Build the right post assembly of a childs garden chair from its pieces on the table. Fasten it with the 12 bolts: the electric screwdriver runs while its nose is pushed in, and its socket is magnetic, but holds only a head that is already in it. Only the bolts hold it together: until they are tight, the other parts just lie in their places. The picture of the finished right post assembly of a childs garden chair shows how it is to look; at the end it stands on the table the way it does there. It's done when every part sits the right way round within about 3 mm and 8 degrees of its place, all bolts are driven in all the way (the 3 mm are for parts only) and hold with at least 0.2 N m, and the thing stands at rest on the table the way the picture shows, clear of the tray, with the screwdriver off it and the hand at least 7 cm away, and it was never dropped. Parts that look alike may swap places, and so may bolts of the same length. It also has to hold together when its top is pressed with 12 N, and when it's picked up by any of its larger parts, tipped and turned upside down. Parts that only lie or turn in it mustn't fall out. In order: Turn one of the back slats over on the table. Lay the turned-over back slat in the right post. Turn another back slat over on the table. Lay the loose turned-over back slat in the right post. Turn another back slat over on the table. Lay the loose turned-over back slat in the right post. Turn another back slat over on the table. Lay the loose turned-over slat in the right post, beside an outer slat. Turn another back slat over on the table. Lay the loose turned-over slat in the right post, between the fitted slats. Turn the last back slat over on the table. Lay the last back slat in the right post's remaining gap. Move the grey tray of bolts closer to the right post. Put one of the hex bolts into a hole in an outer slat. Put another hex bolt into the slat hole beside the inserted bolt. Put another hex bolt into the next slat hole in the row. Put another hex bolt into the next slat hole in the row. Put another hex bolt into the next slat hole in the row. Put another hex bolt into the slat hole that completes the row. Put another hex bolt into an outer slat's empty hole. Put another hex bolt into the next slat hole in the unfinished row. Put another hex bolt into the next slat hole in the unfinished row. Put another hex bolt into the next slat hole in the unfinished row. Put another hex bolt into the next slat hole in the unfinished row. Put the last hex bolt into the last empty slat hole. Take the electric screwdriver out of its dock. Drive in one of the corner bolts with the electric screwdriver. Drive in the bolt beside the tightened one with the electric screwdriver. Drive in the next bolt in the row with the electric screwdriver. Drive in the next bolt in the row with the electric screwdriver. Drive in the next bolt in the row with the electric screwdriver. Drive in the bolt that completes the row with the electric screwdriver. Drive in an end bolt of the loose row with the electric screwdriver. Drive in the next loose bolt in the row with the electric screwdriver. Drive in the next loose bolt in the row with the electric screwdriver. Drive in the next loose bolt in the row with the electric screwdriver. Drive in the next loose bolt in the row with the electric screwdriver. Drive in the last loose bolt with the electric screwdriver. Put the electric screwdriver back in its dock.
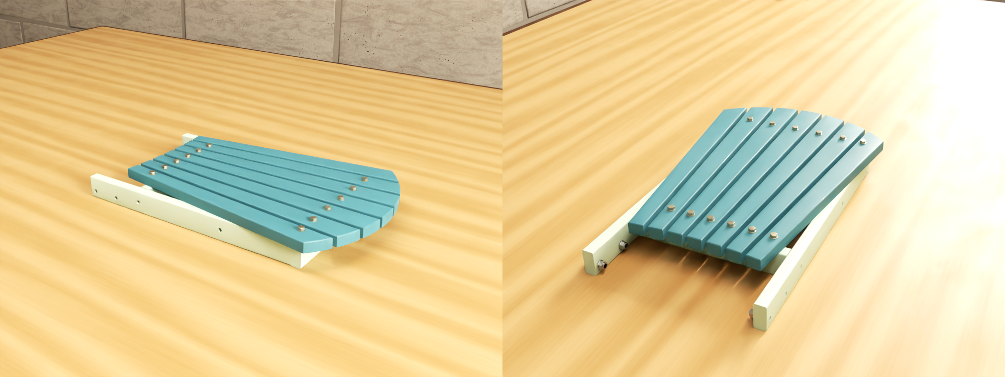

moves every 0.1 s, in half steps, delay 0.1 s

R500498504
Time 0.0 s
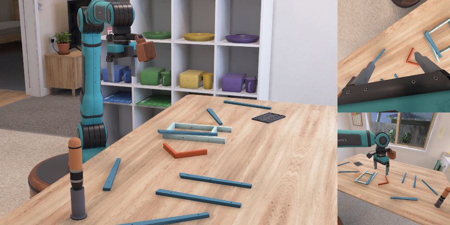C516 R456602703500600500562499578110

hold
hold
R500496502
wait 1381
R502498504
R505500510
R515502517500500500497
R528504530
R542508544500500500496
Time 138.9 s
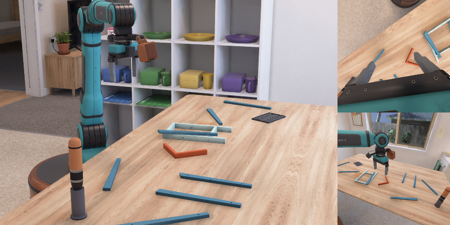C516 R458603705500600501562499578107

R557512561
R570518574500498500496
R580520579
R583524581500498500496
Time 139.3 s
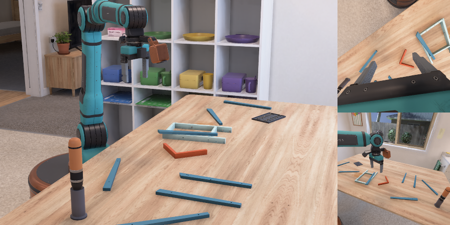C516 R469606716500600500562500579099

R588524580
R588524580500498498496
R589524582
R589526586500498498496
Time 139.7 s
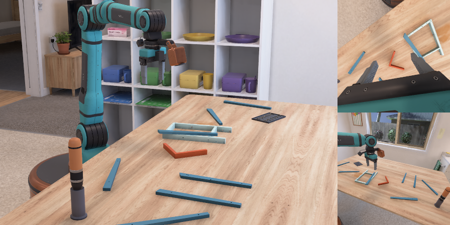C516 R485611730500600500561500579091

R589528586
R589528586500500498496
R587528584500500498500
R587530584500498498496
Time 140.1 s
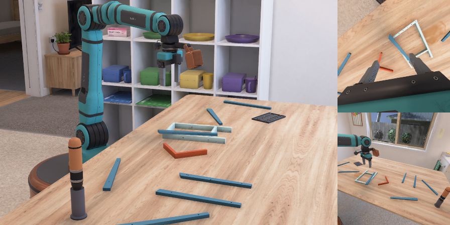C516 R504617747500600500561500580083

R587528584
R587528586500498498497
R587526584
R587524584502498500496
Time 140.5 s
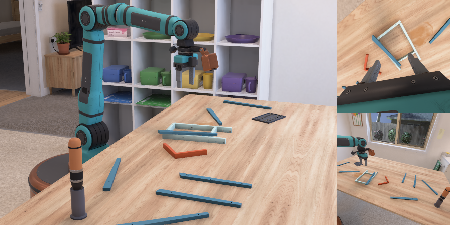C516 R518622760500600500560500580076

R587522582
R589522584502500498496
R589522584500500498500
R589526584500498498496
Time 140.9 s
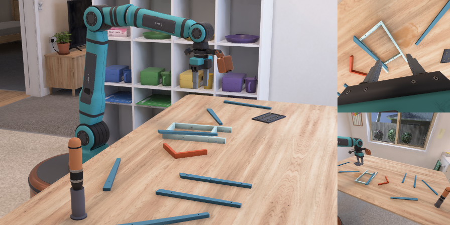C516 R534627775500600500559500581068

R589528584
R587530584502498498496
R589528582
R589524582500500498496
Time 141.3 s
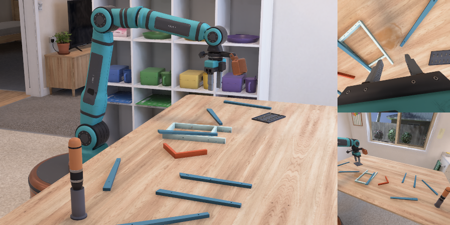C516 R551632791500600500558500581060

R587524582
R585524581500498498496
R586524579
R588524580502498500496
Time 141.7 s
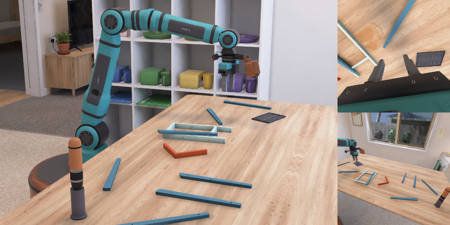C516 R567637806500600500558500582052

R587524582
R585528583502500500496
R583526585500498498500
R583522583500498498496
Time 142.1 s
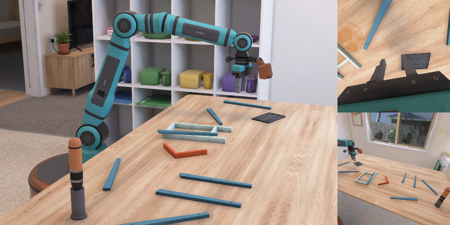C516 R584642821499600500557500582044

R585522581
R586524579502500498496
R585522581502498498500
R585518581502498498496
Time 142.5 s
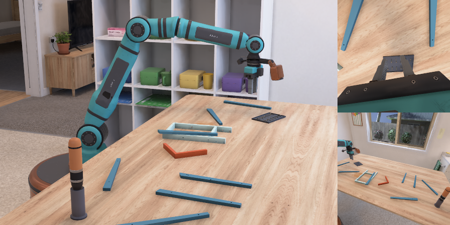C516 R600647836500600500557500583036

R586520579
R584526577500500500496
R580530573
R574530569
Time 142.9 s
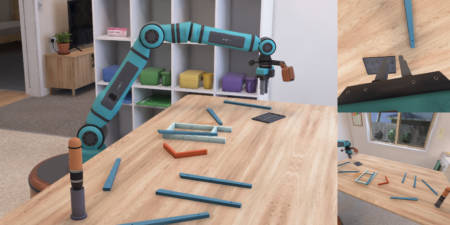C516 R616652850500600500556500583028

R561534561500498498500
R548540550
R531540535
R520536520502500500503
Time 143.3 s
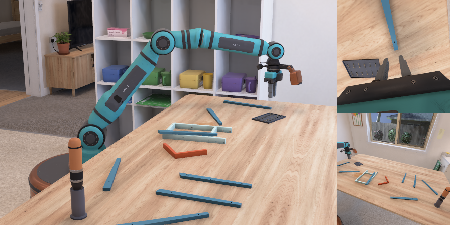C516 R628659861500600500555500584028

R509526507
R504518502500500498497
R498508500500500498500
hold
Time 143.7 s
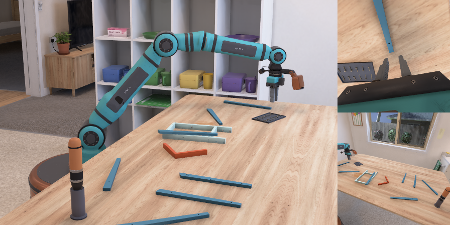C516 R630664863500600500555500584026

hold
R498496500
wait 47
R496500500
R494506501
R490516501500498500500
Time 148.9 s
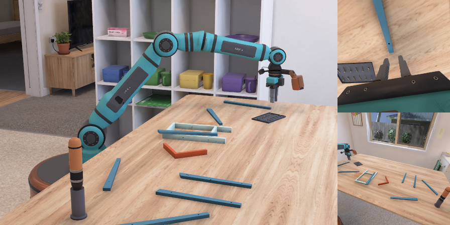C516 R630665863500600500555500583026

R484528501
R482536500
R486534503
R494526503
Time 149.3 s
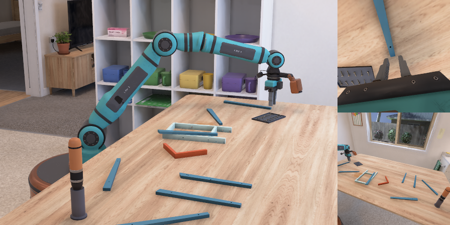C516 R628670863500600500554500584026

R498516500
R500508498
hold
hold
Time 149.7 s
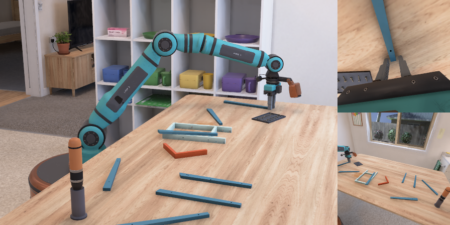C516 R627674863500600500554500584026

R498496500500498500474
hold
hold
hold
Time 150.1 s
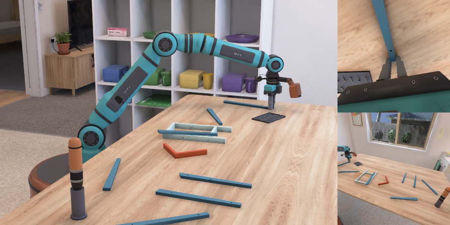C516 R627674863500600500554500584014

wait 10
R498492500
R498484500500500498500
R496468500498500496500
R494450499497496494500
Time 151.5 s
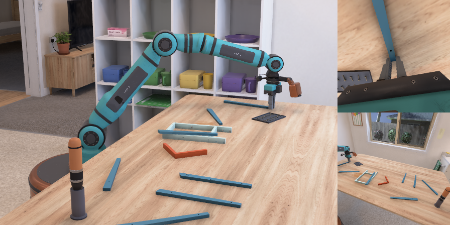C516 R628673863501600500554500584014

R490428501495488490500
R484410505491478483500
R475390508488466475500
R469378509487456469500
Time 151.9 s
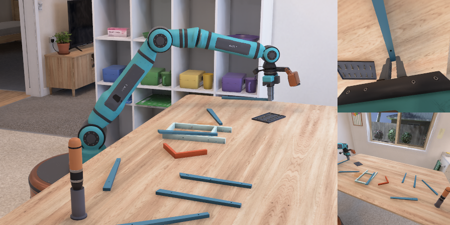C516 R626660863509600496545499589014

R465376509489448463500
R465380509491444459500
R463386511496442455500
R463392515498442454500
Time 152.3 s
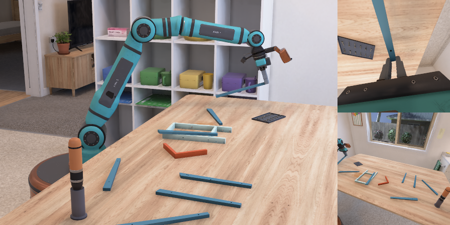C516 R620639865534594496513499599014

R461396513504442452500
R461398509508440451500
R463404507514440451500
R463414509518442453500
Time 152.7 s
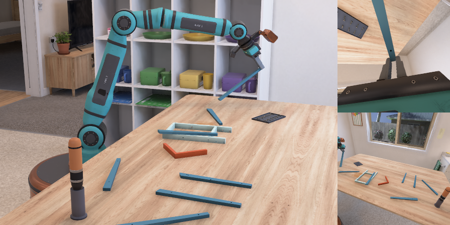C516 R614620868559579515475500597014

R467424513522446456500
R469432511526448458500
R469436509529448460500
R467442507535446461500
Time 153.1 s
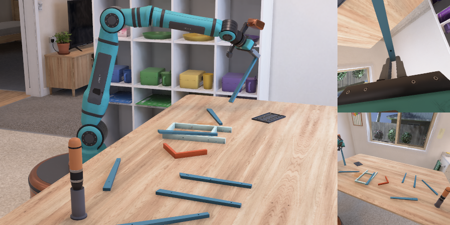C516 R607605870568554550440500580014

R465446509541444461500
R465450507547444462500
R465460507551444464500
R467482505555444469500
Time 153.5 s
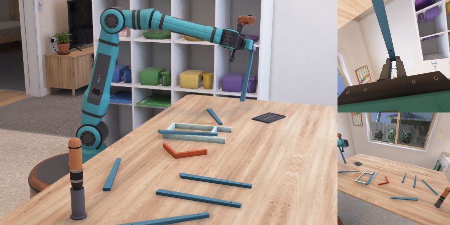C516 R601596872554520581417500556014

R468506501555446472500
R469532489552452478500
R470548473546462484500
R472552451535472491500
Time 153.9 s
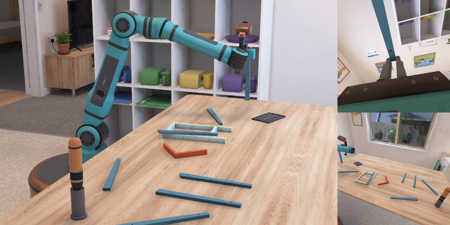C516 R596599871532489594405500532014

R474550432521482494500
R475544414508490499500
R476540404498494502500
R477540396490498503500
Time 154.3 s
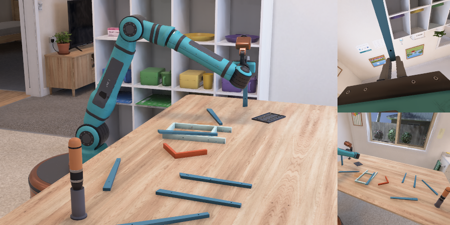C516 R592609858522477595403500523014

R477546394482498504500
R477554394473498506500
R477558398469498507500
R476566404465500509500
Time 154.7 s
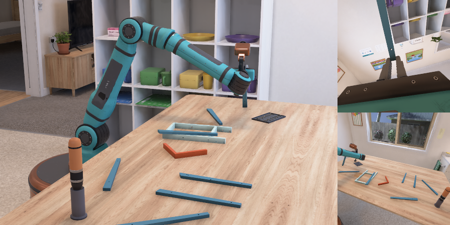C516 R588617839521488597402501522014

R476572410461500509500
R477580418457500510500
R478586426453498510500
R483592436451498512500
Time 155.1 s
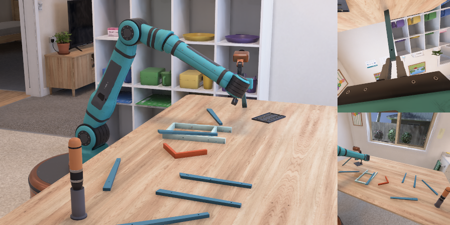C516 R583633822522516596402500522014

R487594445451498510500
R490594455453500510500
R491594463455500510500
R492590471457500510500
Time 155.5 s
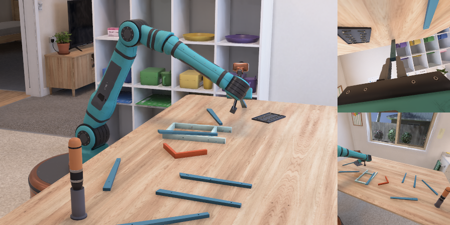C516 R582651812519545587402500522014

R494584477461500509500
R495572484467500505500
R495558488474500504500
R497546494480500504500
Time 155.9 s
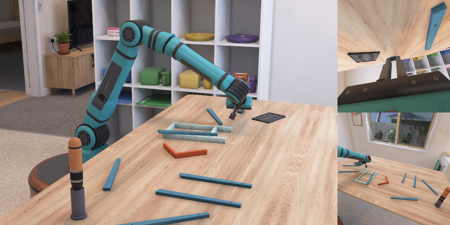C516 R581664809517561577402500521014

R498536498484500503500
R500526500
R500516500494500501500
R498510500496500502500
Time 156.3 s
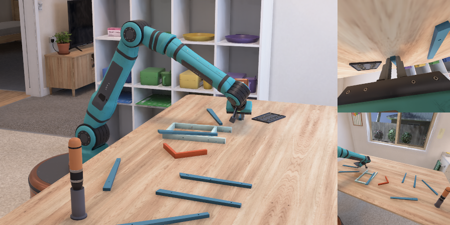C516 R581671809516568572402500521014

R498506500
R498502500496502500500
hold
hold
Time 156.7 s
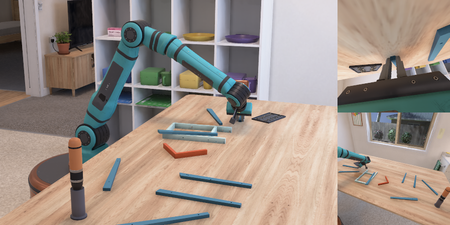C516 R581672809515569571402500521014

hold
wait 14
R498498500500500500515
R498498500500500500513
hold
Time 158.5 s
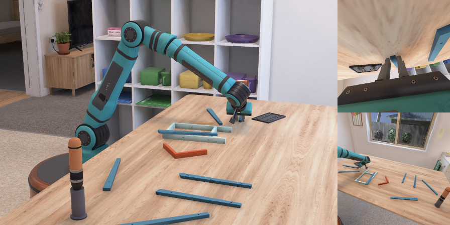C516 R581672809515569571402500521028

hold
hold
hold
hold
hold
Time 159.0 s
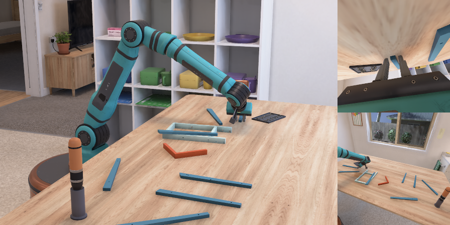C516 R581673809515569571402500521027

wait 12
R498494500
R498488500
R498478502500502500500
R498470502498506500500
R498464500496516500500
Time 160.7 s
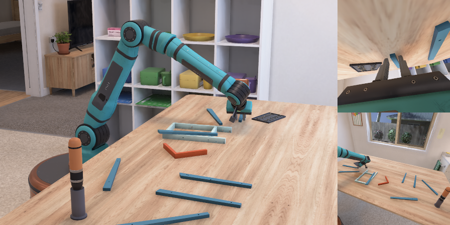C516 R581670809516569570402500522027

R498464498494528501500
R498468496490542503500
R496474496488554505500
R496480496485564507500
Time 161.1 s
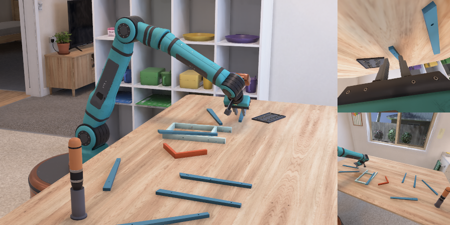C516 R581664808530574561411499545027

R496484498485570509500
R498488498485574513500
R498488498485576513500
R498490496487576515500
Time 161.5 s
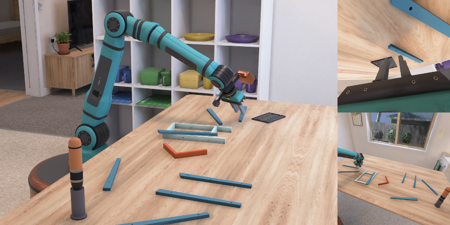C516 R581662808545580540435498576027

R498488498489576515500
R500490498491576517500
R498490500493574517500
R498490500494574518500
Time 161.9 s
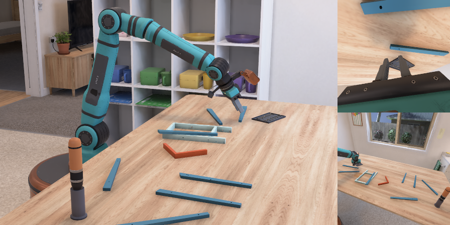C516 R581661807548587512478498597027

R498488498498572518500
R498490496500574518500
R498490496502574518500
R498490496504576518500
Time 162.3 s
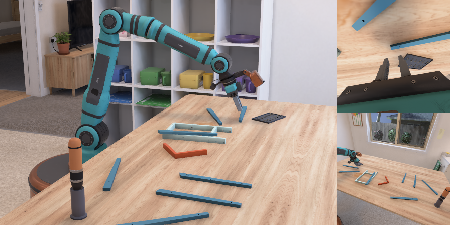C516 R581660807536593490530499595027

R498490498507576517500
R498492498511576517500
R498490498511576515500
R496488496513576513500
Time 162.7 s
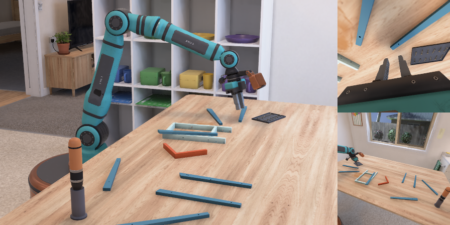C516 R581659806521596483567499575027

R496490498515574511500
R496488498517574509500
R498490496519574510500
R498492496517574507500
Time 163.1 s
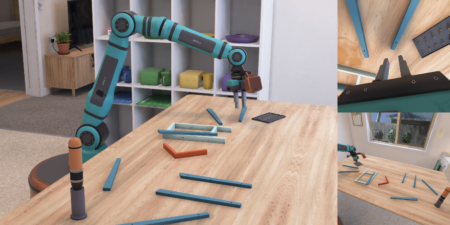C516 R581657806506599487594499535027

R496498498518570504500
R496506500516560501500
R494516499514548499500
R496524498510536501500
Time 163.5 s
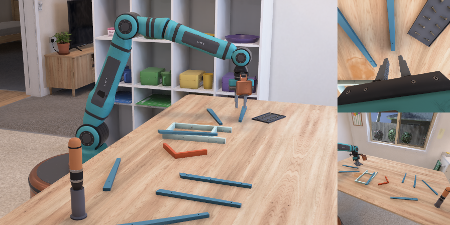C516 R580658806500600498599499489027

R496530500506522501500
R498528500502512500500
R498522500
R500512500
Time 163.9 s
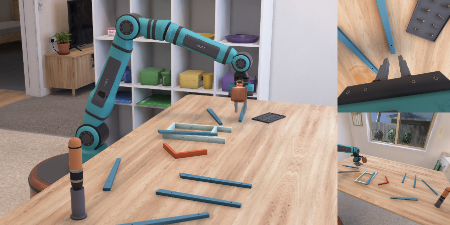C516 R580663805500600500598500478027

hold
R498500500
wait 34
R498504500
R498512500
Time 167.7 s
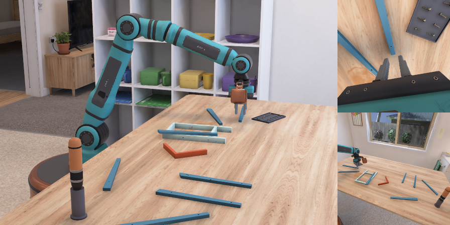C516 R580665805500600500598500479027

R498526502
R496536502500498500500
R496538502
R498530502
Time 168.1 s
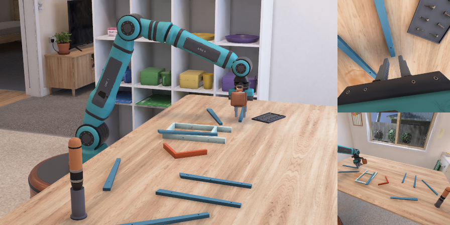C516 R580669806500600500598500479027

R498518500
R498510500
R498504498
hold
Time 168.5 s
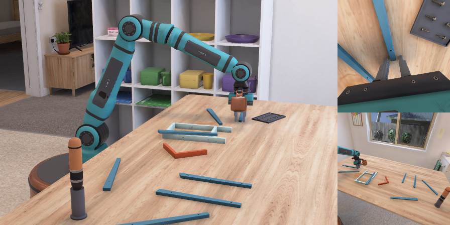C516 R580674806500600500598500479027

R498498500500500498474
hold
hold
hold
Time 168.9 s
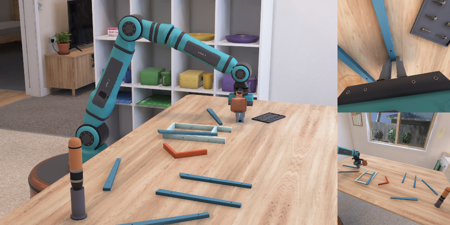C516 R580674806501600500598499479014

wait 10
R498496500
R498490500
R498484502
R500472502
R500460502
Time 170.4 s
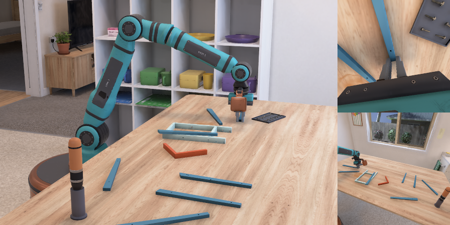C516 R580673806501600500598499479014

R498444500502498500500
R495436494502494500500
R490436481502482500500
R481444464500472500500
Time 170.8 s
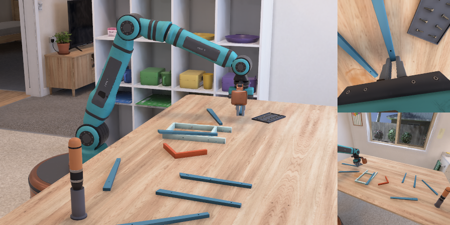C516 R581665806501600500598500481014

R470458445500458500500
R462470431500446500500
R455484420500434500500
R449492415500428500500
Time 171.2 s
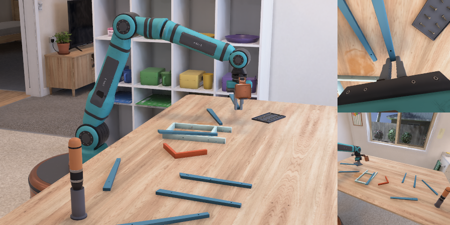C516 R575657795500600501599500511014

R447494409500426500500
R448492405500426500500
R448490403500424500500
R448490405500424498500
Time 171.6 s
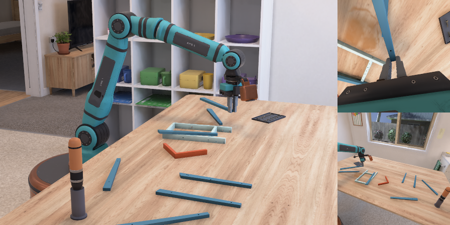C516 R567656781500600501586500551014

R450492407500426498500
R451498412500432500500
R458506426500442500500
R467516443500454500500
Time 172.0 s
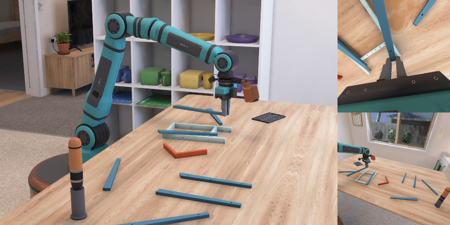C516 R558655764501600501553499585014

R477526462500470500500
R486532477498482502500
R491532487500490502500
R494528498
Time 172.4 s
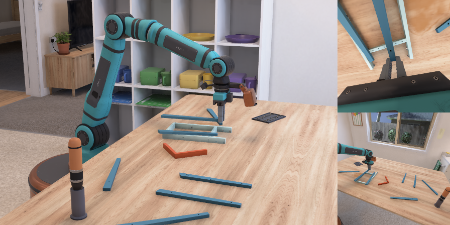C516 R553660755501600501532499595014

R498518502500500500500
R500512504
hold
hold
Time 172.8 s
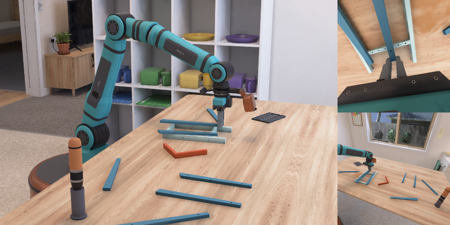C516 R553665755501600500531499595014

hold
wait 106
R498500500
R498504502500498500500
R498508502
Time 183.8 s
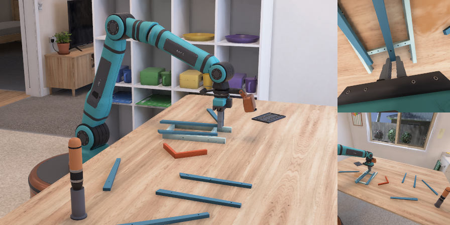C516 R553665755501600501531499595014

R498508504500496500500
hold
hold
hold
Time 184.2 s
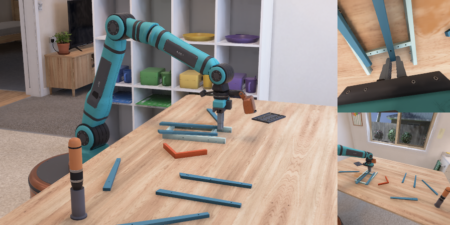C516 R553667755501600501529499596014

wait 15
R498500500
R498504502
R498506502
R500506502
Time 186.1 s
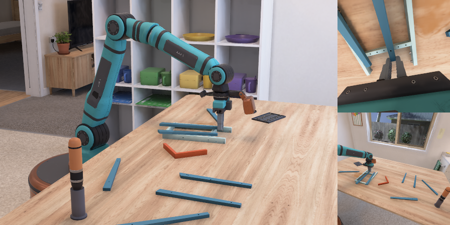C516 R553667755501600501529499596014

R500504500
R500506500
R500504500
hold
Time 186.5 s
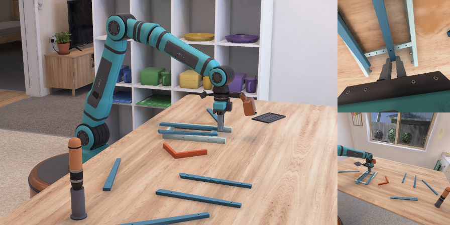C516 R553669755500600501529499596014

R498498500
hold
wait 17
R500498502500500498514
R500498502500500498508
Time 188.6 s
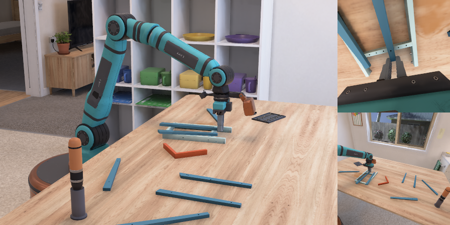C516 R553669755500600501529499596015

hold
hold
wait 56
R498494500
R498492500
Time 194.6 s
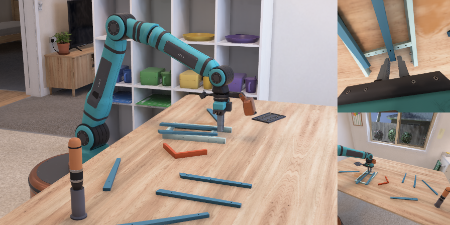C516 R553669755501600501529499596022

R498484500
R498478500
R498466500
R498460500
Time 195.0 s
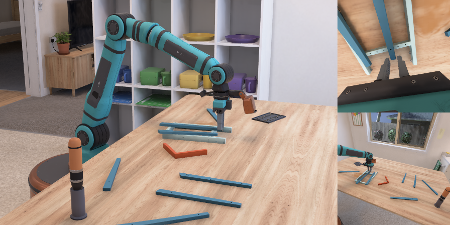C516 R553666755501600501529499596022

R498458500
R498462502
R500470500
R498478500
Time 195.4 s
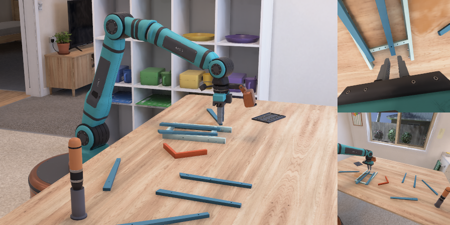C516 R553659755501600501529499596022

R498488500
hold
hold
hold
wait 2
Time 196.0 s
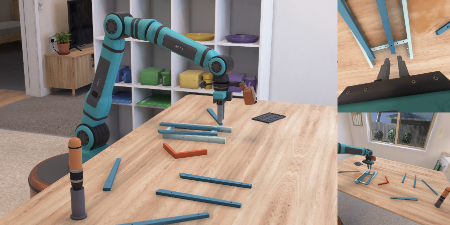C516 R553657755501600501529499596022

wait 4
B502495500
B506487500
B511478500
B515469500
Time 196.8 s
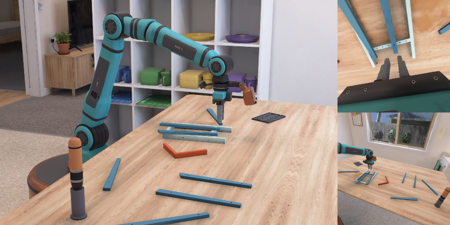C516 R552657751501600500529499596022

B519460500
B523453500
B526447499
B528442499
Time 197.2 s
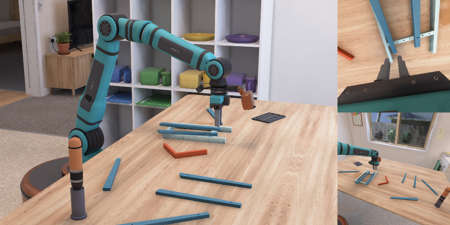C516 R548657732501600501529499596022

B529438500
B530436500
B531436499
B531437499
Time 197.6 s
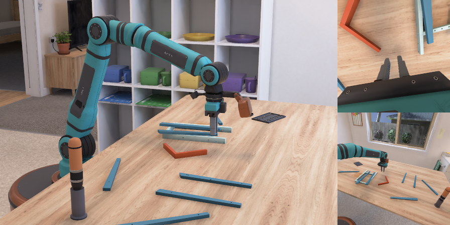C516 R541657704501600501529499596022

B529439500
B527443500
B525448500
B522455499
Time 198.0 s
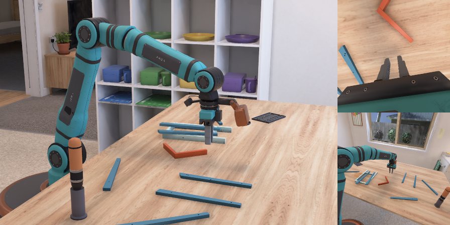C516 R535657677501600501529499596022

B518462499
B514470500
B510479500
B506489500
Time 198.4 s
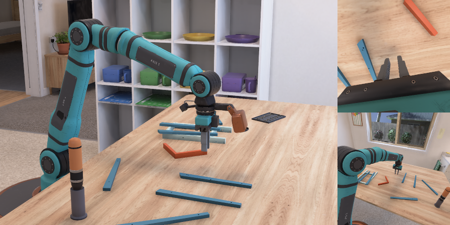C516 R531657661501600501529499596022

hold
hold
hold
hold
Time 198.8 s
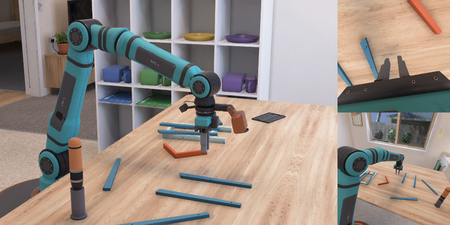C516 R531657659501600501529499596022

hold
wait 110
R498498498
R501498488
R504498474
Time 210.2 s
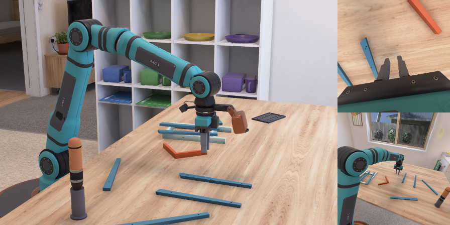C516 R531657659501600501529499596022

R510496457500502500500
R517496441
R521496421500502500500
R526500408500502500505
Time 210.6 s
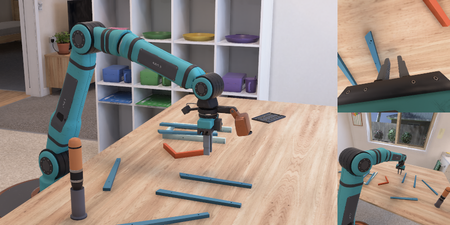C516 R533657650501600501530499595022

R531500396500504500500
R533500390498504500497
R534496386498504500500
R532494384
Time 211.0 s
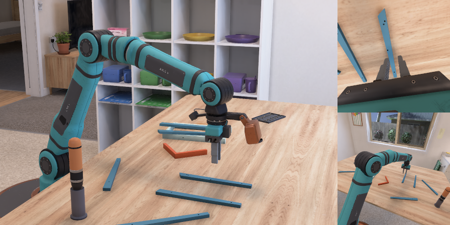C516 R539657631501600501532499595024

R534494386500504500500
R538496385
R540496385500504500500
R538498385498504500505
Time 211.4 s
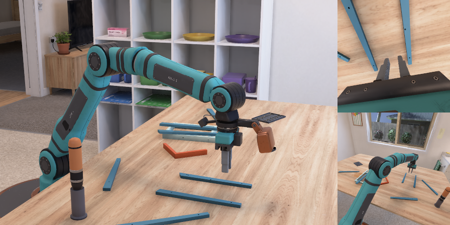C516 R546657610501600501534499594024

R531502392
R528508406498502500500
R520516425500502500497
R514522449
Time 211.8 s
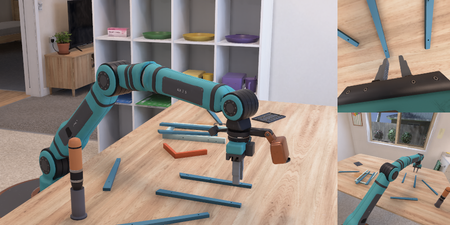C516 R552658590501600501536499593026

R509528471
R503526486
R500522496
R498512500
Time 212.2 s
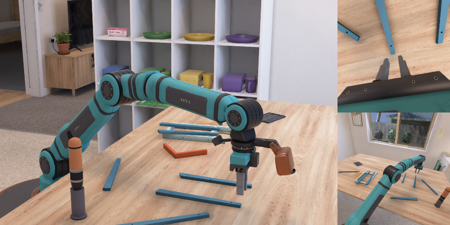C516 R553663584501600501536499593026

hold
R500500502
R500498502
hold
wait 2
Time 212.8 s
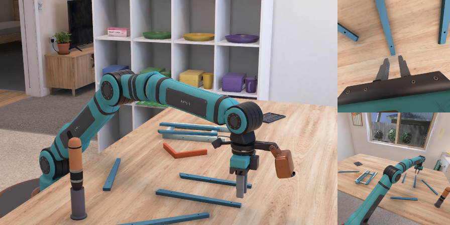C516 R553665584501600501536499593026

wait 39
R500498502
R500506502
R498514502
R498528500
R498534500
R500536500
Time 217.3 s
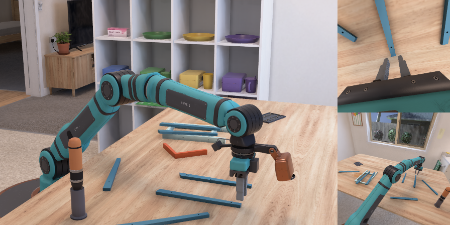C516 R553668584501600501536499593026

R500530502
R498518504
R496510504
hold
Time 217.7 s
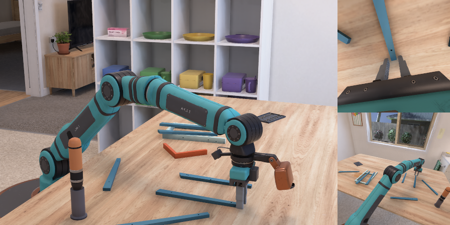C516 R553674584501600501536499593026

R498500502
R500498502500500500475
hold
hold
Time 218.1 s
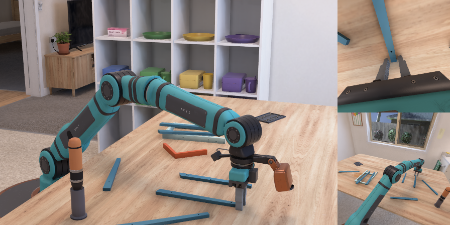C516 R553675584501600501536499593026

hold
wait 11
R498492502
R498484502498500500500
R498470502498500498500
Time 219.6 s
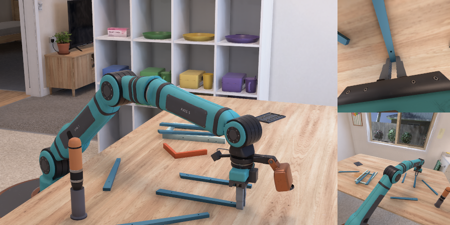C516 R553674584501600501536499593014

R499452508497502494500
R497434516495508490500
R494416528493514485500
R492404542490522479500
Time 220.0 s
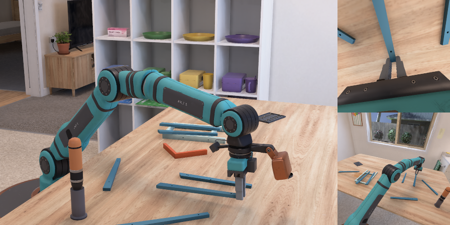C516 R553666586505600498539499592014

R491398557486530475500
R490396567482536472500
R490396571480540472500
R492398574478540470500
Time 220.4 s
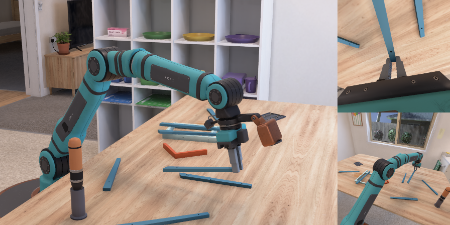C516 R551648596520597487556500583014

R489400577474542470500
R487402581470542471500
R487404585466544473500
R489404585464544475500
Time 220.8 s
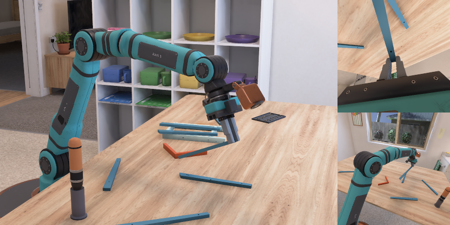C516 R550630609531588464577499564014

R489404587460546475500
R488408589456548478500
R490416593454548480500
R492424594449548484500
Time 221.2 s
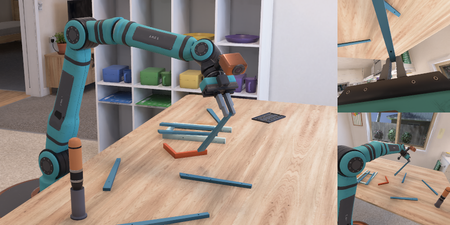C516 R548613625528570434592500539014

R492426592445550487500
R490432592439552491500
R488440593436552495500
R488456593434552498500
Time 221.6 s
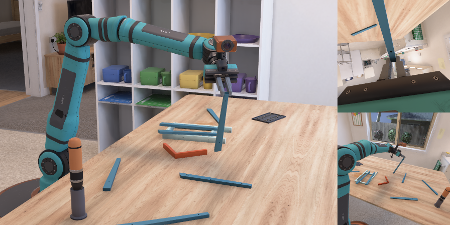C516 R546601643508539408600500509014

R488476591435550505500
R493502588437548509500
R493528584441544513500
R499548582449538514500
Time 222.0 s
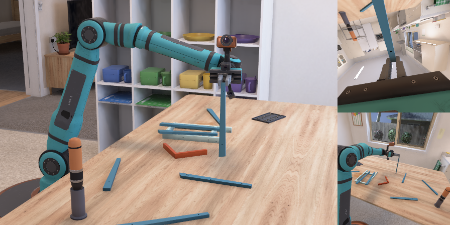C516 R545597659479500402598500479014

R505558585463528511500
R514556592479518506500
R522548596
R530542599504506500500
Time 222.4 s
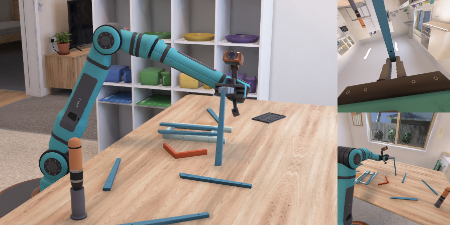C516 R547607676466477409594500465014

R536540599512504497500
R538546598521504494500
R536554597527504492500
R532562593531502489500
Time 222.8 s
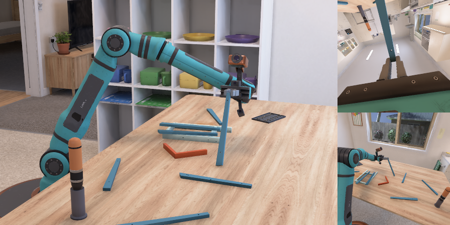C516 R555616697464486408593500464014

R531566589537502487500
R529572583539502485500
R527578581544502484500
R524584574546500484500
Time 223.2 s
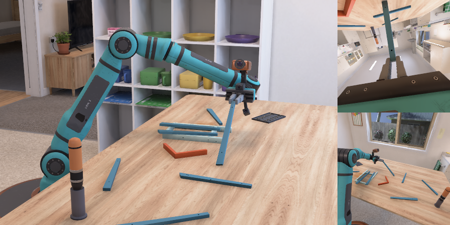C516 R561627711463507407593500463014

R521592564548500482500
R518596554548500482500
R515598541546502482500
R511596533544500482500
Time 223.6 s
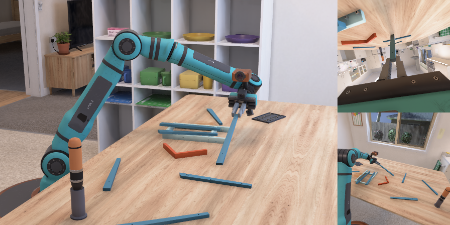C516 R565647723466540415593500463014

R508592525542500483500
R504582518537500485500
R505570514531502489500
R503558508525500490500
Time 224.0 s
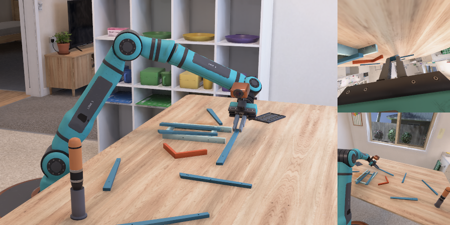C516 R567662727471559425593500464014

R501546506519500494500
R498534502514500495500
R498524502508500495500
R498518500506500497500
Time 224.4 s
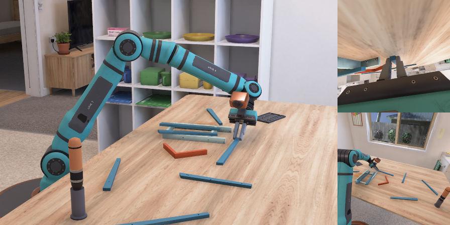C516 R568671728473568432593500463014

hold
R498504500504498498500
hold
R498498500
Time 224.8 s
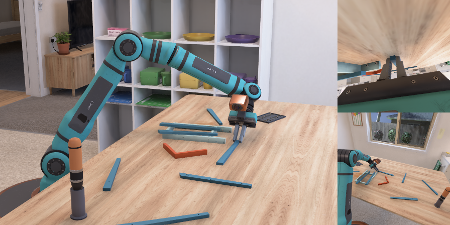C516 R568672728473569433593500463014

hold
hold
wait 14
R498498500500500500514
R498498500500500500513
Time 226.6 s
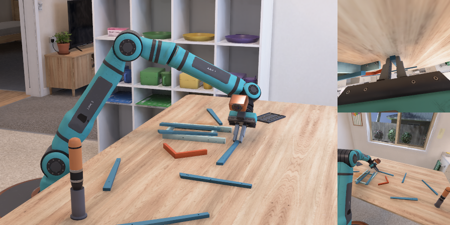C516 R568672728473569433593500463014

hold
hold
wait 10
R498494500
R498488500
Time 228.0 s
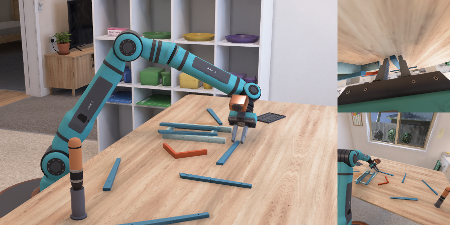C516 R568673728473569433593500463027

R496480498500498498500
R496470498502494498500
R496464500504486498500
R498462500506476499500
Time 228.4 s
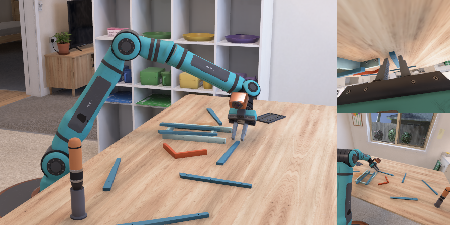C516 R568669728475570433594500465027

R498466500508462497500
R498472500512450497500
R498478502516438497500
R498484504518430500500
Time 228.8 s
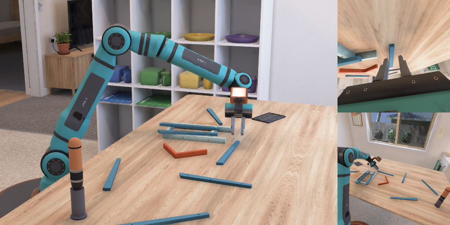C516 R568664728496575434600501495027

R498488506520426502500
R499490506520424504500
R500490504520424506500
R500490502520424506500
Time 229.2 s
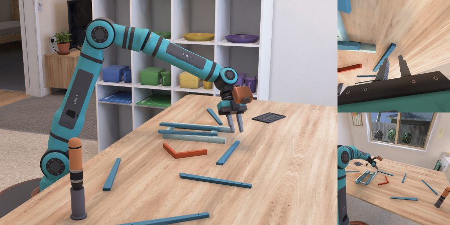C516 R568662729520582446593501536027

R498488502517424507500
R498488502515424509500
R500488504513424513500
R500492504513424515500
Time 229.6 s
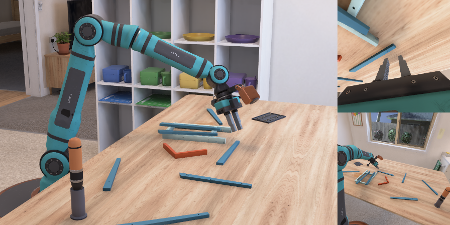C516 R568661730535588468566501575027

R500492502511424517500
R500490502509424517500
R500490502506424519500
R500490502504424518500
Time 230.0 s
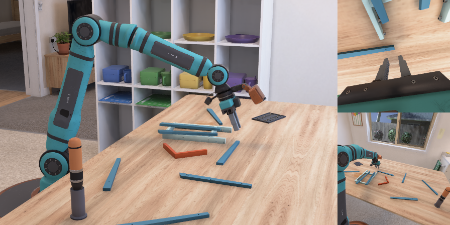C516 R568659730534594493517501598027

R500492502502424520500
R498490502500424518500
R498490504496424520500
R500492504494424518500
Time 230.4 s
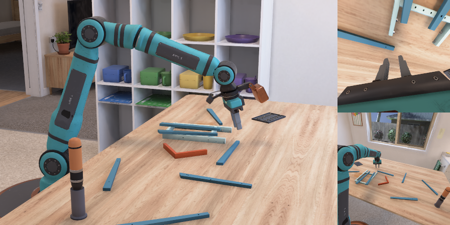C516 R569658731524597506475500597027

R500492504493424517500
R500490502491426517500
R500490502489428515500
R500494504487432513500
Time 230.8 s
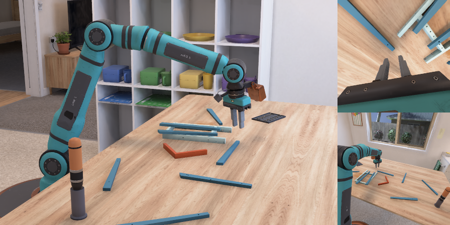C516 R569657731509599508432500574027

R500506502487440509500
R500516500489450507500
R500524498492464505500
R500530500496478504500
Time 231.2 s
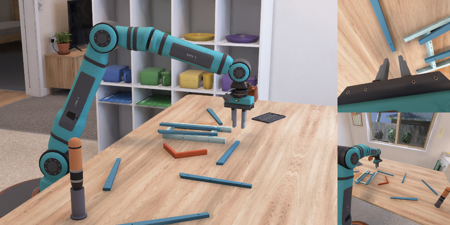C516 R569660732501600502409500542027

R498526500498488502500
R496520502
R496510502
R496504502
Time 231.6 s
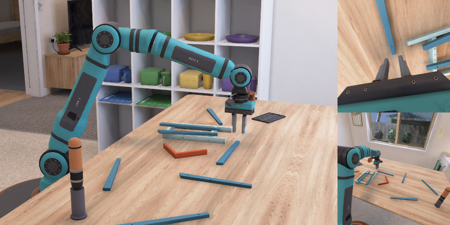C516 R569664732500600501407500537027

hold
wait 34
R498498500
R498506500
R498516500
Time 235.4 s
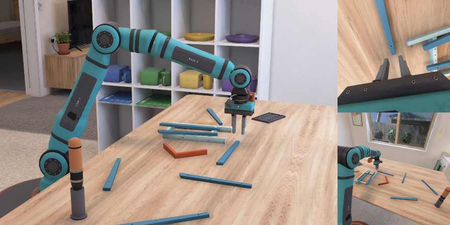C516 R569665732500600501407500537027

R496528498500498500500
R496534498
R496534498
R496528500500498498500
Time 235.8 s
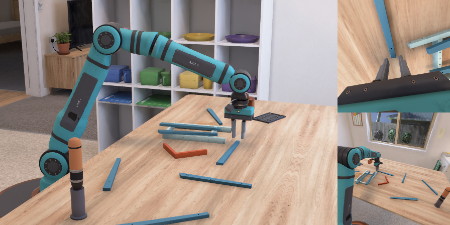C516 R569671732500600501407499536027

R498518500
R498510498
hold
hold
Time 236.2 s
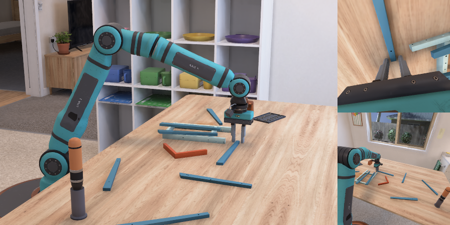C516 R569674731500600501406500535027

R498496500500500500474
hold
hold
hold
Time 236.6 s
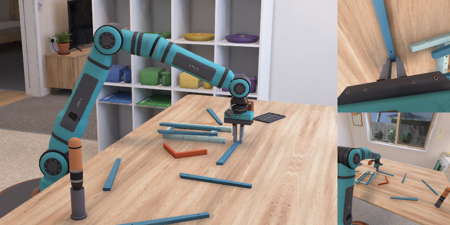C516 R569674731500600501406500535014

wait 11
R498492502
R498486502
R498474502
R496462500
R496448500498502500500
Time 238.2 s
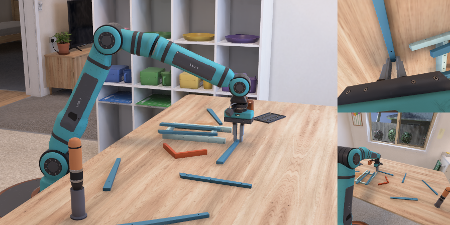C516 R569672732500600501406500535014

R496438502498504500500
R494438505498514500500
R489442509500524500500
R479456514500538502500
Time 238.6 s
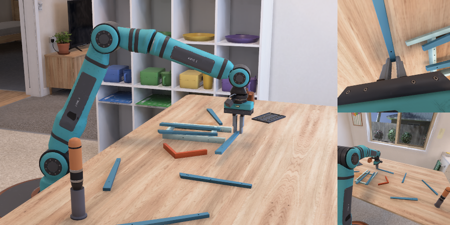C516 R569663732501600500408500538014

R472466518500548500500
R466478521500560500500
R462486525500568500500
R462494527500572500500
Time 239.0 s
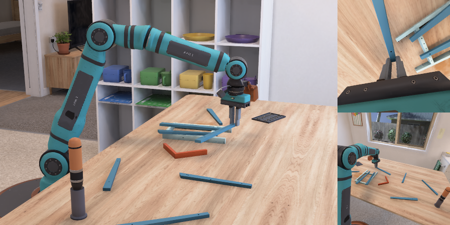C516 R565656735500600501423500564014

R461494529498574500500
R462492527498574500500
R462492527500574500500
R462494525500572500500
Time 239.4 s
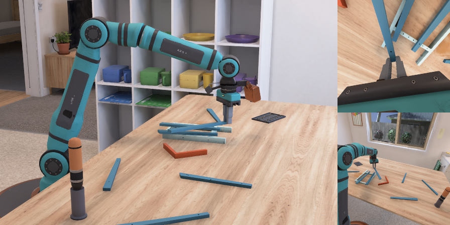C516 R557656741500600500466500594014

R464496523500568500500
R468502519500558500500
R475510516500548500500
R481522512500534502500
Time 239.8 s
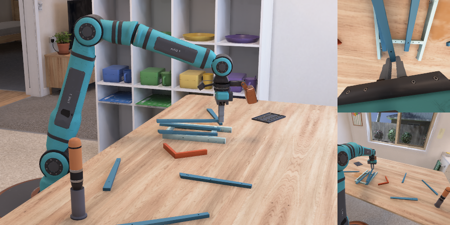C516 R552656745501600500504500600014

R487528509500522502500
R492528505
R494526501500504500500
R496520500500502500500
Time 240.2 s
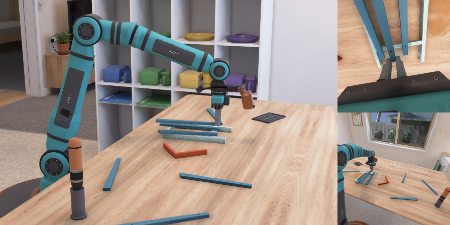C516 R549661746500600500521500598014

R498514498
R498508498
hold
hold
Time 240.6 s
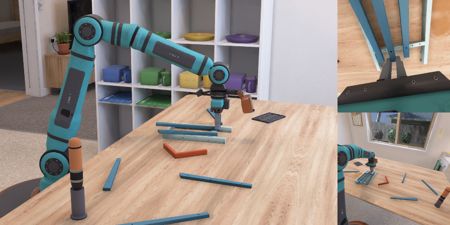C516 R549664746500600500522500598014

hold
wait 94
R498500500500502500500
R500504502
R502506500
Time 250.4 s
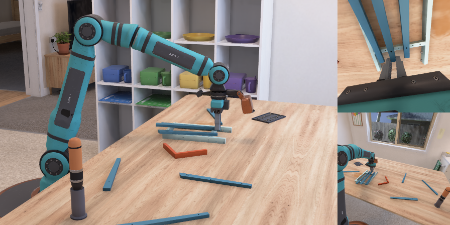C516 R549665746500600500522500597014

R502506500500502498500
R500504498
hold
hold
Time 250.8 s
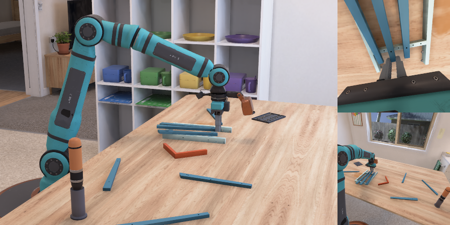C516 R550666746501600500524500597014

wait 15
R498498500
R498500500
R498504500
R496504498
R496504498
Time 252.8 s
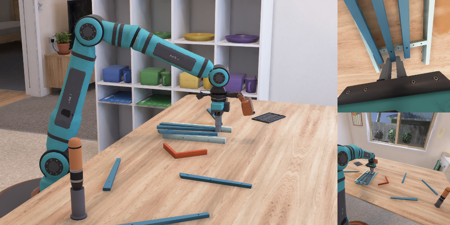C516 R550667746501600500524500597014

R496504500
R496504502
R498502502
R498496500500500500500
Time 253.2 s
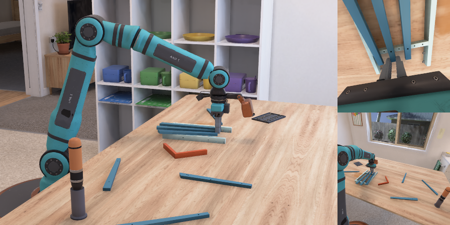C516 R550668746500600500524500597014

R498496500500500500500
hold
hold
hold
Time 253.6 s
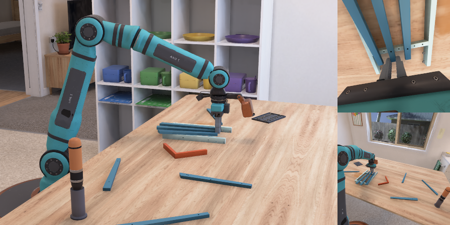C516 R550668746501600500524500597014

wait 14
R498498500500500500515
R498498500500500500508
hold
hold
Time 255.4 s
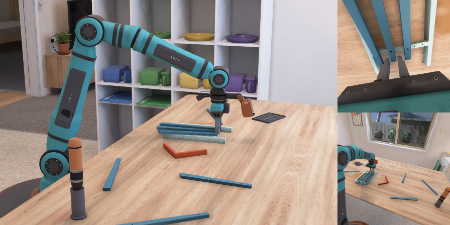C516 R550668746501600500524500597022

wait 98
R498494500
R496492500
R496482500
R496472500
R499464494
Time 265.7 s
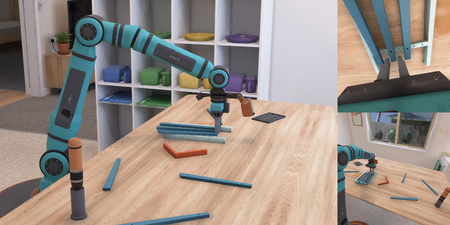C516 R550667746501600500524500597022

R501460486
R505460468
R506462448500502500500
R507470422
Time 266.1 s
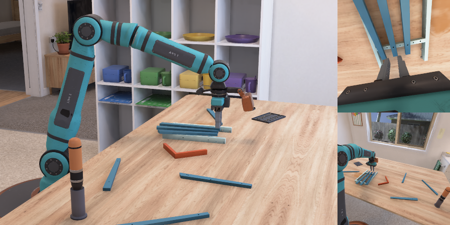C516 R550660743501600500523500597022

R508482404500504500500
R507490390
R506494382500504500504
R506494376500504500500
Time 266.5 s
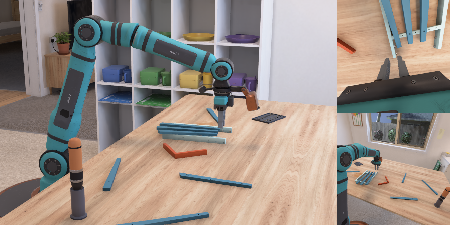C516 R552657725501600501525499597023

R511496374500504500497
R515500375498504500500
R516500377498504500500
R516498377498504500500
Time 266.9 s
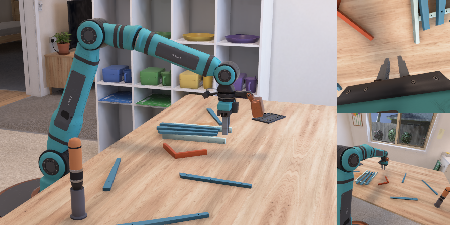C516 R554657705501600501528499596023

R514496377498504500500
R516496377498504500500
R518496379498504500505
R520498379500504500500
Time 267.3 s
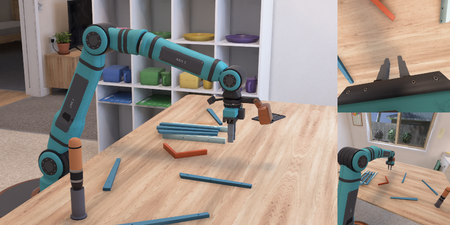C516 R558657679501600501531499595024

R518496379500504500497
R516494377
R512494377498504500500
R510496376498504500500
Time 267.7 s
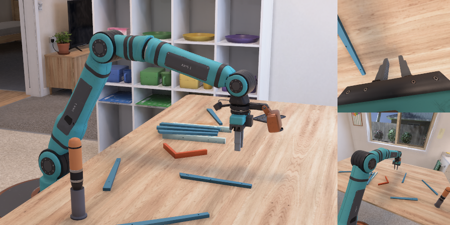C516 R561657657500600501533499594028

R512496377498504500500
R514496381500504500500
R517500389
R514510405500504500500
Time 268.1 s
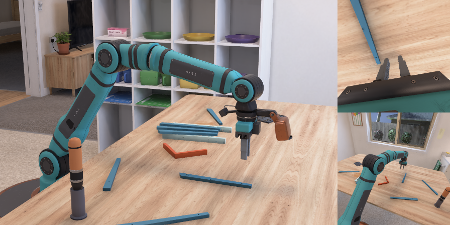C516 R564656637500600501535499594025

R511520423498502500505
R507528444498502500500
R503532464
R502530482
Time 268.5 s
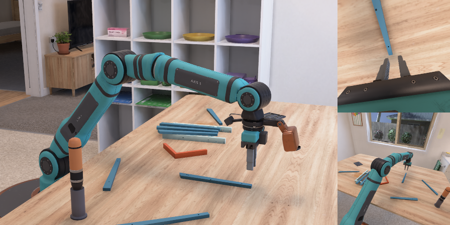C516 R566659622500600501536499593025

R499522494500500500505
R498512500500500500496
hold
hold
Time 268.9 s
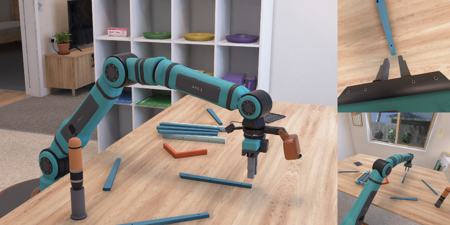C516 R566665619500600501537499593026

R498498502
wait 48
R498504500
R498512500
R500522500
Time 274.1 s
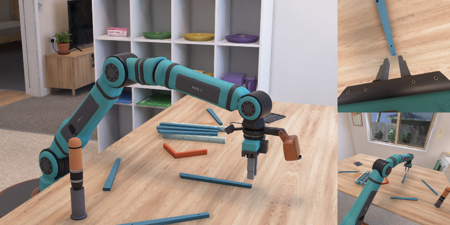C516 R566665619500600501537499593026

R502530502
R500532502
R500530502
R498522502
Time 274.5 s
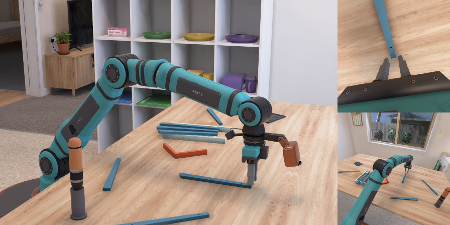C516 R566671619500600501537499593026

R498514502
hold
hold
R500496500500498498474
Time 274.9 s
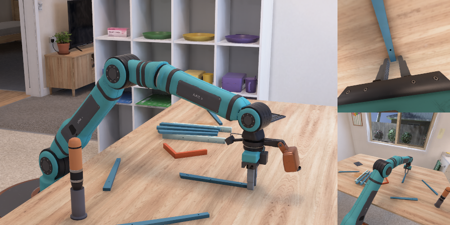C516 R566674619500600501537499593026

hold
hold
R498498502
hold
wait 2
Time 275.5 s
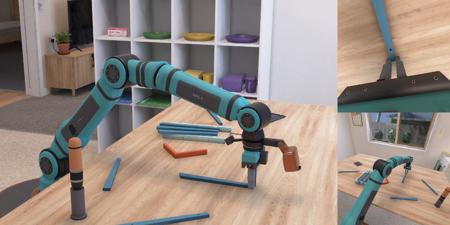C516 R566674619501600501536499593013

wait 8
R498492500
R498484500498502500500
R498466500498502496500
R496450502497504494500
R488430505495512488500
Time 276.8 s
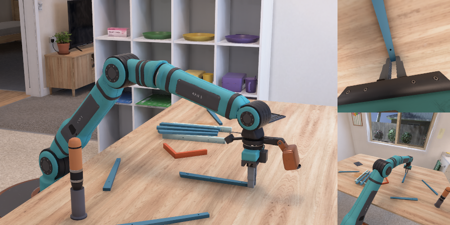C516 R566672619501600500537499593013

R479414510492522481500
R473398516486534473500
R468390519481542468500
R464386523477548468500
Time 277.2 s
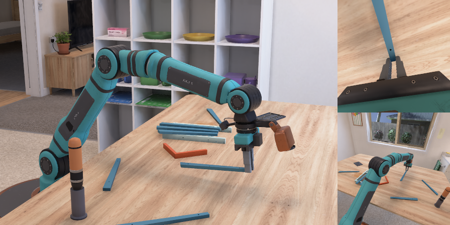C516 R564658620512599494548499588013

R458384527473552468500
R453386528469554467500
R449388530462554469500
R451392530458556472500
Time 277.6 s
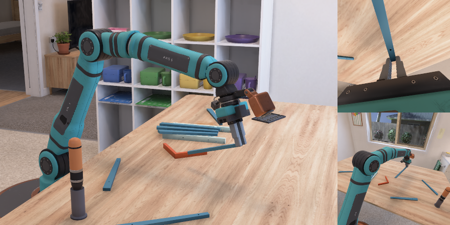C516 R556638625527592472574499568013

R453398530454556474500
R453406528450558478500
R451412528447556482500
R453420528443556487500
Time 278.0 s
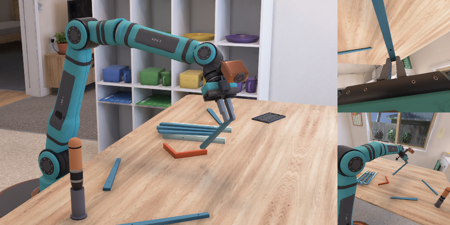C516 R546617631524571434594499533013

R453428528443556491500
R457438531440556497500
R457444531438554501500
R457456531437554507500
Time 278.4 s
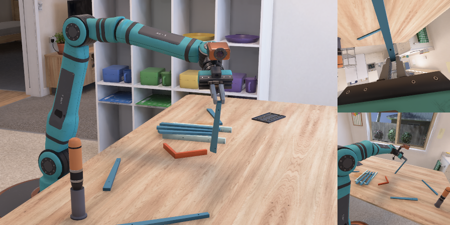C516 R538605636500542409600499499013

R455470528437554513500
R459496529438552517500
R465518533440548519500
R479542540448542520500
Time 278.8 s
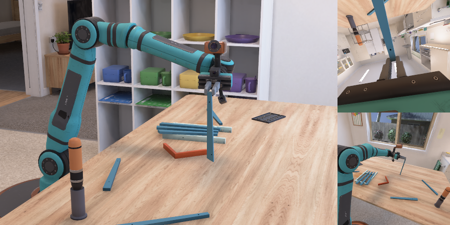C516 R532600641472509404596500472013

R494556548460534519500
R513556559475522514500
R528550573487514507500
R539540586500508500500
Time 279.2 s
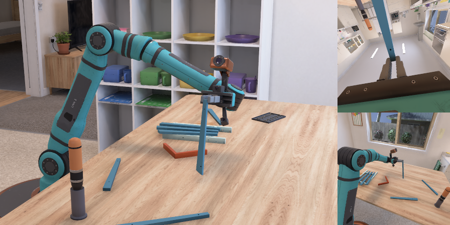C516 R531611651453478414588500452013

R544536592508504497500
R550540593517502493500
R552546593521502490500
R551554591527502486500
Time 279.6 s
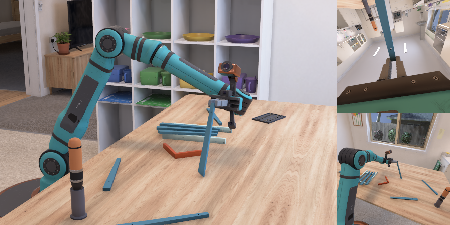C516 R538616665451482415587500450014

R543562588532500483500
R537570579538500479500
R536578571540500477500
R535584563542502475500
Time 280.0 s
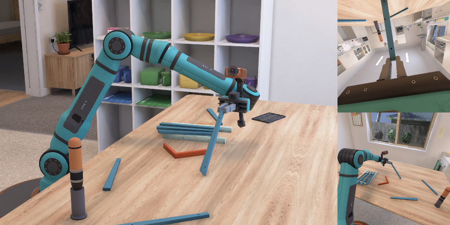C516 R548630683450506413587500450014

R529588557544500474500
R524592550546500474500
R520596544546500474500
R517594534544500476500
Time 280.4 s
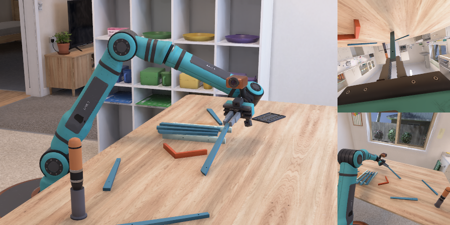C516 R554644692453532418587500450014

R516588525540500477500
R511576517534500481500
R505566510530500482500
R501554506523500486500
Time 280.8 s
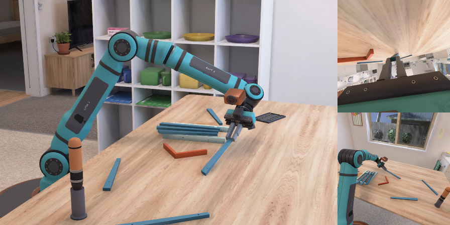C516 R557661698459557429587500450014

R498542504517500489500
R498530504513500493500
R498520502
R500512500506502497500
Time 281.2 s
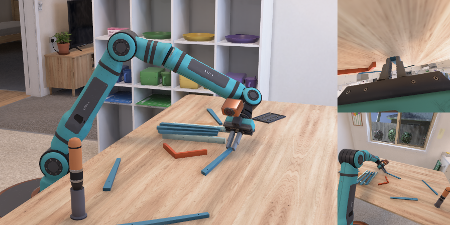C516 R558671699464568436587500450014

R498508498
R498504498
hold
hold
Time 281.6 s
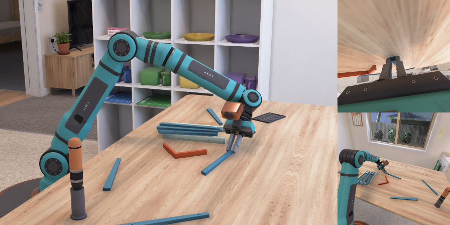C516 R558673699464569438586500450013

hold
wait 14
R498498500502500498514
R498498500502500498513
hold
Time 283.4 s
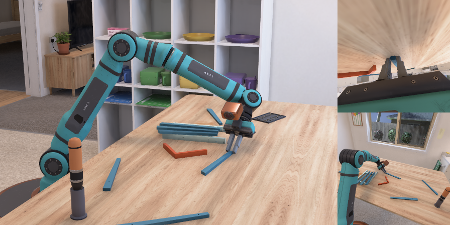C516 R558673698464570438587500450026

R498498500500500500500
hold
hold
hold
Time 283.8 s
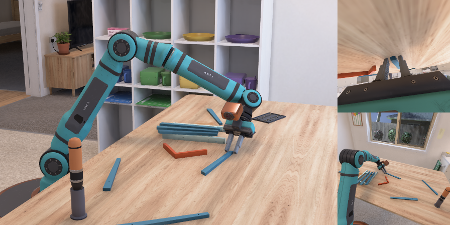C516 R558673698464570438587500450026

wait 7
R498494500
R498490500
R498484500
R498474500500496498500
R498466500502490498500
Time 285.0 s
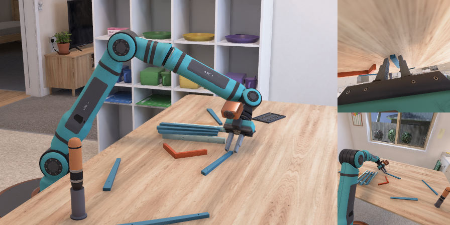C516 R558671698464570438587500450026

R498460500504478498500
R500462500508466497500
R500468502512452495500
R498476502514442495500
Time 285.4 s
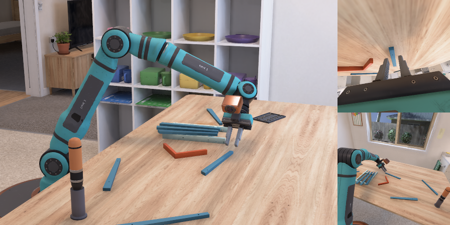C516 R558665699478573436595500468026

R498484502516432495500
R500488500518426498500
R500490500520424500500
R500490500520424502500
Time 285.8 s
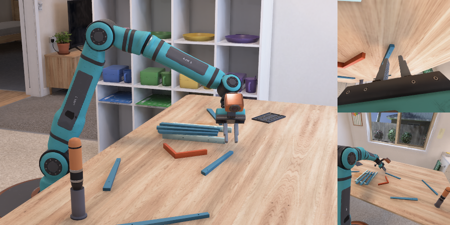C516 R559663699503579439600501506026

R498490502520424504500
R498490504520424506500
R498490504517424507500
R500490504517424509500
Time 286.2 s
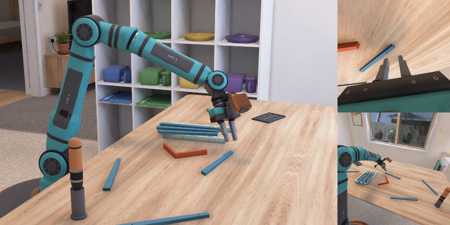C516 R559661699525587457586501552026

R500490504515424511500
R500490502515424513500
R500488502511424515500
R500490502509424517500
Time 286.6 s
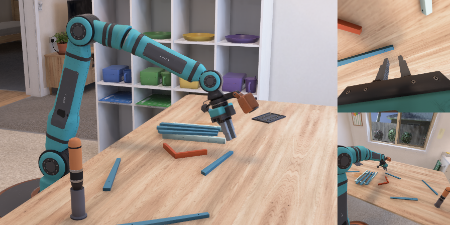C516 R559660700533592480552500586026

R500490502506424519500
R500490502506424519500
R500490502504424518500
R500492502500424518500
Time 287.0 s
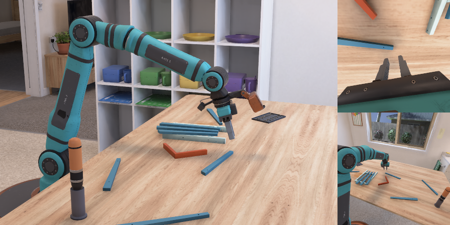C516 R559659700528596498505500600026

R500492502496424520500
R500494502494424520500
R500492502494426520500
R500490502493426517500
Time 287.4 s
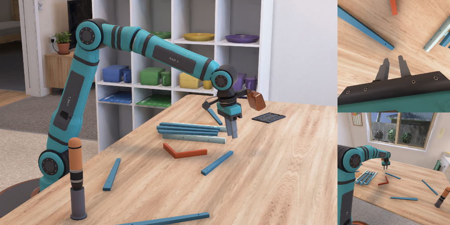C516 R560658701515599506457501590026

R498494502491430515500
R498500502489436511500
R498512502489448509500
R498522502491460507500
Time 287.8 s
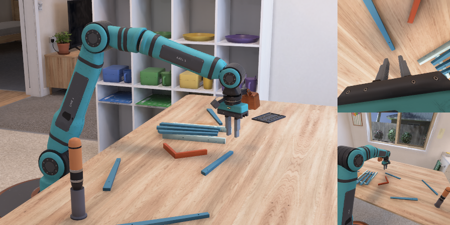C516 R560658701503600504423500564026

R498528502496474504500
R496528500498486502500
R496524500
R498516500
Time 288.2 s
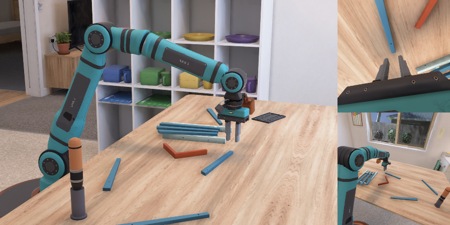C516 R560663701500600501414500551026

R498508500500500500500
hold
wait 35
R498502498
R498510498500498500500
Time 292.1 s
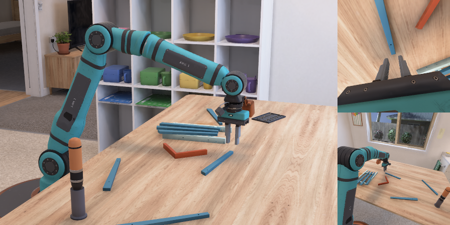C516 R560665701500600501414500550026

R496524496
R494536496500496500500
R494536496
R496528498
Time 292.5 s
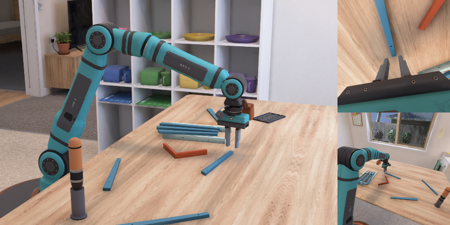C516 R559670701500600501413499549026

R496518500
R496512500
hold
hold
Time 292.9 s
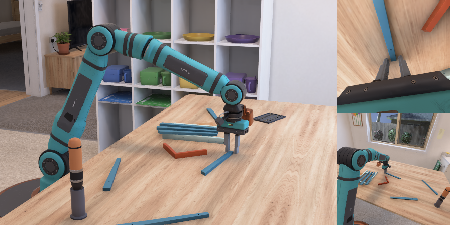C516 R559674701500600501413500549026

R498496500500500498474
hold
hold
hold
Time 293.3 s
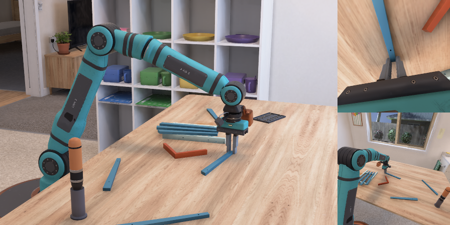C516 R559674701500600501413500549013

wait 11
R498492500
R498484500
R498470500
R498458502
R498448504498502502500
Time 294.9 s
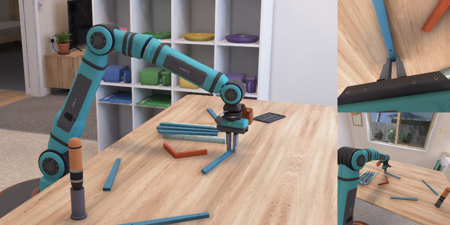C516 R559672701501600501413500549013

R497444508498506502500
R498442520500516500500
R497446538500526500500
R495454562500540500500
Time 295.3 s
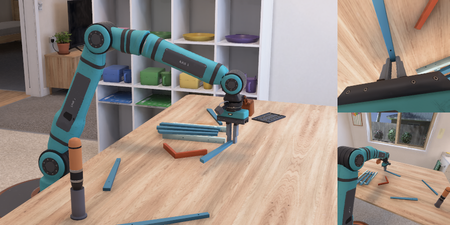C516 R559662703500600500416500554013

R493464580500552500500
R492476598500562500500
R491486610500570500500
R492492618500574500500
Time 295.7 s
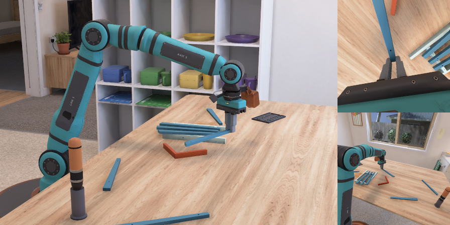C516 R559656715500600500435500576013

R494496620500576500500
R494496618500576500500
R492496616500574500500
R489494609500572498500
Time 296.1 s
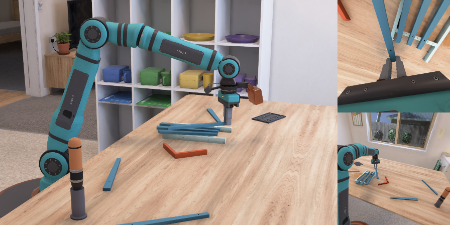C516 R558656740500600500484500599013

R489496601500568498500
R491500586500558500500
R492510570502546500500
R494520550502532500500
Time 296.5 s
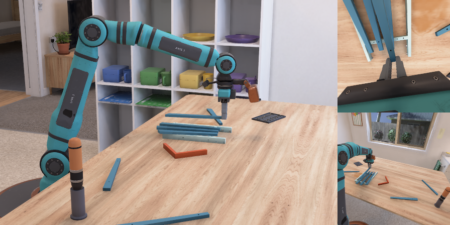C516 R557656758500600500525500597013

R493528532502520500500
R495528516500510500500
R498526506
R498520500
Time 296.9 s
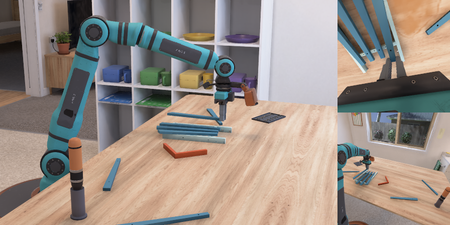C516 R556661763500600500537500593013

R498514498
hold
hold
hold
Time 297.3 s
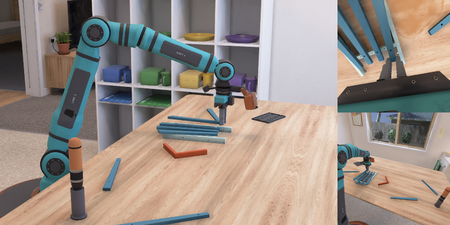C516 R556664763500600500537500593013

hold
hold
hold
hold
hold
hold
hold
hold
hold
hold
R496498500
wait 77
R498498500
R498502500
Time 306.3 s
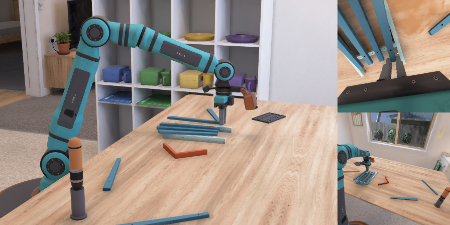C516 R556664763500600500537500593013

R498506502
R498508502
R498506500
hold
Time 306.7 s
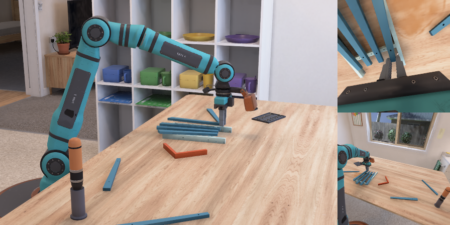C516 R556666764500600500537500593013

hold
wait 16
R496500502
R496502502
R496506502
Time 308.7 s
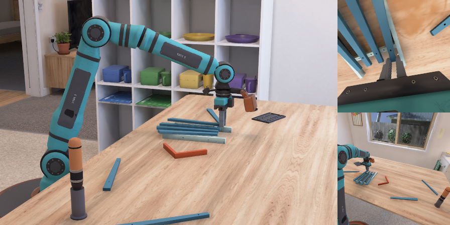C516 R556667764500600500537500593013

R496506500
R496506500
R496504500
R496502500
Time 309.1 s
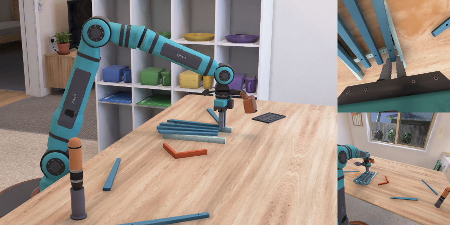C516 R556668764500600500537500593013

hold
R498496500
hold
hold
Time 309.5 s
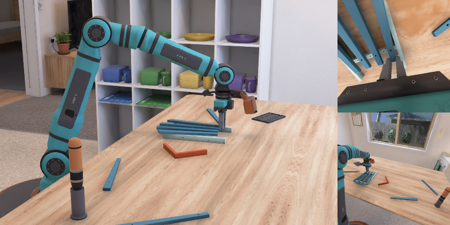C516 R556668764500600500537500593013

hold
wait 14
R496496500500500500514
R496496500500500498507
hold
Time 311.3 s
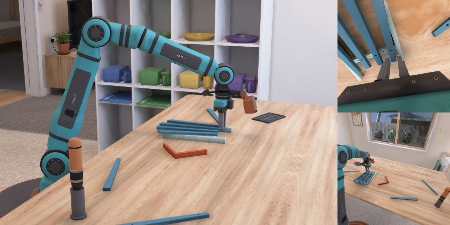C516 R556668764500600500537500593028

hold
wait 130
R502496498
R504494498
R508488497
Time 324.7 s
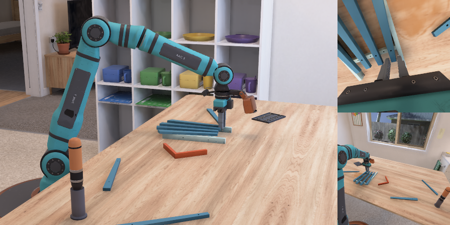C516 R556668764501600500537500593020

R510480495
R514466497500504500500
R514456501500508500500
R511452513500518500500
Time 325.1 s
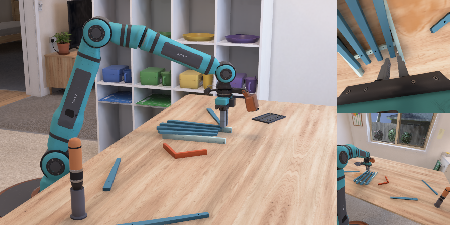C516 R558665763501600500538500593020

R506456527500530500505
R500466546500546500500
R495476562500560500500
R490486575500572500500
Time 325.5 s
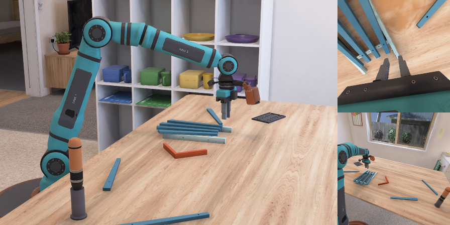C516 R560658767501600500553500585025

R487492583502578500500
R487498583502578500500
R487502577502574500500
R488512565500562500500
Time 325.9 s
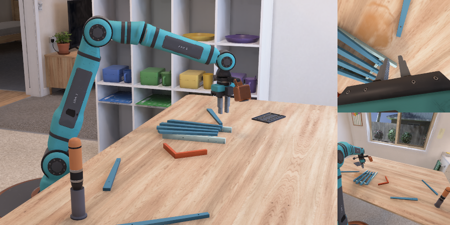C516 R558656782500600500586500551025

R489520553500550500500
R493526536502534500500
R494528524502520500500
R495526510502510500500
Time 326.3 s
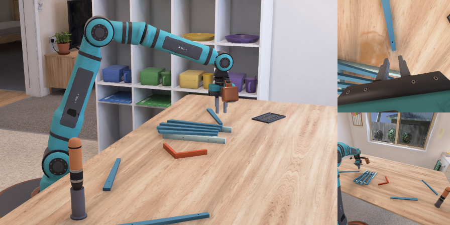C516 R557660792500600500598500518025

R496520502
R498510498
hold
R498498500
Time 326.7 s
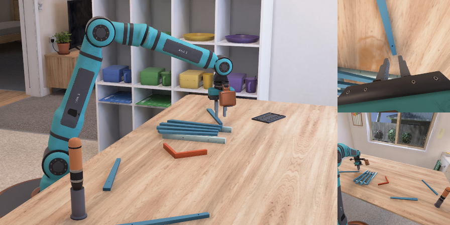C516 R556664793500600501599500514025

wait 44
R498500500
R500506500
R500516500
R502528500500498500500
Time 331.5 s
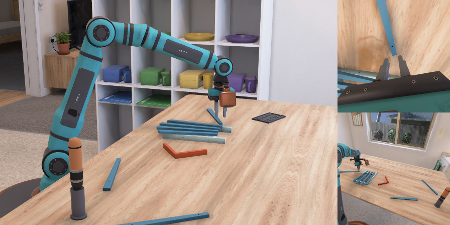C516 R557665793500600501599500514025

R502536500
R500536500
R498528500
R498518502
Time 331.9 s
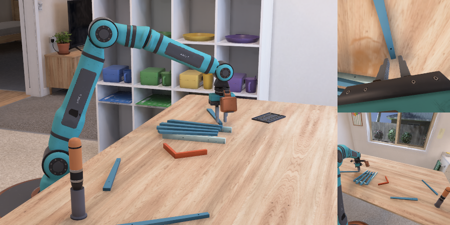C516 R557672793500600501599500515025

R498510502
hold
hold
R498496500500500500475
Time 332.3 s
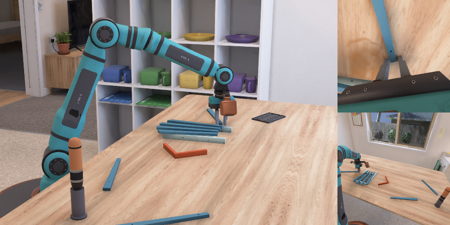C516 R557675794500600501599500515025

hold
hold
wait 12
R496490500
R496482500498500500500
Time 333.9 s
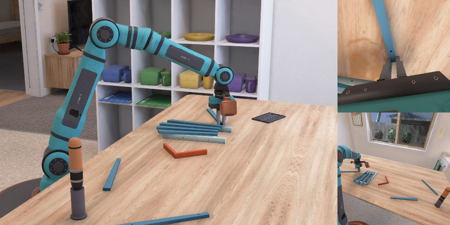C516 R557675794500600501599500515013

R498464498496500500500
R500446496492500497500
R503424488486500497500
R504406482480500496500
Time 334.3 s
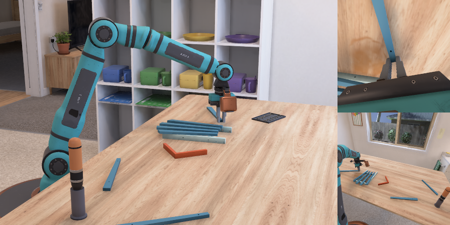C516 R557668793501600497599500515013

R510394473472500496500
R517390465466502495500
R521388460460502495500
R524386456456502494500
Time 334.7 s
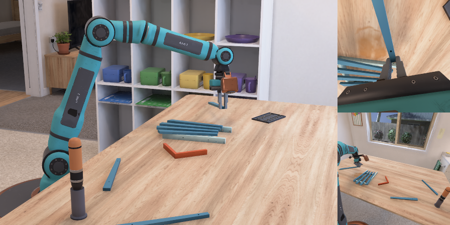C516 R559652789503598482599500515013

R528384456452502494500
R532386457449502492500
R536386453445502491500
R534384451441500491500
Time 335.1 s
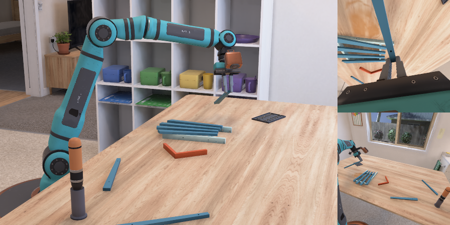C516 R565629780507587451599500513013

R534388449436500493500
R533396447433502490500
R533406445429502490500
R533416445423502489500
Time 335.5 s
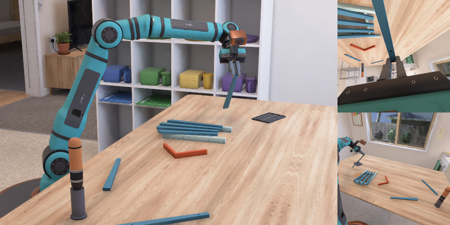C516 R571611771509565424599500513013

R533436447420502491500
R530458448418502491500
R526490458422500491500
R520520472426500492500
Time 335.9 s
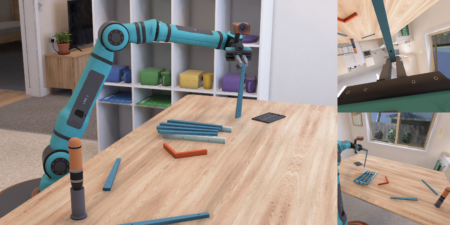C516 R577599761511521403599500511013

R514544497440500493500
R508560523456500496500
R499558556476500498500
R491550582
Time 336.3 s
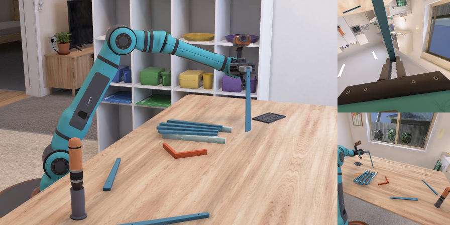C516 R581605760511482402599500511013

R487542601504502500500
R483540609512502501500
R481546607522500502500
R477550602530500505500
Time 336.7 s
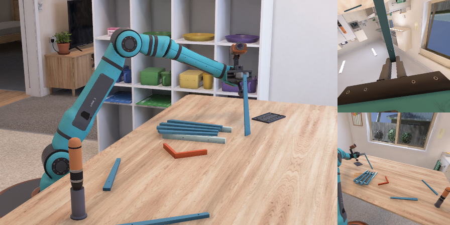C516 R579613777510479403599500511014

R480556597536500505500
R484564593538502505500
R487574587542500506500
R489582581546500506500
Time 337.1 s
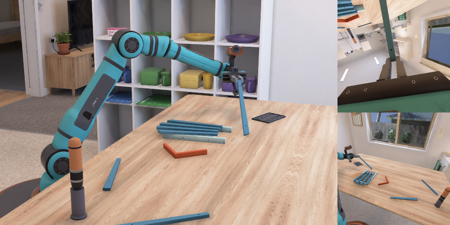C516 R576624795511499401599500511014

R490588569550500504500
R491592561552502504500
R492594549552502506500
R492596544550500506500
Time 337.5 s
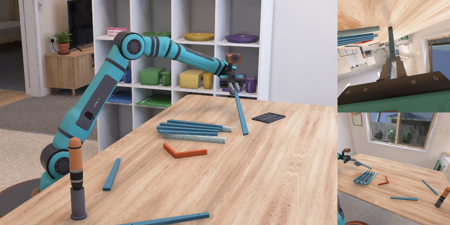C516 R575641809510527404599500511014

R495592536546500506500
R498588528544500504500
R496576520538500503500
R495564514532500503500
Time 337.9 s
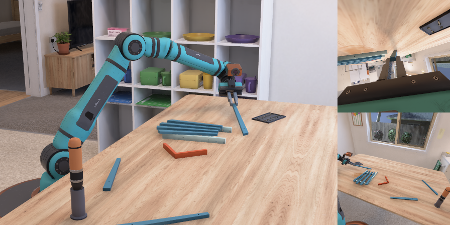C516 R574660816509556418599500511014

R495550508524500502500
R498540504520500502500
R498530502514500501500
R498522500510500501500
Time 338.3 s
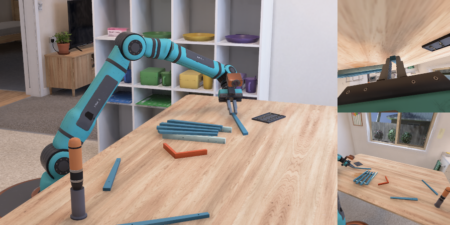C516 R574670818508567426599500511014

R498514500
R498508500504500500500
hold
hold
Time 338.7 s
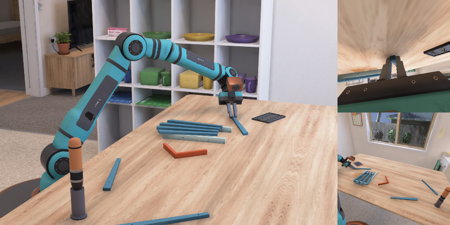C516 R574673818507569428599500510014

hold
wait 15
R498498500502500500514
R498498500502500500513
hold
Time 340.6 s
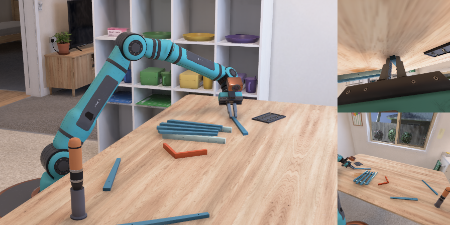C516 R574673818507569428599500510014

R498496500
hold
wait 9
R498494500
R500490500
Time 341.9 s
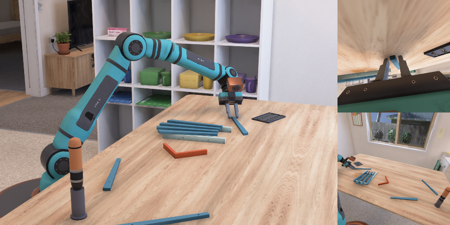C516 R574673818507570429599500510027

R500482502500498500500
R498474502500496500500
R496466500502490500500
R496462500506478501500
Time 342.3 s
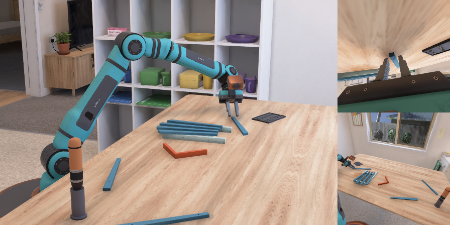C516 R574670818508570429599500512027

R496462500508466501500
R496468502512452503500
R498476504514442505500
R500484502517432507500
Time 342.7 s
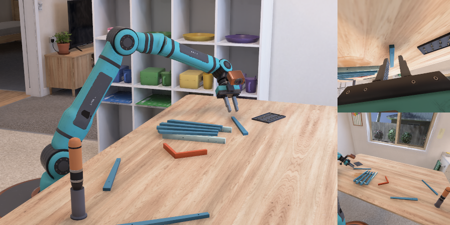C516 R574664818525575439592501539027

R500488502517426509500
R498488500517424511500
R496488502515424511500
R496488502513424513500
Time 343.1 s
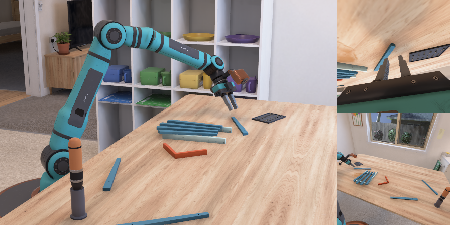C516 R574662819541582460569501573027

R496490502513424515500
R496492502511424517500
R498492502508424519500
R498490504504424518500
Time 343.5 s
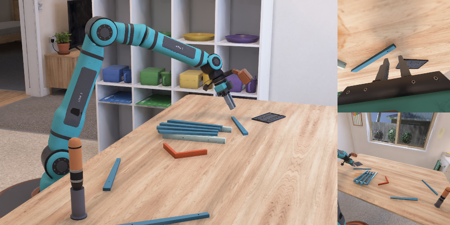C516 R574661819545589490521501598027

R500490502502424518500
R500490502500424518500
R500490502498424518500
R498488504496424520500
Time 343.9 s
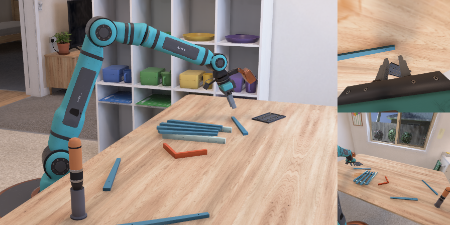C516 R574660820536593507479501598027

R496486504494424518500
R494488501491424517500
R494490501489424515500
R496490502487424515500
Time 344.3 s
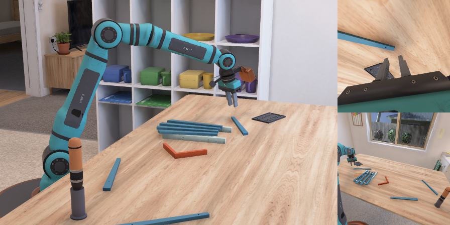C516 R574658820519597516435500576027

R498490504485424513500
R498490504483426511500
R498490504483426509500
R498496502483430507500
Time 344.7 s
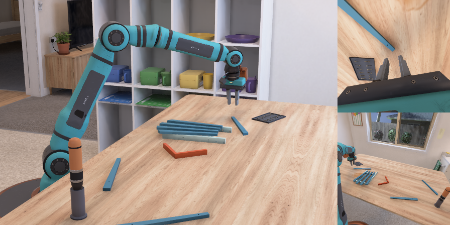C516 R574657821504599511405500531027

R498502502484436505500
R496514500486448501500
R498522502490460501500
R498526502494474499500
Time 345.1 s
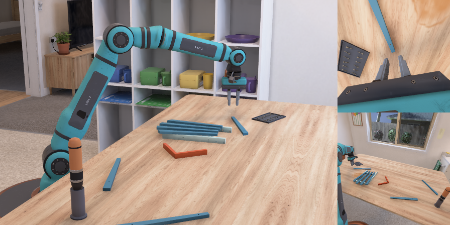C516 R574659821500600503400500499027

R498526502496486500500
R498522500498494500500
R498516500
R498508500
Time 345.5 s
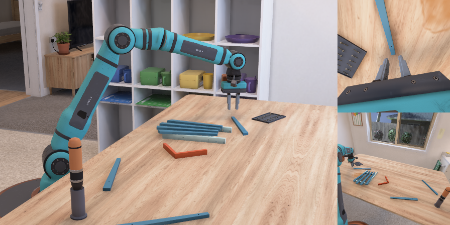C516 R574664821500600501401500489027

hold
hold
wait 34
R498502500
R498508498
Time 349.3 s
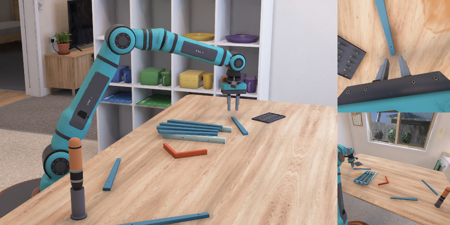C516 R574665822499600501401500489027

R498520498
R498532500
R496536502
R496532502
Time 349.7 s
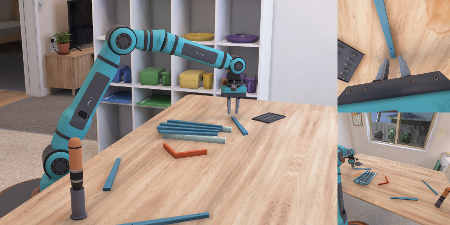C516 R574669821499600501401499489027

R496522500
R498512500
R500506500
hold
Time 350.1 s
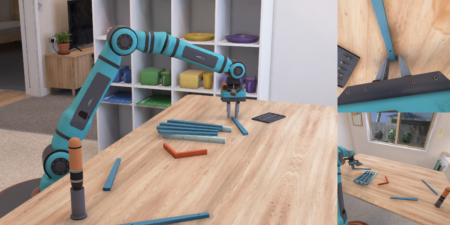C516 R574674822499600501401499489027

R498498500
R496496500500500500474
hold
hold
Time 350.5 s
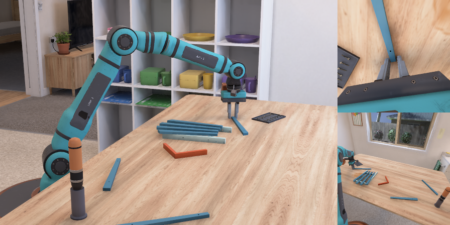C516 R574674822499600501401499489014

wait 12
R498492500
R498486500
R498472500
R498458500
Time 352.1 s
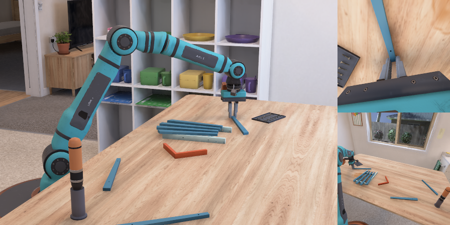C516 R573673822499600501401499489013

R496444496498502498500
R495434488498506500500
R492436471498516500500
R490444455500530500500
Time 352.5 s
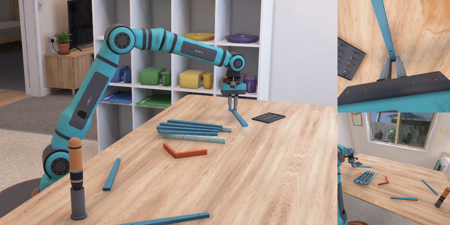C516 R573663820500600500400500492013

R482458432500546500500
R473472411500558500500
R469486393498568500500
R468492385498574498500
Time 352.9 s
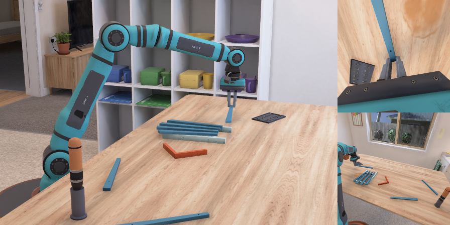C516 R570657807499600501402499522013

R470496381498578500500
R472496379498580500500
R474498379498580500500
R474494379498578500500
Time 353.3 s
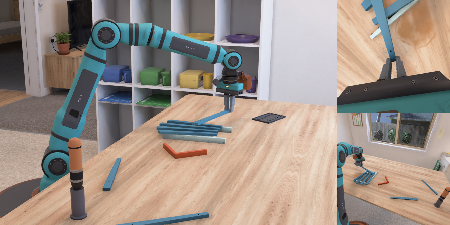C516 R564657783500600501430499572013

R470492381498578500500
R464490385498578500500
R464492385498578500500
R468494385498576500500
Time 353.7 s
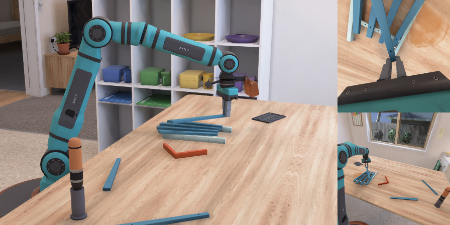C516 R558656761500600501474499597013

R473500391498568500500
R478506406498556500500
R482516432498540502500
R488524457498526502500
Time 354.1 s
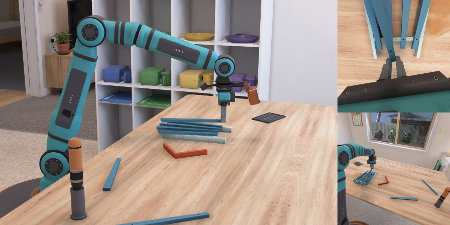C516 R555657745501600501510499600013

R492528479498514500500
R495530492
R496524498500502500500
R498516500
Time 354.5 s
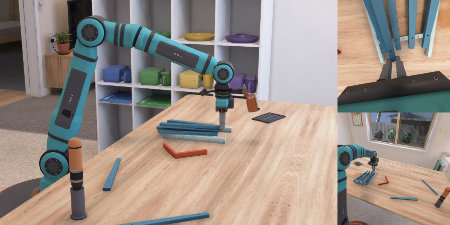C516 R554663741501600500519500598013

R498508500
hold
R498498502
hold
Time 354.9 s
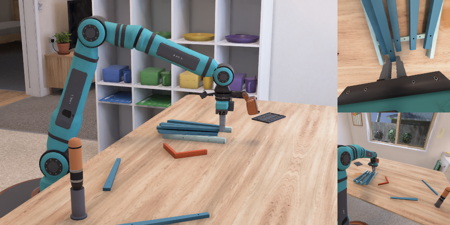C516 R554665741500600500519500598013

hold
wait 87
R496500500
R494502499
R492506501500502500500
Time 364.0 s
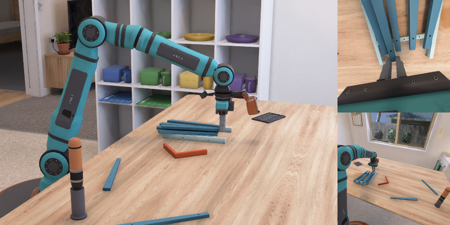C516 R554665741500600500519500598013

R492504501
hold
R496498500
hold
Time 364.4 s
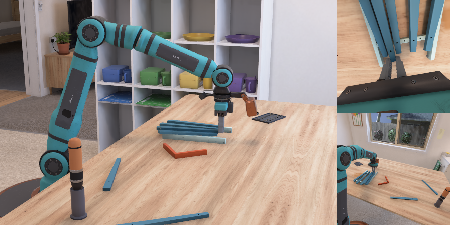C516 R553666741500600500520500598013

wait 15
R498500500
R498504500
R498508500
R498508500
R498506500
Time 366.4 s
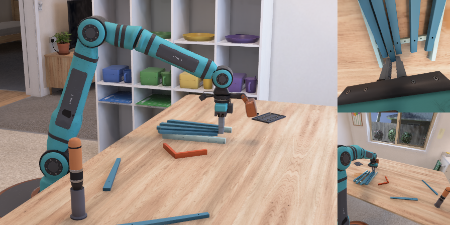C516 R553668741500600500520500598013

R498506500
hold
R498496500
hold
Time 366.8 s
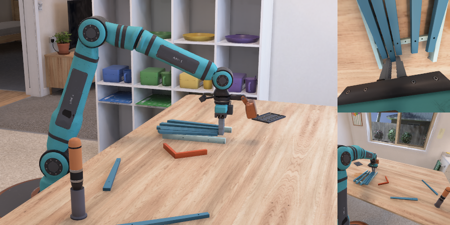C516 R553668741500600500520500598013

hold
hold
hold
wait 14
R498498500500500500514
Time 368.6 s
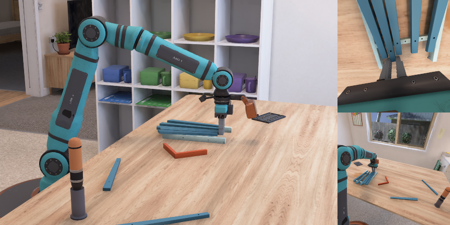C516 R553668741500600500520500598013

R498498500500500500507
hold
R504496496
R510496495
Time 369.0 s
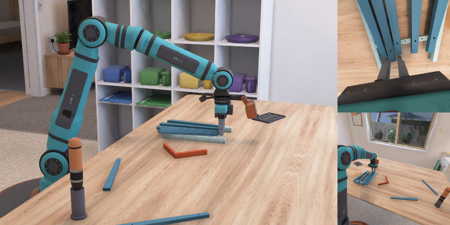C516 R553668741500600500520500598020

R516496495500498500500
R514496497
R508496499
R502496498
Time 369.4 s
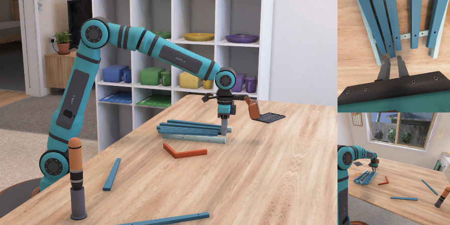C516 R556668740500600500519500598020

hold
R498496500502500500480
hold
R498496500500500500500
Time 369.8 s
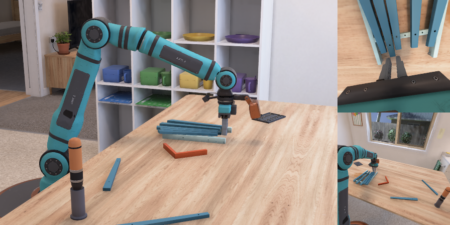C516 R556668740500600501519499598004

hold
hold
R492498501
R488498501
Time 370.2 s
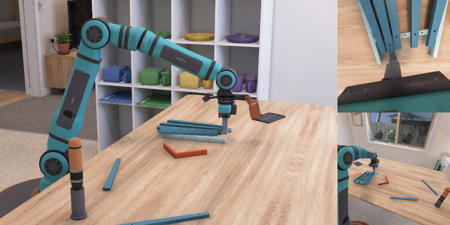C516 R556668740500600500519500598000

R482496502
R480496504
R479496506
R482496504
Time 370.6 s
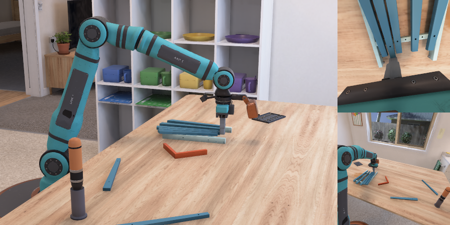C516 R553668741500600500519500598000

R488496503
R492498501
hold
R496498500
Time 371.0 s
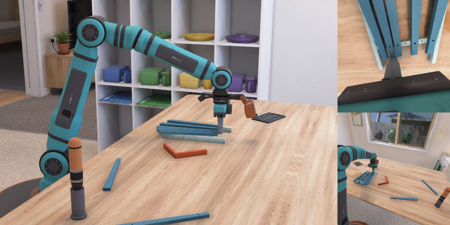C516 R551668742500600500519500598000

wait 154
R500496498
R502494496
R506488497
R508480497
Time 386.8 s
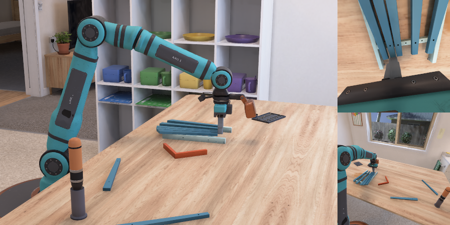C516 R552668741500600500519500598000

R513470493500502500500
R513460487500504498500
R506456472500512498500
R498454454500520496514
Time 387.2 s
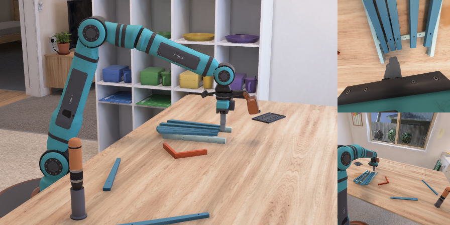C516 R554663739500600500520500598000

R490462427498530496506
R486472404499538494507
R483482388497546494500
R480488380497552494504
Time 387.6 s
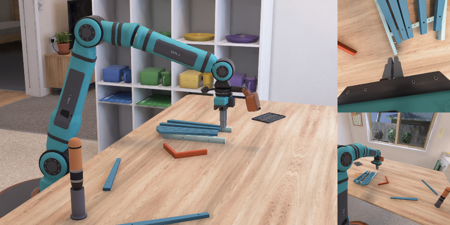C516 R553657726503600500540499592004

R477494374495554494500
R473496369493556493503
R473494367493554493500
R475492369492554495503
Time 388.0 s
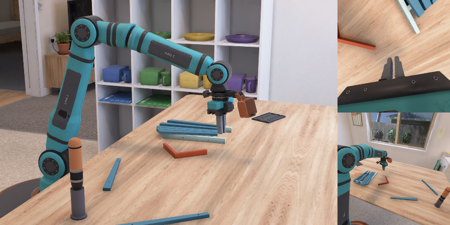C516 R549656703506600495569499573008

R479492374492554495500
R480494378490556495500
R480494380490556497500
R478494382490554497504
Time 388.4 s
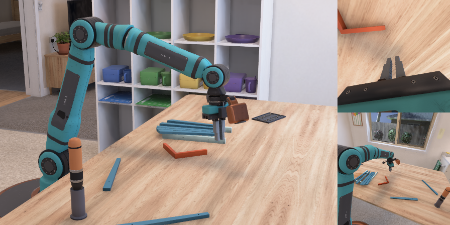C516 R545655680507599489589499545011

R478492382490554497500
R476490380490554499500
R478490378490556499500
R480492376490556501503
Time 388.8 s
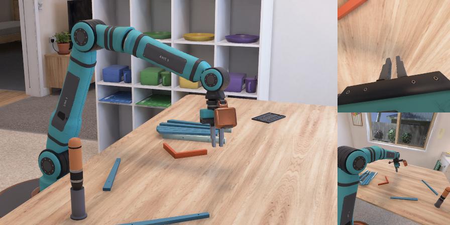C516 R541654655502598482600499507015

R480492378490554501500
R480494378492554501500
R480494376492554503500
R481494374492556503504
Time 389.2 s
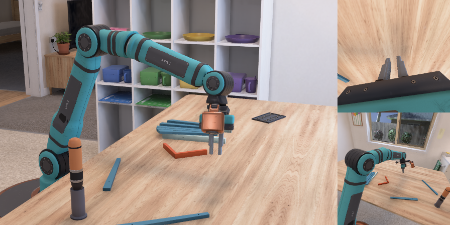C516 R538653635495597478597499476018

R479492372490554505500
R477490374492554505500
R479490374492554505500
R480490376492556505504
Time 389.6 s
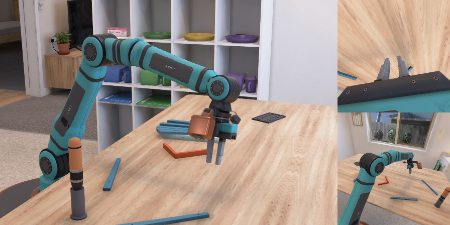C516 R534652612485596477583500444022

R480492378492556505500
R476492378493554507500
R476496380495552508500
R480502384495550510500
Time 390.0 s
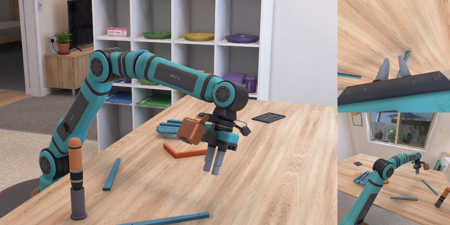C516 R530650589474595481559500419026

R482514402495544510500
R486524427495534512505
R490530453495524512500
R494530473495514510500
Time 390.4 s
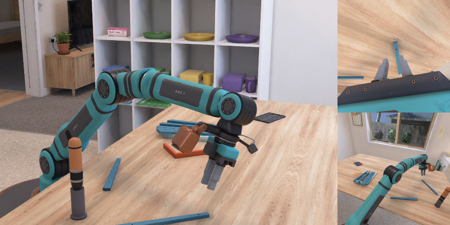C516 R527654572464592487535500406031

R497528488495506508497
R498520496498502506500
R500510500
hold
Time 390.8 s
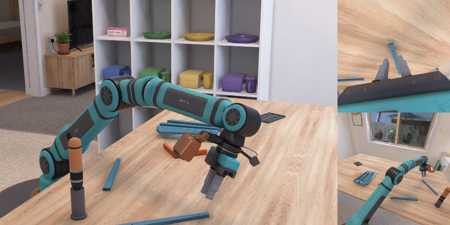C516 R527659569459590487531500405028

R500500502
hold
hold
hold
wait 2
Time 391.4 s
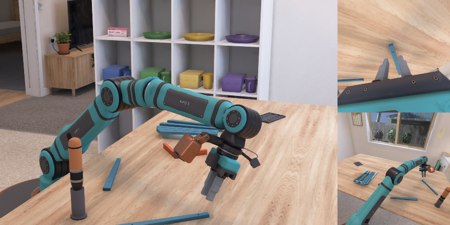C516 R527659569459590487531500405028

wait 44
R500498502500500502500
R498502502498500506500
R496508502495500512500
R494518501492500519500
R492526503492500527500
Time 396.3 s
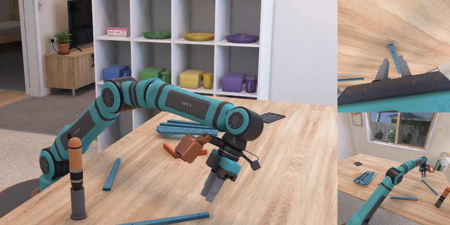C516 R526661569455588485531500405028

R492532503489498533500
R490532503489498535500
R492530501490498529500
R494530501492500523500
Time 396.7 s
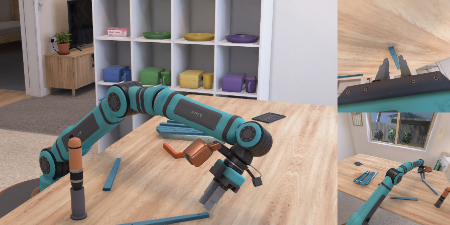C516 R525667569438576480532500405028

R496522502495500514500
R498516502
R498510502498500502500
R498508500
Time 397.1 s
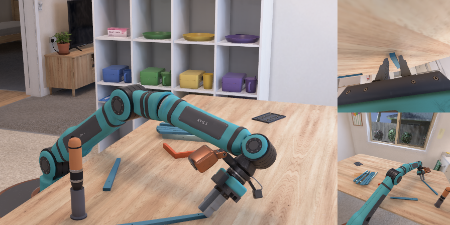C516 R524671569432570477532500405028

hold
hold
R500498502500500500473
hold
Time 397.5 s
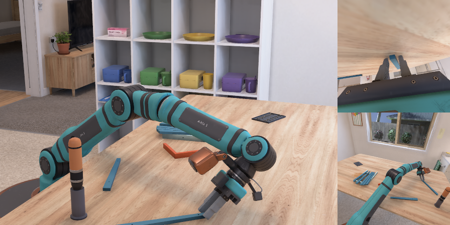C516 R524673568432570477532500405026

hold
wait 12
R500490502
R500482500500500498500
R500464502502500494500
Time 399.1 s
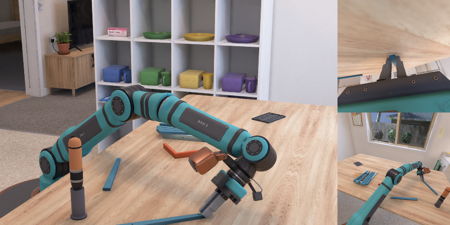C516 R524672568432570477532500405014

R501446506503502492500
R502422518505504486500
R505406531506508480500
R512394545509510471500
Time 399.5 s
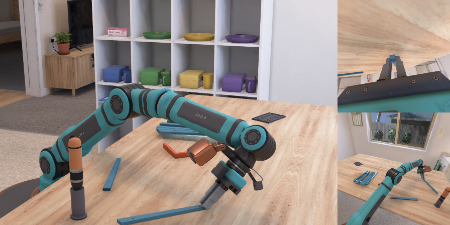C516 R525662570436575480530500405014

R519392558509514465500
R525394564509516461500
R523394566510516459500
R522394568510516455500
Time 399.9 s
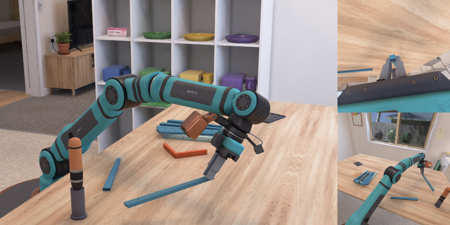C516 R528646578451586488523500403014

R522394572510516453500
R522394576509518447500
R522396578507520442500
R524400576505520438500
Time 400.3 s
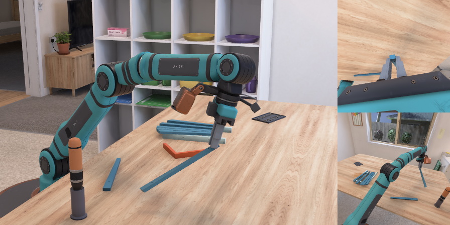C516 R532627591478597497513500401014

R528408575503520436500
R530418575502520432500
R530426577500520428500
R529440581496520423500
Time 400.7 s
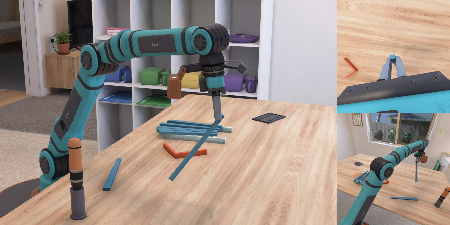C516 R538609606523597499498500400014

R529458583495520421500
R525488578492518423500
R518516572490518429500
R499542558491514441500
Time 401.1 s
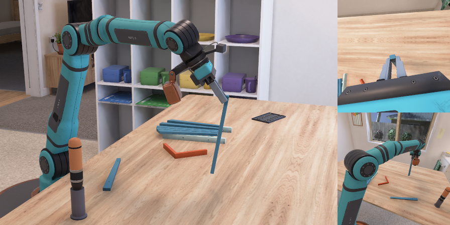C516 R543602619562578492488500401014

R476556548492512455500
R445556537496508474500
R419552531
R401540526500502502500
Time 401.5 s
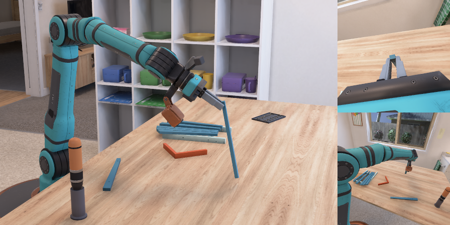C516 R539612628582554483479500402014

R394536521501500510500
R392536521502500518500
R392542521506500525500
R394552521505500533500
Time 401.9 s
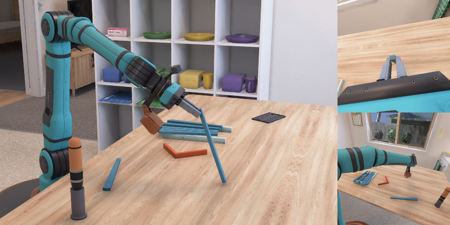C516 R522618632580557483479500402014

R398562521507500537500
R404572520506500543500
R410578519508500545500
R420584517510500549500
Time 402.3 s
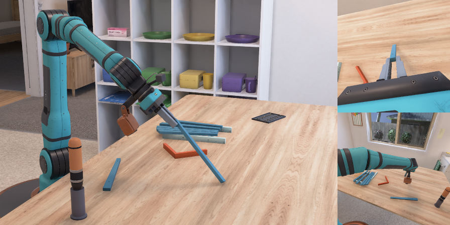C516 R504629636568572486479500402014

R428588516510500551500
R439594515510502553500
R447596514510500553500
R457594514510500551500
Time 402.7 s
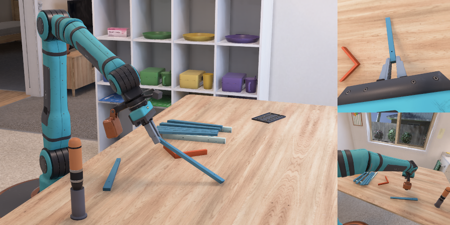C516 R489647639540591491479500402014

R465590513510500547500
R475582510509500541500
R484572505507500535500
R490558503506500527500
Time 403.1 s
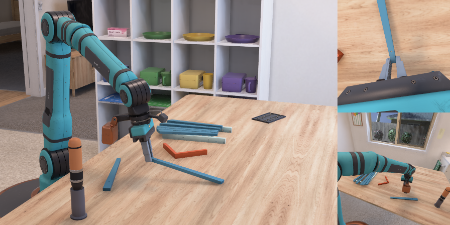C516 R483661641516599497479500402014

R492546503504500520500
R496532502503500514500
R496522502501500510500
R498514500
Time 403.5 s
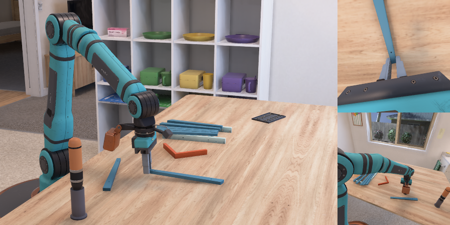C516 R481671641503600500479500402014

R500508502500500504500
hold
hold
hold
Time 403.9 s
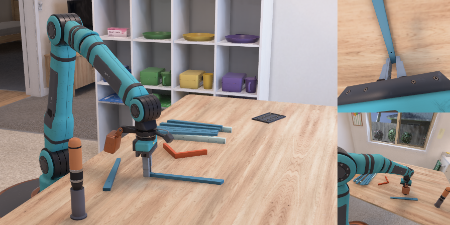C516 R481673641501600500479500402014

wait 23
R498498500500500502500
hold
hold
hold
hold
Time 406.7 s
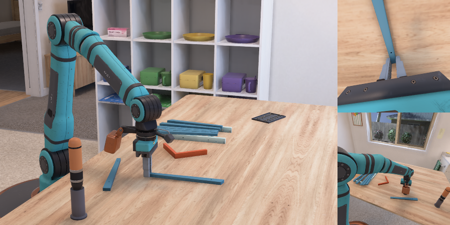C516 R481673641501600500479500402014

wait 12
R500498502500500500514
R500498502500500500508
hold
hold
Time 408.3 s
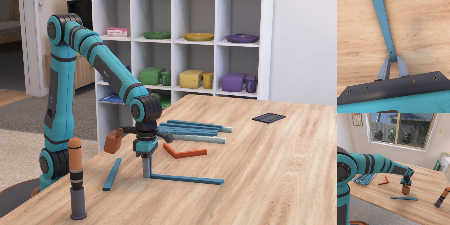C516 R482673641501600500479500402022

R498498502
R496500502
R494502503
R492502503
R492502505
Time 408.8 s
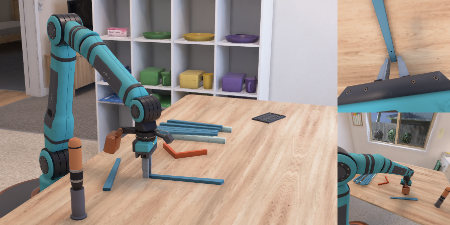C516 R481674641501600500479500402022

hold
hold
R498498502500500500479
hold
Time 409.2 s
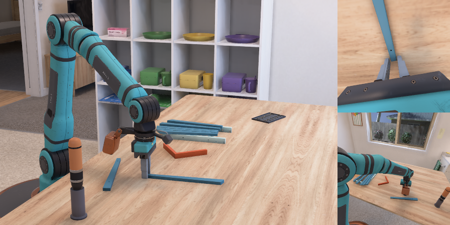C516 R480674642501600500479500402014

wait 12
R500496502
R500492502
R500486500
R500472500
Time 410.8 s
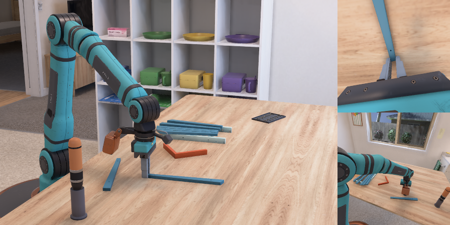C516 R480674642500600500479500402013

R500456500
R502442504500498500500
R503438510500494500500
R514442525500482500500
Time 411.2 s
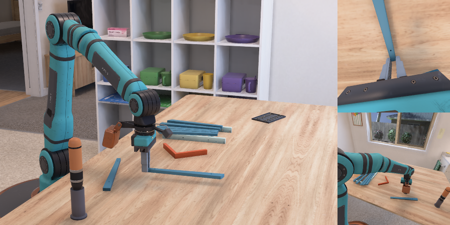C516 R480667642500600500479500402013

R525448540500470498500
R541462562500456498500
R554476577500444498500
R563488592500434500500
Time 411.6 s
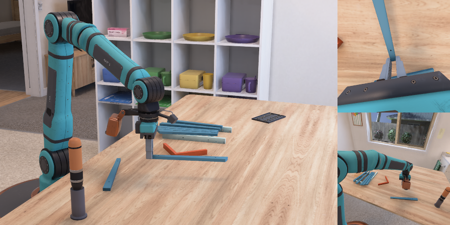C516 R484658648500600500496500400013

R564494600500428500500
R565494604500426498500
R567490604500424498500
R567488606500424498500
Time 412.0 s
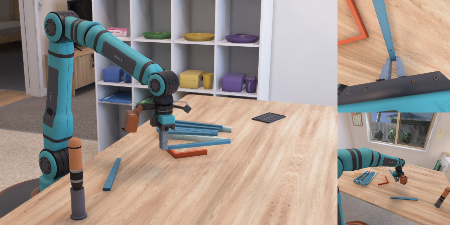C516 R496657665500600500540500408013

R567490608502424498500
R565494610502424498500
R565496610502424498500
R565498610500424498500
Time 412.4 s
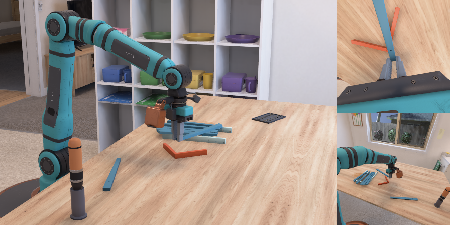C516 R509655685500600500578500438013

R565500610502424498500
R565500608502422498500
R563498608502422500500
R563494606502424498500
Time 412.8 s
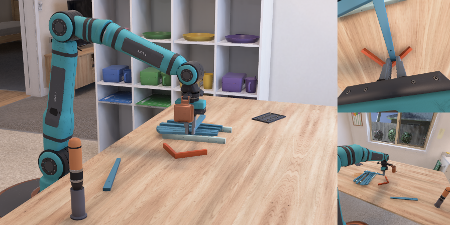C516 R521656704500600500599500483013

R565494606502424498500
R566492602502424498500
R568490600502424498500
R568494600502424500500
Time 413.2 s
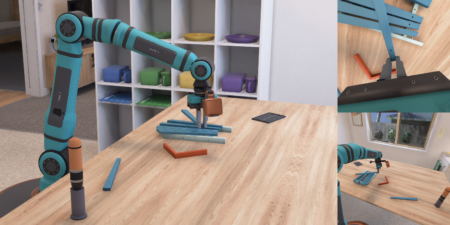C516 R533655724500600500595500532013

R572498602502424500500
R570500602502426500500
R568498598502428498500
R557504585502438498500
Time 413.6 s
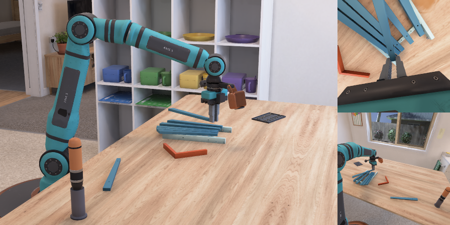C516 R546655742499600500568501573013

R546514570502448498500
R532526549502462500500
R523530532502474500500
R513532517
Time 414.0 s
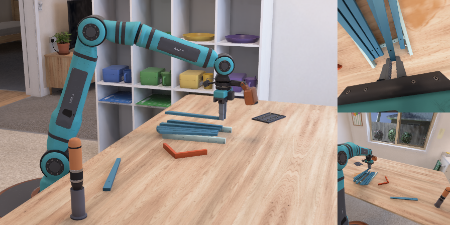C516 R556657756500600500539500592013

R505532508
R500524502
R498514500
R496506500
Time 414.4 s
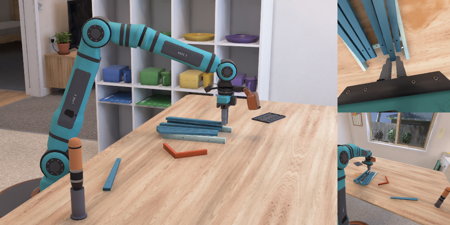C516 R558664758500600501534499594013

hold
hold
hold
hold
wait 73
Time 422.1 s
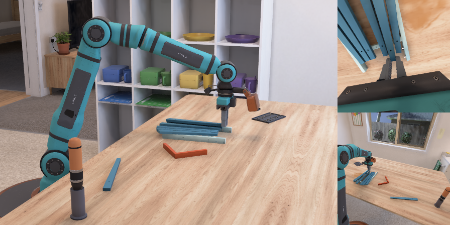C516 R558665758500600501534499594013

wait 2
R498498500
R498502500500498500500
R498504498
R498506498
R498504498
hold
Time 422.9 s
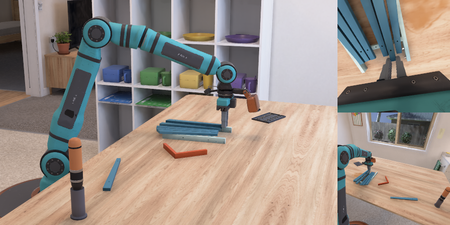C516 R558666758500600500533500594013

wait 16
R498498498
R496502498
R496506498
R496506498
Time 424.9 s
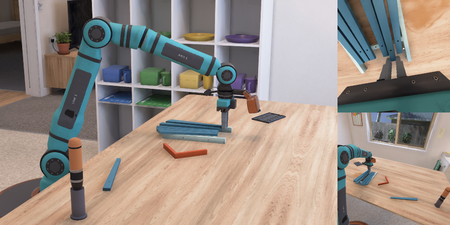C516 R558667758500600500533499594013

R498506500
R498506500
R498506500500500498500
R498496500500500500500
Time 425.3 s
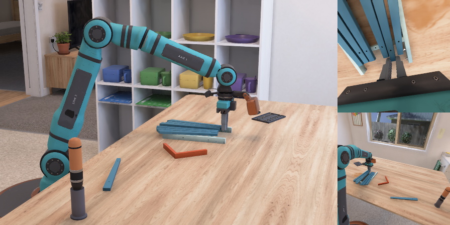C516 R558668758500600501533500594013

hold
R498496500500500500500
hold
hold
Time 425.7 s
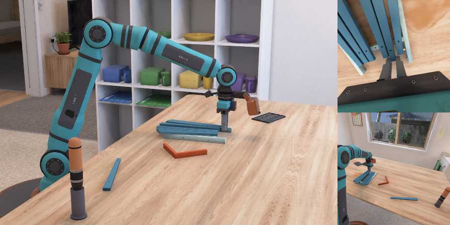C516 R558668758500600501533500594013

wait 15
R498496502
R500496502
hold
hold
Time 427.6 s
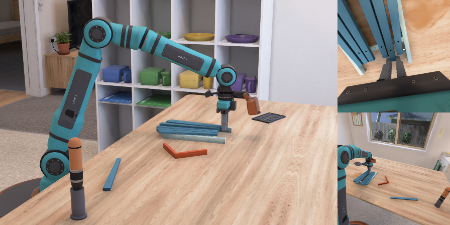C516 R558668758500600501533499594013

R498496500500500498500
hold
hold
hold
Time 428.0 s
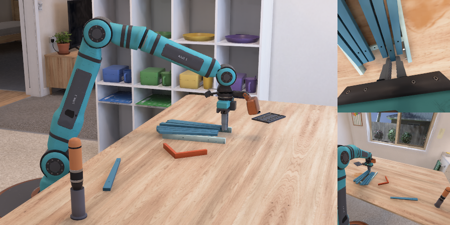C516 R558668758501600501533499594013

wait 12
R498498500500500500514
R498498500500500500507
hold
hold
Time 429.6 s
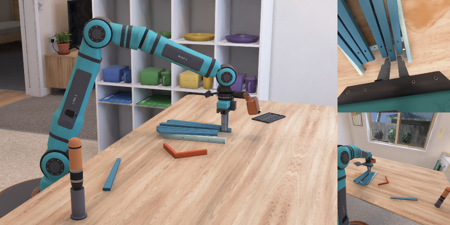C516 R558668758501600501533499594020

R500496500
R504496498
R510496495
R514496495
R512496495500500502500
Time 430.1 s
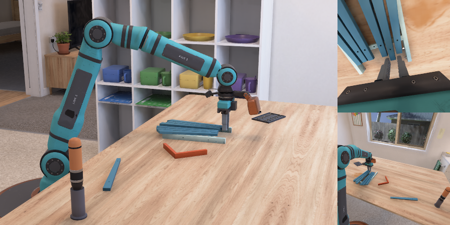C516 R559668758501600501533499594020

hold
hold
hold
R498496500500500498480
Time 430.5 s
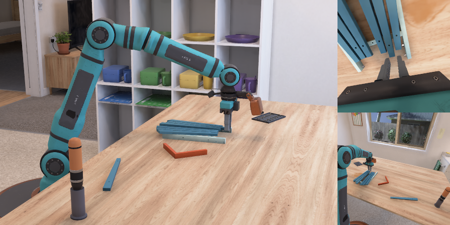C516 R561668757500600500533500594020

hold
hold
hold
R496496502
R492496501
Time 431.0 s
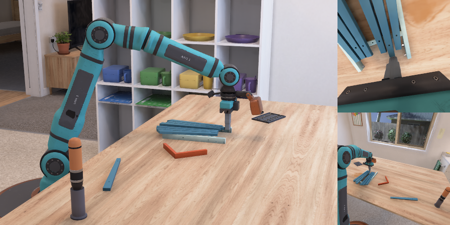C516 R561668757501600501533499594000

R486496503
R482498504
R479498506
R484498505
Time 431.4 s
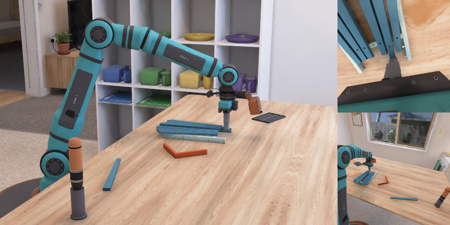C516 R559668757501600501533499594000

R488498503
R490498501
R492498501
hold
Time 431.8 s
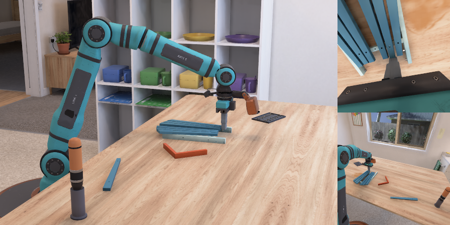C516 R557668758501600501533499594000

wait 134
R498496500
R500494498
R504490496
R508482497
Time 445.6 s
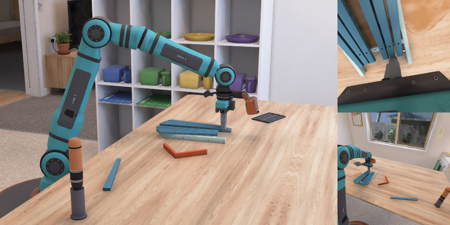C516 R557668758501600501533499594000

R508472495
R505462492500502500500
R495456484500506498500
R478454474498510498500
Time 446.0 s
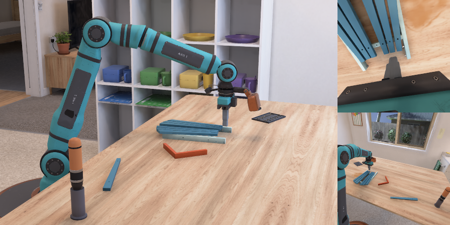C516 R558662757501600501534499594000

R457456464498516496514
R436468454497522494507
R422480443497526492508
R413488434495530492500
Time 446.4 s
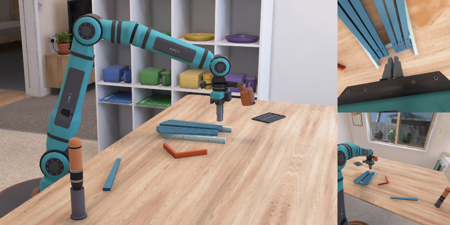C516 R550657750504600499544499590006

R408490430495532492503
R402490425493532491500
R400490425493532491500
R402494425493532493500
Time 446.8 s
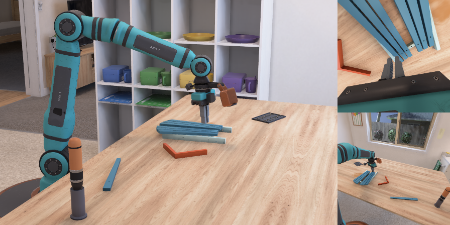C516 R531655736509599494563499578008

R404496428493534493505
R402496427492534495500
R398494429490534495500
R395492431490534495500
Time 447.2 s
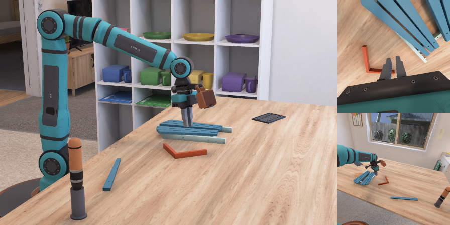C516 R513655722511599488578499562013

R395490431490532495505
R400490427490532495500
R400490423490532495500
R400490421488534497500
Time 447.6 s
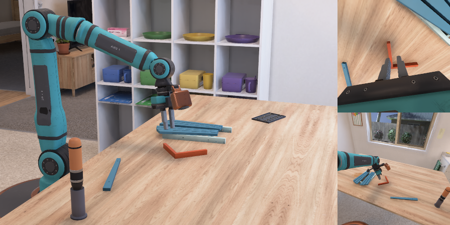C516 R497654711511598481588499547018

R396488421488534497504
R394488423488534499500
R396490423488534499503
R400492425488534499500
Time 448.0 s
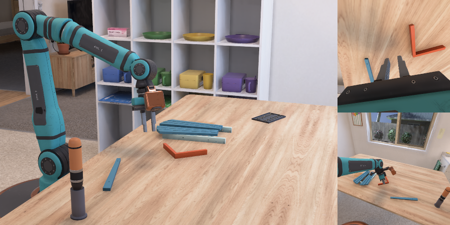C516 R476652695508596472597499524025

R406496430488532499500
R409500436488530501500
R420506445488526501503
R436514454486522501500
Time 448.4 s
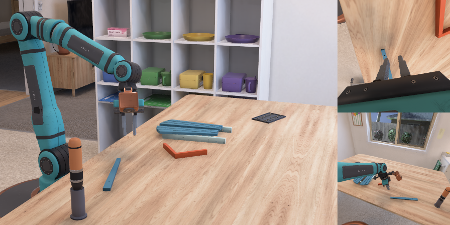C516 R459652683503594465600499505028

R453522466486518501500
R472528480488512501500
R485528489490506501500
R494524496
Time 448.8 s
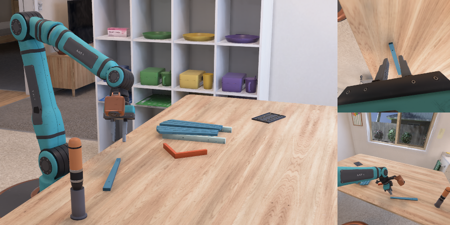C516 R453657678499591458600499496028

R496514500496500502500
R498506500
hold
hold
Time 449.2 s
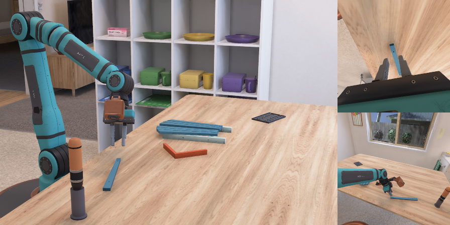C516 R453660678498590456600500496028

hold
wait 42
R498500502496500500500
R498504502492500499500
R498512498484500501500
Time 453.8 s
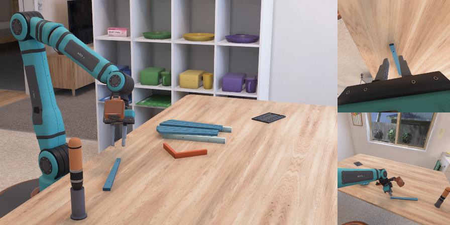C516 R453660678498590455600500496028

R499522494476500500500
R499532492468498501500
R499536492464498501500
R499536494466498501500
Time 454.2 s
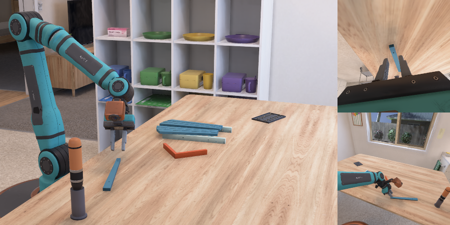C516 R452665676498579439600500496028

R498532496470498499500
R498528496480500500500
R498524498490500499500
R500520498496500500500
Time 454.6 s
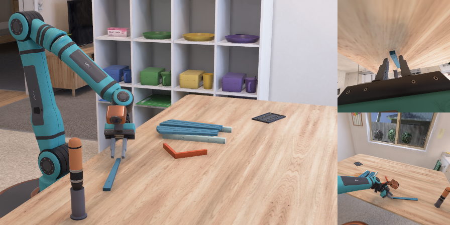C516 R452670676498570429600500497028

R498512500
R498506502
hold
hold
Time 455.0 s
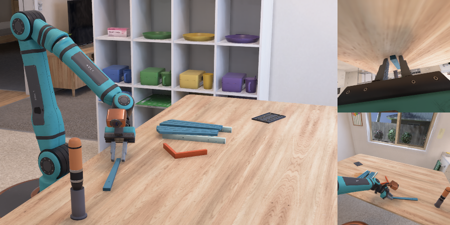C516 R452673675498569428600500497028

R500500502500500500472
hold
hold
hold
hold
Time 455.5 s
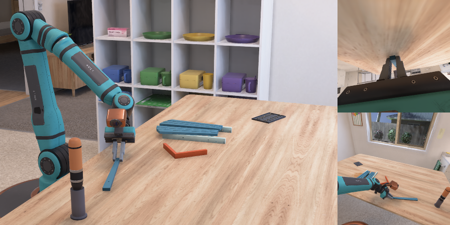C516 R452673676498569428600500497014

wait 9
R498496500
R498488502502500500500
R498474502504498500500
R500458500506496499500
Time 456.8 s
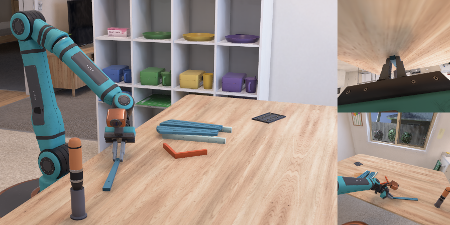C516 R452672676498570429600500497014

R508438499510490499500
R522422496516478499500
R535412493520466502500
R543408490524458504500
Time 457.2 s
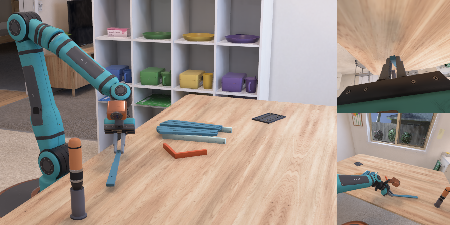C516 R454663675502575433600500504014

R549410488526452506500
R555410487529448509500
R557412485529444510500
R561410485531440515500
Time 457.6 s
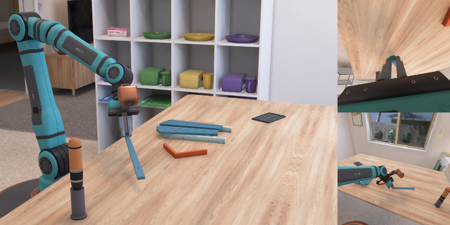C516 R463647673516585450595501532014

R563410487531438519500
R563410489532436525500
R563414491532436529500
R563418491529434535500
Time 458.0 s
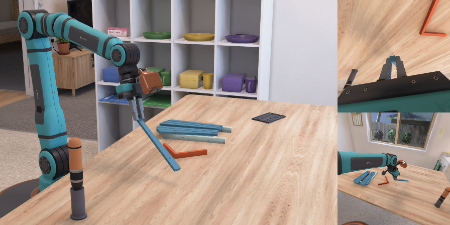C516 R475631671520595476575501566014

R563422489527434538500
R561426487523436542500
R561428485518436544500
R557434485512438547500
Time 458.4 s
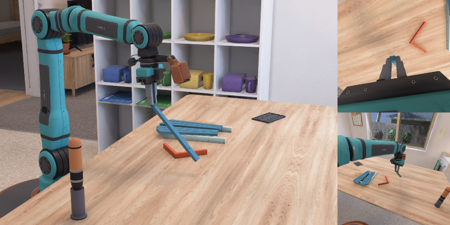C516 R486616668503600499541500591014

R555442485508438549500
R553452484504438552500
R553460484499440554500
R554466482493440554500
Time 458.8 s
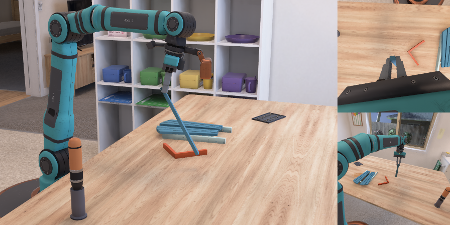C516 R497605665473596500501500600014

R552470482487440553500
R550484484482440553500
R549500486476442552500
R551524490472446548500
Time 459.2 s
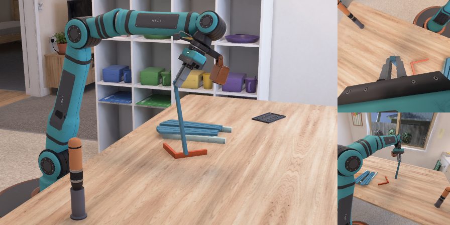C516 R508600661445580476459500591014

R554542497472452542500
R557554511475462532500
R560554525482472523500
R565550544489484511500
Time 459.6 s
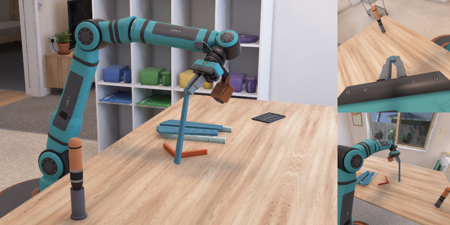C516 R517607661438560450437500578014

R567540560498492502500
R568536572504498494500
R568532578509500491500
R570536576513502485500
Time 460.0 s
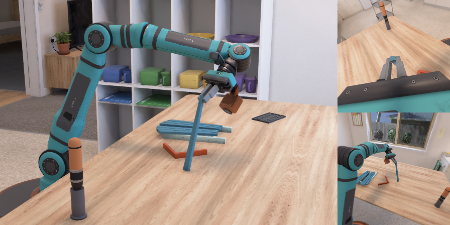C516 R531616672440556443431500573014

R572542572520500482500
R571550566524500476500
R571560564526500472500
R565568562529500468500
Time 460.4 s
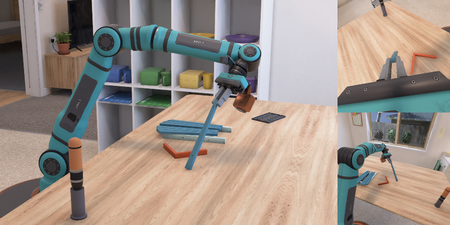C516 R545625686447568450431500573014

R561576557531500466500
R554584551533500465500
R548592544535500463500
R543598538535500461500
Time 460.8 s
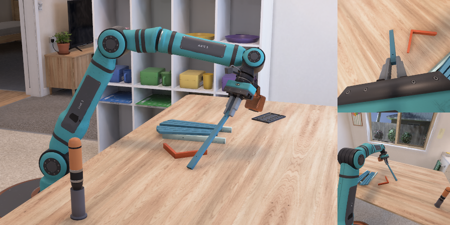C516 R555637695459583462431500573014

R537598533535500461500
R530592527535500465500
R522586522533500467500
R515576515529500470500
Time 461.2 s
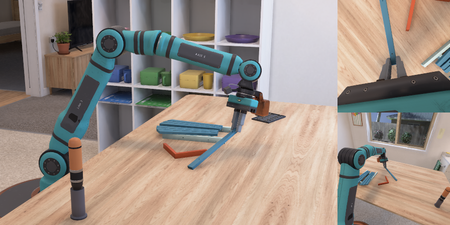C516 R564657702481597483431499573014

R509564513522500474500
R503550508518500479500
R501540506513500485500
R498528504511500489500
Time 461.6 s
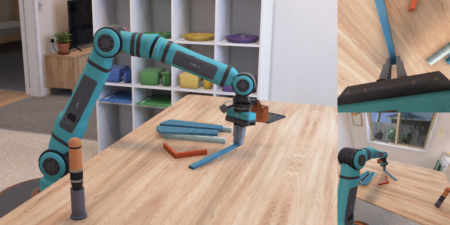C516 R566669705495600496431500573014

R498520502
R498512500504500494500
R498508500
hold
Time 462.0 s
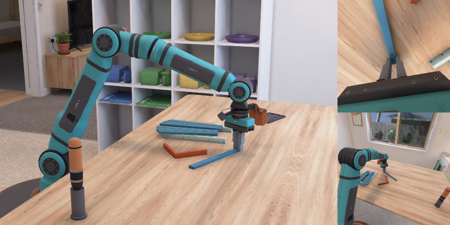C516 R566673705499600499431500573014

hold
hold
hold
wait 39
R498498500502500498514
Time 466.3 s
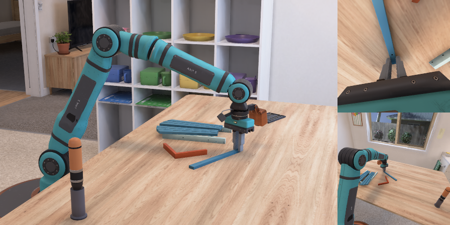C516 R566673705500600500431500573014

R498498500502500498507
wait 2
R498498500
R500498502
R504500504
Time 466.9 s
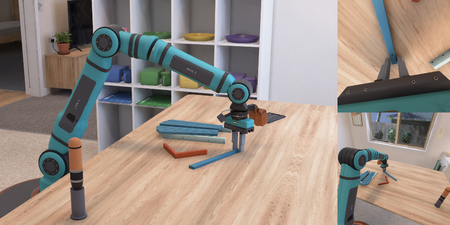C516 R566673705500600501431500573021

R506500504
R508502505
R507502507
R505500506
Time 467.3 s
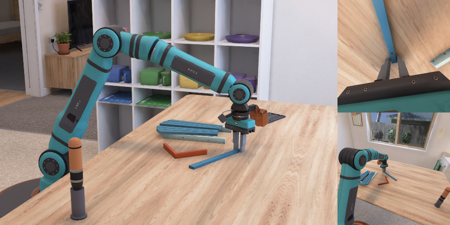C516 R567674706500600501431500573021

hold
hold
R498498500500500500479
hold
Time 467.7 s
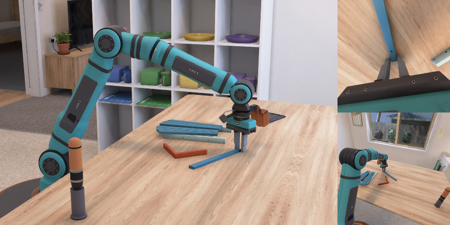C516 R568674706500600501431500573021

hold
hold
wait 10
R498492500
R498486500
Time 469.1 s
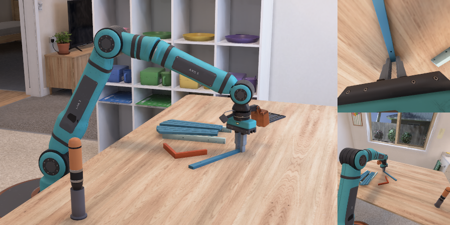C516 R568675706500600501431500573013

R498472502
R498460502
R498446506498502500500
R495436512500506500500
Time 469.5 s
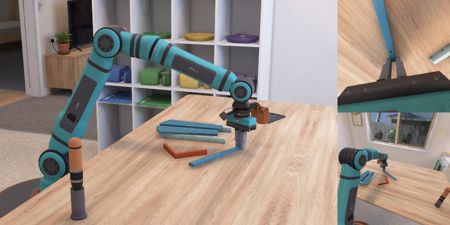C516 R568671707500600501431500573013

R490434525500514500500
R485440539500526502500
R477454558500540502500
R472464574500552500500
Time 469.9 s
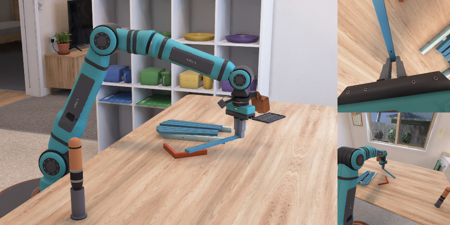C516 R567660711500600501438500578013

R466476591500562500500
R461488603500570500500
R461494609500574500500
R463498605500574500500
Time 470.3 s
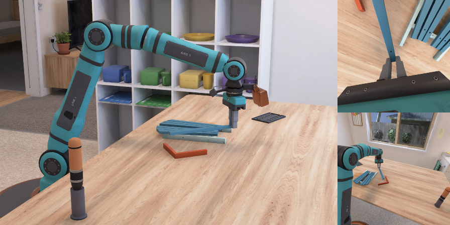C516 R562656727500600501471499596013

R468502594500564500500
R475510578500554500500
R483518559500538500500
R489528537500526502500
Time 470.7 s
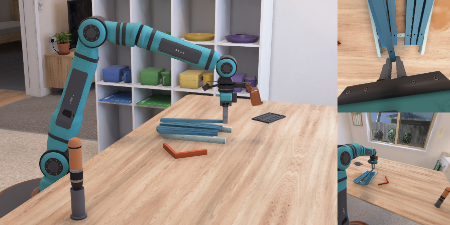C516 R556657744501600500514500599013

R492532519502514502500
R493532507
R494524503
R496514502
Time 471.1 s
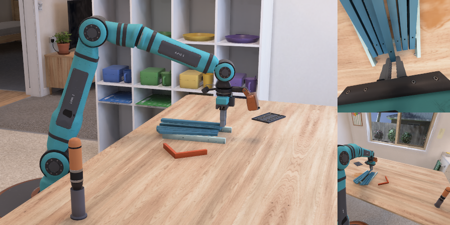C516 R555663749500600501526500597013

R498504502
hold
hold
hold
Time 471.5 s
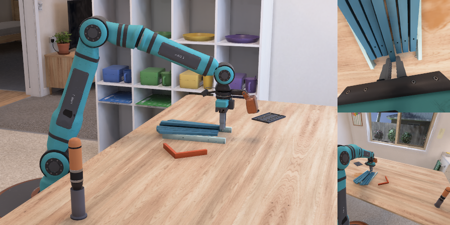C516 R555665750500600501526499597013

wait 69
R498498500
R498500500
R496502500
R496504498500500498500
R498504498
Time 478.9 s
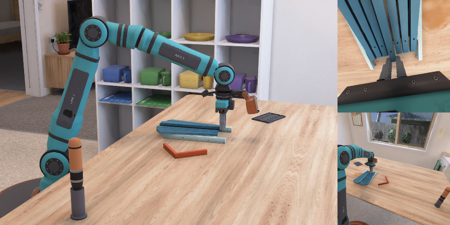C516 R555666750500600501526499597013

R498502498
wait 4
R498498500
hold
hold
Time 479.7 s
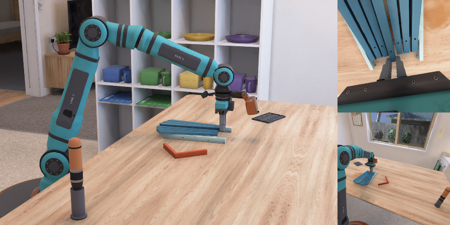C516 R555667749501600501526499597013

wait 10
R498498500
R498502500
R498506500
R498508502
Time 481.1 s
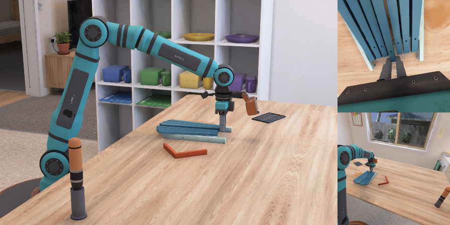C516 R555667749501600501526499597013

R498506502
R498506500
R498504500
R498496500500500500500
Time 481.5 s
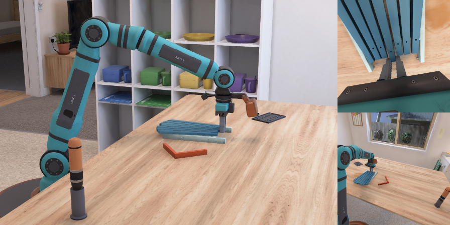C516 R555669750500600501526499597013

hold
hold
hold
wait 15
R498498500500500498514
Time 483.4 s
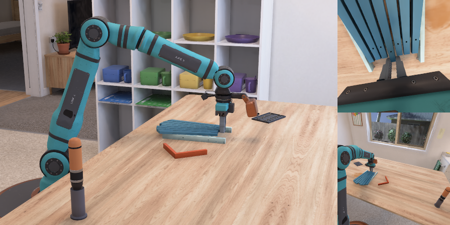C516 R555669750500600501526499597013

R498498500498500498507
hold
hold
R500496498
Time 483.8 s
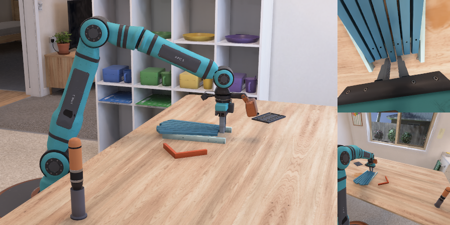C516 R555669750501600500526500597020

R504494496
R510494495
R515494493502500502500
R515496493
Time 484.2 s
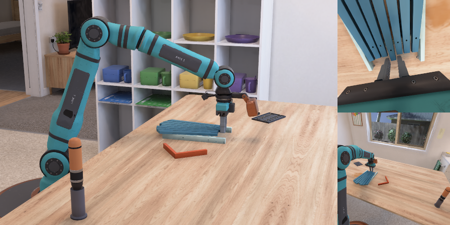C516 R556668749501600500526500597020

hold
hold
hold
R498498500500500500480
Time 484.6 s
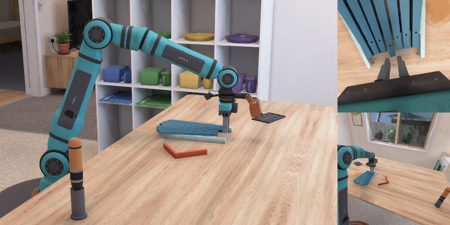C516 R558668748500600501526499597020

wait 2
R498496500
hold
R494496501
R490496503
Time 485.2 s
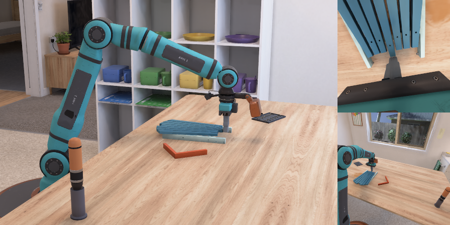C516 R558668748500600501526499597000

R484494505
R482494504
R480496504
R482498504
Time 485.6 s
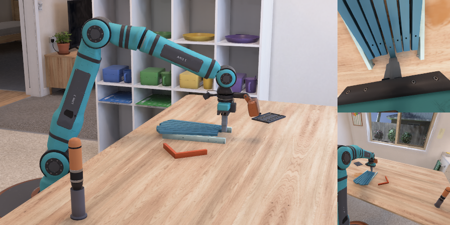C516 R556668749500600501526499597000

R486498503
R492496501
hold
hold
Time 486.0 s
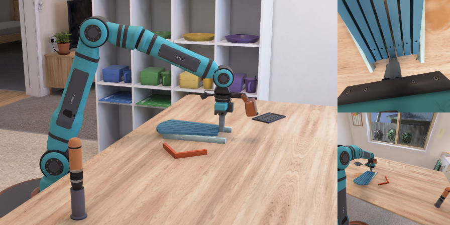C516 R554668750500600501526499597000

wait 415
R498496500
R500494500
R504486498
R508478499
R514466501500504498500
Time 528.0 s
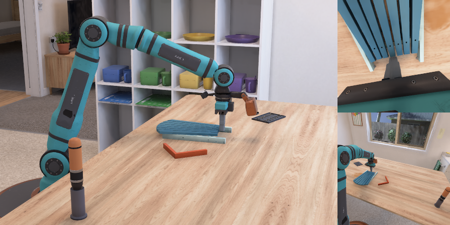C516 R555666750500600501526499597000

R519460508500510498514
R528454522500522500510
R535458539500532500521
R547466558500548500500
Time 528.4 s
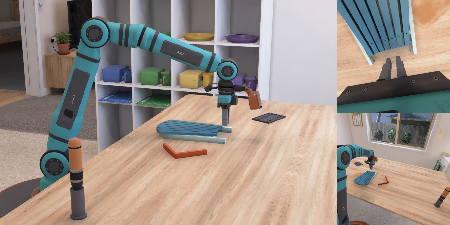C516 R560659753500600501537499593020

R558478573500560500514
R569488586500570500500
R574494595500576500514
R576494599500578500500
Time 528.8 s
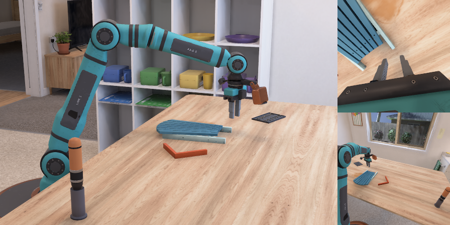C516 R572656768500600500572500569048

R574494599500580500514
R576494599500580500500
R578494601500580498513
R578494601500580498500
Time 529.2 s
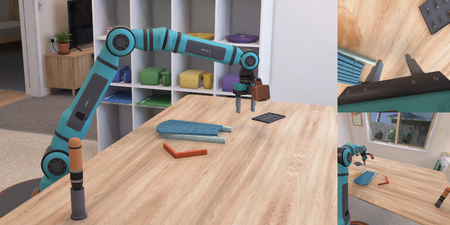C516 R585656784500600500595500531072

R576490597500578500514
R574490595502578500500
R577494591502578500512
R573500590500576498500
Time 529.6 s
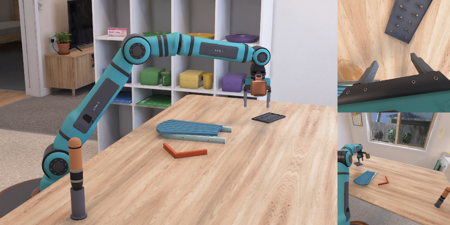C516 R599655802500600500598500481099

R569504586500572500507
R558512577500562500500
R547522562502550500500
R533530543502534498500
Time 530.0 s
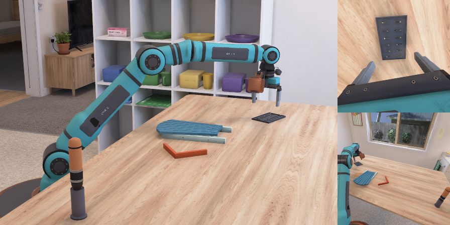C516 R612656817499600499581500441108

R520530526502520498500
R509526511500510500500
R501518506500504500500
R500510502
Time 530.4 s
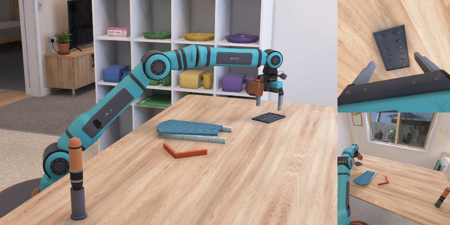C516 R616662822499600500572500431108

hold
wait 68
R498498500
R498504502
R500512502
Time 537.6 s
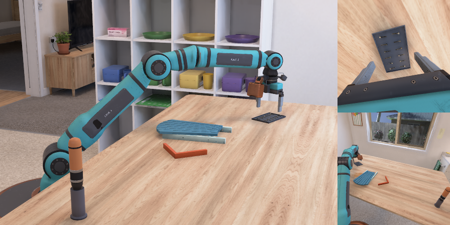C516 R616664822500600500572500431108

R502524502500498500500
R502532500
R500534500500498500500
R498528502
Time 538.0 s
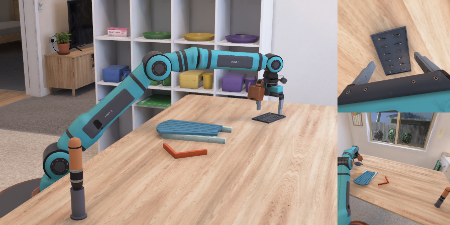C516 R617669822499600500573501431108

R498520502
R498514500
R496508498
R496504498
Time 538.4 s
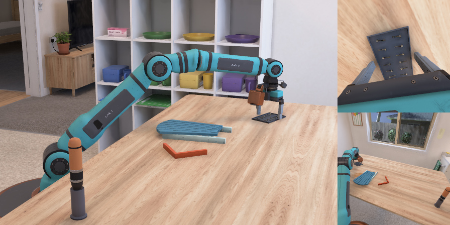C516 R617673823499600500573500431108

hold
hold
R498496500500500500460
R498496500500500500460
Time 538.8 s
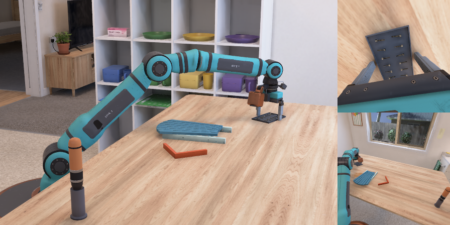C516 R617674822499600500573500431108

R498496500500500500460
R498496500500500498490
R498496500500500498490
R498496500500500500490
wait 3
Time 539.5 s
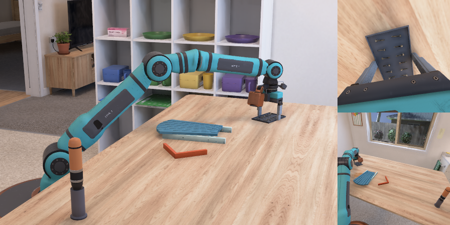C516 R617674822499600500573500431096

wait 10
R498496500
hold
R498494500
R498490500
R500486500
R498480500
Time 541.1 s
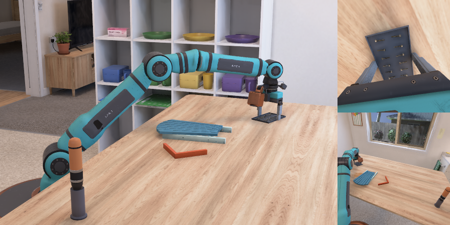C516 R617674822499600500573500431096

R498472500
R494466499
R494458499
R492456499
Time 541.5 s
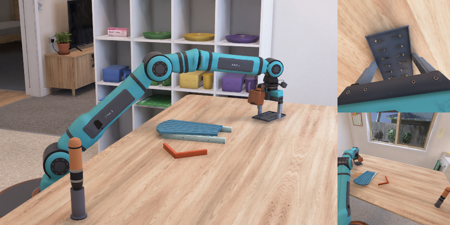C516 R617671822499600500573501431096

R490454501
R486458501500498498500
R480462500
R474466498
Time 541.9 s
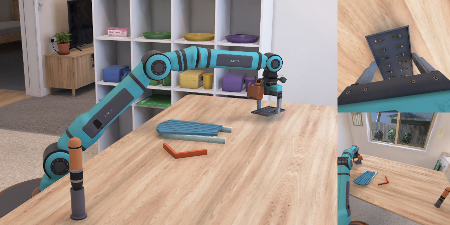C516 R616665822499600500573500432096

R466472499
R458476500
R448480500500498500500
R440482499
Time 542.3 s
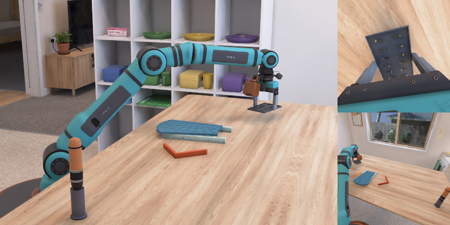C516 R609661822500600500573500432096

R434484496
R430486498500498500500
R430490498
R428492500
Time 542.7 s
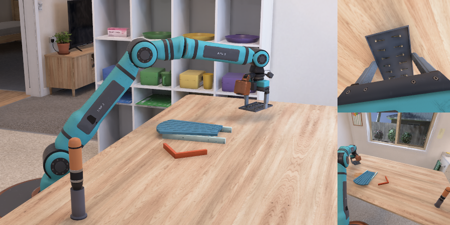C516 R597660822500600500574500433096

R428494498500498500500
R428492498
R426494498
R426494500500498502500
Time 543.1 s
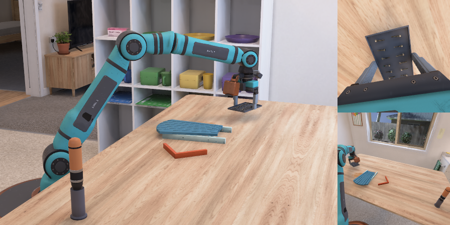C516 R586661822500600500575500434096

R426496500
R426494500500498500500
R426494500500498500500
R426492500500498500500
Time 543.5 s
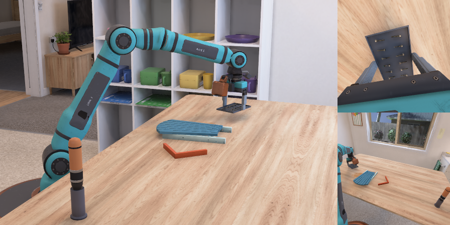C516 R573662822500600500576500434096

R430492500500498500500
R430492502500498500500
R430490502
R430488502500498500500
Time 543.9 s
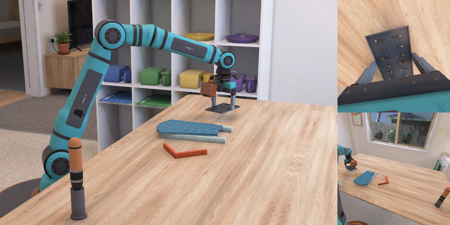C516 R559662822500600500576500436096

R430490500
R430494498500498500500
R432496498500498500500
R434496498
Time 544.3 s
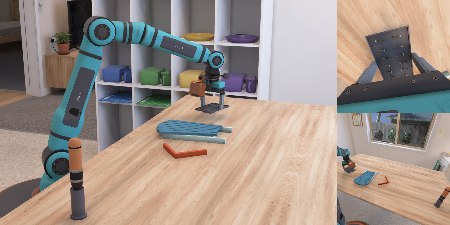C516 R548662823500600500577500436096

R442498497500498500500
R450502496
R460508495500498500500
R466512497
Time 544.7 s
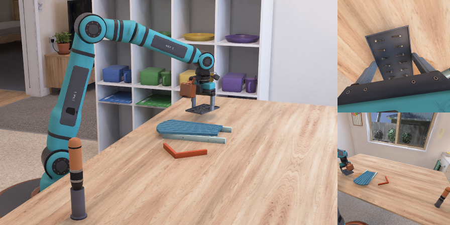C516 R536664822500600500578500437096

R474514498
R480516498
R488516499
R492514499
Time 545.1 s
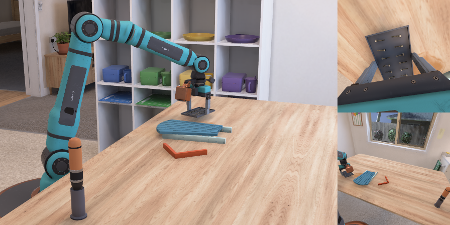C516 R532668822500600500578500438096

R496510500
R496510500
R498508500
R498506500
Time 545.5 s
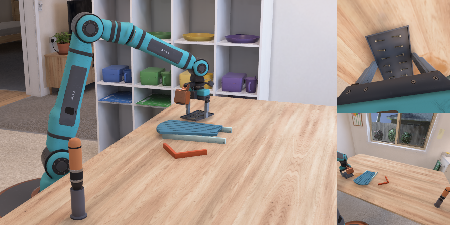C516 R531671822500600500578500438096

R498500500
R496498500
R496496500
hold
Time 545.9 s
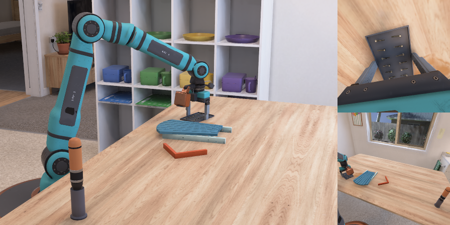C516 R531674822500600500578500437096

R498494500
hold
hold
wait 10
R498498500500500500514
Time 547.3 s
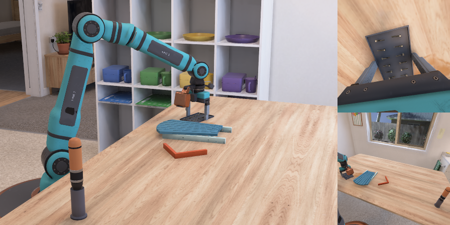C516 R531674822500600500578500438096

hold
hold
hold
hold
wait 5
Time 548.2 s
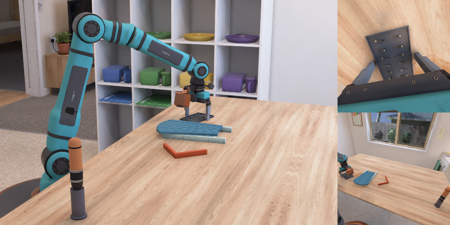C516 R531674822499600500578501437110

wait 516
R498496500
R498492502
R498482502500498500500
R496472502498496500500
R494462501496490502493
R494458503494482505500
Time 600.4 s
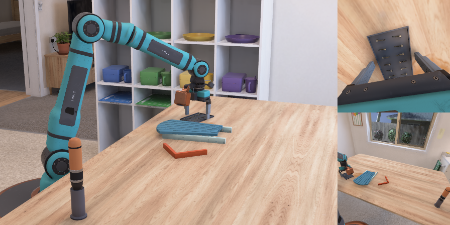C516 R531672822499600500579500438110

R496460506487470509482
R495466508481458510500
R495474510475448510485
R493480509471440510500
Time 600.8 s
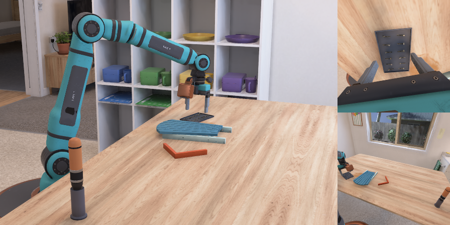C516 R531665823495600492588500453091

R493484509467434507485
R491486507463432505500
R489484509464430501485
R491484511464430497500
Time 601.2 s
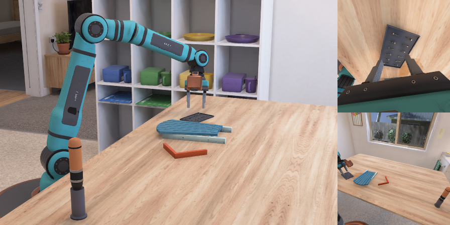C516 R530662824498596471600500492061

R491484513464432493485
R491486511467432489500
R493490511469434485489
R493494507473440484500
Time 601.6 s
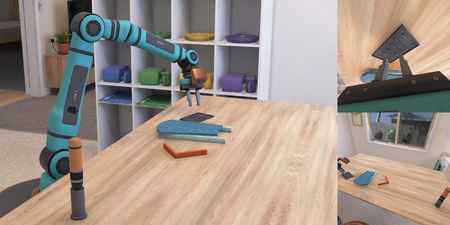C516 R528660827518587453594500535031

R498504506479450484494
R500516502485460487500
R502524498489472491500
R504526494495484494500
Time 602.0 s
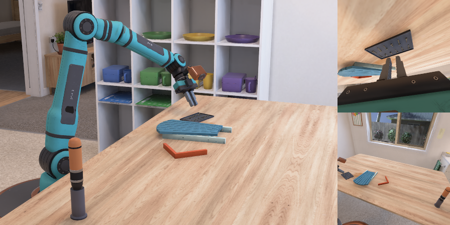C516 R528661828542577451576500565013

R504522494498492496500
R502518494
R500510496500500498503
hold
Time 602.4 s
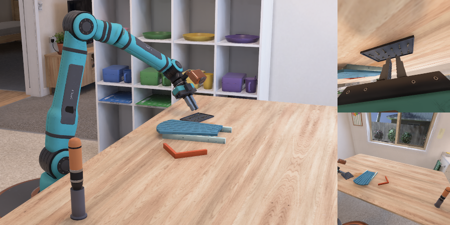C516 R529666827548574452571500571013

R498498500500500500496
hold
R498496500
hold
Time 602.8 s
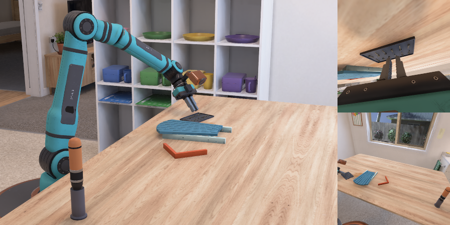C516 R529666827548574452571500570012

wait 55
R498498500
R498502502
R498510502500496500500
R498518502500494500500
R496524500500492500500
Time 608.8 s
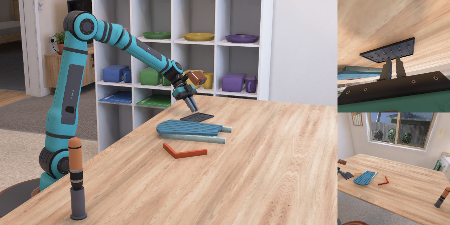C516 R530667827548574452571500571012

R496520500
R496514502
R498508502
R498506500
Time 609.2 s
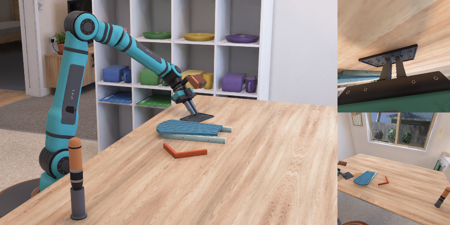C516 R529671827549574454568500573012

hold
hold
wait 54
R498498498500500500497
hold
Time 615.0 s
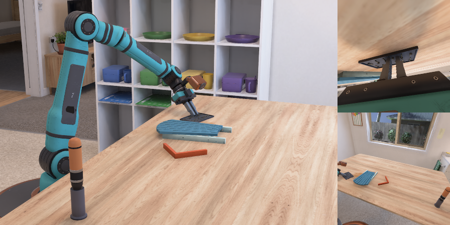C516 R529672827549574454568500573012

R498498500500500500497
R498498500500500500497
hold
hold
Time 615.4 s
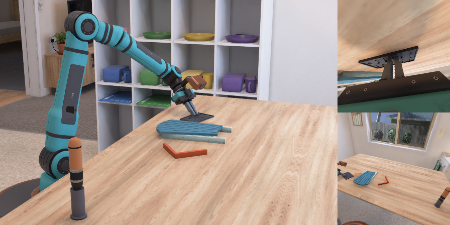C516 R529672827549574454568500573006

R498496500
R498490500
R498478498
R498466496502498500500
R501458488504494502500
R504456476507486509500
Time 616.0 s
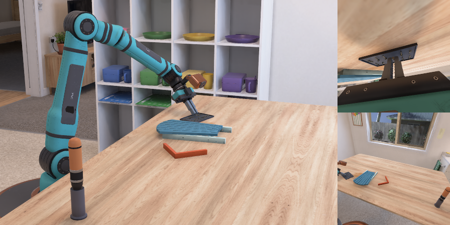C516 R529670827549574454568500573006

R510458457513478517500
R513462437520468526500
R519468419523460532500
R520476409523456536500
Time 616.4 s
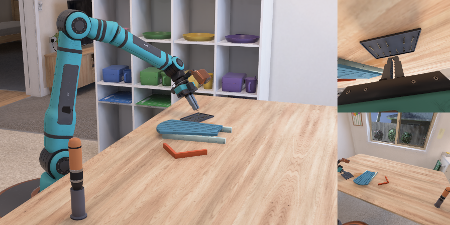C516 R531663820546582466558501581006

R522482406521454540500
R520484403517454542500
R521484399514452545500
R519482395512448549500
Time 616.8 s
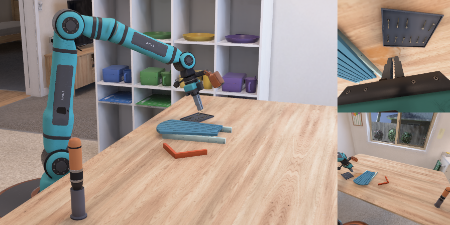C516 R535659803530595490533500595006

R519480391510444553500
R522480387503444554500
R524482384497444556500
R526486382491444557500
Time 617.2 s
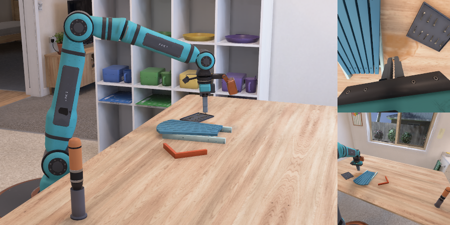C516 R539656783500600502499498600006

R526488382487442557500
R523492390483446553500
R521496397480452546500
R513506415479460536500
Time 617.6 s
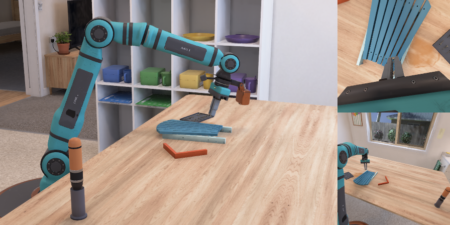C516 R545654759464592488461497592006

R510516433482470527500
R502524454487480517500
R496526472491490509500
R493524485
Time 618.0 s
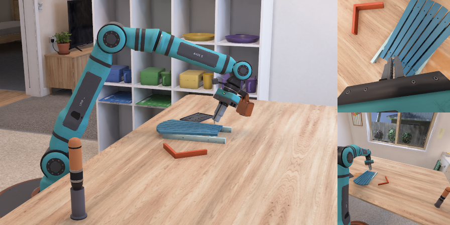C516 R547657748454585474447497585006

R495518494
R496510498498498500500
hold
hold
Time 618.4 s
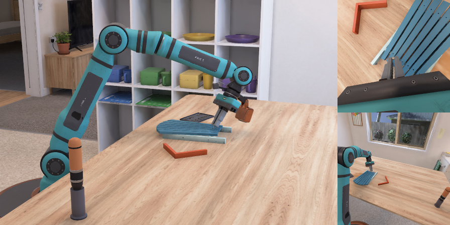C516 R546661746452583471445498584006

hold
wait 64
R494498498
R485498491
R477498486
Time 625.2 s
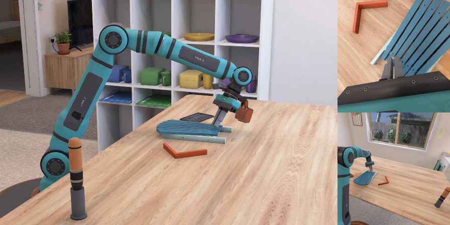C516 R546661746453583470445498583006

R475498484
R481500488
hold
hold
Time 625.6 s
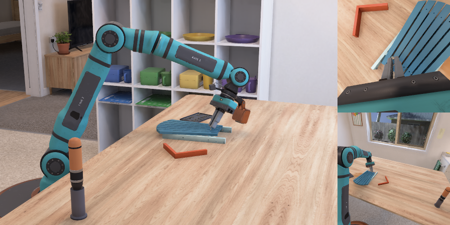C516 R542662744453583470445498583006

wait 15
R498498500
R498502500
R498504500
R498506500
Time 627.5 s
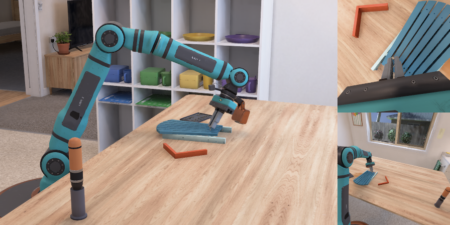C516 R542662744453583470445498583006

hold
R498502500
hold
hold
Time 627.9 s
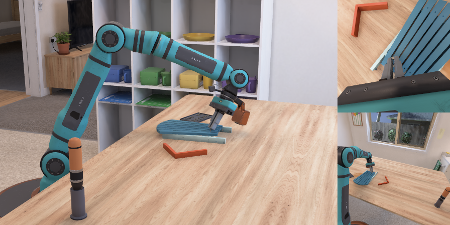C516 R542663744453583470445498583006

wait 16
R496498500
R496500500
R498500498
R500500496
hold
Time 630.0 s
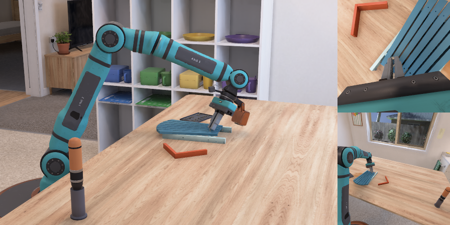C516 R542664744453583470445498583006

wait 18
R498498500
R498500502
hold
hold
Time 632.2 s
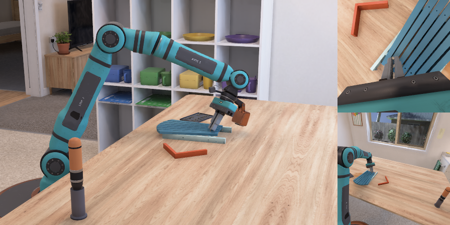C516 R542664743453583470445498583006

hold
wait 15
R498496500500500500504
hold
hold
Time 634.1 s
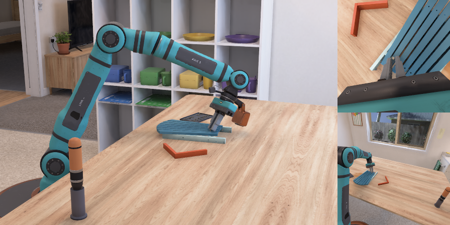C516 R542664744452583470445498583010

hold
hold
hold
hold
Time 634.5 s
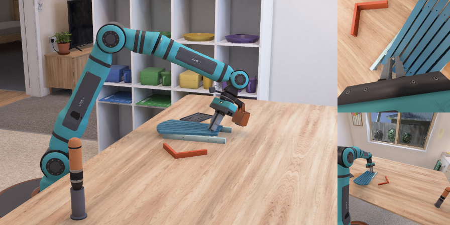C516 R542664744452583470445498583010

hold
hold
hold
hold
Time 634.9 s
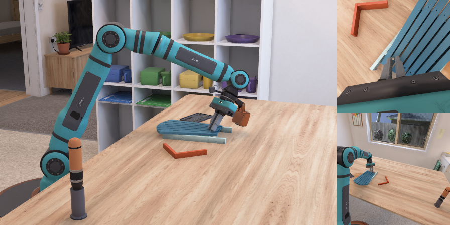C516 R542664744452583470445498583010

hold
hold
hold
hold
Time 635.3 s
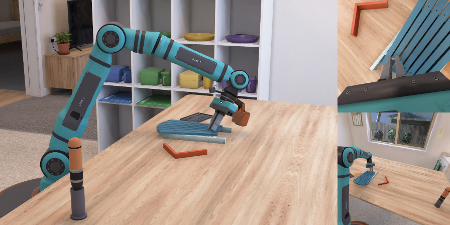C516 R542664744452583470445498583010

hold
hold
hold
hold
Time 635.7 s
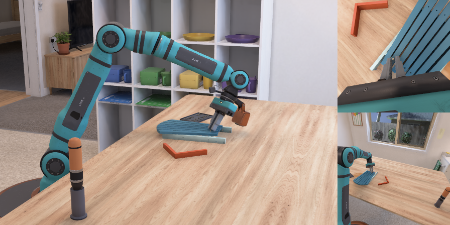C516 R542664744452583470445498583010

hold
hold
hold
hold
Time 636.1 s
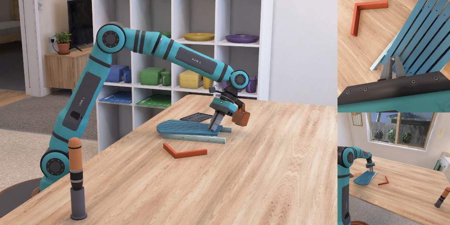C516 R542664744452583470445498583010

hold
hold
hold
hold
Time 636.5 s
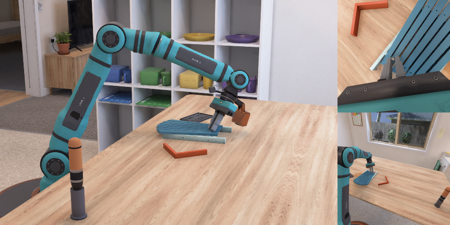C516 R542664744452583470445498583010

hold
hold
hold
hold
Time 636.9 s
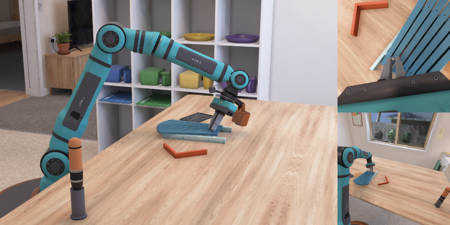C516 R542664744452583470445498583010

hold
hold
hold
hold
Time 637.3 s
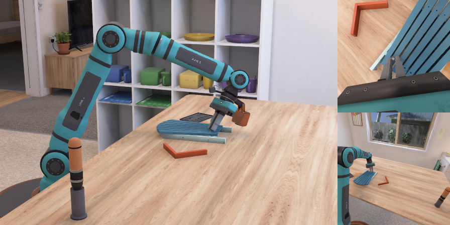C516 R542664744452583470445498583010

hold
hold
hold
hold
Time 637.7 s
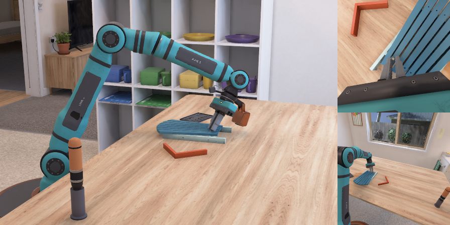C516 R542664744452583470445498583010

hold
hold
hold
hold
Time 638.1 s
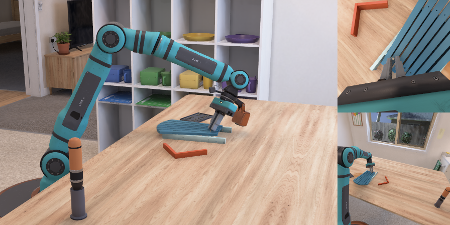C516 R542664744452583470445498583010

hold
hold
hold
hold
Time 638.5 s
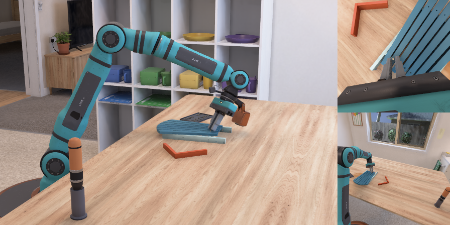C516 R542664744452583470445498583010

hold
hold
hold
hold
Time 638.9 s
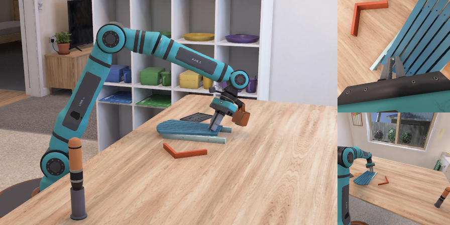C516 R542664744452583470445498583010

hold
hold
hold
hold
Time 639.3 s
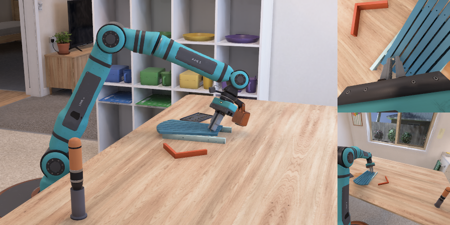C516 R542664744452583470445498583010

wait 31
R496492500
R498484500
R498474502502500498500
R498466506502496496500
R494462518505490492500
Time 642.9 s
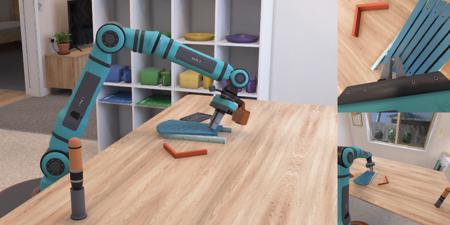C516 R542662744453583471445498583010

R493460532509480489500
R491468553516468481500
R492478572522456476500
R488490591530446472500
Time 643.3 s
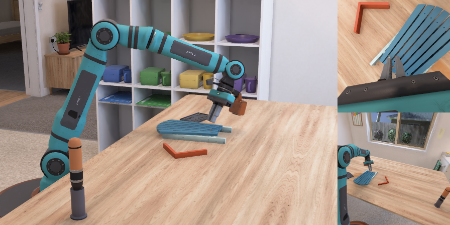C516 R542656749462587470435498576010

R487496603536440473500
R489502607542436473500
R491504608546436478500
R489502609548436482500
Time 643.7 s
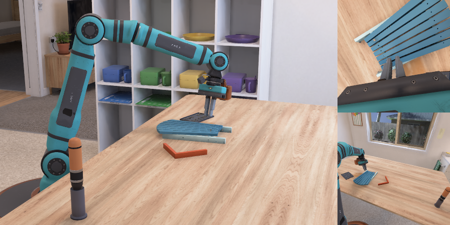C516 R540655767487597480412497547010

R487500609549436486500
R487498611551436492500
R489502609550436496500
R489504611552436502500
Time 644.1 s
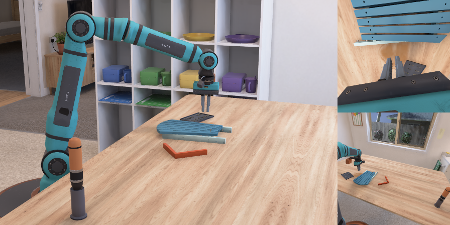C516 R538656787499600507400498507010

R487504609551436508505
R487502611551434514500
R488500613547436518500
R489504607542440522496
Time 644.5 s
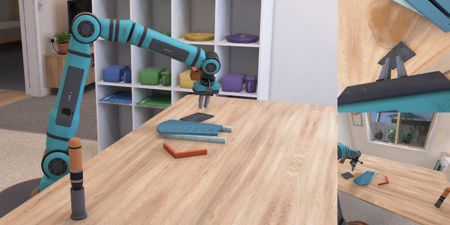C516 R537657807486593535406499466015

R488510597538444523500
R487520579530454523500
R484528565522464520500
R484532545515478513500
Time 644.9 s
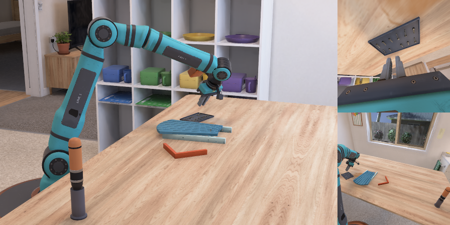C516 R535659825461580546424500435011

R486532527509488509500
R487526513
R489520507
hold
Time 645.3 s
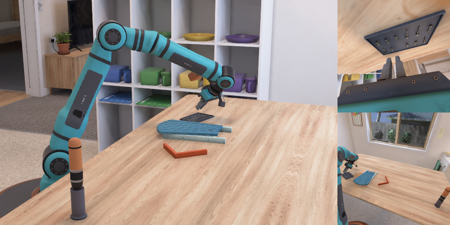C516 R533665831451573547431500427011

hold
hold
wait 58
R496500500
R496506500500498500500
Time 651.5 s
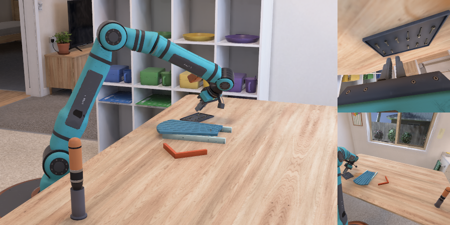C516 R532666832451573547431500427011

R496512500500496500500
R498522500500494500500
R496526500
R496524500
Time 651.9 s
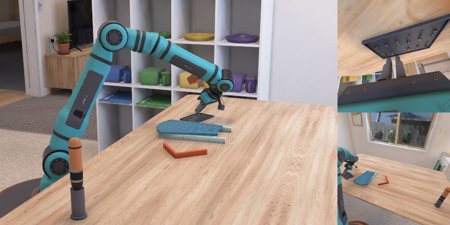C516 R532669832450573546433500426011

R496514500
R496504500500498498500
R496500500
hold
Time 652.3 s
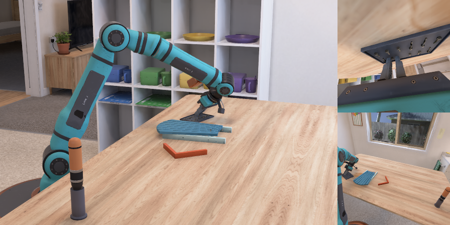C516 R532672832449573545434500425011

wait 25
R498498500
hold
R500498500
hold
R500500500
hold
hold
hold
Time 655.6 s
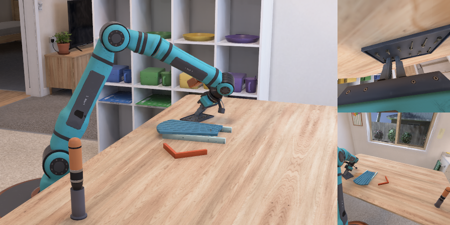C516 R532672832449573545434500425012

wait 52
R498502500500500500497
hold
R498502500500500498497
R498502500498500498497
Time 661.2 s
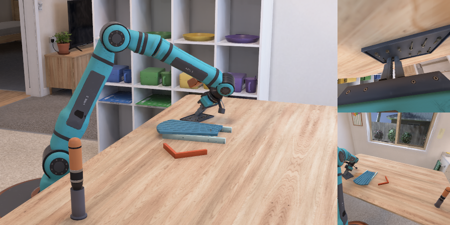C516 R532672832448573545434500425007

hold
hold
R498500500
R498494500
R498488500
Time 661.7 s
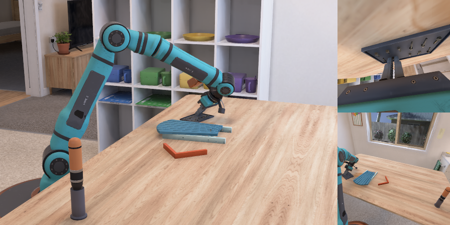C516 R532672832448573545434500425006

R496476498500502498500
R497464494498502496500
R498456480495506494500
R503454466489508487500
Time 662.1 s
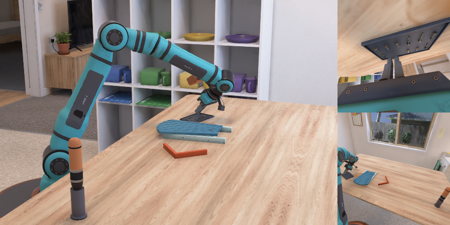C516 R532667831451575545433500426006

R505456444482514480500
R506462426474518474500
R508472406464524469500
R511478395459528466500
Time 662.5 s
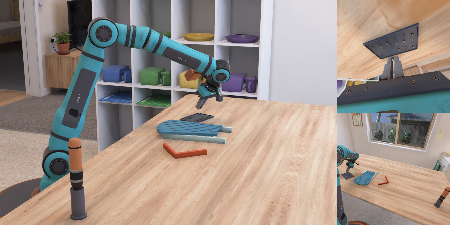C516 R533661820464585539427500432006

R514482385453530466500
R516484379449532466500
R518482377447532467500
R520478379446532471500
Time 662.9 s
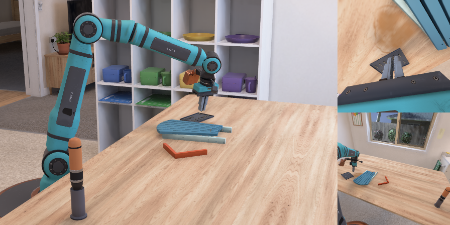C516 R536659799488598516415498448006

R516480383444532475500
R510484382444532477500
R508488382442530479500
R512488383443530483500
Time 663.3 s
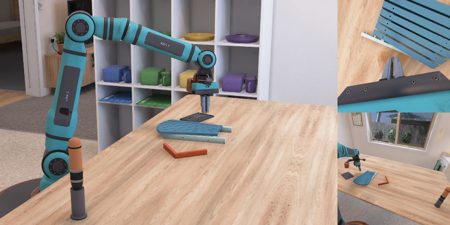C516 R538656778503598483406497467006

R515494395447528487500
R514502409455524490500
R508512428464518493500
R505520446474514496500
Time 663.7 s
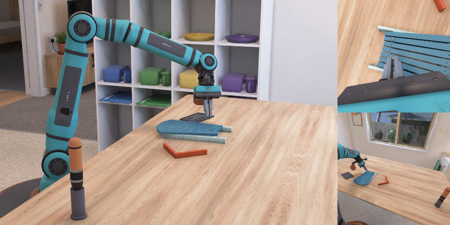C516 R541656759505588453401497485006

R501526466484508499500
R502524480
R499518490
R499512494498500500500
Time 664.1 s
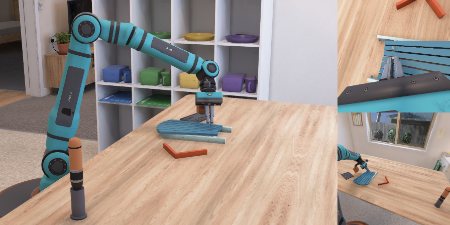C516 R542661753503583445401497490006

R498506498
R498502500
hold
hold
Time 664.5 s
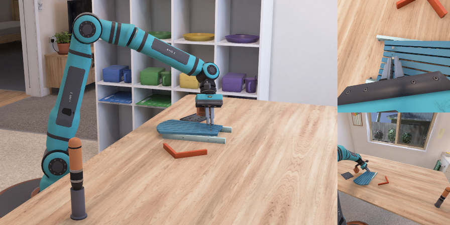C516 R542662752503583444401497490006

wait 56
R499498492
R500500480
R502502474
R502502478
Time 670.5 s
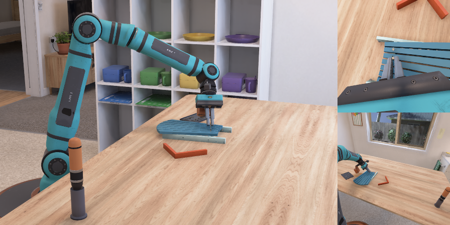C516 R542662750503583444401497490006

hold
hold
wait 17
R496500500
R496502500
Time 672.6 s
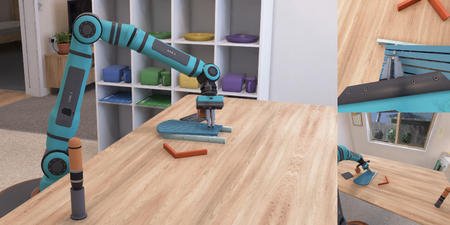C516 R543663748503583444401497490006

R496504500
R498502500
hold
hold
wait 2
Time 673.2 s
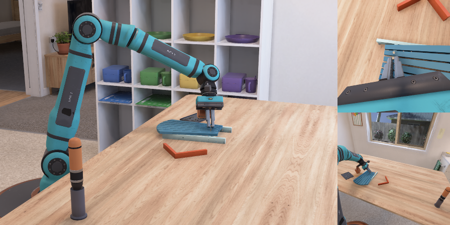C516 R542663748503583444401497490006

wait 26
R498500500
R496496500
R498494500
R500494500
R502498500
R500502500
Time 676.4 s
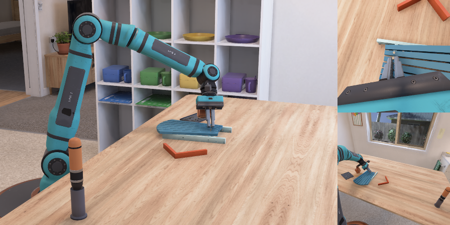C516 R543663748503583444401497490006

R498502500
R496502500
hold
hold
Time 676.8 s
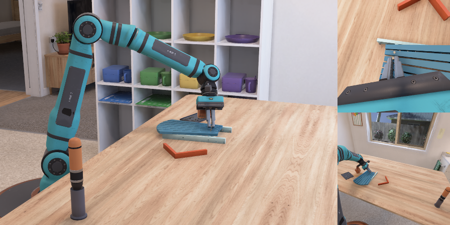C516 R543663748503583444401497490006

hold
hold
hold
hold
hold
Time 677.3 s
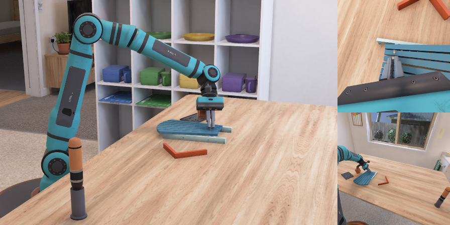C516 R543664748503583444401497490006

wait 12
R498500500
hold
hold
hold
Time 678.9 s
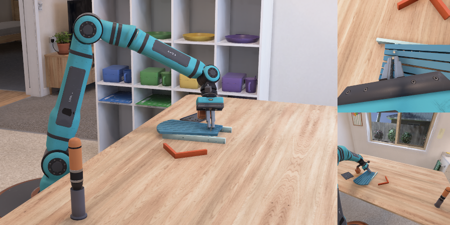C516 R543664748503583444401497490006

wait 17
R500496500500500500504
hold
hold
hold
R496498500
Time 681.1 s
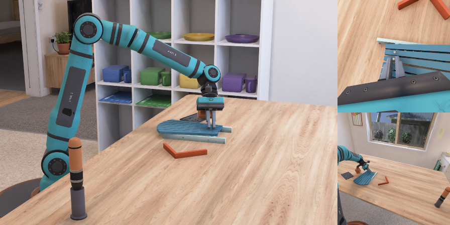C516 R543664748503583444401496490010

hold
hold
hold
hold
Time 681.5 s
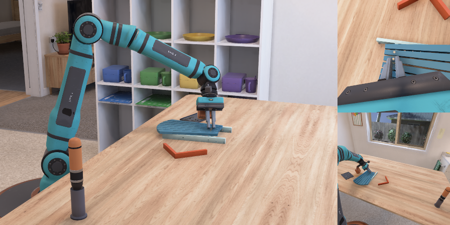C516 R543664748503583444401496490010

hold
hold
hold
hold
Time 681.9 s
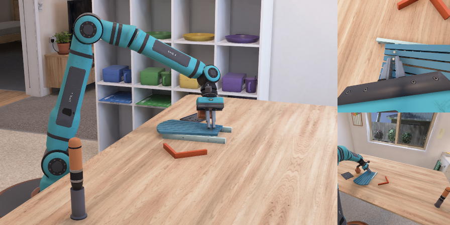C516 R543664748503583444401496490010

hold
hold
hold
hold
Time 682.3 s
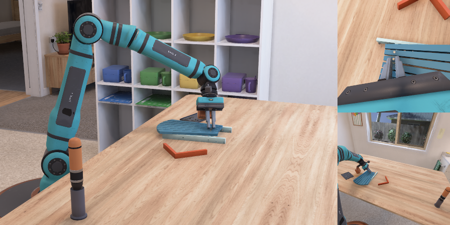C516 R543664748503583444401496490010

hold
hold
hold
hold
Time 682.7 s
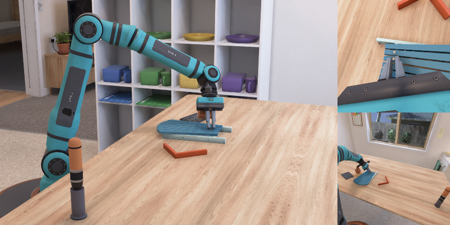C516 R543664748503583444401496490010

hold
hold
hold
hold
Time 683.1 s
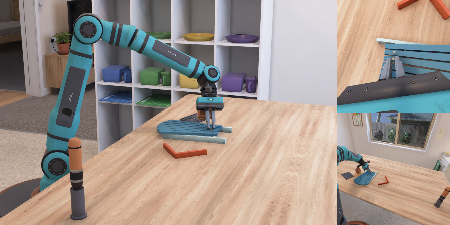C516 R543664748503583444401496490010

hold
hold
hold
hold
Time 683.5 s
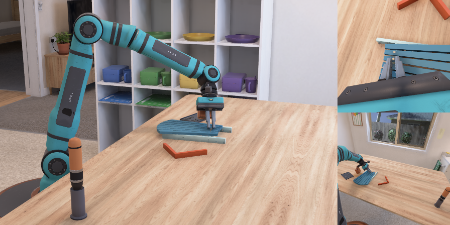C516 R543664748503583444401496490010

hold
hold
hold
hold
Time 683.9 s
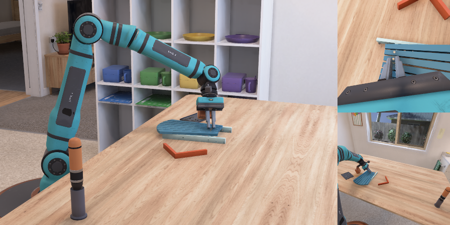C516 R543664748503583444401496490010

hold
hold
hold
hold
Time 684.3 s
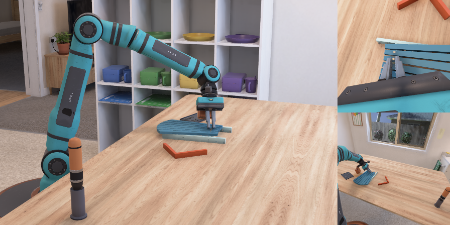C516 R543664748503583444401496490010

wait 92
R498496500
R498492500
R498484500
R498474502502500500500
R498466506504498500500
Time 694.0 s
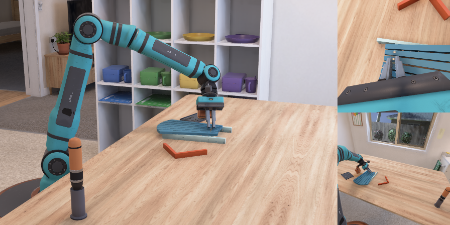C516 R543663748503583444401496490010

R494460518510494501500
R491462533518488502500
R487468555530480505500
R482478575542474508504
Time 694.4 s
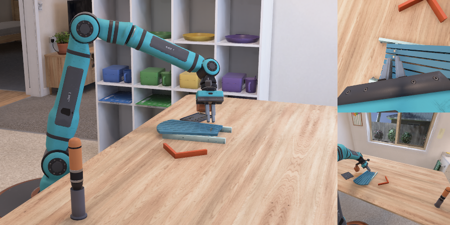C516 R542657751504586449401496486010

R474490594551468512500
R471498610559464517500
R468504620560460523497
R469508624562460527500
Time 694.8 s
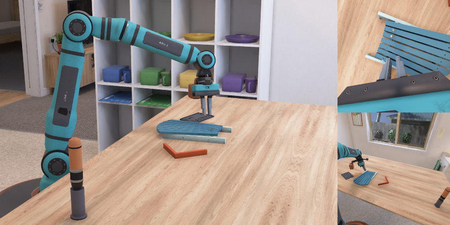C516 R538655770504598482407497463014

R469508626560460531500
R471506624557460533500
R469504624555460537500
R469508624553460541500
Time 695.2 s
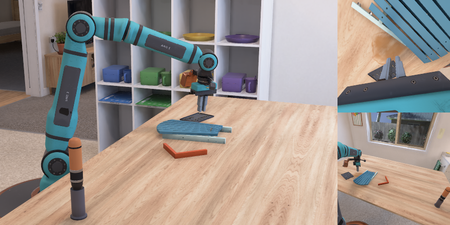C516 R534656790488598513418498442011

R470510618549464542500
R473516608541468542500
R474522588531474535500
R476530570524478528500
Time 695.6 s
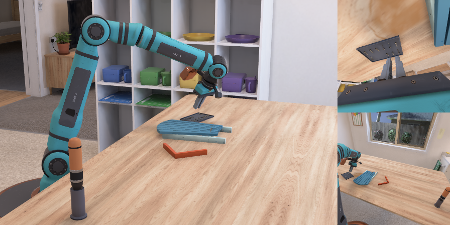C516 R529658812460585535434500425011

R480532546514486519500
R483530531509492511500
R487522517
R489514507502500502500
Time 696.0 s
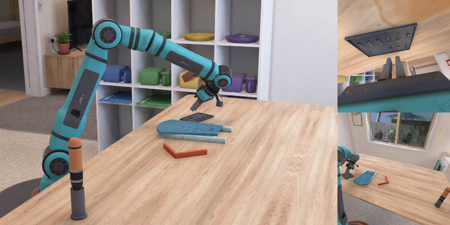C516 R526664822445574538443500418011

hold
R496502500
hold
hold
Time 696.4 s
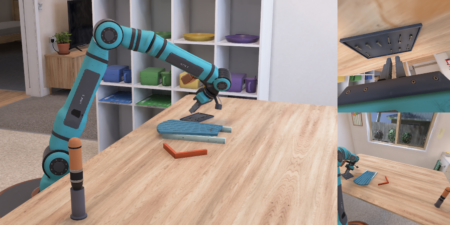C516 R525666823444573539443500418011

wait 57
R498500500
R498506500
R500514502
R500524502
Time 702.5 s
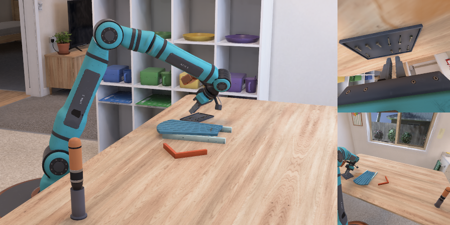C516 R525667823444573539443500418011

R500524502
R498518500
R498510498
R498506498
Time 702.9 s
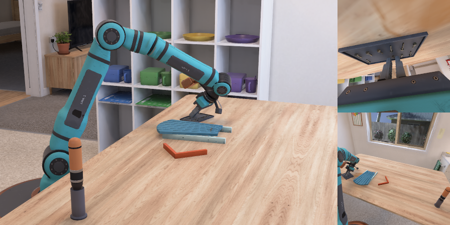C516 R525672823444573539443500418011

hold
hold
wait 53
R498498500500500498497
hold
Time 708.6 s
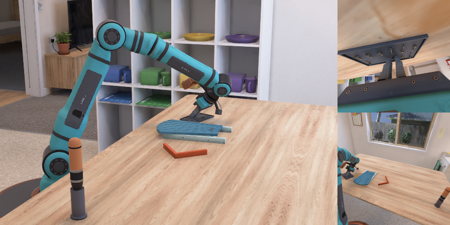C516 R525672823444573539443500418011

R498498500500500500497
hold
hold
R498496500
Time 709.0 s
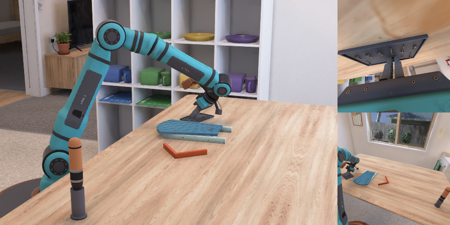C516 R525672823444573539443500418006

R498492502
R498482500
R498470498498500498500
R501460488497502494500
R504456478493504487500
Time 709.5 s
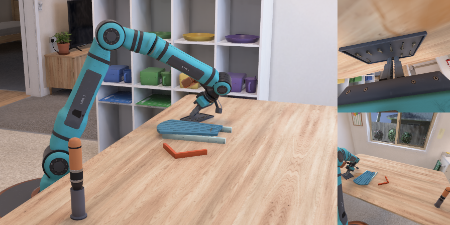C516 R525670823444573539443500418006

R510456459486508479500
R517460441478512470500
R521466421469516461500
R524474404462520455500
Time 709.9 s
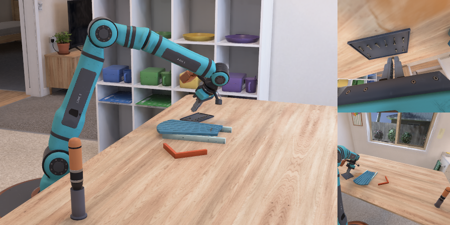C516 R528662815458584533438500421006

R527478392456522450500
R530480384452522450500
R532480382450522450500
R530480382448522451500
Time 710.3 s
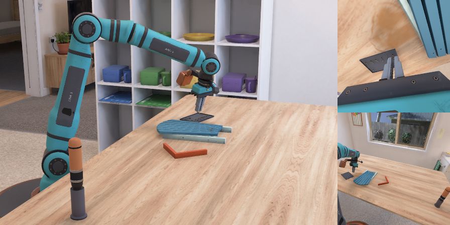C516 R532659798484598515429500429006

R528480382446522453500
R526478384446522455500
R525484392447520459500
R522492402451518466500
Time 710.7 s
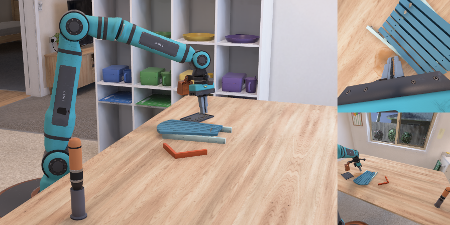C516 R537656776513598483420500440006

R519506419460514475500
R513514437469512481500
R508520456479508488500
R504524476489504493500
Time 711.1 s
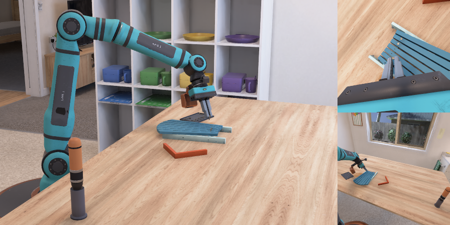C516 R541656760526586457414500449006

R501524488
R498518496
R496510498
hold
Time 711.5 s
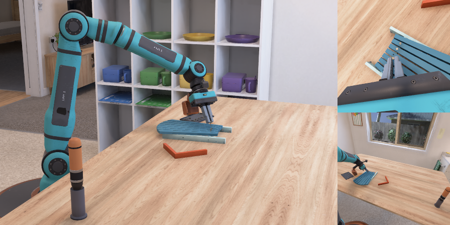C516 R542661757527583452413500451006

hold
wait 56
R500498498
R507498489
R512500479
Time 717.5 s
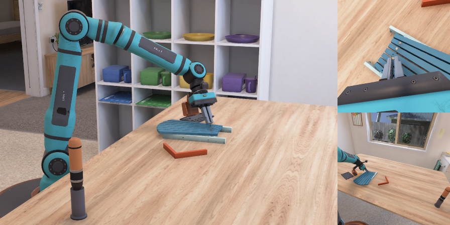C516 R542662757527583452413500451006

R510500477
R505500484
R501498492
hold
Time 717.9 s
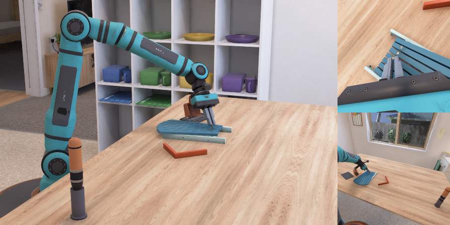C516 R544662753527583452413500451006

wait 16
R498498500
R498502502
R498504502
R500504502
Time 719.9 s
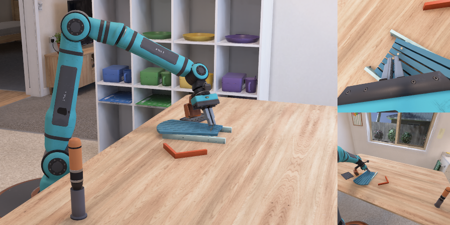C516 R544662753527583452413500451006

R500502500
hold
hold
hold
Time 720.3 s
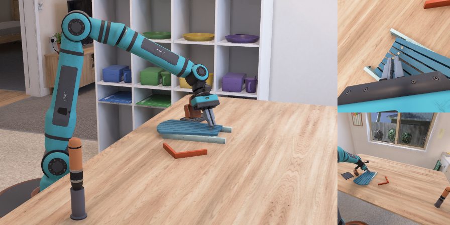C516 R545664753527583452413500451006

hold
hold
hold
hold
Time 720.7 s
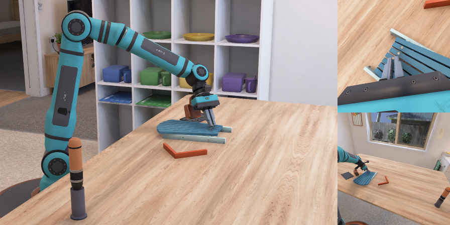C516 R545664753527583452413500451006

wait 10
R496498500
R496500500
hold
R496500500
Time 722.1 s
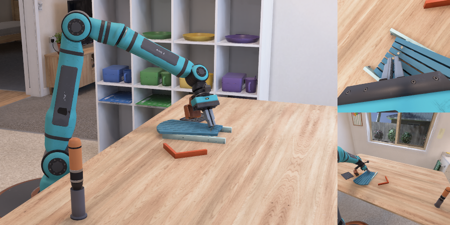C516 R544664753527583452413500451006

hold
hold
R496498500
hold
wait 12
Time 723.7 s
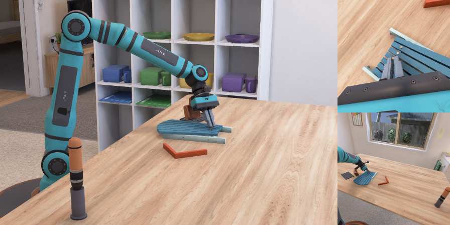C516 R544664753527583452413500451006

hold
hold
R498496500500500500504
hold
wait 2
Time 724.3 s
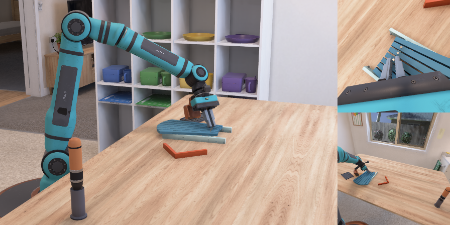C516 R544664753527583452413500451010

hold
hold
hold
hold
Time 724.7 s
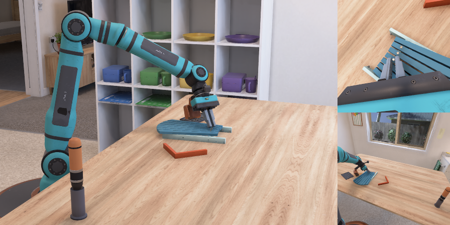C516 R544664753527583452413500451010

hold
hold
hold
hold
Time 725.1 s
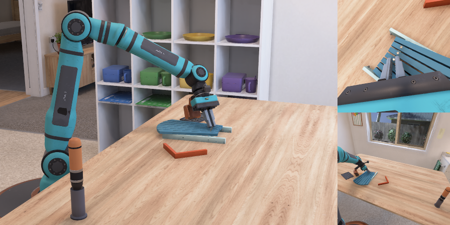C516 R544664753527583452413500451010

hold
hold
hold
hold
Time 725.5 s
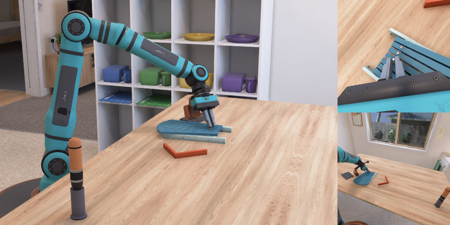C516 R544664753527583452413500451010

hold
hold
hold
hold
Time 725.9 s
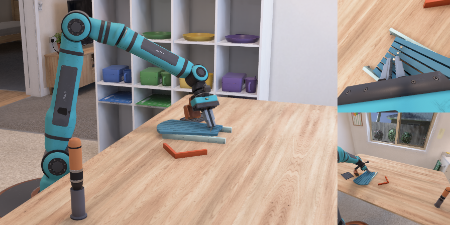C516 R544664753527583452413500451010

hold
hold
hold
hold
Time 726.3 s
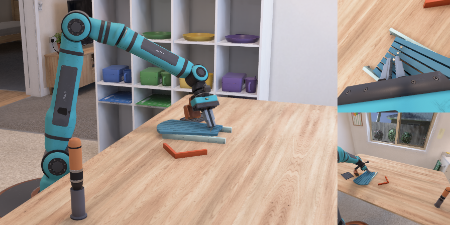C516 R544664753527583452413500451010

hold
hold
hold
hold
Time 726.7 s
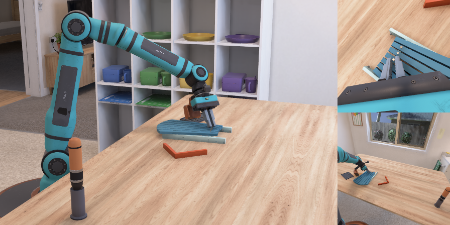C516 R544664753527583452413500451010

hold
hold
hold
hold
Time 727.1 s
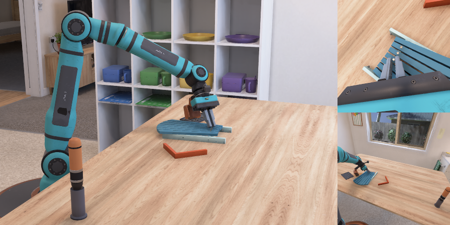C516 R544664753527583452413500451010

hold
hold
hold
hold
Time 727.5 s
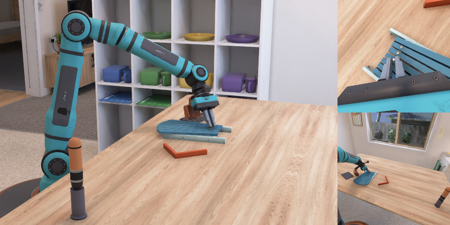C516 R544664753527583452413500451010

hold
hold
hold
hold
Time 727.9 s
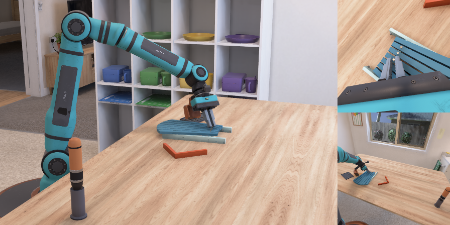C516 R544664753527583452413500451010

hold
hold
hold
hold
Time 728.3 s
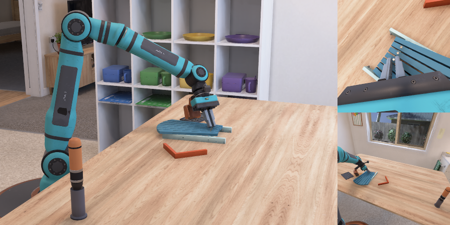C516 R544664753527583452413500451010

hold
hold
hold
hold
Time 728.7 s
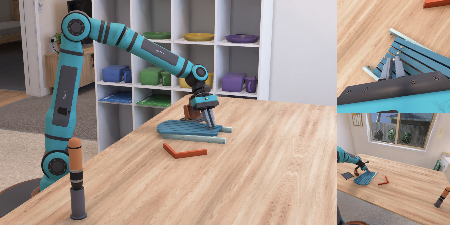C516 R544664753527583452413500451010

hold
hold
hold
hold
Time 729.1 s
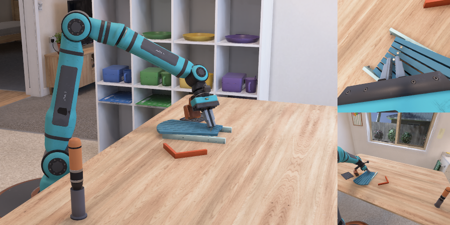C516 R544664753527583452413500451010

hold
hold
R498496500
R498492500
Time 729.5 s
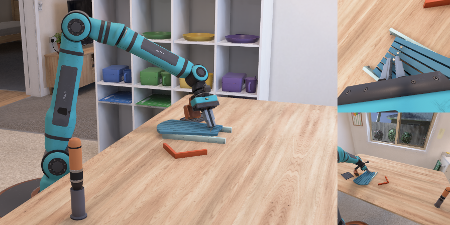C516 R544664753527583452413500451010

R498482500
R498472502
R495464510506498502500
R488462525513494507500
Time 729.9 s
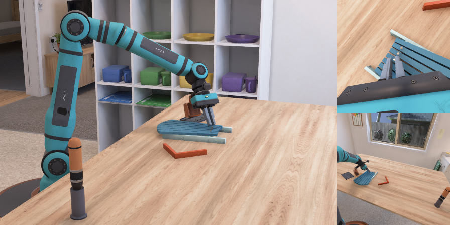C516 R544660754527584453413500450010

R480466544523490514500
R476474566534484523500
R472484588543480532504
R465494607553476539500
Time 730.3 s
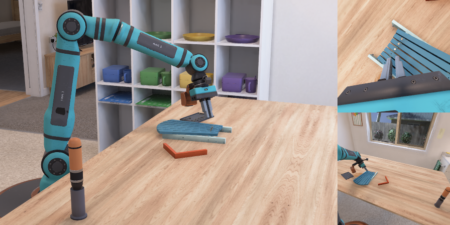C516 R541656762521592468417499444010

R458502621557476543497
R453504625558474549500
R451506624556474553500
R451504624556472555500
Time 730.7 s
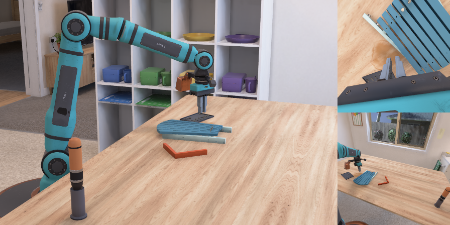C516 R534656784496600503427499431012

R454506623552474555500
R458510617546476554500
R463516603540478552500
R467524585533482543500
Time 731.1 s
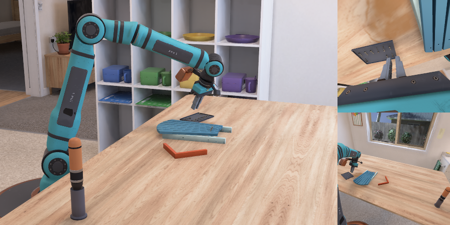C516 R526658806462588529440500420012

R470530566523486532500
R476532542514492521500
R484532525
R489524511
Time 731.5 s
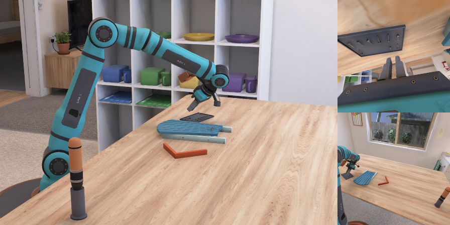C516 R522663817444575536446500416012

R492516505
hold
hold
hold
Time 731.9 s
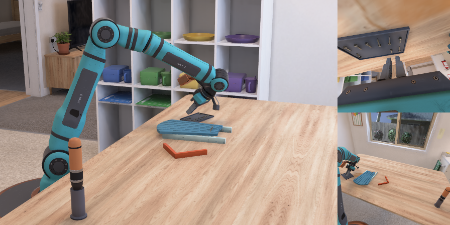C516 R521666818443574536446500416012

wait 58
R498498500
R500504500500504500500
R500510500500508500500
R500518500500512500500
R500522500500514500500
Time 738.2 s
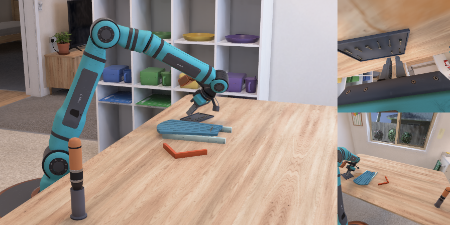C516 R521668818445574539443500418012

R500522500500512500500
R500516500
R498510500
R498504500
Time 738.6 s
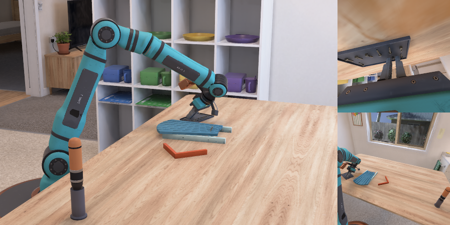C516 R522672818447574541439500421012

hold
hold
hold
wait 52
R498500500500500500497
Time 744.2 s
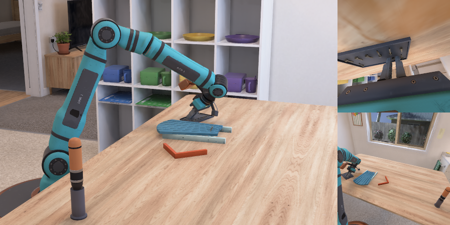C516 R522672818446574542439500421011

hold
R498500500500500498497
R498500500500500498500
hold
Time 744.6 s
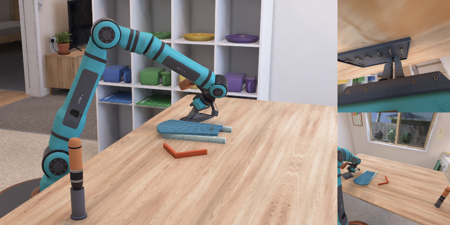C516 R522672818447573542439500421006

R498494500
R498488498
R498476498
R499464494498500496500
R505456484493504489500
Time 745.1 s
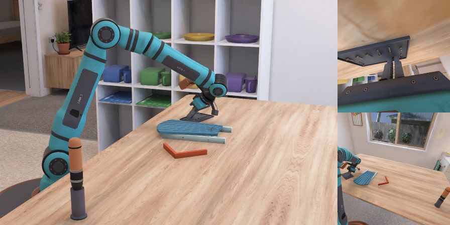C516 R522671818447574542439500421006

R513454469485508483500
R520456448474512472500
R528460428465516461500
R536468409456520452500
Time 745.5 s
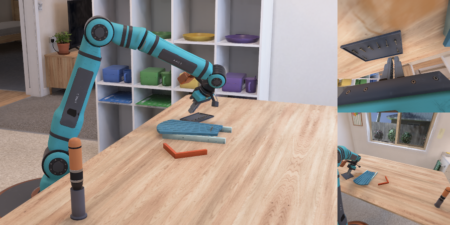C516 R525663811459584536434500424006

R539474395448522447500
R541480389442524447500
R542478387440524449500
R540476385438524451500
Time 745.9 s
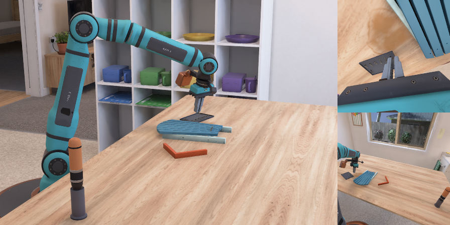C516 R531659795487598513425499434006

R536476383436524452500
R535482391437522457500
R534490403443520463500
R531504422454514472500
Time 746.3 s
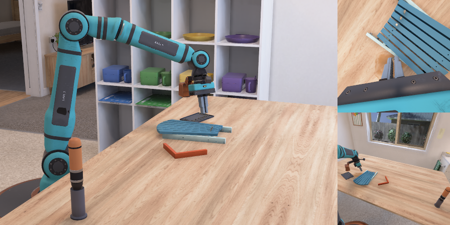C516 R538655774514596474416498447006

R523518442465510481500
R513524463479506488500
R508524479489504493500
R503518490
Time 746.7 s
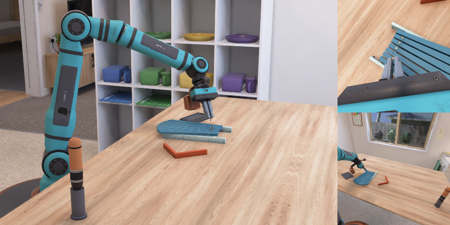C516 R543658762524584452411498454006

R500512496
R500506500
R498502500
hold
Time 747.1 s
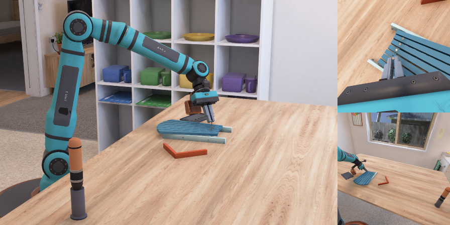C516 R544661761524583450411499454006

hold
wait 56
R502496494
R507496485
R509498483
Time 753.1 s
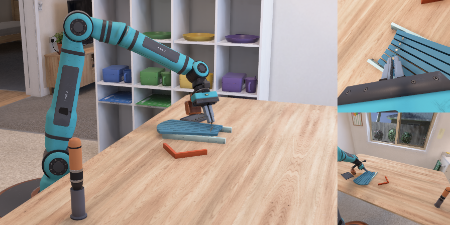C516 R544661760524583450411499454006

R505502484
hold
hold
hold
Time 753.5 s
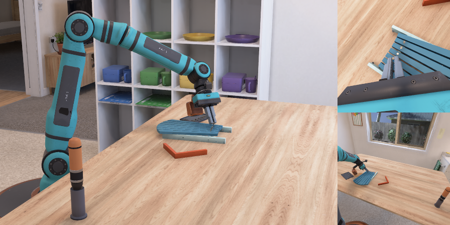C516 R545662758524583450411499454006

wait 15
R498498500
R500500500
R500504500
hold
R498502500
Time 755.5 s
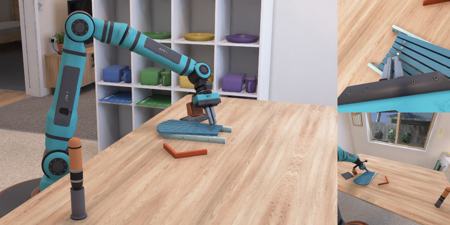C516 R546663758524583450411499454006

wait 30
R498498500
R500494502
hold
R498494500
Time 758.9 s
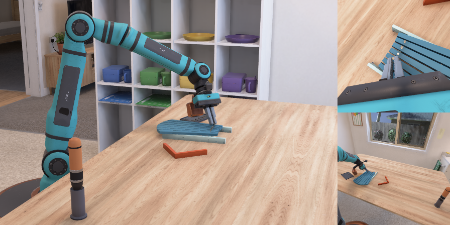C516 R546663758524583450411499454006

hold
R496498500
R496500500
R498502500
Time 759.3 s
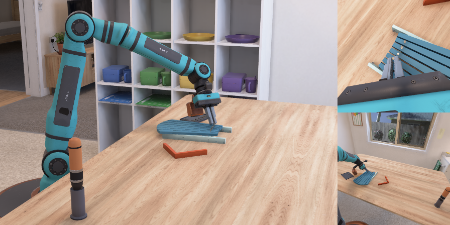C516 R546663758524583450411499454006

hold
R498500500
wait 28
R498496500
R500494502
R498492500
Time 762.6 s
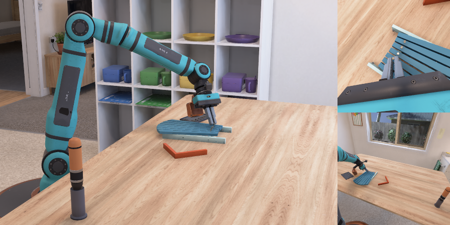C516 R546663758524583450411499454006

R496494498
R494498496
R496502498
hold
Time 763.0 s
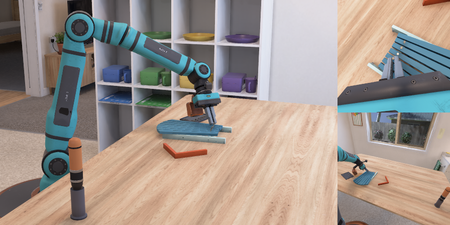C516 R545663758524583450411499454006

R498502500
hold
hold
hold
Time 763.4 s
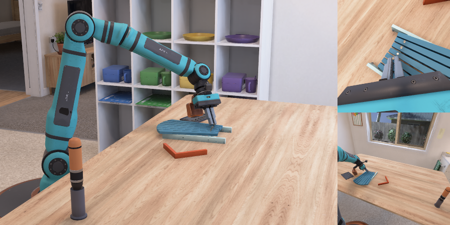C516 R546663758524583450411499454006

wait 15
R498498500
R498502500
R498504500
R496502500
hold
hold
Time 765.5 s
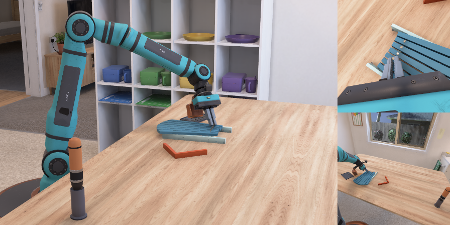C516 R545664758524583450411499454006

hold
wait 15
R498498500500500500504
hold
hold
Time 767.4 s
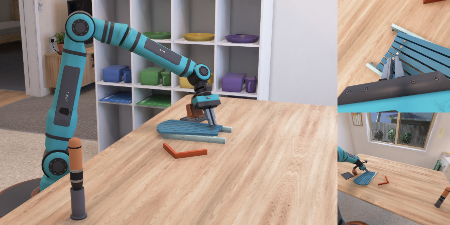C516 R545664758524583450411499454010

hold
hold
hold
hold
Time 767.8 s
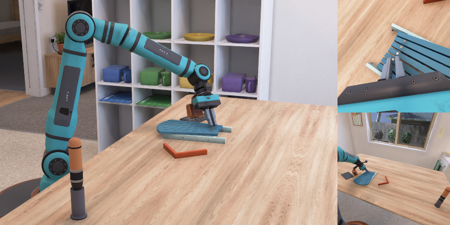C516 R545664758524583450411499454010

hold
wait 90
R498496500
R496490500
R496484500
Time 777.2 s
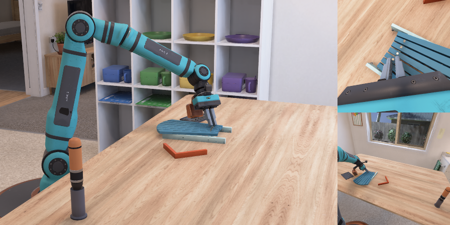C516 R545664758524583450411499454010

R496474502502500500500
R497466510504498502500
R496460524511494507500
R494464542521490512500
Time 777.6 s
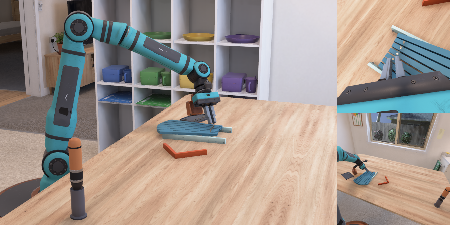C516 R545660759524584451411499454010

R489474561534486521500
R487484581546480528504
R485492601553476537500
R486498615559472541500
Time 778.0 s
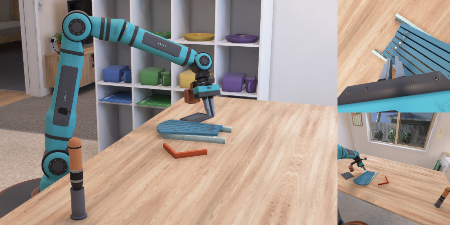C516 R544656768517594469416498446013

R488504621560472547497
R486506621560472549500
R486506621558472553500
R484506621554472555500
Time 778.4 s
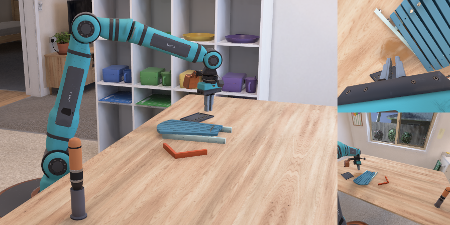C516 R542656790492600506427498432011

R486508613548474554500
R485514601542476550500
R485522585533480541500
R484528565525486532500
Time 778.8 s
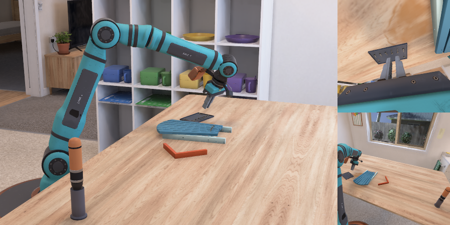C516 R539658813455583532441500419011

R484532543514492521500
R486532525509496513500
R489524513504498504500
R491516507
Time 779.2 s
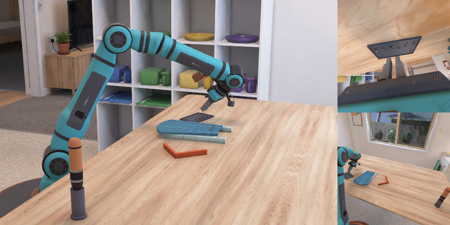C516 R538664820444574537446500416011

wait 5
R498498500
hold
hold
hold
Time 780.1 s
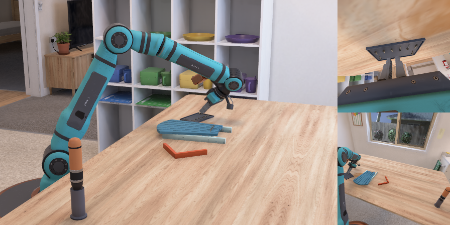C516 R537666821443574537446500416011

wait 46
R498502500500498500500
R500510498
R500518498500494500500
R500524498500492500500
R498522500
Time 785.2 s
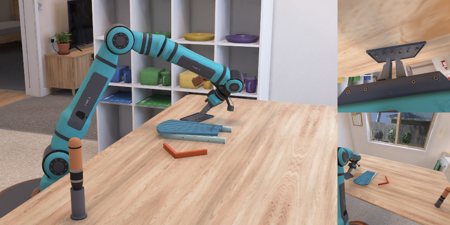C516 R537669821442573536448500415011

R498518500
R496510500
R496506500
R496502500
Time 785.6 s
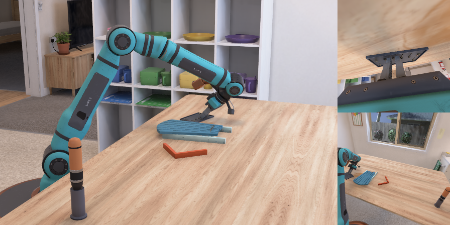C516 R537672821441573534450500414011

hold
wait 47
R498500500500498500497
hold
R498500500500500500497
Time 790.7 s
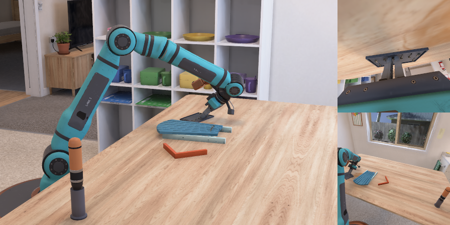C516 R537672821441573534450500413007

hold
hold
R496496500500500498500
R496492500
R496482500
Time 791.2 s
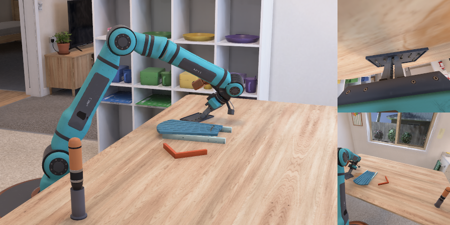C516 R537672821441573534450500413006

R498470498
R501460490497502494500
R504456482493506487500
R505454468486512477500
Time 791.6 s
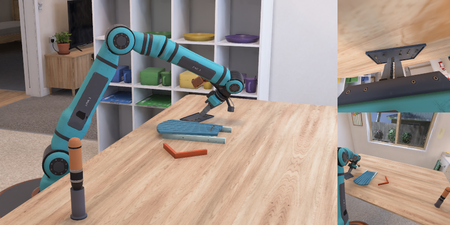C516 R537668820442574534450500414006

R506458454479516468500
R507462436471522459500
R507470420464526453500
R510474408458530448500
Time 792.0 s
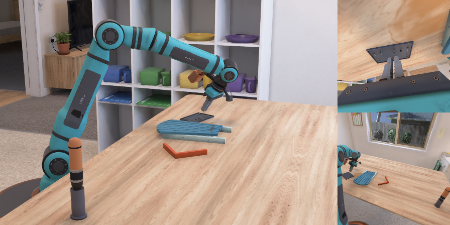C516 R539661811463589527440500420006

R512476403452530448500
R514476401448530449500
R514478403446530451500
R514480403444530455500
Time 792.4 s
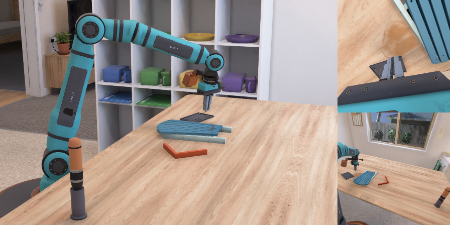C516 R541657795492600506427499432006

R514482405443530457500
R514486411447528463500
R511492421452526470500
R508504434460520477500
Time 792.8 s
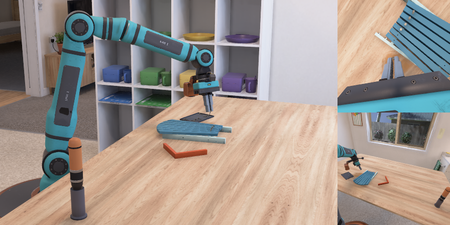C516 R543654778516594471415499447006

R504518450469514483500
R501526466481508490500
R500528480490506495500
R499524490
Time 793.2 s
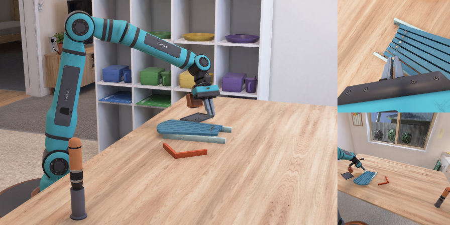C516 R545657768522584451410499457006

R496518496
R496508498498500500500
hold
hold
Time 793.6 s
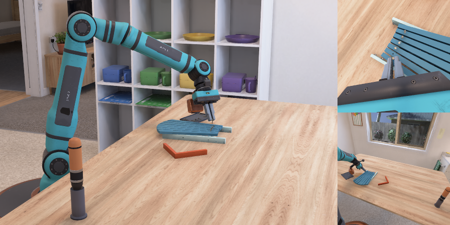C516 R545661766522583449409499458006

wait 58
R498498498
R505498490
R510500481
R510502477
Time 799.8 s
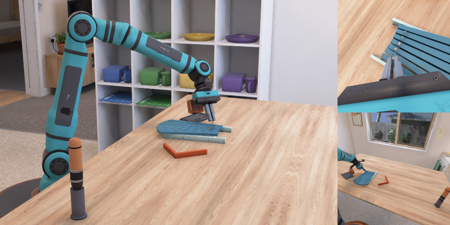C516 R546661765522583449409498458006

R506504480
R501502488
hold
hold
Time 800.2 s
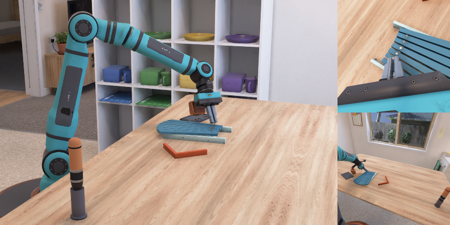C516 R547662762522583449409498458006

R498496500
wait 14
R498498500
R498500500
R498502500
R498504500
hold
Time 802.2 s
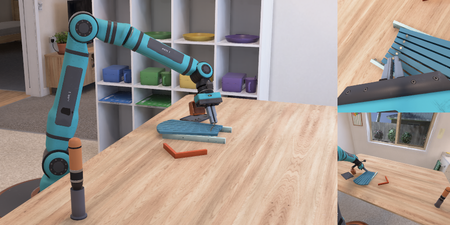C516 R547663762522583449409498458006

hold
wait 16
R498498500
R498500498
R498502498
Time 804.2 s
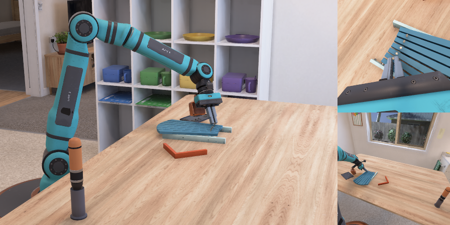C516 R547663762522583449409498458006

R496502498
hold
hold
hold
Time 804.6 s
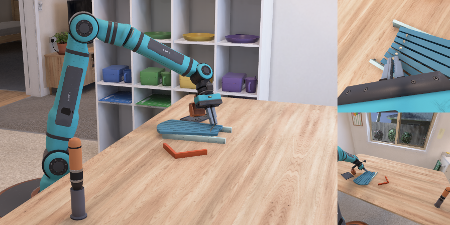C516 R547664762522583449409498458006

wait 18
R498498502
hold
hold
hold
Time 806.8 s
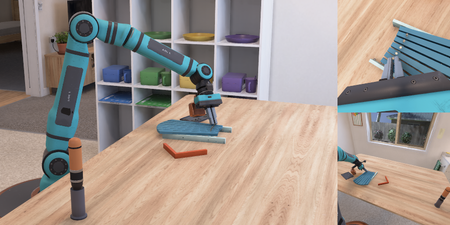C516 R547664762522583449409498458006

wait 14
R498496500500500500504
hold
hold
hold
hold
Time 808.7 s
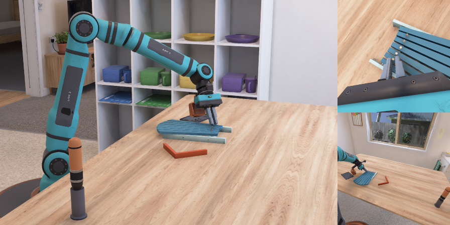C516 R547664762522583449409498458010

hold
hold
hold
hold
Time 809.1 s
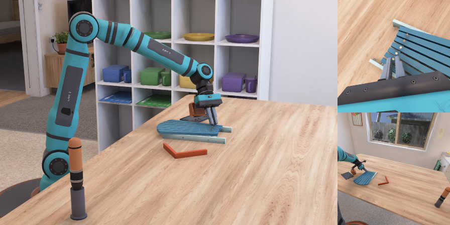C516 R547664762522583449409498458010

hold
hold
hold
hold
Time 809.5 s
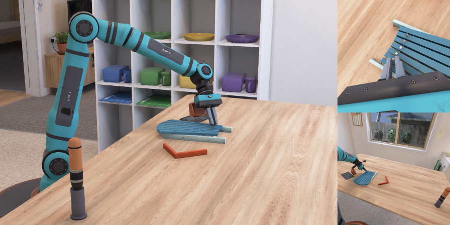C516 R547664762522583449409498458010

hold
hold
hold
hold
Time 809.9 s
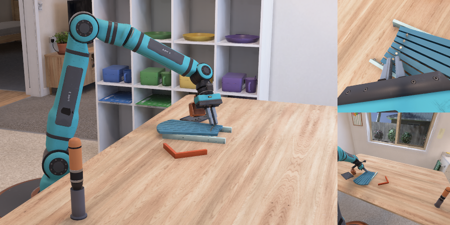C516 R547664762522583449409498458010

hold
hold
hold
hold
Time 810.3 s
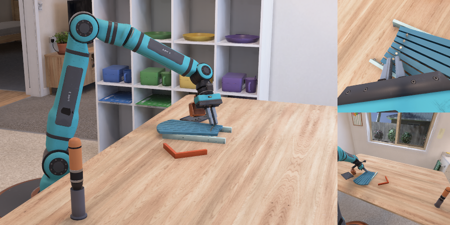C516 R547664762522583449409498458010

hold
hold
hold
hold
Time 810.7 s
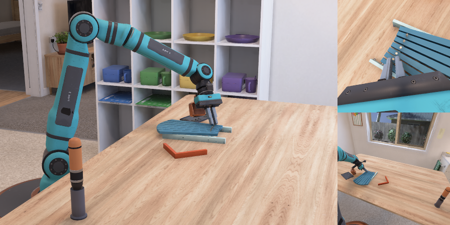C516 R547664762522583449409498458010

hold
hold
hold
hold
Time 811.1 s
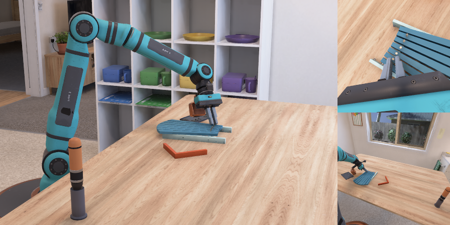C516 R547664762522583449409498458010

hold
hold
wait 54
R498492500
R498484500
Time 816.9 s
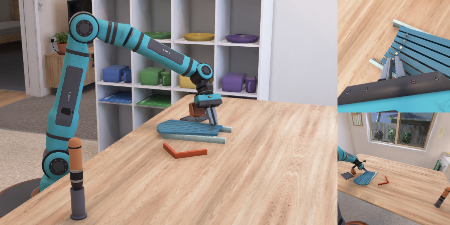C516 R547664762522583449409498458010

R498474502
R498468506502504500500
R497462514506512502500
R496462524512522503500
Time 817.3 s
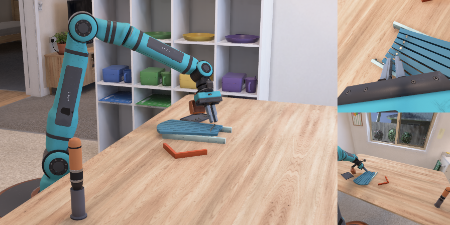C516 R547660763521583449409498459010

R491468535518534506500
R488478545524546506500
R485488557530558507500
R484494565534566503500
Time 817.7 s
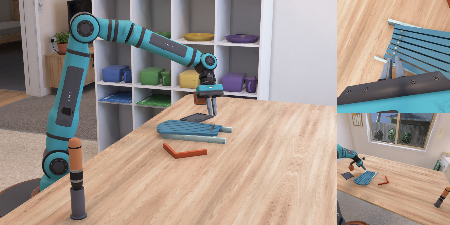C516 R546655769510588454403499477010

R482498571536570499500
R484500573537570495500
R486500573537570491500
R488500571535570489500
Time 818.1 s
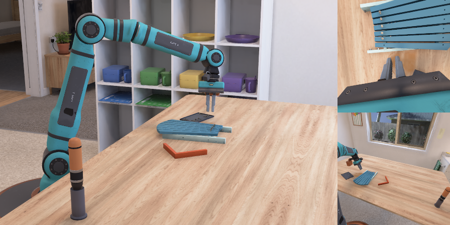C516 R543655783494597477403499524010

R490498569533572485500
R490496569532572481500
R488498571530572474500
R486500571528570472500
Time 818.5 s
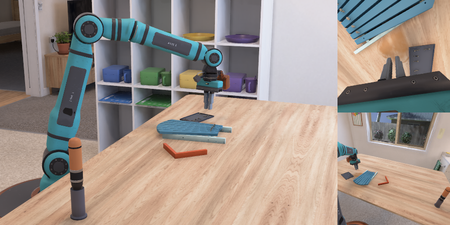C516 R542655794497600497420499560010

R484502571525570470500
R484502573521570468500
R484502573515572465500
R486502571511570463505
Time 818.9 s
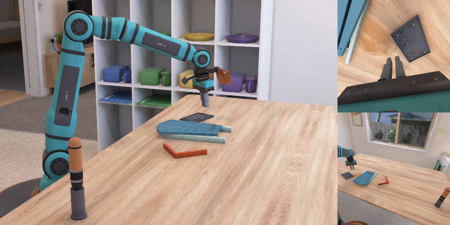C516 R540656809519598510459499591010

R486504567507566462500
R487504563505562464500
R487502561501558468497
R487500559499556470500
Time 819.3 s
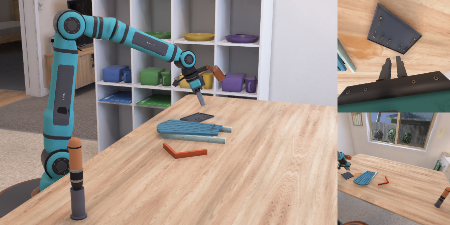C516 R538657820540591502496500600015

R487502557494554471500
R489506555492556471500
R491512553492554473500
R498522544492546477500
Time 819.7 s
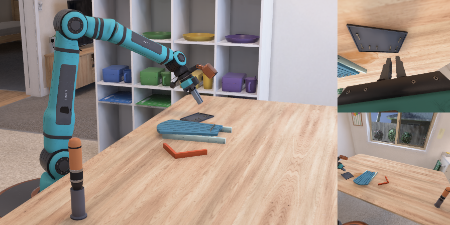C516 R536658830554582482531500595012

R501526530491536483500
R505530514493522489500
R504528504496512496500
R502520496
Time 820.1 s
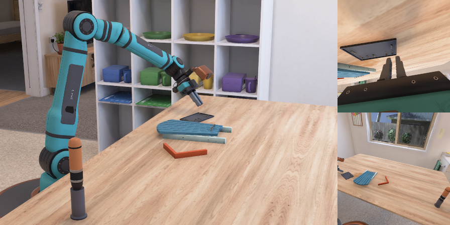C516 R537664837556574464554500584012

R500512496
hold
hold
R498498500
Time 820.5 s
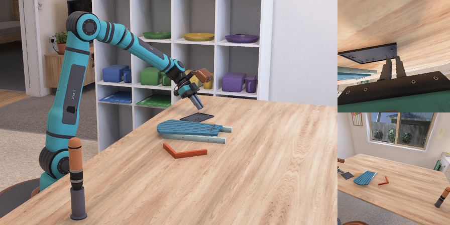C516 R537666836556574463555500583012

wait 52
R498502500
R498510500
R498518500
R496524498
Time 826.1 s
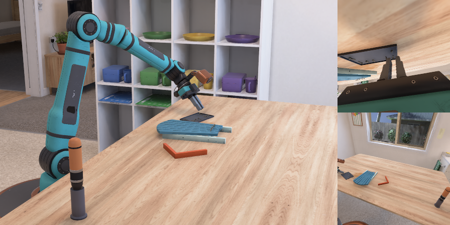C516 R537668836556574463555500583012

R494520498
R494512498
R494502496
R497498494
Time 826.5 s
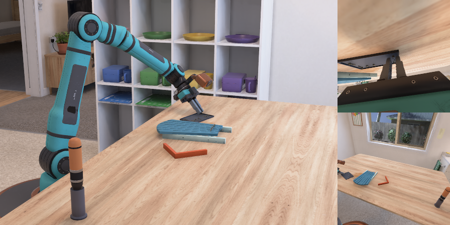C516 R537671836556574463555500584013

R495498494
R495498494
R493498493
R495496494
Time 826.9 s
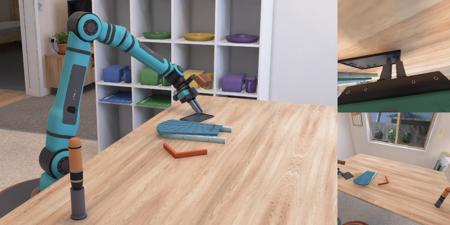C516 R536672835556574463555500584012

R494496496
R494498496
hold
hold
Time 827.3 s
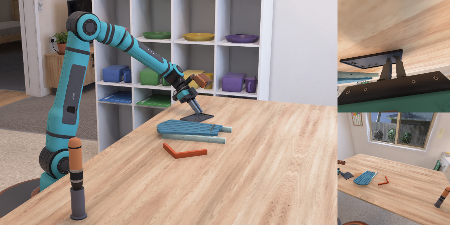C516 R535672834556574463555500584012

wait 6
R498496500
hold
R498492500
R498488500
R496480502500498498500
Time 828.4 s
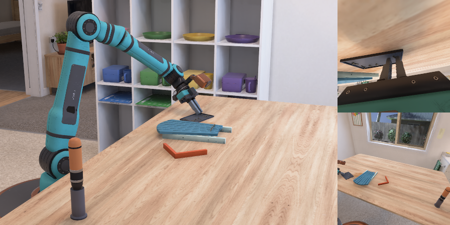C516 R535671834556574463555500584012

R494470505500494498500
R493462507500488500500
R493458507500484500500
R496468504500484500500
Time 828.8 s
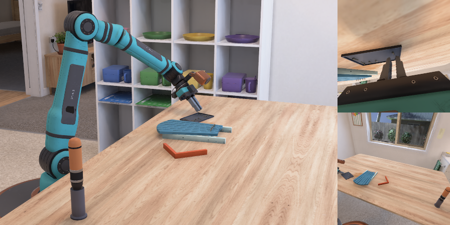C516 R535667835557574465552500585012

R498482504500484498500
R502500500500488500500
R504510498500492500500
R504514496
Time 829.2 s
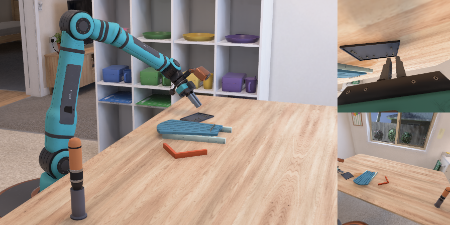C516 R535664835561574471543500590012

R502512498
hold
hold
hold
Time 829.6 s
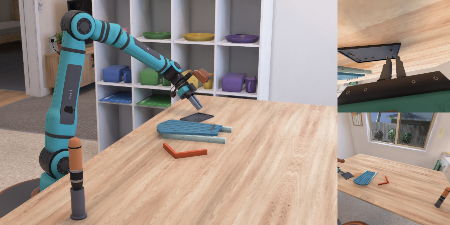C516 R536666835561574471542500591012

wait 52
R498498498
R498504498
R498510498500502498500
R498520500500504500500
R498526498500504500500
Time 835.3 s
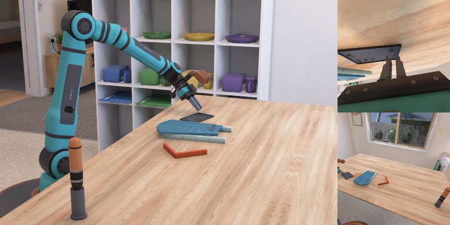C516 R536668835561574471543500590012

R498524498500504500500
R498518498
R498510500
R498506500
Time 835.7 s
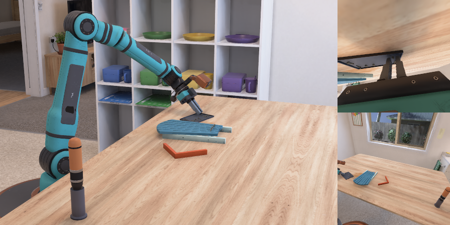C516 R536672835560574470545500589012

hold
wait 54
R498502500500500500497
hold
hold
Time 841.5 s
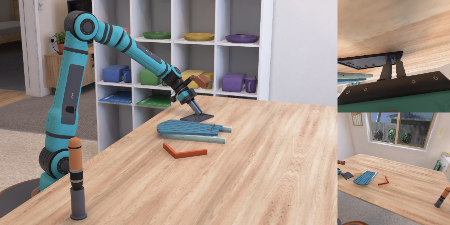C516 R536672835561573469545500589010

R498502500502500502497
hold
hold
R498502500500500500500
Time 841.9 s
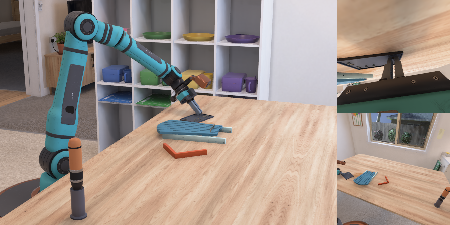C516 R536672835560574470545500589007

R498498500
R498494500
R498484500
R498472498
R501460490504498504500
R506456478505498510500
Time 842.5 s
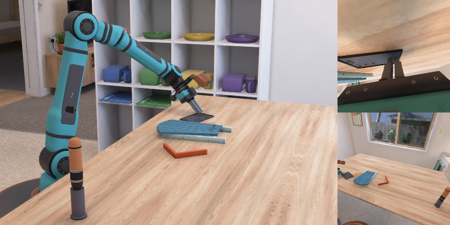C516 R536670835560574470545500589007

R511456461510496519500
R515460443514494527500
R519466423519492536500
R522472406520492544500
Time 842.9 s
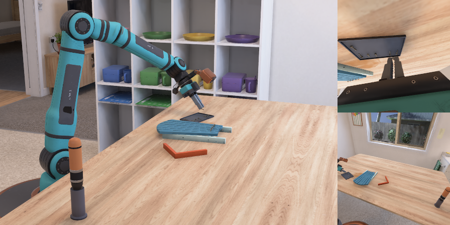C516 R538663828552582475543500590007

R525480398522492550500
R525480398522490554500
R525480398522490554500
R527480396521490556500
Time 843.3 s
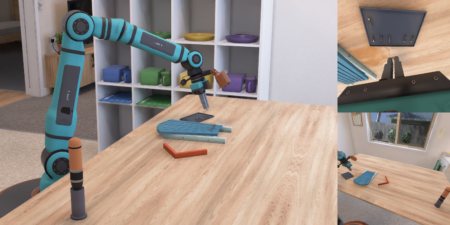C516 R542659811526596490538499593007

R529482394521490556500
R531484392519490556500
R529486390517490556500
R527484392517490556500
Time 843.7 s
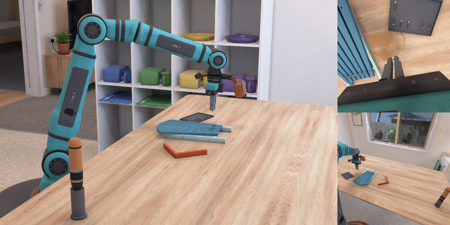C516 R548656791492600505532498595007

R522490402516490553500
R519500415512492547500
R512512433507494539500
R504520448505496531500
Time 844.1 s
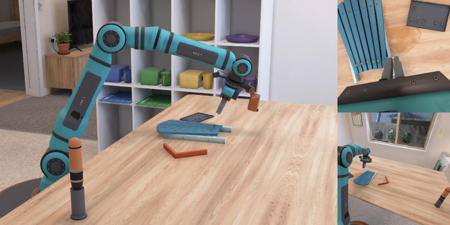C516 R553655773460590514527497596007

R499524466502496520500
R496526480
R495522492
R494514498
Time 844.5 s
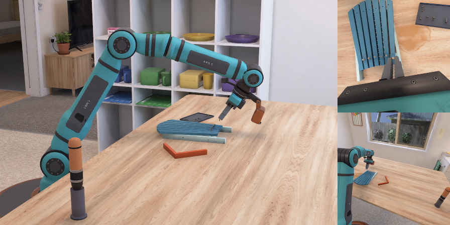C516 R554660765446583516525498597007

R496508500
R498502500500500500500
hold
hold
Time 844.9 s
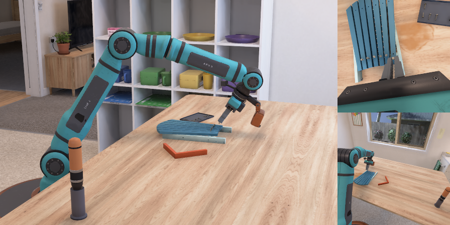C516 R553662765446583515525498597007

hold
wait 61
R490498501
R480498504
R473500508
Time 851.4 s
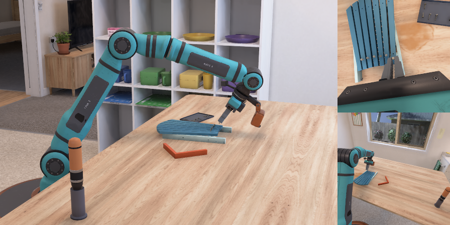C516 R553662765446583515525498597007

R475500506
R484500503
hold
hold
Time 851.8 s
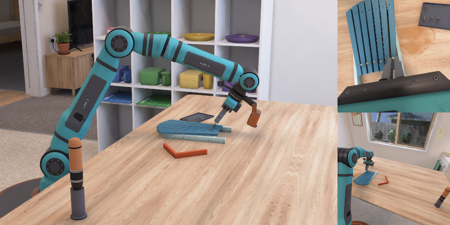C516 R549662766446583515525498597007

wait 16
R498498502
R498500502
R498502502
R498502500
hold
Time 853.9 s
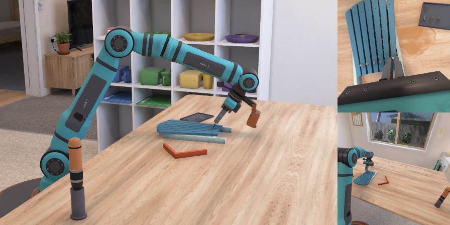C516 R549663767446583515525498597007

hold
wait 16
R496500500
R496502500
hold
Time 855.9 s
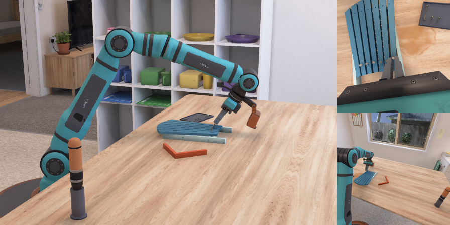C516 R549663767446583515525498597007

hold
hold
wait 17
R498498500500500500504
hold
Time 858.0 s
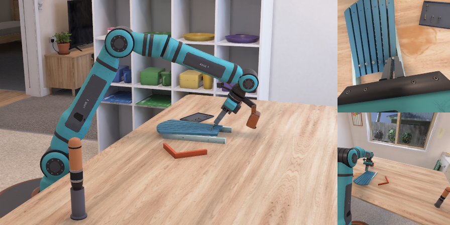C516 R549664767446583515525498597007

hold
hold
hold
hold
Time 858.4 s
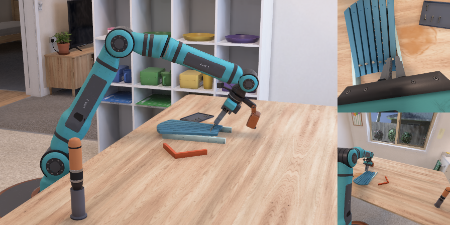C516 R549664767446583515525498597011

hold
hold
hold
hold
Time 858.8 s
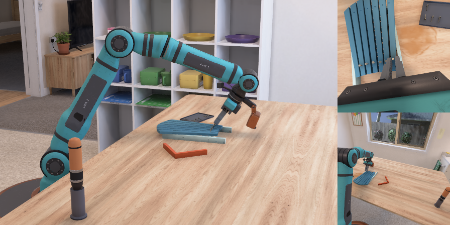C516 R549664767446583515525498597011

hold
hold
hold
hold
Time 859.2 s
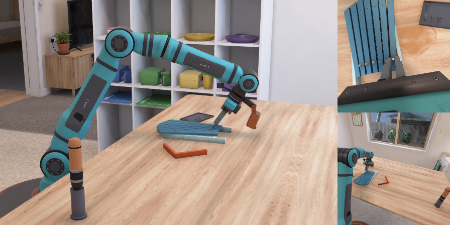C516 R549664767446583515525498597011

hold
hold
hold
hold
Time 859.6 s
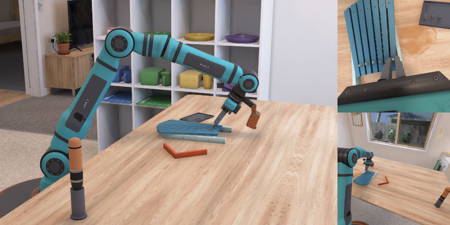C516 R549664767446583515525498597011

hold
hold
hold
hold
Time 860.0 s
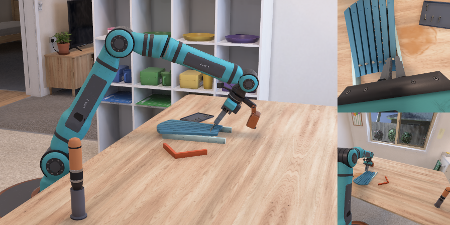C516 R549664767446583515525498597011

hold
hold
hold
hold
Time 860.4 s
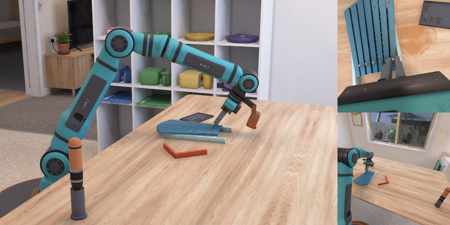C516 R549664767446583515525498597011

hold
hold
hold
hold
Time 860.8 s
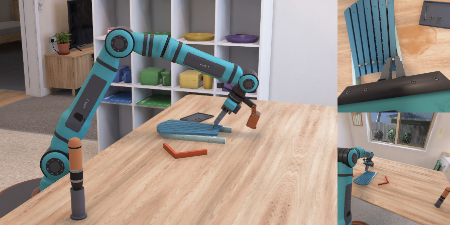C516 R549664767446583515525498597011

hold
hold
hold
hold
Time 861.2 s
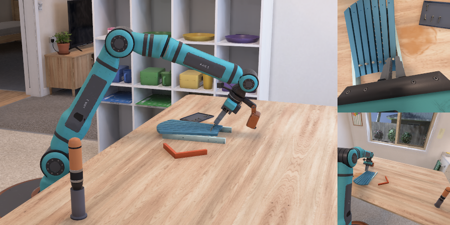C516 R549664767446583515525498597011

hold
hold
hold
hold
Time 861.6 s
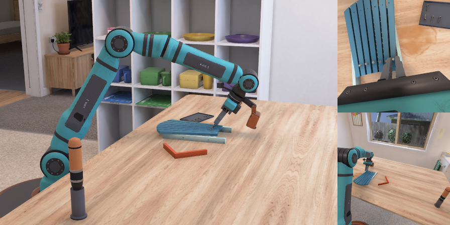C516 R549664767446583515525498597011

hold
hold
hold
hold
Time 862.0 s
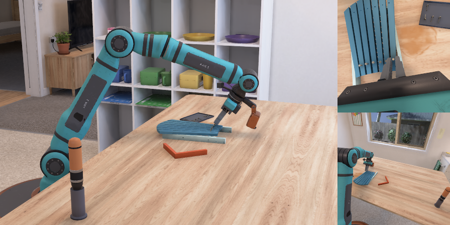C516 R549664767446583515525498597011

hold
hold
hold
hold
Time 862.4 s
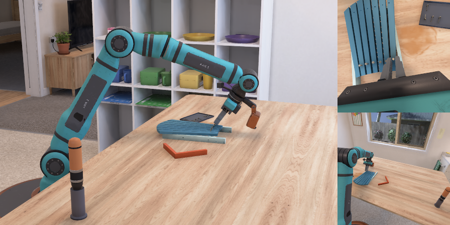C516 R549664767446583515525498597011

hold
hold
hold
hold
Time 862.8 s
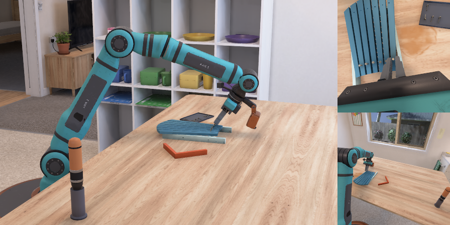C516 R549664767446583515525498597011

hold
hold
hold
hold
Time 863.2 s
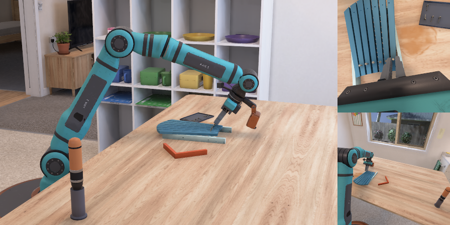C516 R549664767446583515525498597011

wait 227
R496494502
R498490502
R498480502
R498468504500500498500
R493460511499504492500
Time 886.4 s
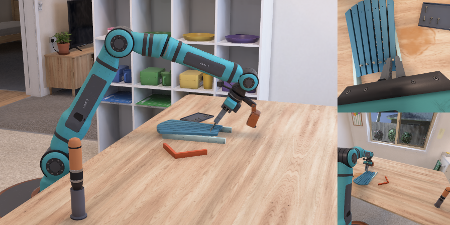C516 R549662767446583515525498597011

R490458523495506484500
R483464541492512471500
R477472558487516459500
R469484578482520446500
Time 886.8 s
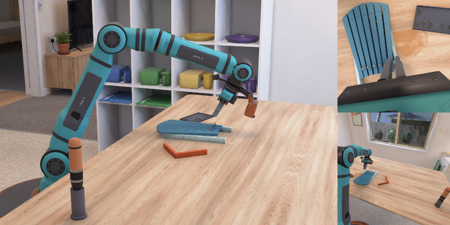C516 R547656772457589515529498596011

R466494591475524436500
R466504599472526431500
R468506598468528431500
R466508597464528433500
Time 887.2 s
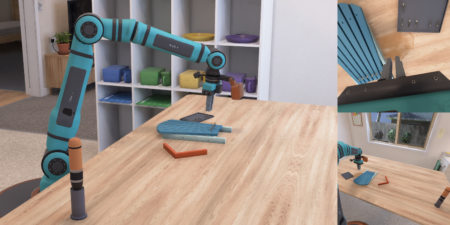C516 R542655789496600503543499590011

R463506601462528433500
R465506601461526437505
R472508594463524441500
R481518579466522451496
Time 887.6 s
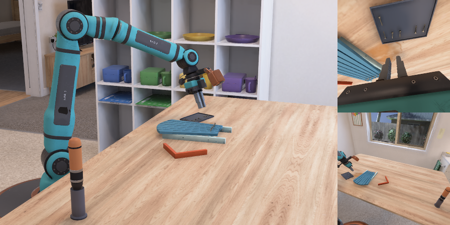C516 R535657808537589472560500580016

R485526559471518463500
R491530537480512474500
R499530516487508485500
R500526502
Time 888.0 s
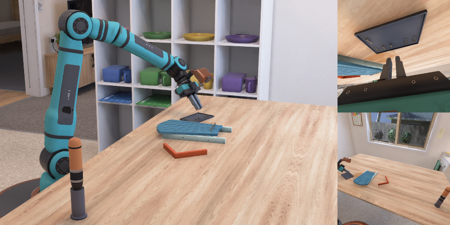C516 R534662816549575456567500574012

R500520498
R498510498
hold
hold
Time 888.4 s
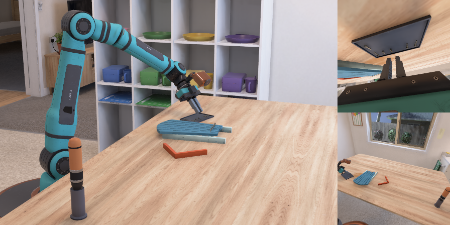C516 R534666816549574454568500573012

R498498500
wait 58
R498500500
R498508500500496498500
R496518498500494500500
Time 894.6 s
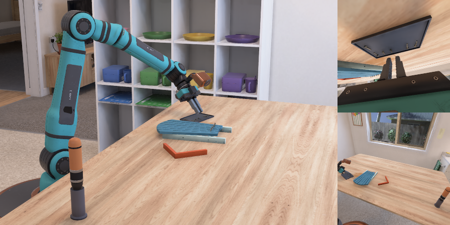C516 R534666816549574455568500573012

R494526496500492500500
R494524496500494500500
R496518498
R498510500500498500500
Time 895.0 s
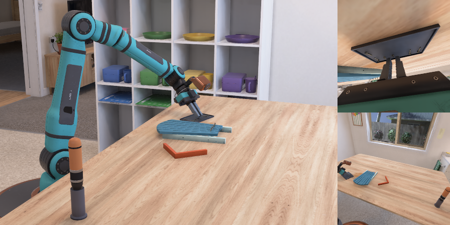C516 R534671816551574457565500576012

R498506500
R498504500
R498500500
hold
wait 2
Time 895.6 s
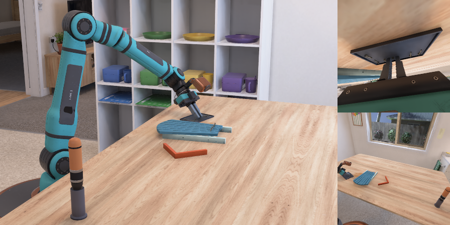C516 R534672816552574457564500577012

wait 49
R498500500500500500497
hold
R498500500500500500497
hold
hold
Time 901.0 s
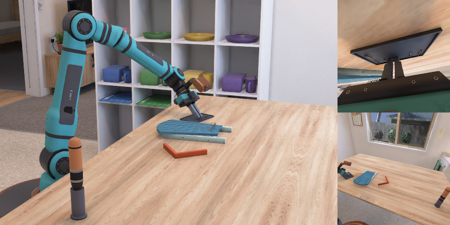C516 R534672816552574457564500577006

R498496500
R498492500
R498482498
R496470498500498500500
R493462493502494502500
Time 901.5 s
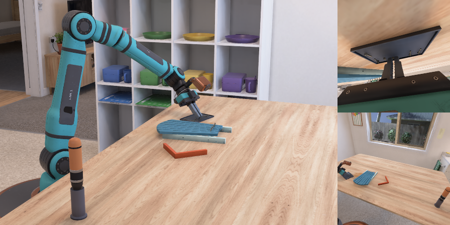C516 R534671816551574457564500577006

R489458489506486504500
R484460479509474511500
R478462470511464515500
R471470463512454521500
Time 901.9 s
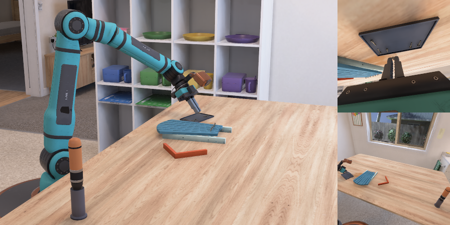C516 R532664813552578465555500583006

R467478459512448525500
R466484457512446527500
R466488455510444529500
R464490453507444531500
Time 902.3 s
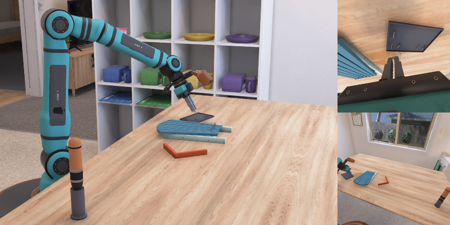C516 R527661806547588488526500597006

R464488451503440532500
R464488449499436534500
R462490449497434536500
R460492446493432538500
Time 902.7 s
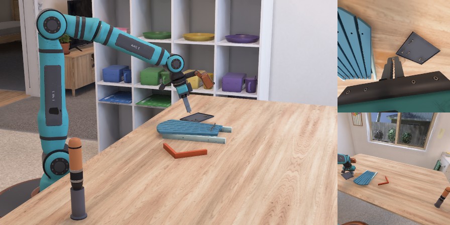C516 R520659797529596504487500599006

R460490446489432537500
R461486444483432535500
R461486444479432532500
R459488442475432530500
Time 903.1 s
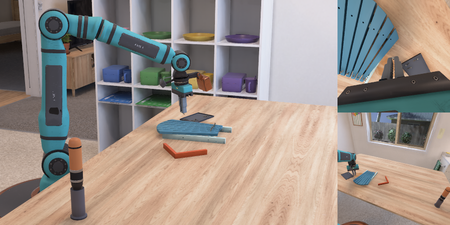C516 R514657787505600504447499585006

R457490442473432530500
R455486442470432526500
R457486442466432521500
R459486442464432519500
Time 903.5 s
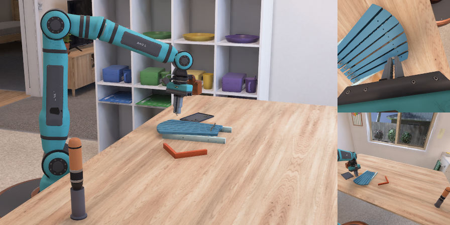C516 R506656777490599487416499554006

R461488440463432515500
R461490440461432511500
R463494443463438505500
R466500449466444501500
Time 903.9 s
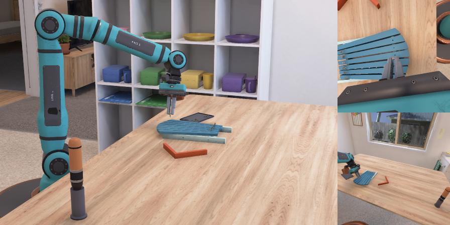C516 R499654766493592461401498514006

R473510460474456500500
R479516468480466498500
R486522477488480499500
R493526483492490499500
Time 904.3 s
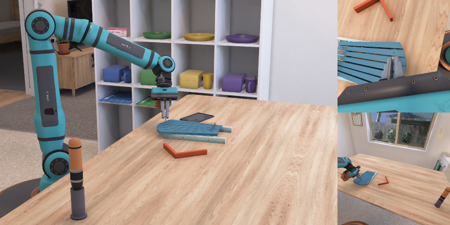C516 R494657759505584447401498488006

R499524490
R501518494
R498510498
hold
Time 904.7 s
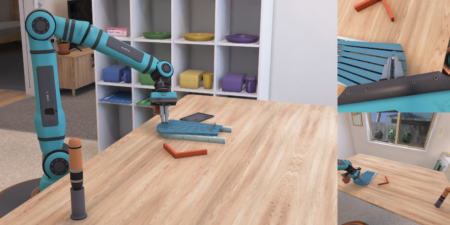C516 R494661757507583445401498485006

hold
hold
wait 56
R499498490
R502500480
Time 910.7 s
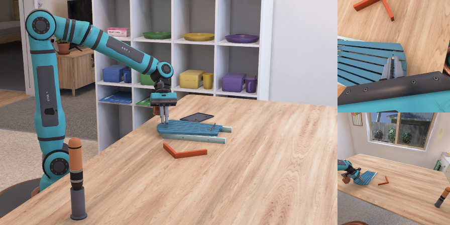C516 R494662757507583445401498485006

R502502478
R499502484
hold
R498500498
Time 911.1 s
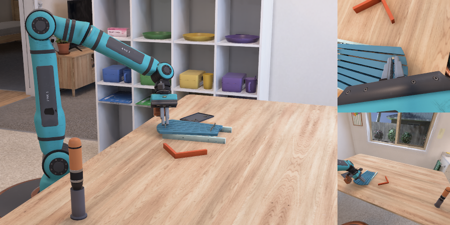C516 R494662753506583445401498485006

hold
hold
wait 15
R498500498
R498502498
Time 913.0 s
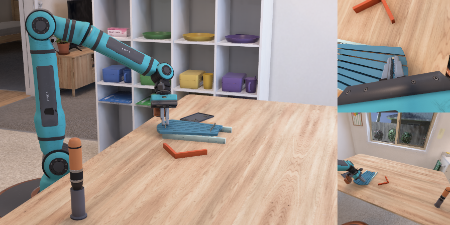C516 R495663753507583445401498485006

hold
R498502500
hold
hold
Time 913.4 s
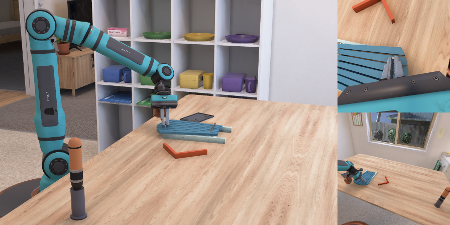C516 R495663753507583445401498485006

hold
hold
hold
hold
hold
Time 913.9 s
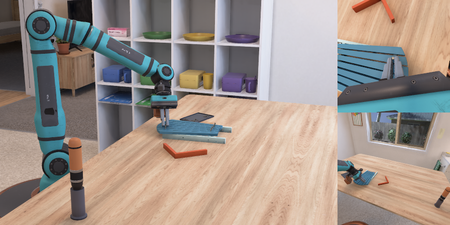C516 R495663753507583445401498485006

hold
hold
hold
hold
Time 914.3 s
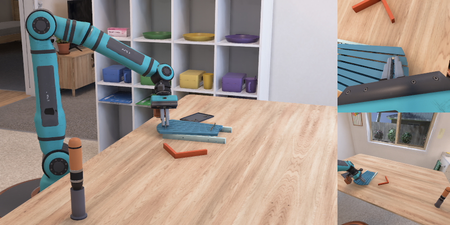C516 R495663753507583445401498485006

hold
hold
hold
hold
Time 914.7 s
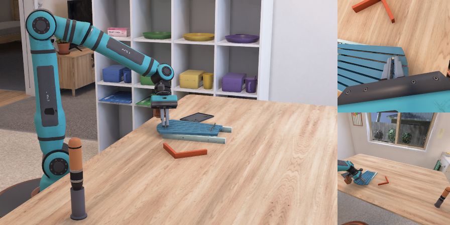C516 R495663753507583445401498485006

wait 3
R498498500
R498500500
R496502500
R496502500
hold
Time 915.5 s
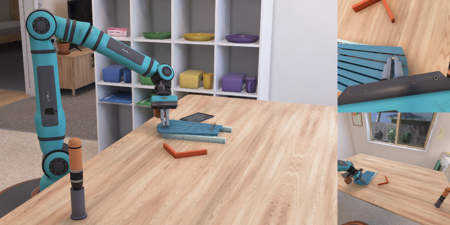C516 R495664753507583445401498485006

hold
R498498500
hold
hold
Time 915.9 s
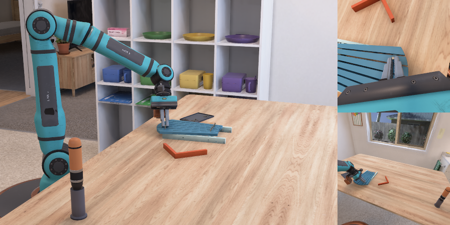C516 R495664753507583445401498485006

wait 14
R498498500500500498504
hold
hold
hold
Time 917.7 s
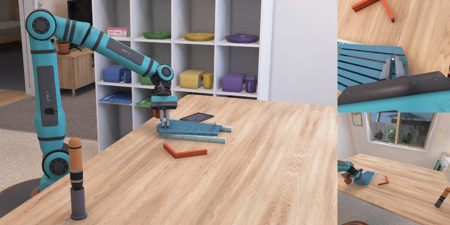C516 R495664753507583445401499485010

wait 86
R498496500
R496490500
R496484500
R498474502502498500500
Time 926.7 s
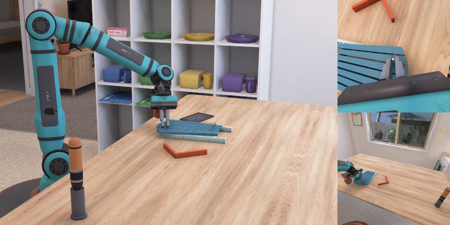C516 R494664753507583445401499485010

R503466508504498500500
R512462519510494503500
R521464532518490504500
R534474549528484506500
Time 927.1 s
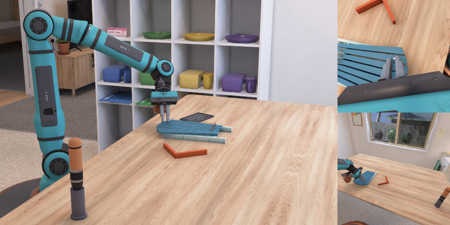C516 R495659755508585447401499484010

R547484566537480509500
R559496581545474512500
R567502592551472516504
R570504600553470518500
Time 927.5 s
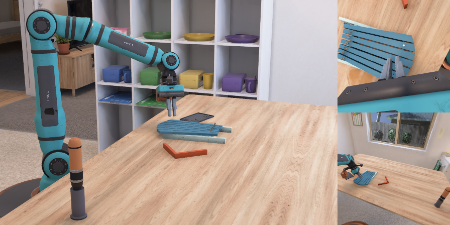C516 R503655766508594467404498471010

R569504604552470520497
R567504606552470522500
R565502606550470526500
R563502606550470530500
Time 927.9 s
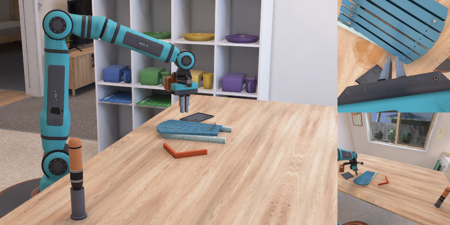C516 R516656784498600500412499453011

R563502606547470532500
R566500602547470534500
R566502600545470536500
R561508591541472536500
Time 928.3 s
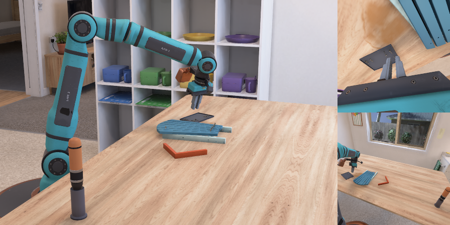C516 R529657803477593527423499437011

R549518584533476533500
R536524573526480526500
R523530560520486520500
R511532541513492513500
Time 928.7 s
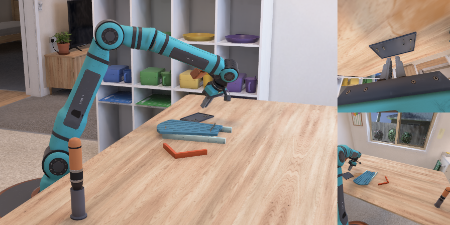C516 R539659819454579540434500425011

R500530524
R495522514502498502500
R493514507
hold
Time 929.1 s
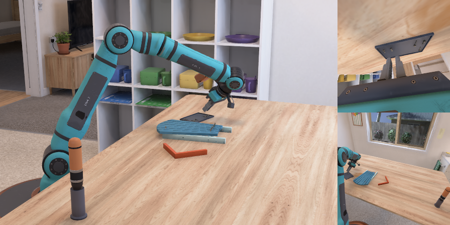C516 R541665825447574543437500422011

hold
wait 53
R498500500
R498506500
R498516500
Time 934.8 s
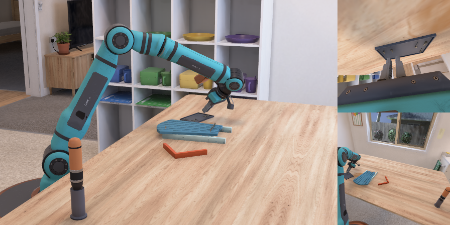C516 R540666825447574543437500422011

R498524498
R498524498
R500520498
R500512498
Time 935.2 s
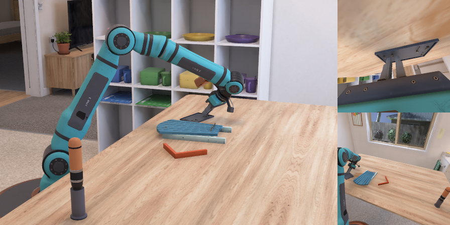C516 R540670825447573543437500422011

R498508500
hold
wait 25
R498498502
R498496502
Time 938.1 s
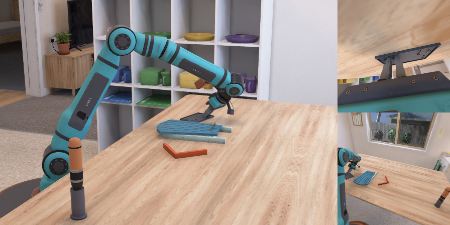C516 R541672825447574543437500422011

R496496504
R496498502
R496500502
R498502500
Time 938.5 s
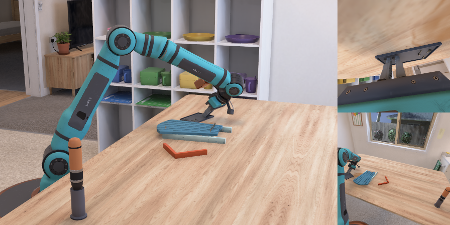C516 R540672826447573543437500422012

hold
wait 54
R498502500500500500497
hold
R498502500500500500497
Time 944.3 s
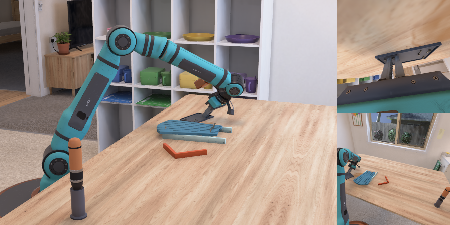C516 R540672825447573543437500422007

hold
R498500500
R498496500
R498488500
R496474498
R493462493498500496500
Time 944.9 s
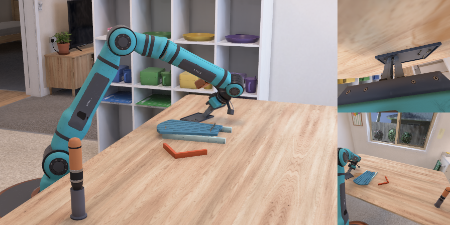C516 R541672825447573543437500422007

R485456483495498492500
R476454470489496485500
R462458453482492476500
R449466437477490468500
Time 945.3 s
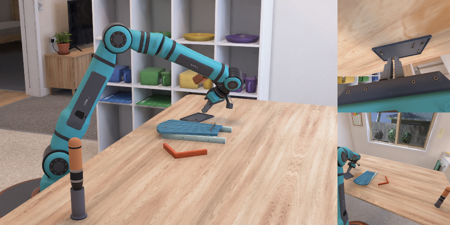C516 R538664822451578539438500421007

R436476422473488462500
R431480412469488457500
R426484405468488453500
R422484403468486451500
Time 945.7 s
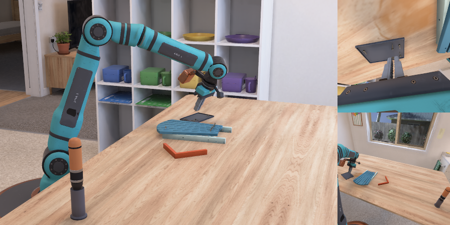C516 R527660808470593521444501417007

R420482405468486449500
R422480407468486449500
R424478407470488449500
R426478405472488449500
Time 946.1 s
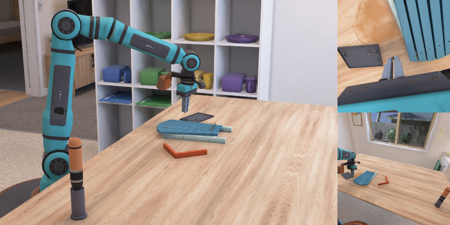C516 R514658792496600503451501413007

R426482403474488448500
R428488404474486450500
R431494410478488452500
R438502421481490458500
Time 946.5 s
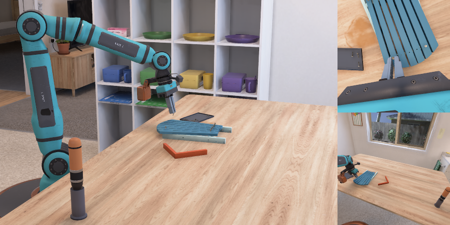C516 R501655775528595488458500409007

R453510438487494467500
R468518453490496477500
R486524473493498487500
R497524486
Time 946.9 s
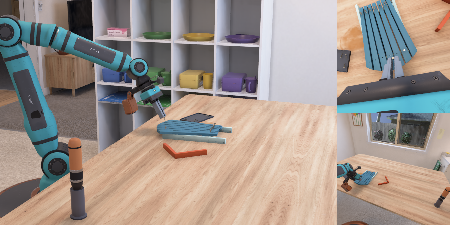C516 R492657763549585481463501407007

R502520496498500498500
R502512498
R498506500
hold
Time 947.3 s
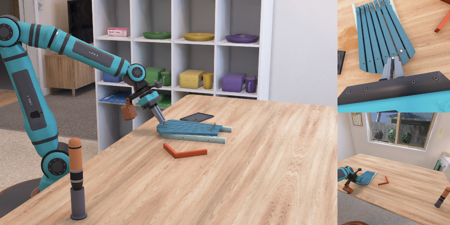C516 R492661761552583480464500407007

hold
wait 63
R500498500
R508500497
R519504494
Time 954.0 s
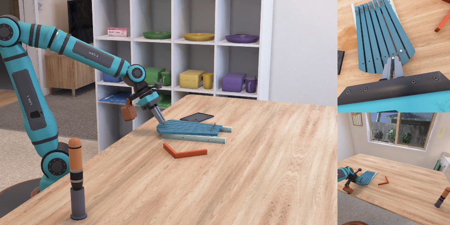C516 R492662760552583480464500407007

R523504494
R519504494
hold
hold
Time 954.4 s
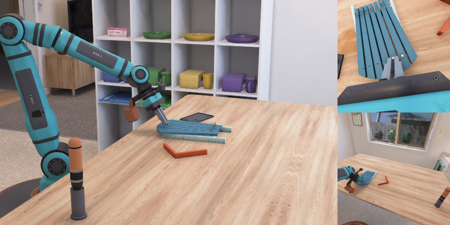C516 R496663759552583480464500407007

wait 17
R500500502
R500504502
hold
R498504502
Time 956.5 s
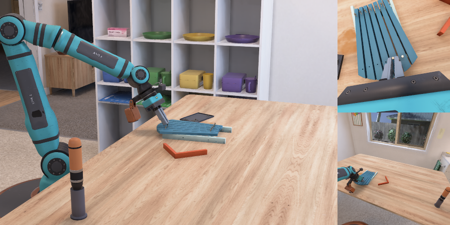C516 R496663759552583480464500407007

hold
hold
hold
hold
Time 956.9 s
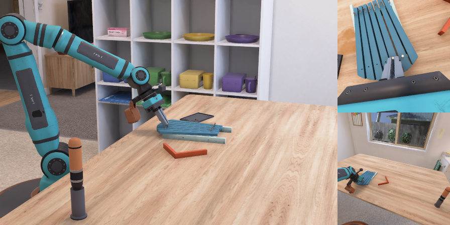C516 R496664759552583480464500407007

hold
hold
hold
hold
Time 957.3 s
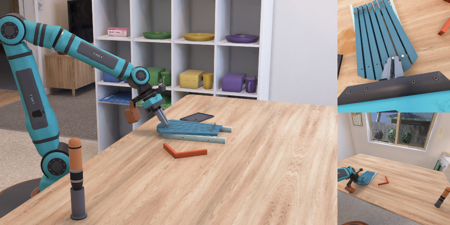C516 R496664759552583480464500407007

hold
hold
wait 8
R500500500
R500502500
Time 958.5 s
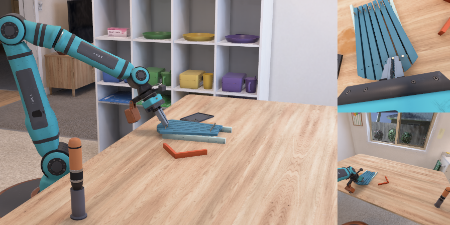C516 R496664759552583480464500407007

hold
R500500500
hold
hold
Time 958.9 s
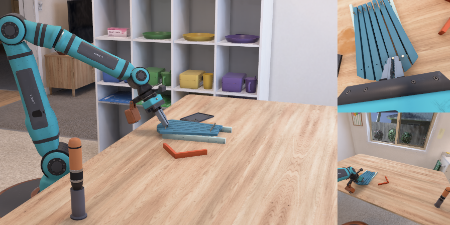C516 R496664759552583480464500407007

hold
hold
hold
R498498500
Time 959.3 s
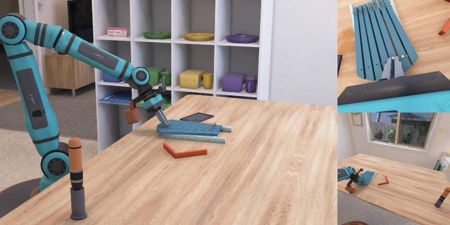C516 R496664759552583480464500407007

hold
hold
hold
hold
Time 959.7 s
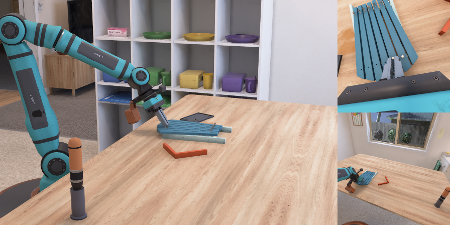C516 R496664759552583480464500407007

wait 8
R498498500500500500504
hold
hold
R500498502
hold
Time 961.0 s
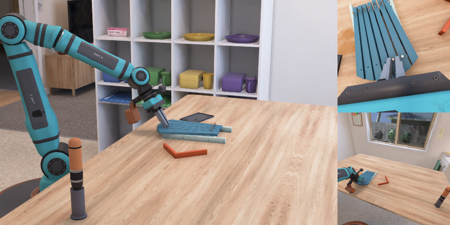C516 R496664759552583480464500407011

hold
hold
hold
hold
hold
R498498500
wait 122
R498496502
R498492502
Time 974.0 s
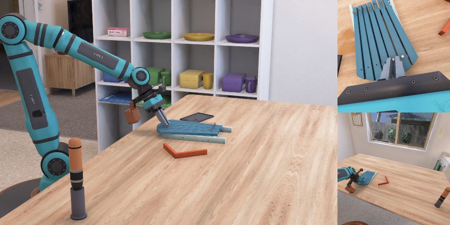C516 R496664759552583480464500407011

R498484502
R500474504
R503464510502502504500
R512460521503504510500
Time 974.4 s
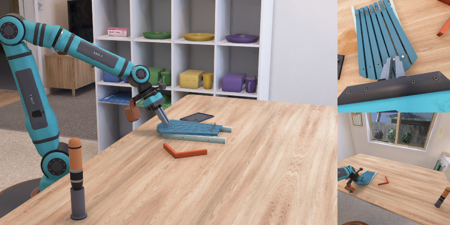C516 R496661759551583480464500407011

R525464536506508519500
R540474552512514527500
R554484569517518536500
R567494584523522542500
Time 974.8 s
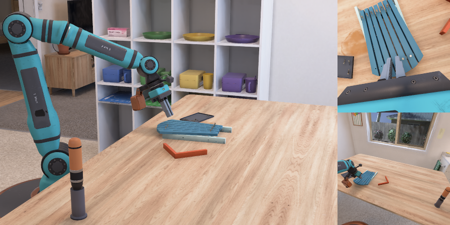C516 R501655766539590482458500409011

R574500595524524546500
R574502601528524547500
R570504602530524547500
R566506602534524545500
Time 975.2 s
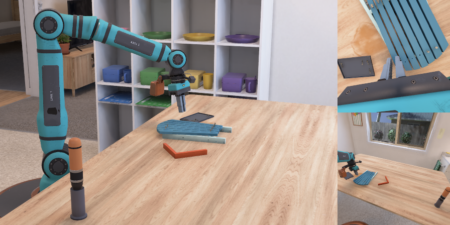C516 R515655783510599493445500416011

R564506602536526545500
R565506604538526543500
R565504604539524541504
R567504604541524540500
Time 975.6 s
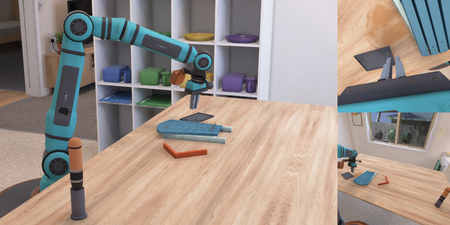C516 R527657802482597516432500426011

R566504602541524538500
R562508596541524534500
R553512585536522529500
R542522568530518523500
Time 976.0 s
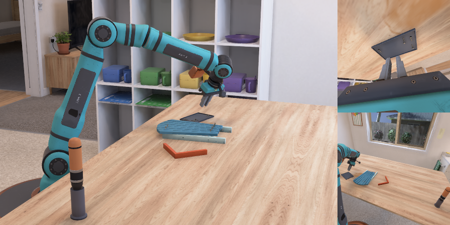C516 R541658822464582545421500438015

R528530553523512516500
R511534535515508509503
R500528522
R495520512504502500494
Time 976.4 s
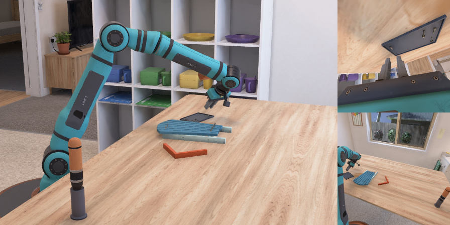C516 R544664830461574555418499443018

R498512506
hold
R498500500
hold
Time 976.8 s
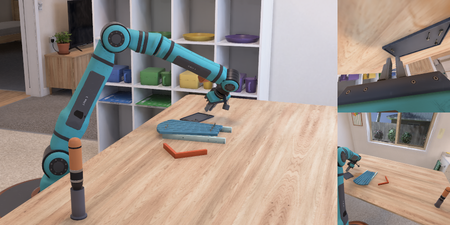C516 R544666830461573556418500443012

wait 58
R498500500
R498508498500496500500
R498516498500494500500
R498522498500492500500
R496522498500492500500
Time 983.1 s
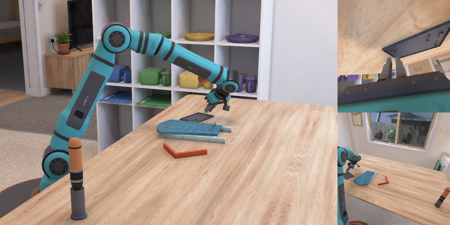C516 R544668830460573555419500442012

R496516498
R496508498
R496500498
R494498498
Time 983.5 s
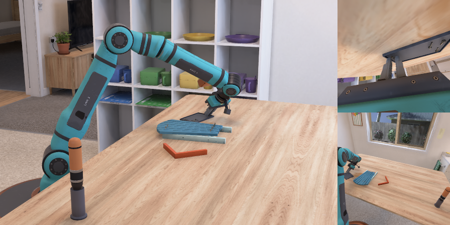C516 R544671830458573554421500439012

R494500498
R494502498
R496504498
hold
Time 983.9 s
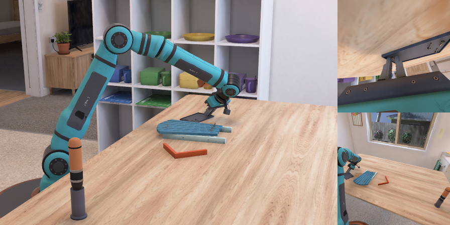C516 R543672829458573554421500439012

R498500500
hold
hold
hold
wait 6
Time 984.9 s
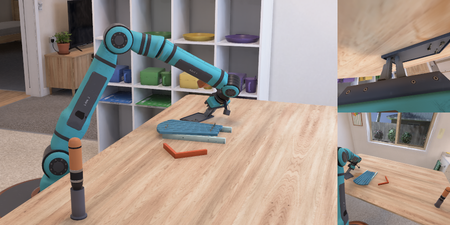C516 R543672829458573554421500439012

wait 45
R498500500500500498497
hold
R498500500500500500497
hold
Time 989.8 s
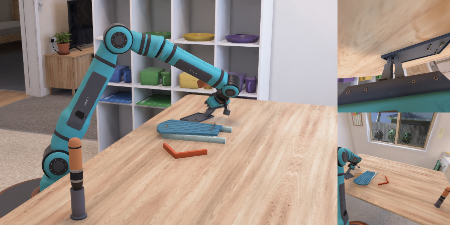C516 R543672829459573554421501439007

hold
R500496502498500498505
R500488502
R498476502
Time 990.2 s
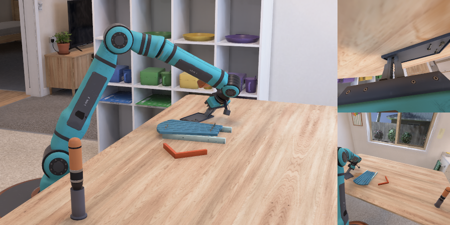C516 R544672829458573554421500439006

R494464498498500498500
R487456487495498494500
R476454474487494489500
R462456457479488482500
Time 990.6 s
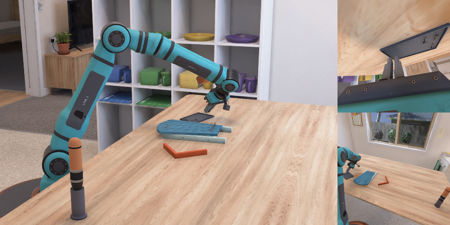C516 R543666828460575552421500438006

R449464443472484476500
R436470426464482469500
R429474414459480464500
R424476405457478460500
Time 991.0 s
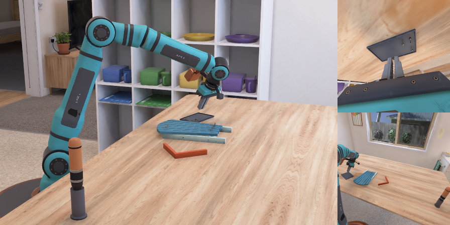C516 R533661817469589533428501431006

R422480401459478458500
R420482403460478454500
R420482405462478453500
R422480405462478453500
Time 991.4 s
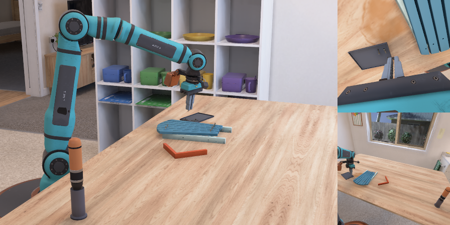C516 R519658800492599506438500422006

R424480401466478453500
R422482401468478451500
R422486407470478451500
R427494418474480454500
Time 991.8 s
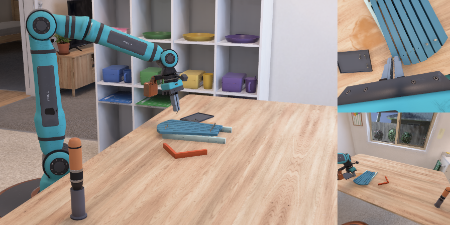C516 R505655782523596486450500414006

R440502431477484460500
R455514444485488469500
R467522459488492477500
R482528474
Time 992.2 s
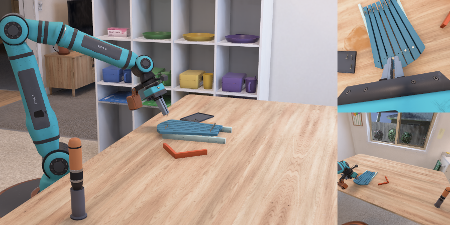C516 R495656770547586478458499409006

R493528485497498494500
R501522494
R500516498
R500506500
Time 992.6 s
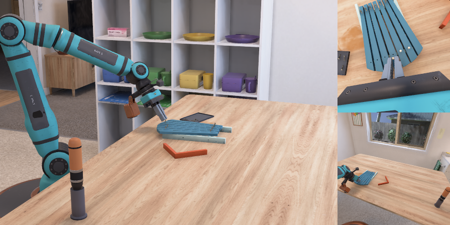C516 R494661767551583477460499409006

hold
hold
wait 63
R504498498
R512498495
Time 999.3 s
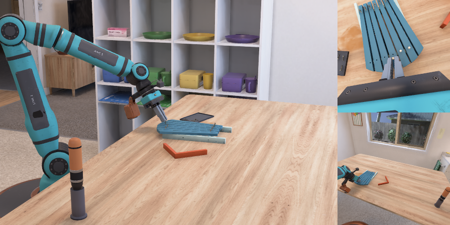C516 R494662767551583477460499409006

R519500492
R519500494
R510500495
R504498498
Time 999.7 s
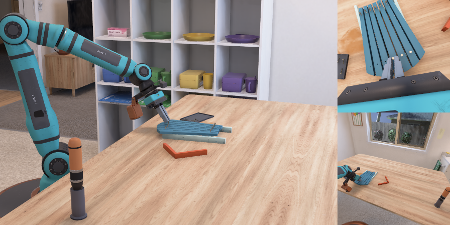C516 R497662765550583477460499409006

hold
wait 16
R498502500
R496506500
R496506502
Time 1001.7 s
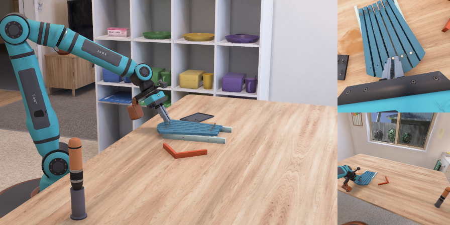C516 R498662765551583477460499409006

R498506502
hold
hold
hold
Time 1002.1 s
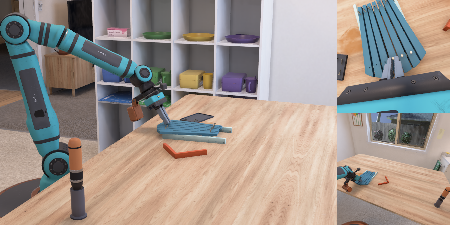C516 R497664765551583477460499409006

hold
hold
hold
hold
hold
R498498502
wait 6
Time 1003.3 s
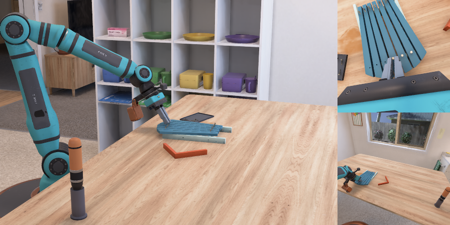C516 R497664765551583477460499409006

hold
hold
hold
hold
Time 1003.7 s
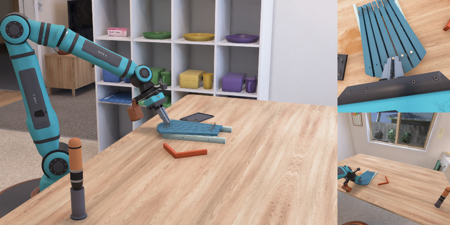C516 R497664765551583477460499409006

R500502502
hold
R502502502
hold
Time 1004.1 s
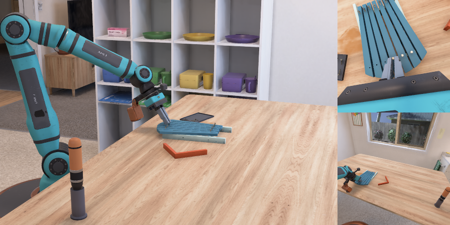C516 R498664766551583477460499409006

hold
R500498500
hold
hold
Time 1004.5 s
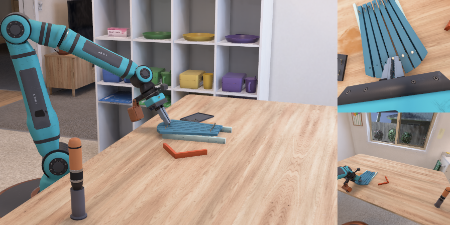C516 R498664766551583477460499409006

hold
hold
hold
hold
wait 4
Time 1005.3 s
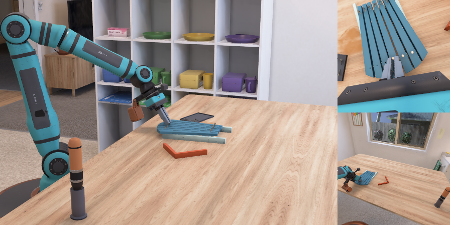C516 R498664766550583477460499409006

hold
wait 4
R500498500500500500514
R500498500500500500504
hold
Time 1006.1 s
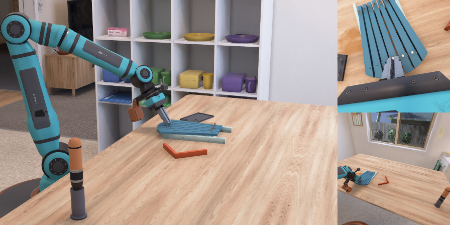C516 R498664766550583477460499409017

hold
hold
hold
hold
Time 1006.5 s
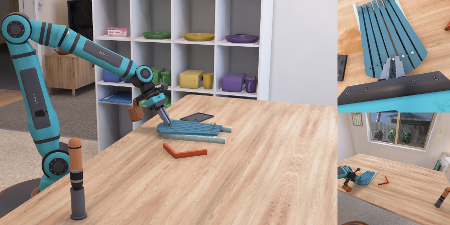C516 R498664766550583477460499409010

hold
hold
hold
hold
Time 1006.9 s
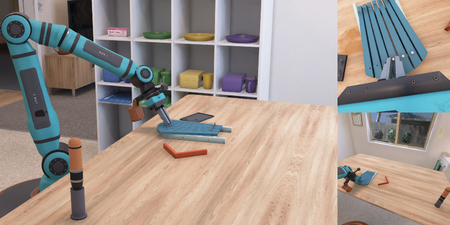C516 R498664766550583477460499409010

hold
hold
hold
hold
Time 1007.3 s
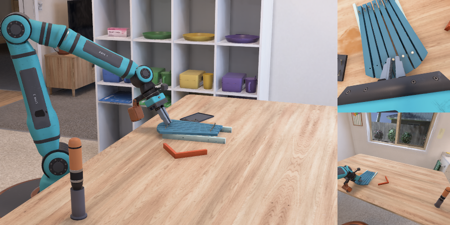C516 R498664766550583477460499409010

hold
hold
hold
hold
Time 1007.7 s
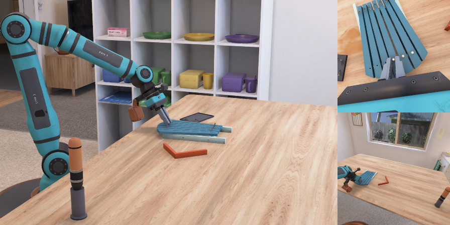C516 R498664766550583477460499409010

hold
hold
hold
hold
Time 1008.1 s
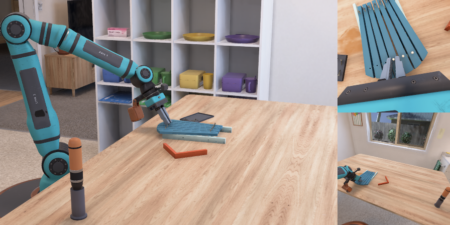C516 R498664766550583477460499409010

hold
hold
hold
hold
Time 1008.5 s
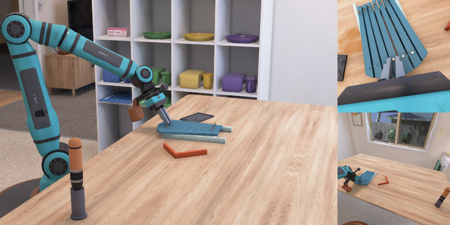C516 R498664766550583477460499409010

hold
hold
hold
hold
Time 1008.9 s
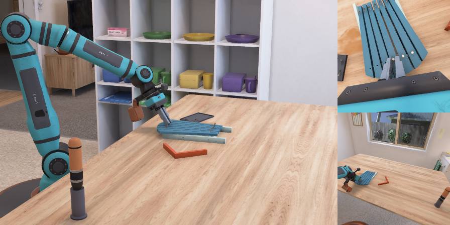C516 R498664766550583477460499409010

hold
hold
hold
hold
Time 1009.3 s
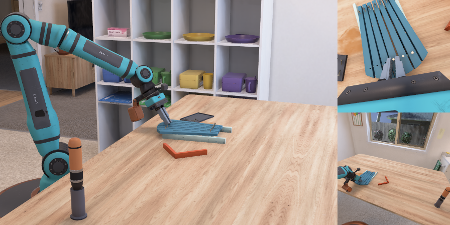C516 R498664766550583477460499409010

hold
hold
hold
hold
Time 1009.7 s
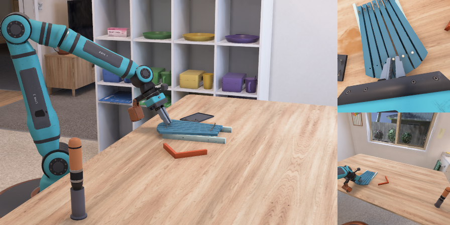C516 R498664766550583477460499409010

hold
hold
hold
hold
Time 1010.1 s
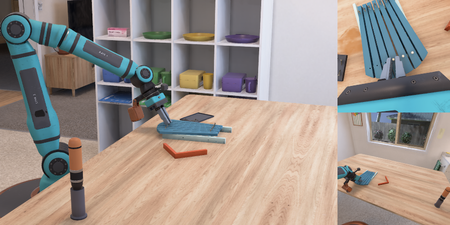C516 R498664766550583477460499409010

hold
hold
hold
hold
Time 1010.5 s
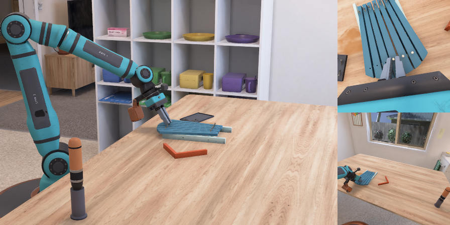C516 R498664766550583477460499409010

hold
hold
hold
hold
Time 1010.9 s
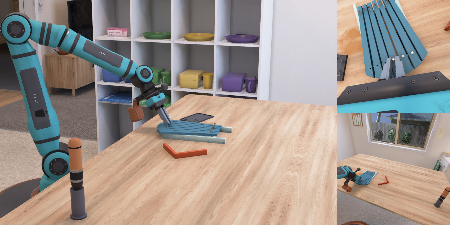C516 R498664766550583477460499409010

hold
hold
hold
hold
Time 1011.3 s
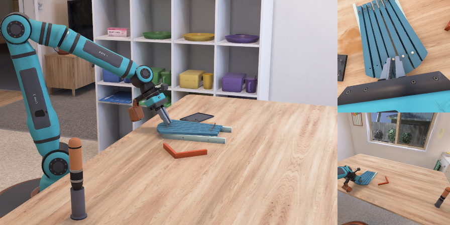C516 R498664766550583477460499409010

hold
hold
hold
hold
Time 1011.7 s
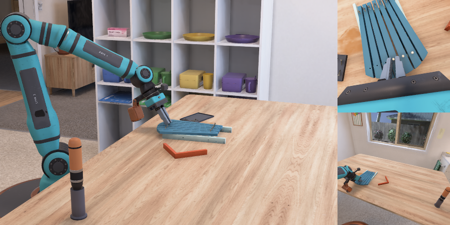C516 R498664766550583477460499409010

hold
hold
hold
hold
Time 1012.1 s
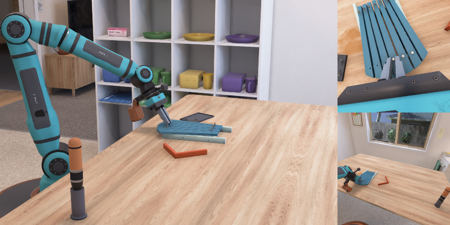C516 R498664766550583477460499409010

hold
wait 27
R498496502
R498492502
R498486502
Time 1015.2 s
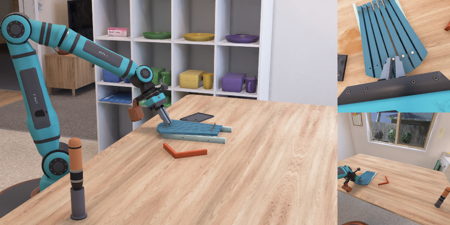C516 R498664766550583477460499409010

R498476502500502500500
R498468502500506500500
R501460506502514504500
R507460513505524508500
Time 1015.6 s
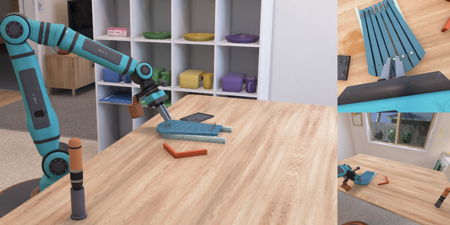C516 R498660766550583476458499409010

R512468521509540513500
R518478528511552517500
R521490532514564519500
R523498534518570520500
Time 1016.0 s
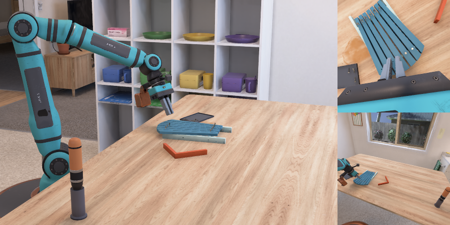C516 R501655770535589470436499423010

R521502536523574518500
R519502536525574514500
R519502536525576510500
R519500536527576508500
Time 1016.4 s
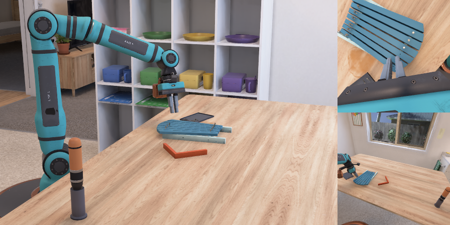C516 R505655777509596474406499467010

R517500536528574506500
R517498536530574503500
R517498536528574498500
R519500536529574494500
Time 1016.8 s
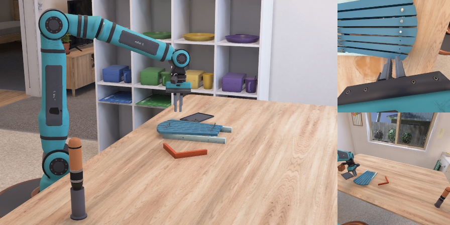C516 R509655783498599488400499508010

R519500536527574490500
R521502536527574486500
R521500538526574482500
R523500538524574480500
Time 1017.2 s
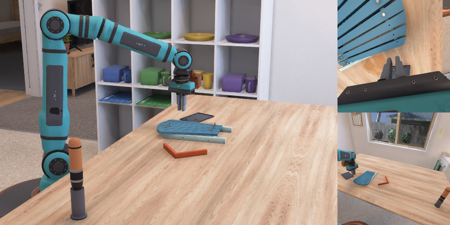C516 R513656791504600508419499559010

R523498536520574478500
R521500534518574475500
R519500534514574473500
R519500534512574473504
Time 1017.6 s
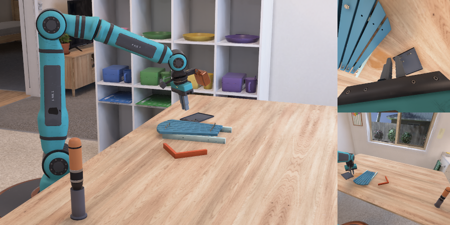C516 R518656796520597513450499587010

R519500536508572473500
R519500534504570472497
R517498534500566472500
R515498531498562474500
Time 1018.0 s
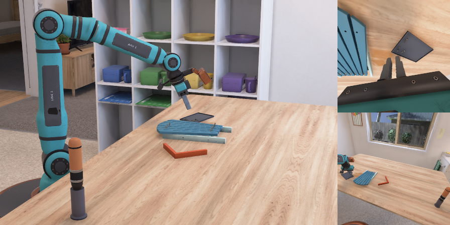C516 R522657803542591501499499600012

R516496529496560474500
R516498529494562475500
R516500529492562475500
R516504529490562477500
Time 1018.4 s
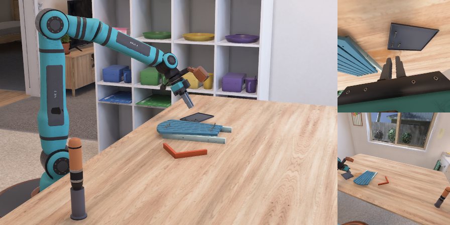C516 R525657808551584482533500594012

R516510525490560479500
R518518520489552483500
R517526509491540487500
R514532501493524493500
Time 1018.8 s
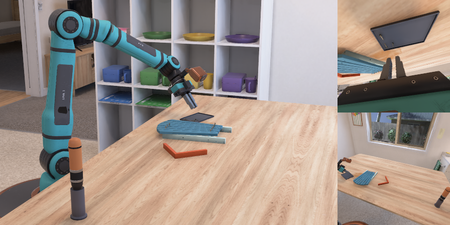C516 R528660812550576459564499577012

R510530495496514498500
R506524495
R502516496
R500508498
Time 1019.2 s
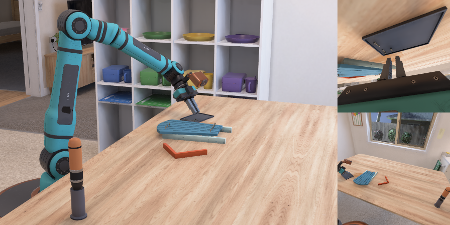C516 R530665812548574453571500571012

hold
hold
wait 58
R496500500
R496504500500498500500
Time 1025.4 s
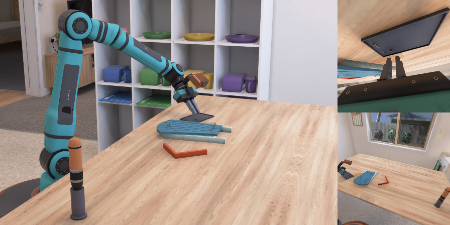C516 R531666812548574453571500571012

R496512502500496500500
R496522500
R496526500500496500500
R496522498
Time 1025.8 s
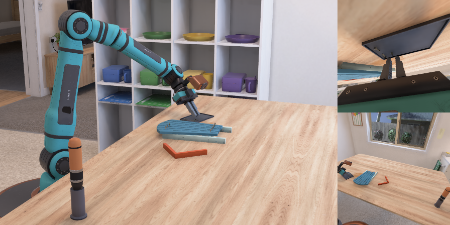C516 R530670812548574454569500572012

R498512498
R498508498
hold
hold
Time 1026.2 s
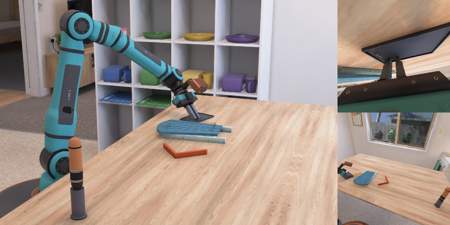C516 R530672811549574454568500573012

hold
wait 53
R498502500500500500497
hold
hold
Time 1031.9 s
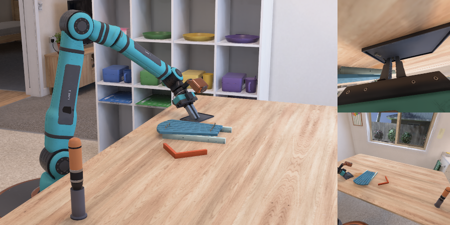C516 R530672811549574454568500573011

R498502500500500500497
hold
hold
R496500498
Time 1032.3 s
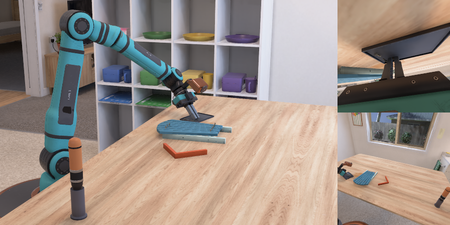C516 R530672811549574454568500573006

R496496498
R496490500
R496476500502498500500
R494464499502496502500
R491454493507490507500
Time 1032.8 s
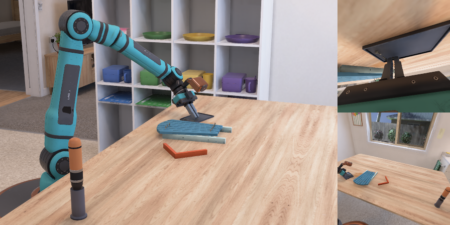C516 R530670811549574454568500573006

R487454485511484513500
R482456470518474522500
R477466462522466530500
R472474453525460538500
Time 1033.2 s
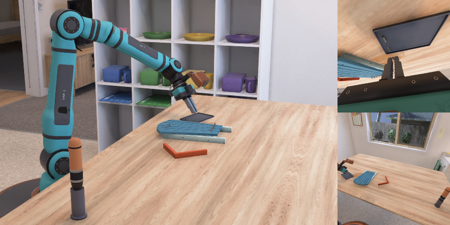C516 R528663808546582466559500581006

R468480451524456544500
R464484447522452548500
R465484445520448550500
R463482445516446553500
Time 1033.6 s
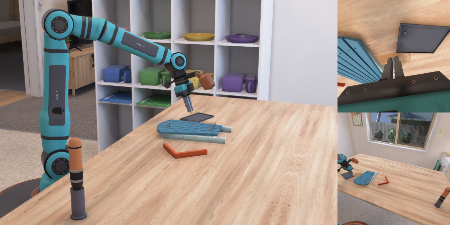C516 R522660799527596490533500594006

R461482444511446555500
R459482444507446559500
R459482444501448560500
R460482446495448560500
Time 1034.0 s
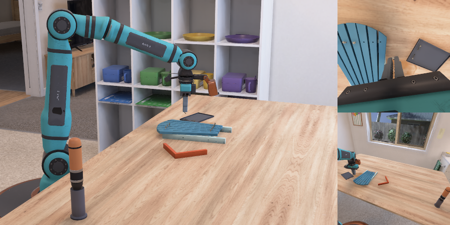C516 R515657789493600502499498600006

R460484446489448557500
R462490449487452553500
R466498453484458547500
R473510464485466537500
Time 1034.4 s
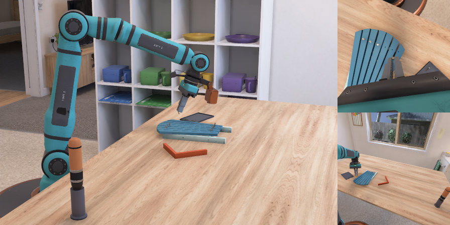C516 R508655778459590488466497594006

R478518474486474527500
R483524483491484515500
R487524491495492508500
R491520493
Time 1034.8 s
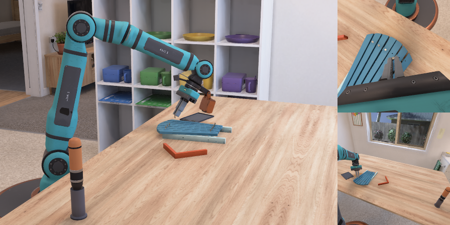C516 R505659775450584477455498589006

R492516497
hold
hold
R498498500
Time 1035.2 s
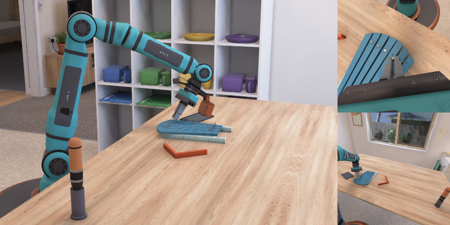C516 R504661774450583476455498589006

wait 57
R494498498
R487498491
R479500486
R479500486
R483502491
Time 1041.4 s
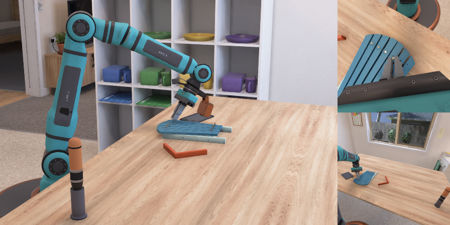C516 R503662773450583476455498589006

hold
hold
hold
hold
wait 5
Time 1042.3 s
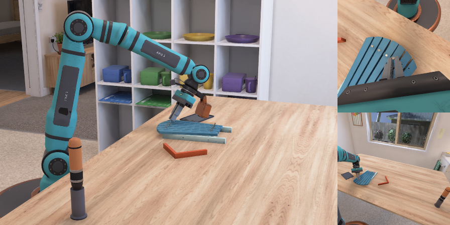C516 R501662772450583476455498589006

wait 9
R498500498
R498502498
R498504498
R498504500
hold
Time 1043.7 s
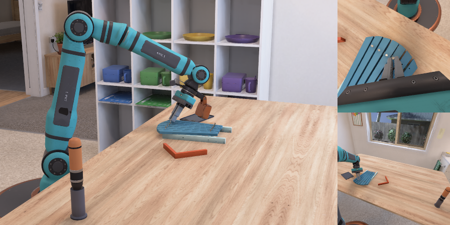C516 R501663771450583476455498589006

hold
hold
hold
hold
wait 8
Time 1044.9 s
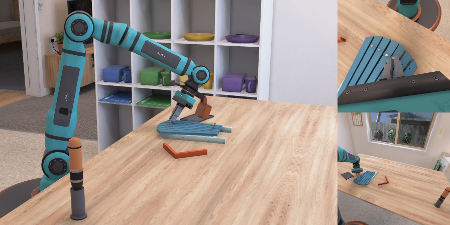C516 R501663772449583476455498589006

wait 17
R498500500
R498496500
R498494500
R496494502
R496496502
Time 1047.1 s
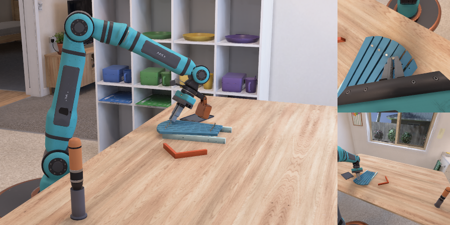C516 R501663772449583476455498589006

R498500502
R498502502
R498504502
hold
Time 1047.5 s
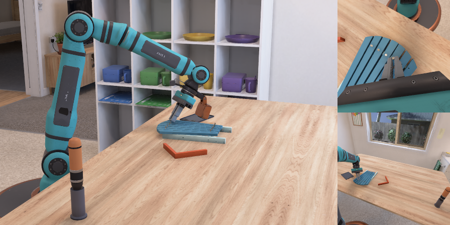C516 R501663772450583476455498589006

R496500500
hold
hold
R498498500
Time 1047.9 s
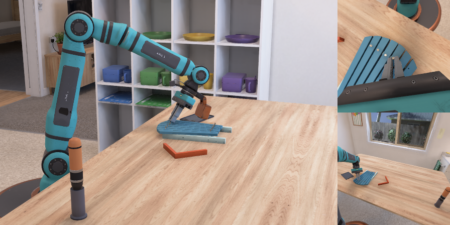C516 R501664772450583476455498589006

hold
hold
hold
hold
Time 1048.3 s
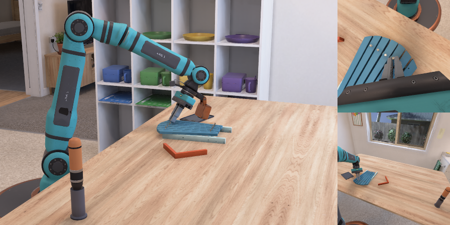C516 R501664772450583476455498589006

hold
hold
hold
hold
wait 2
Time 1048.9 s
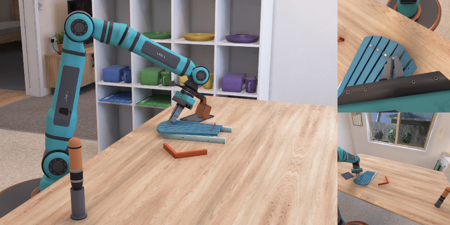C516 R501664772450583476455498589006

hold
hold
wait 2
R498500500
R498502500
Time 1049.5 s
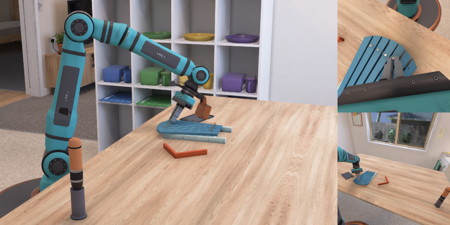C516 R501664772450583476455498589006

hold
hold
hold
hold
hold
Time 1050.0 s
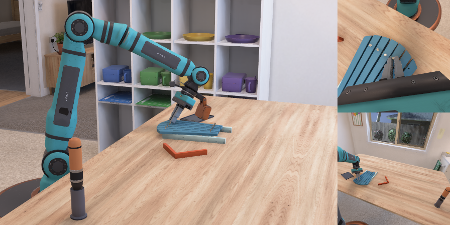C516 R501664772450583476455498589006

hold
hold
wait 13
R498498500500500500504
hold
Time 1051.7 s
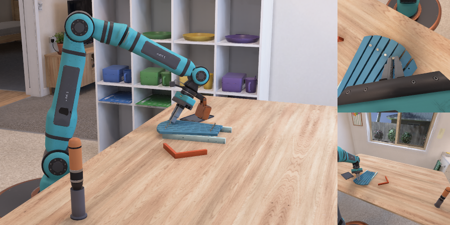C516 R501664772450583476455498589006

hold
hold
hold
hold
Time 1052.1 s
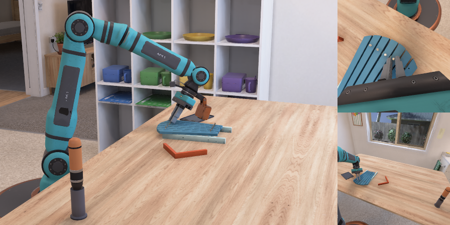C516 R501664772449583476455498589010

hold
hold
hold
hold
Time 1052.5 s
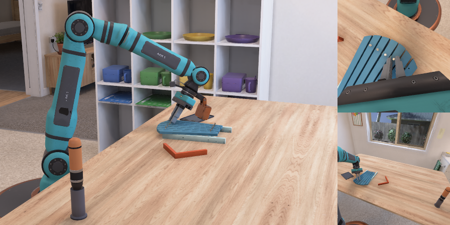C516 R501664772449583476455498589010

hold
hold
hold
hold
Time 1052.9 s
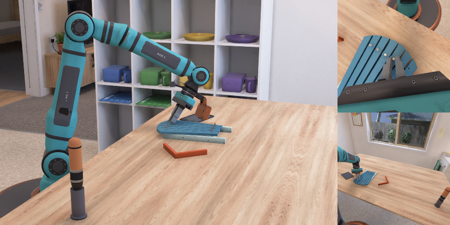C516 R501664772449583476455498589010

hold
hold
hold
hold
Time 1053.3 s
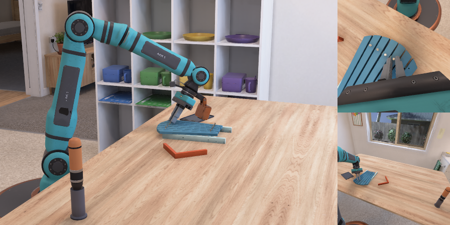C516 R501664772449583476455498589010

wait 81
R498496500
R498492500
R500486500
R500474500
R498466502500496498500
R499460506502490494500
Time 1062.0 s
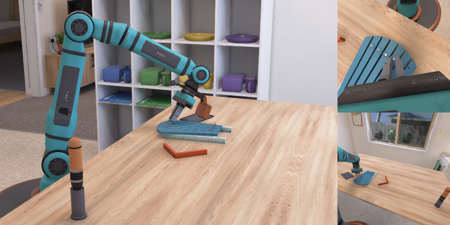C516 R501662772450583476454498589010

R503462510505482490500
R511470517509470485500
R514478521514460479500
R520486528520448476500
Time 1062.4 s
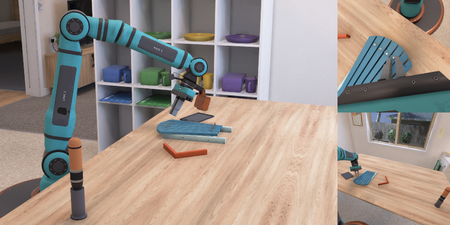C516 R503656774459587473442498582010

R523492532526442474500
R525496534530436474500
R527500534534434477500
R527500534538434479500
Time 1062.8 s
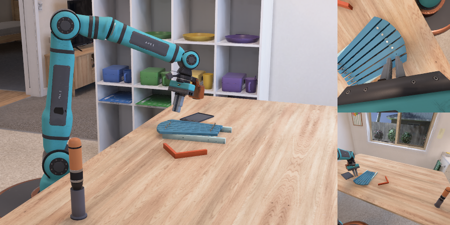C516 R507655780483596478416498555010

R527502532540434483500
R527502532541436487500
R525504532541434491500
R525504534543436496500
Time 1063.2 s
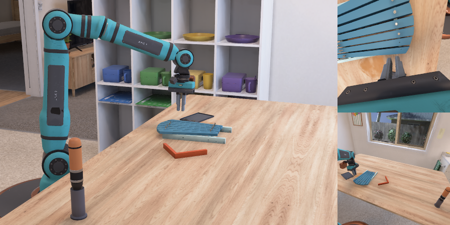C516 R512655786498600498401498515010

R525504534542434502500
R527504534540436505500
R529504535539434509505
R527502536539436513500
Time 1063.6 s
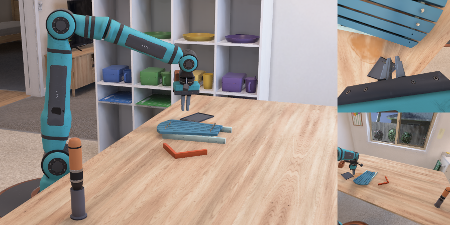C516 R517656792494598520403499478010

R527500536537434519500
R527500534534434523497
R525502532532436527500
R522508530528442526500
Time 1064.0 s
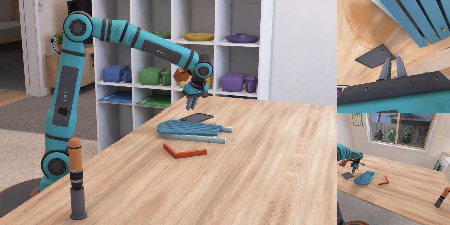C516 R522657799473589536420500439015

R518514530522448526500
R510522527516456521500
R502528524510466519500
R494530518505480512500
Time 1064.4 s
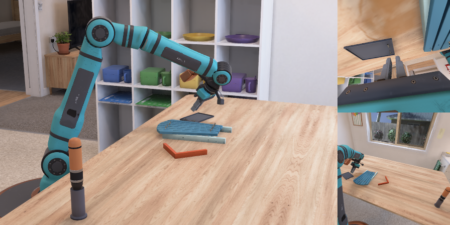C516 R527660805445577534448501415012

R495528514501490506500
R493522507502496502500
R496516504
R496508502
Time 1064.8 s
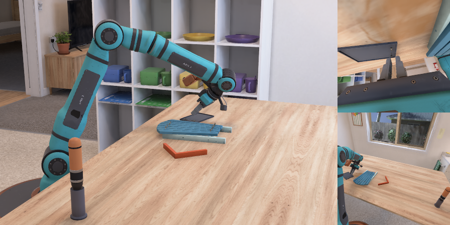C516 R526665807440574531454501411012

hold
hold
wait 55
R498502500500498500500
R496508500500494500500
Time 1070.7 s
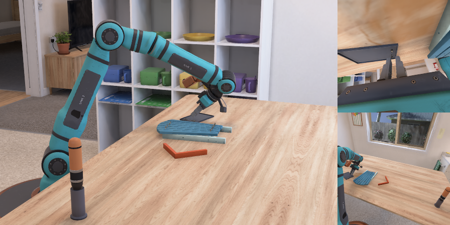C516 R526666807440573532454501411012

R496516500500488500500
R496520500500486500500
R496518502500488500500
R498512504
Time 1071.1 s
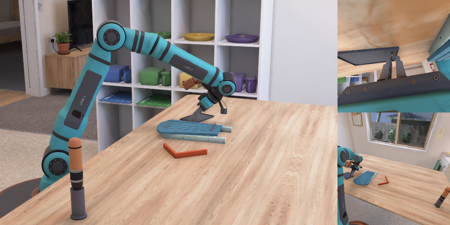C516 R526669807438573528459501409012

hold
R500500504
R502498504
R501498506
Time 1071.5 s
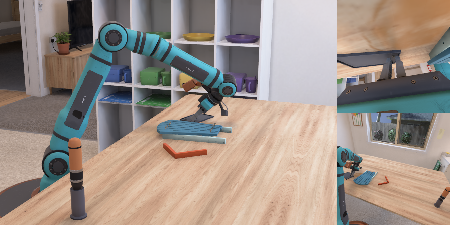C516 R526671808437573526462501407012

R501500506
R500502504
R500504502
R498504500
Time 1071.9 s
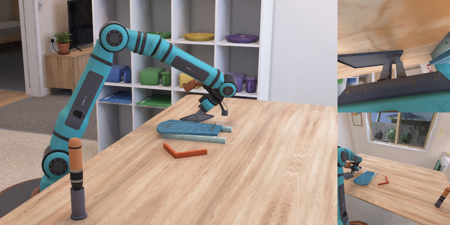C516 R526672809437573526462501407012

R498502498
R498502498
hold
hold
hold
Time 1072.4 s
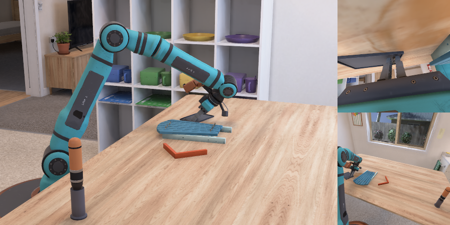C516 R526672809437573526462501408012

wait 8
R498502500498500498500
hold
hold
hold
hold
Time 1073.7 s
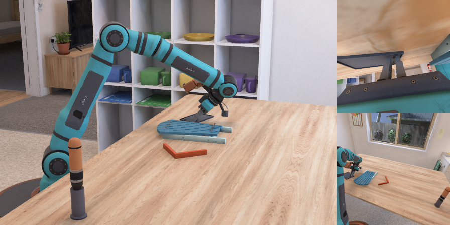C516 R526672809437573526462500408012

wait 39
R498502498500500498497
hold
R498502500500500498497
hold
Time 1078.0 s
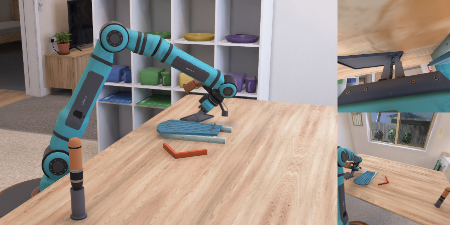C516 R526672809437573526462500408007

hold
R498498500
R498492500
R496480500
R494466498498500496500
R489456491497500490500
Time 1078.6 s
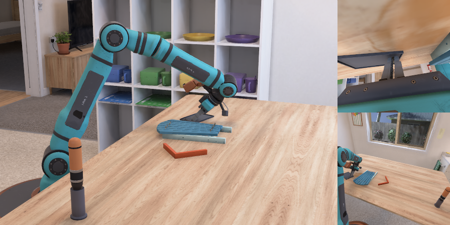C516 R526671809437573526462500408006

R481452482494502481500
R470454473487502469500
R459458466482504456500
R447466457477504444500
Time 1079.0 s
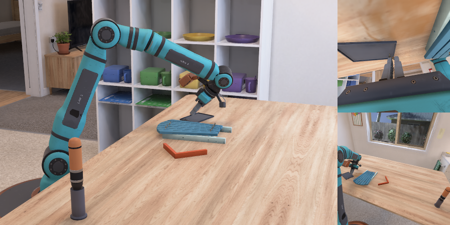C516 R524664806446581523461501408006

R440470449473504436500
R436476444468504431500
R437480442466504429500
R437480442466506427500
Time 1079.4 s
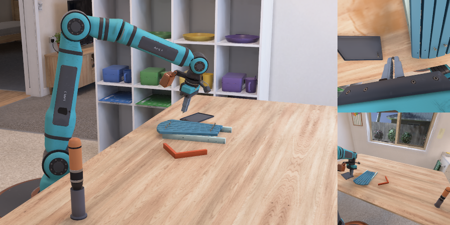C516 R514659797480598509459500409006

R434476444466506427500
R440478449468506431500
R448488453469504439500
R463504463476502452500
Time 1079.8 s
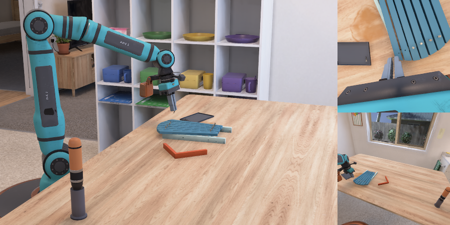C516 R501655786529594485455500411006

R472516470481502464500
R486524481488502477500
R493528489
R498524496496500496500
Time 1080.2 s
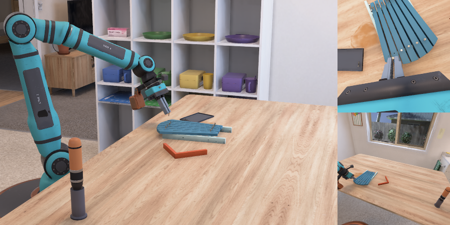C516 R497658781548584475453500411006

R500516496
R500508498
hold
hold
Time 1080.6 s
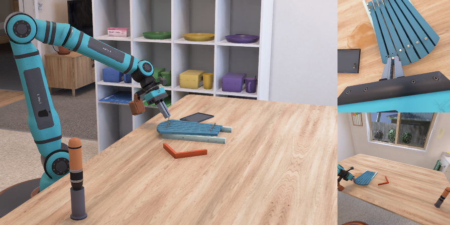C516 R497662780549583474453499411006

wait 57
R502498498
R515498493
R523498490
R523500490
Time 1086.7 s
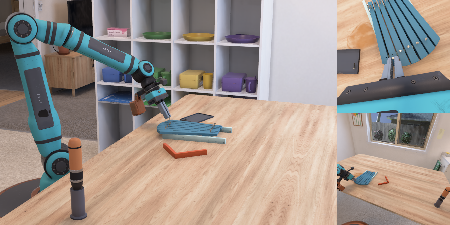C516 R498662780549583474454499411006

R515502493
R506500497
hold
hold
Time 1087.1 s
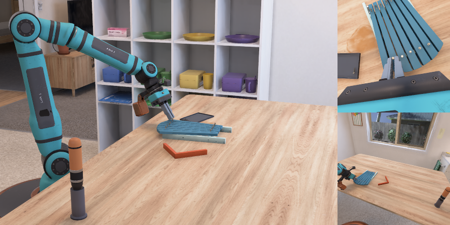C516 R502662778549583474453499411006

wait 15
R498500500
R498502502
R498504502
R496504502
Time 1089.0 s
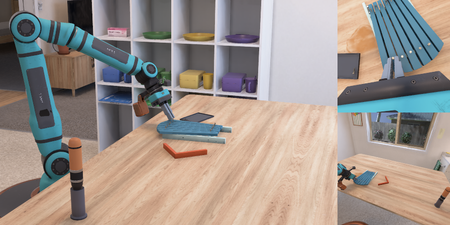C516 R502663778549583474453499411006

R496504500
hold
hold
hold
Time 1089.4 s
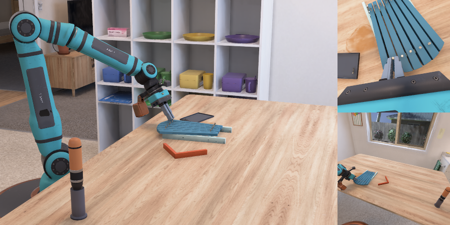C516 R501664778549583473454499411006

hold
hold
hold
hold
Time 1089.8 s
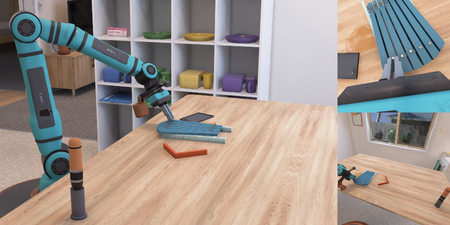C516 R501664778549583473453499411006

hold
hold
hold
hold
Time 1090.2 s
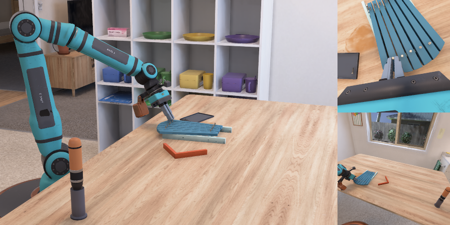C516 R501664778549583474453499411006

hold
hold
hold
hold
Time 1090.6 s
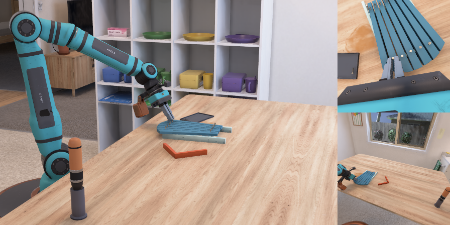C516 R501664778549583474453499411006

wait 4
R498500500
R498500502
hold
hold
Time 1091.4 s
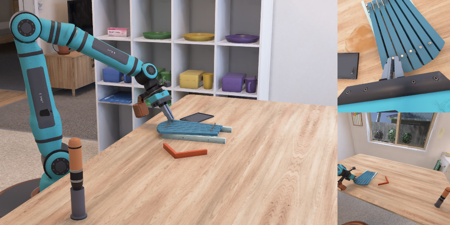C516 R501664778549583473453499411006

R498498502
hold
hold
R498498500
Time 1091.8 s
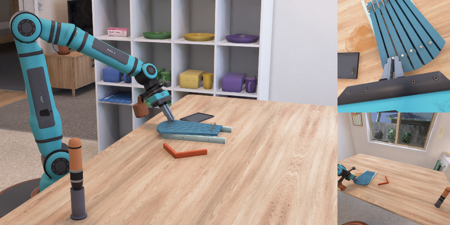C516 R501664778549583473453499411006

hold
hold
hold
hold
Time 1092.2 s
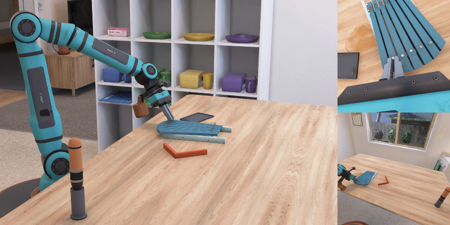C516 R501664778549583473453499411006

hold
hold
hold
hold
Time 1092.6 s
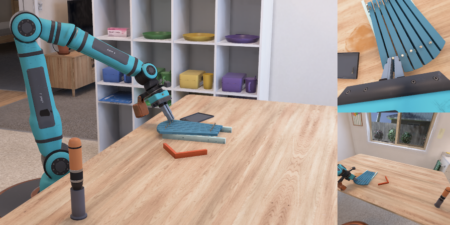C516 R501664778549583473453499411006

hold
hold
hold
hold
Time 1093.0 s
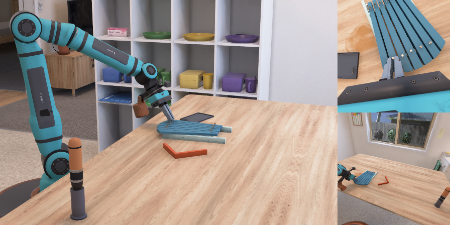C516 R501664778549583473453499411006

R498498500500500500505
R498498500500500500504
hold
hold
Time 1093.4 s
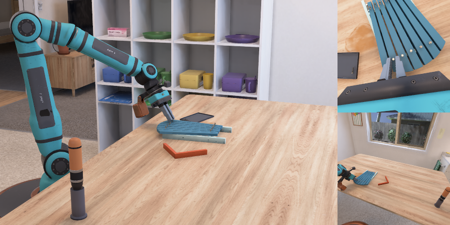C516 R501664778549583474453499411011

hold
hold
hold
hold
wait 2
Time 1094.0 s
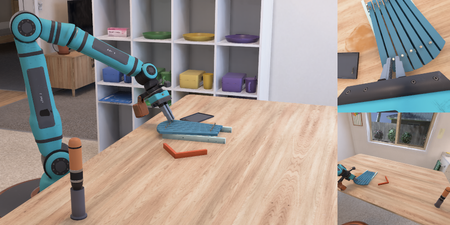C516 R501664778549583474453499411010

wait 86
R498494500
R498490500
R498480502500502500500
R500470502
R501462506502510502500
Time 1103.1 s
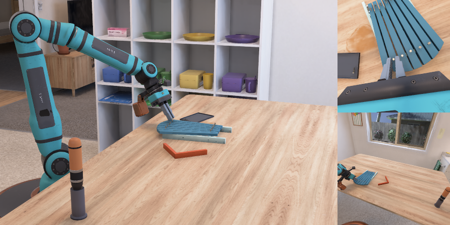C516 R501662778549583473453499412010

R501460508504518504500
R503464514507532511500
R505472516511544513500
R506484523515556517500
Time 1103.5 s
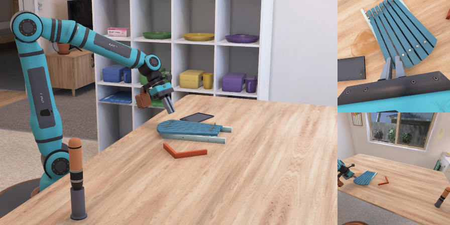C516 R502655780541586470441500419010

R508494525519566518500
R510500527523572518500
R510500527525574516500
R508500529525574512500
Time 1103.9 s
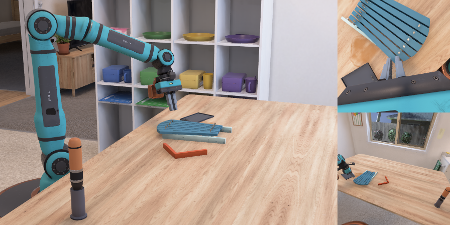C516 R504655785518593469413500450010

R508498529527574508500
R508500529528574504500
R508500527530574503500
R506502527528574498500
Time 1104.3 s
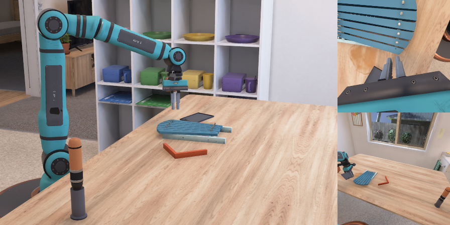C516 R506655791499599484400500502010

R508502525529574494500
R508502527527572490500
R510502525527572488500
R508500527525572486500
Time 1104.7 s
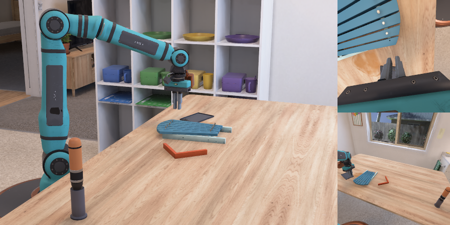C516 R508656796500600501412500547010

R508498527524574482500
R506498527522574478500
R506498527518574475500
R506500527516572473500
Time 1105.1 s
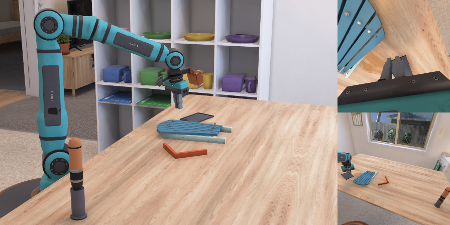C516 R510656800516598512444499583010

R508500529512572473504
R508500527509572471500
R508500529506570472500
R508500527502566472497
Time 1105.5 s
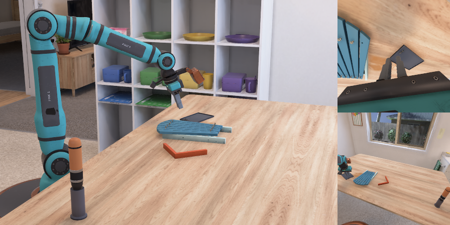C516 R511657805534594507481500598014

R508500527500564474500
R510502525496562474500
R508500523494564473500
R508500523492566475500
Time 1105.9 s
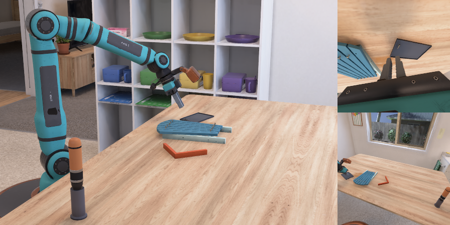C516 R513657809548587489522500598011

R510502521490566475500
R512510519488562479500
R513518513489552483500
R511524507491540487500
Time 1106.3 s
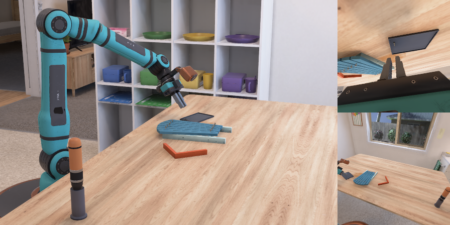C516 R516659813551578463559500581011

R510530501493526491500
R508532497494514496500
R506526497498506500500
R502516494
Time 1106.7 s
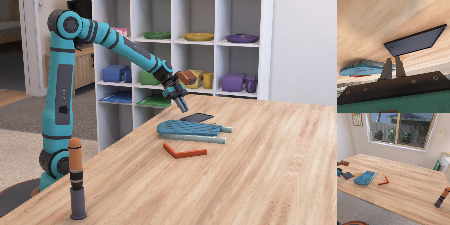C516 R518665814548574452571500571011

R500506496
R498502498
hold
hold
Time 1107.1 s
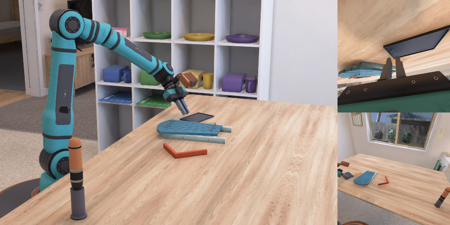C516 R518666813547574452571500570011

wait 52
R498500500
R498506500
R498516502
R498520502
R498522504
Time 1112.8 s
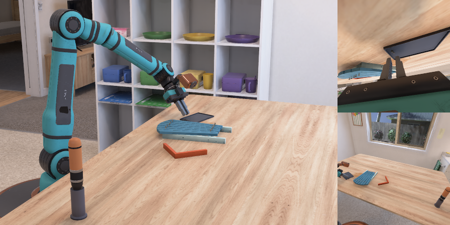C516 R518668813547574452571500570011

R500514504
hold
R500498504
R500498504
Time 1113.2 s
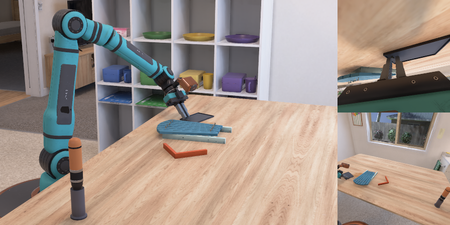C516 R519671814547574452571500570011

R502502504
R502504502
R500504500
R498504500
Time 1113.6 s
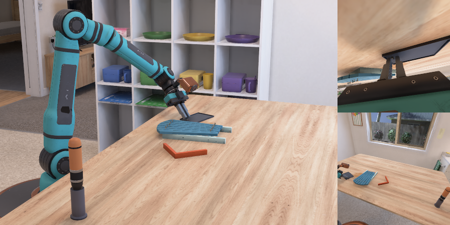C516 R519672814547574452571500570011

hold
hold
hold
hold
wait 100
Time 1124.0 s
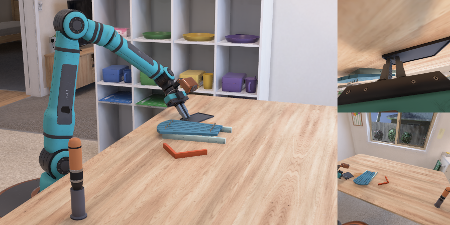C516 R519672814547574452571500570011

hold
R498502500500500500497
hold
R498502500500500500497
hold
R498498500
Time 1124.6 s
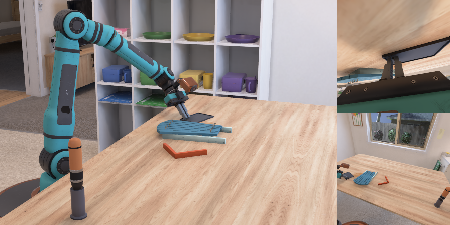C516 R519672815548574452571500570006

R496494498
R496486498
R494472496
R495462494504496502500
R495454492507488507500
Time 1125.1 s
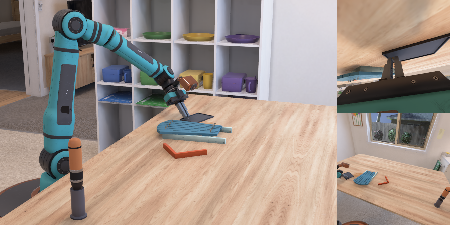C516 R519670814547574452571500570006

R493456487513478513500
R489460483516468519500
R486468479520458528500
R486474473521450534500
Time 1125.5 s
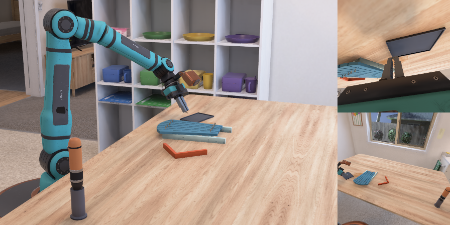C516 R517662811545584469556500583006

R488480471521446538500
R489482469519444542500
R486484471516444544500
R484486471512442547500
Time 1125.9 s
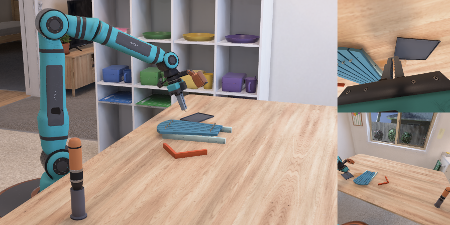C516 R516659806531595490529500596006

R485488469506440549500
R485488467502438550500
R483488466496438550500
R481484466492438549500
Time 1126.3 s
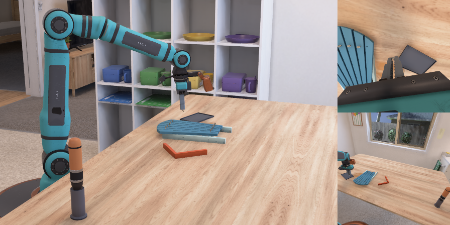C516 R513657801502600501491499600006

R481486464486438549500
R483486462480438548500
R483488464476440546500
R483492468472444542500
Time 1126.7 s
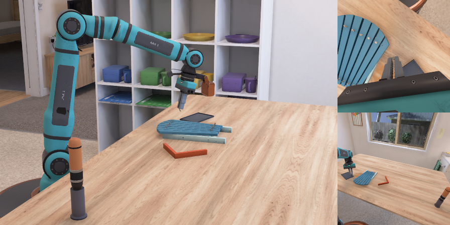C516 R510655794474596488453498588006

R482498470473452534500
R484510475476462524500
R486518479483472517500
R489526485489482511500
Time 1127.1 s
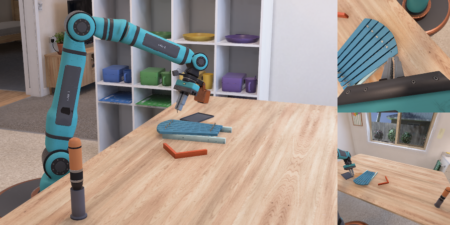C516 R508656789463586465430499571006

R491526489
R494524496
R496516498498500500500
hold
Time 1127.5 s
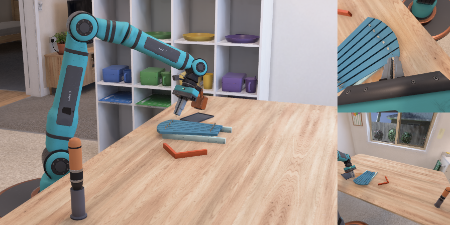C516 R506661787462583460426498567006

hold
hold
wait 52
R495498494
R487500485
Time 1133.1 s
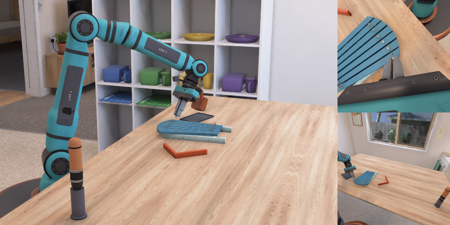C516 R506662787461583460426499567006

R482500478
R481500482
R487500489
hold
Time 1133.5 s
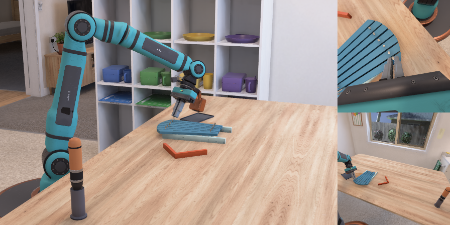C516 R504662784461583460426499567006

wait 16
R498498498
R500500498
R500502498
R500504500
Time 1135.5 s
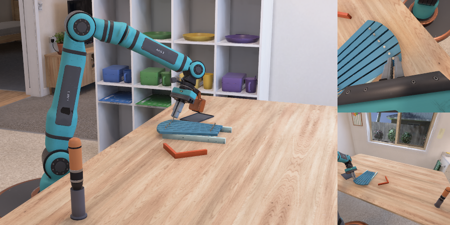C516 R504663784461583460426499567006

R498502500
hold
hold
hold
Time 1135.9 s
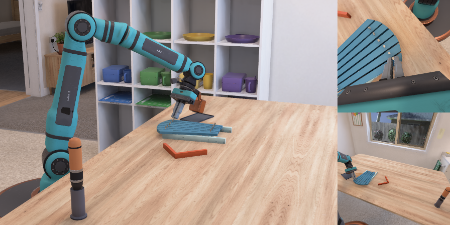C516 R504663784461583460426499567006

hold
hold
hold
hold
hold
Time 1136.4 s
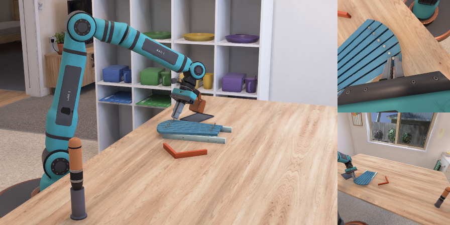C516 R504663784461583460426499567006

hold
hold
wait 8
R498500500
R498502500
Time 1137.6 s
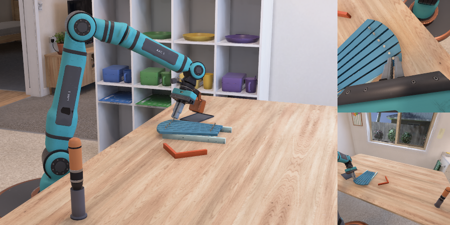C516 R504663784461583460426499567006

hold
R496500500
hold
hold
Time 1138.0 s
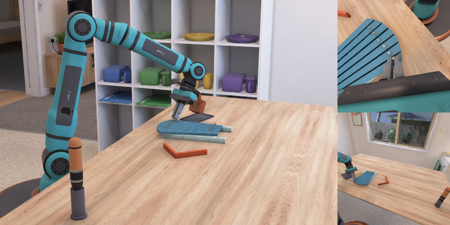C516 R504664784461583460426499567006

hold
hold
hold
hold
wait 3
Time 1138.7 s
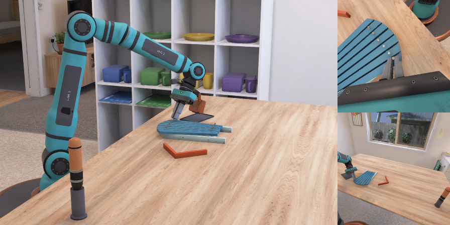C516 R504664784462583460426499567006

hold
hold
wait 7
R498498500500500500504
hold
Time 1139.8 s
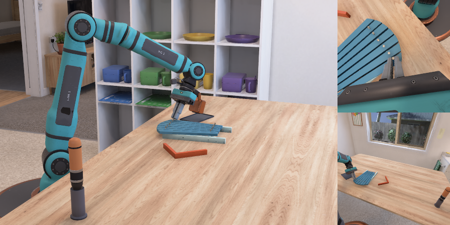C516 R504664784462583460426499567006

hold
hold
hold
hold
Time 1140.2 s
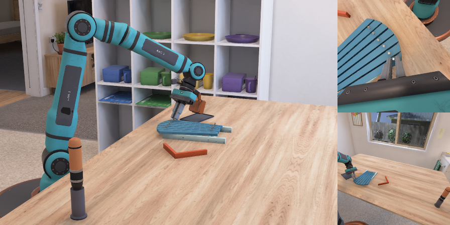C516 R504664784461583460426499567010

hold
hold
hold
hold
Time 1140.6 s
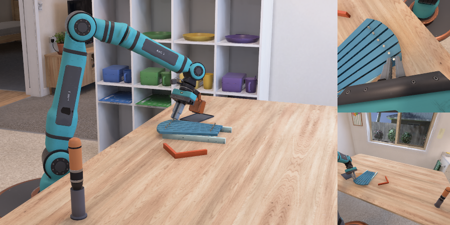C516 R504664784461583460426499567010

hold
hold
hold
hold
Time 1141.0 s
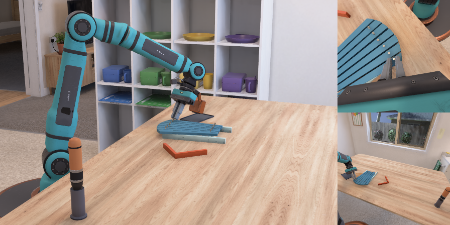C516 R504664784461583460426499567010

hold
hold
hold
hold
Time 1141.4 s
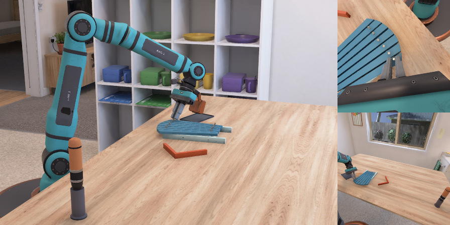C516 R504664784461583460426499567010

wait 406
R498494500
R498488498
R498478498
R498470496500500498504
R493460485502502498500
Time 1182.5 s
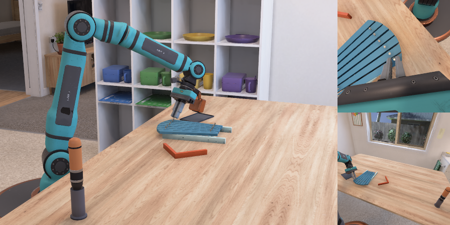C516 R504661784462583460426499567015

R488452471502506498500
R480448448502510498500
R474452432504512496500
R465456411504516494500
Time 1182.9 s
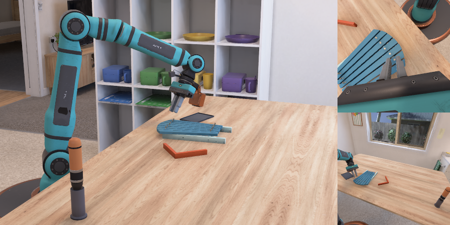C516 R501653775461584463430498571014

R460462398505518492505
R461466390505520492500
R465468387505520492507
R468468383505520492500
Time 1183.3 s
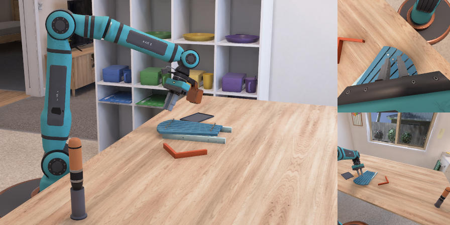C516 R495646756461587472439499579021

R468468379505520492503
R464468375505520492500
R461470372505518492500
R460470376503518490500
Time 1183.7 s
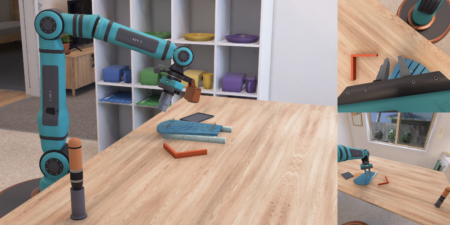C516 R489641734462590480450498586024

R460470382503520490505
R462470384503520490500
R460470382503520492500
R462470382501520492500
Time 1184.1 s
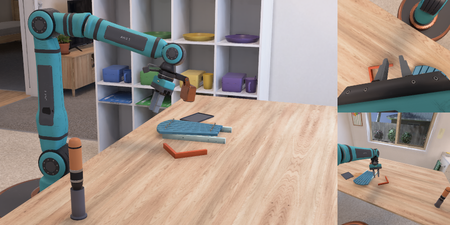C516 R482637715465593487460498592029

R463472387501520492505
R463470387501520490500
R462468384501518490503
R460466382501518490500
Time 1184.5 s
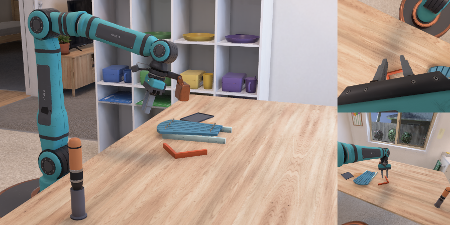C516 R476632694469595493472498596038

R462468380501520492500
R462468382499520492500
R462468384499520492505
R461466388499520490500
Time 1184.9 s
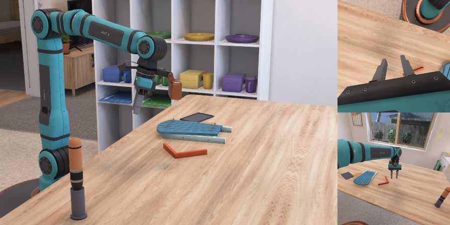C516 R469626672474597497485499599043

R463468389499520492503
R465470387499520492500
R466470385499520492500
R464468383499520490500
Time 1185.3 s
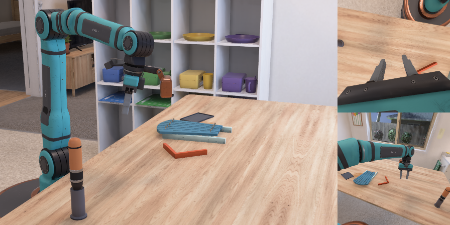C516 R461620649481598501499499600045

R464464383497520490505
R464464385497520492500
R466466385497520492500
R468472385497520492500
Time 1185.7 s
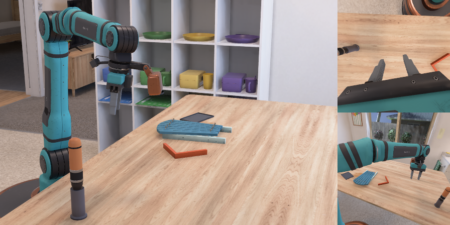C516 R455614630487599502511499599050

R468476383497520492505
R468474383497520492500
R466470383497520492500
R465468387497518492500
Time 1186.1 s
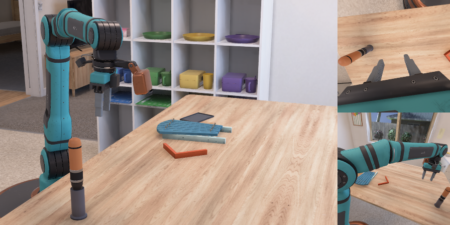C516 R448609606494600503525499597055

R465472389497518492504
R467478395497518492500
R468484399497516494500
R469494411496512496500
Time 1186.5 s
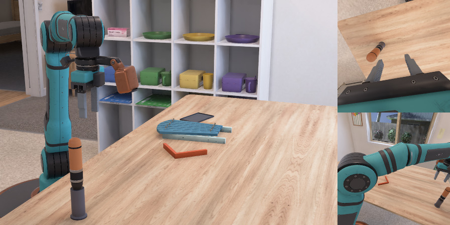C516 R442605585499600502536499593059

R470506423496508498500
R475514438
R482520452
R489518467
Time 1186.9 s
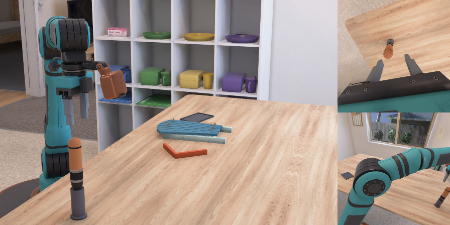C516 R438606573501600500539499592059

R492514479
R495504490
hold
hold
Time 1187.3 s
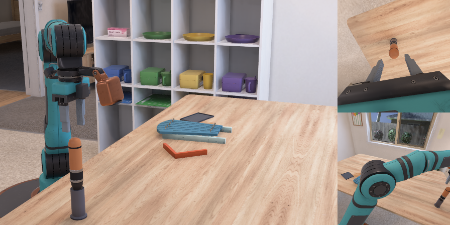C516 R436609569500600500539500592059

hold
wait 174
R500502504
R500510504
R498526504
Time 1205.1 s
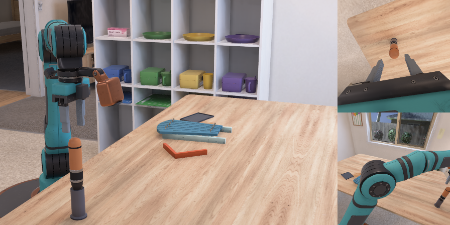C516 R436610569500600500539500592059

R498540504
R498554504
R500558504
R500560504
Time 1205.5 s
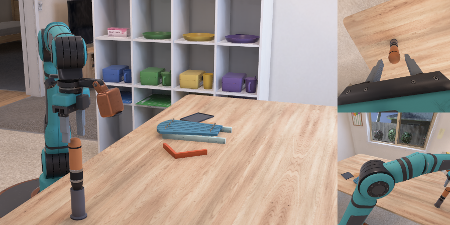C516 R436619569500600500539500592059

R498558504
R500554504
R502550502
R502542502
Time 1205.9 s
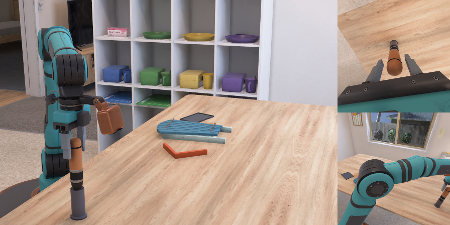C516 R436629569500600500539500592059

R500530502
R500516502
hold
hold
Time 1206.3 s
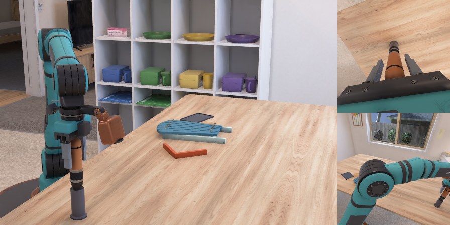C516 R436635569500600500539500592059

R500496502500500500460
R500496502500500500460
R500498502500500500460
R500498502500500500490
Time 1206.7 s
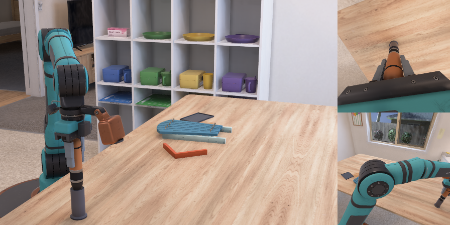C516 R436635569500600501539499592036

R498498502498500500490
R498498502498500500490
hold
hold
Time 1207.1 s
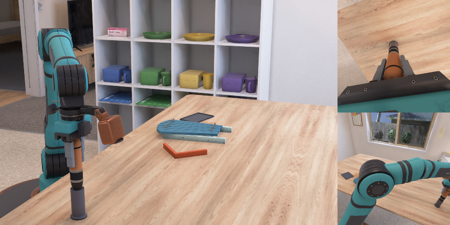C516 R436635569501600501539499592036

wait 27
R500496502
R500490502
R500480502
R498464502
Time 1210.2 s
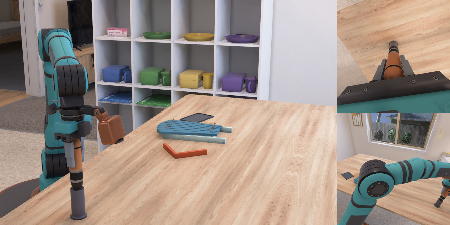C516 R436634569501600501539499592036

R498444502
R498426504
R498412504
R498398504
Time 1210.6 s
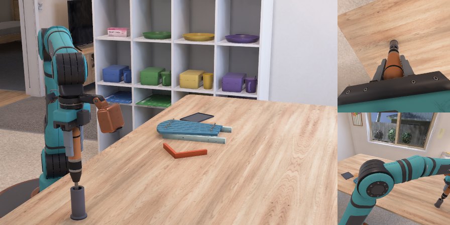C516 R436625569500600500539500592036

R501394510
R508402525
R514418545
R521440566
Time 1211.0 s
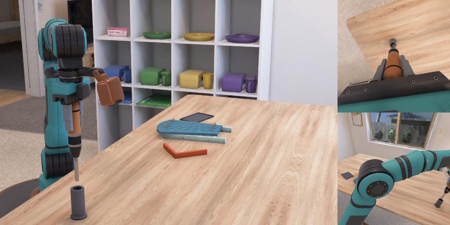C516 R437608572501600500539500592036

R527460585
R534480601
R537490611
R536494617
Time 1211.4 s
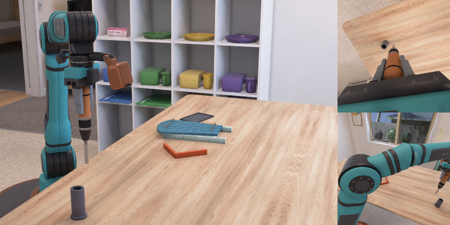C516 R442602587500600500539500592036

R536496621
R533498627
R533498627
R535498629
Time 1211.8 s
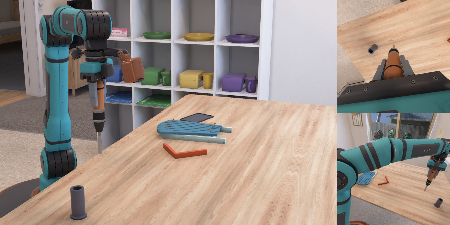C516 R449602609500600500539500592036

R538496626
R538498624
R538498622
R536500621
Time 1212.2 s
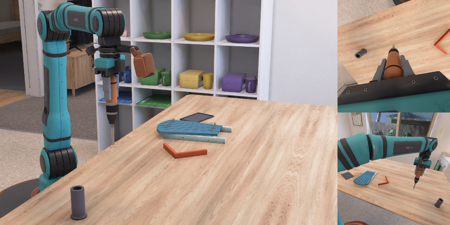C516 R455603632500600500539500592036

R536500621
R536502621
R538502622
R540498624
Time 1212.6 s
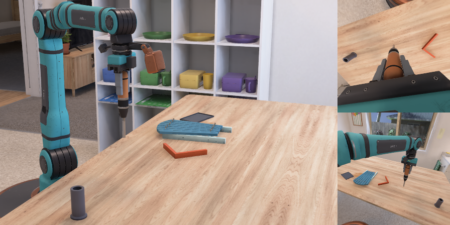C516 R463604657500600500539500592036

R542496626
R542496626
R541498628
R542500626
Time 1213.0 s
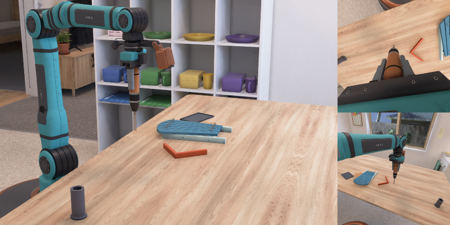C516 R471605680500600500539500592036

R542502624
R544504618
R544502618
R544500620
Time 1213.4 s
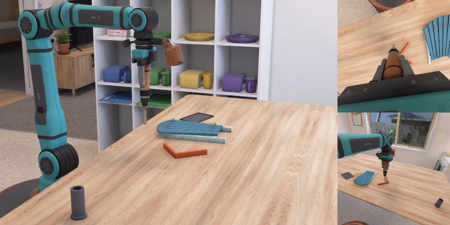C516 R478606699500600500539500592036

R540498624
R536498623
R536498623
R538504622
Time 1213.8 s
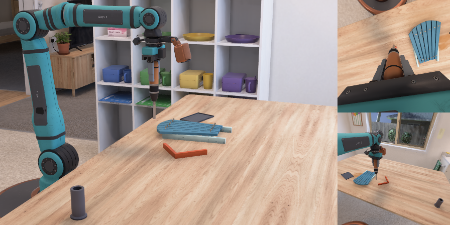C516 R485607721500600500539500592036

R540512618
R539526608
R532538591
R522552574
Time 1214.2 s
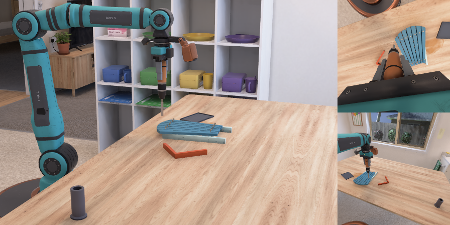C516 R493611742500600500539500592036

R513556555
R509552539
R506540525
R503524514
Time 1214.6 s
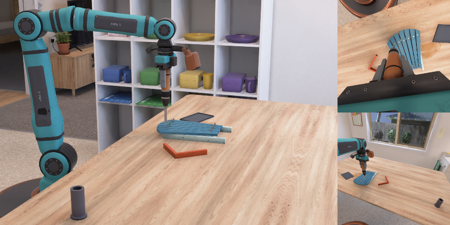C516 R496622752500600500539500592036

R499510506
hold
hold
hold
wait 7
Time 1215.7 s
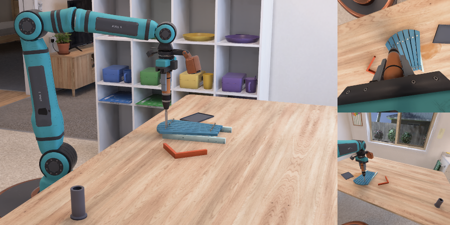C516 R496624753500600500539500592036

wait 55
R496496500
R496500498
R494502496
hold
hold
hold
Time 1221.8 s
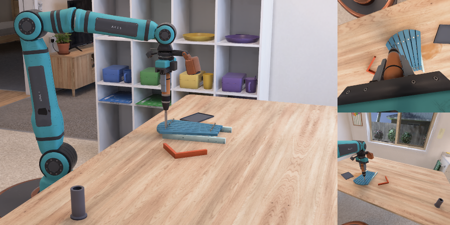C516 R495625752500600500539500592036

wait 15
R496498500
R496504500
R496508500
R498512500
hold
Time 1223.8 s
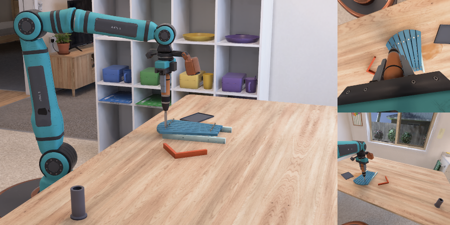C516 R495626752500600500539500592036

R498508500
R496508498
R498504500
R498504500
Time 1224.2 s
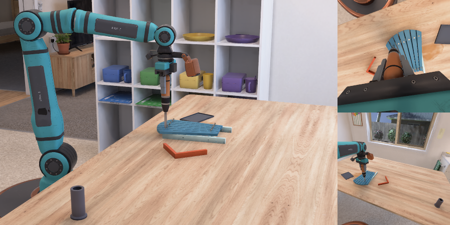C516 R495627752500600500539500592036

R498506500
R498508500
hold
R498508500
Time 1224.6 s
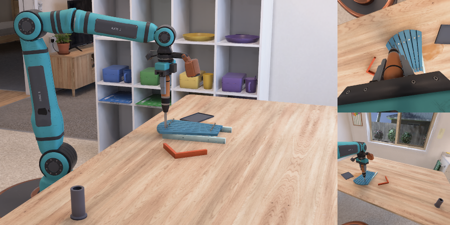C516 R495627752500600501539499592036

hold
hold
R498508500
hold
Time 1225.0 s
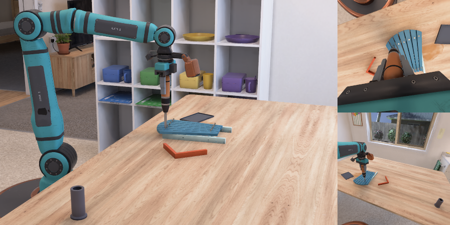C516 R495627752500600501539499592036

R498508500
hold
R498510500
hold
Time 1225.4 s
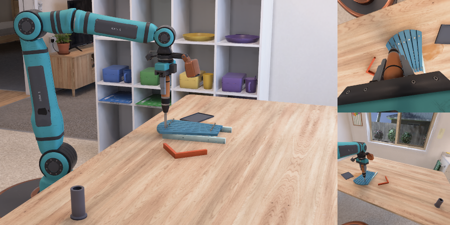C516 R495627752500600501539499592036

R498508500
hold
hold
R498508500
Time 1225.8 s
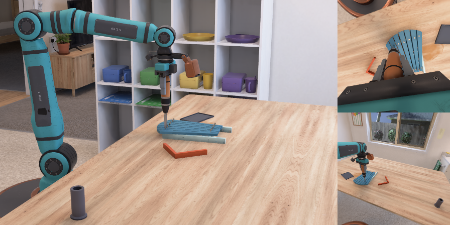C516 R495628752500600501539499592036

R498510500
hold
hold
hold
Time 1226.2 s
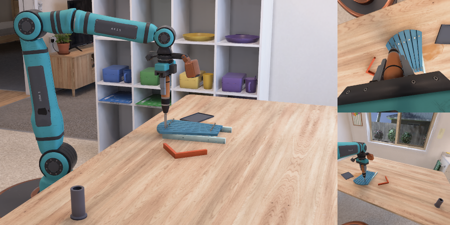C516 R495628752500600501539499592036

hold
hold
hold
hold
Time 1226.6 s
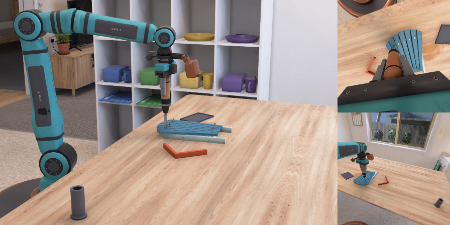C516 R495628752500600501539499592036

R498508500
hold
R498510500
hold
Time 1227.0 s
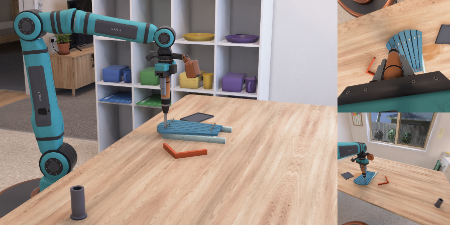C516 R495628752500600501539499592036

hold
hold
hold
hold
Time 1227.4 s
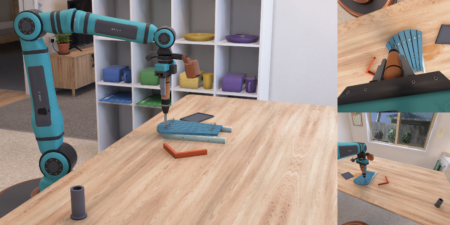C516 R495628752500600501539499592036

hold
hold
R498508500
hold
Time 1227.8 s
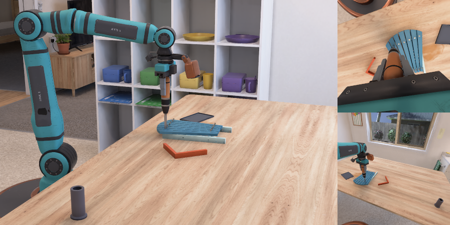C516 R495628752500600501539499592036

R498508500
R498510500
hold
hold
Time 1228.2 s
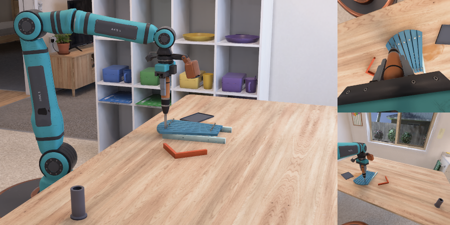C516 R495629752500600501538499592036

R498508500
hold
R498510500
hold
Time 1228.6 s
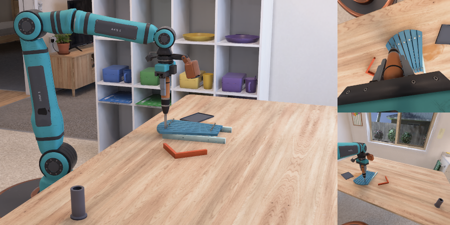C516 R495629752500600501539499592036

hold
hold
R498508500
hold
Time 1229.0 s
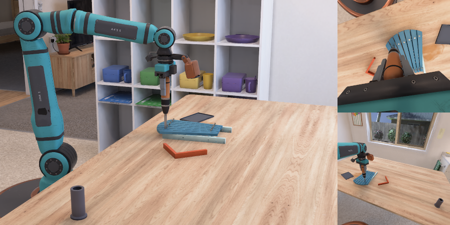C516 R495629752500600501539499592036

R498510500
hold
hold
hold
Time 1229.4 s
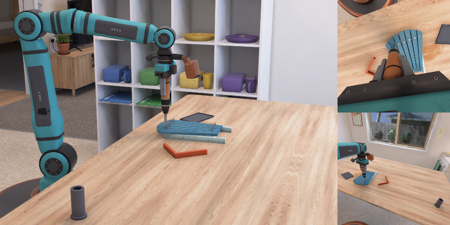C516 R495629752500600501539499592036

hold
hold
hold
hold
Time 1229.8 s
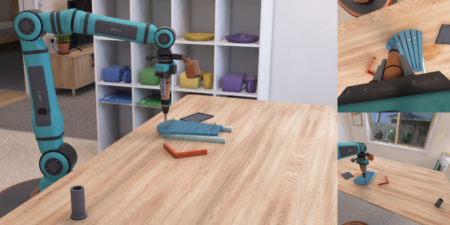C516 R495629752500600501539499592036

hold
hold
hold
hold
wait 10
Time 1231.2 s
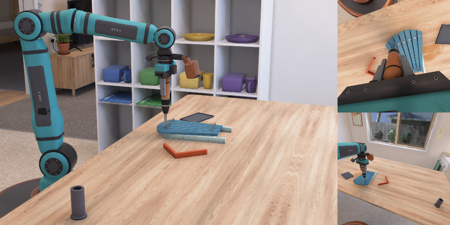C516 R495629752500600501539499592036

hold
hold
hold
hold
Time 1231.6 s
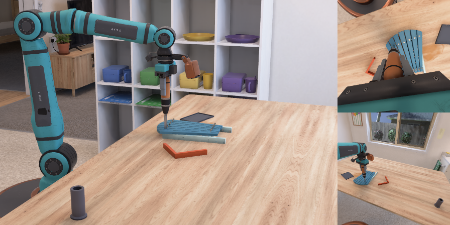C516 R495629752500600501539499592036

R498502500498494500500
R498494502498490500500
R498486500498490500500
R498484500
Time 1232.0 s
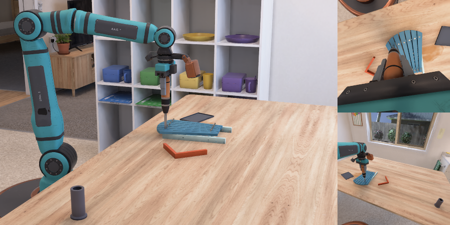C516 R495627752500600500535500594036

R498486498
hold
hold
hold
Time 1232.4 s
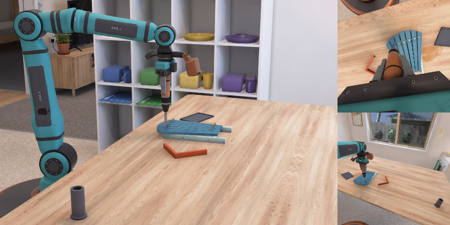C516 R495626752500600500534500594036

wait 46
R499492506
R501486510
R504484522
R505486531
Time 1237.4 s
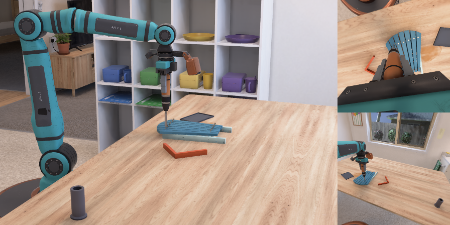C516 R496625754500600500534500594036

R505492533
R504494526
R501496516
hold
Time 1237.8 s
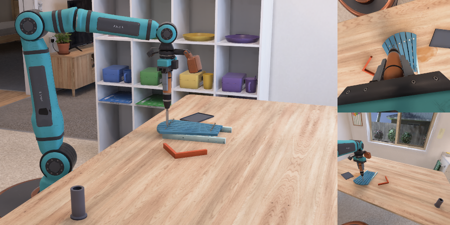C516 R497625759500600500534500594036

hold
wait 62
R498500500
R498506500
R498512500
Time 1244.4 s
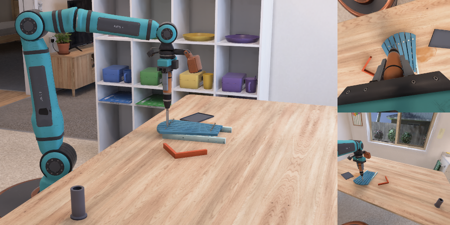C516 R497625759500600500534500594036

R496512500
R496514500
hold
R498506500
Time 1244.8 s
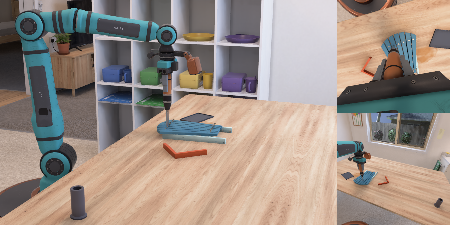C516 R497627759500600500534500594036

R498506502
R498508500
hold
R498508500
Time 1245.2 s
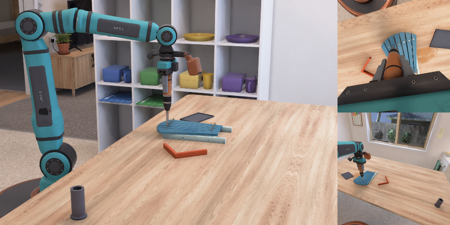C516 R497627759500600500534500594036

hold
R498510502
hold
hold
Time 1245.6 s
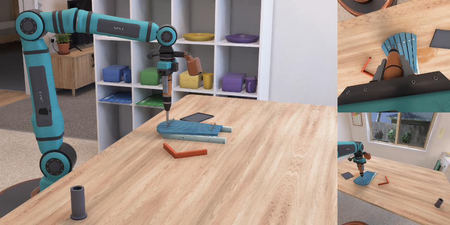C516 R497627759500600500534500594036

hold
hold
hold
hold
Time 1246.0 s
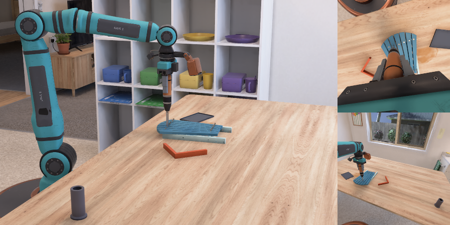C516 R497627759500600500534500594036

R498510500
hold
hold
hold
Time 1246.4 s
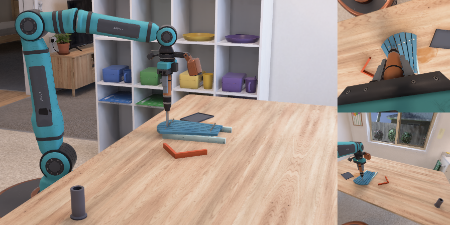C516 R497628759500600500534500594036

hold
hold
hold
hold
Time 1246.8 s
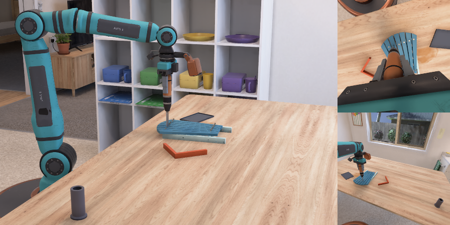C516 R497628759500600500534500594036

hold
R498510502
hold
hold
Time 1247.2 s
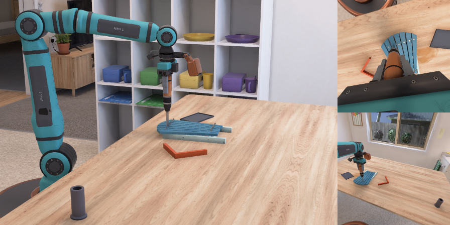C516 R497628759500600500534500594036

R498508500
hold
R498508500
hold
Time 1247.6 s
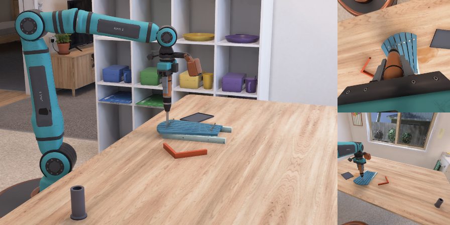C516 R497628759500600500534500594036

R498510500
hold
hold
hold
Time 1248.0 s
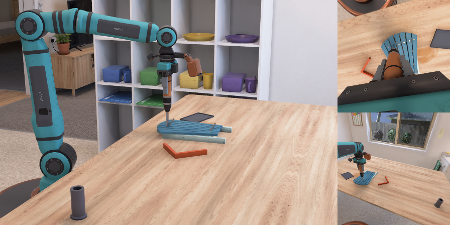C516 R497628759500600500534500594036

R498508502500500500500
hold
R498508502
R498510500
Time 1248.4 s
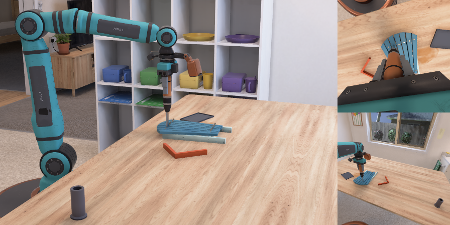C516 R497628759500600500534500594036

hold
hold
R498508502
hold
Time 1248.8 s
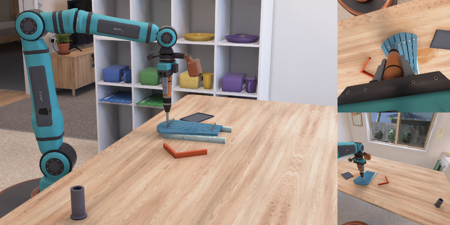C516 R497629759500600500533500594036

hold
hold
R498510500
hold
hold
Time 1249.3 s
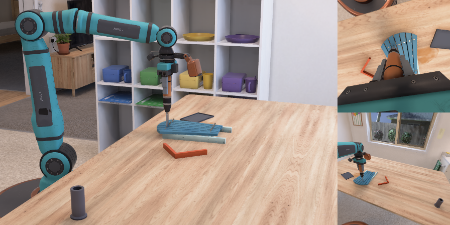C516 R497629759500600500534500594036

hold
hold
hold
hold
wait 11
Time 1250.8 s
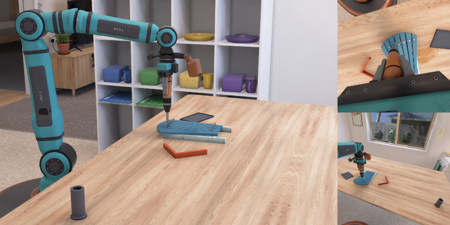C516 R497629759500600500534500594036

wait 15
R498508502
R498502502500494500500
R498494502500490500500
R498488502500490500500
R498484502
hold
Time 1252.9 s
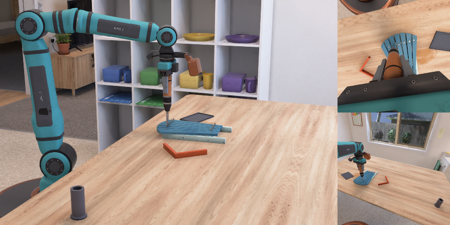C516 R497628759500600500530500596036

R498488500
hold
hold
hold
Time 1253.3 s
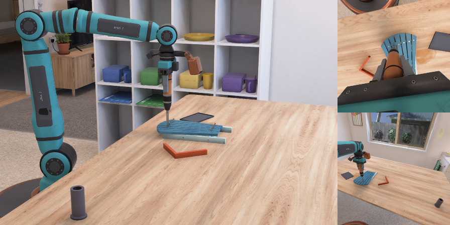C516 R497627759500600500529500596036

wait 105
R498492504
R499486508
R502484518
R508484527
R507490531
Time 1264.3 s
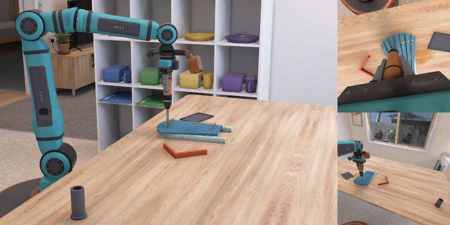C516 R497625760500600500529500596036

R506492529
R500494518
hold
hold
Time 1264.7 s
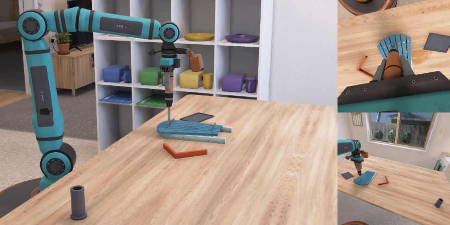C516 R499625765500600500529500596036

hold
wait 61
R498498500
R498504500
R498510498
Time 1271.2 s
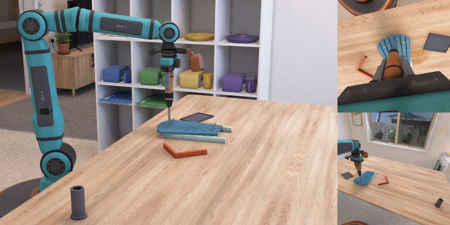C516 R499625765500600500529500596036

R498512498
R496512500
hold
R498506502
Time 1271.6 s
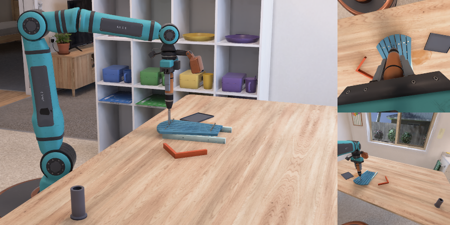C516 R499627765500600500529500596036

R498506500
R498508500
R498508500
R498508500
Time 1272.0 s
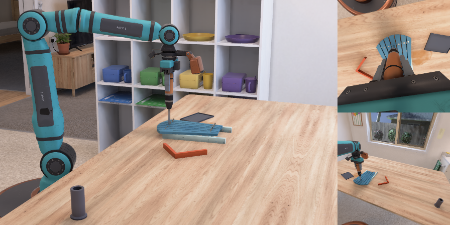C516 R499627765500600500529500596036

hold
R498510500
hold
hold
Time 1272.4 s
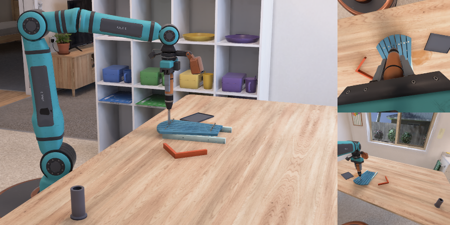C516 R499627765500600500529500596036

R498510502
hold
hold
R498510500
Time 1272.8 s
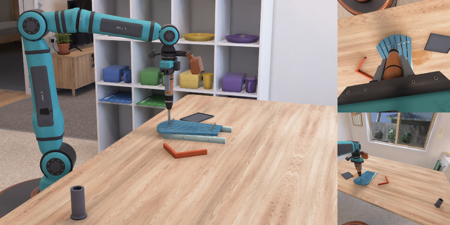C516 R499627765500600500529500596036

hold
R498510500
hold
hold
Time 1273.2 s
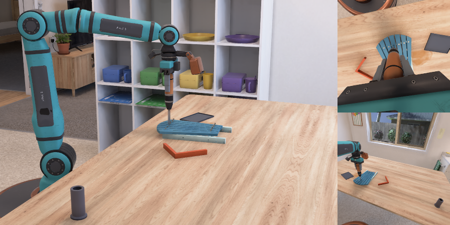C516 R499628765500600500529500596036

hold
R498510500
hold
hold
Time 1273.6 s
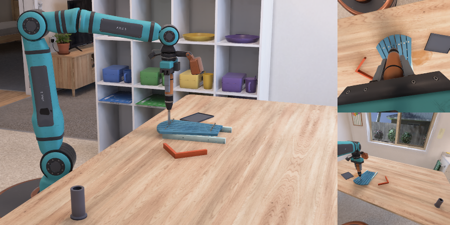C516 R499628765500600500529500596036

R498510502
hold
hold
R498510500
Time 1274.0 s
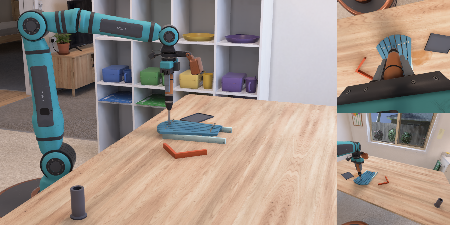C516 R498628765500600500529500596036

hold
hold
hold
R498510502
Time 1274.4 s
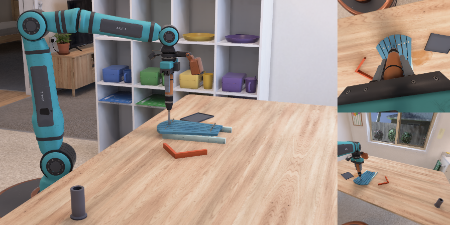C516 R498628765500600500529500596036

hold
hold
R498510500
hold
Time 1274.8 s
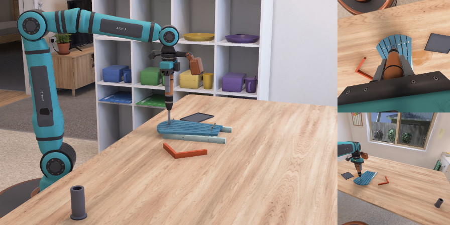C516 R498628765500600500529500596036

hold
hold
hold
R498510500
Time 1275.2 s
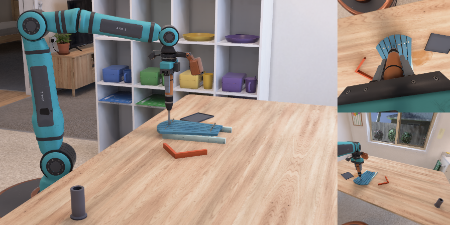C516 R498628765500600500529500596036

hold
hold
hold
hold
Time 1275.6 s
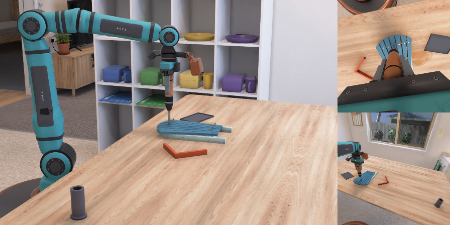C516 R498629765500600500528500596036

R498510502
hold
hold
R498510500
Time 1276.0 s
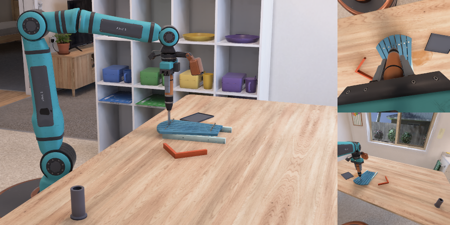C516 R498629765500600500529500596036

hold
hold
hold
hold
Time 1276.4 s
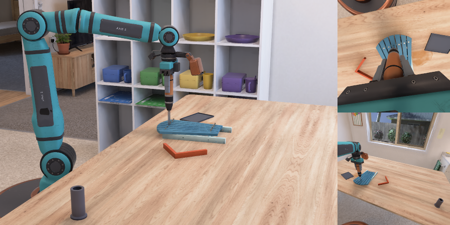C516 R498629765500600500529500596036

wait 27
R498508500
R498500500500494500500
R498492500500490500500
R498486500500490500500
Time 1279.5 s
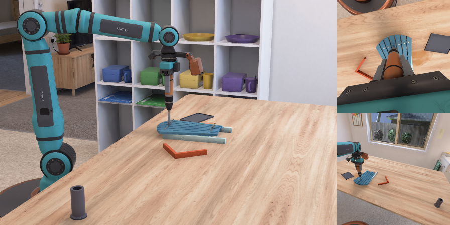C516 R498628765500600500528499596036

R498486500
R498488500
hold
hold
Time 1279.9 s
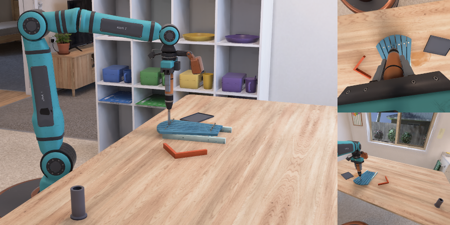C516 R499627765500600501524499597036

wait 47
R498490504
R497482508
R500480518
R504484526
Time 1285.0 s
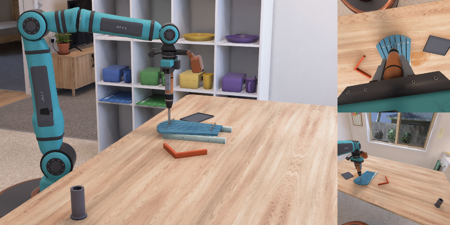C516 R499625766500600500524500597036

R505490531
R506494527
R502494518
hold
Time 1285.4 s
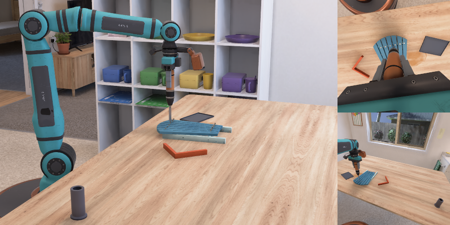C516 R500624771500600500524500597036

hold
hold
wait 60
R496500500
R496504500
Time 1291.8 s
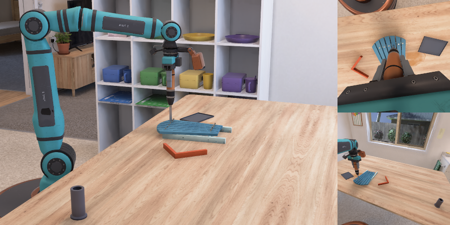C516 R500624772500600500524500597036

R498510500
R498510500
R498512500
R498512500
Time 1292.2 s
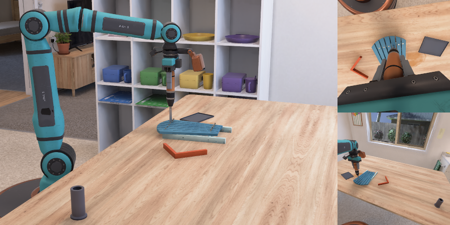C516 R500626772500600501524499597036

hold
hold
hold
R496506500
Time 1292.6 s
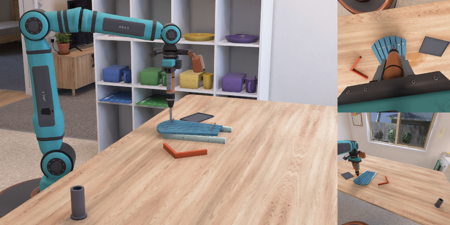C516 R500627772500600500524500597036

hold
R498508500
hold
hold
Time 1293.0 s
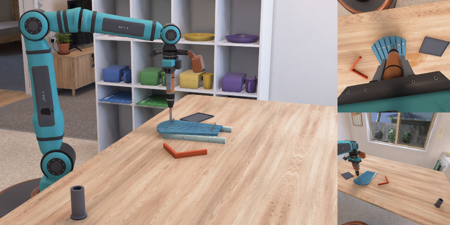C516 R500627771500600501524499597036

R498508500
hold
R498508500
hold
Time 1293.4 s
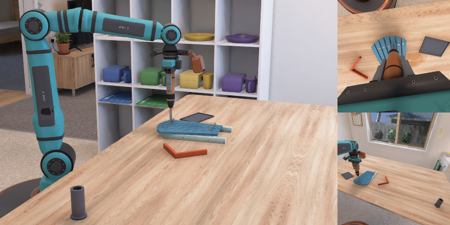C516 R500627771500600501524499597036

R498508500
hold
R498510500
hold
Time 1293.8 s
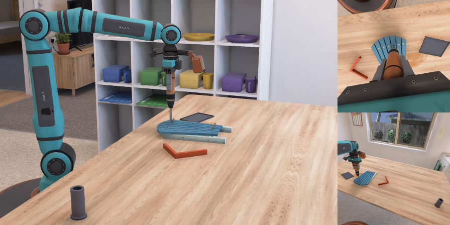C516 R500627771500600501524499597036

R498508500
hold
hold
R498508500
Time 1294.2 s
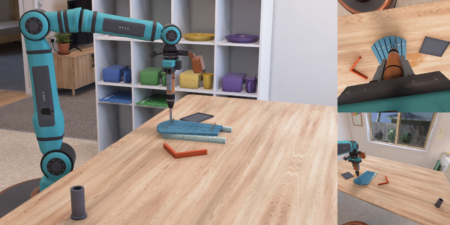C516 R500628771500600501524499597036

hold
R498508500
hold
R498508500
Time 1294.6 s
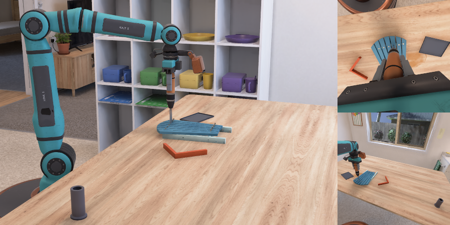C516 R500628771500600501524499597036

hold
R498508500
hold
R498508500
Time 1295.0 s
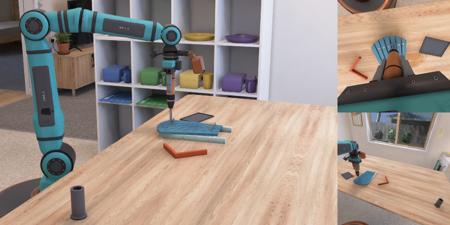C516 R500628771500600501524499597036

hold
R498510500
hold
hold
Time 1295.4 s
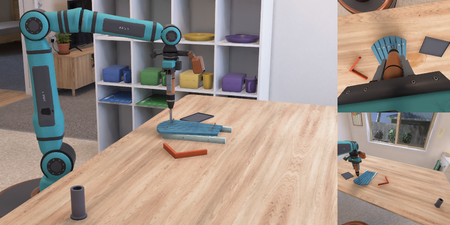C516 R500628771500600501524499597036

R498508500
hold
hold
R498508500
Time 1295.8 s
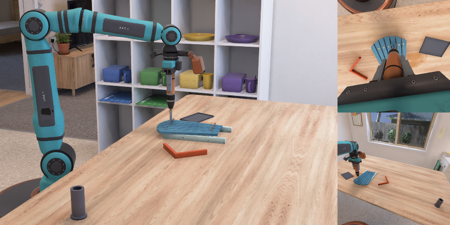C516 R500628771500600501524499597036

hold
R498510500
hold
R498508500
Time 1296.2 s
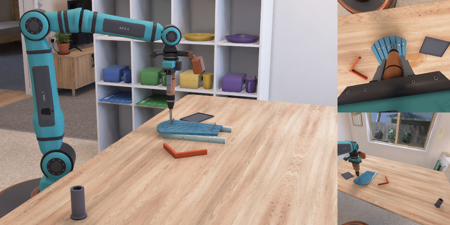C516 R500629771500600501524499597036

hold
hold
hold
R498510500
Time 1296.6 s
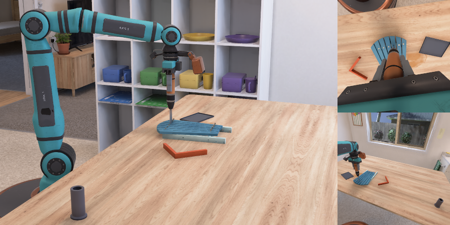C516 R500629771500600501524499597036

hold
hold
hold
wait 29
R498508500
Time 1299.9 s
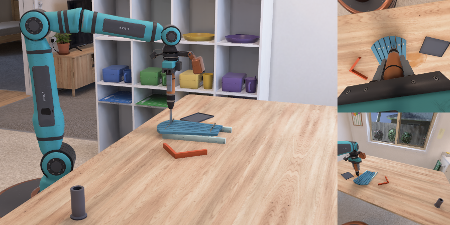C516 R500629771500600501524499597036

R496500502498494500500
R496492502498490500500
R496486502500490500500
R498484500
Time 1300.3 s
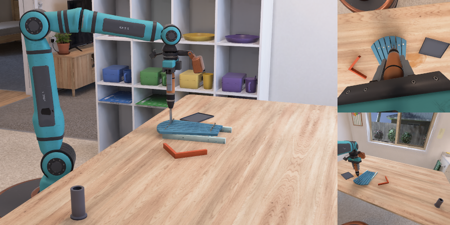C516 R500628772500600500520500598036

hold
hold
hold
hold
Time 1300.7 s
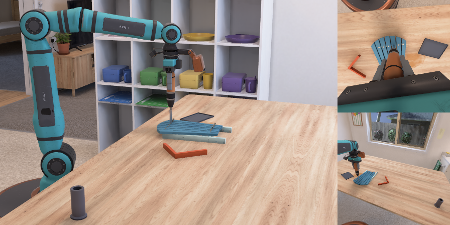C516 R500627772500600501519499598036

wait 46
R498492502
R498486506
R501482514
R504482524
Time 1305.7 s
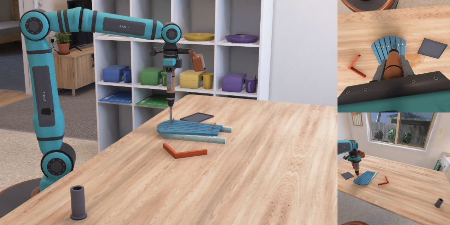C516 R500626772500600501519499598036

R506486529
R504492528
R500496518
R499496510
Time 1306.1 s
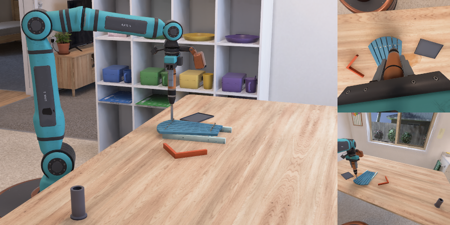C516 R502624777500600500519500598036

hold
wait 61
R498498500
R498504500
R498508500
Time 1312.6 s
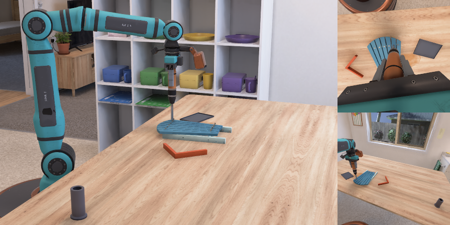C516 R502625778500600501519499598036

R498510500
R498512500
hold
hold
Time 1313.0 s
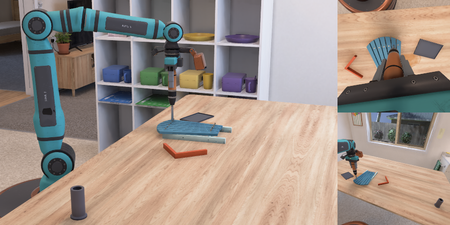C516 R502626778500600501519499598036

R498504500
R496506500
R498508500
R496508500
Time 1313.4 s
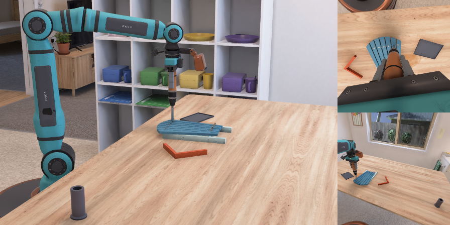C516 R502627778500600501519499598036

R498508500
R498508500
R498510500
hold
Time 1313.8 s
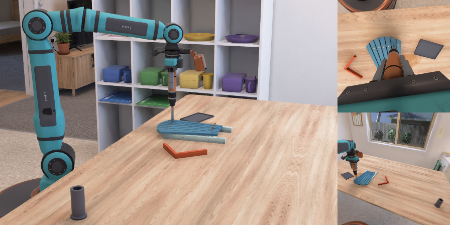C516 R502627778500600501519499598036

hold
hold
hold
R498510502
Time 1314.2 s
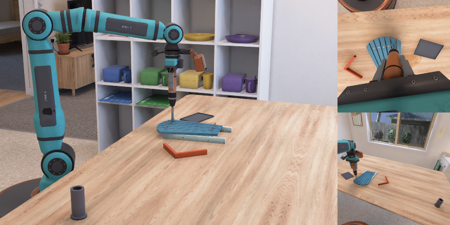C516 R502627778500600501519499598036

hold
R498510500
R498510500
hold
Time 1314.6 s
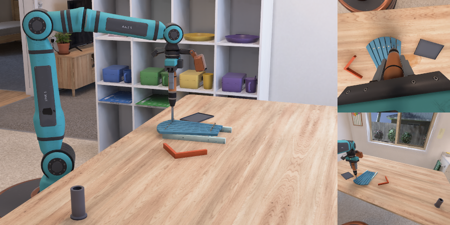C516 R502627778500600501519499598036

hold
R498510500
hold
R496510500
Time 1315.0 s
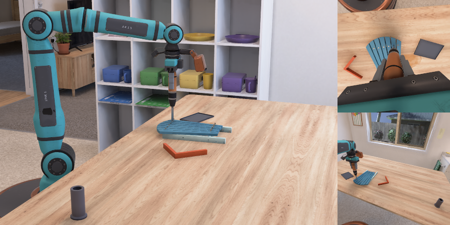C516 R502628778500600501519499598036

hold
hold
R498510500
hold
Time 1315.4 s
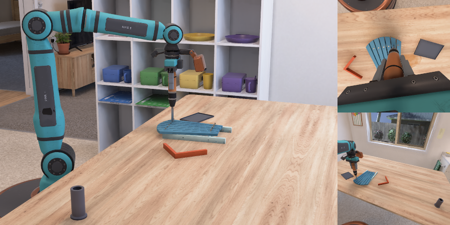C516 R502628778500600501519499598036

hold
R498510502
hold
hold
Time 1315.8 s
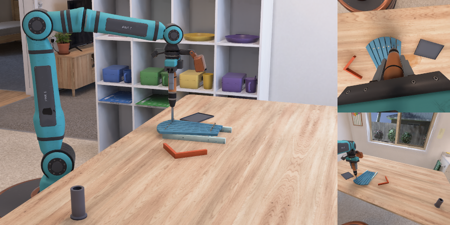C516 R502628778500600501519499598036

R498510500
hold
hold
hold
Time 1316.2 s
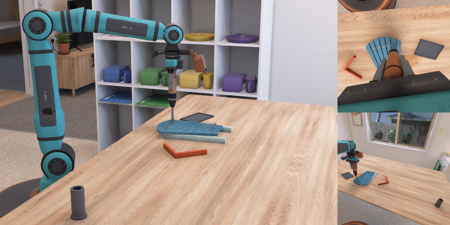C516 R502628778500600501519499598036

R498510500
hold
R498510500
hold
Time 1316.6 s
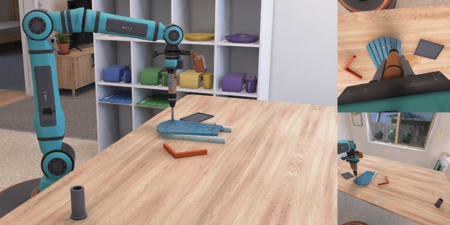C516 R502628778500600501519499598036

hold
R498510500
hold
hold
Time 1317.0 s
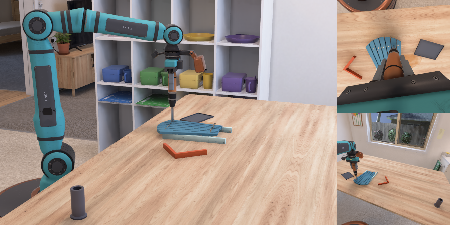C516 R502628778500600501519499598036

R498510502
hold
hold
R496510500
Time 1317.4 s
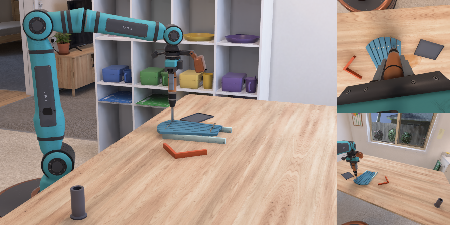C516 R502629778500600500518500598036

R498510500500502500500
hold
R498510500
hold
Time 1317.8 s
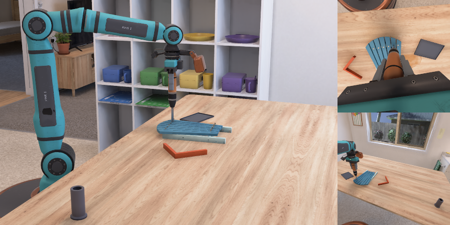C516 R502629778500600501519499598036

hold
hold
hold
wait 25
R498504500500494500500
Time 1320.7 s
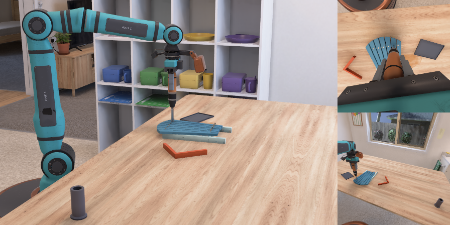C516 R502629778500600501519499598036

R498498502500490500500
R498490502500490500500
R498488502
R498490502
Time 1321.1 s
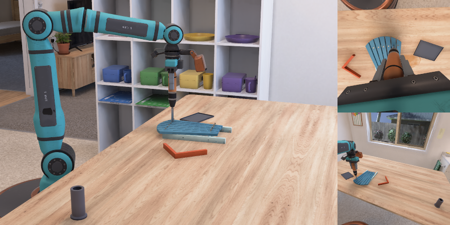C516 R502628778500600500514500599036

hold
hold
R496492500
hold
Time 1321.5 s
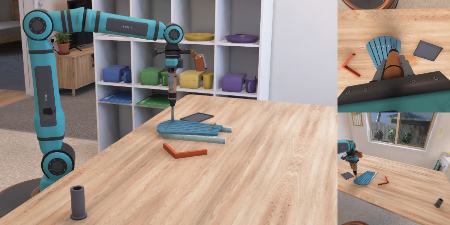C516 R502627778500600500514500599036

hold
hold
hold
hold
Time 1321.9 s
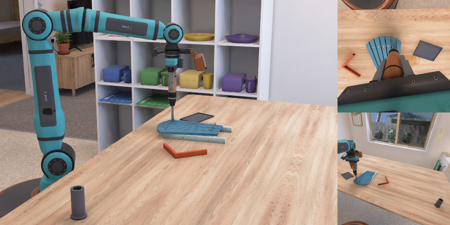C516 R502627778500600500514499599036

hold
hold
hold
hold
hold
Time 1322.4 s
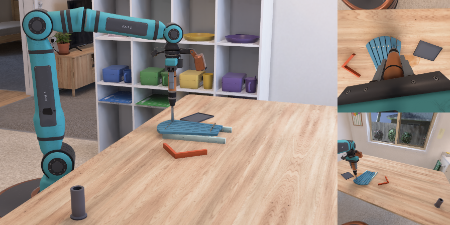C516 R502627778500600500514500599036

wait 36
R498494500
R498488504
R497482508
R498478518
R502480524
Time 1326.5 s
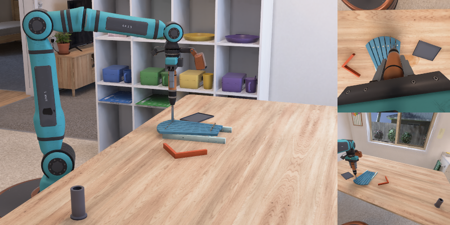C516 R502626779500600501514499599036

R504484526
R504490520
hold
hold
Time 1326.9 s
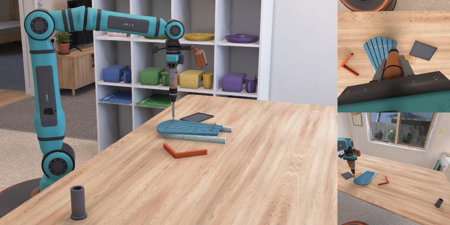C516 R503624783500600501514499599036

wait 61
R498496500
R498502500
R498506500
R498510500
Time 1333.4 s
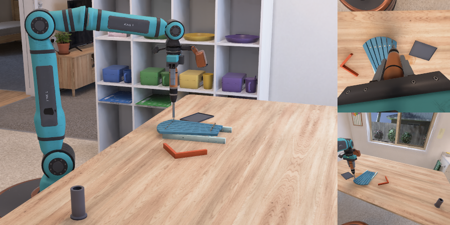C516 R503625783500600501514499599036

R498510500
R498510500
R498510500
R498508500
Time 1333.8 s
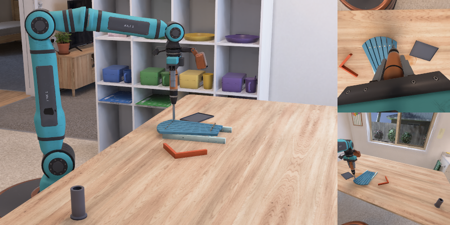C516 R503627783500600500514500599036

hold
hold
R498506500
R498508500
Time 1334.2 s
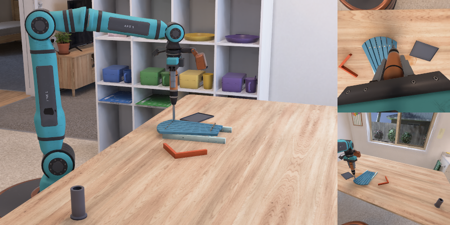C516 R503627783500600500514500599036

hold
hold
R498508502
hold
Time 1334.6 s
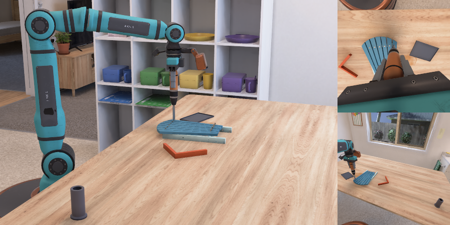C516 R503627783500600500514499599036

R498508500
hold
R498508500
hold
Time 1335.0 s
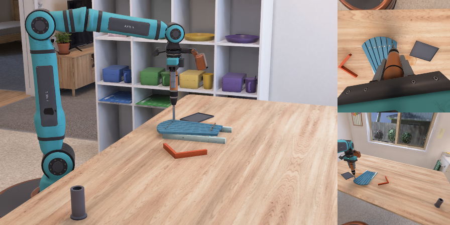C516 R504627783500600501514499599036

hold
R498510500
hold
R498508500
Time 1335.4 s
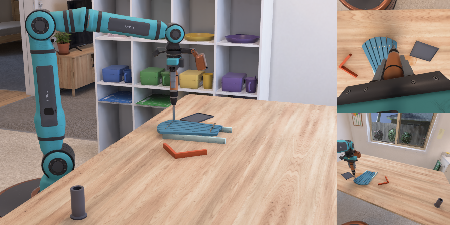C516 R504628783500600501514499599036

hold
hold
hold
hold
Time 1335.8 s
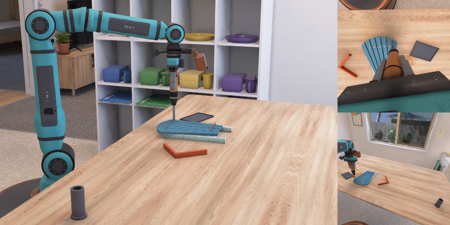C516 R504628783500600501514499599036

R496508502
hold
hold
R498508500
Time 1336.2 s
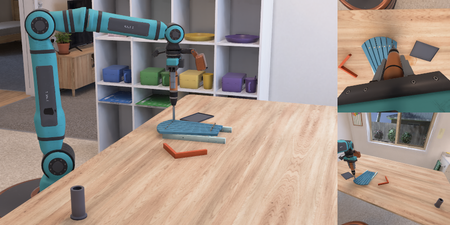C516 R503628783501600500514500599036

hold
R498508500
hold
hold
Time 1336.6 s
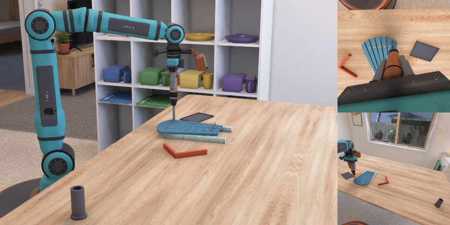C516 R503628783500600501514499599036

R498508500
hold
R498508500
hold
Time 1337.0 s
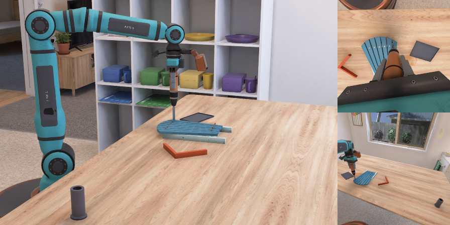C516 R503628783500600501514499599036

hold
R498510502
hold
R498508500
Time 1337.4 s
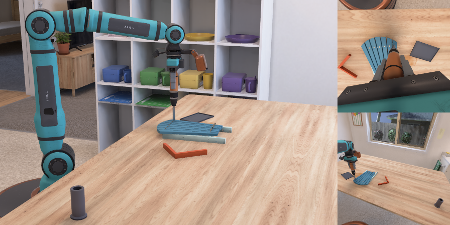C516 R503628783500600500514500599036

R498508500
hold
hold
hold
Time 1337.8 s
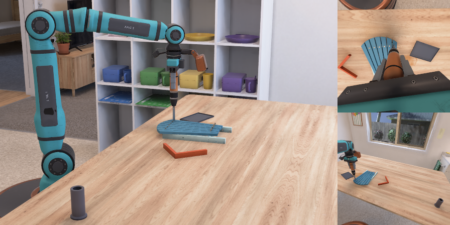C516 R504629783500600501514499599036

R496508500
R498510500
hold
hold
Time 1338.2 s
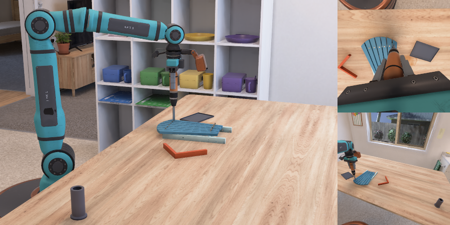C516 R503629783500600501514499599036

R498508502
hold
hold
hold
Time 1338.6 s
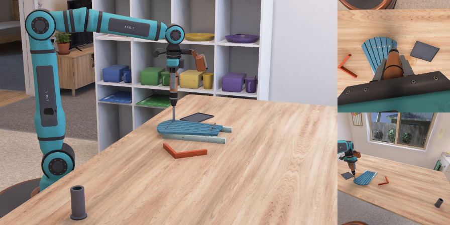C516 R503629783500600500514500599036

R498510500
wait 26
R498504502500496500500
R498496502500490500500
R496488502500490500500
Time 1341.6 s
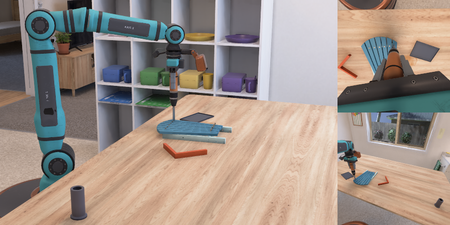C516 R503629783500600501514499599036

R496484502
R494486501
hold
R496488500
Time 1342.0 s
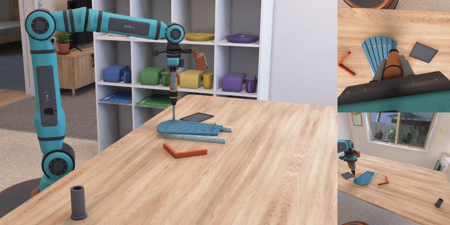C516 R503627783500600500509500600036

hold
hold
hold
hold
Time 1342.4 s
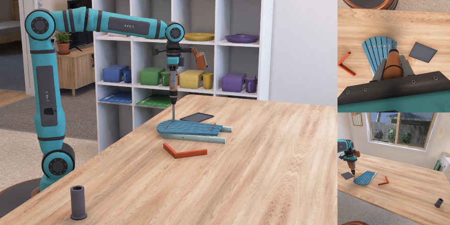C516 R503626783500600501509499600036

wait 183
R498492500
R498486498
R508480495500502500500
R521478490500504500500
R546476482500508500500
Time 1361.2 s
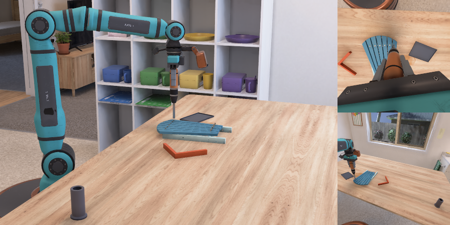C516 R504625783500600501510499600036

R564476473500514500500
R587478467500518500500
R602484462500520500500
R612490459498522498500
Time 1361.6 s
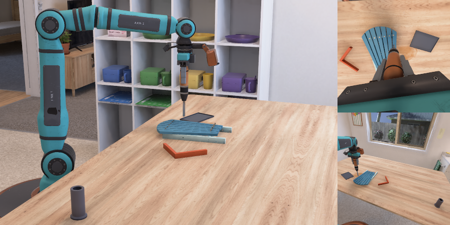C516 R520621777499600501520499598036

R614492455498524498500
R608496461498522498500
R599498466500520500500
R580504477500514500500
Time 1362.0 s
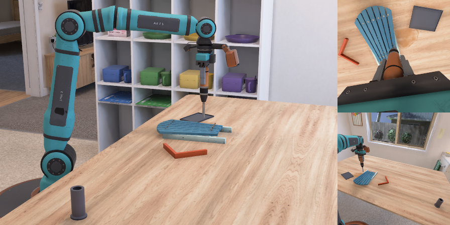C516 R538621770500600500533500595036

R558506481500512498500
R531508489
R511506493
R502504498500500500500
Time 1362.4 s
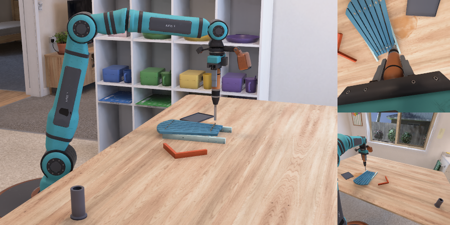C516 R549623767500600500539499592036

hold
hold
hold
hold
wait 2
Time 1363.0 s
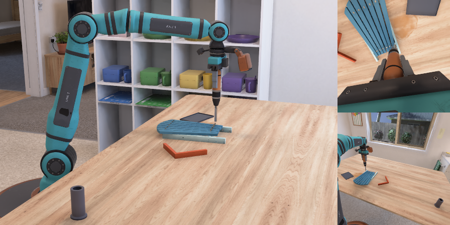C516 R549624767500600500539500592036

R496494500
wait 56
R496496500
R494498496
R494500496
R494498496
hold
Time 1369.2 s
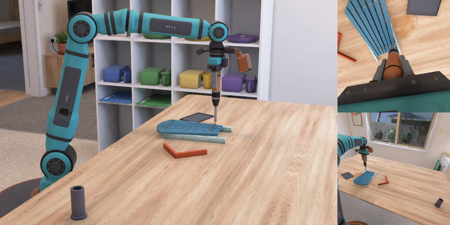C516 R548624766500600500539500592036

hold
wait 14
R498496500
R498500500
R496506498
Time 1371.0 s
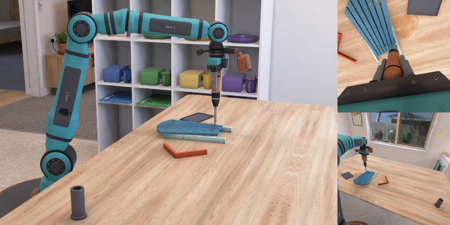C516 R548625766500600500539500592036

R496510498
R496510500
R498510500
R498508500
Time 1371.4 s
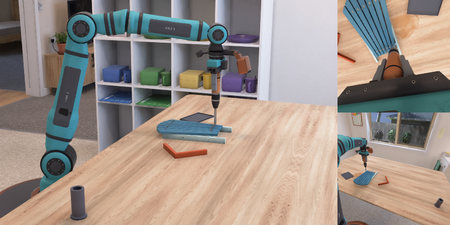C516 R548627766501600501539499592036

hold
R498506500
R498508500
hold
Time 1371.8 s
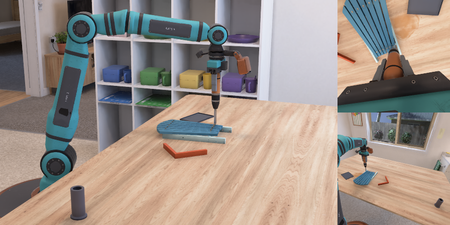C516 R548627766500600501539499592036

R498510498
hold
hold
R498510500
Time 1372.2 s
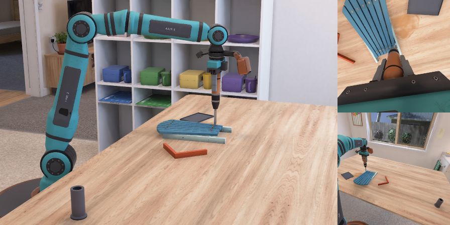C516 R548627766500600501539499592036

hold
hold
hold
hold
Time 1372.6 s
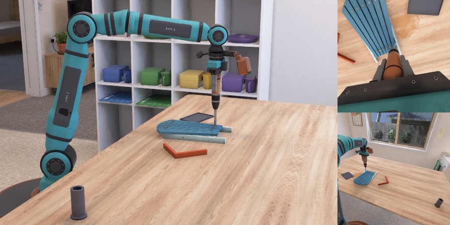C516 R548628766500600501539499592036

R496510500
hold
hold
R498510498
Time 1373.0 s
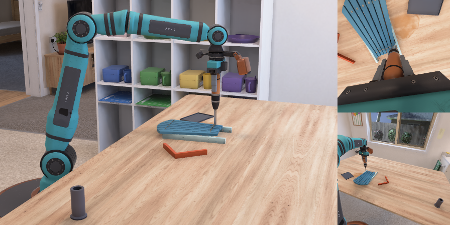C516 R548628766501600501539499592036

hold
hold
R498510500
hold
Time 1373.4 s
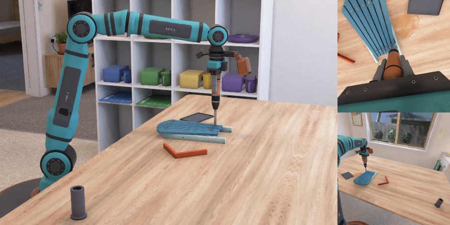C516 R548628766500600501539499592036

hold
hold
R496510500
hold
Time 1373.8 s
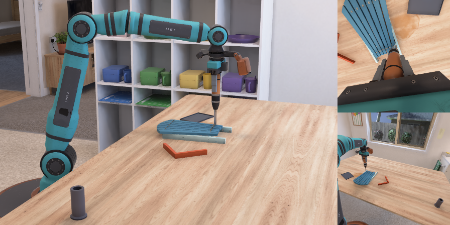C516 R548628766500600501539499592036

hold
R498510498
hold
R498510498
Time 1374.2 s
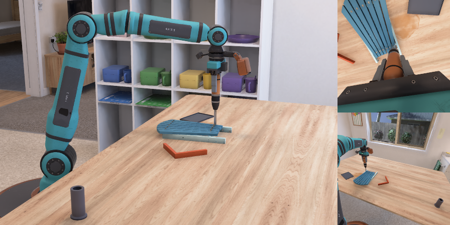C516 R548628766500600501539499592036

hold
R498510500
hold
R496510500
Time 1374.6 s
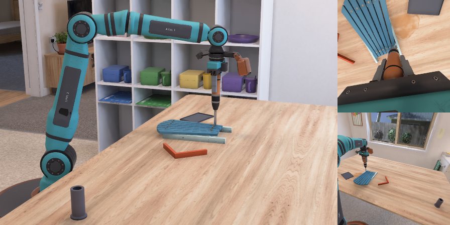C516 R548628766500600501539499592036

hold
R496510500
hold
R498510500
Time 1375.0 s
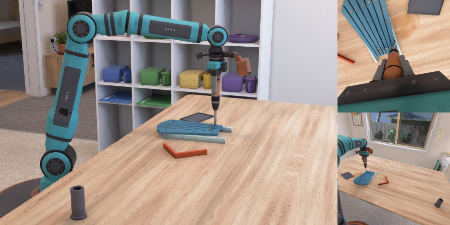C516 R548629766501600501539499592036

hold
R498512498
hold
hold
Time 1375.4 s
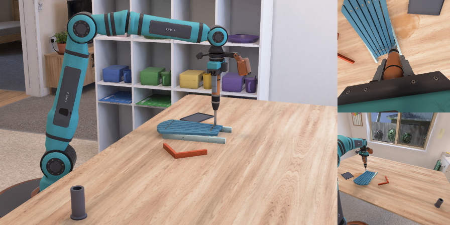C516 R548629766500600501539499592036

R496510500
hold
hold
hold
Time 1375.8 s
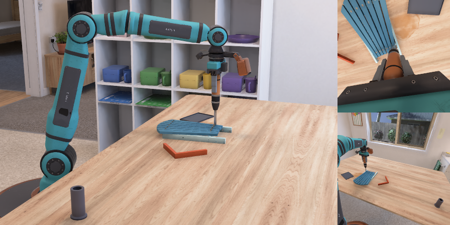C516 R548629766501600501539499592036

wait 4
R498512498
hold
R498510500
hold
hold
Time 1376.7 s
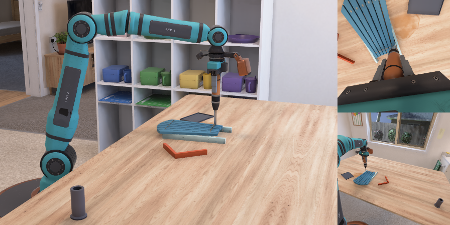C516 R548629766500600501539499592036

hold
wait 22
R496506500500498500500
R498498500500492500500
R498490500500490500500
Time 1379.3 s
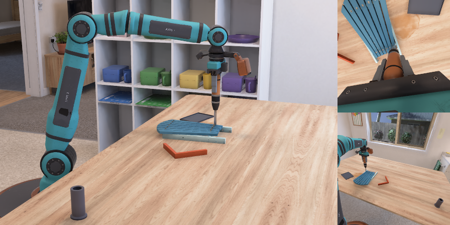C516 R548629766500600501538499592036

R496484500
R496486500
R496488500
hold
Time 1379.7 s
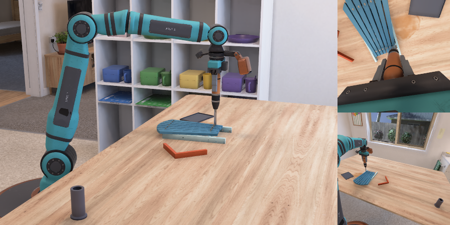C516 R548627766500600501535499594036

hold
hold
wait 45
R496492500
R496486498
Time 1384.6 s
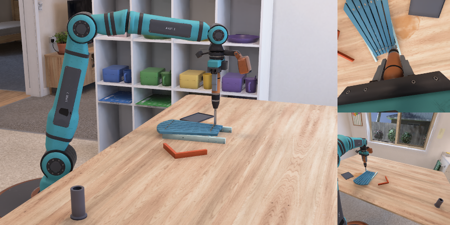C516 R548627766500600501535499594036

R495482492
R492482481
R488484475
R488488475
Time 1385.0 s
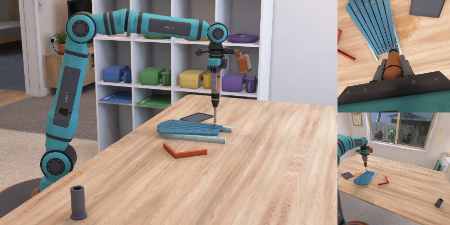C516 R548625764500600501535499594036

R491492483
hold
R498494498
hold
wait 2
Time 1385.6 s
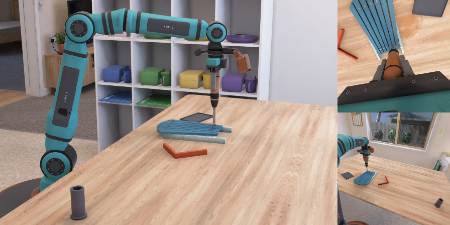C516 R547624761500600501535499594036

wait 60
R498500500
R498506500
R498510500
R498512502
R498512502
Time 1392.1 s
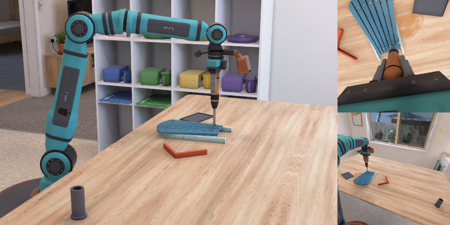C516 R547626761501600500535499594036

R498512500
hold
hold
R498506500500500500500
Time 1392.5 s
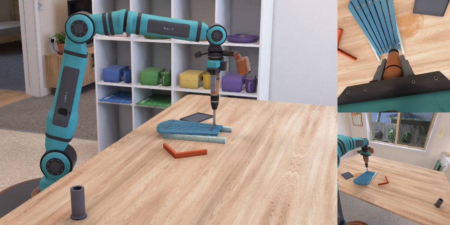C516 R547627761500600501535499594036

R498508502
hold
R498508500
hold
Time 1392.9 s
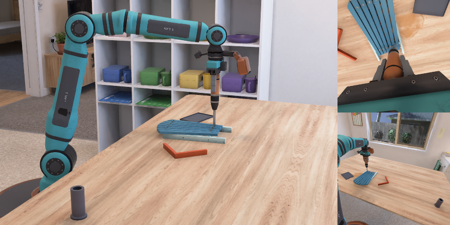C516 R547627762501600500534499594036

R496510500
hold
hold
R498510500
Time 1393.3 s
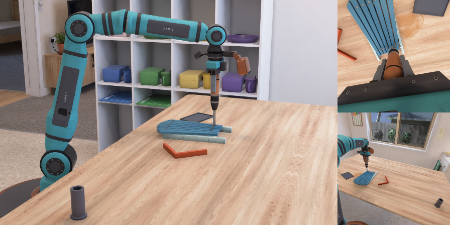C516 R547627762501600501534499594035

hold
R498510500
hold
hold
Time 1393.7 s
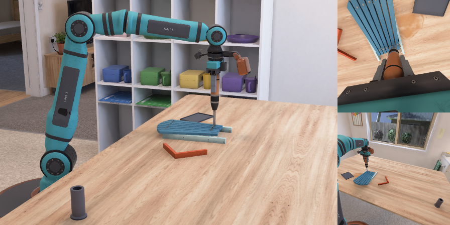C516 R547627762501600501534499594035

R496510498
hold
hold
R498510500
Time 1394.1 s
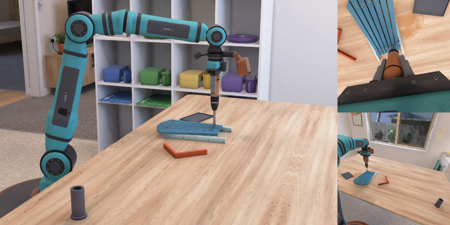C516 R547628761501600501534499594035

hold
hold
R496510500
hold
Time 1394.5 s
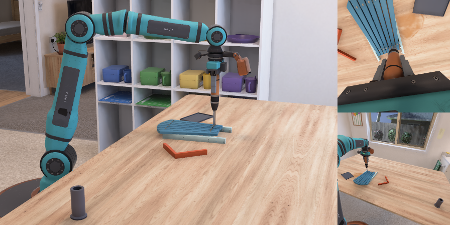C516 R547628762501600501534499594035

hold
R498510500
hold
hold
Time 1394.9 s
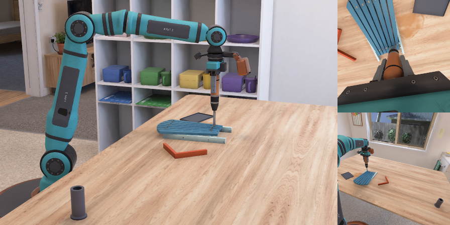C516 R547628762501600501534499594035

hold
R496510498
hold
hold
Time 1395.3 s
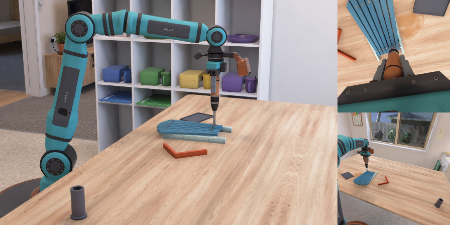C516 R547628762501600501534499594035

hold
R498510500
hold
hold
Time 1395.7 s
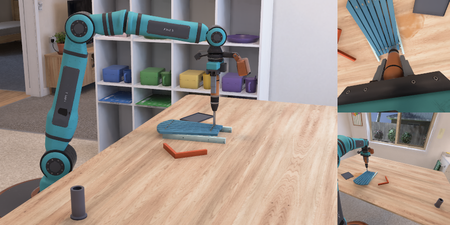C516 R547628762501600501534499594035

hold
hold
hold
R496510500
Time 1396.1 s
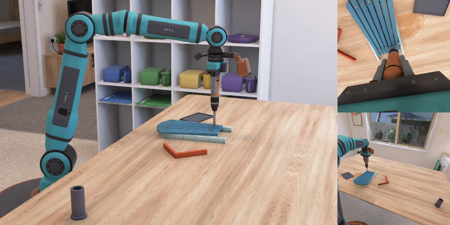C516 R547628762501600501534499594035

hold
hold
hold
R498510500
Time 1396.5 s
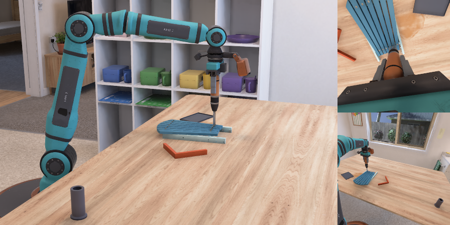C516 R547629762501600501534499594035

hold
hold
hold
hold
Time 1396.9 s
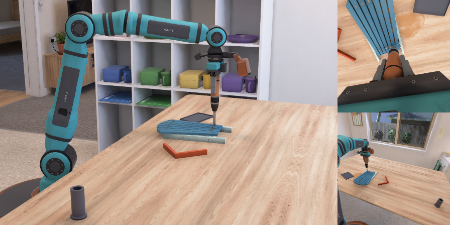C516 R547629762501600500534499594036

hold
hold
hold
hold
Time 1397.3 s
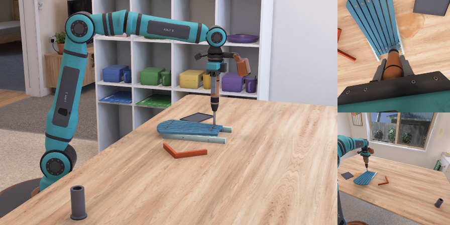C516 R547629762501600500534499594036

hold
hold
hold
hold
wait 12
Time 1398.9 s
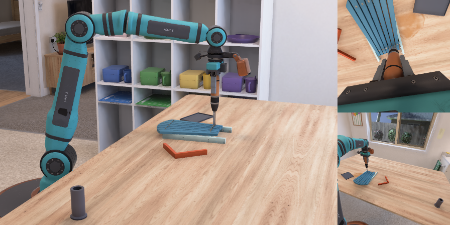C516 R547629762501600500534499594036

hold
hold
hold
hold
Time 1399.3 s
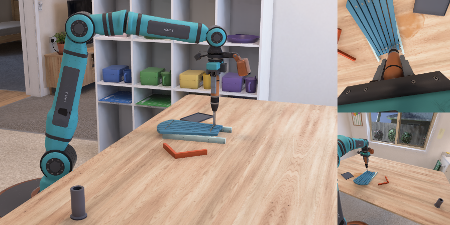C516 R547629762501600500534499594036

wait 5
R496504500500496502500
R496498500500490502500
R494490499500490502500
R494484499
R494486499500498500500
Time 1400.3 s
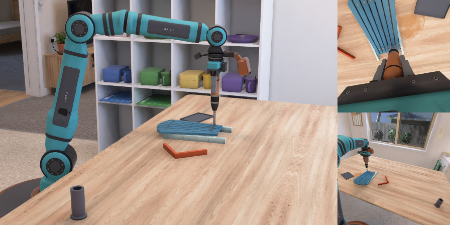C516 R547627762501600500530499595036

hold
hold
R496490500
hold
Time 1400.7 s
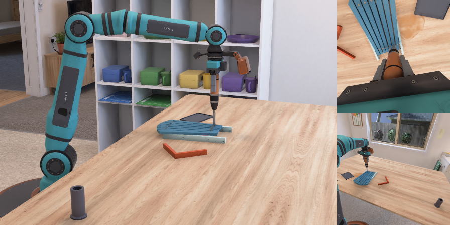C516 R547627762501600500530499596036

hold
hold
hold
hold
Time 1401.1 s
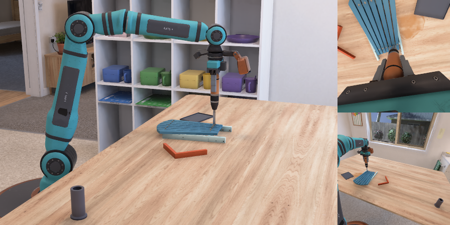C516 R547627762501600501530499596036

hold
R498494502
R498496502
R498498502
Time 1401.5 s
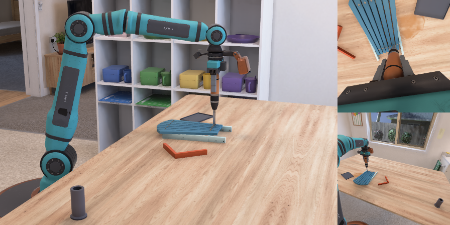C516 R547627762501600500530500595036

hold
R496496500
R496498500
hold
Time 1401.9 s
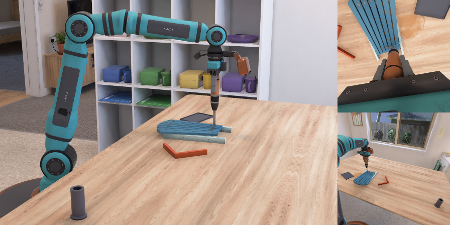C516 R547628762501600500530500596036

R498500500
hold
R496500500
hold
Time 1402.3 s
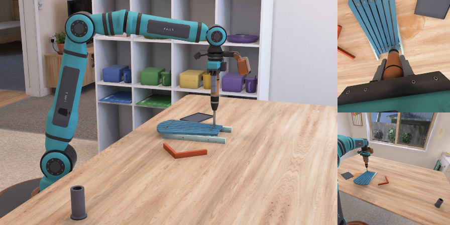C516 R547628762501600500530500596036

hold
hold
hold
hold
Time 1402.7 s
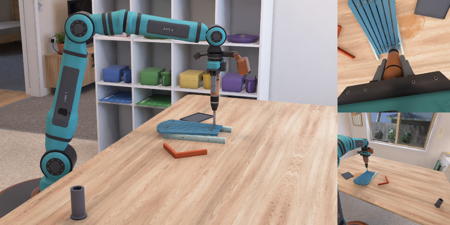C516 R547628762501600500530499596036

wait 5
R496496500500504502500
R498490498500506502500
R498486498500506502500
R496480500
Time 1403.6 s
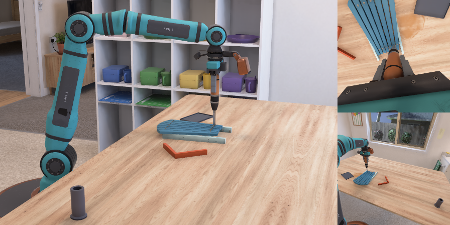C516 R547628762501600500531499595036

hold
hold
hold
hold
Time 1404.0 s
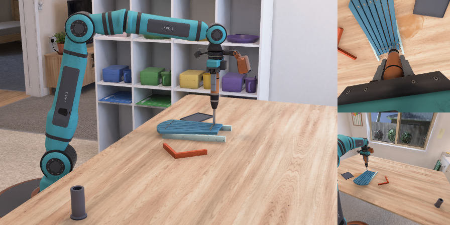C516 R547626762501600500533500594036

hold
hold
hold
hold
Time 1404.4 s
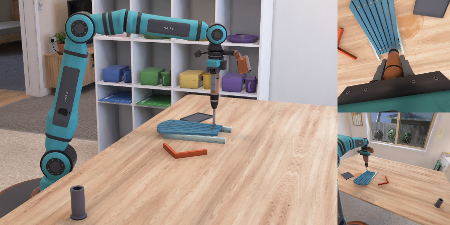C516 R547626762500600500533500595036

hold
hold
hold
hold
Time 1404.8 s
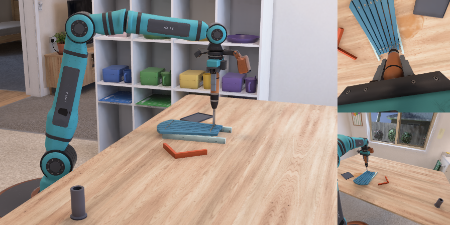C516 R547626762500600500533500595036

hold
hold
hold
hold
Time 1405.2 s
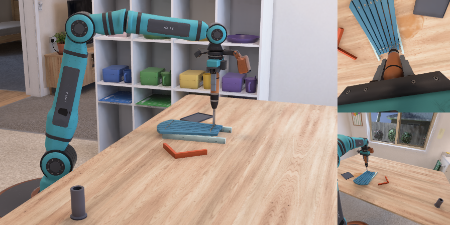C516 R547626762500600500533500595036

hold
hold
hold
hold
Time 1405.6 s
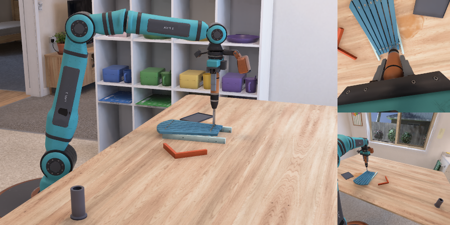C516 R547626762500600500533500595036

hold
hold
hold
hold
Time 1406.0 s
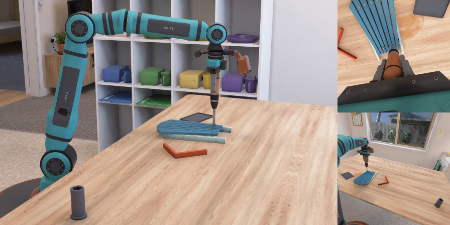C516 R547626762500600500533500595036

hold
hold
hold
hold
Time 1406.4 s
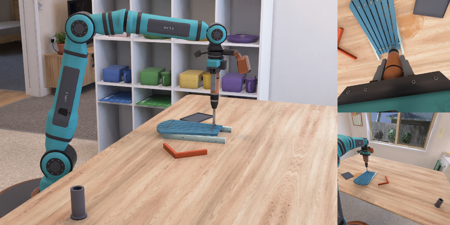C516 R547626762500600500533500595036

hold
hold
hold
hold
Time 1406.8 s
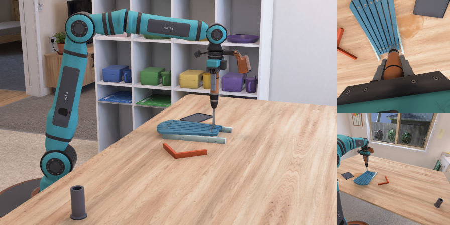C516 R547626762500600500533500595036

hold
hold
hold
hold
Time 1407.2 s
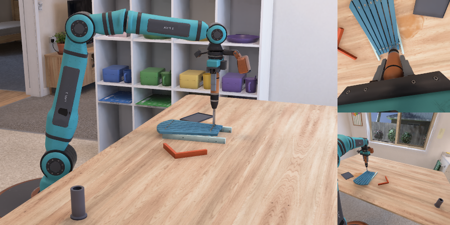C516 R547626762500600500533500595036

hold
hold
hold
hold
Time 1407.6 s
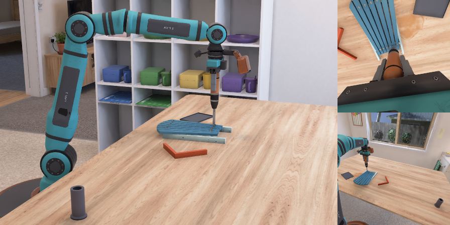C516 R547626762500600500533500595036

hold
hold
hold
hold
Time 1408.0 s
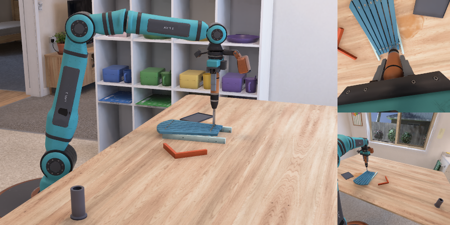C516 R547626762500600500533500595036

hold
hold
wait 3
R496492496
R495488492
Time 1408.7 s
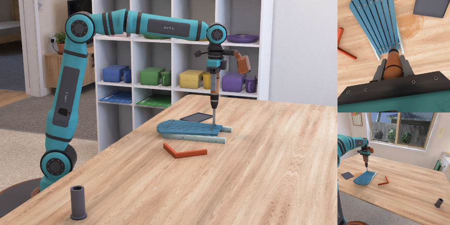C516 R547626762500600500533500595036

R493488483
R494488479
R494492479
R495492484
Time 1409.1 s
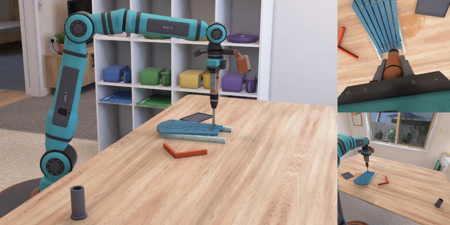C516 R546625759500600500533500595036

R495494490
hold
hold
hold
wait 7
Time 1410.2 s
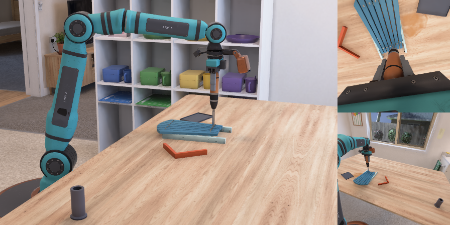C516 R546625757500600500533500595036

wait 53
R498498500
R498504500
R498510500
R496512500
R498512500
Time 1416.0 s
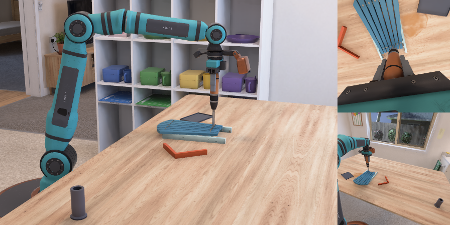C516 R546626757500600500533500595036

hold
R498506498
R498506500
R496508500
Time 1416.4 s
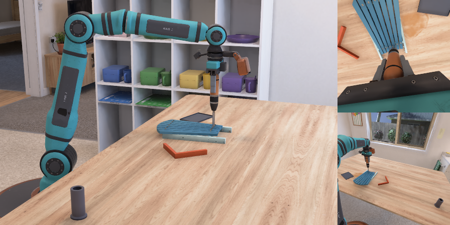C516 R546627757500600500533500595035

hold
R498508500
R498510500
hold
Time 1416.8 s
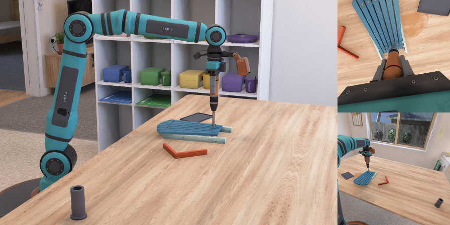C516 R546627757500600500533500595035

hold
R498510500
hold
R498510500
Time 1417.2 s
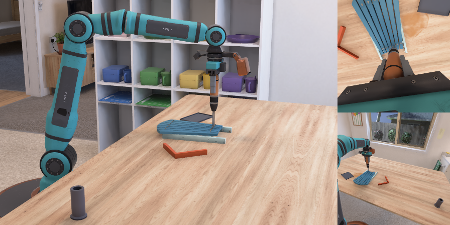C516 R546627757500600500533500595035

hold
R498510500
hold
R498512500
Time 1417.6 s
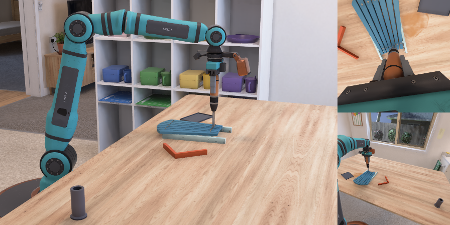C516 R546627757500600500533500595035

hold
hold
R498510500
hold
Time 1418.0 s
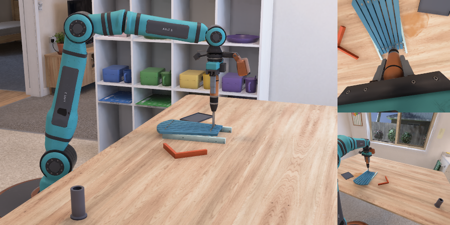C516 R546628757500600500533500595035

hold
R498510500
hold
R498510500
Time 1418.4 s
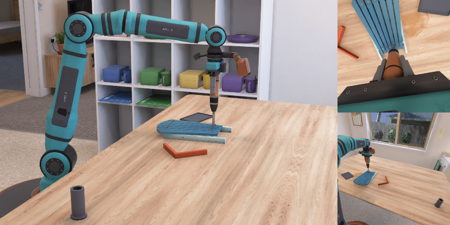C516 R546628757500600500533500595035

hold
hold
R498510500
hold
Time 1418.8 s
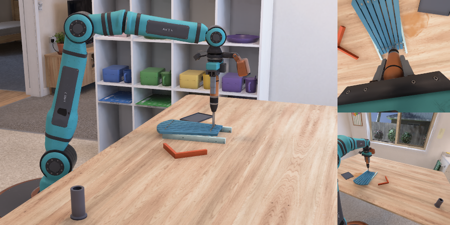C516 R546628757500600500533500595035

hold
hold
hold
R498510500
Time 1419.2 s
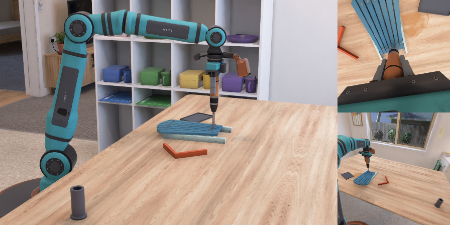C516 R546628757500600500533500595035

hold
hold
hold
hold
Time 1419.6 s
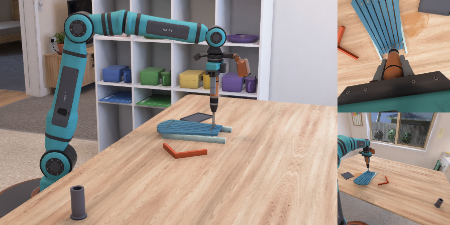C516 R546628757500600500533500595035

R496510500
hold
hold
R498510500
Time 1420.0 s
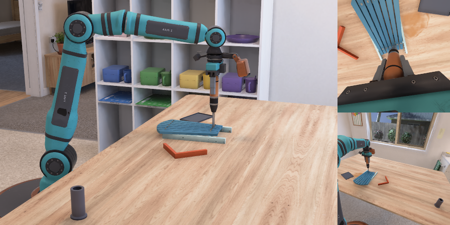C516 R546628757500600500533500595035

hold
R498510500
hold
R498510500
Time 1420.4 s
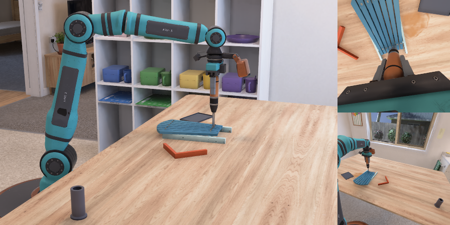C516 R546629757500600500533500595035

hold
hold
hold
R498510500
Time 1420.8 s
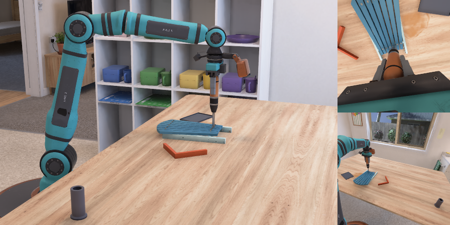C516 R546629757500600500533500595036

hold
hold
hold
hold
hold
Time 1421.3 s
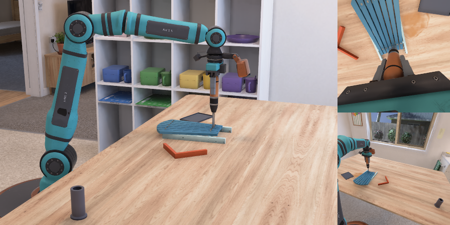C516 R546629757500600500533500595036

hold
hold
hold
hold
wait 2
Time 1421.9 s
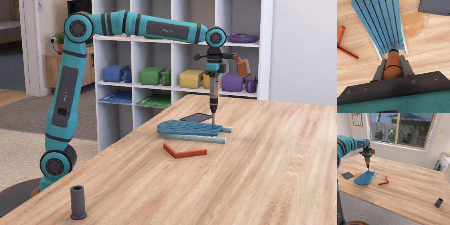C516 R546629757500600500533500595036

hold
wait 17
R498506500500498500500
R498498500500492500500
R498492500500490500500
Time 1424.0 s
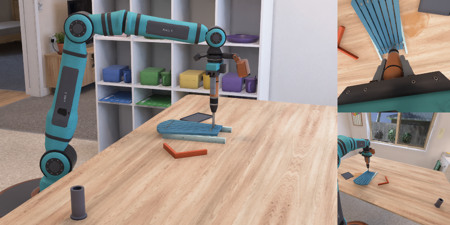C516 R546629757500600500532500595036

R498486500
R498486500
hold
hold
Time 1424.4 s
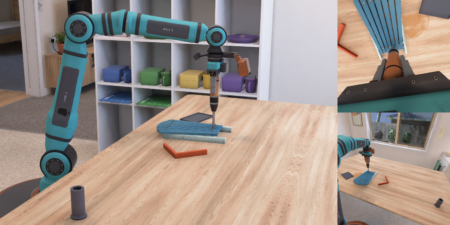C516 R546628757500600500528500596036

R496490500500498498500
hold
hold
hold
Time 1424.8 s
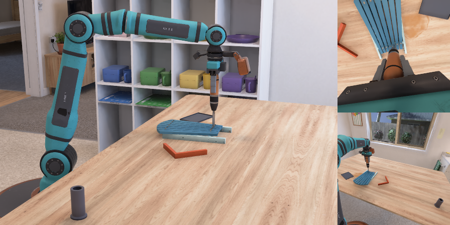C516 R546627757500600500527500596036

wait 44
R498492498
R496488496
R495484488
R492484481
R490486477
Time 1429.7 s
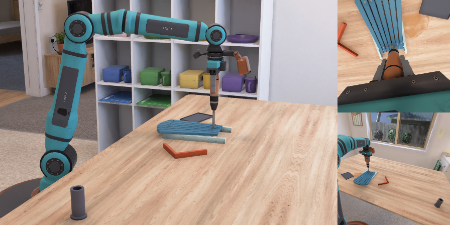C516 R546626756500600500527500596036

R490490481
R493492487
hold
hold
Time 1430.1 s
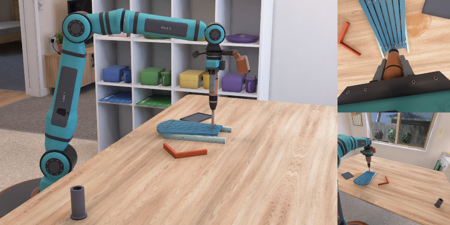C516 R545625753500600500527500596036

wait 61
R496498498
R496504498
R496510498
R496512500
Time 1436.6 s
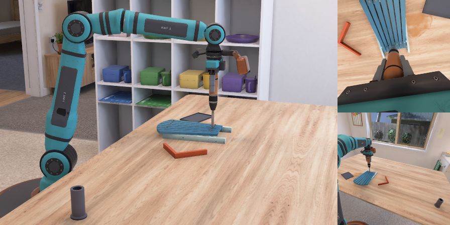C516 R545625752500600500527500596036

R498510500
R498510500
hold
hold
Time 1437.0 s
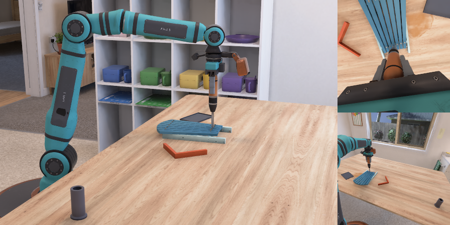C516 R544627752501600500527500596036

R498506500
R498508500
hold
hold
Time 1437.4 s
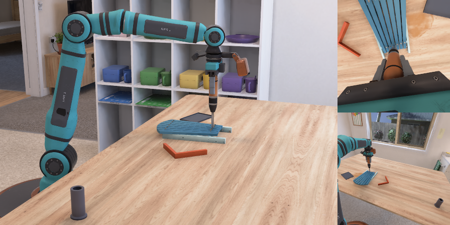C516 R544627752500600500527500596036

R498508500
hold
R498508500
hold
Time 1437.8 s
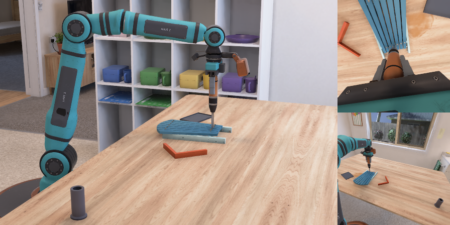C516 R544627752500600500527500596036

R498510500
hold
hold
hold
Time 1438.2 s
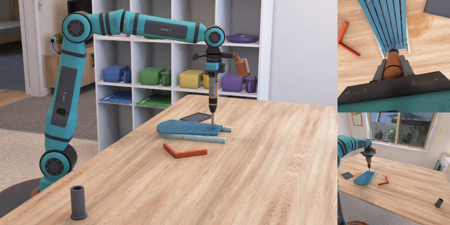C516 R544627752500600500527500596036

hold
hold
hold
R496508500
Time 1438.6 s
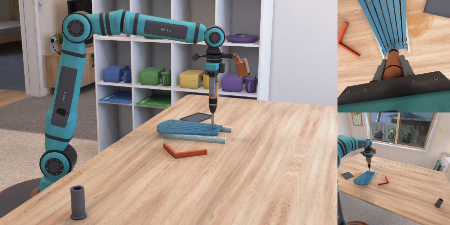C516 R545628752500600500527500596036

hold
R496508500
hold
R498508500
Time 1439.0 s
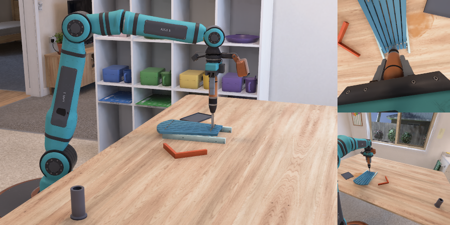C516 R544628752501600500527500596036

hold
R498510500
hold
hold
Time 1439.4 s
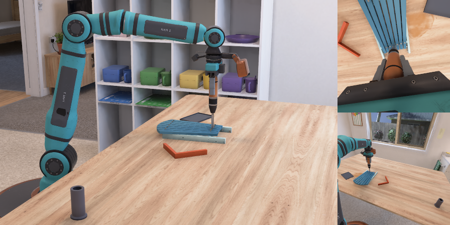C516 R544628752500600500527500596036

hold
hold
hold
hold
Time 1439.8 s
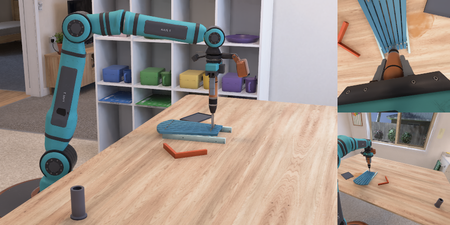C516 R544628752500600500527500596036

hold
hold
R496508500
R496510500
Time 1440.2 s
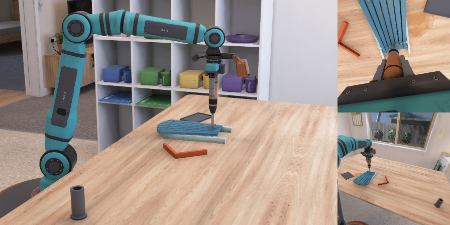C516 R545628752500600500527500596036

hold
hold
hold
hold
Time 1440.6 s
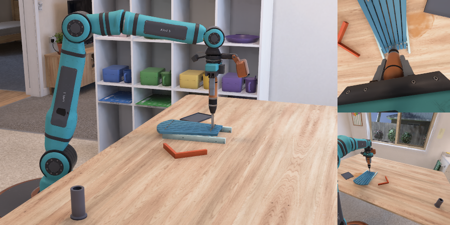C516 R544628752501600500527500596036

hold
hold
R498510500
hold
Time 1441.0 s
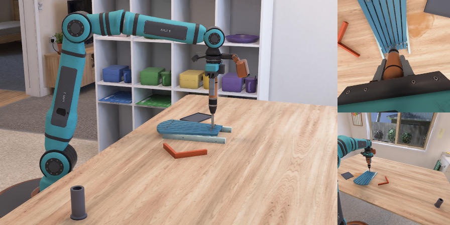C516 R544629752501600500527500596036

hold
hold
hold
hold
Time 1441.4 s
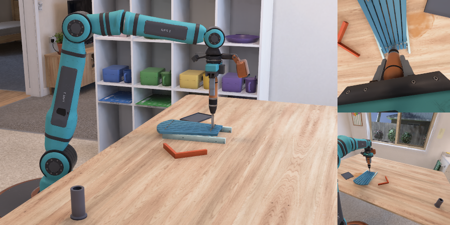C516 R544629752501600500527500596036

hold
hold
hold
hold
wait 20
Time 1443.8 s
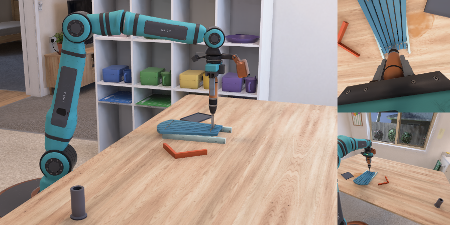C516 R544629752501600500527500596036

hold
hold
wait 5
R498502500500494500500
R498494500500490500500
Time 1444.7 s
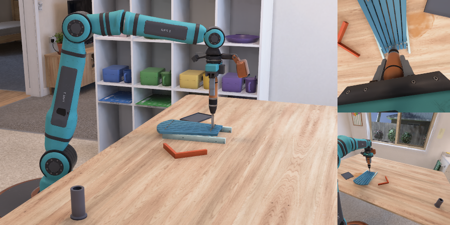C516 R544629752501600500527500596036

R498486500
R496484500500496500500
R496486500
hold
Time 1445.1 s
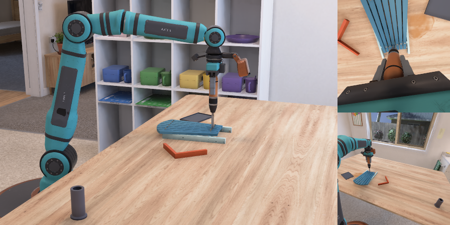C516 R545628752500600500523500597036

hold
hold
hold
hold
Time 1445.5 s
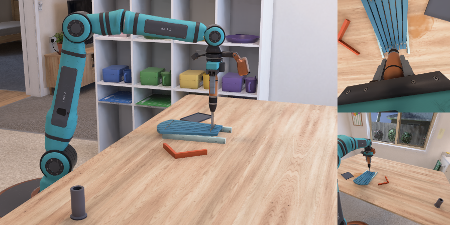C516 R544627752500600500523500597036

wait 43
R498494498
R496490496
R495486490
R492484481
R492486477
R492490479
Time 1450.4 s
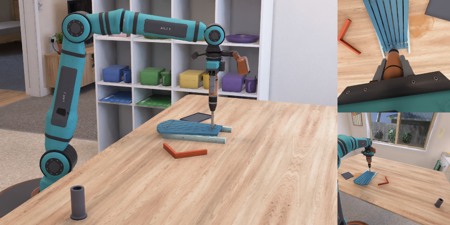C516 R544625750500600500523500597036

R493492485
hold
hold
R498496500
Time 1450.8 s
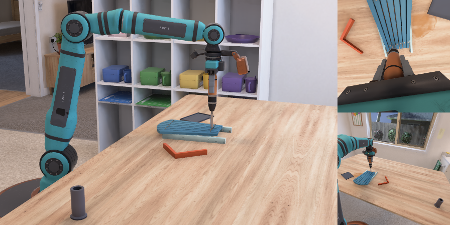C516 R543625748500600500523500597036

hold
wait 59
R498496500
R498502500
R498508500
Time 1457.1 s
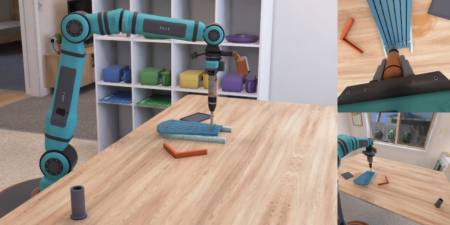C516 R543625748500600500523500597036

R496510500
R496512500
hold
hold
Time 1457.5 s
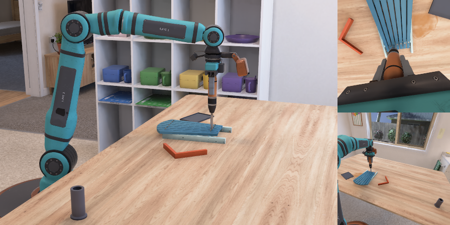C516 R543627748500600500523500597036

R498504500
R498506500
R498508500
hold
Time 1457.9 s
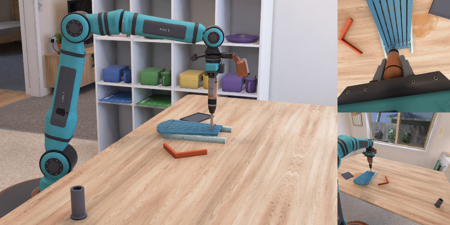C516 R543627748500600500523500597036

hold
R498508500
hold
R498508500
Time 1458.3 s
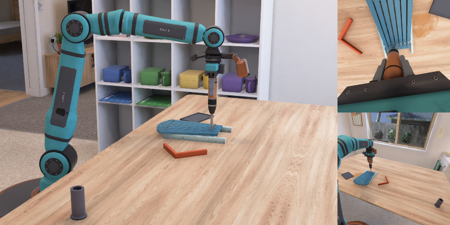C516 R543627748500600500523500597036

hold
R498508500
R496510500
hold
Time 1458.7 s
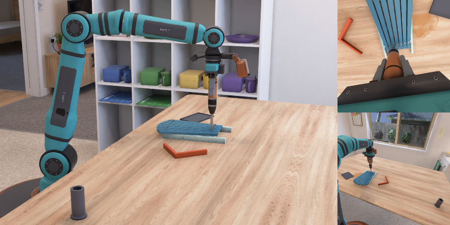C516 R543628748500600500523500597036

R496508500
hold
hold
R498508500
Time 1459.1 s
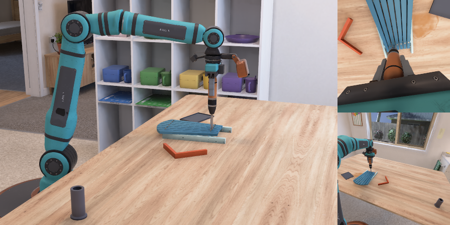C516 R543628748500600500523500597036

R498510500
hold
hold
hold
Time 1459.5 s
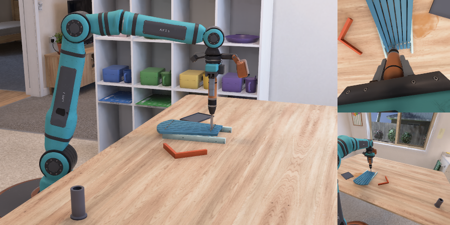C516 R543628748500600500523500597036

hold
hold
hold
R496510500
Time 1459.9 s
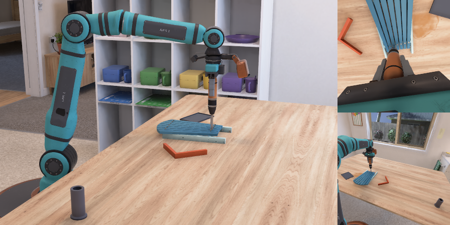C516 R543628748500600500523500597036

hold
hold
hold
hold
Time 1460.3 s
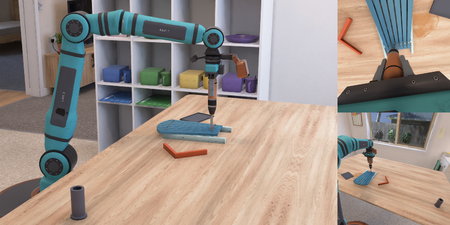C516 R543628748500600500523500597036

hold
hold
R498510500
hold
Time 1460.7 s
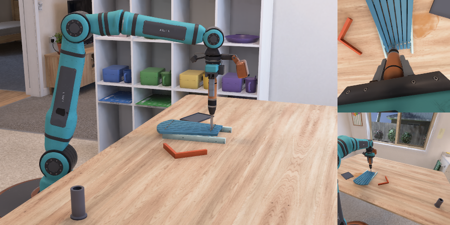C516 R543628748500600500523500597036

hold
hold
hold
hold
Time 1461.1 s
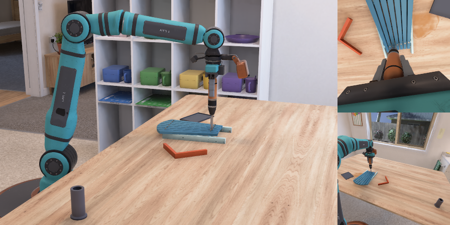C516 R543629748500600500523500597036

hold
hold
hold
R496510500
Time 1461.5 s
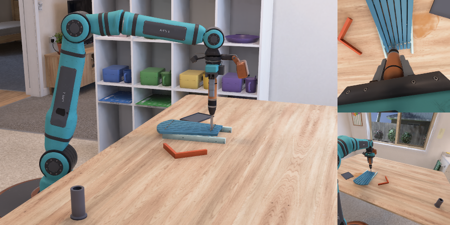C516 R543629748500600500523500597036

hold
hold
hold
hold
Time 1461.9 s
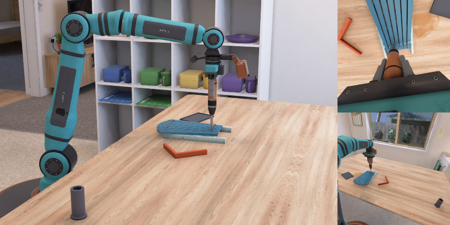C516 R543629748501600500523500597036

hold
hold
hold
hold
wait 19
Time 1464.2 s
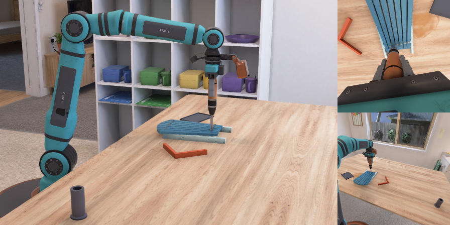C516 R543629748500600500523500597036

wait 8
R498508500
R498502500500494500500
R498494500500490500500
R496488500500490500500
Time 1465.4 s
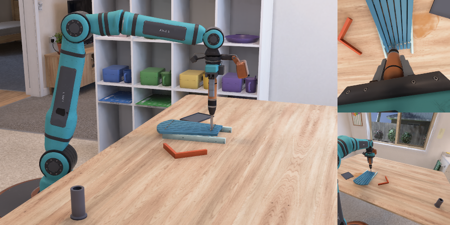C516 R543629748500600500521500598036

R496484502
R496488502
hold
hold
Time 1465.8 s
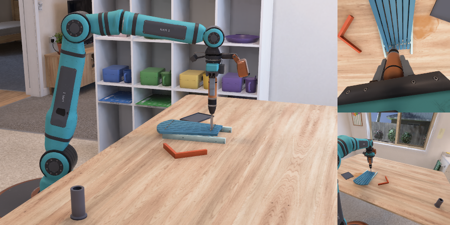C516 R543627748500600500518500598036

R498492498502500500500
hold
hold
hold
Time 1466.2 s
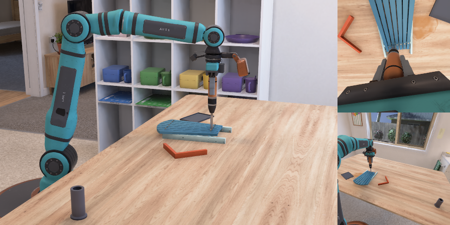C516 R543627748500600501518499598036

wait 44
R496490498
R497486494
R495482486
R494484477
R492488477
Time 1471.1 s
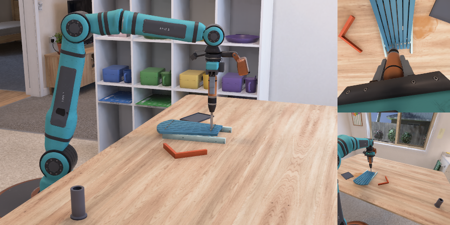C516 R543625746500600501518499598036

R492492481
R493494487
R497494494
hold
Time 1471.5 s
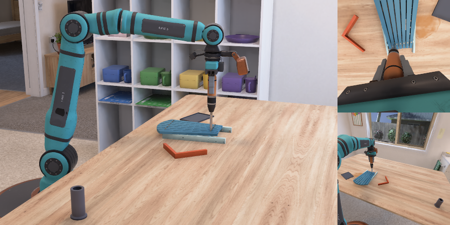C516 R542625743500600501518499598036

hold
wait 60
R496496500
R496502500
R496506500
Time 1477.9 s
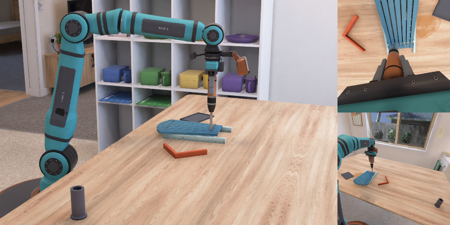C516 R542625743500600501518499598036

R496510500
R496510500
R498512500
R498510500
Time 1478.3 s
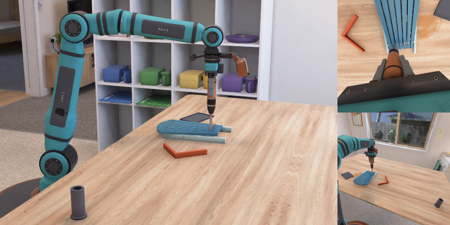C516 R542626743500600500518500598036

hold
R498506500
R498508500
R498510500
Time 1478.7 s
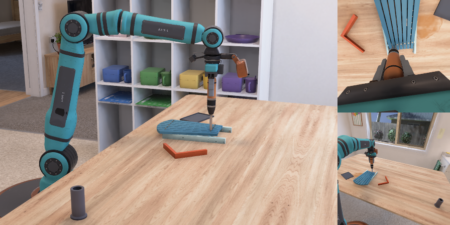C516 R542627743500600500518500598036

hold
hold
hold
hold
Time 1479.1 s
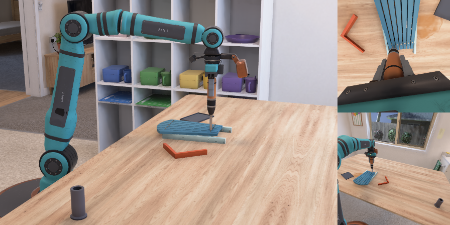C516 R542627743500600500518500598036

R496510500
hold
hold
hold
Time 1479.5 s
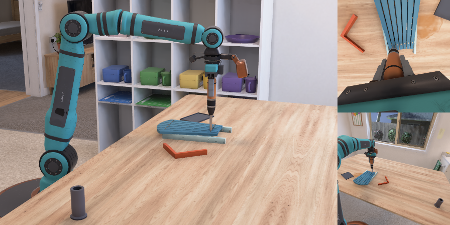C516 R542627743500600500518500598036

hold
R498510500
hold
hold
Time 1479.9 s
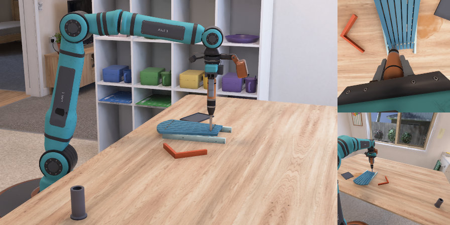C516 R542628743500600500518499598036

hold
hold
hold
R496510500
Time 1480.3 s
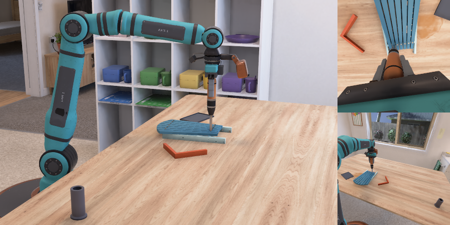C516 R542628743500600500518500598036

hold
hold
hold
R498510500
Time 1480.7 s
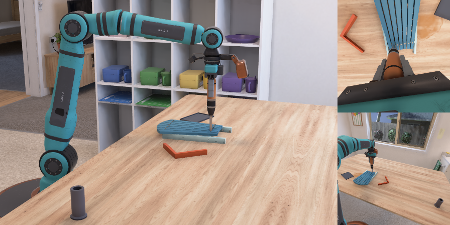C516 R542628743500600500518499598036

hold
hold
hold
R498510500
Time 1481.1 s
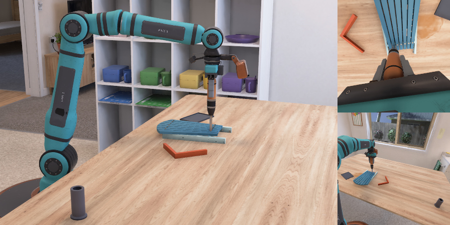C516 R542628743500600500518500598036

hold
hold
R496510500
hold
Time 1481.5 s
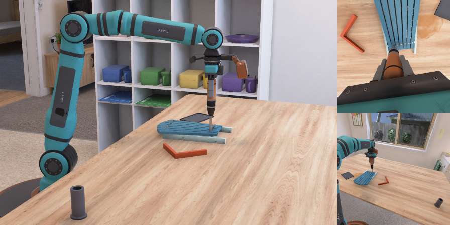C516 R542628743500600500518500598036

hold
R498510500
hold
hold
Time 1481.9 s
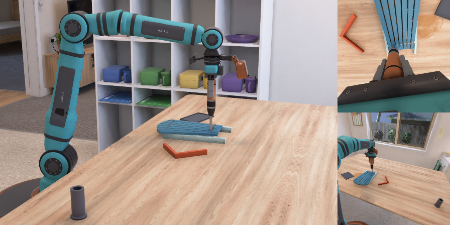C516 R542628743500600500518499598036

hold
hold
R498510500
hold
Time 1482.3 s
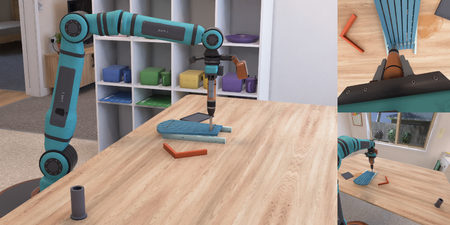C516 R542629743500600500518500598036

hold
hold
R496510500
hold
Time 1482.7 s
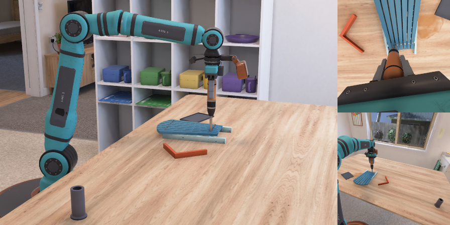C516 R542629743500600500517499599036

hold
hold
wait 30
R498504498500494500500
R498496498500490500500
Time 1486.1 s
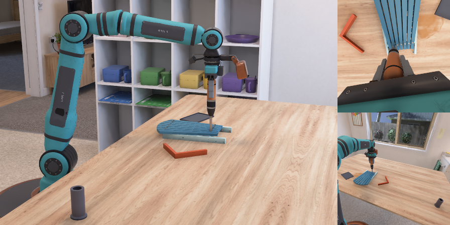C516 R542629743501600500518500598036

R498488500500490500500
R496482500
hold
R496488500
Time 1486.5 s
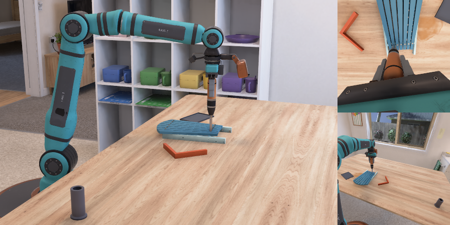C516 R542627743500600501512499599036

hold
hold
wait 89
R498492500
R498488500
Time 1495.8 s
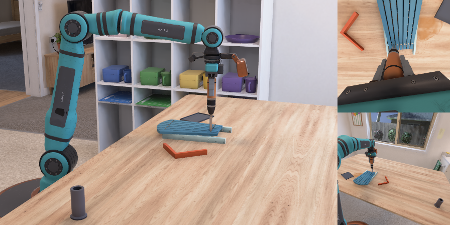C516 R542627743500600500512499599036

R496480500
R494468496
R491460487
R482456472500502500500
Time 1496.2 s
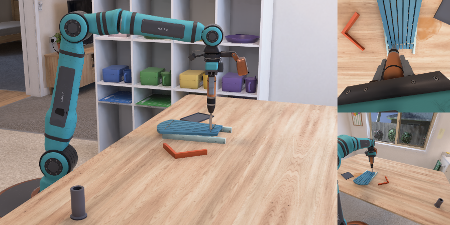C516 R542624743500600500512500599036

R470458453
R456464432500504500500
R445470411
R440478399500504500500
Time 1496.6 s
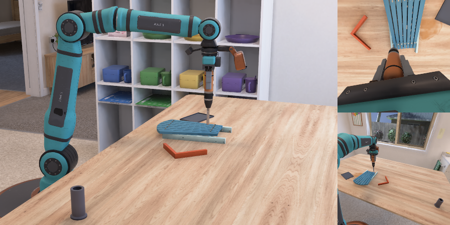C516 R536617733500600501514499599036

R439482392500504500500
R435484394498506500500
R431482396498506500500
R429482396498506500500
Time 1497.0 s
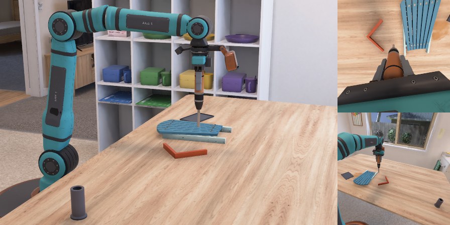C516 R527615716500600501517499599036

R429480396
R429480394500504500500
R429482392500506500500
R429486390498506502500
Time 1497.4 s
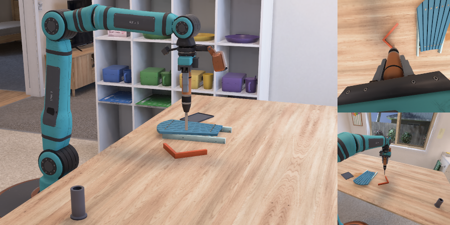C516 R514612697501600501520499598036

R431488388498506502500
R435488386
R437486386498506500500
R435486390498506500500
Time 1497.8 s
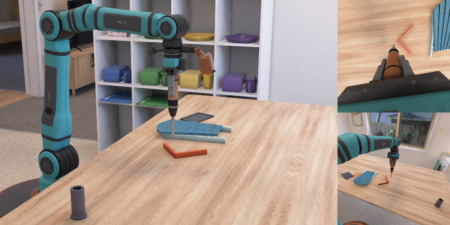C516 R502611677500600501523499597036

R433488394498506500500
R433486394500504500500
R433486394500504500500
R433484392500506502500
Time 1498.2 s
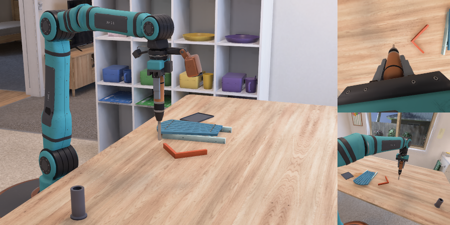C516 R490609657501600501527499596036

R433484392498506502500
R435484392498506502500
R435486392498504500500
R437484392500504500500
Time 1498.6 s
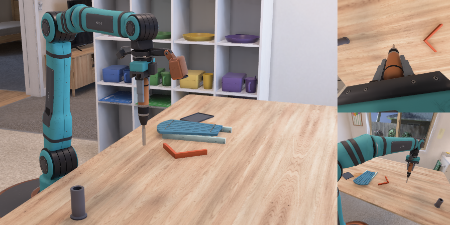C516 R478607637501600501530499595036

R435484392500504500500
R435486392500506502500
R433486392498506502500
R433486392498506502500
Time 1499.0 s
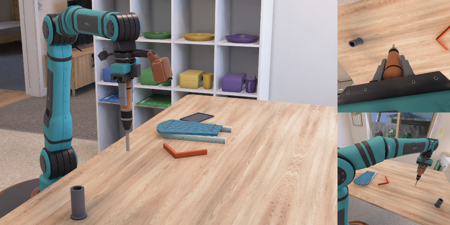C516 R466605617501600501533499594036

R433486394498506500500
R432486398
R432486398498504500500
R434488398500504502500
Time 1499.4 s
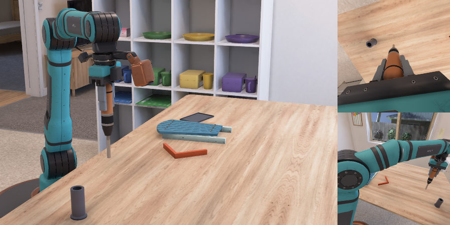C516 R453603598501600500536499593036

R438494400500504502500
R446508407
R454518422498502500500
R465530441
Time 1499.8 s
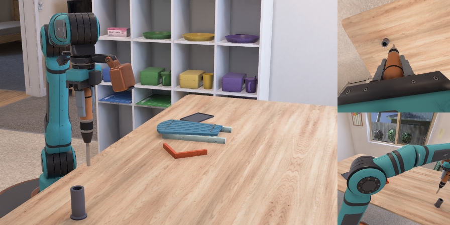C516 R441603577501600501538499592036

R475534460
R486534479
R493528491
R498518502
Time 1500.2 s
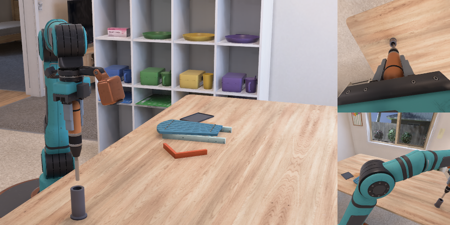C516 R436610569501600500539500592036

R500510502
R500502504
hold
hold
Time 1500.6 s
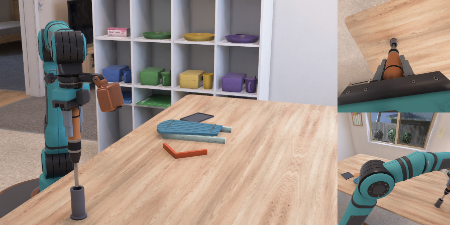C516 R436613569501600500539500592036

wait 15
R500496502
R502502502
R502512504
R502524504
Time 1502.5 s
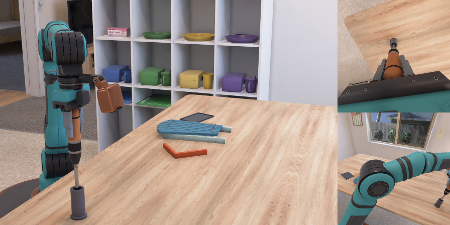C516 R436614569501600500539500592036

R500538504
R500548502
R500554502
R500554502
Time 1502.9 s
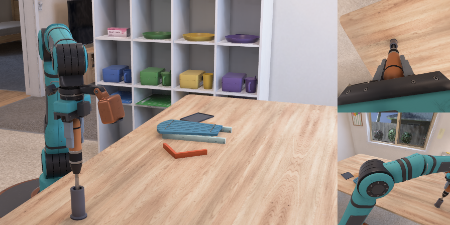C516 R436622569501600500539500592036

R500548502
R500540504
R500528504
R500518504
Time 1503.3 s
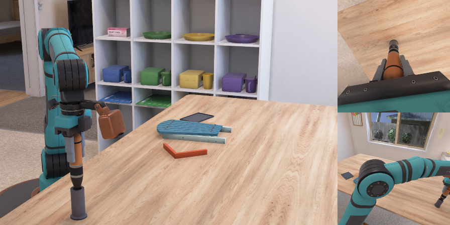C516 R437632569501600500539500592036

R500508504
R500502504
hold
hold
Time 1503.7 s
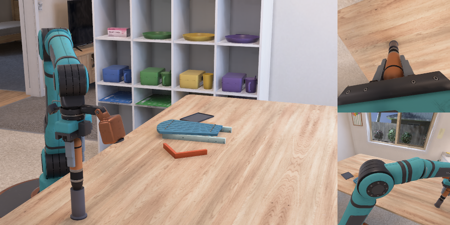C516 R436635569500600500539500592036

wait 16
R500498502500500500522
hold
hold
hold
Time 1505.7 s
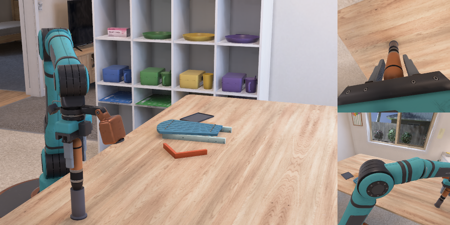C516 R437635569500600500539500592058

R500496502
R500490502
R500482502
R498468500
R498454500
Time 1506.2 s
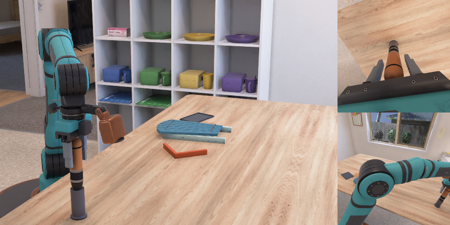C516 R437633569500600500539500592058

R500436502
R501420506
R499406506
R500404504
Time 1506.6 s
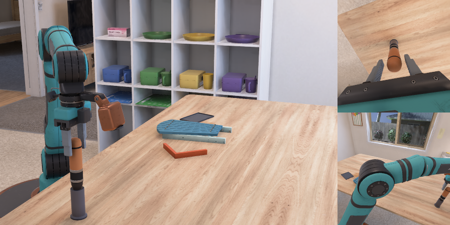C516 R436624569500600500539500592058

R500414502
R500430502
R500450500
R500466500
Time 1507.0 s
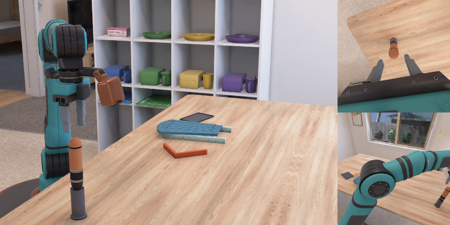C516 R436608569500600500539500592058

R500482500
hold
hold
hold
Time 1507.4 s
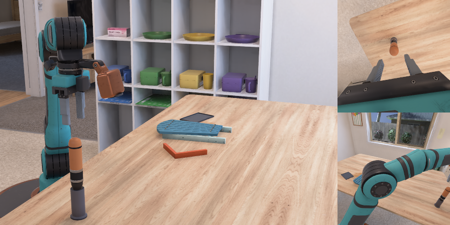C516 R436604569500600500539500592058

hold
hold
hold
hold
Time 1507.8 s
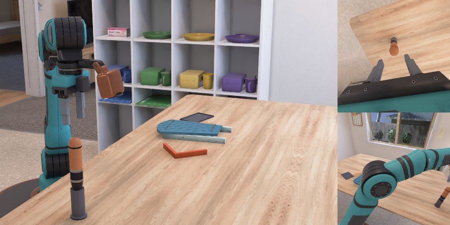C516 R436604569500600500539500592058

hold
hold
hold
hold
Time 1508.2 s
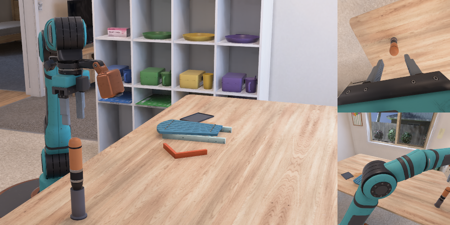C516 R436604569500600500539500592058

done
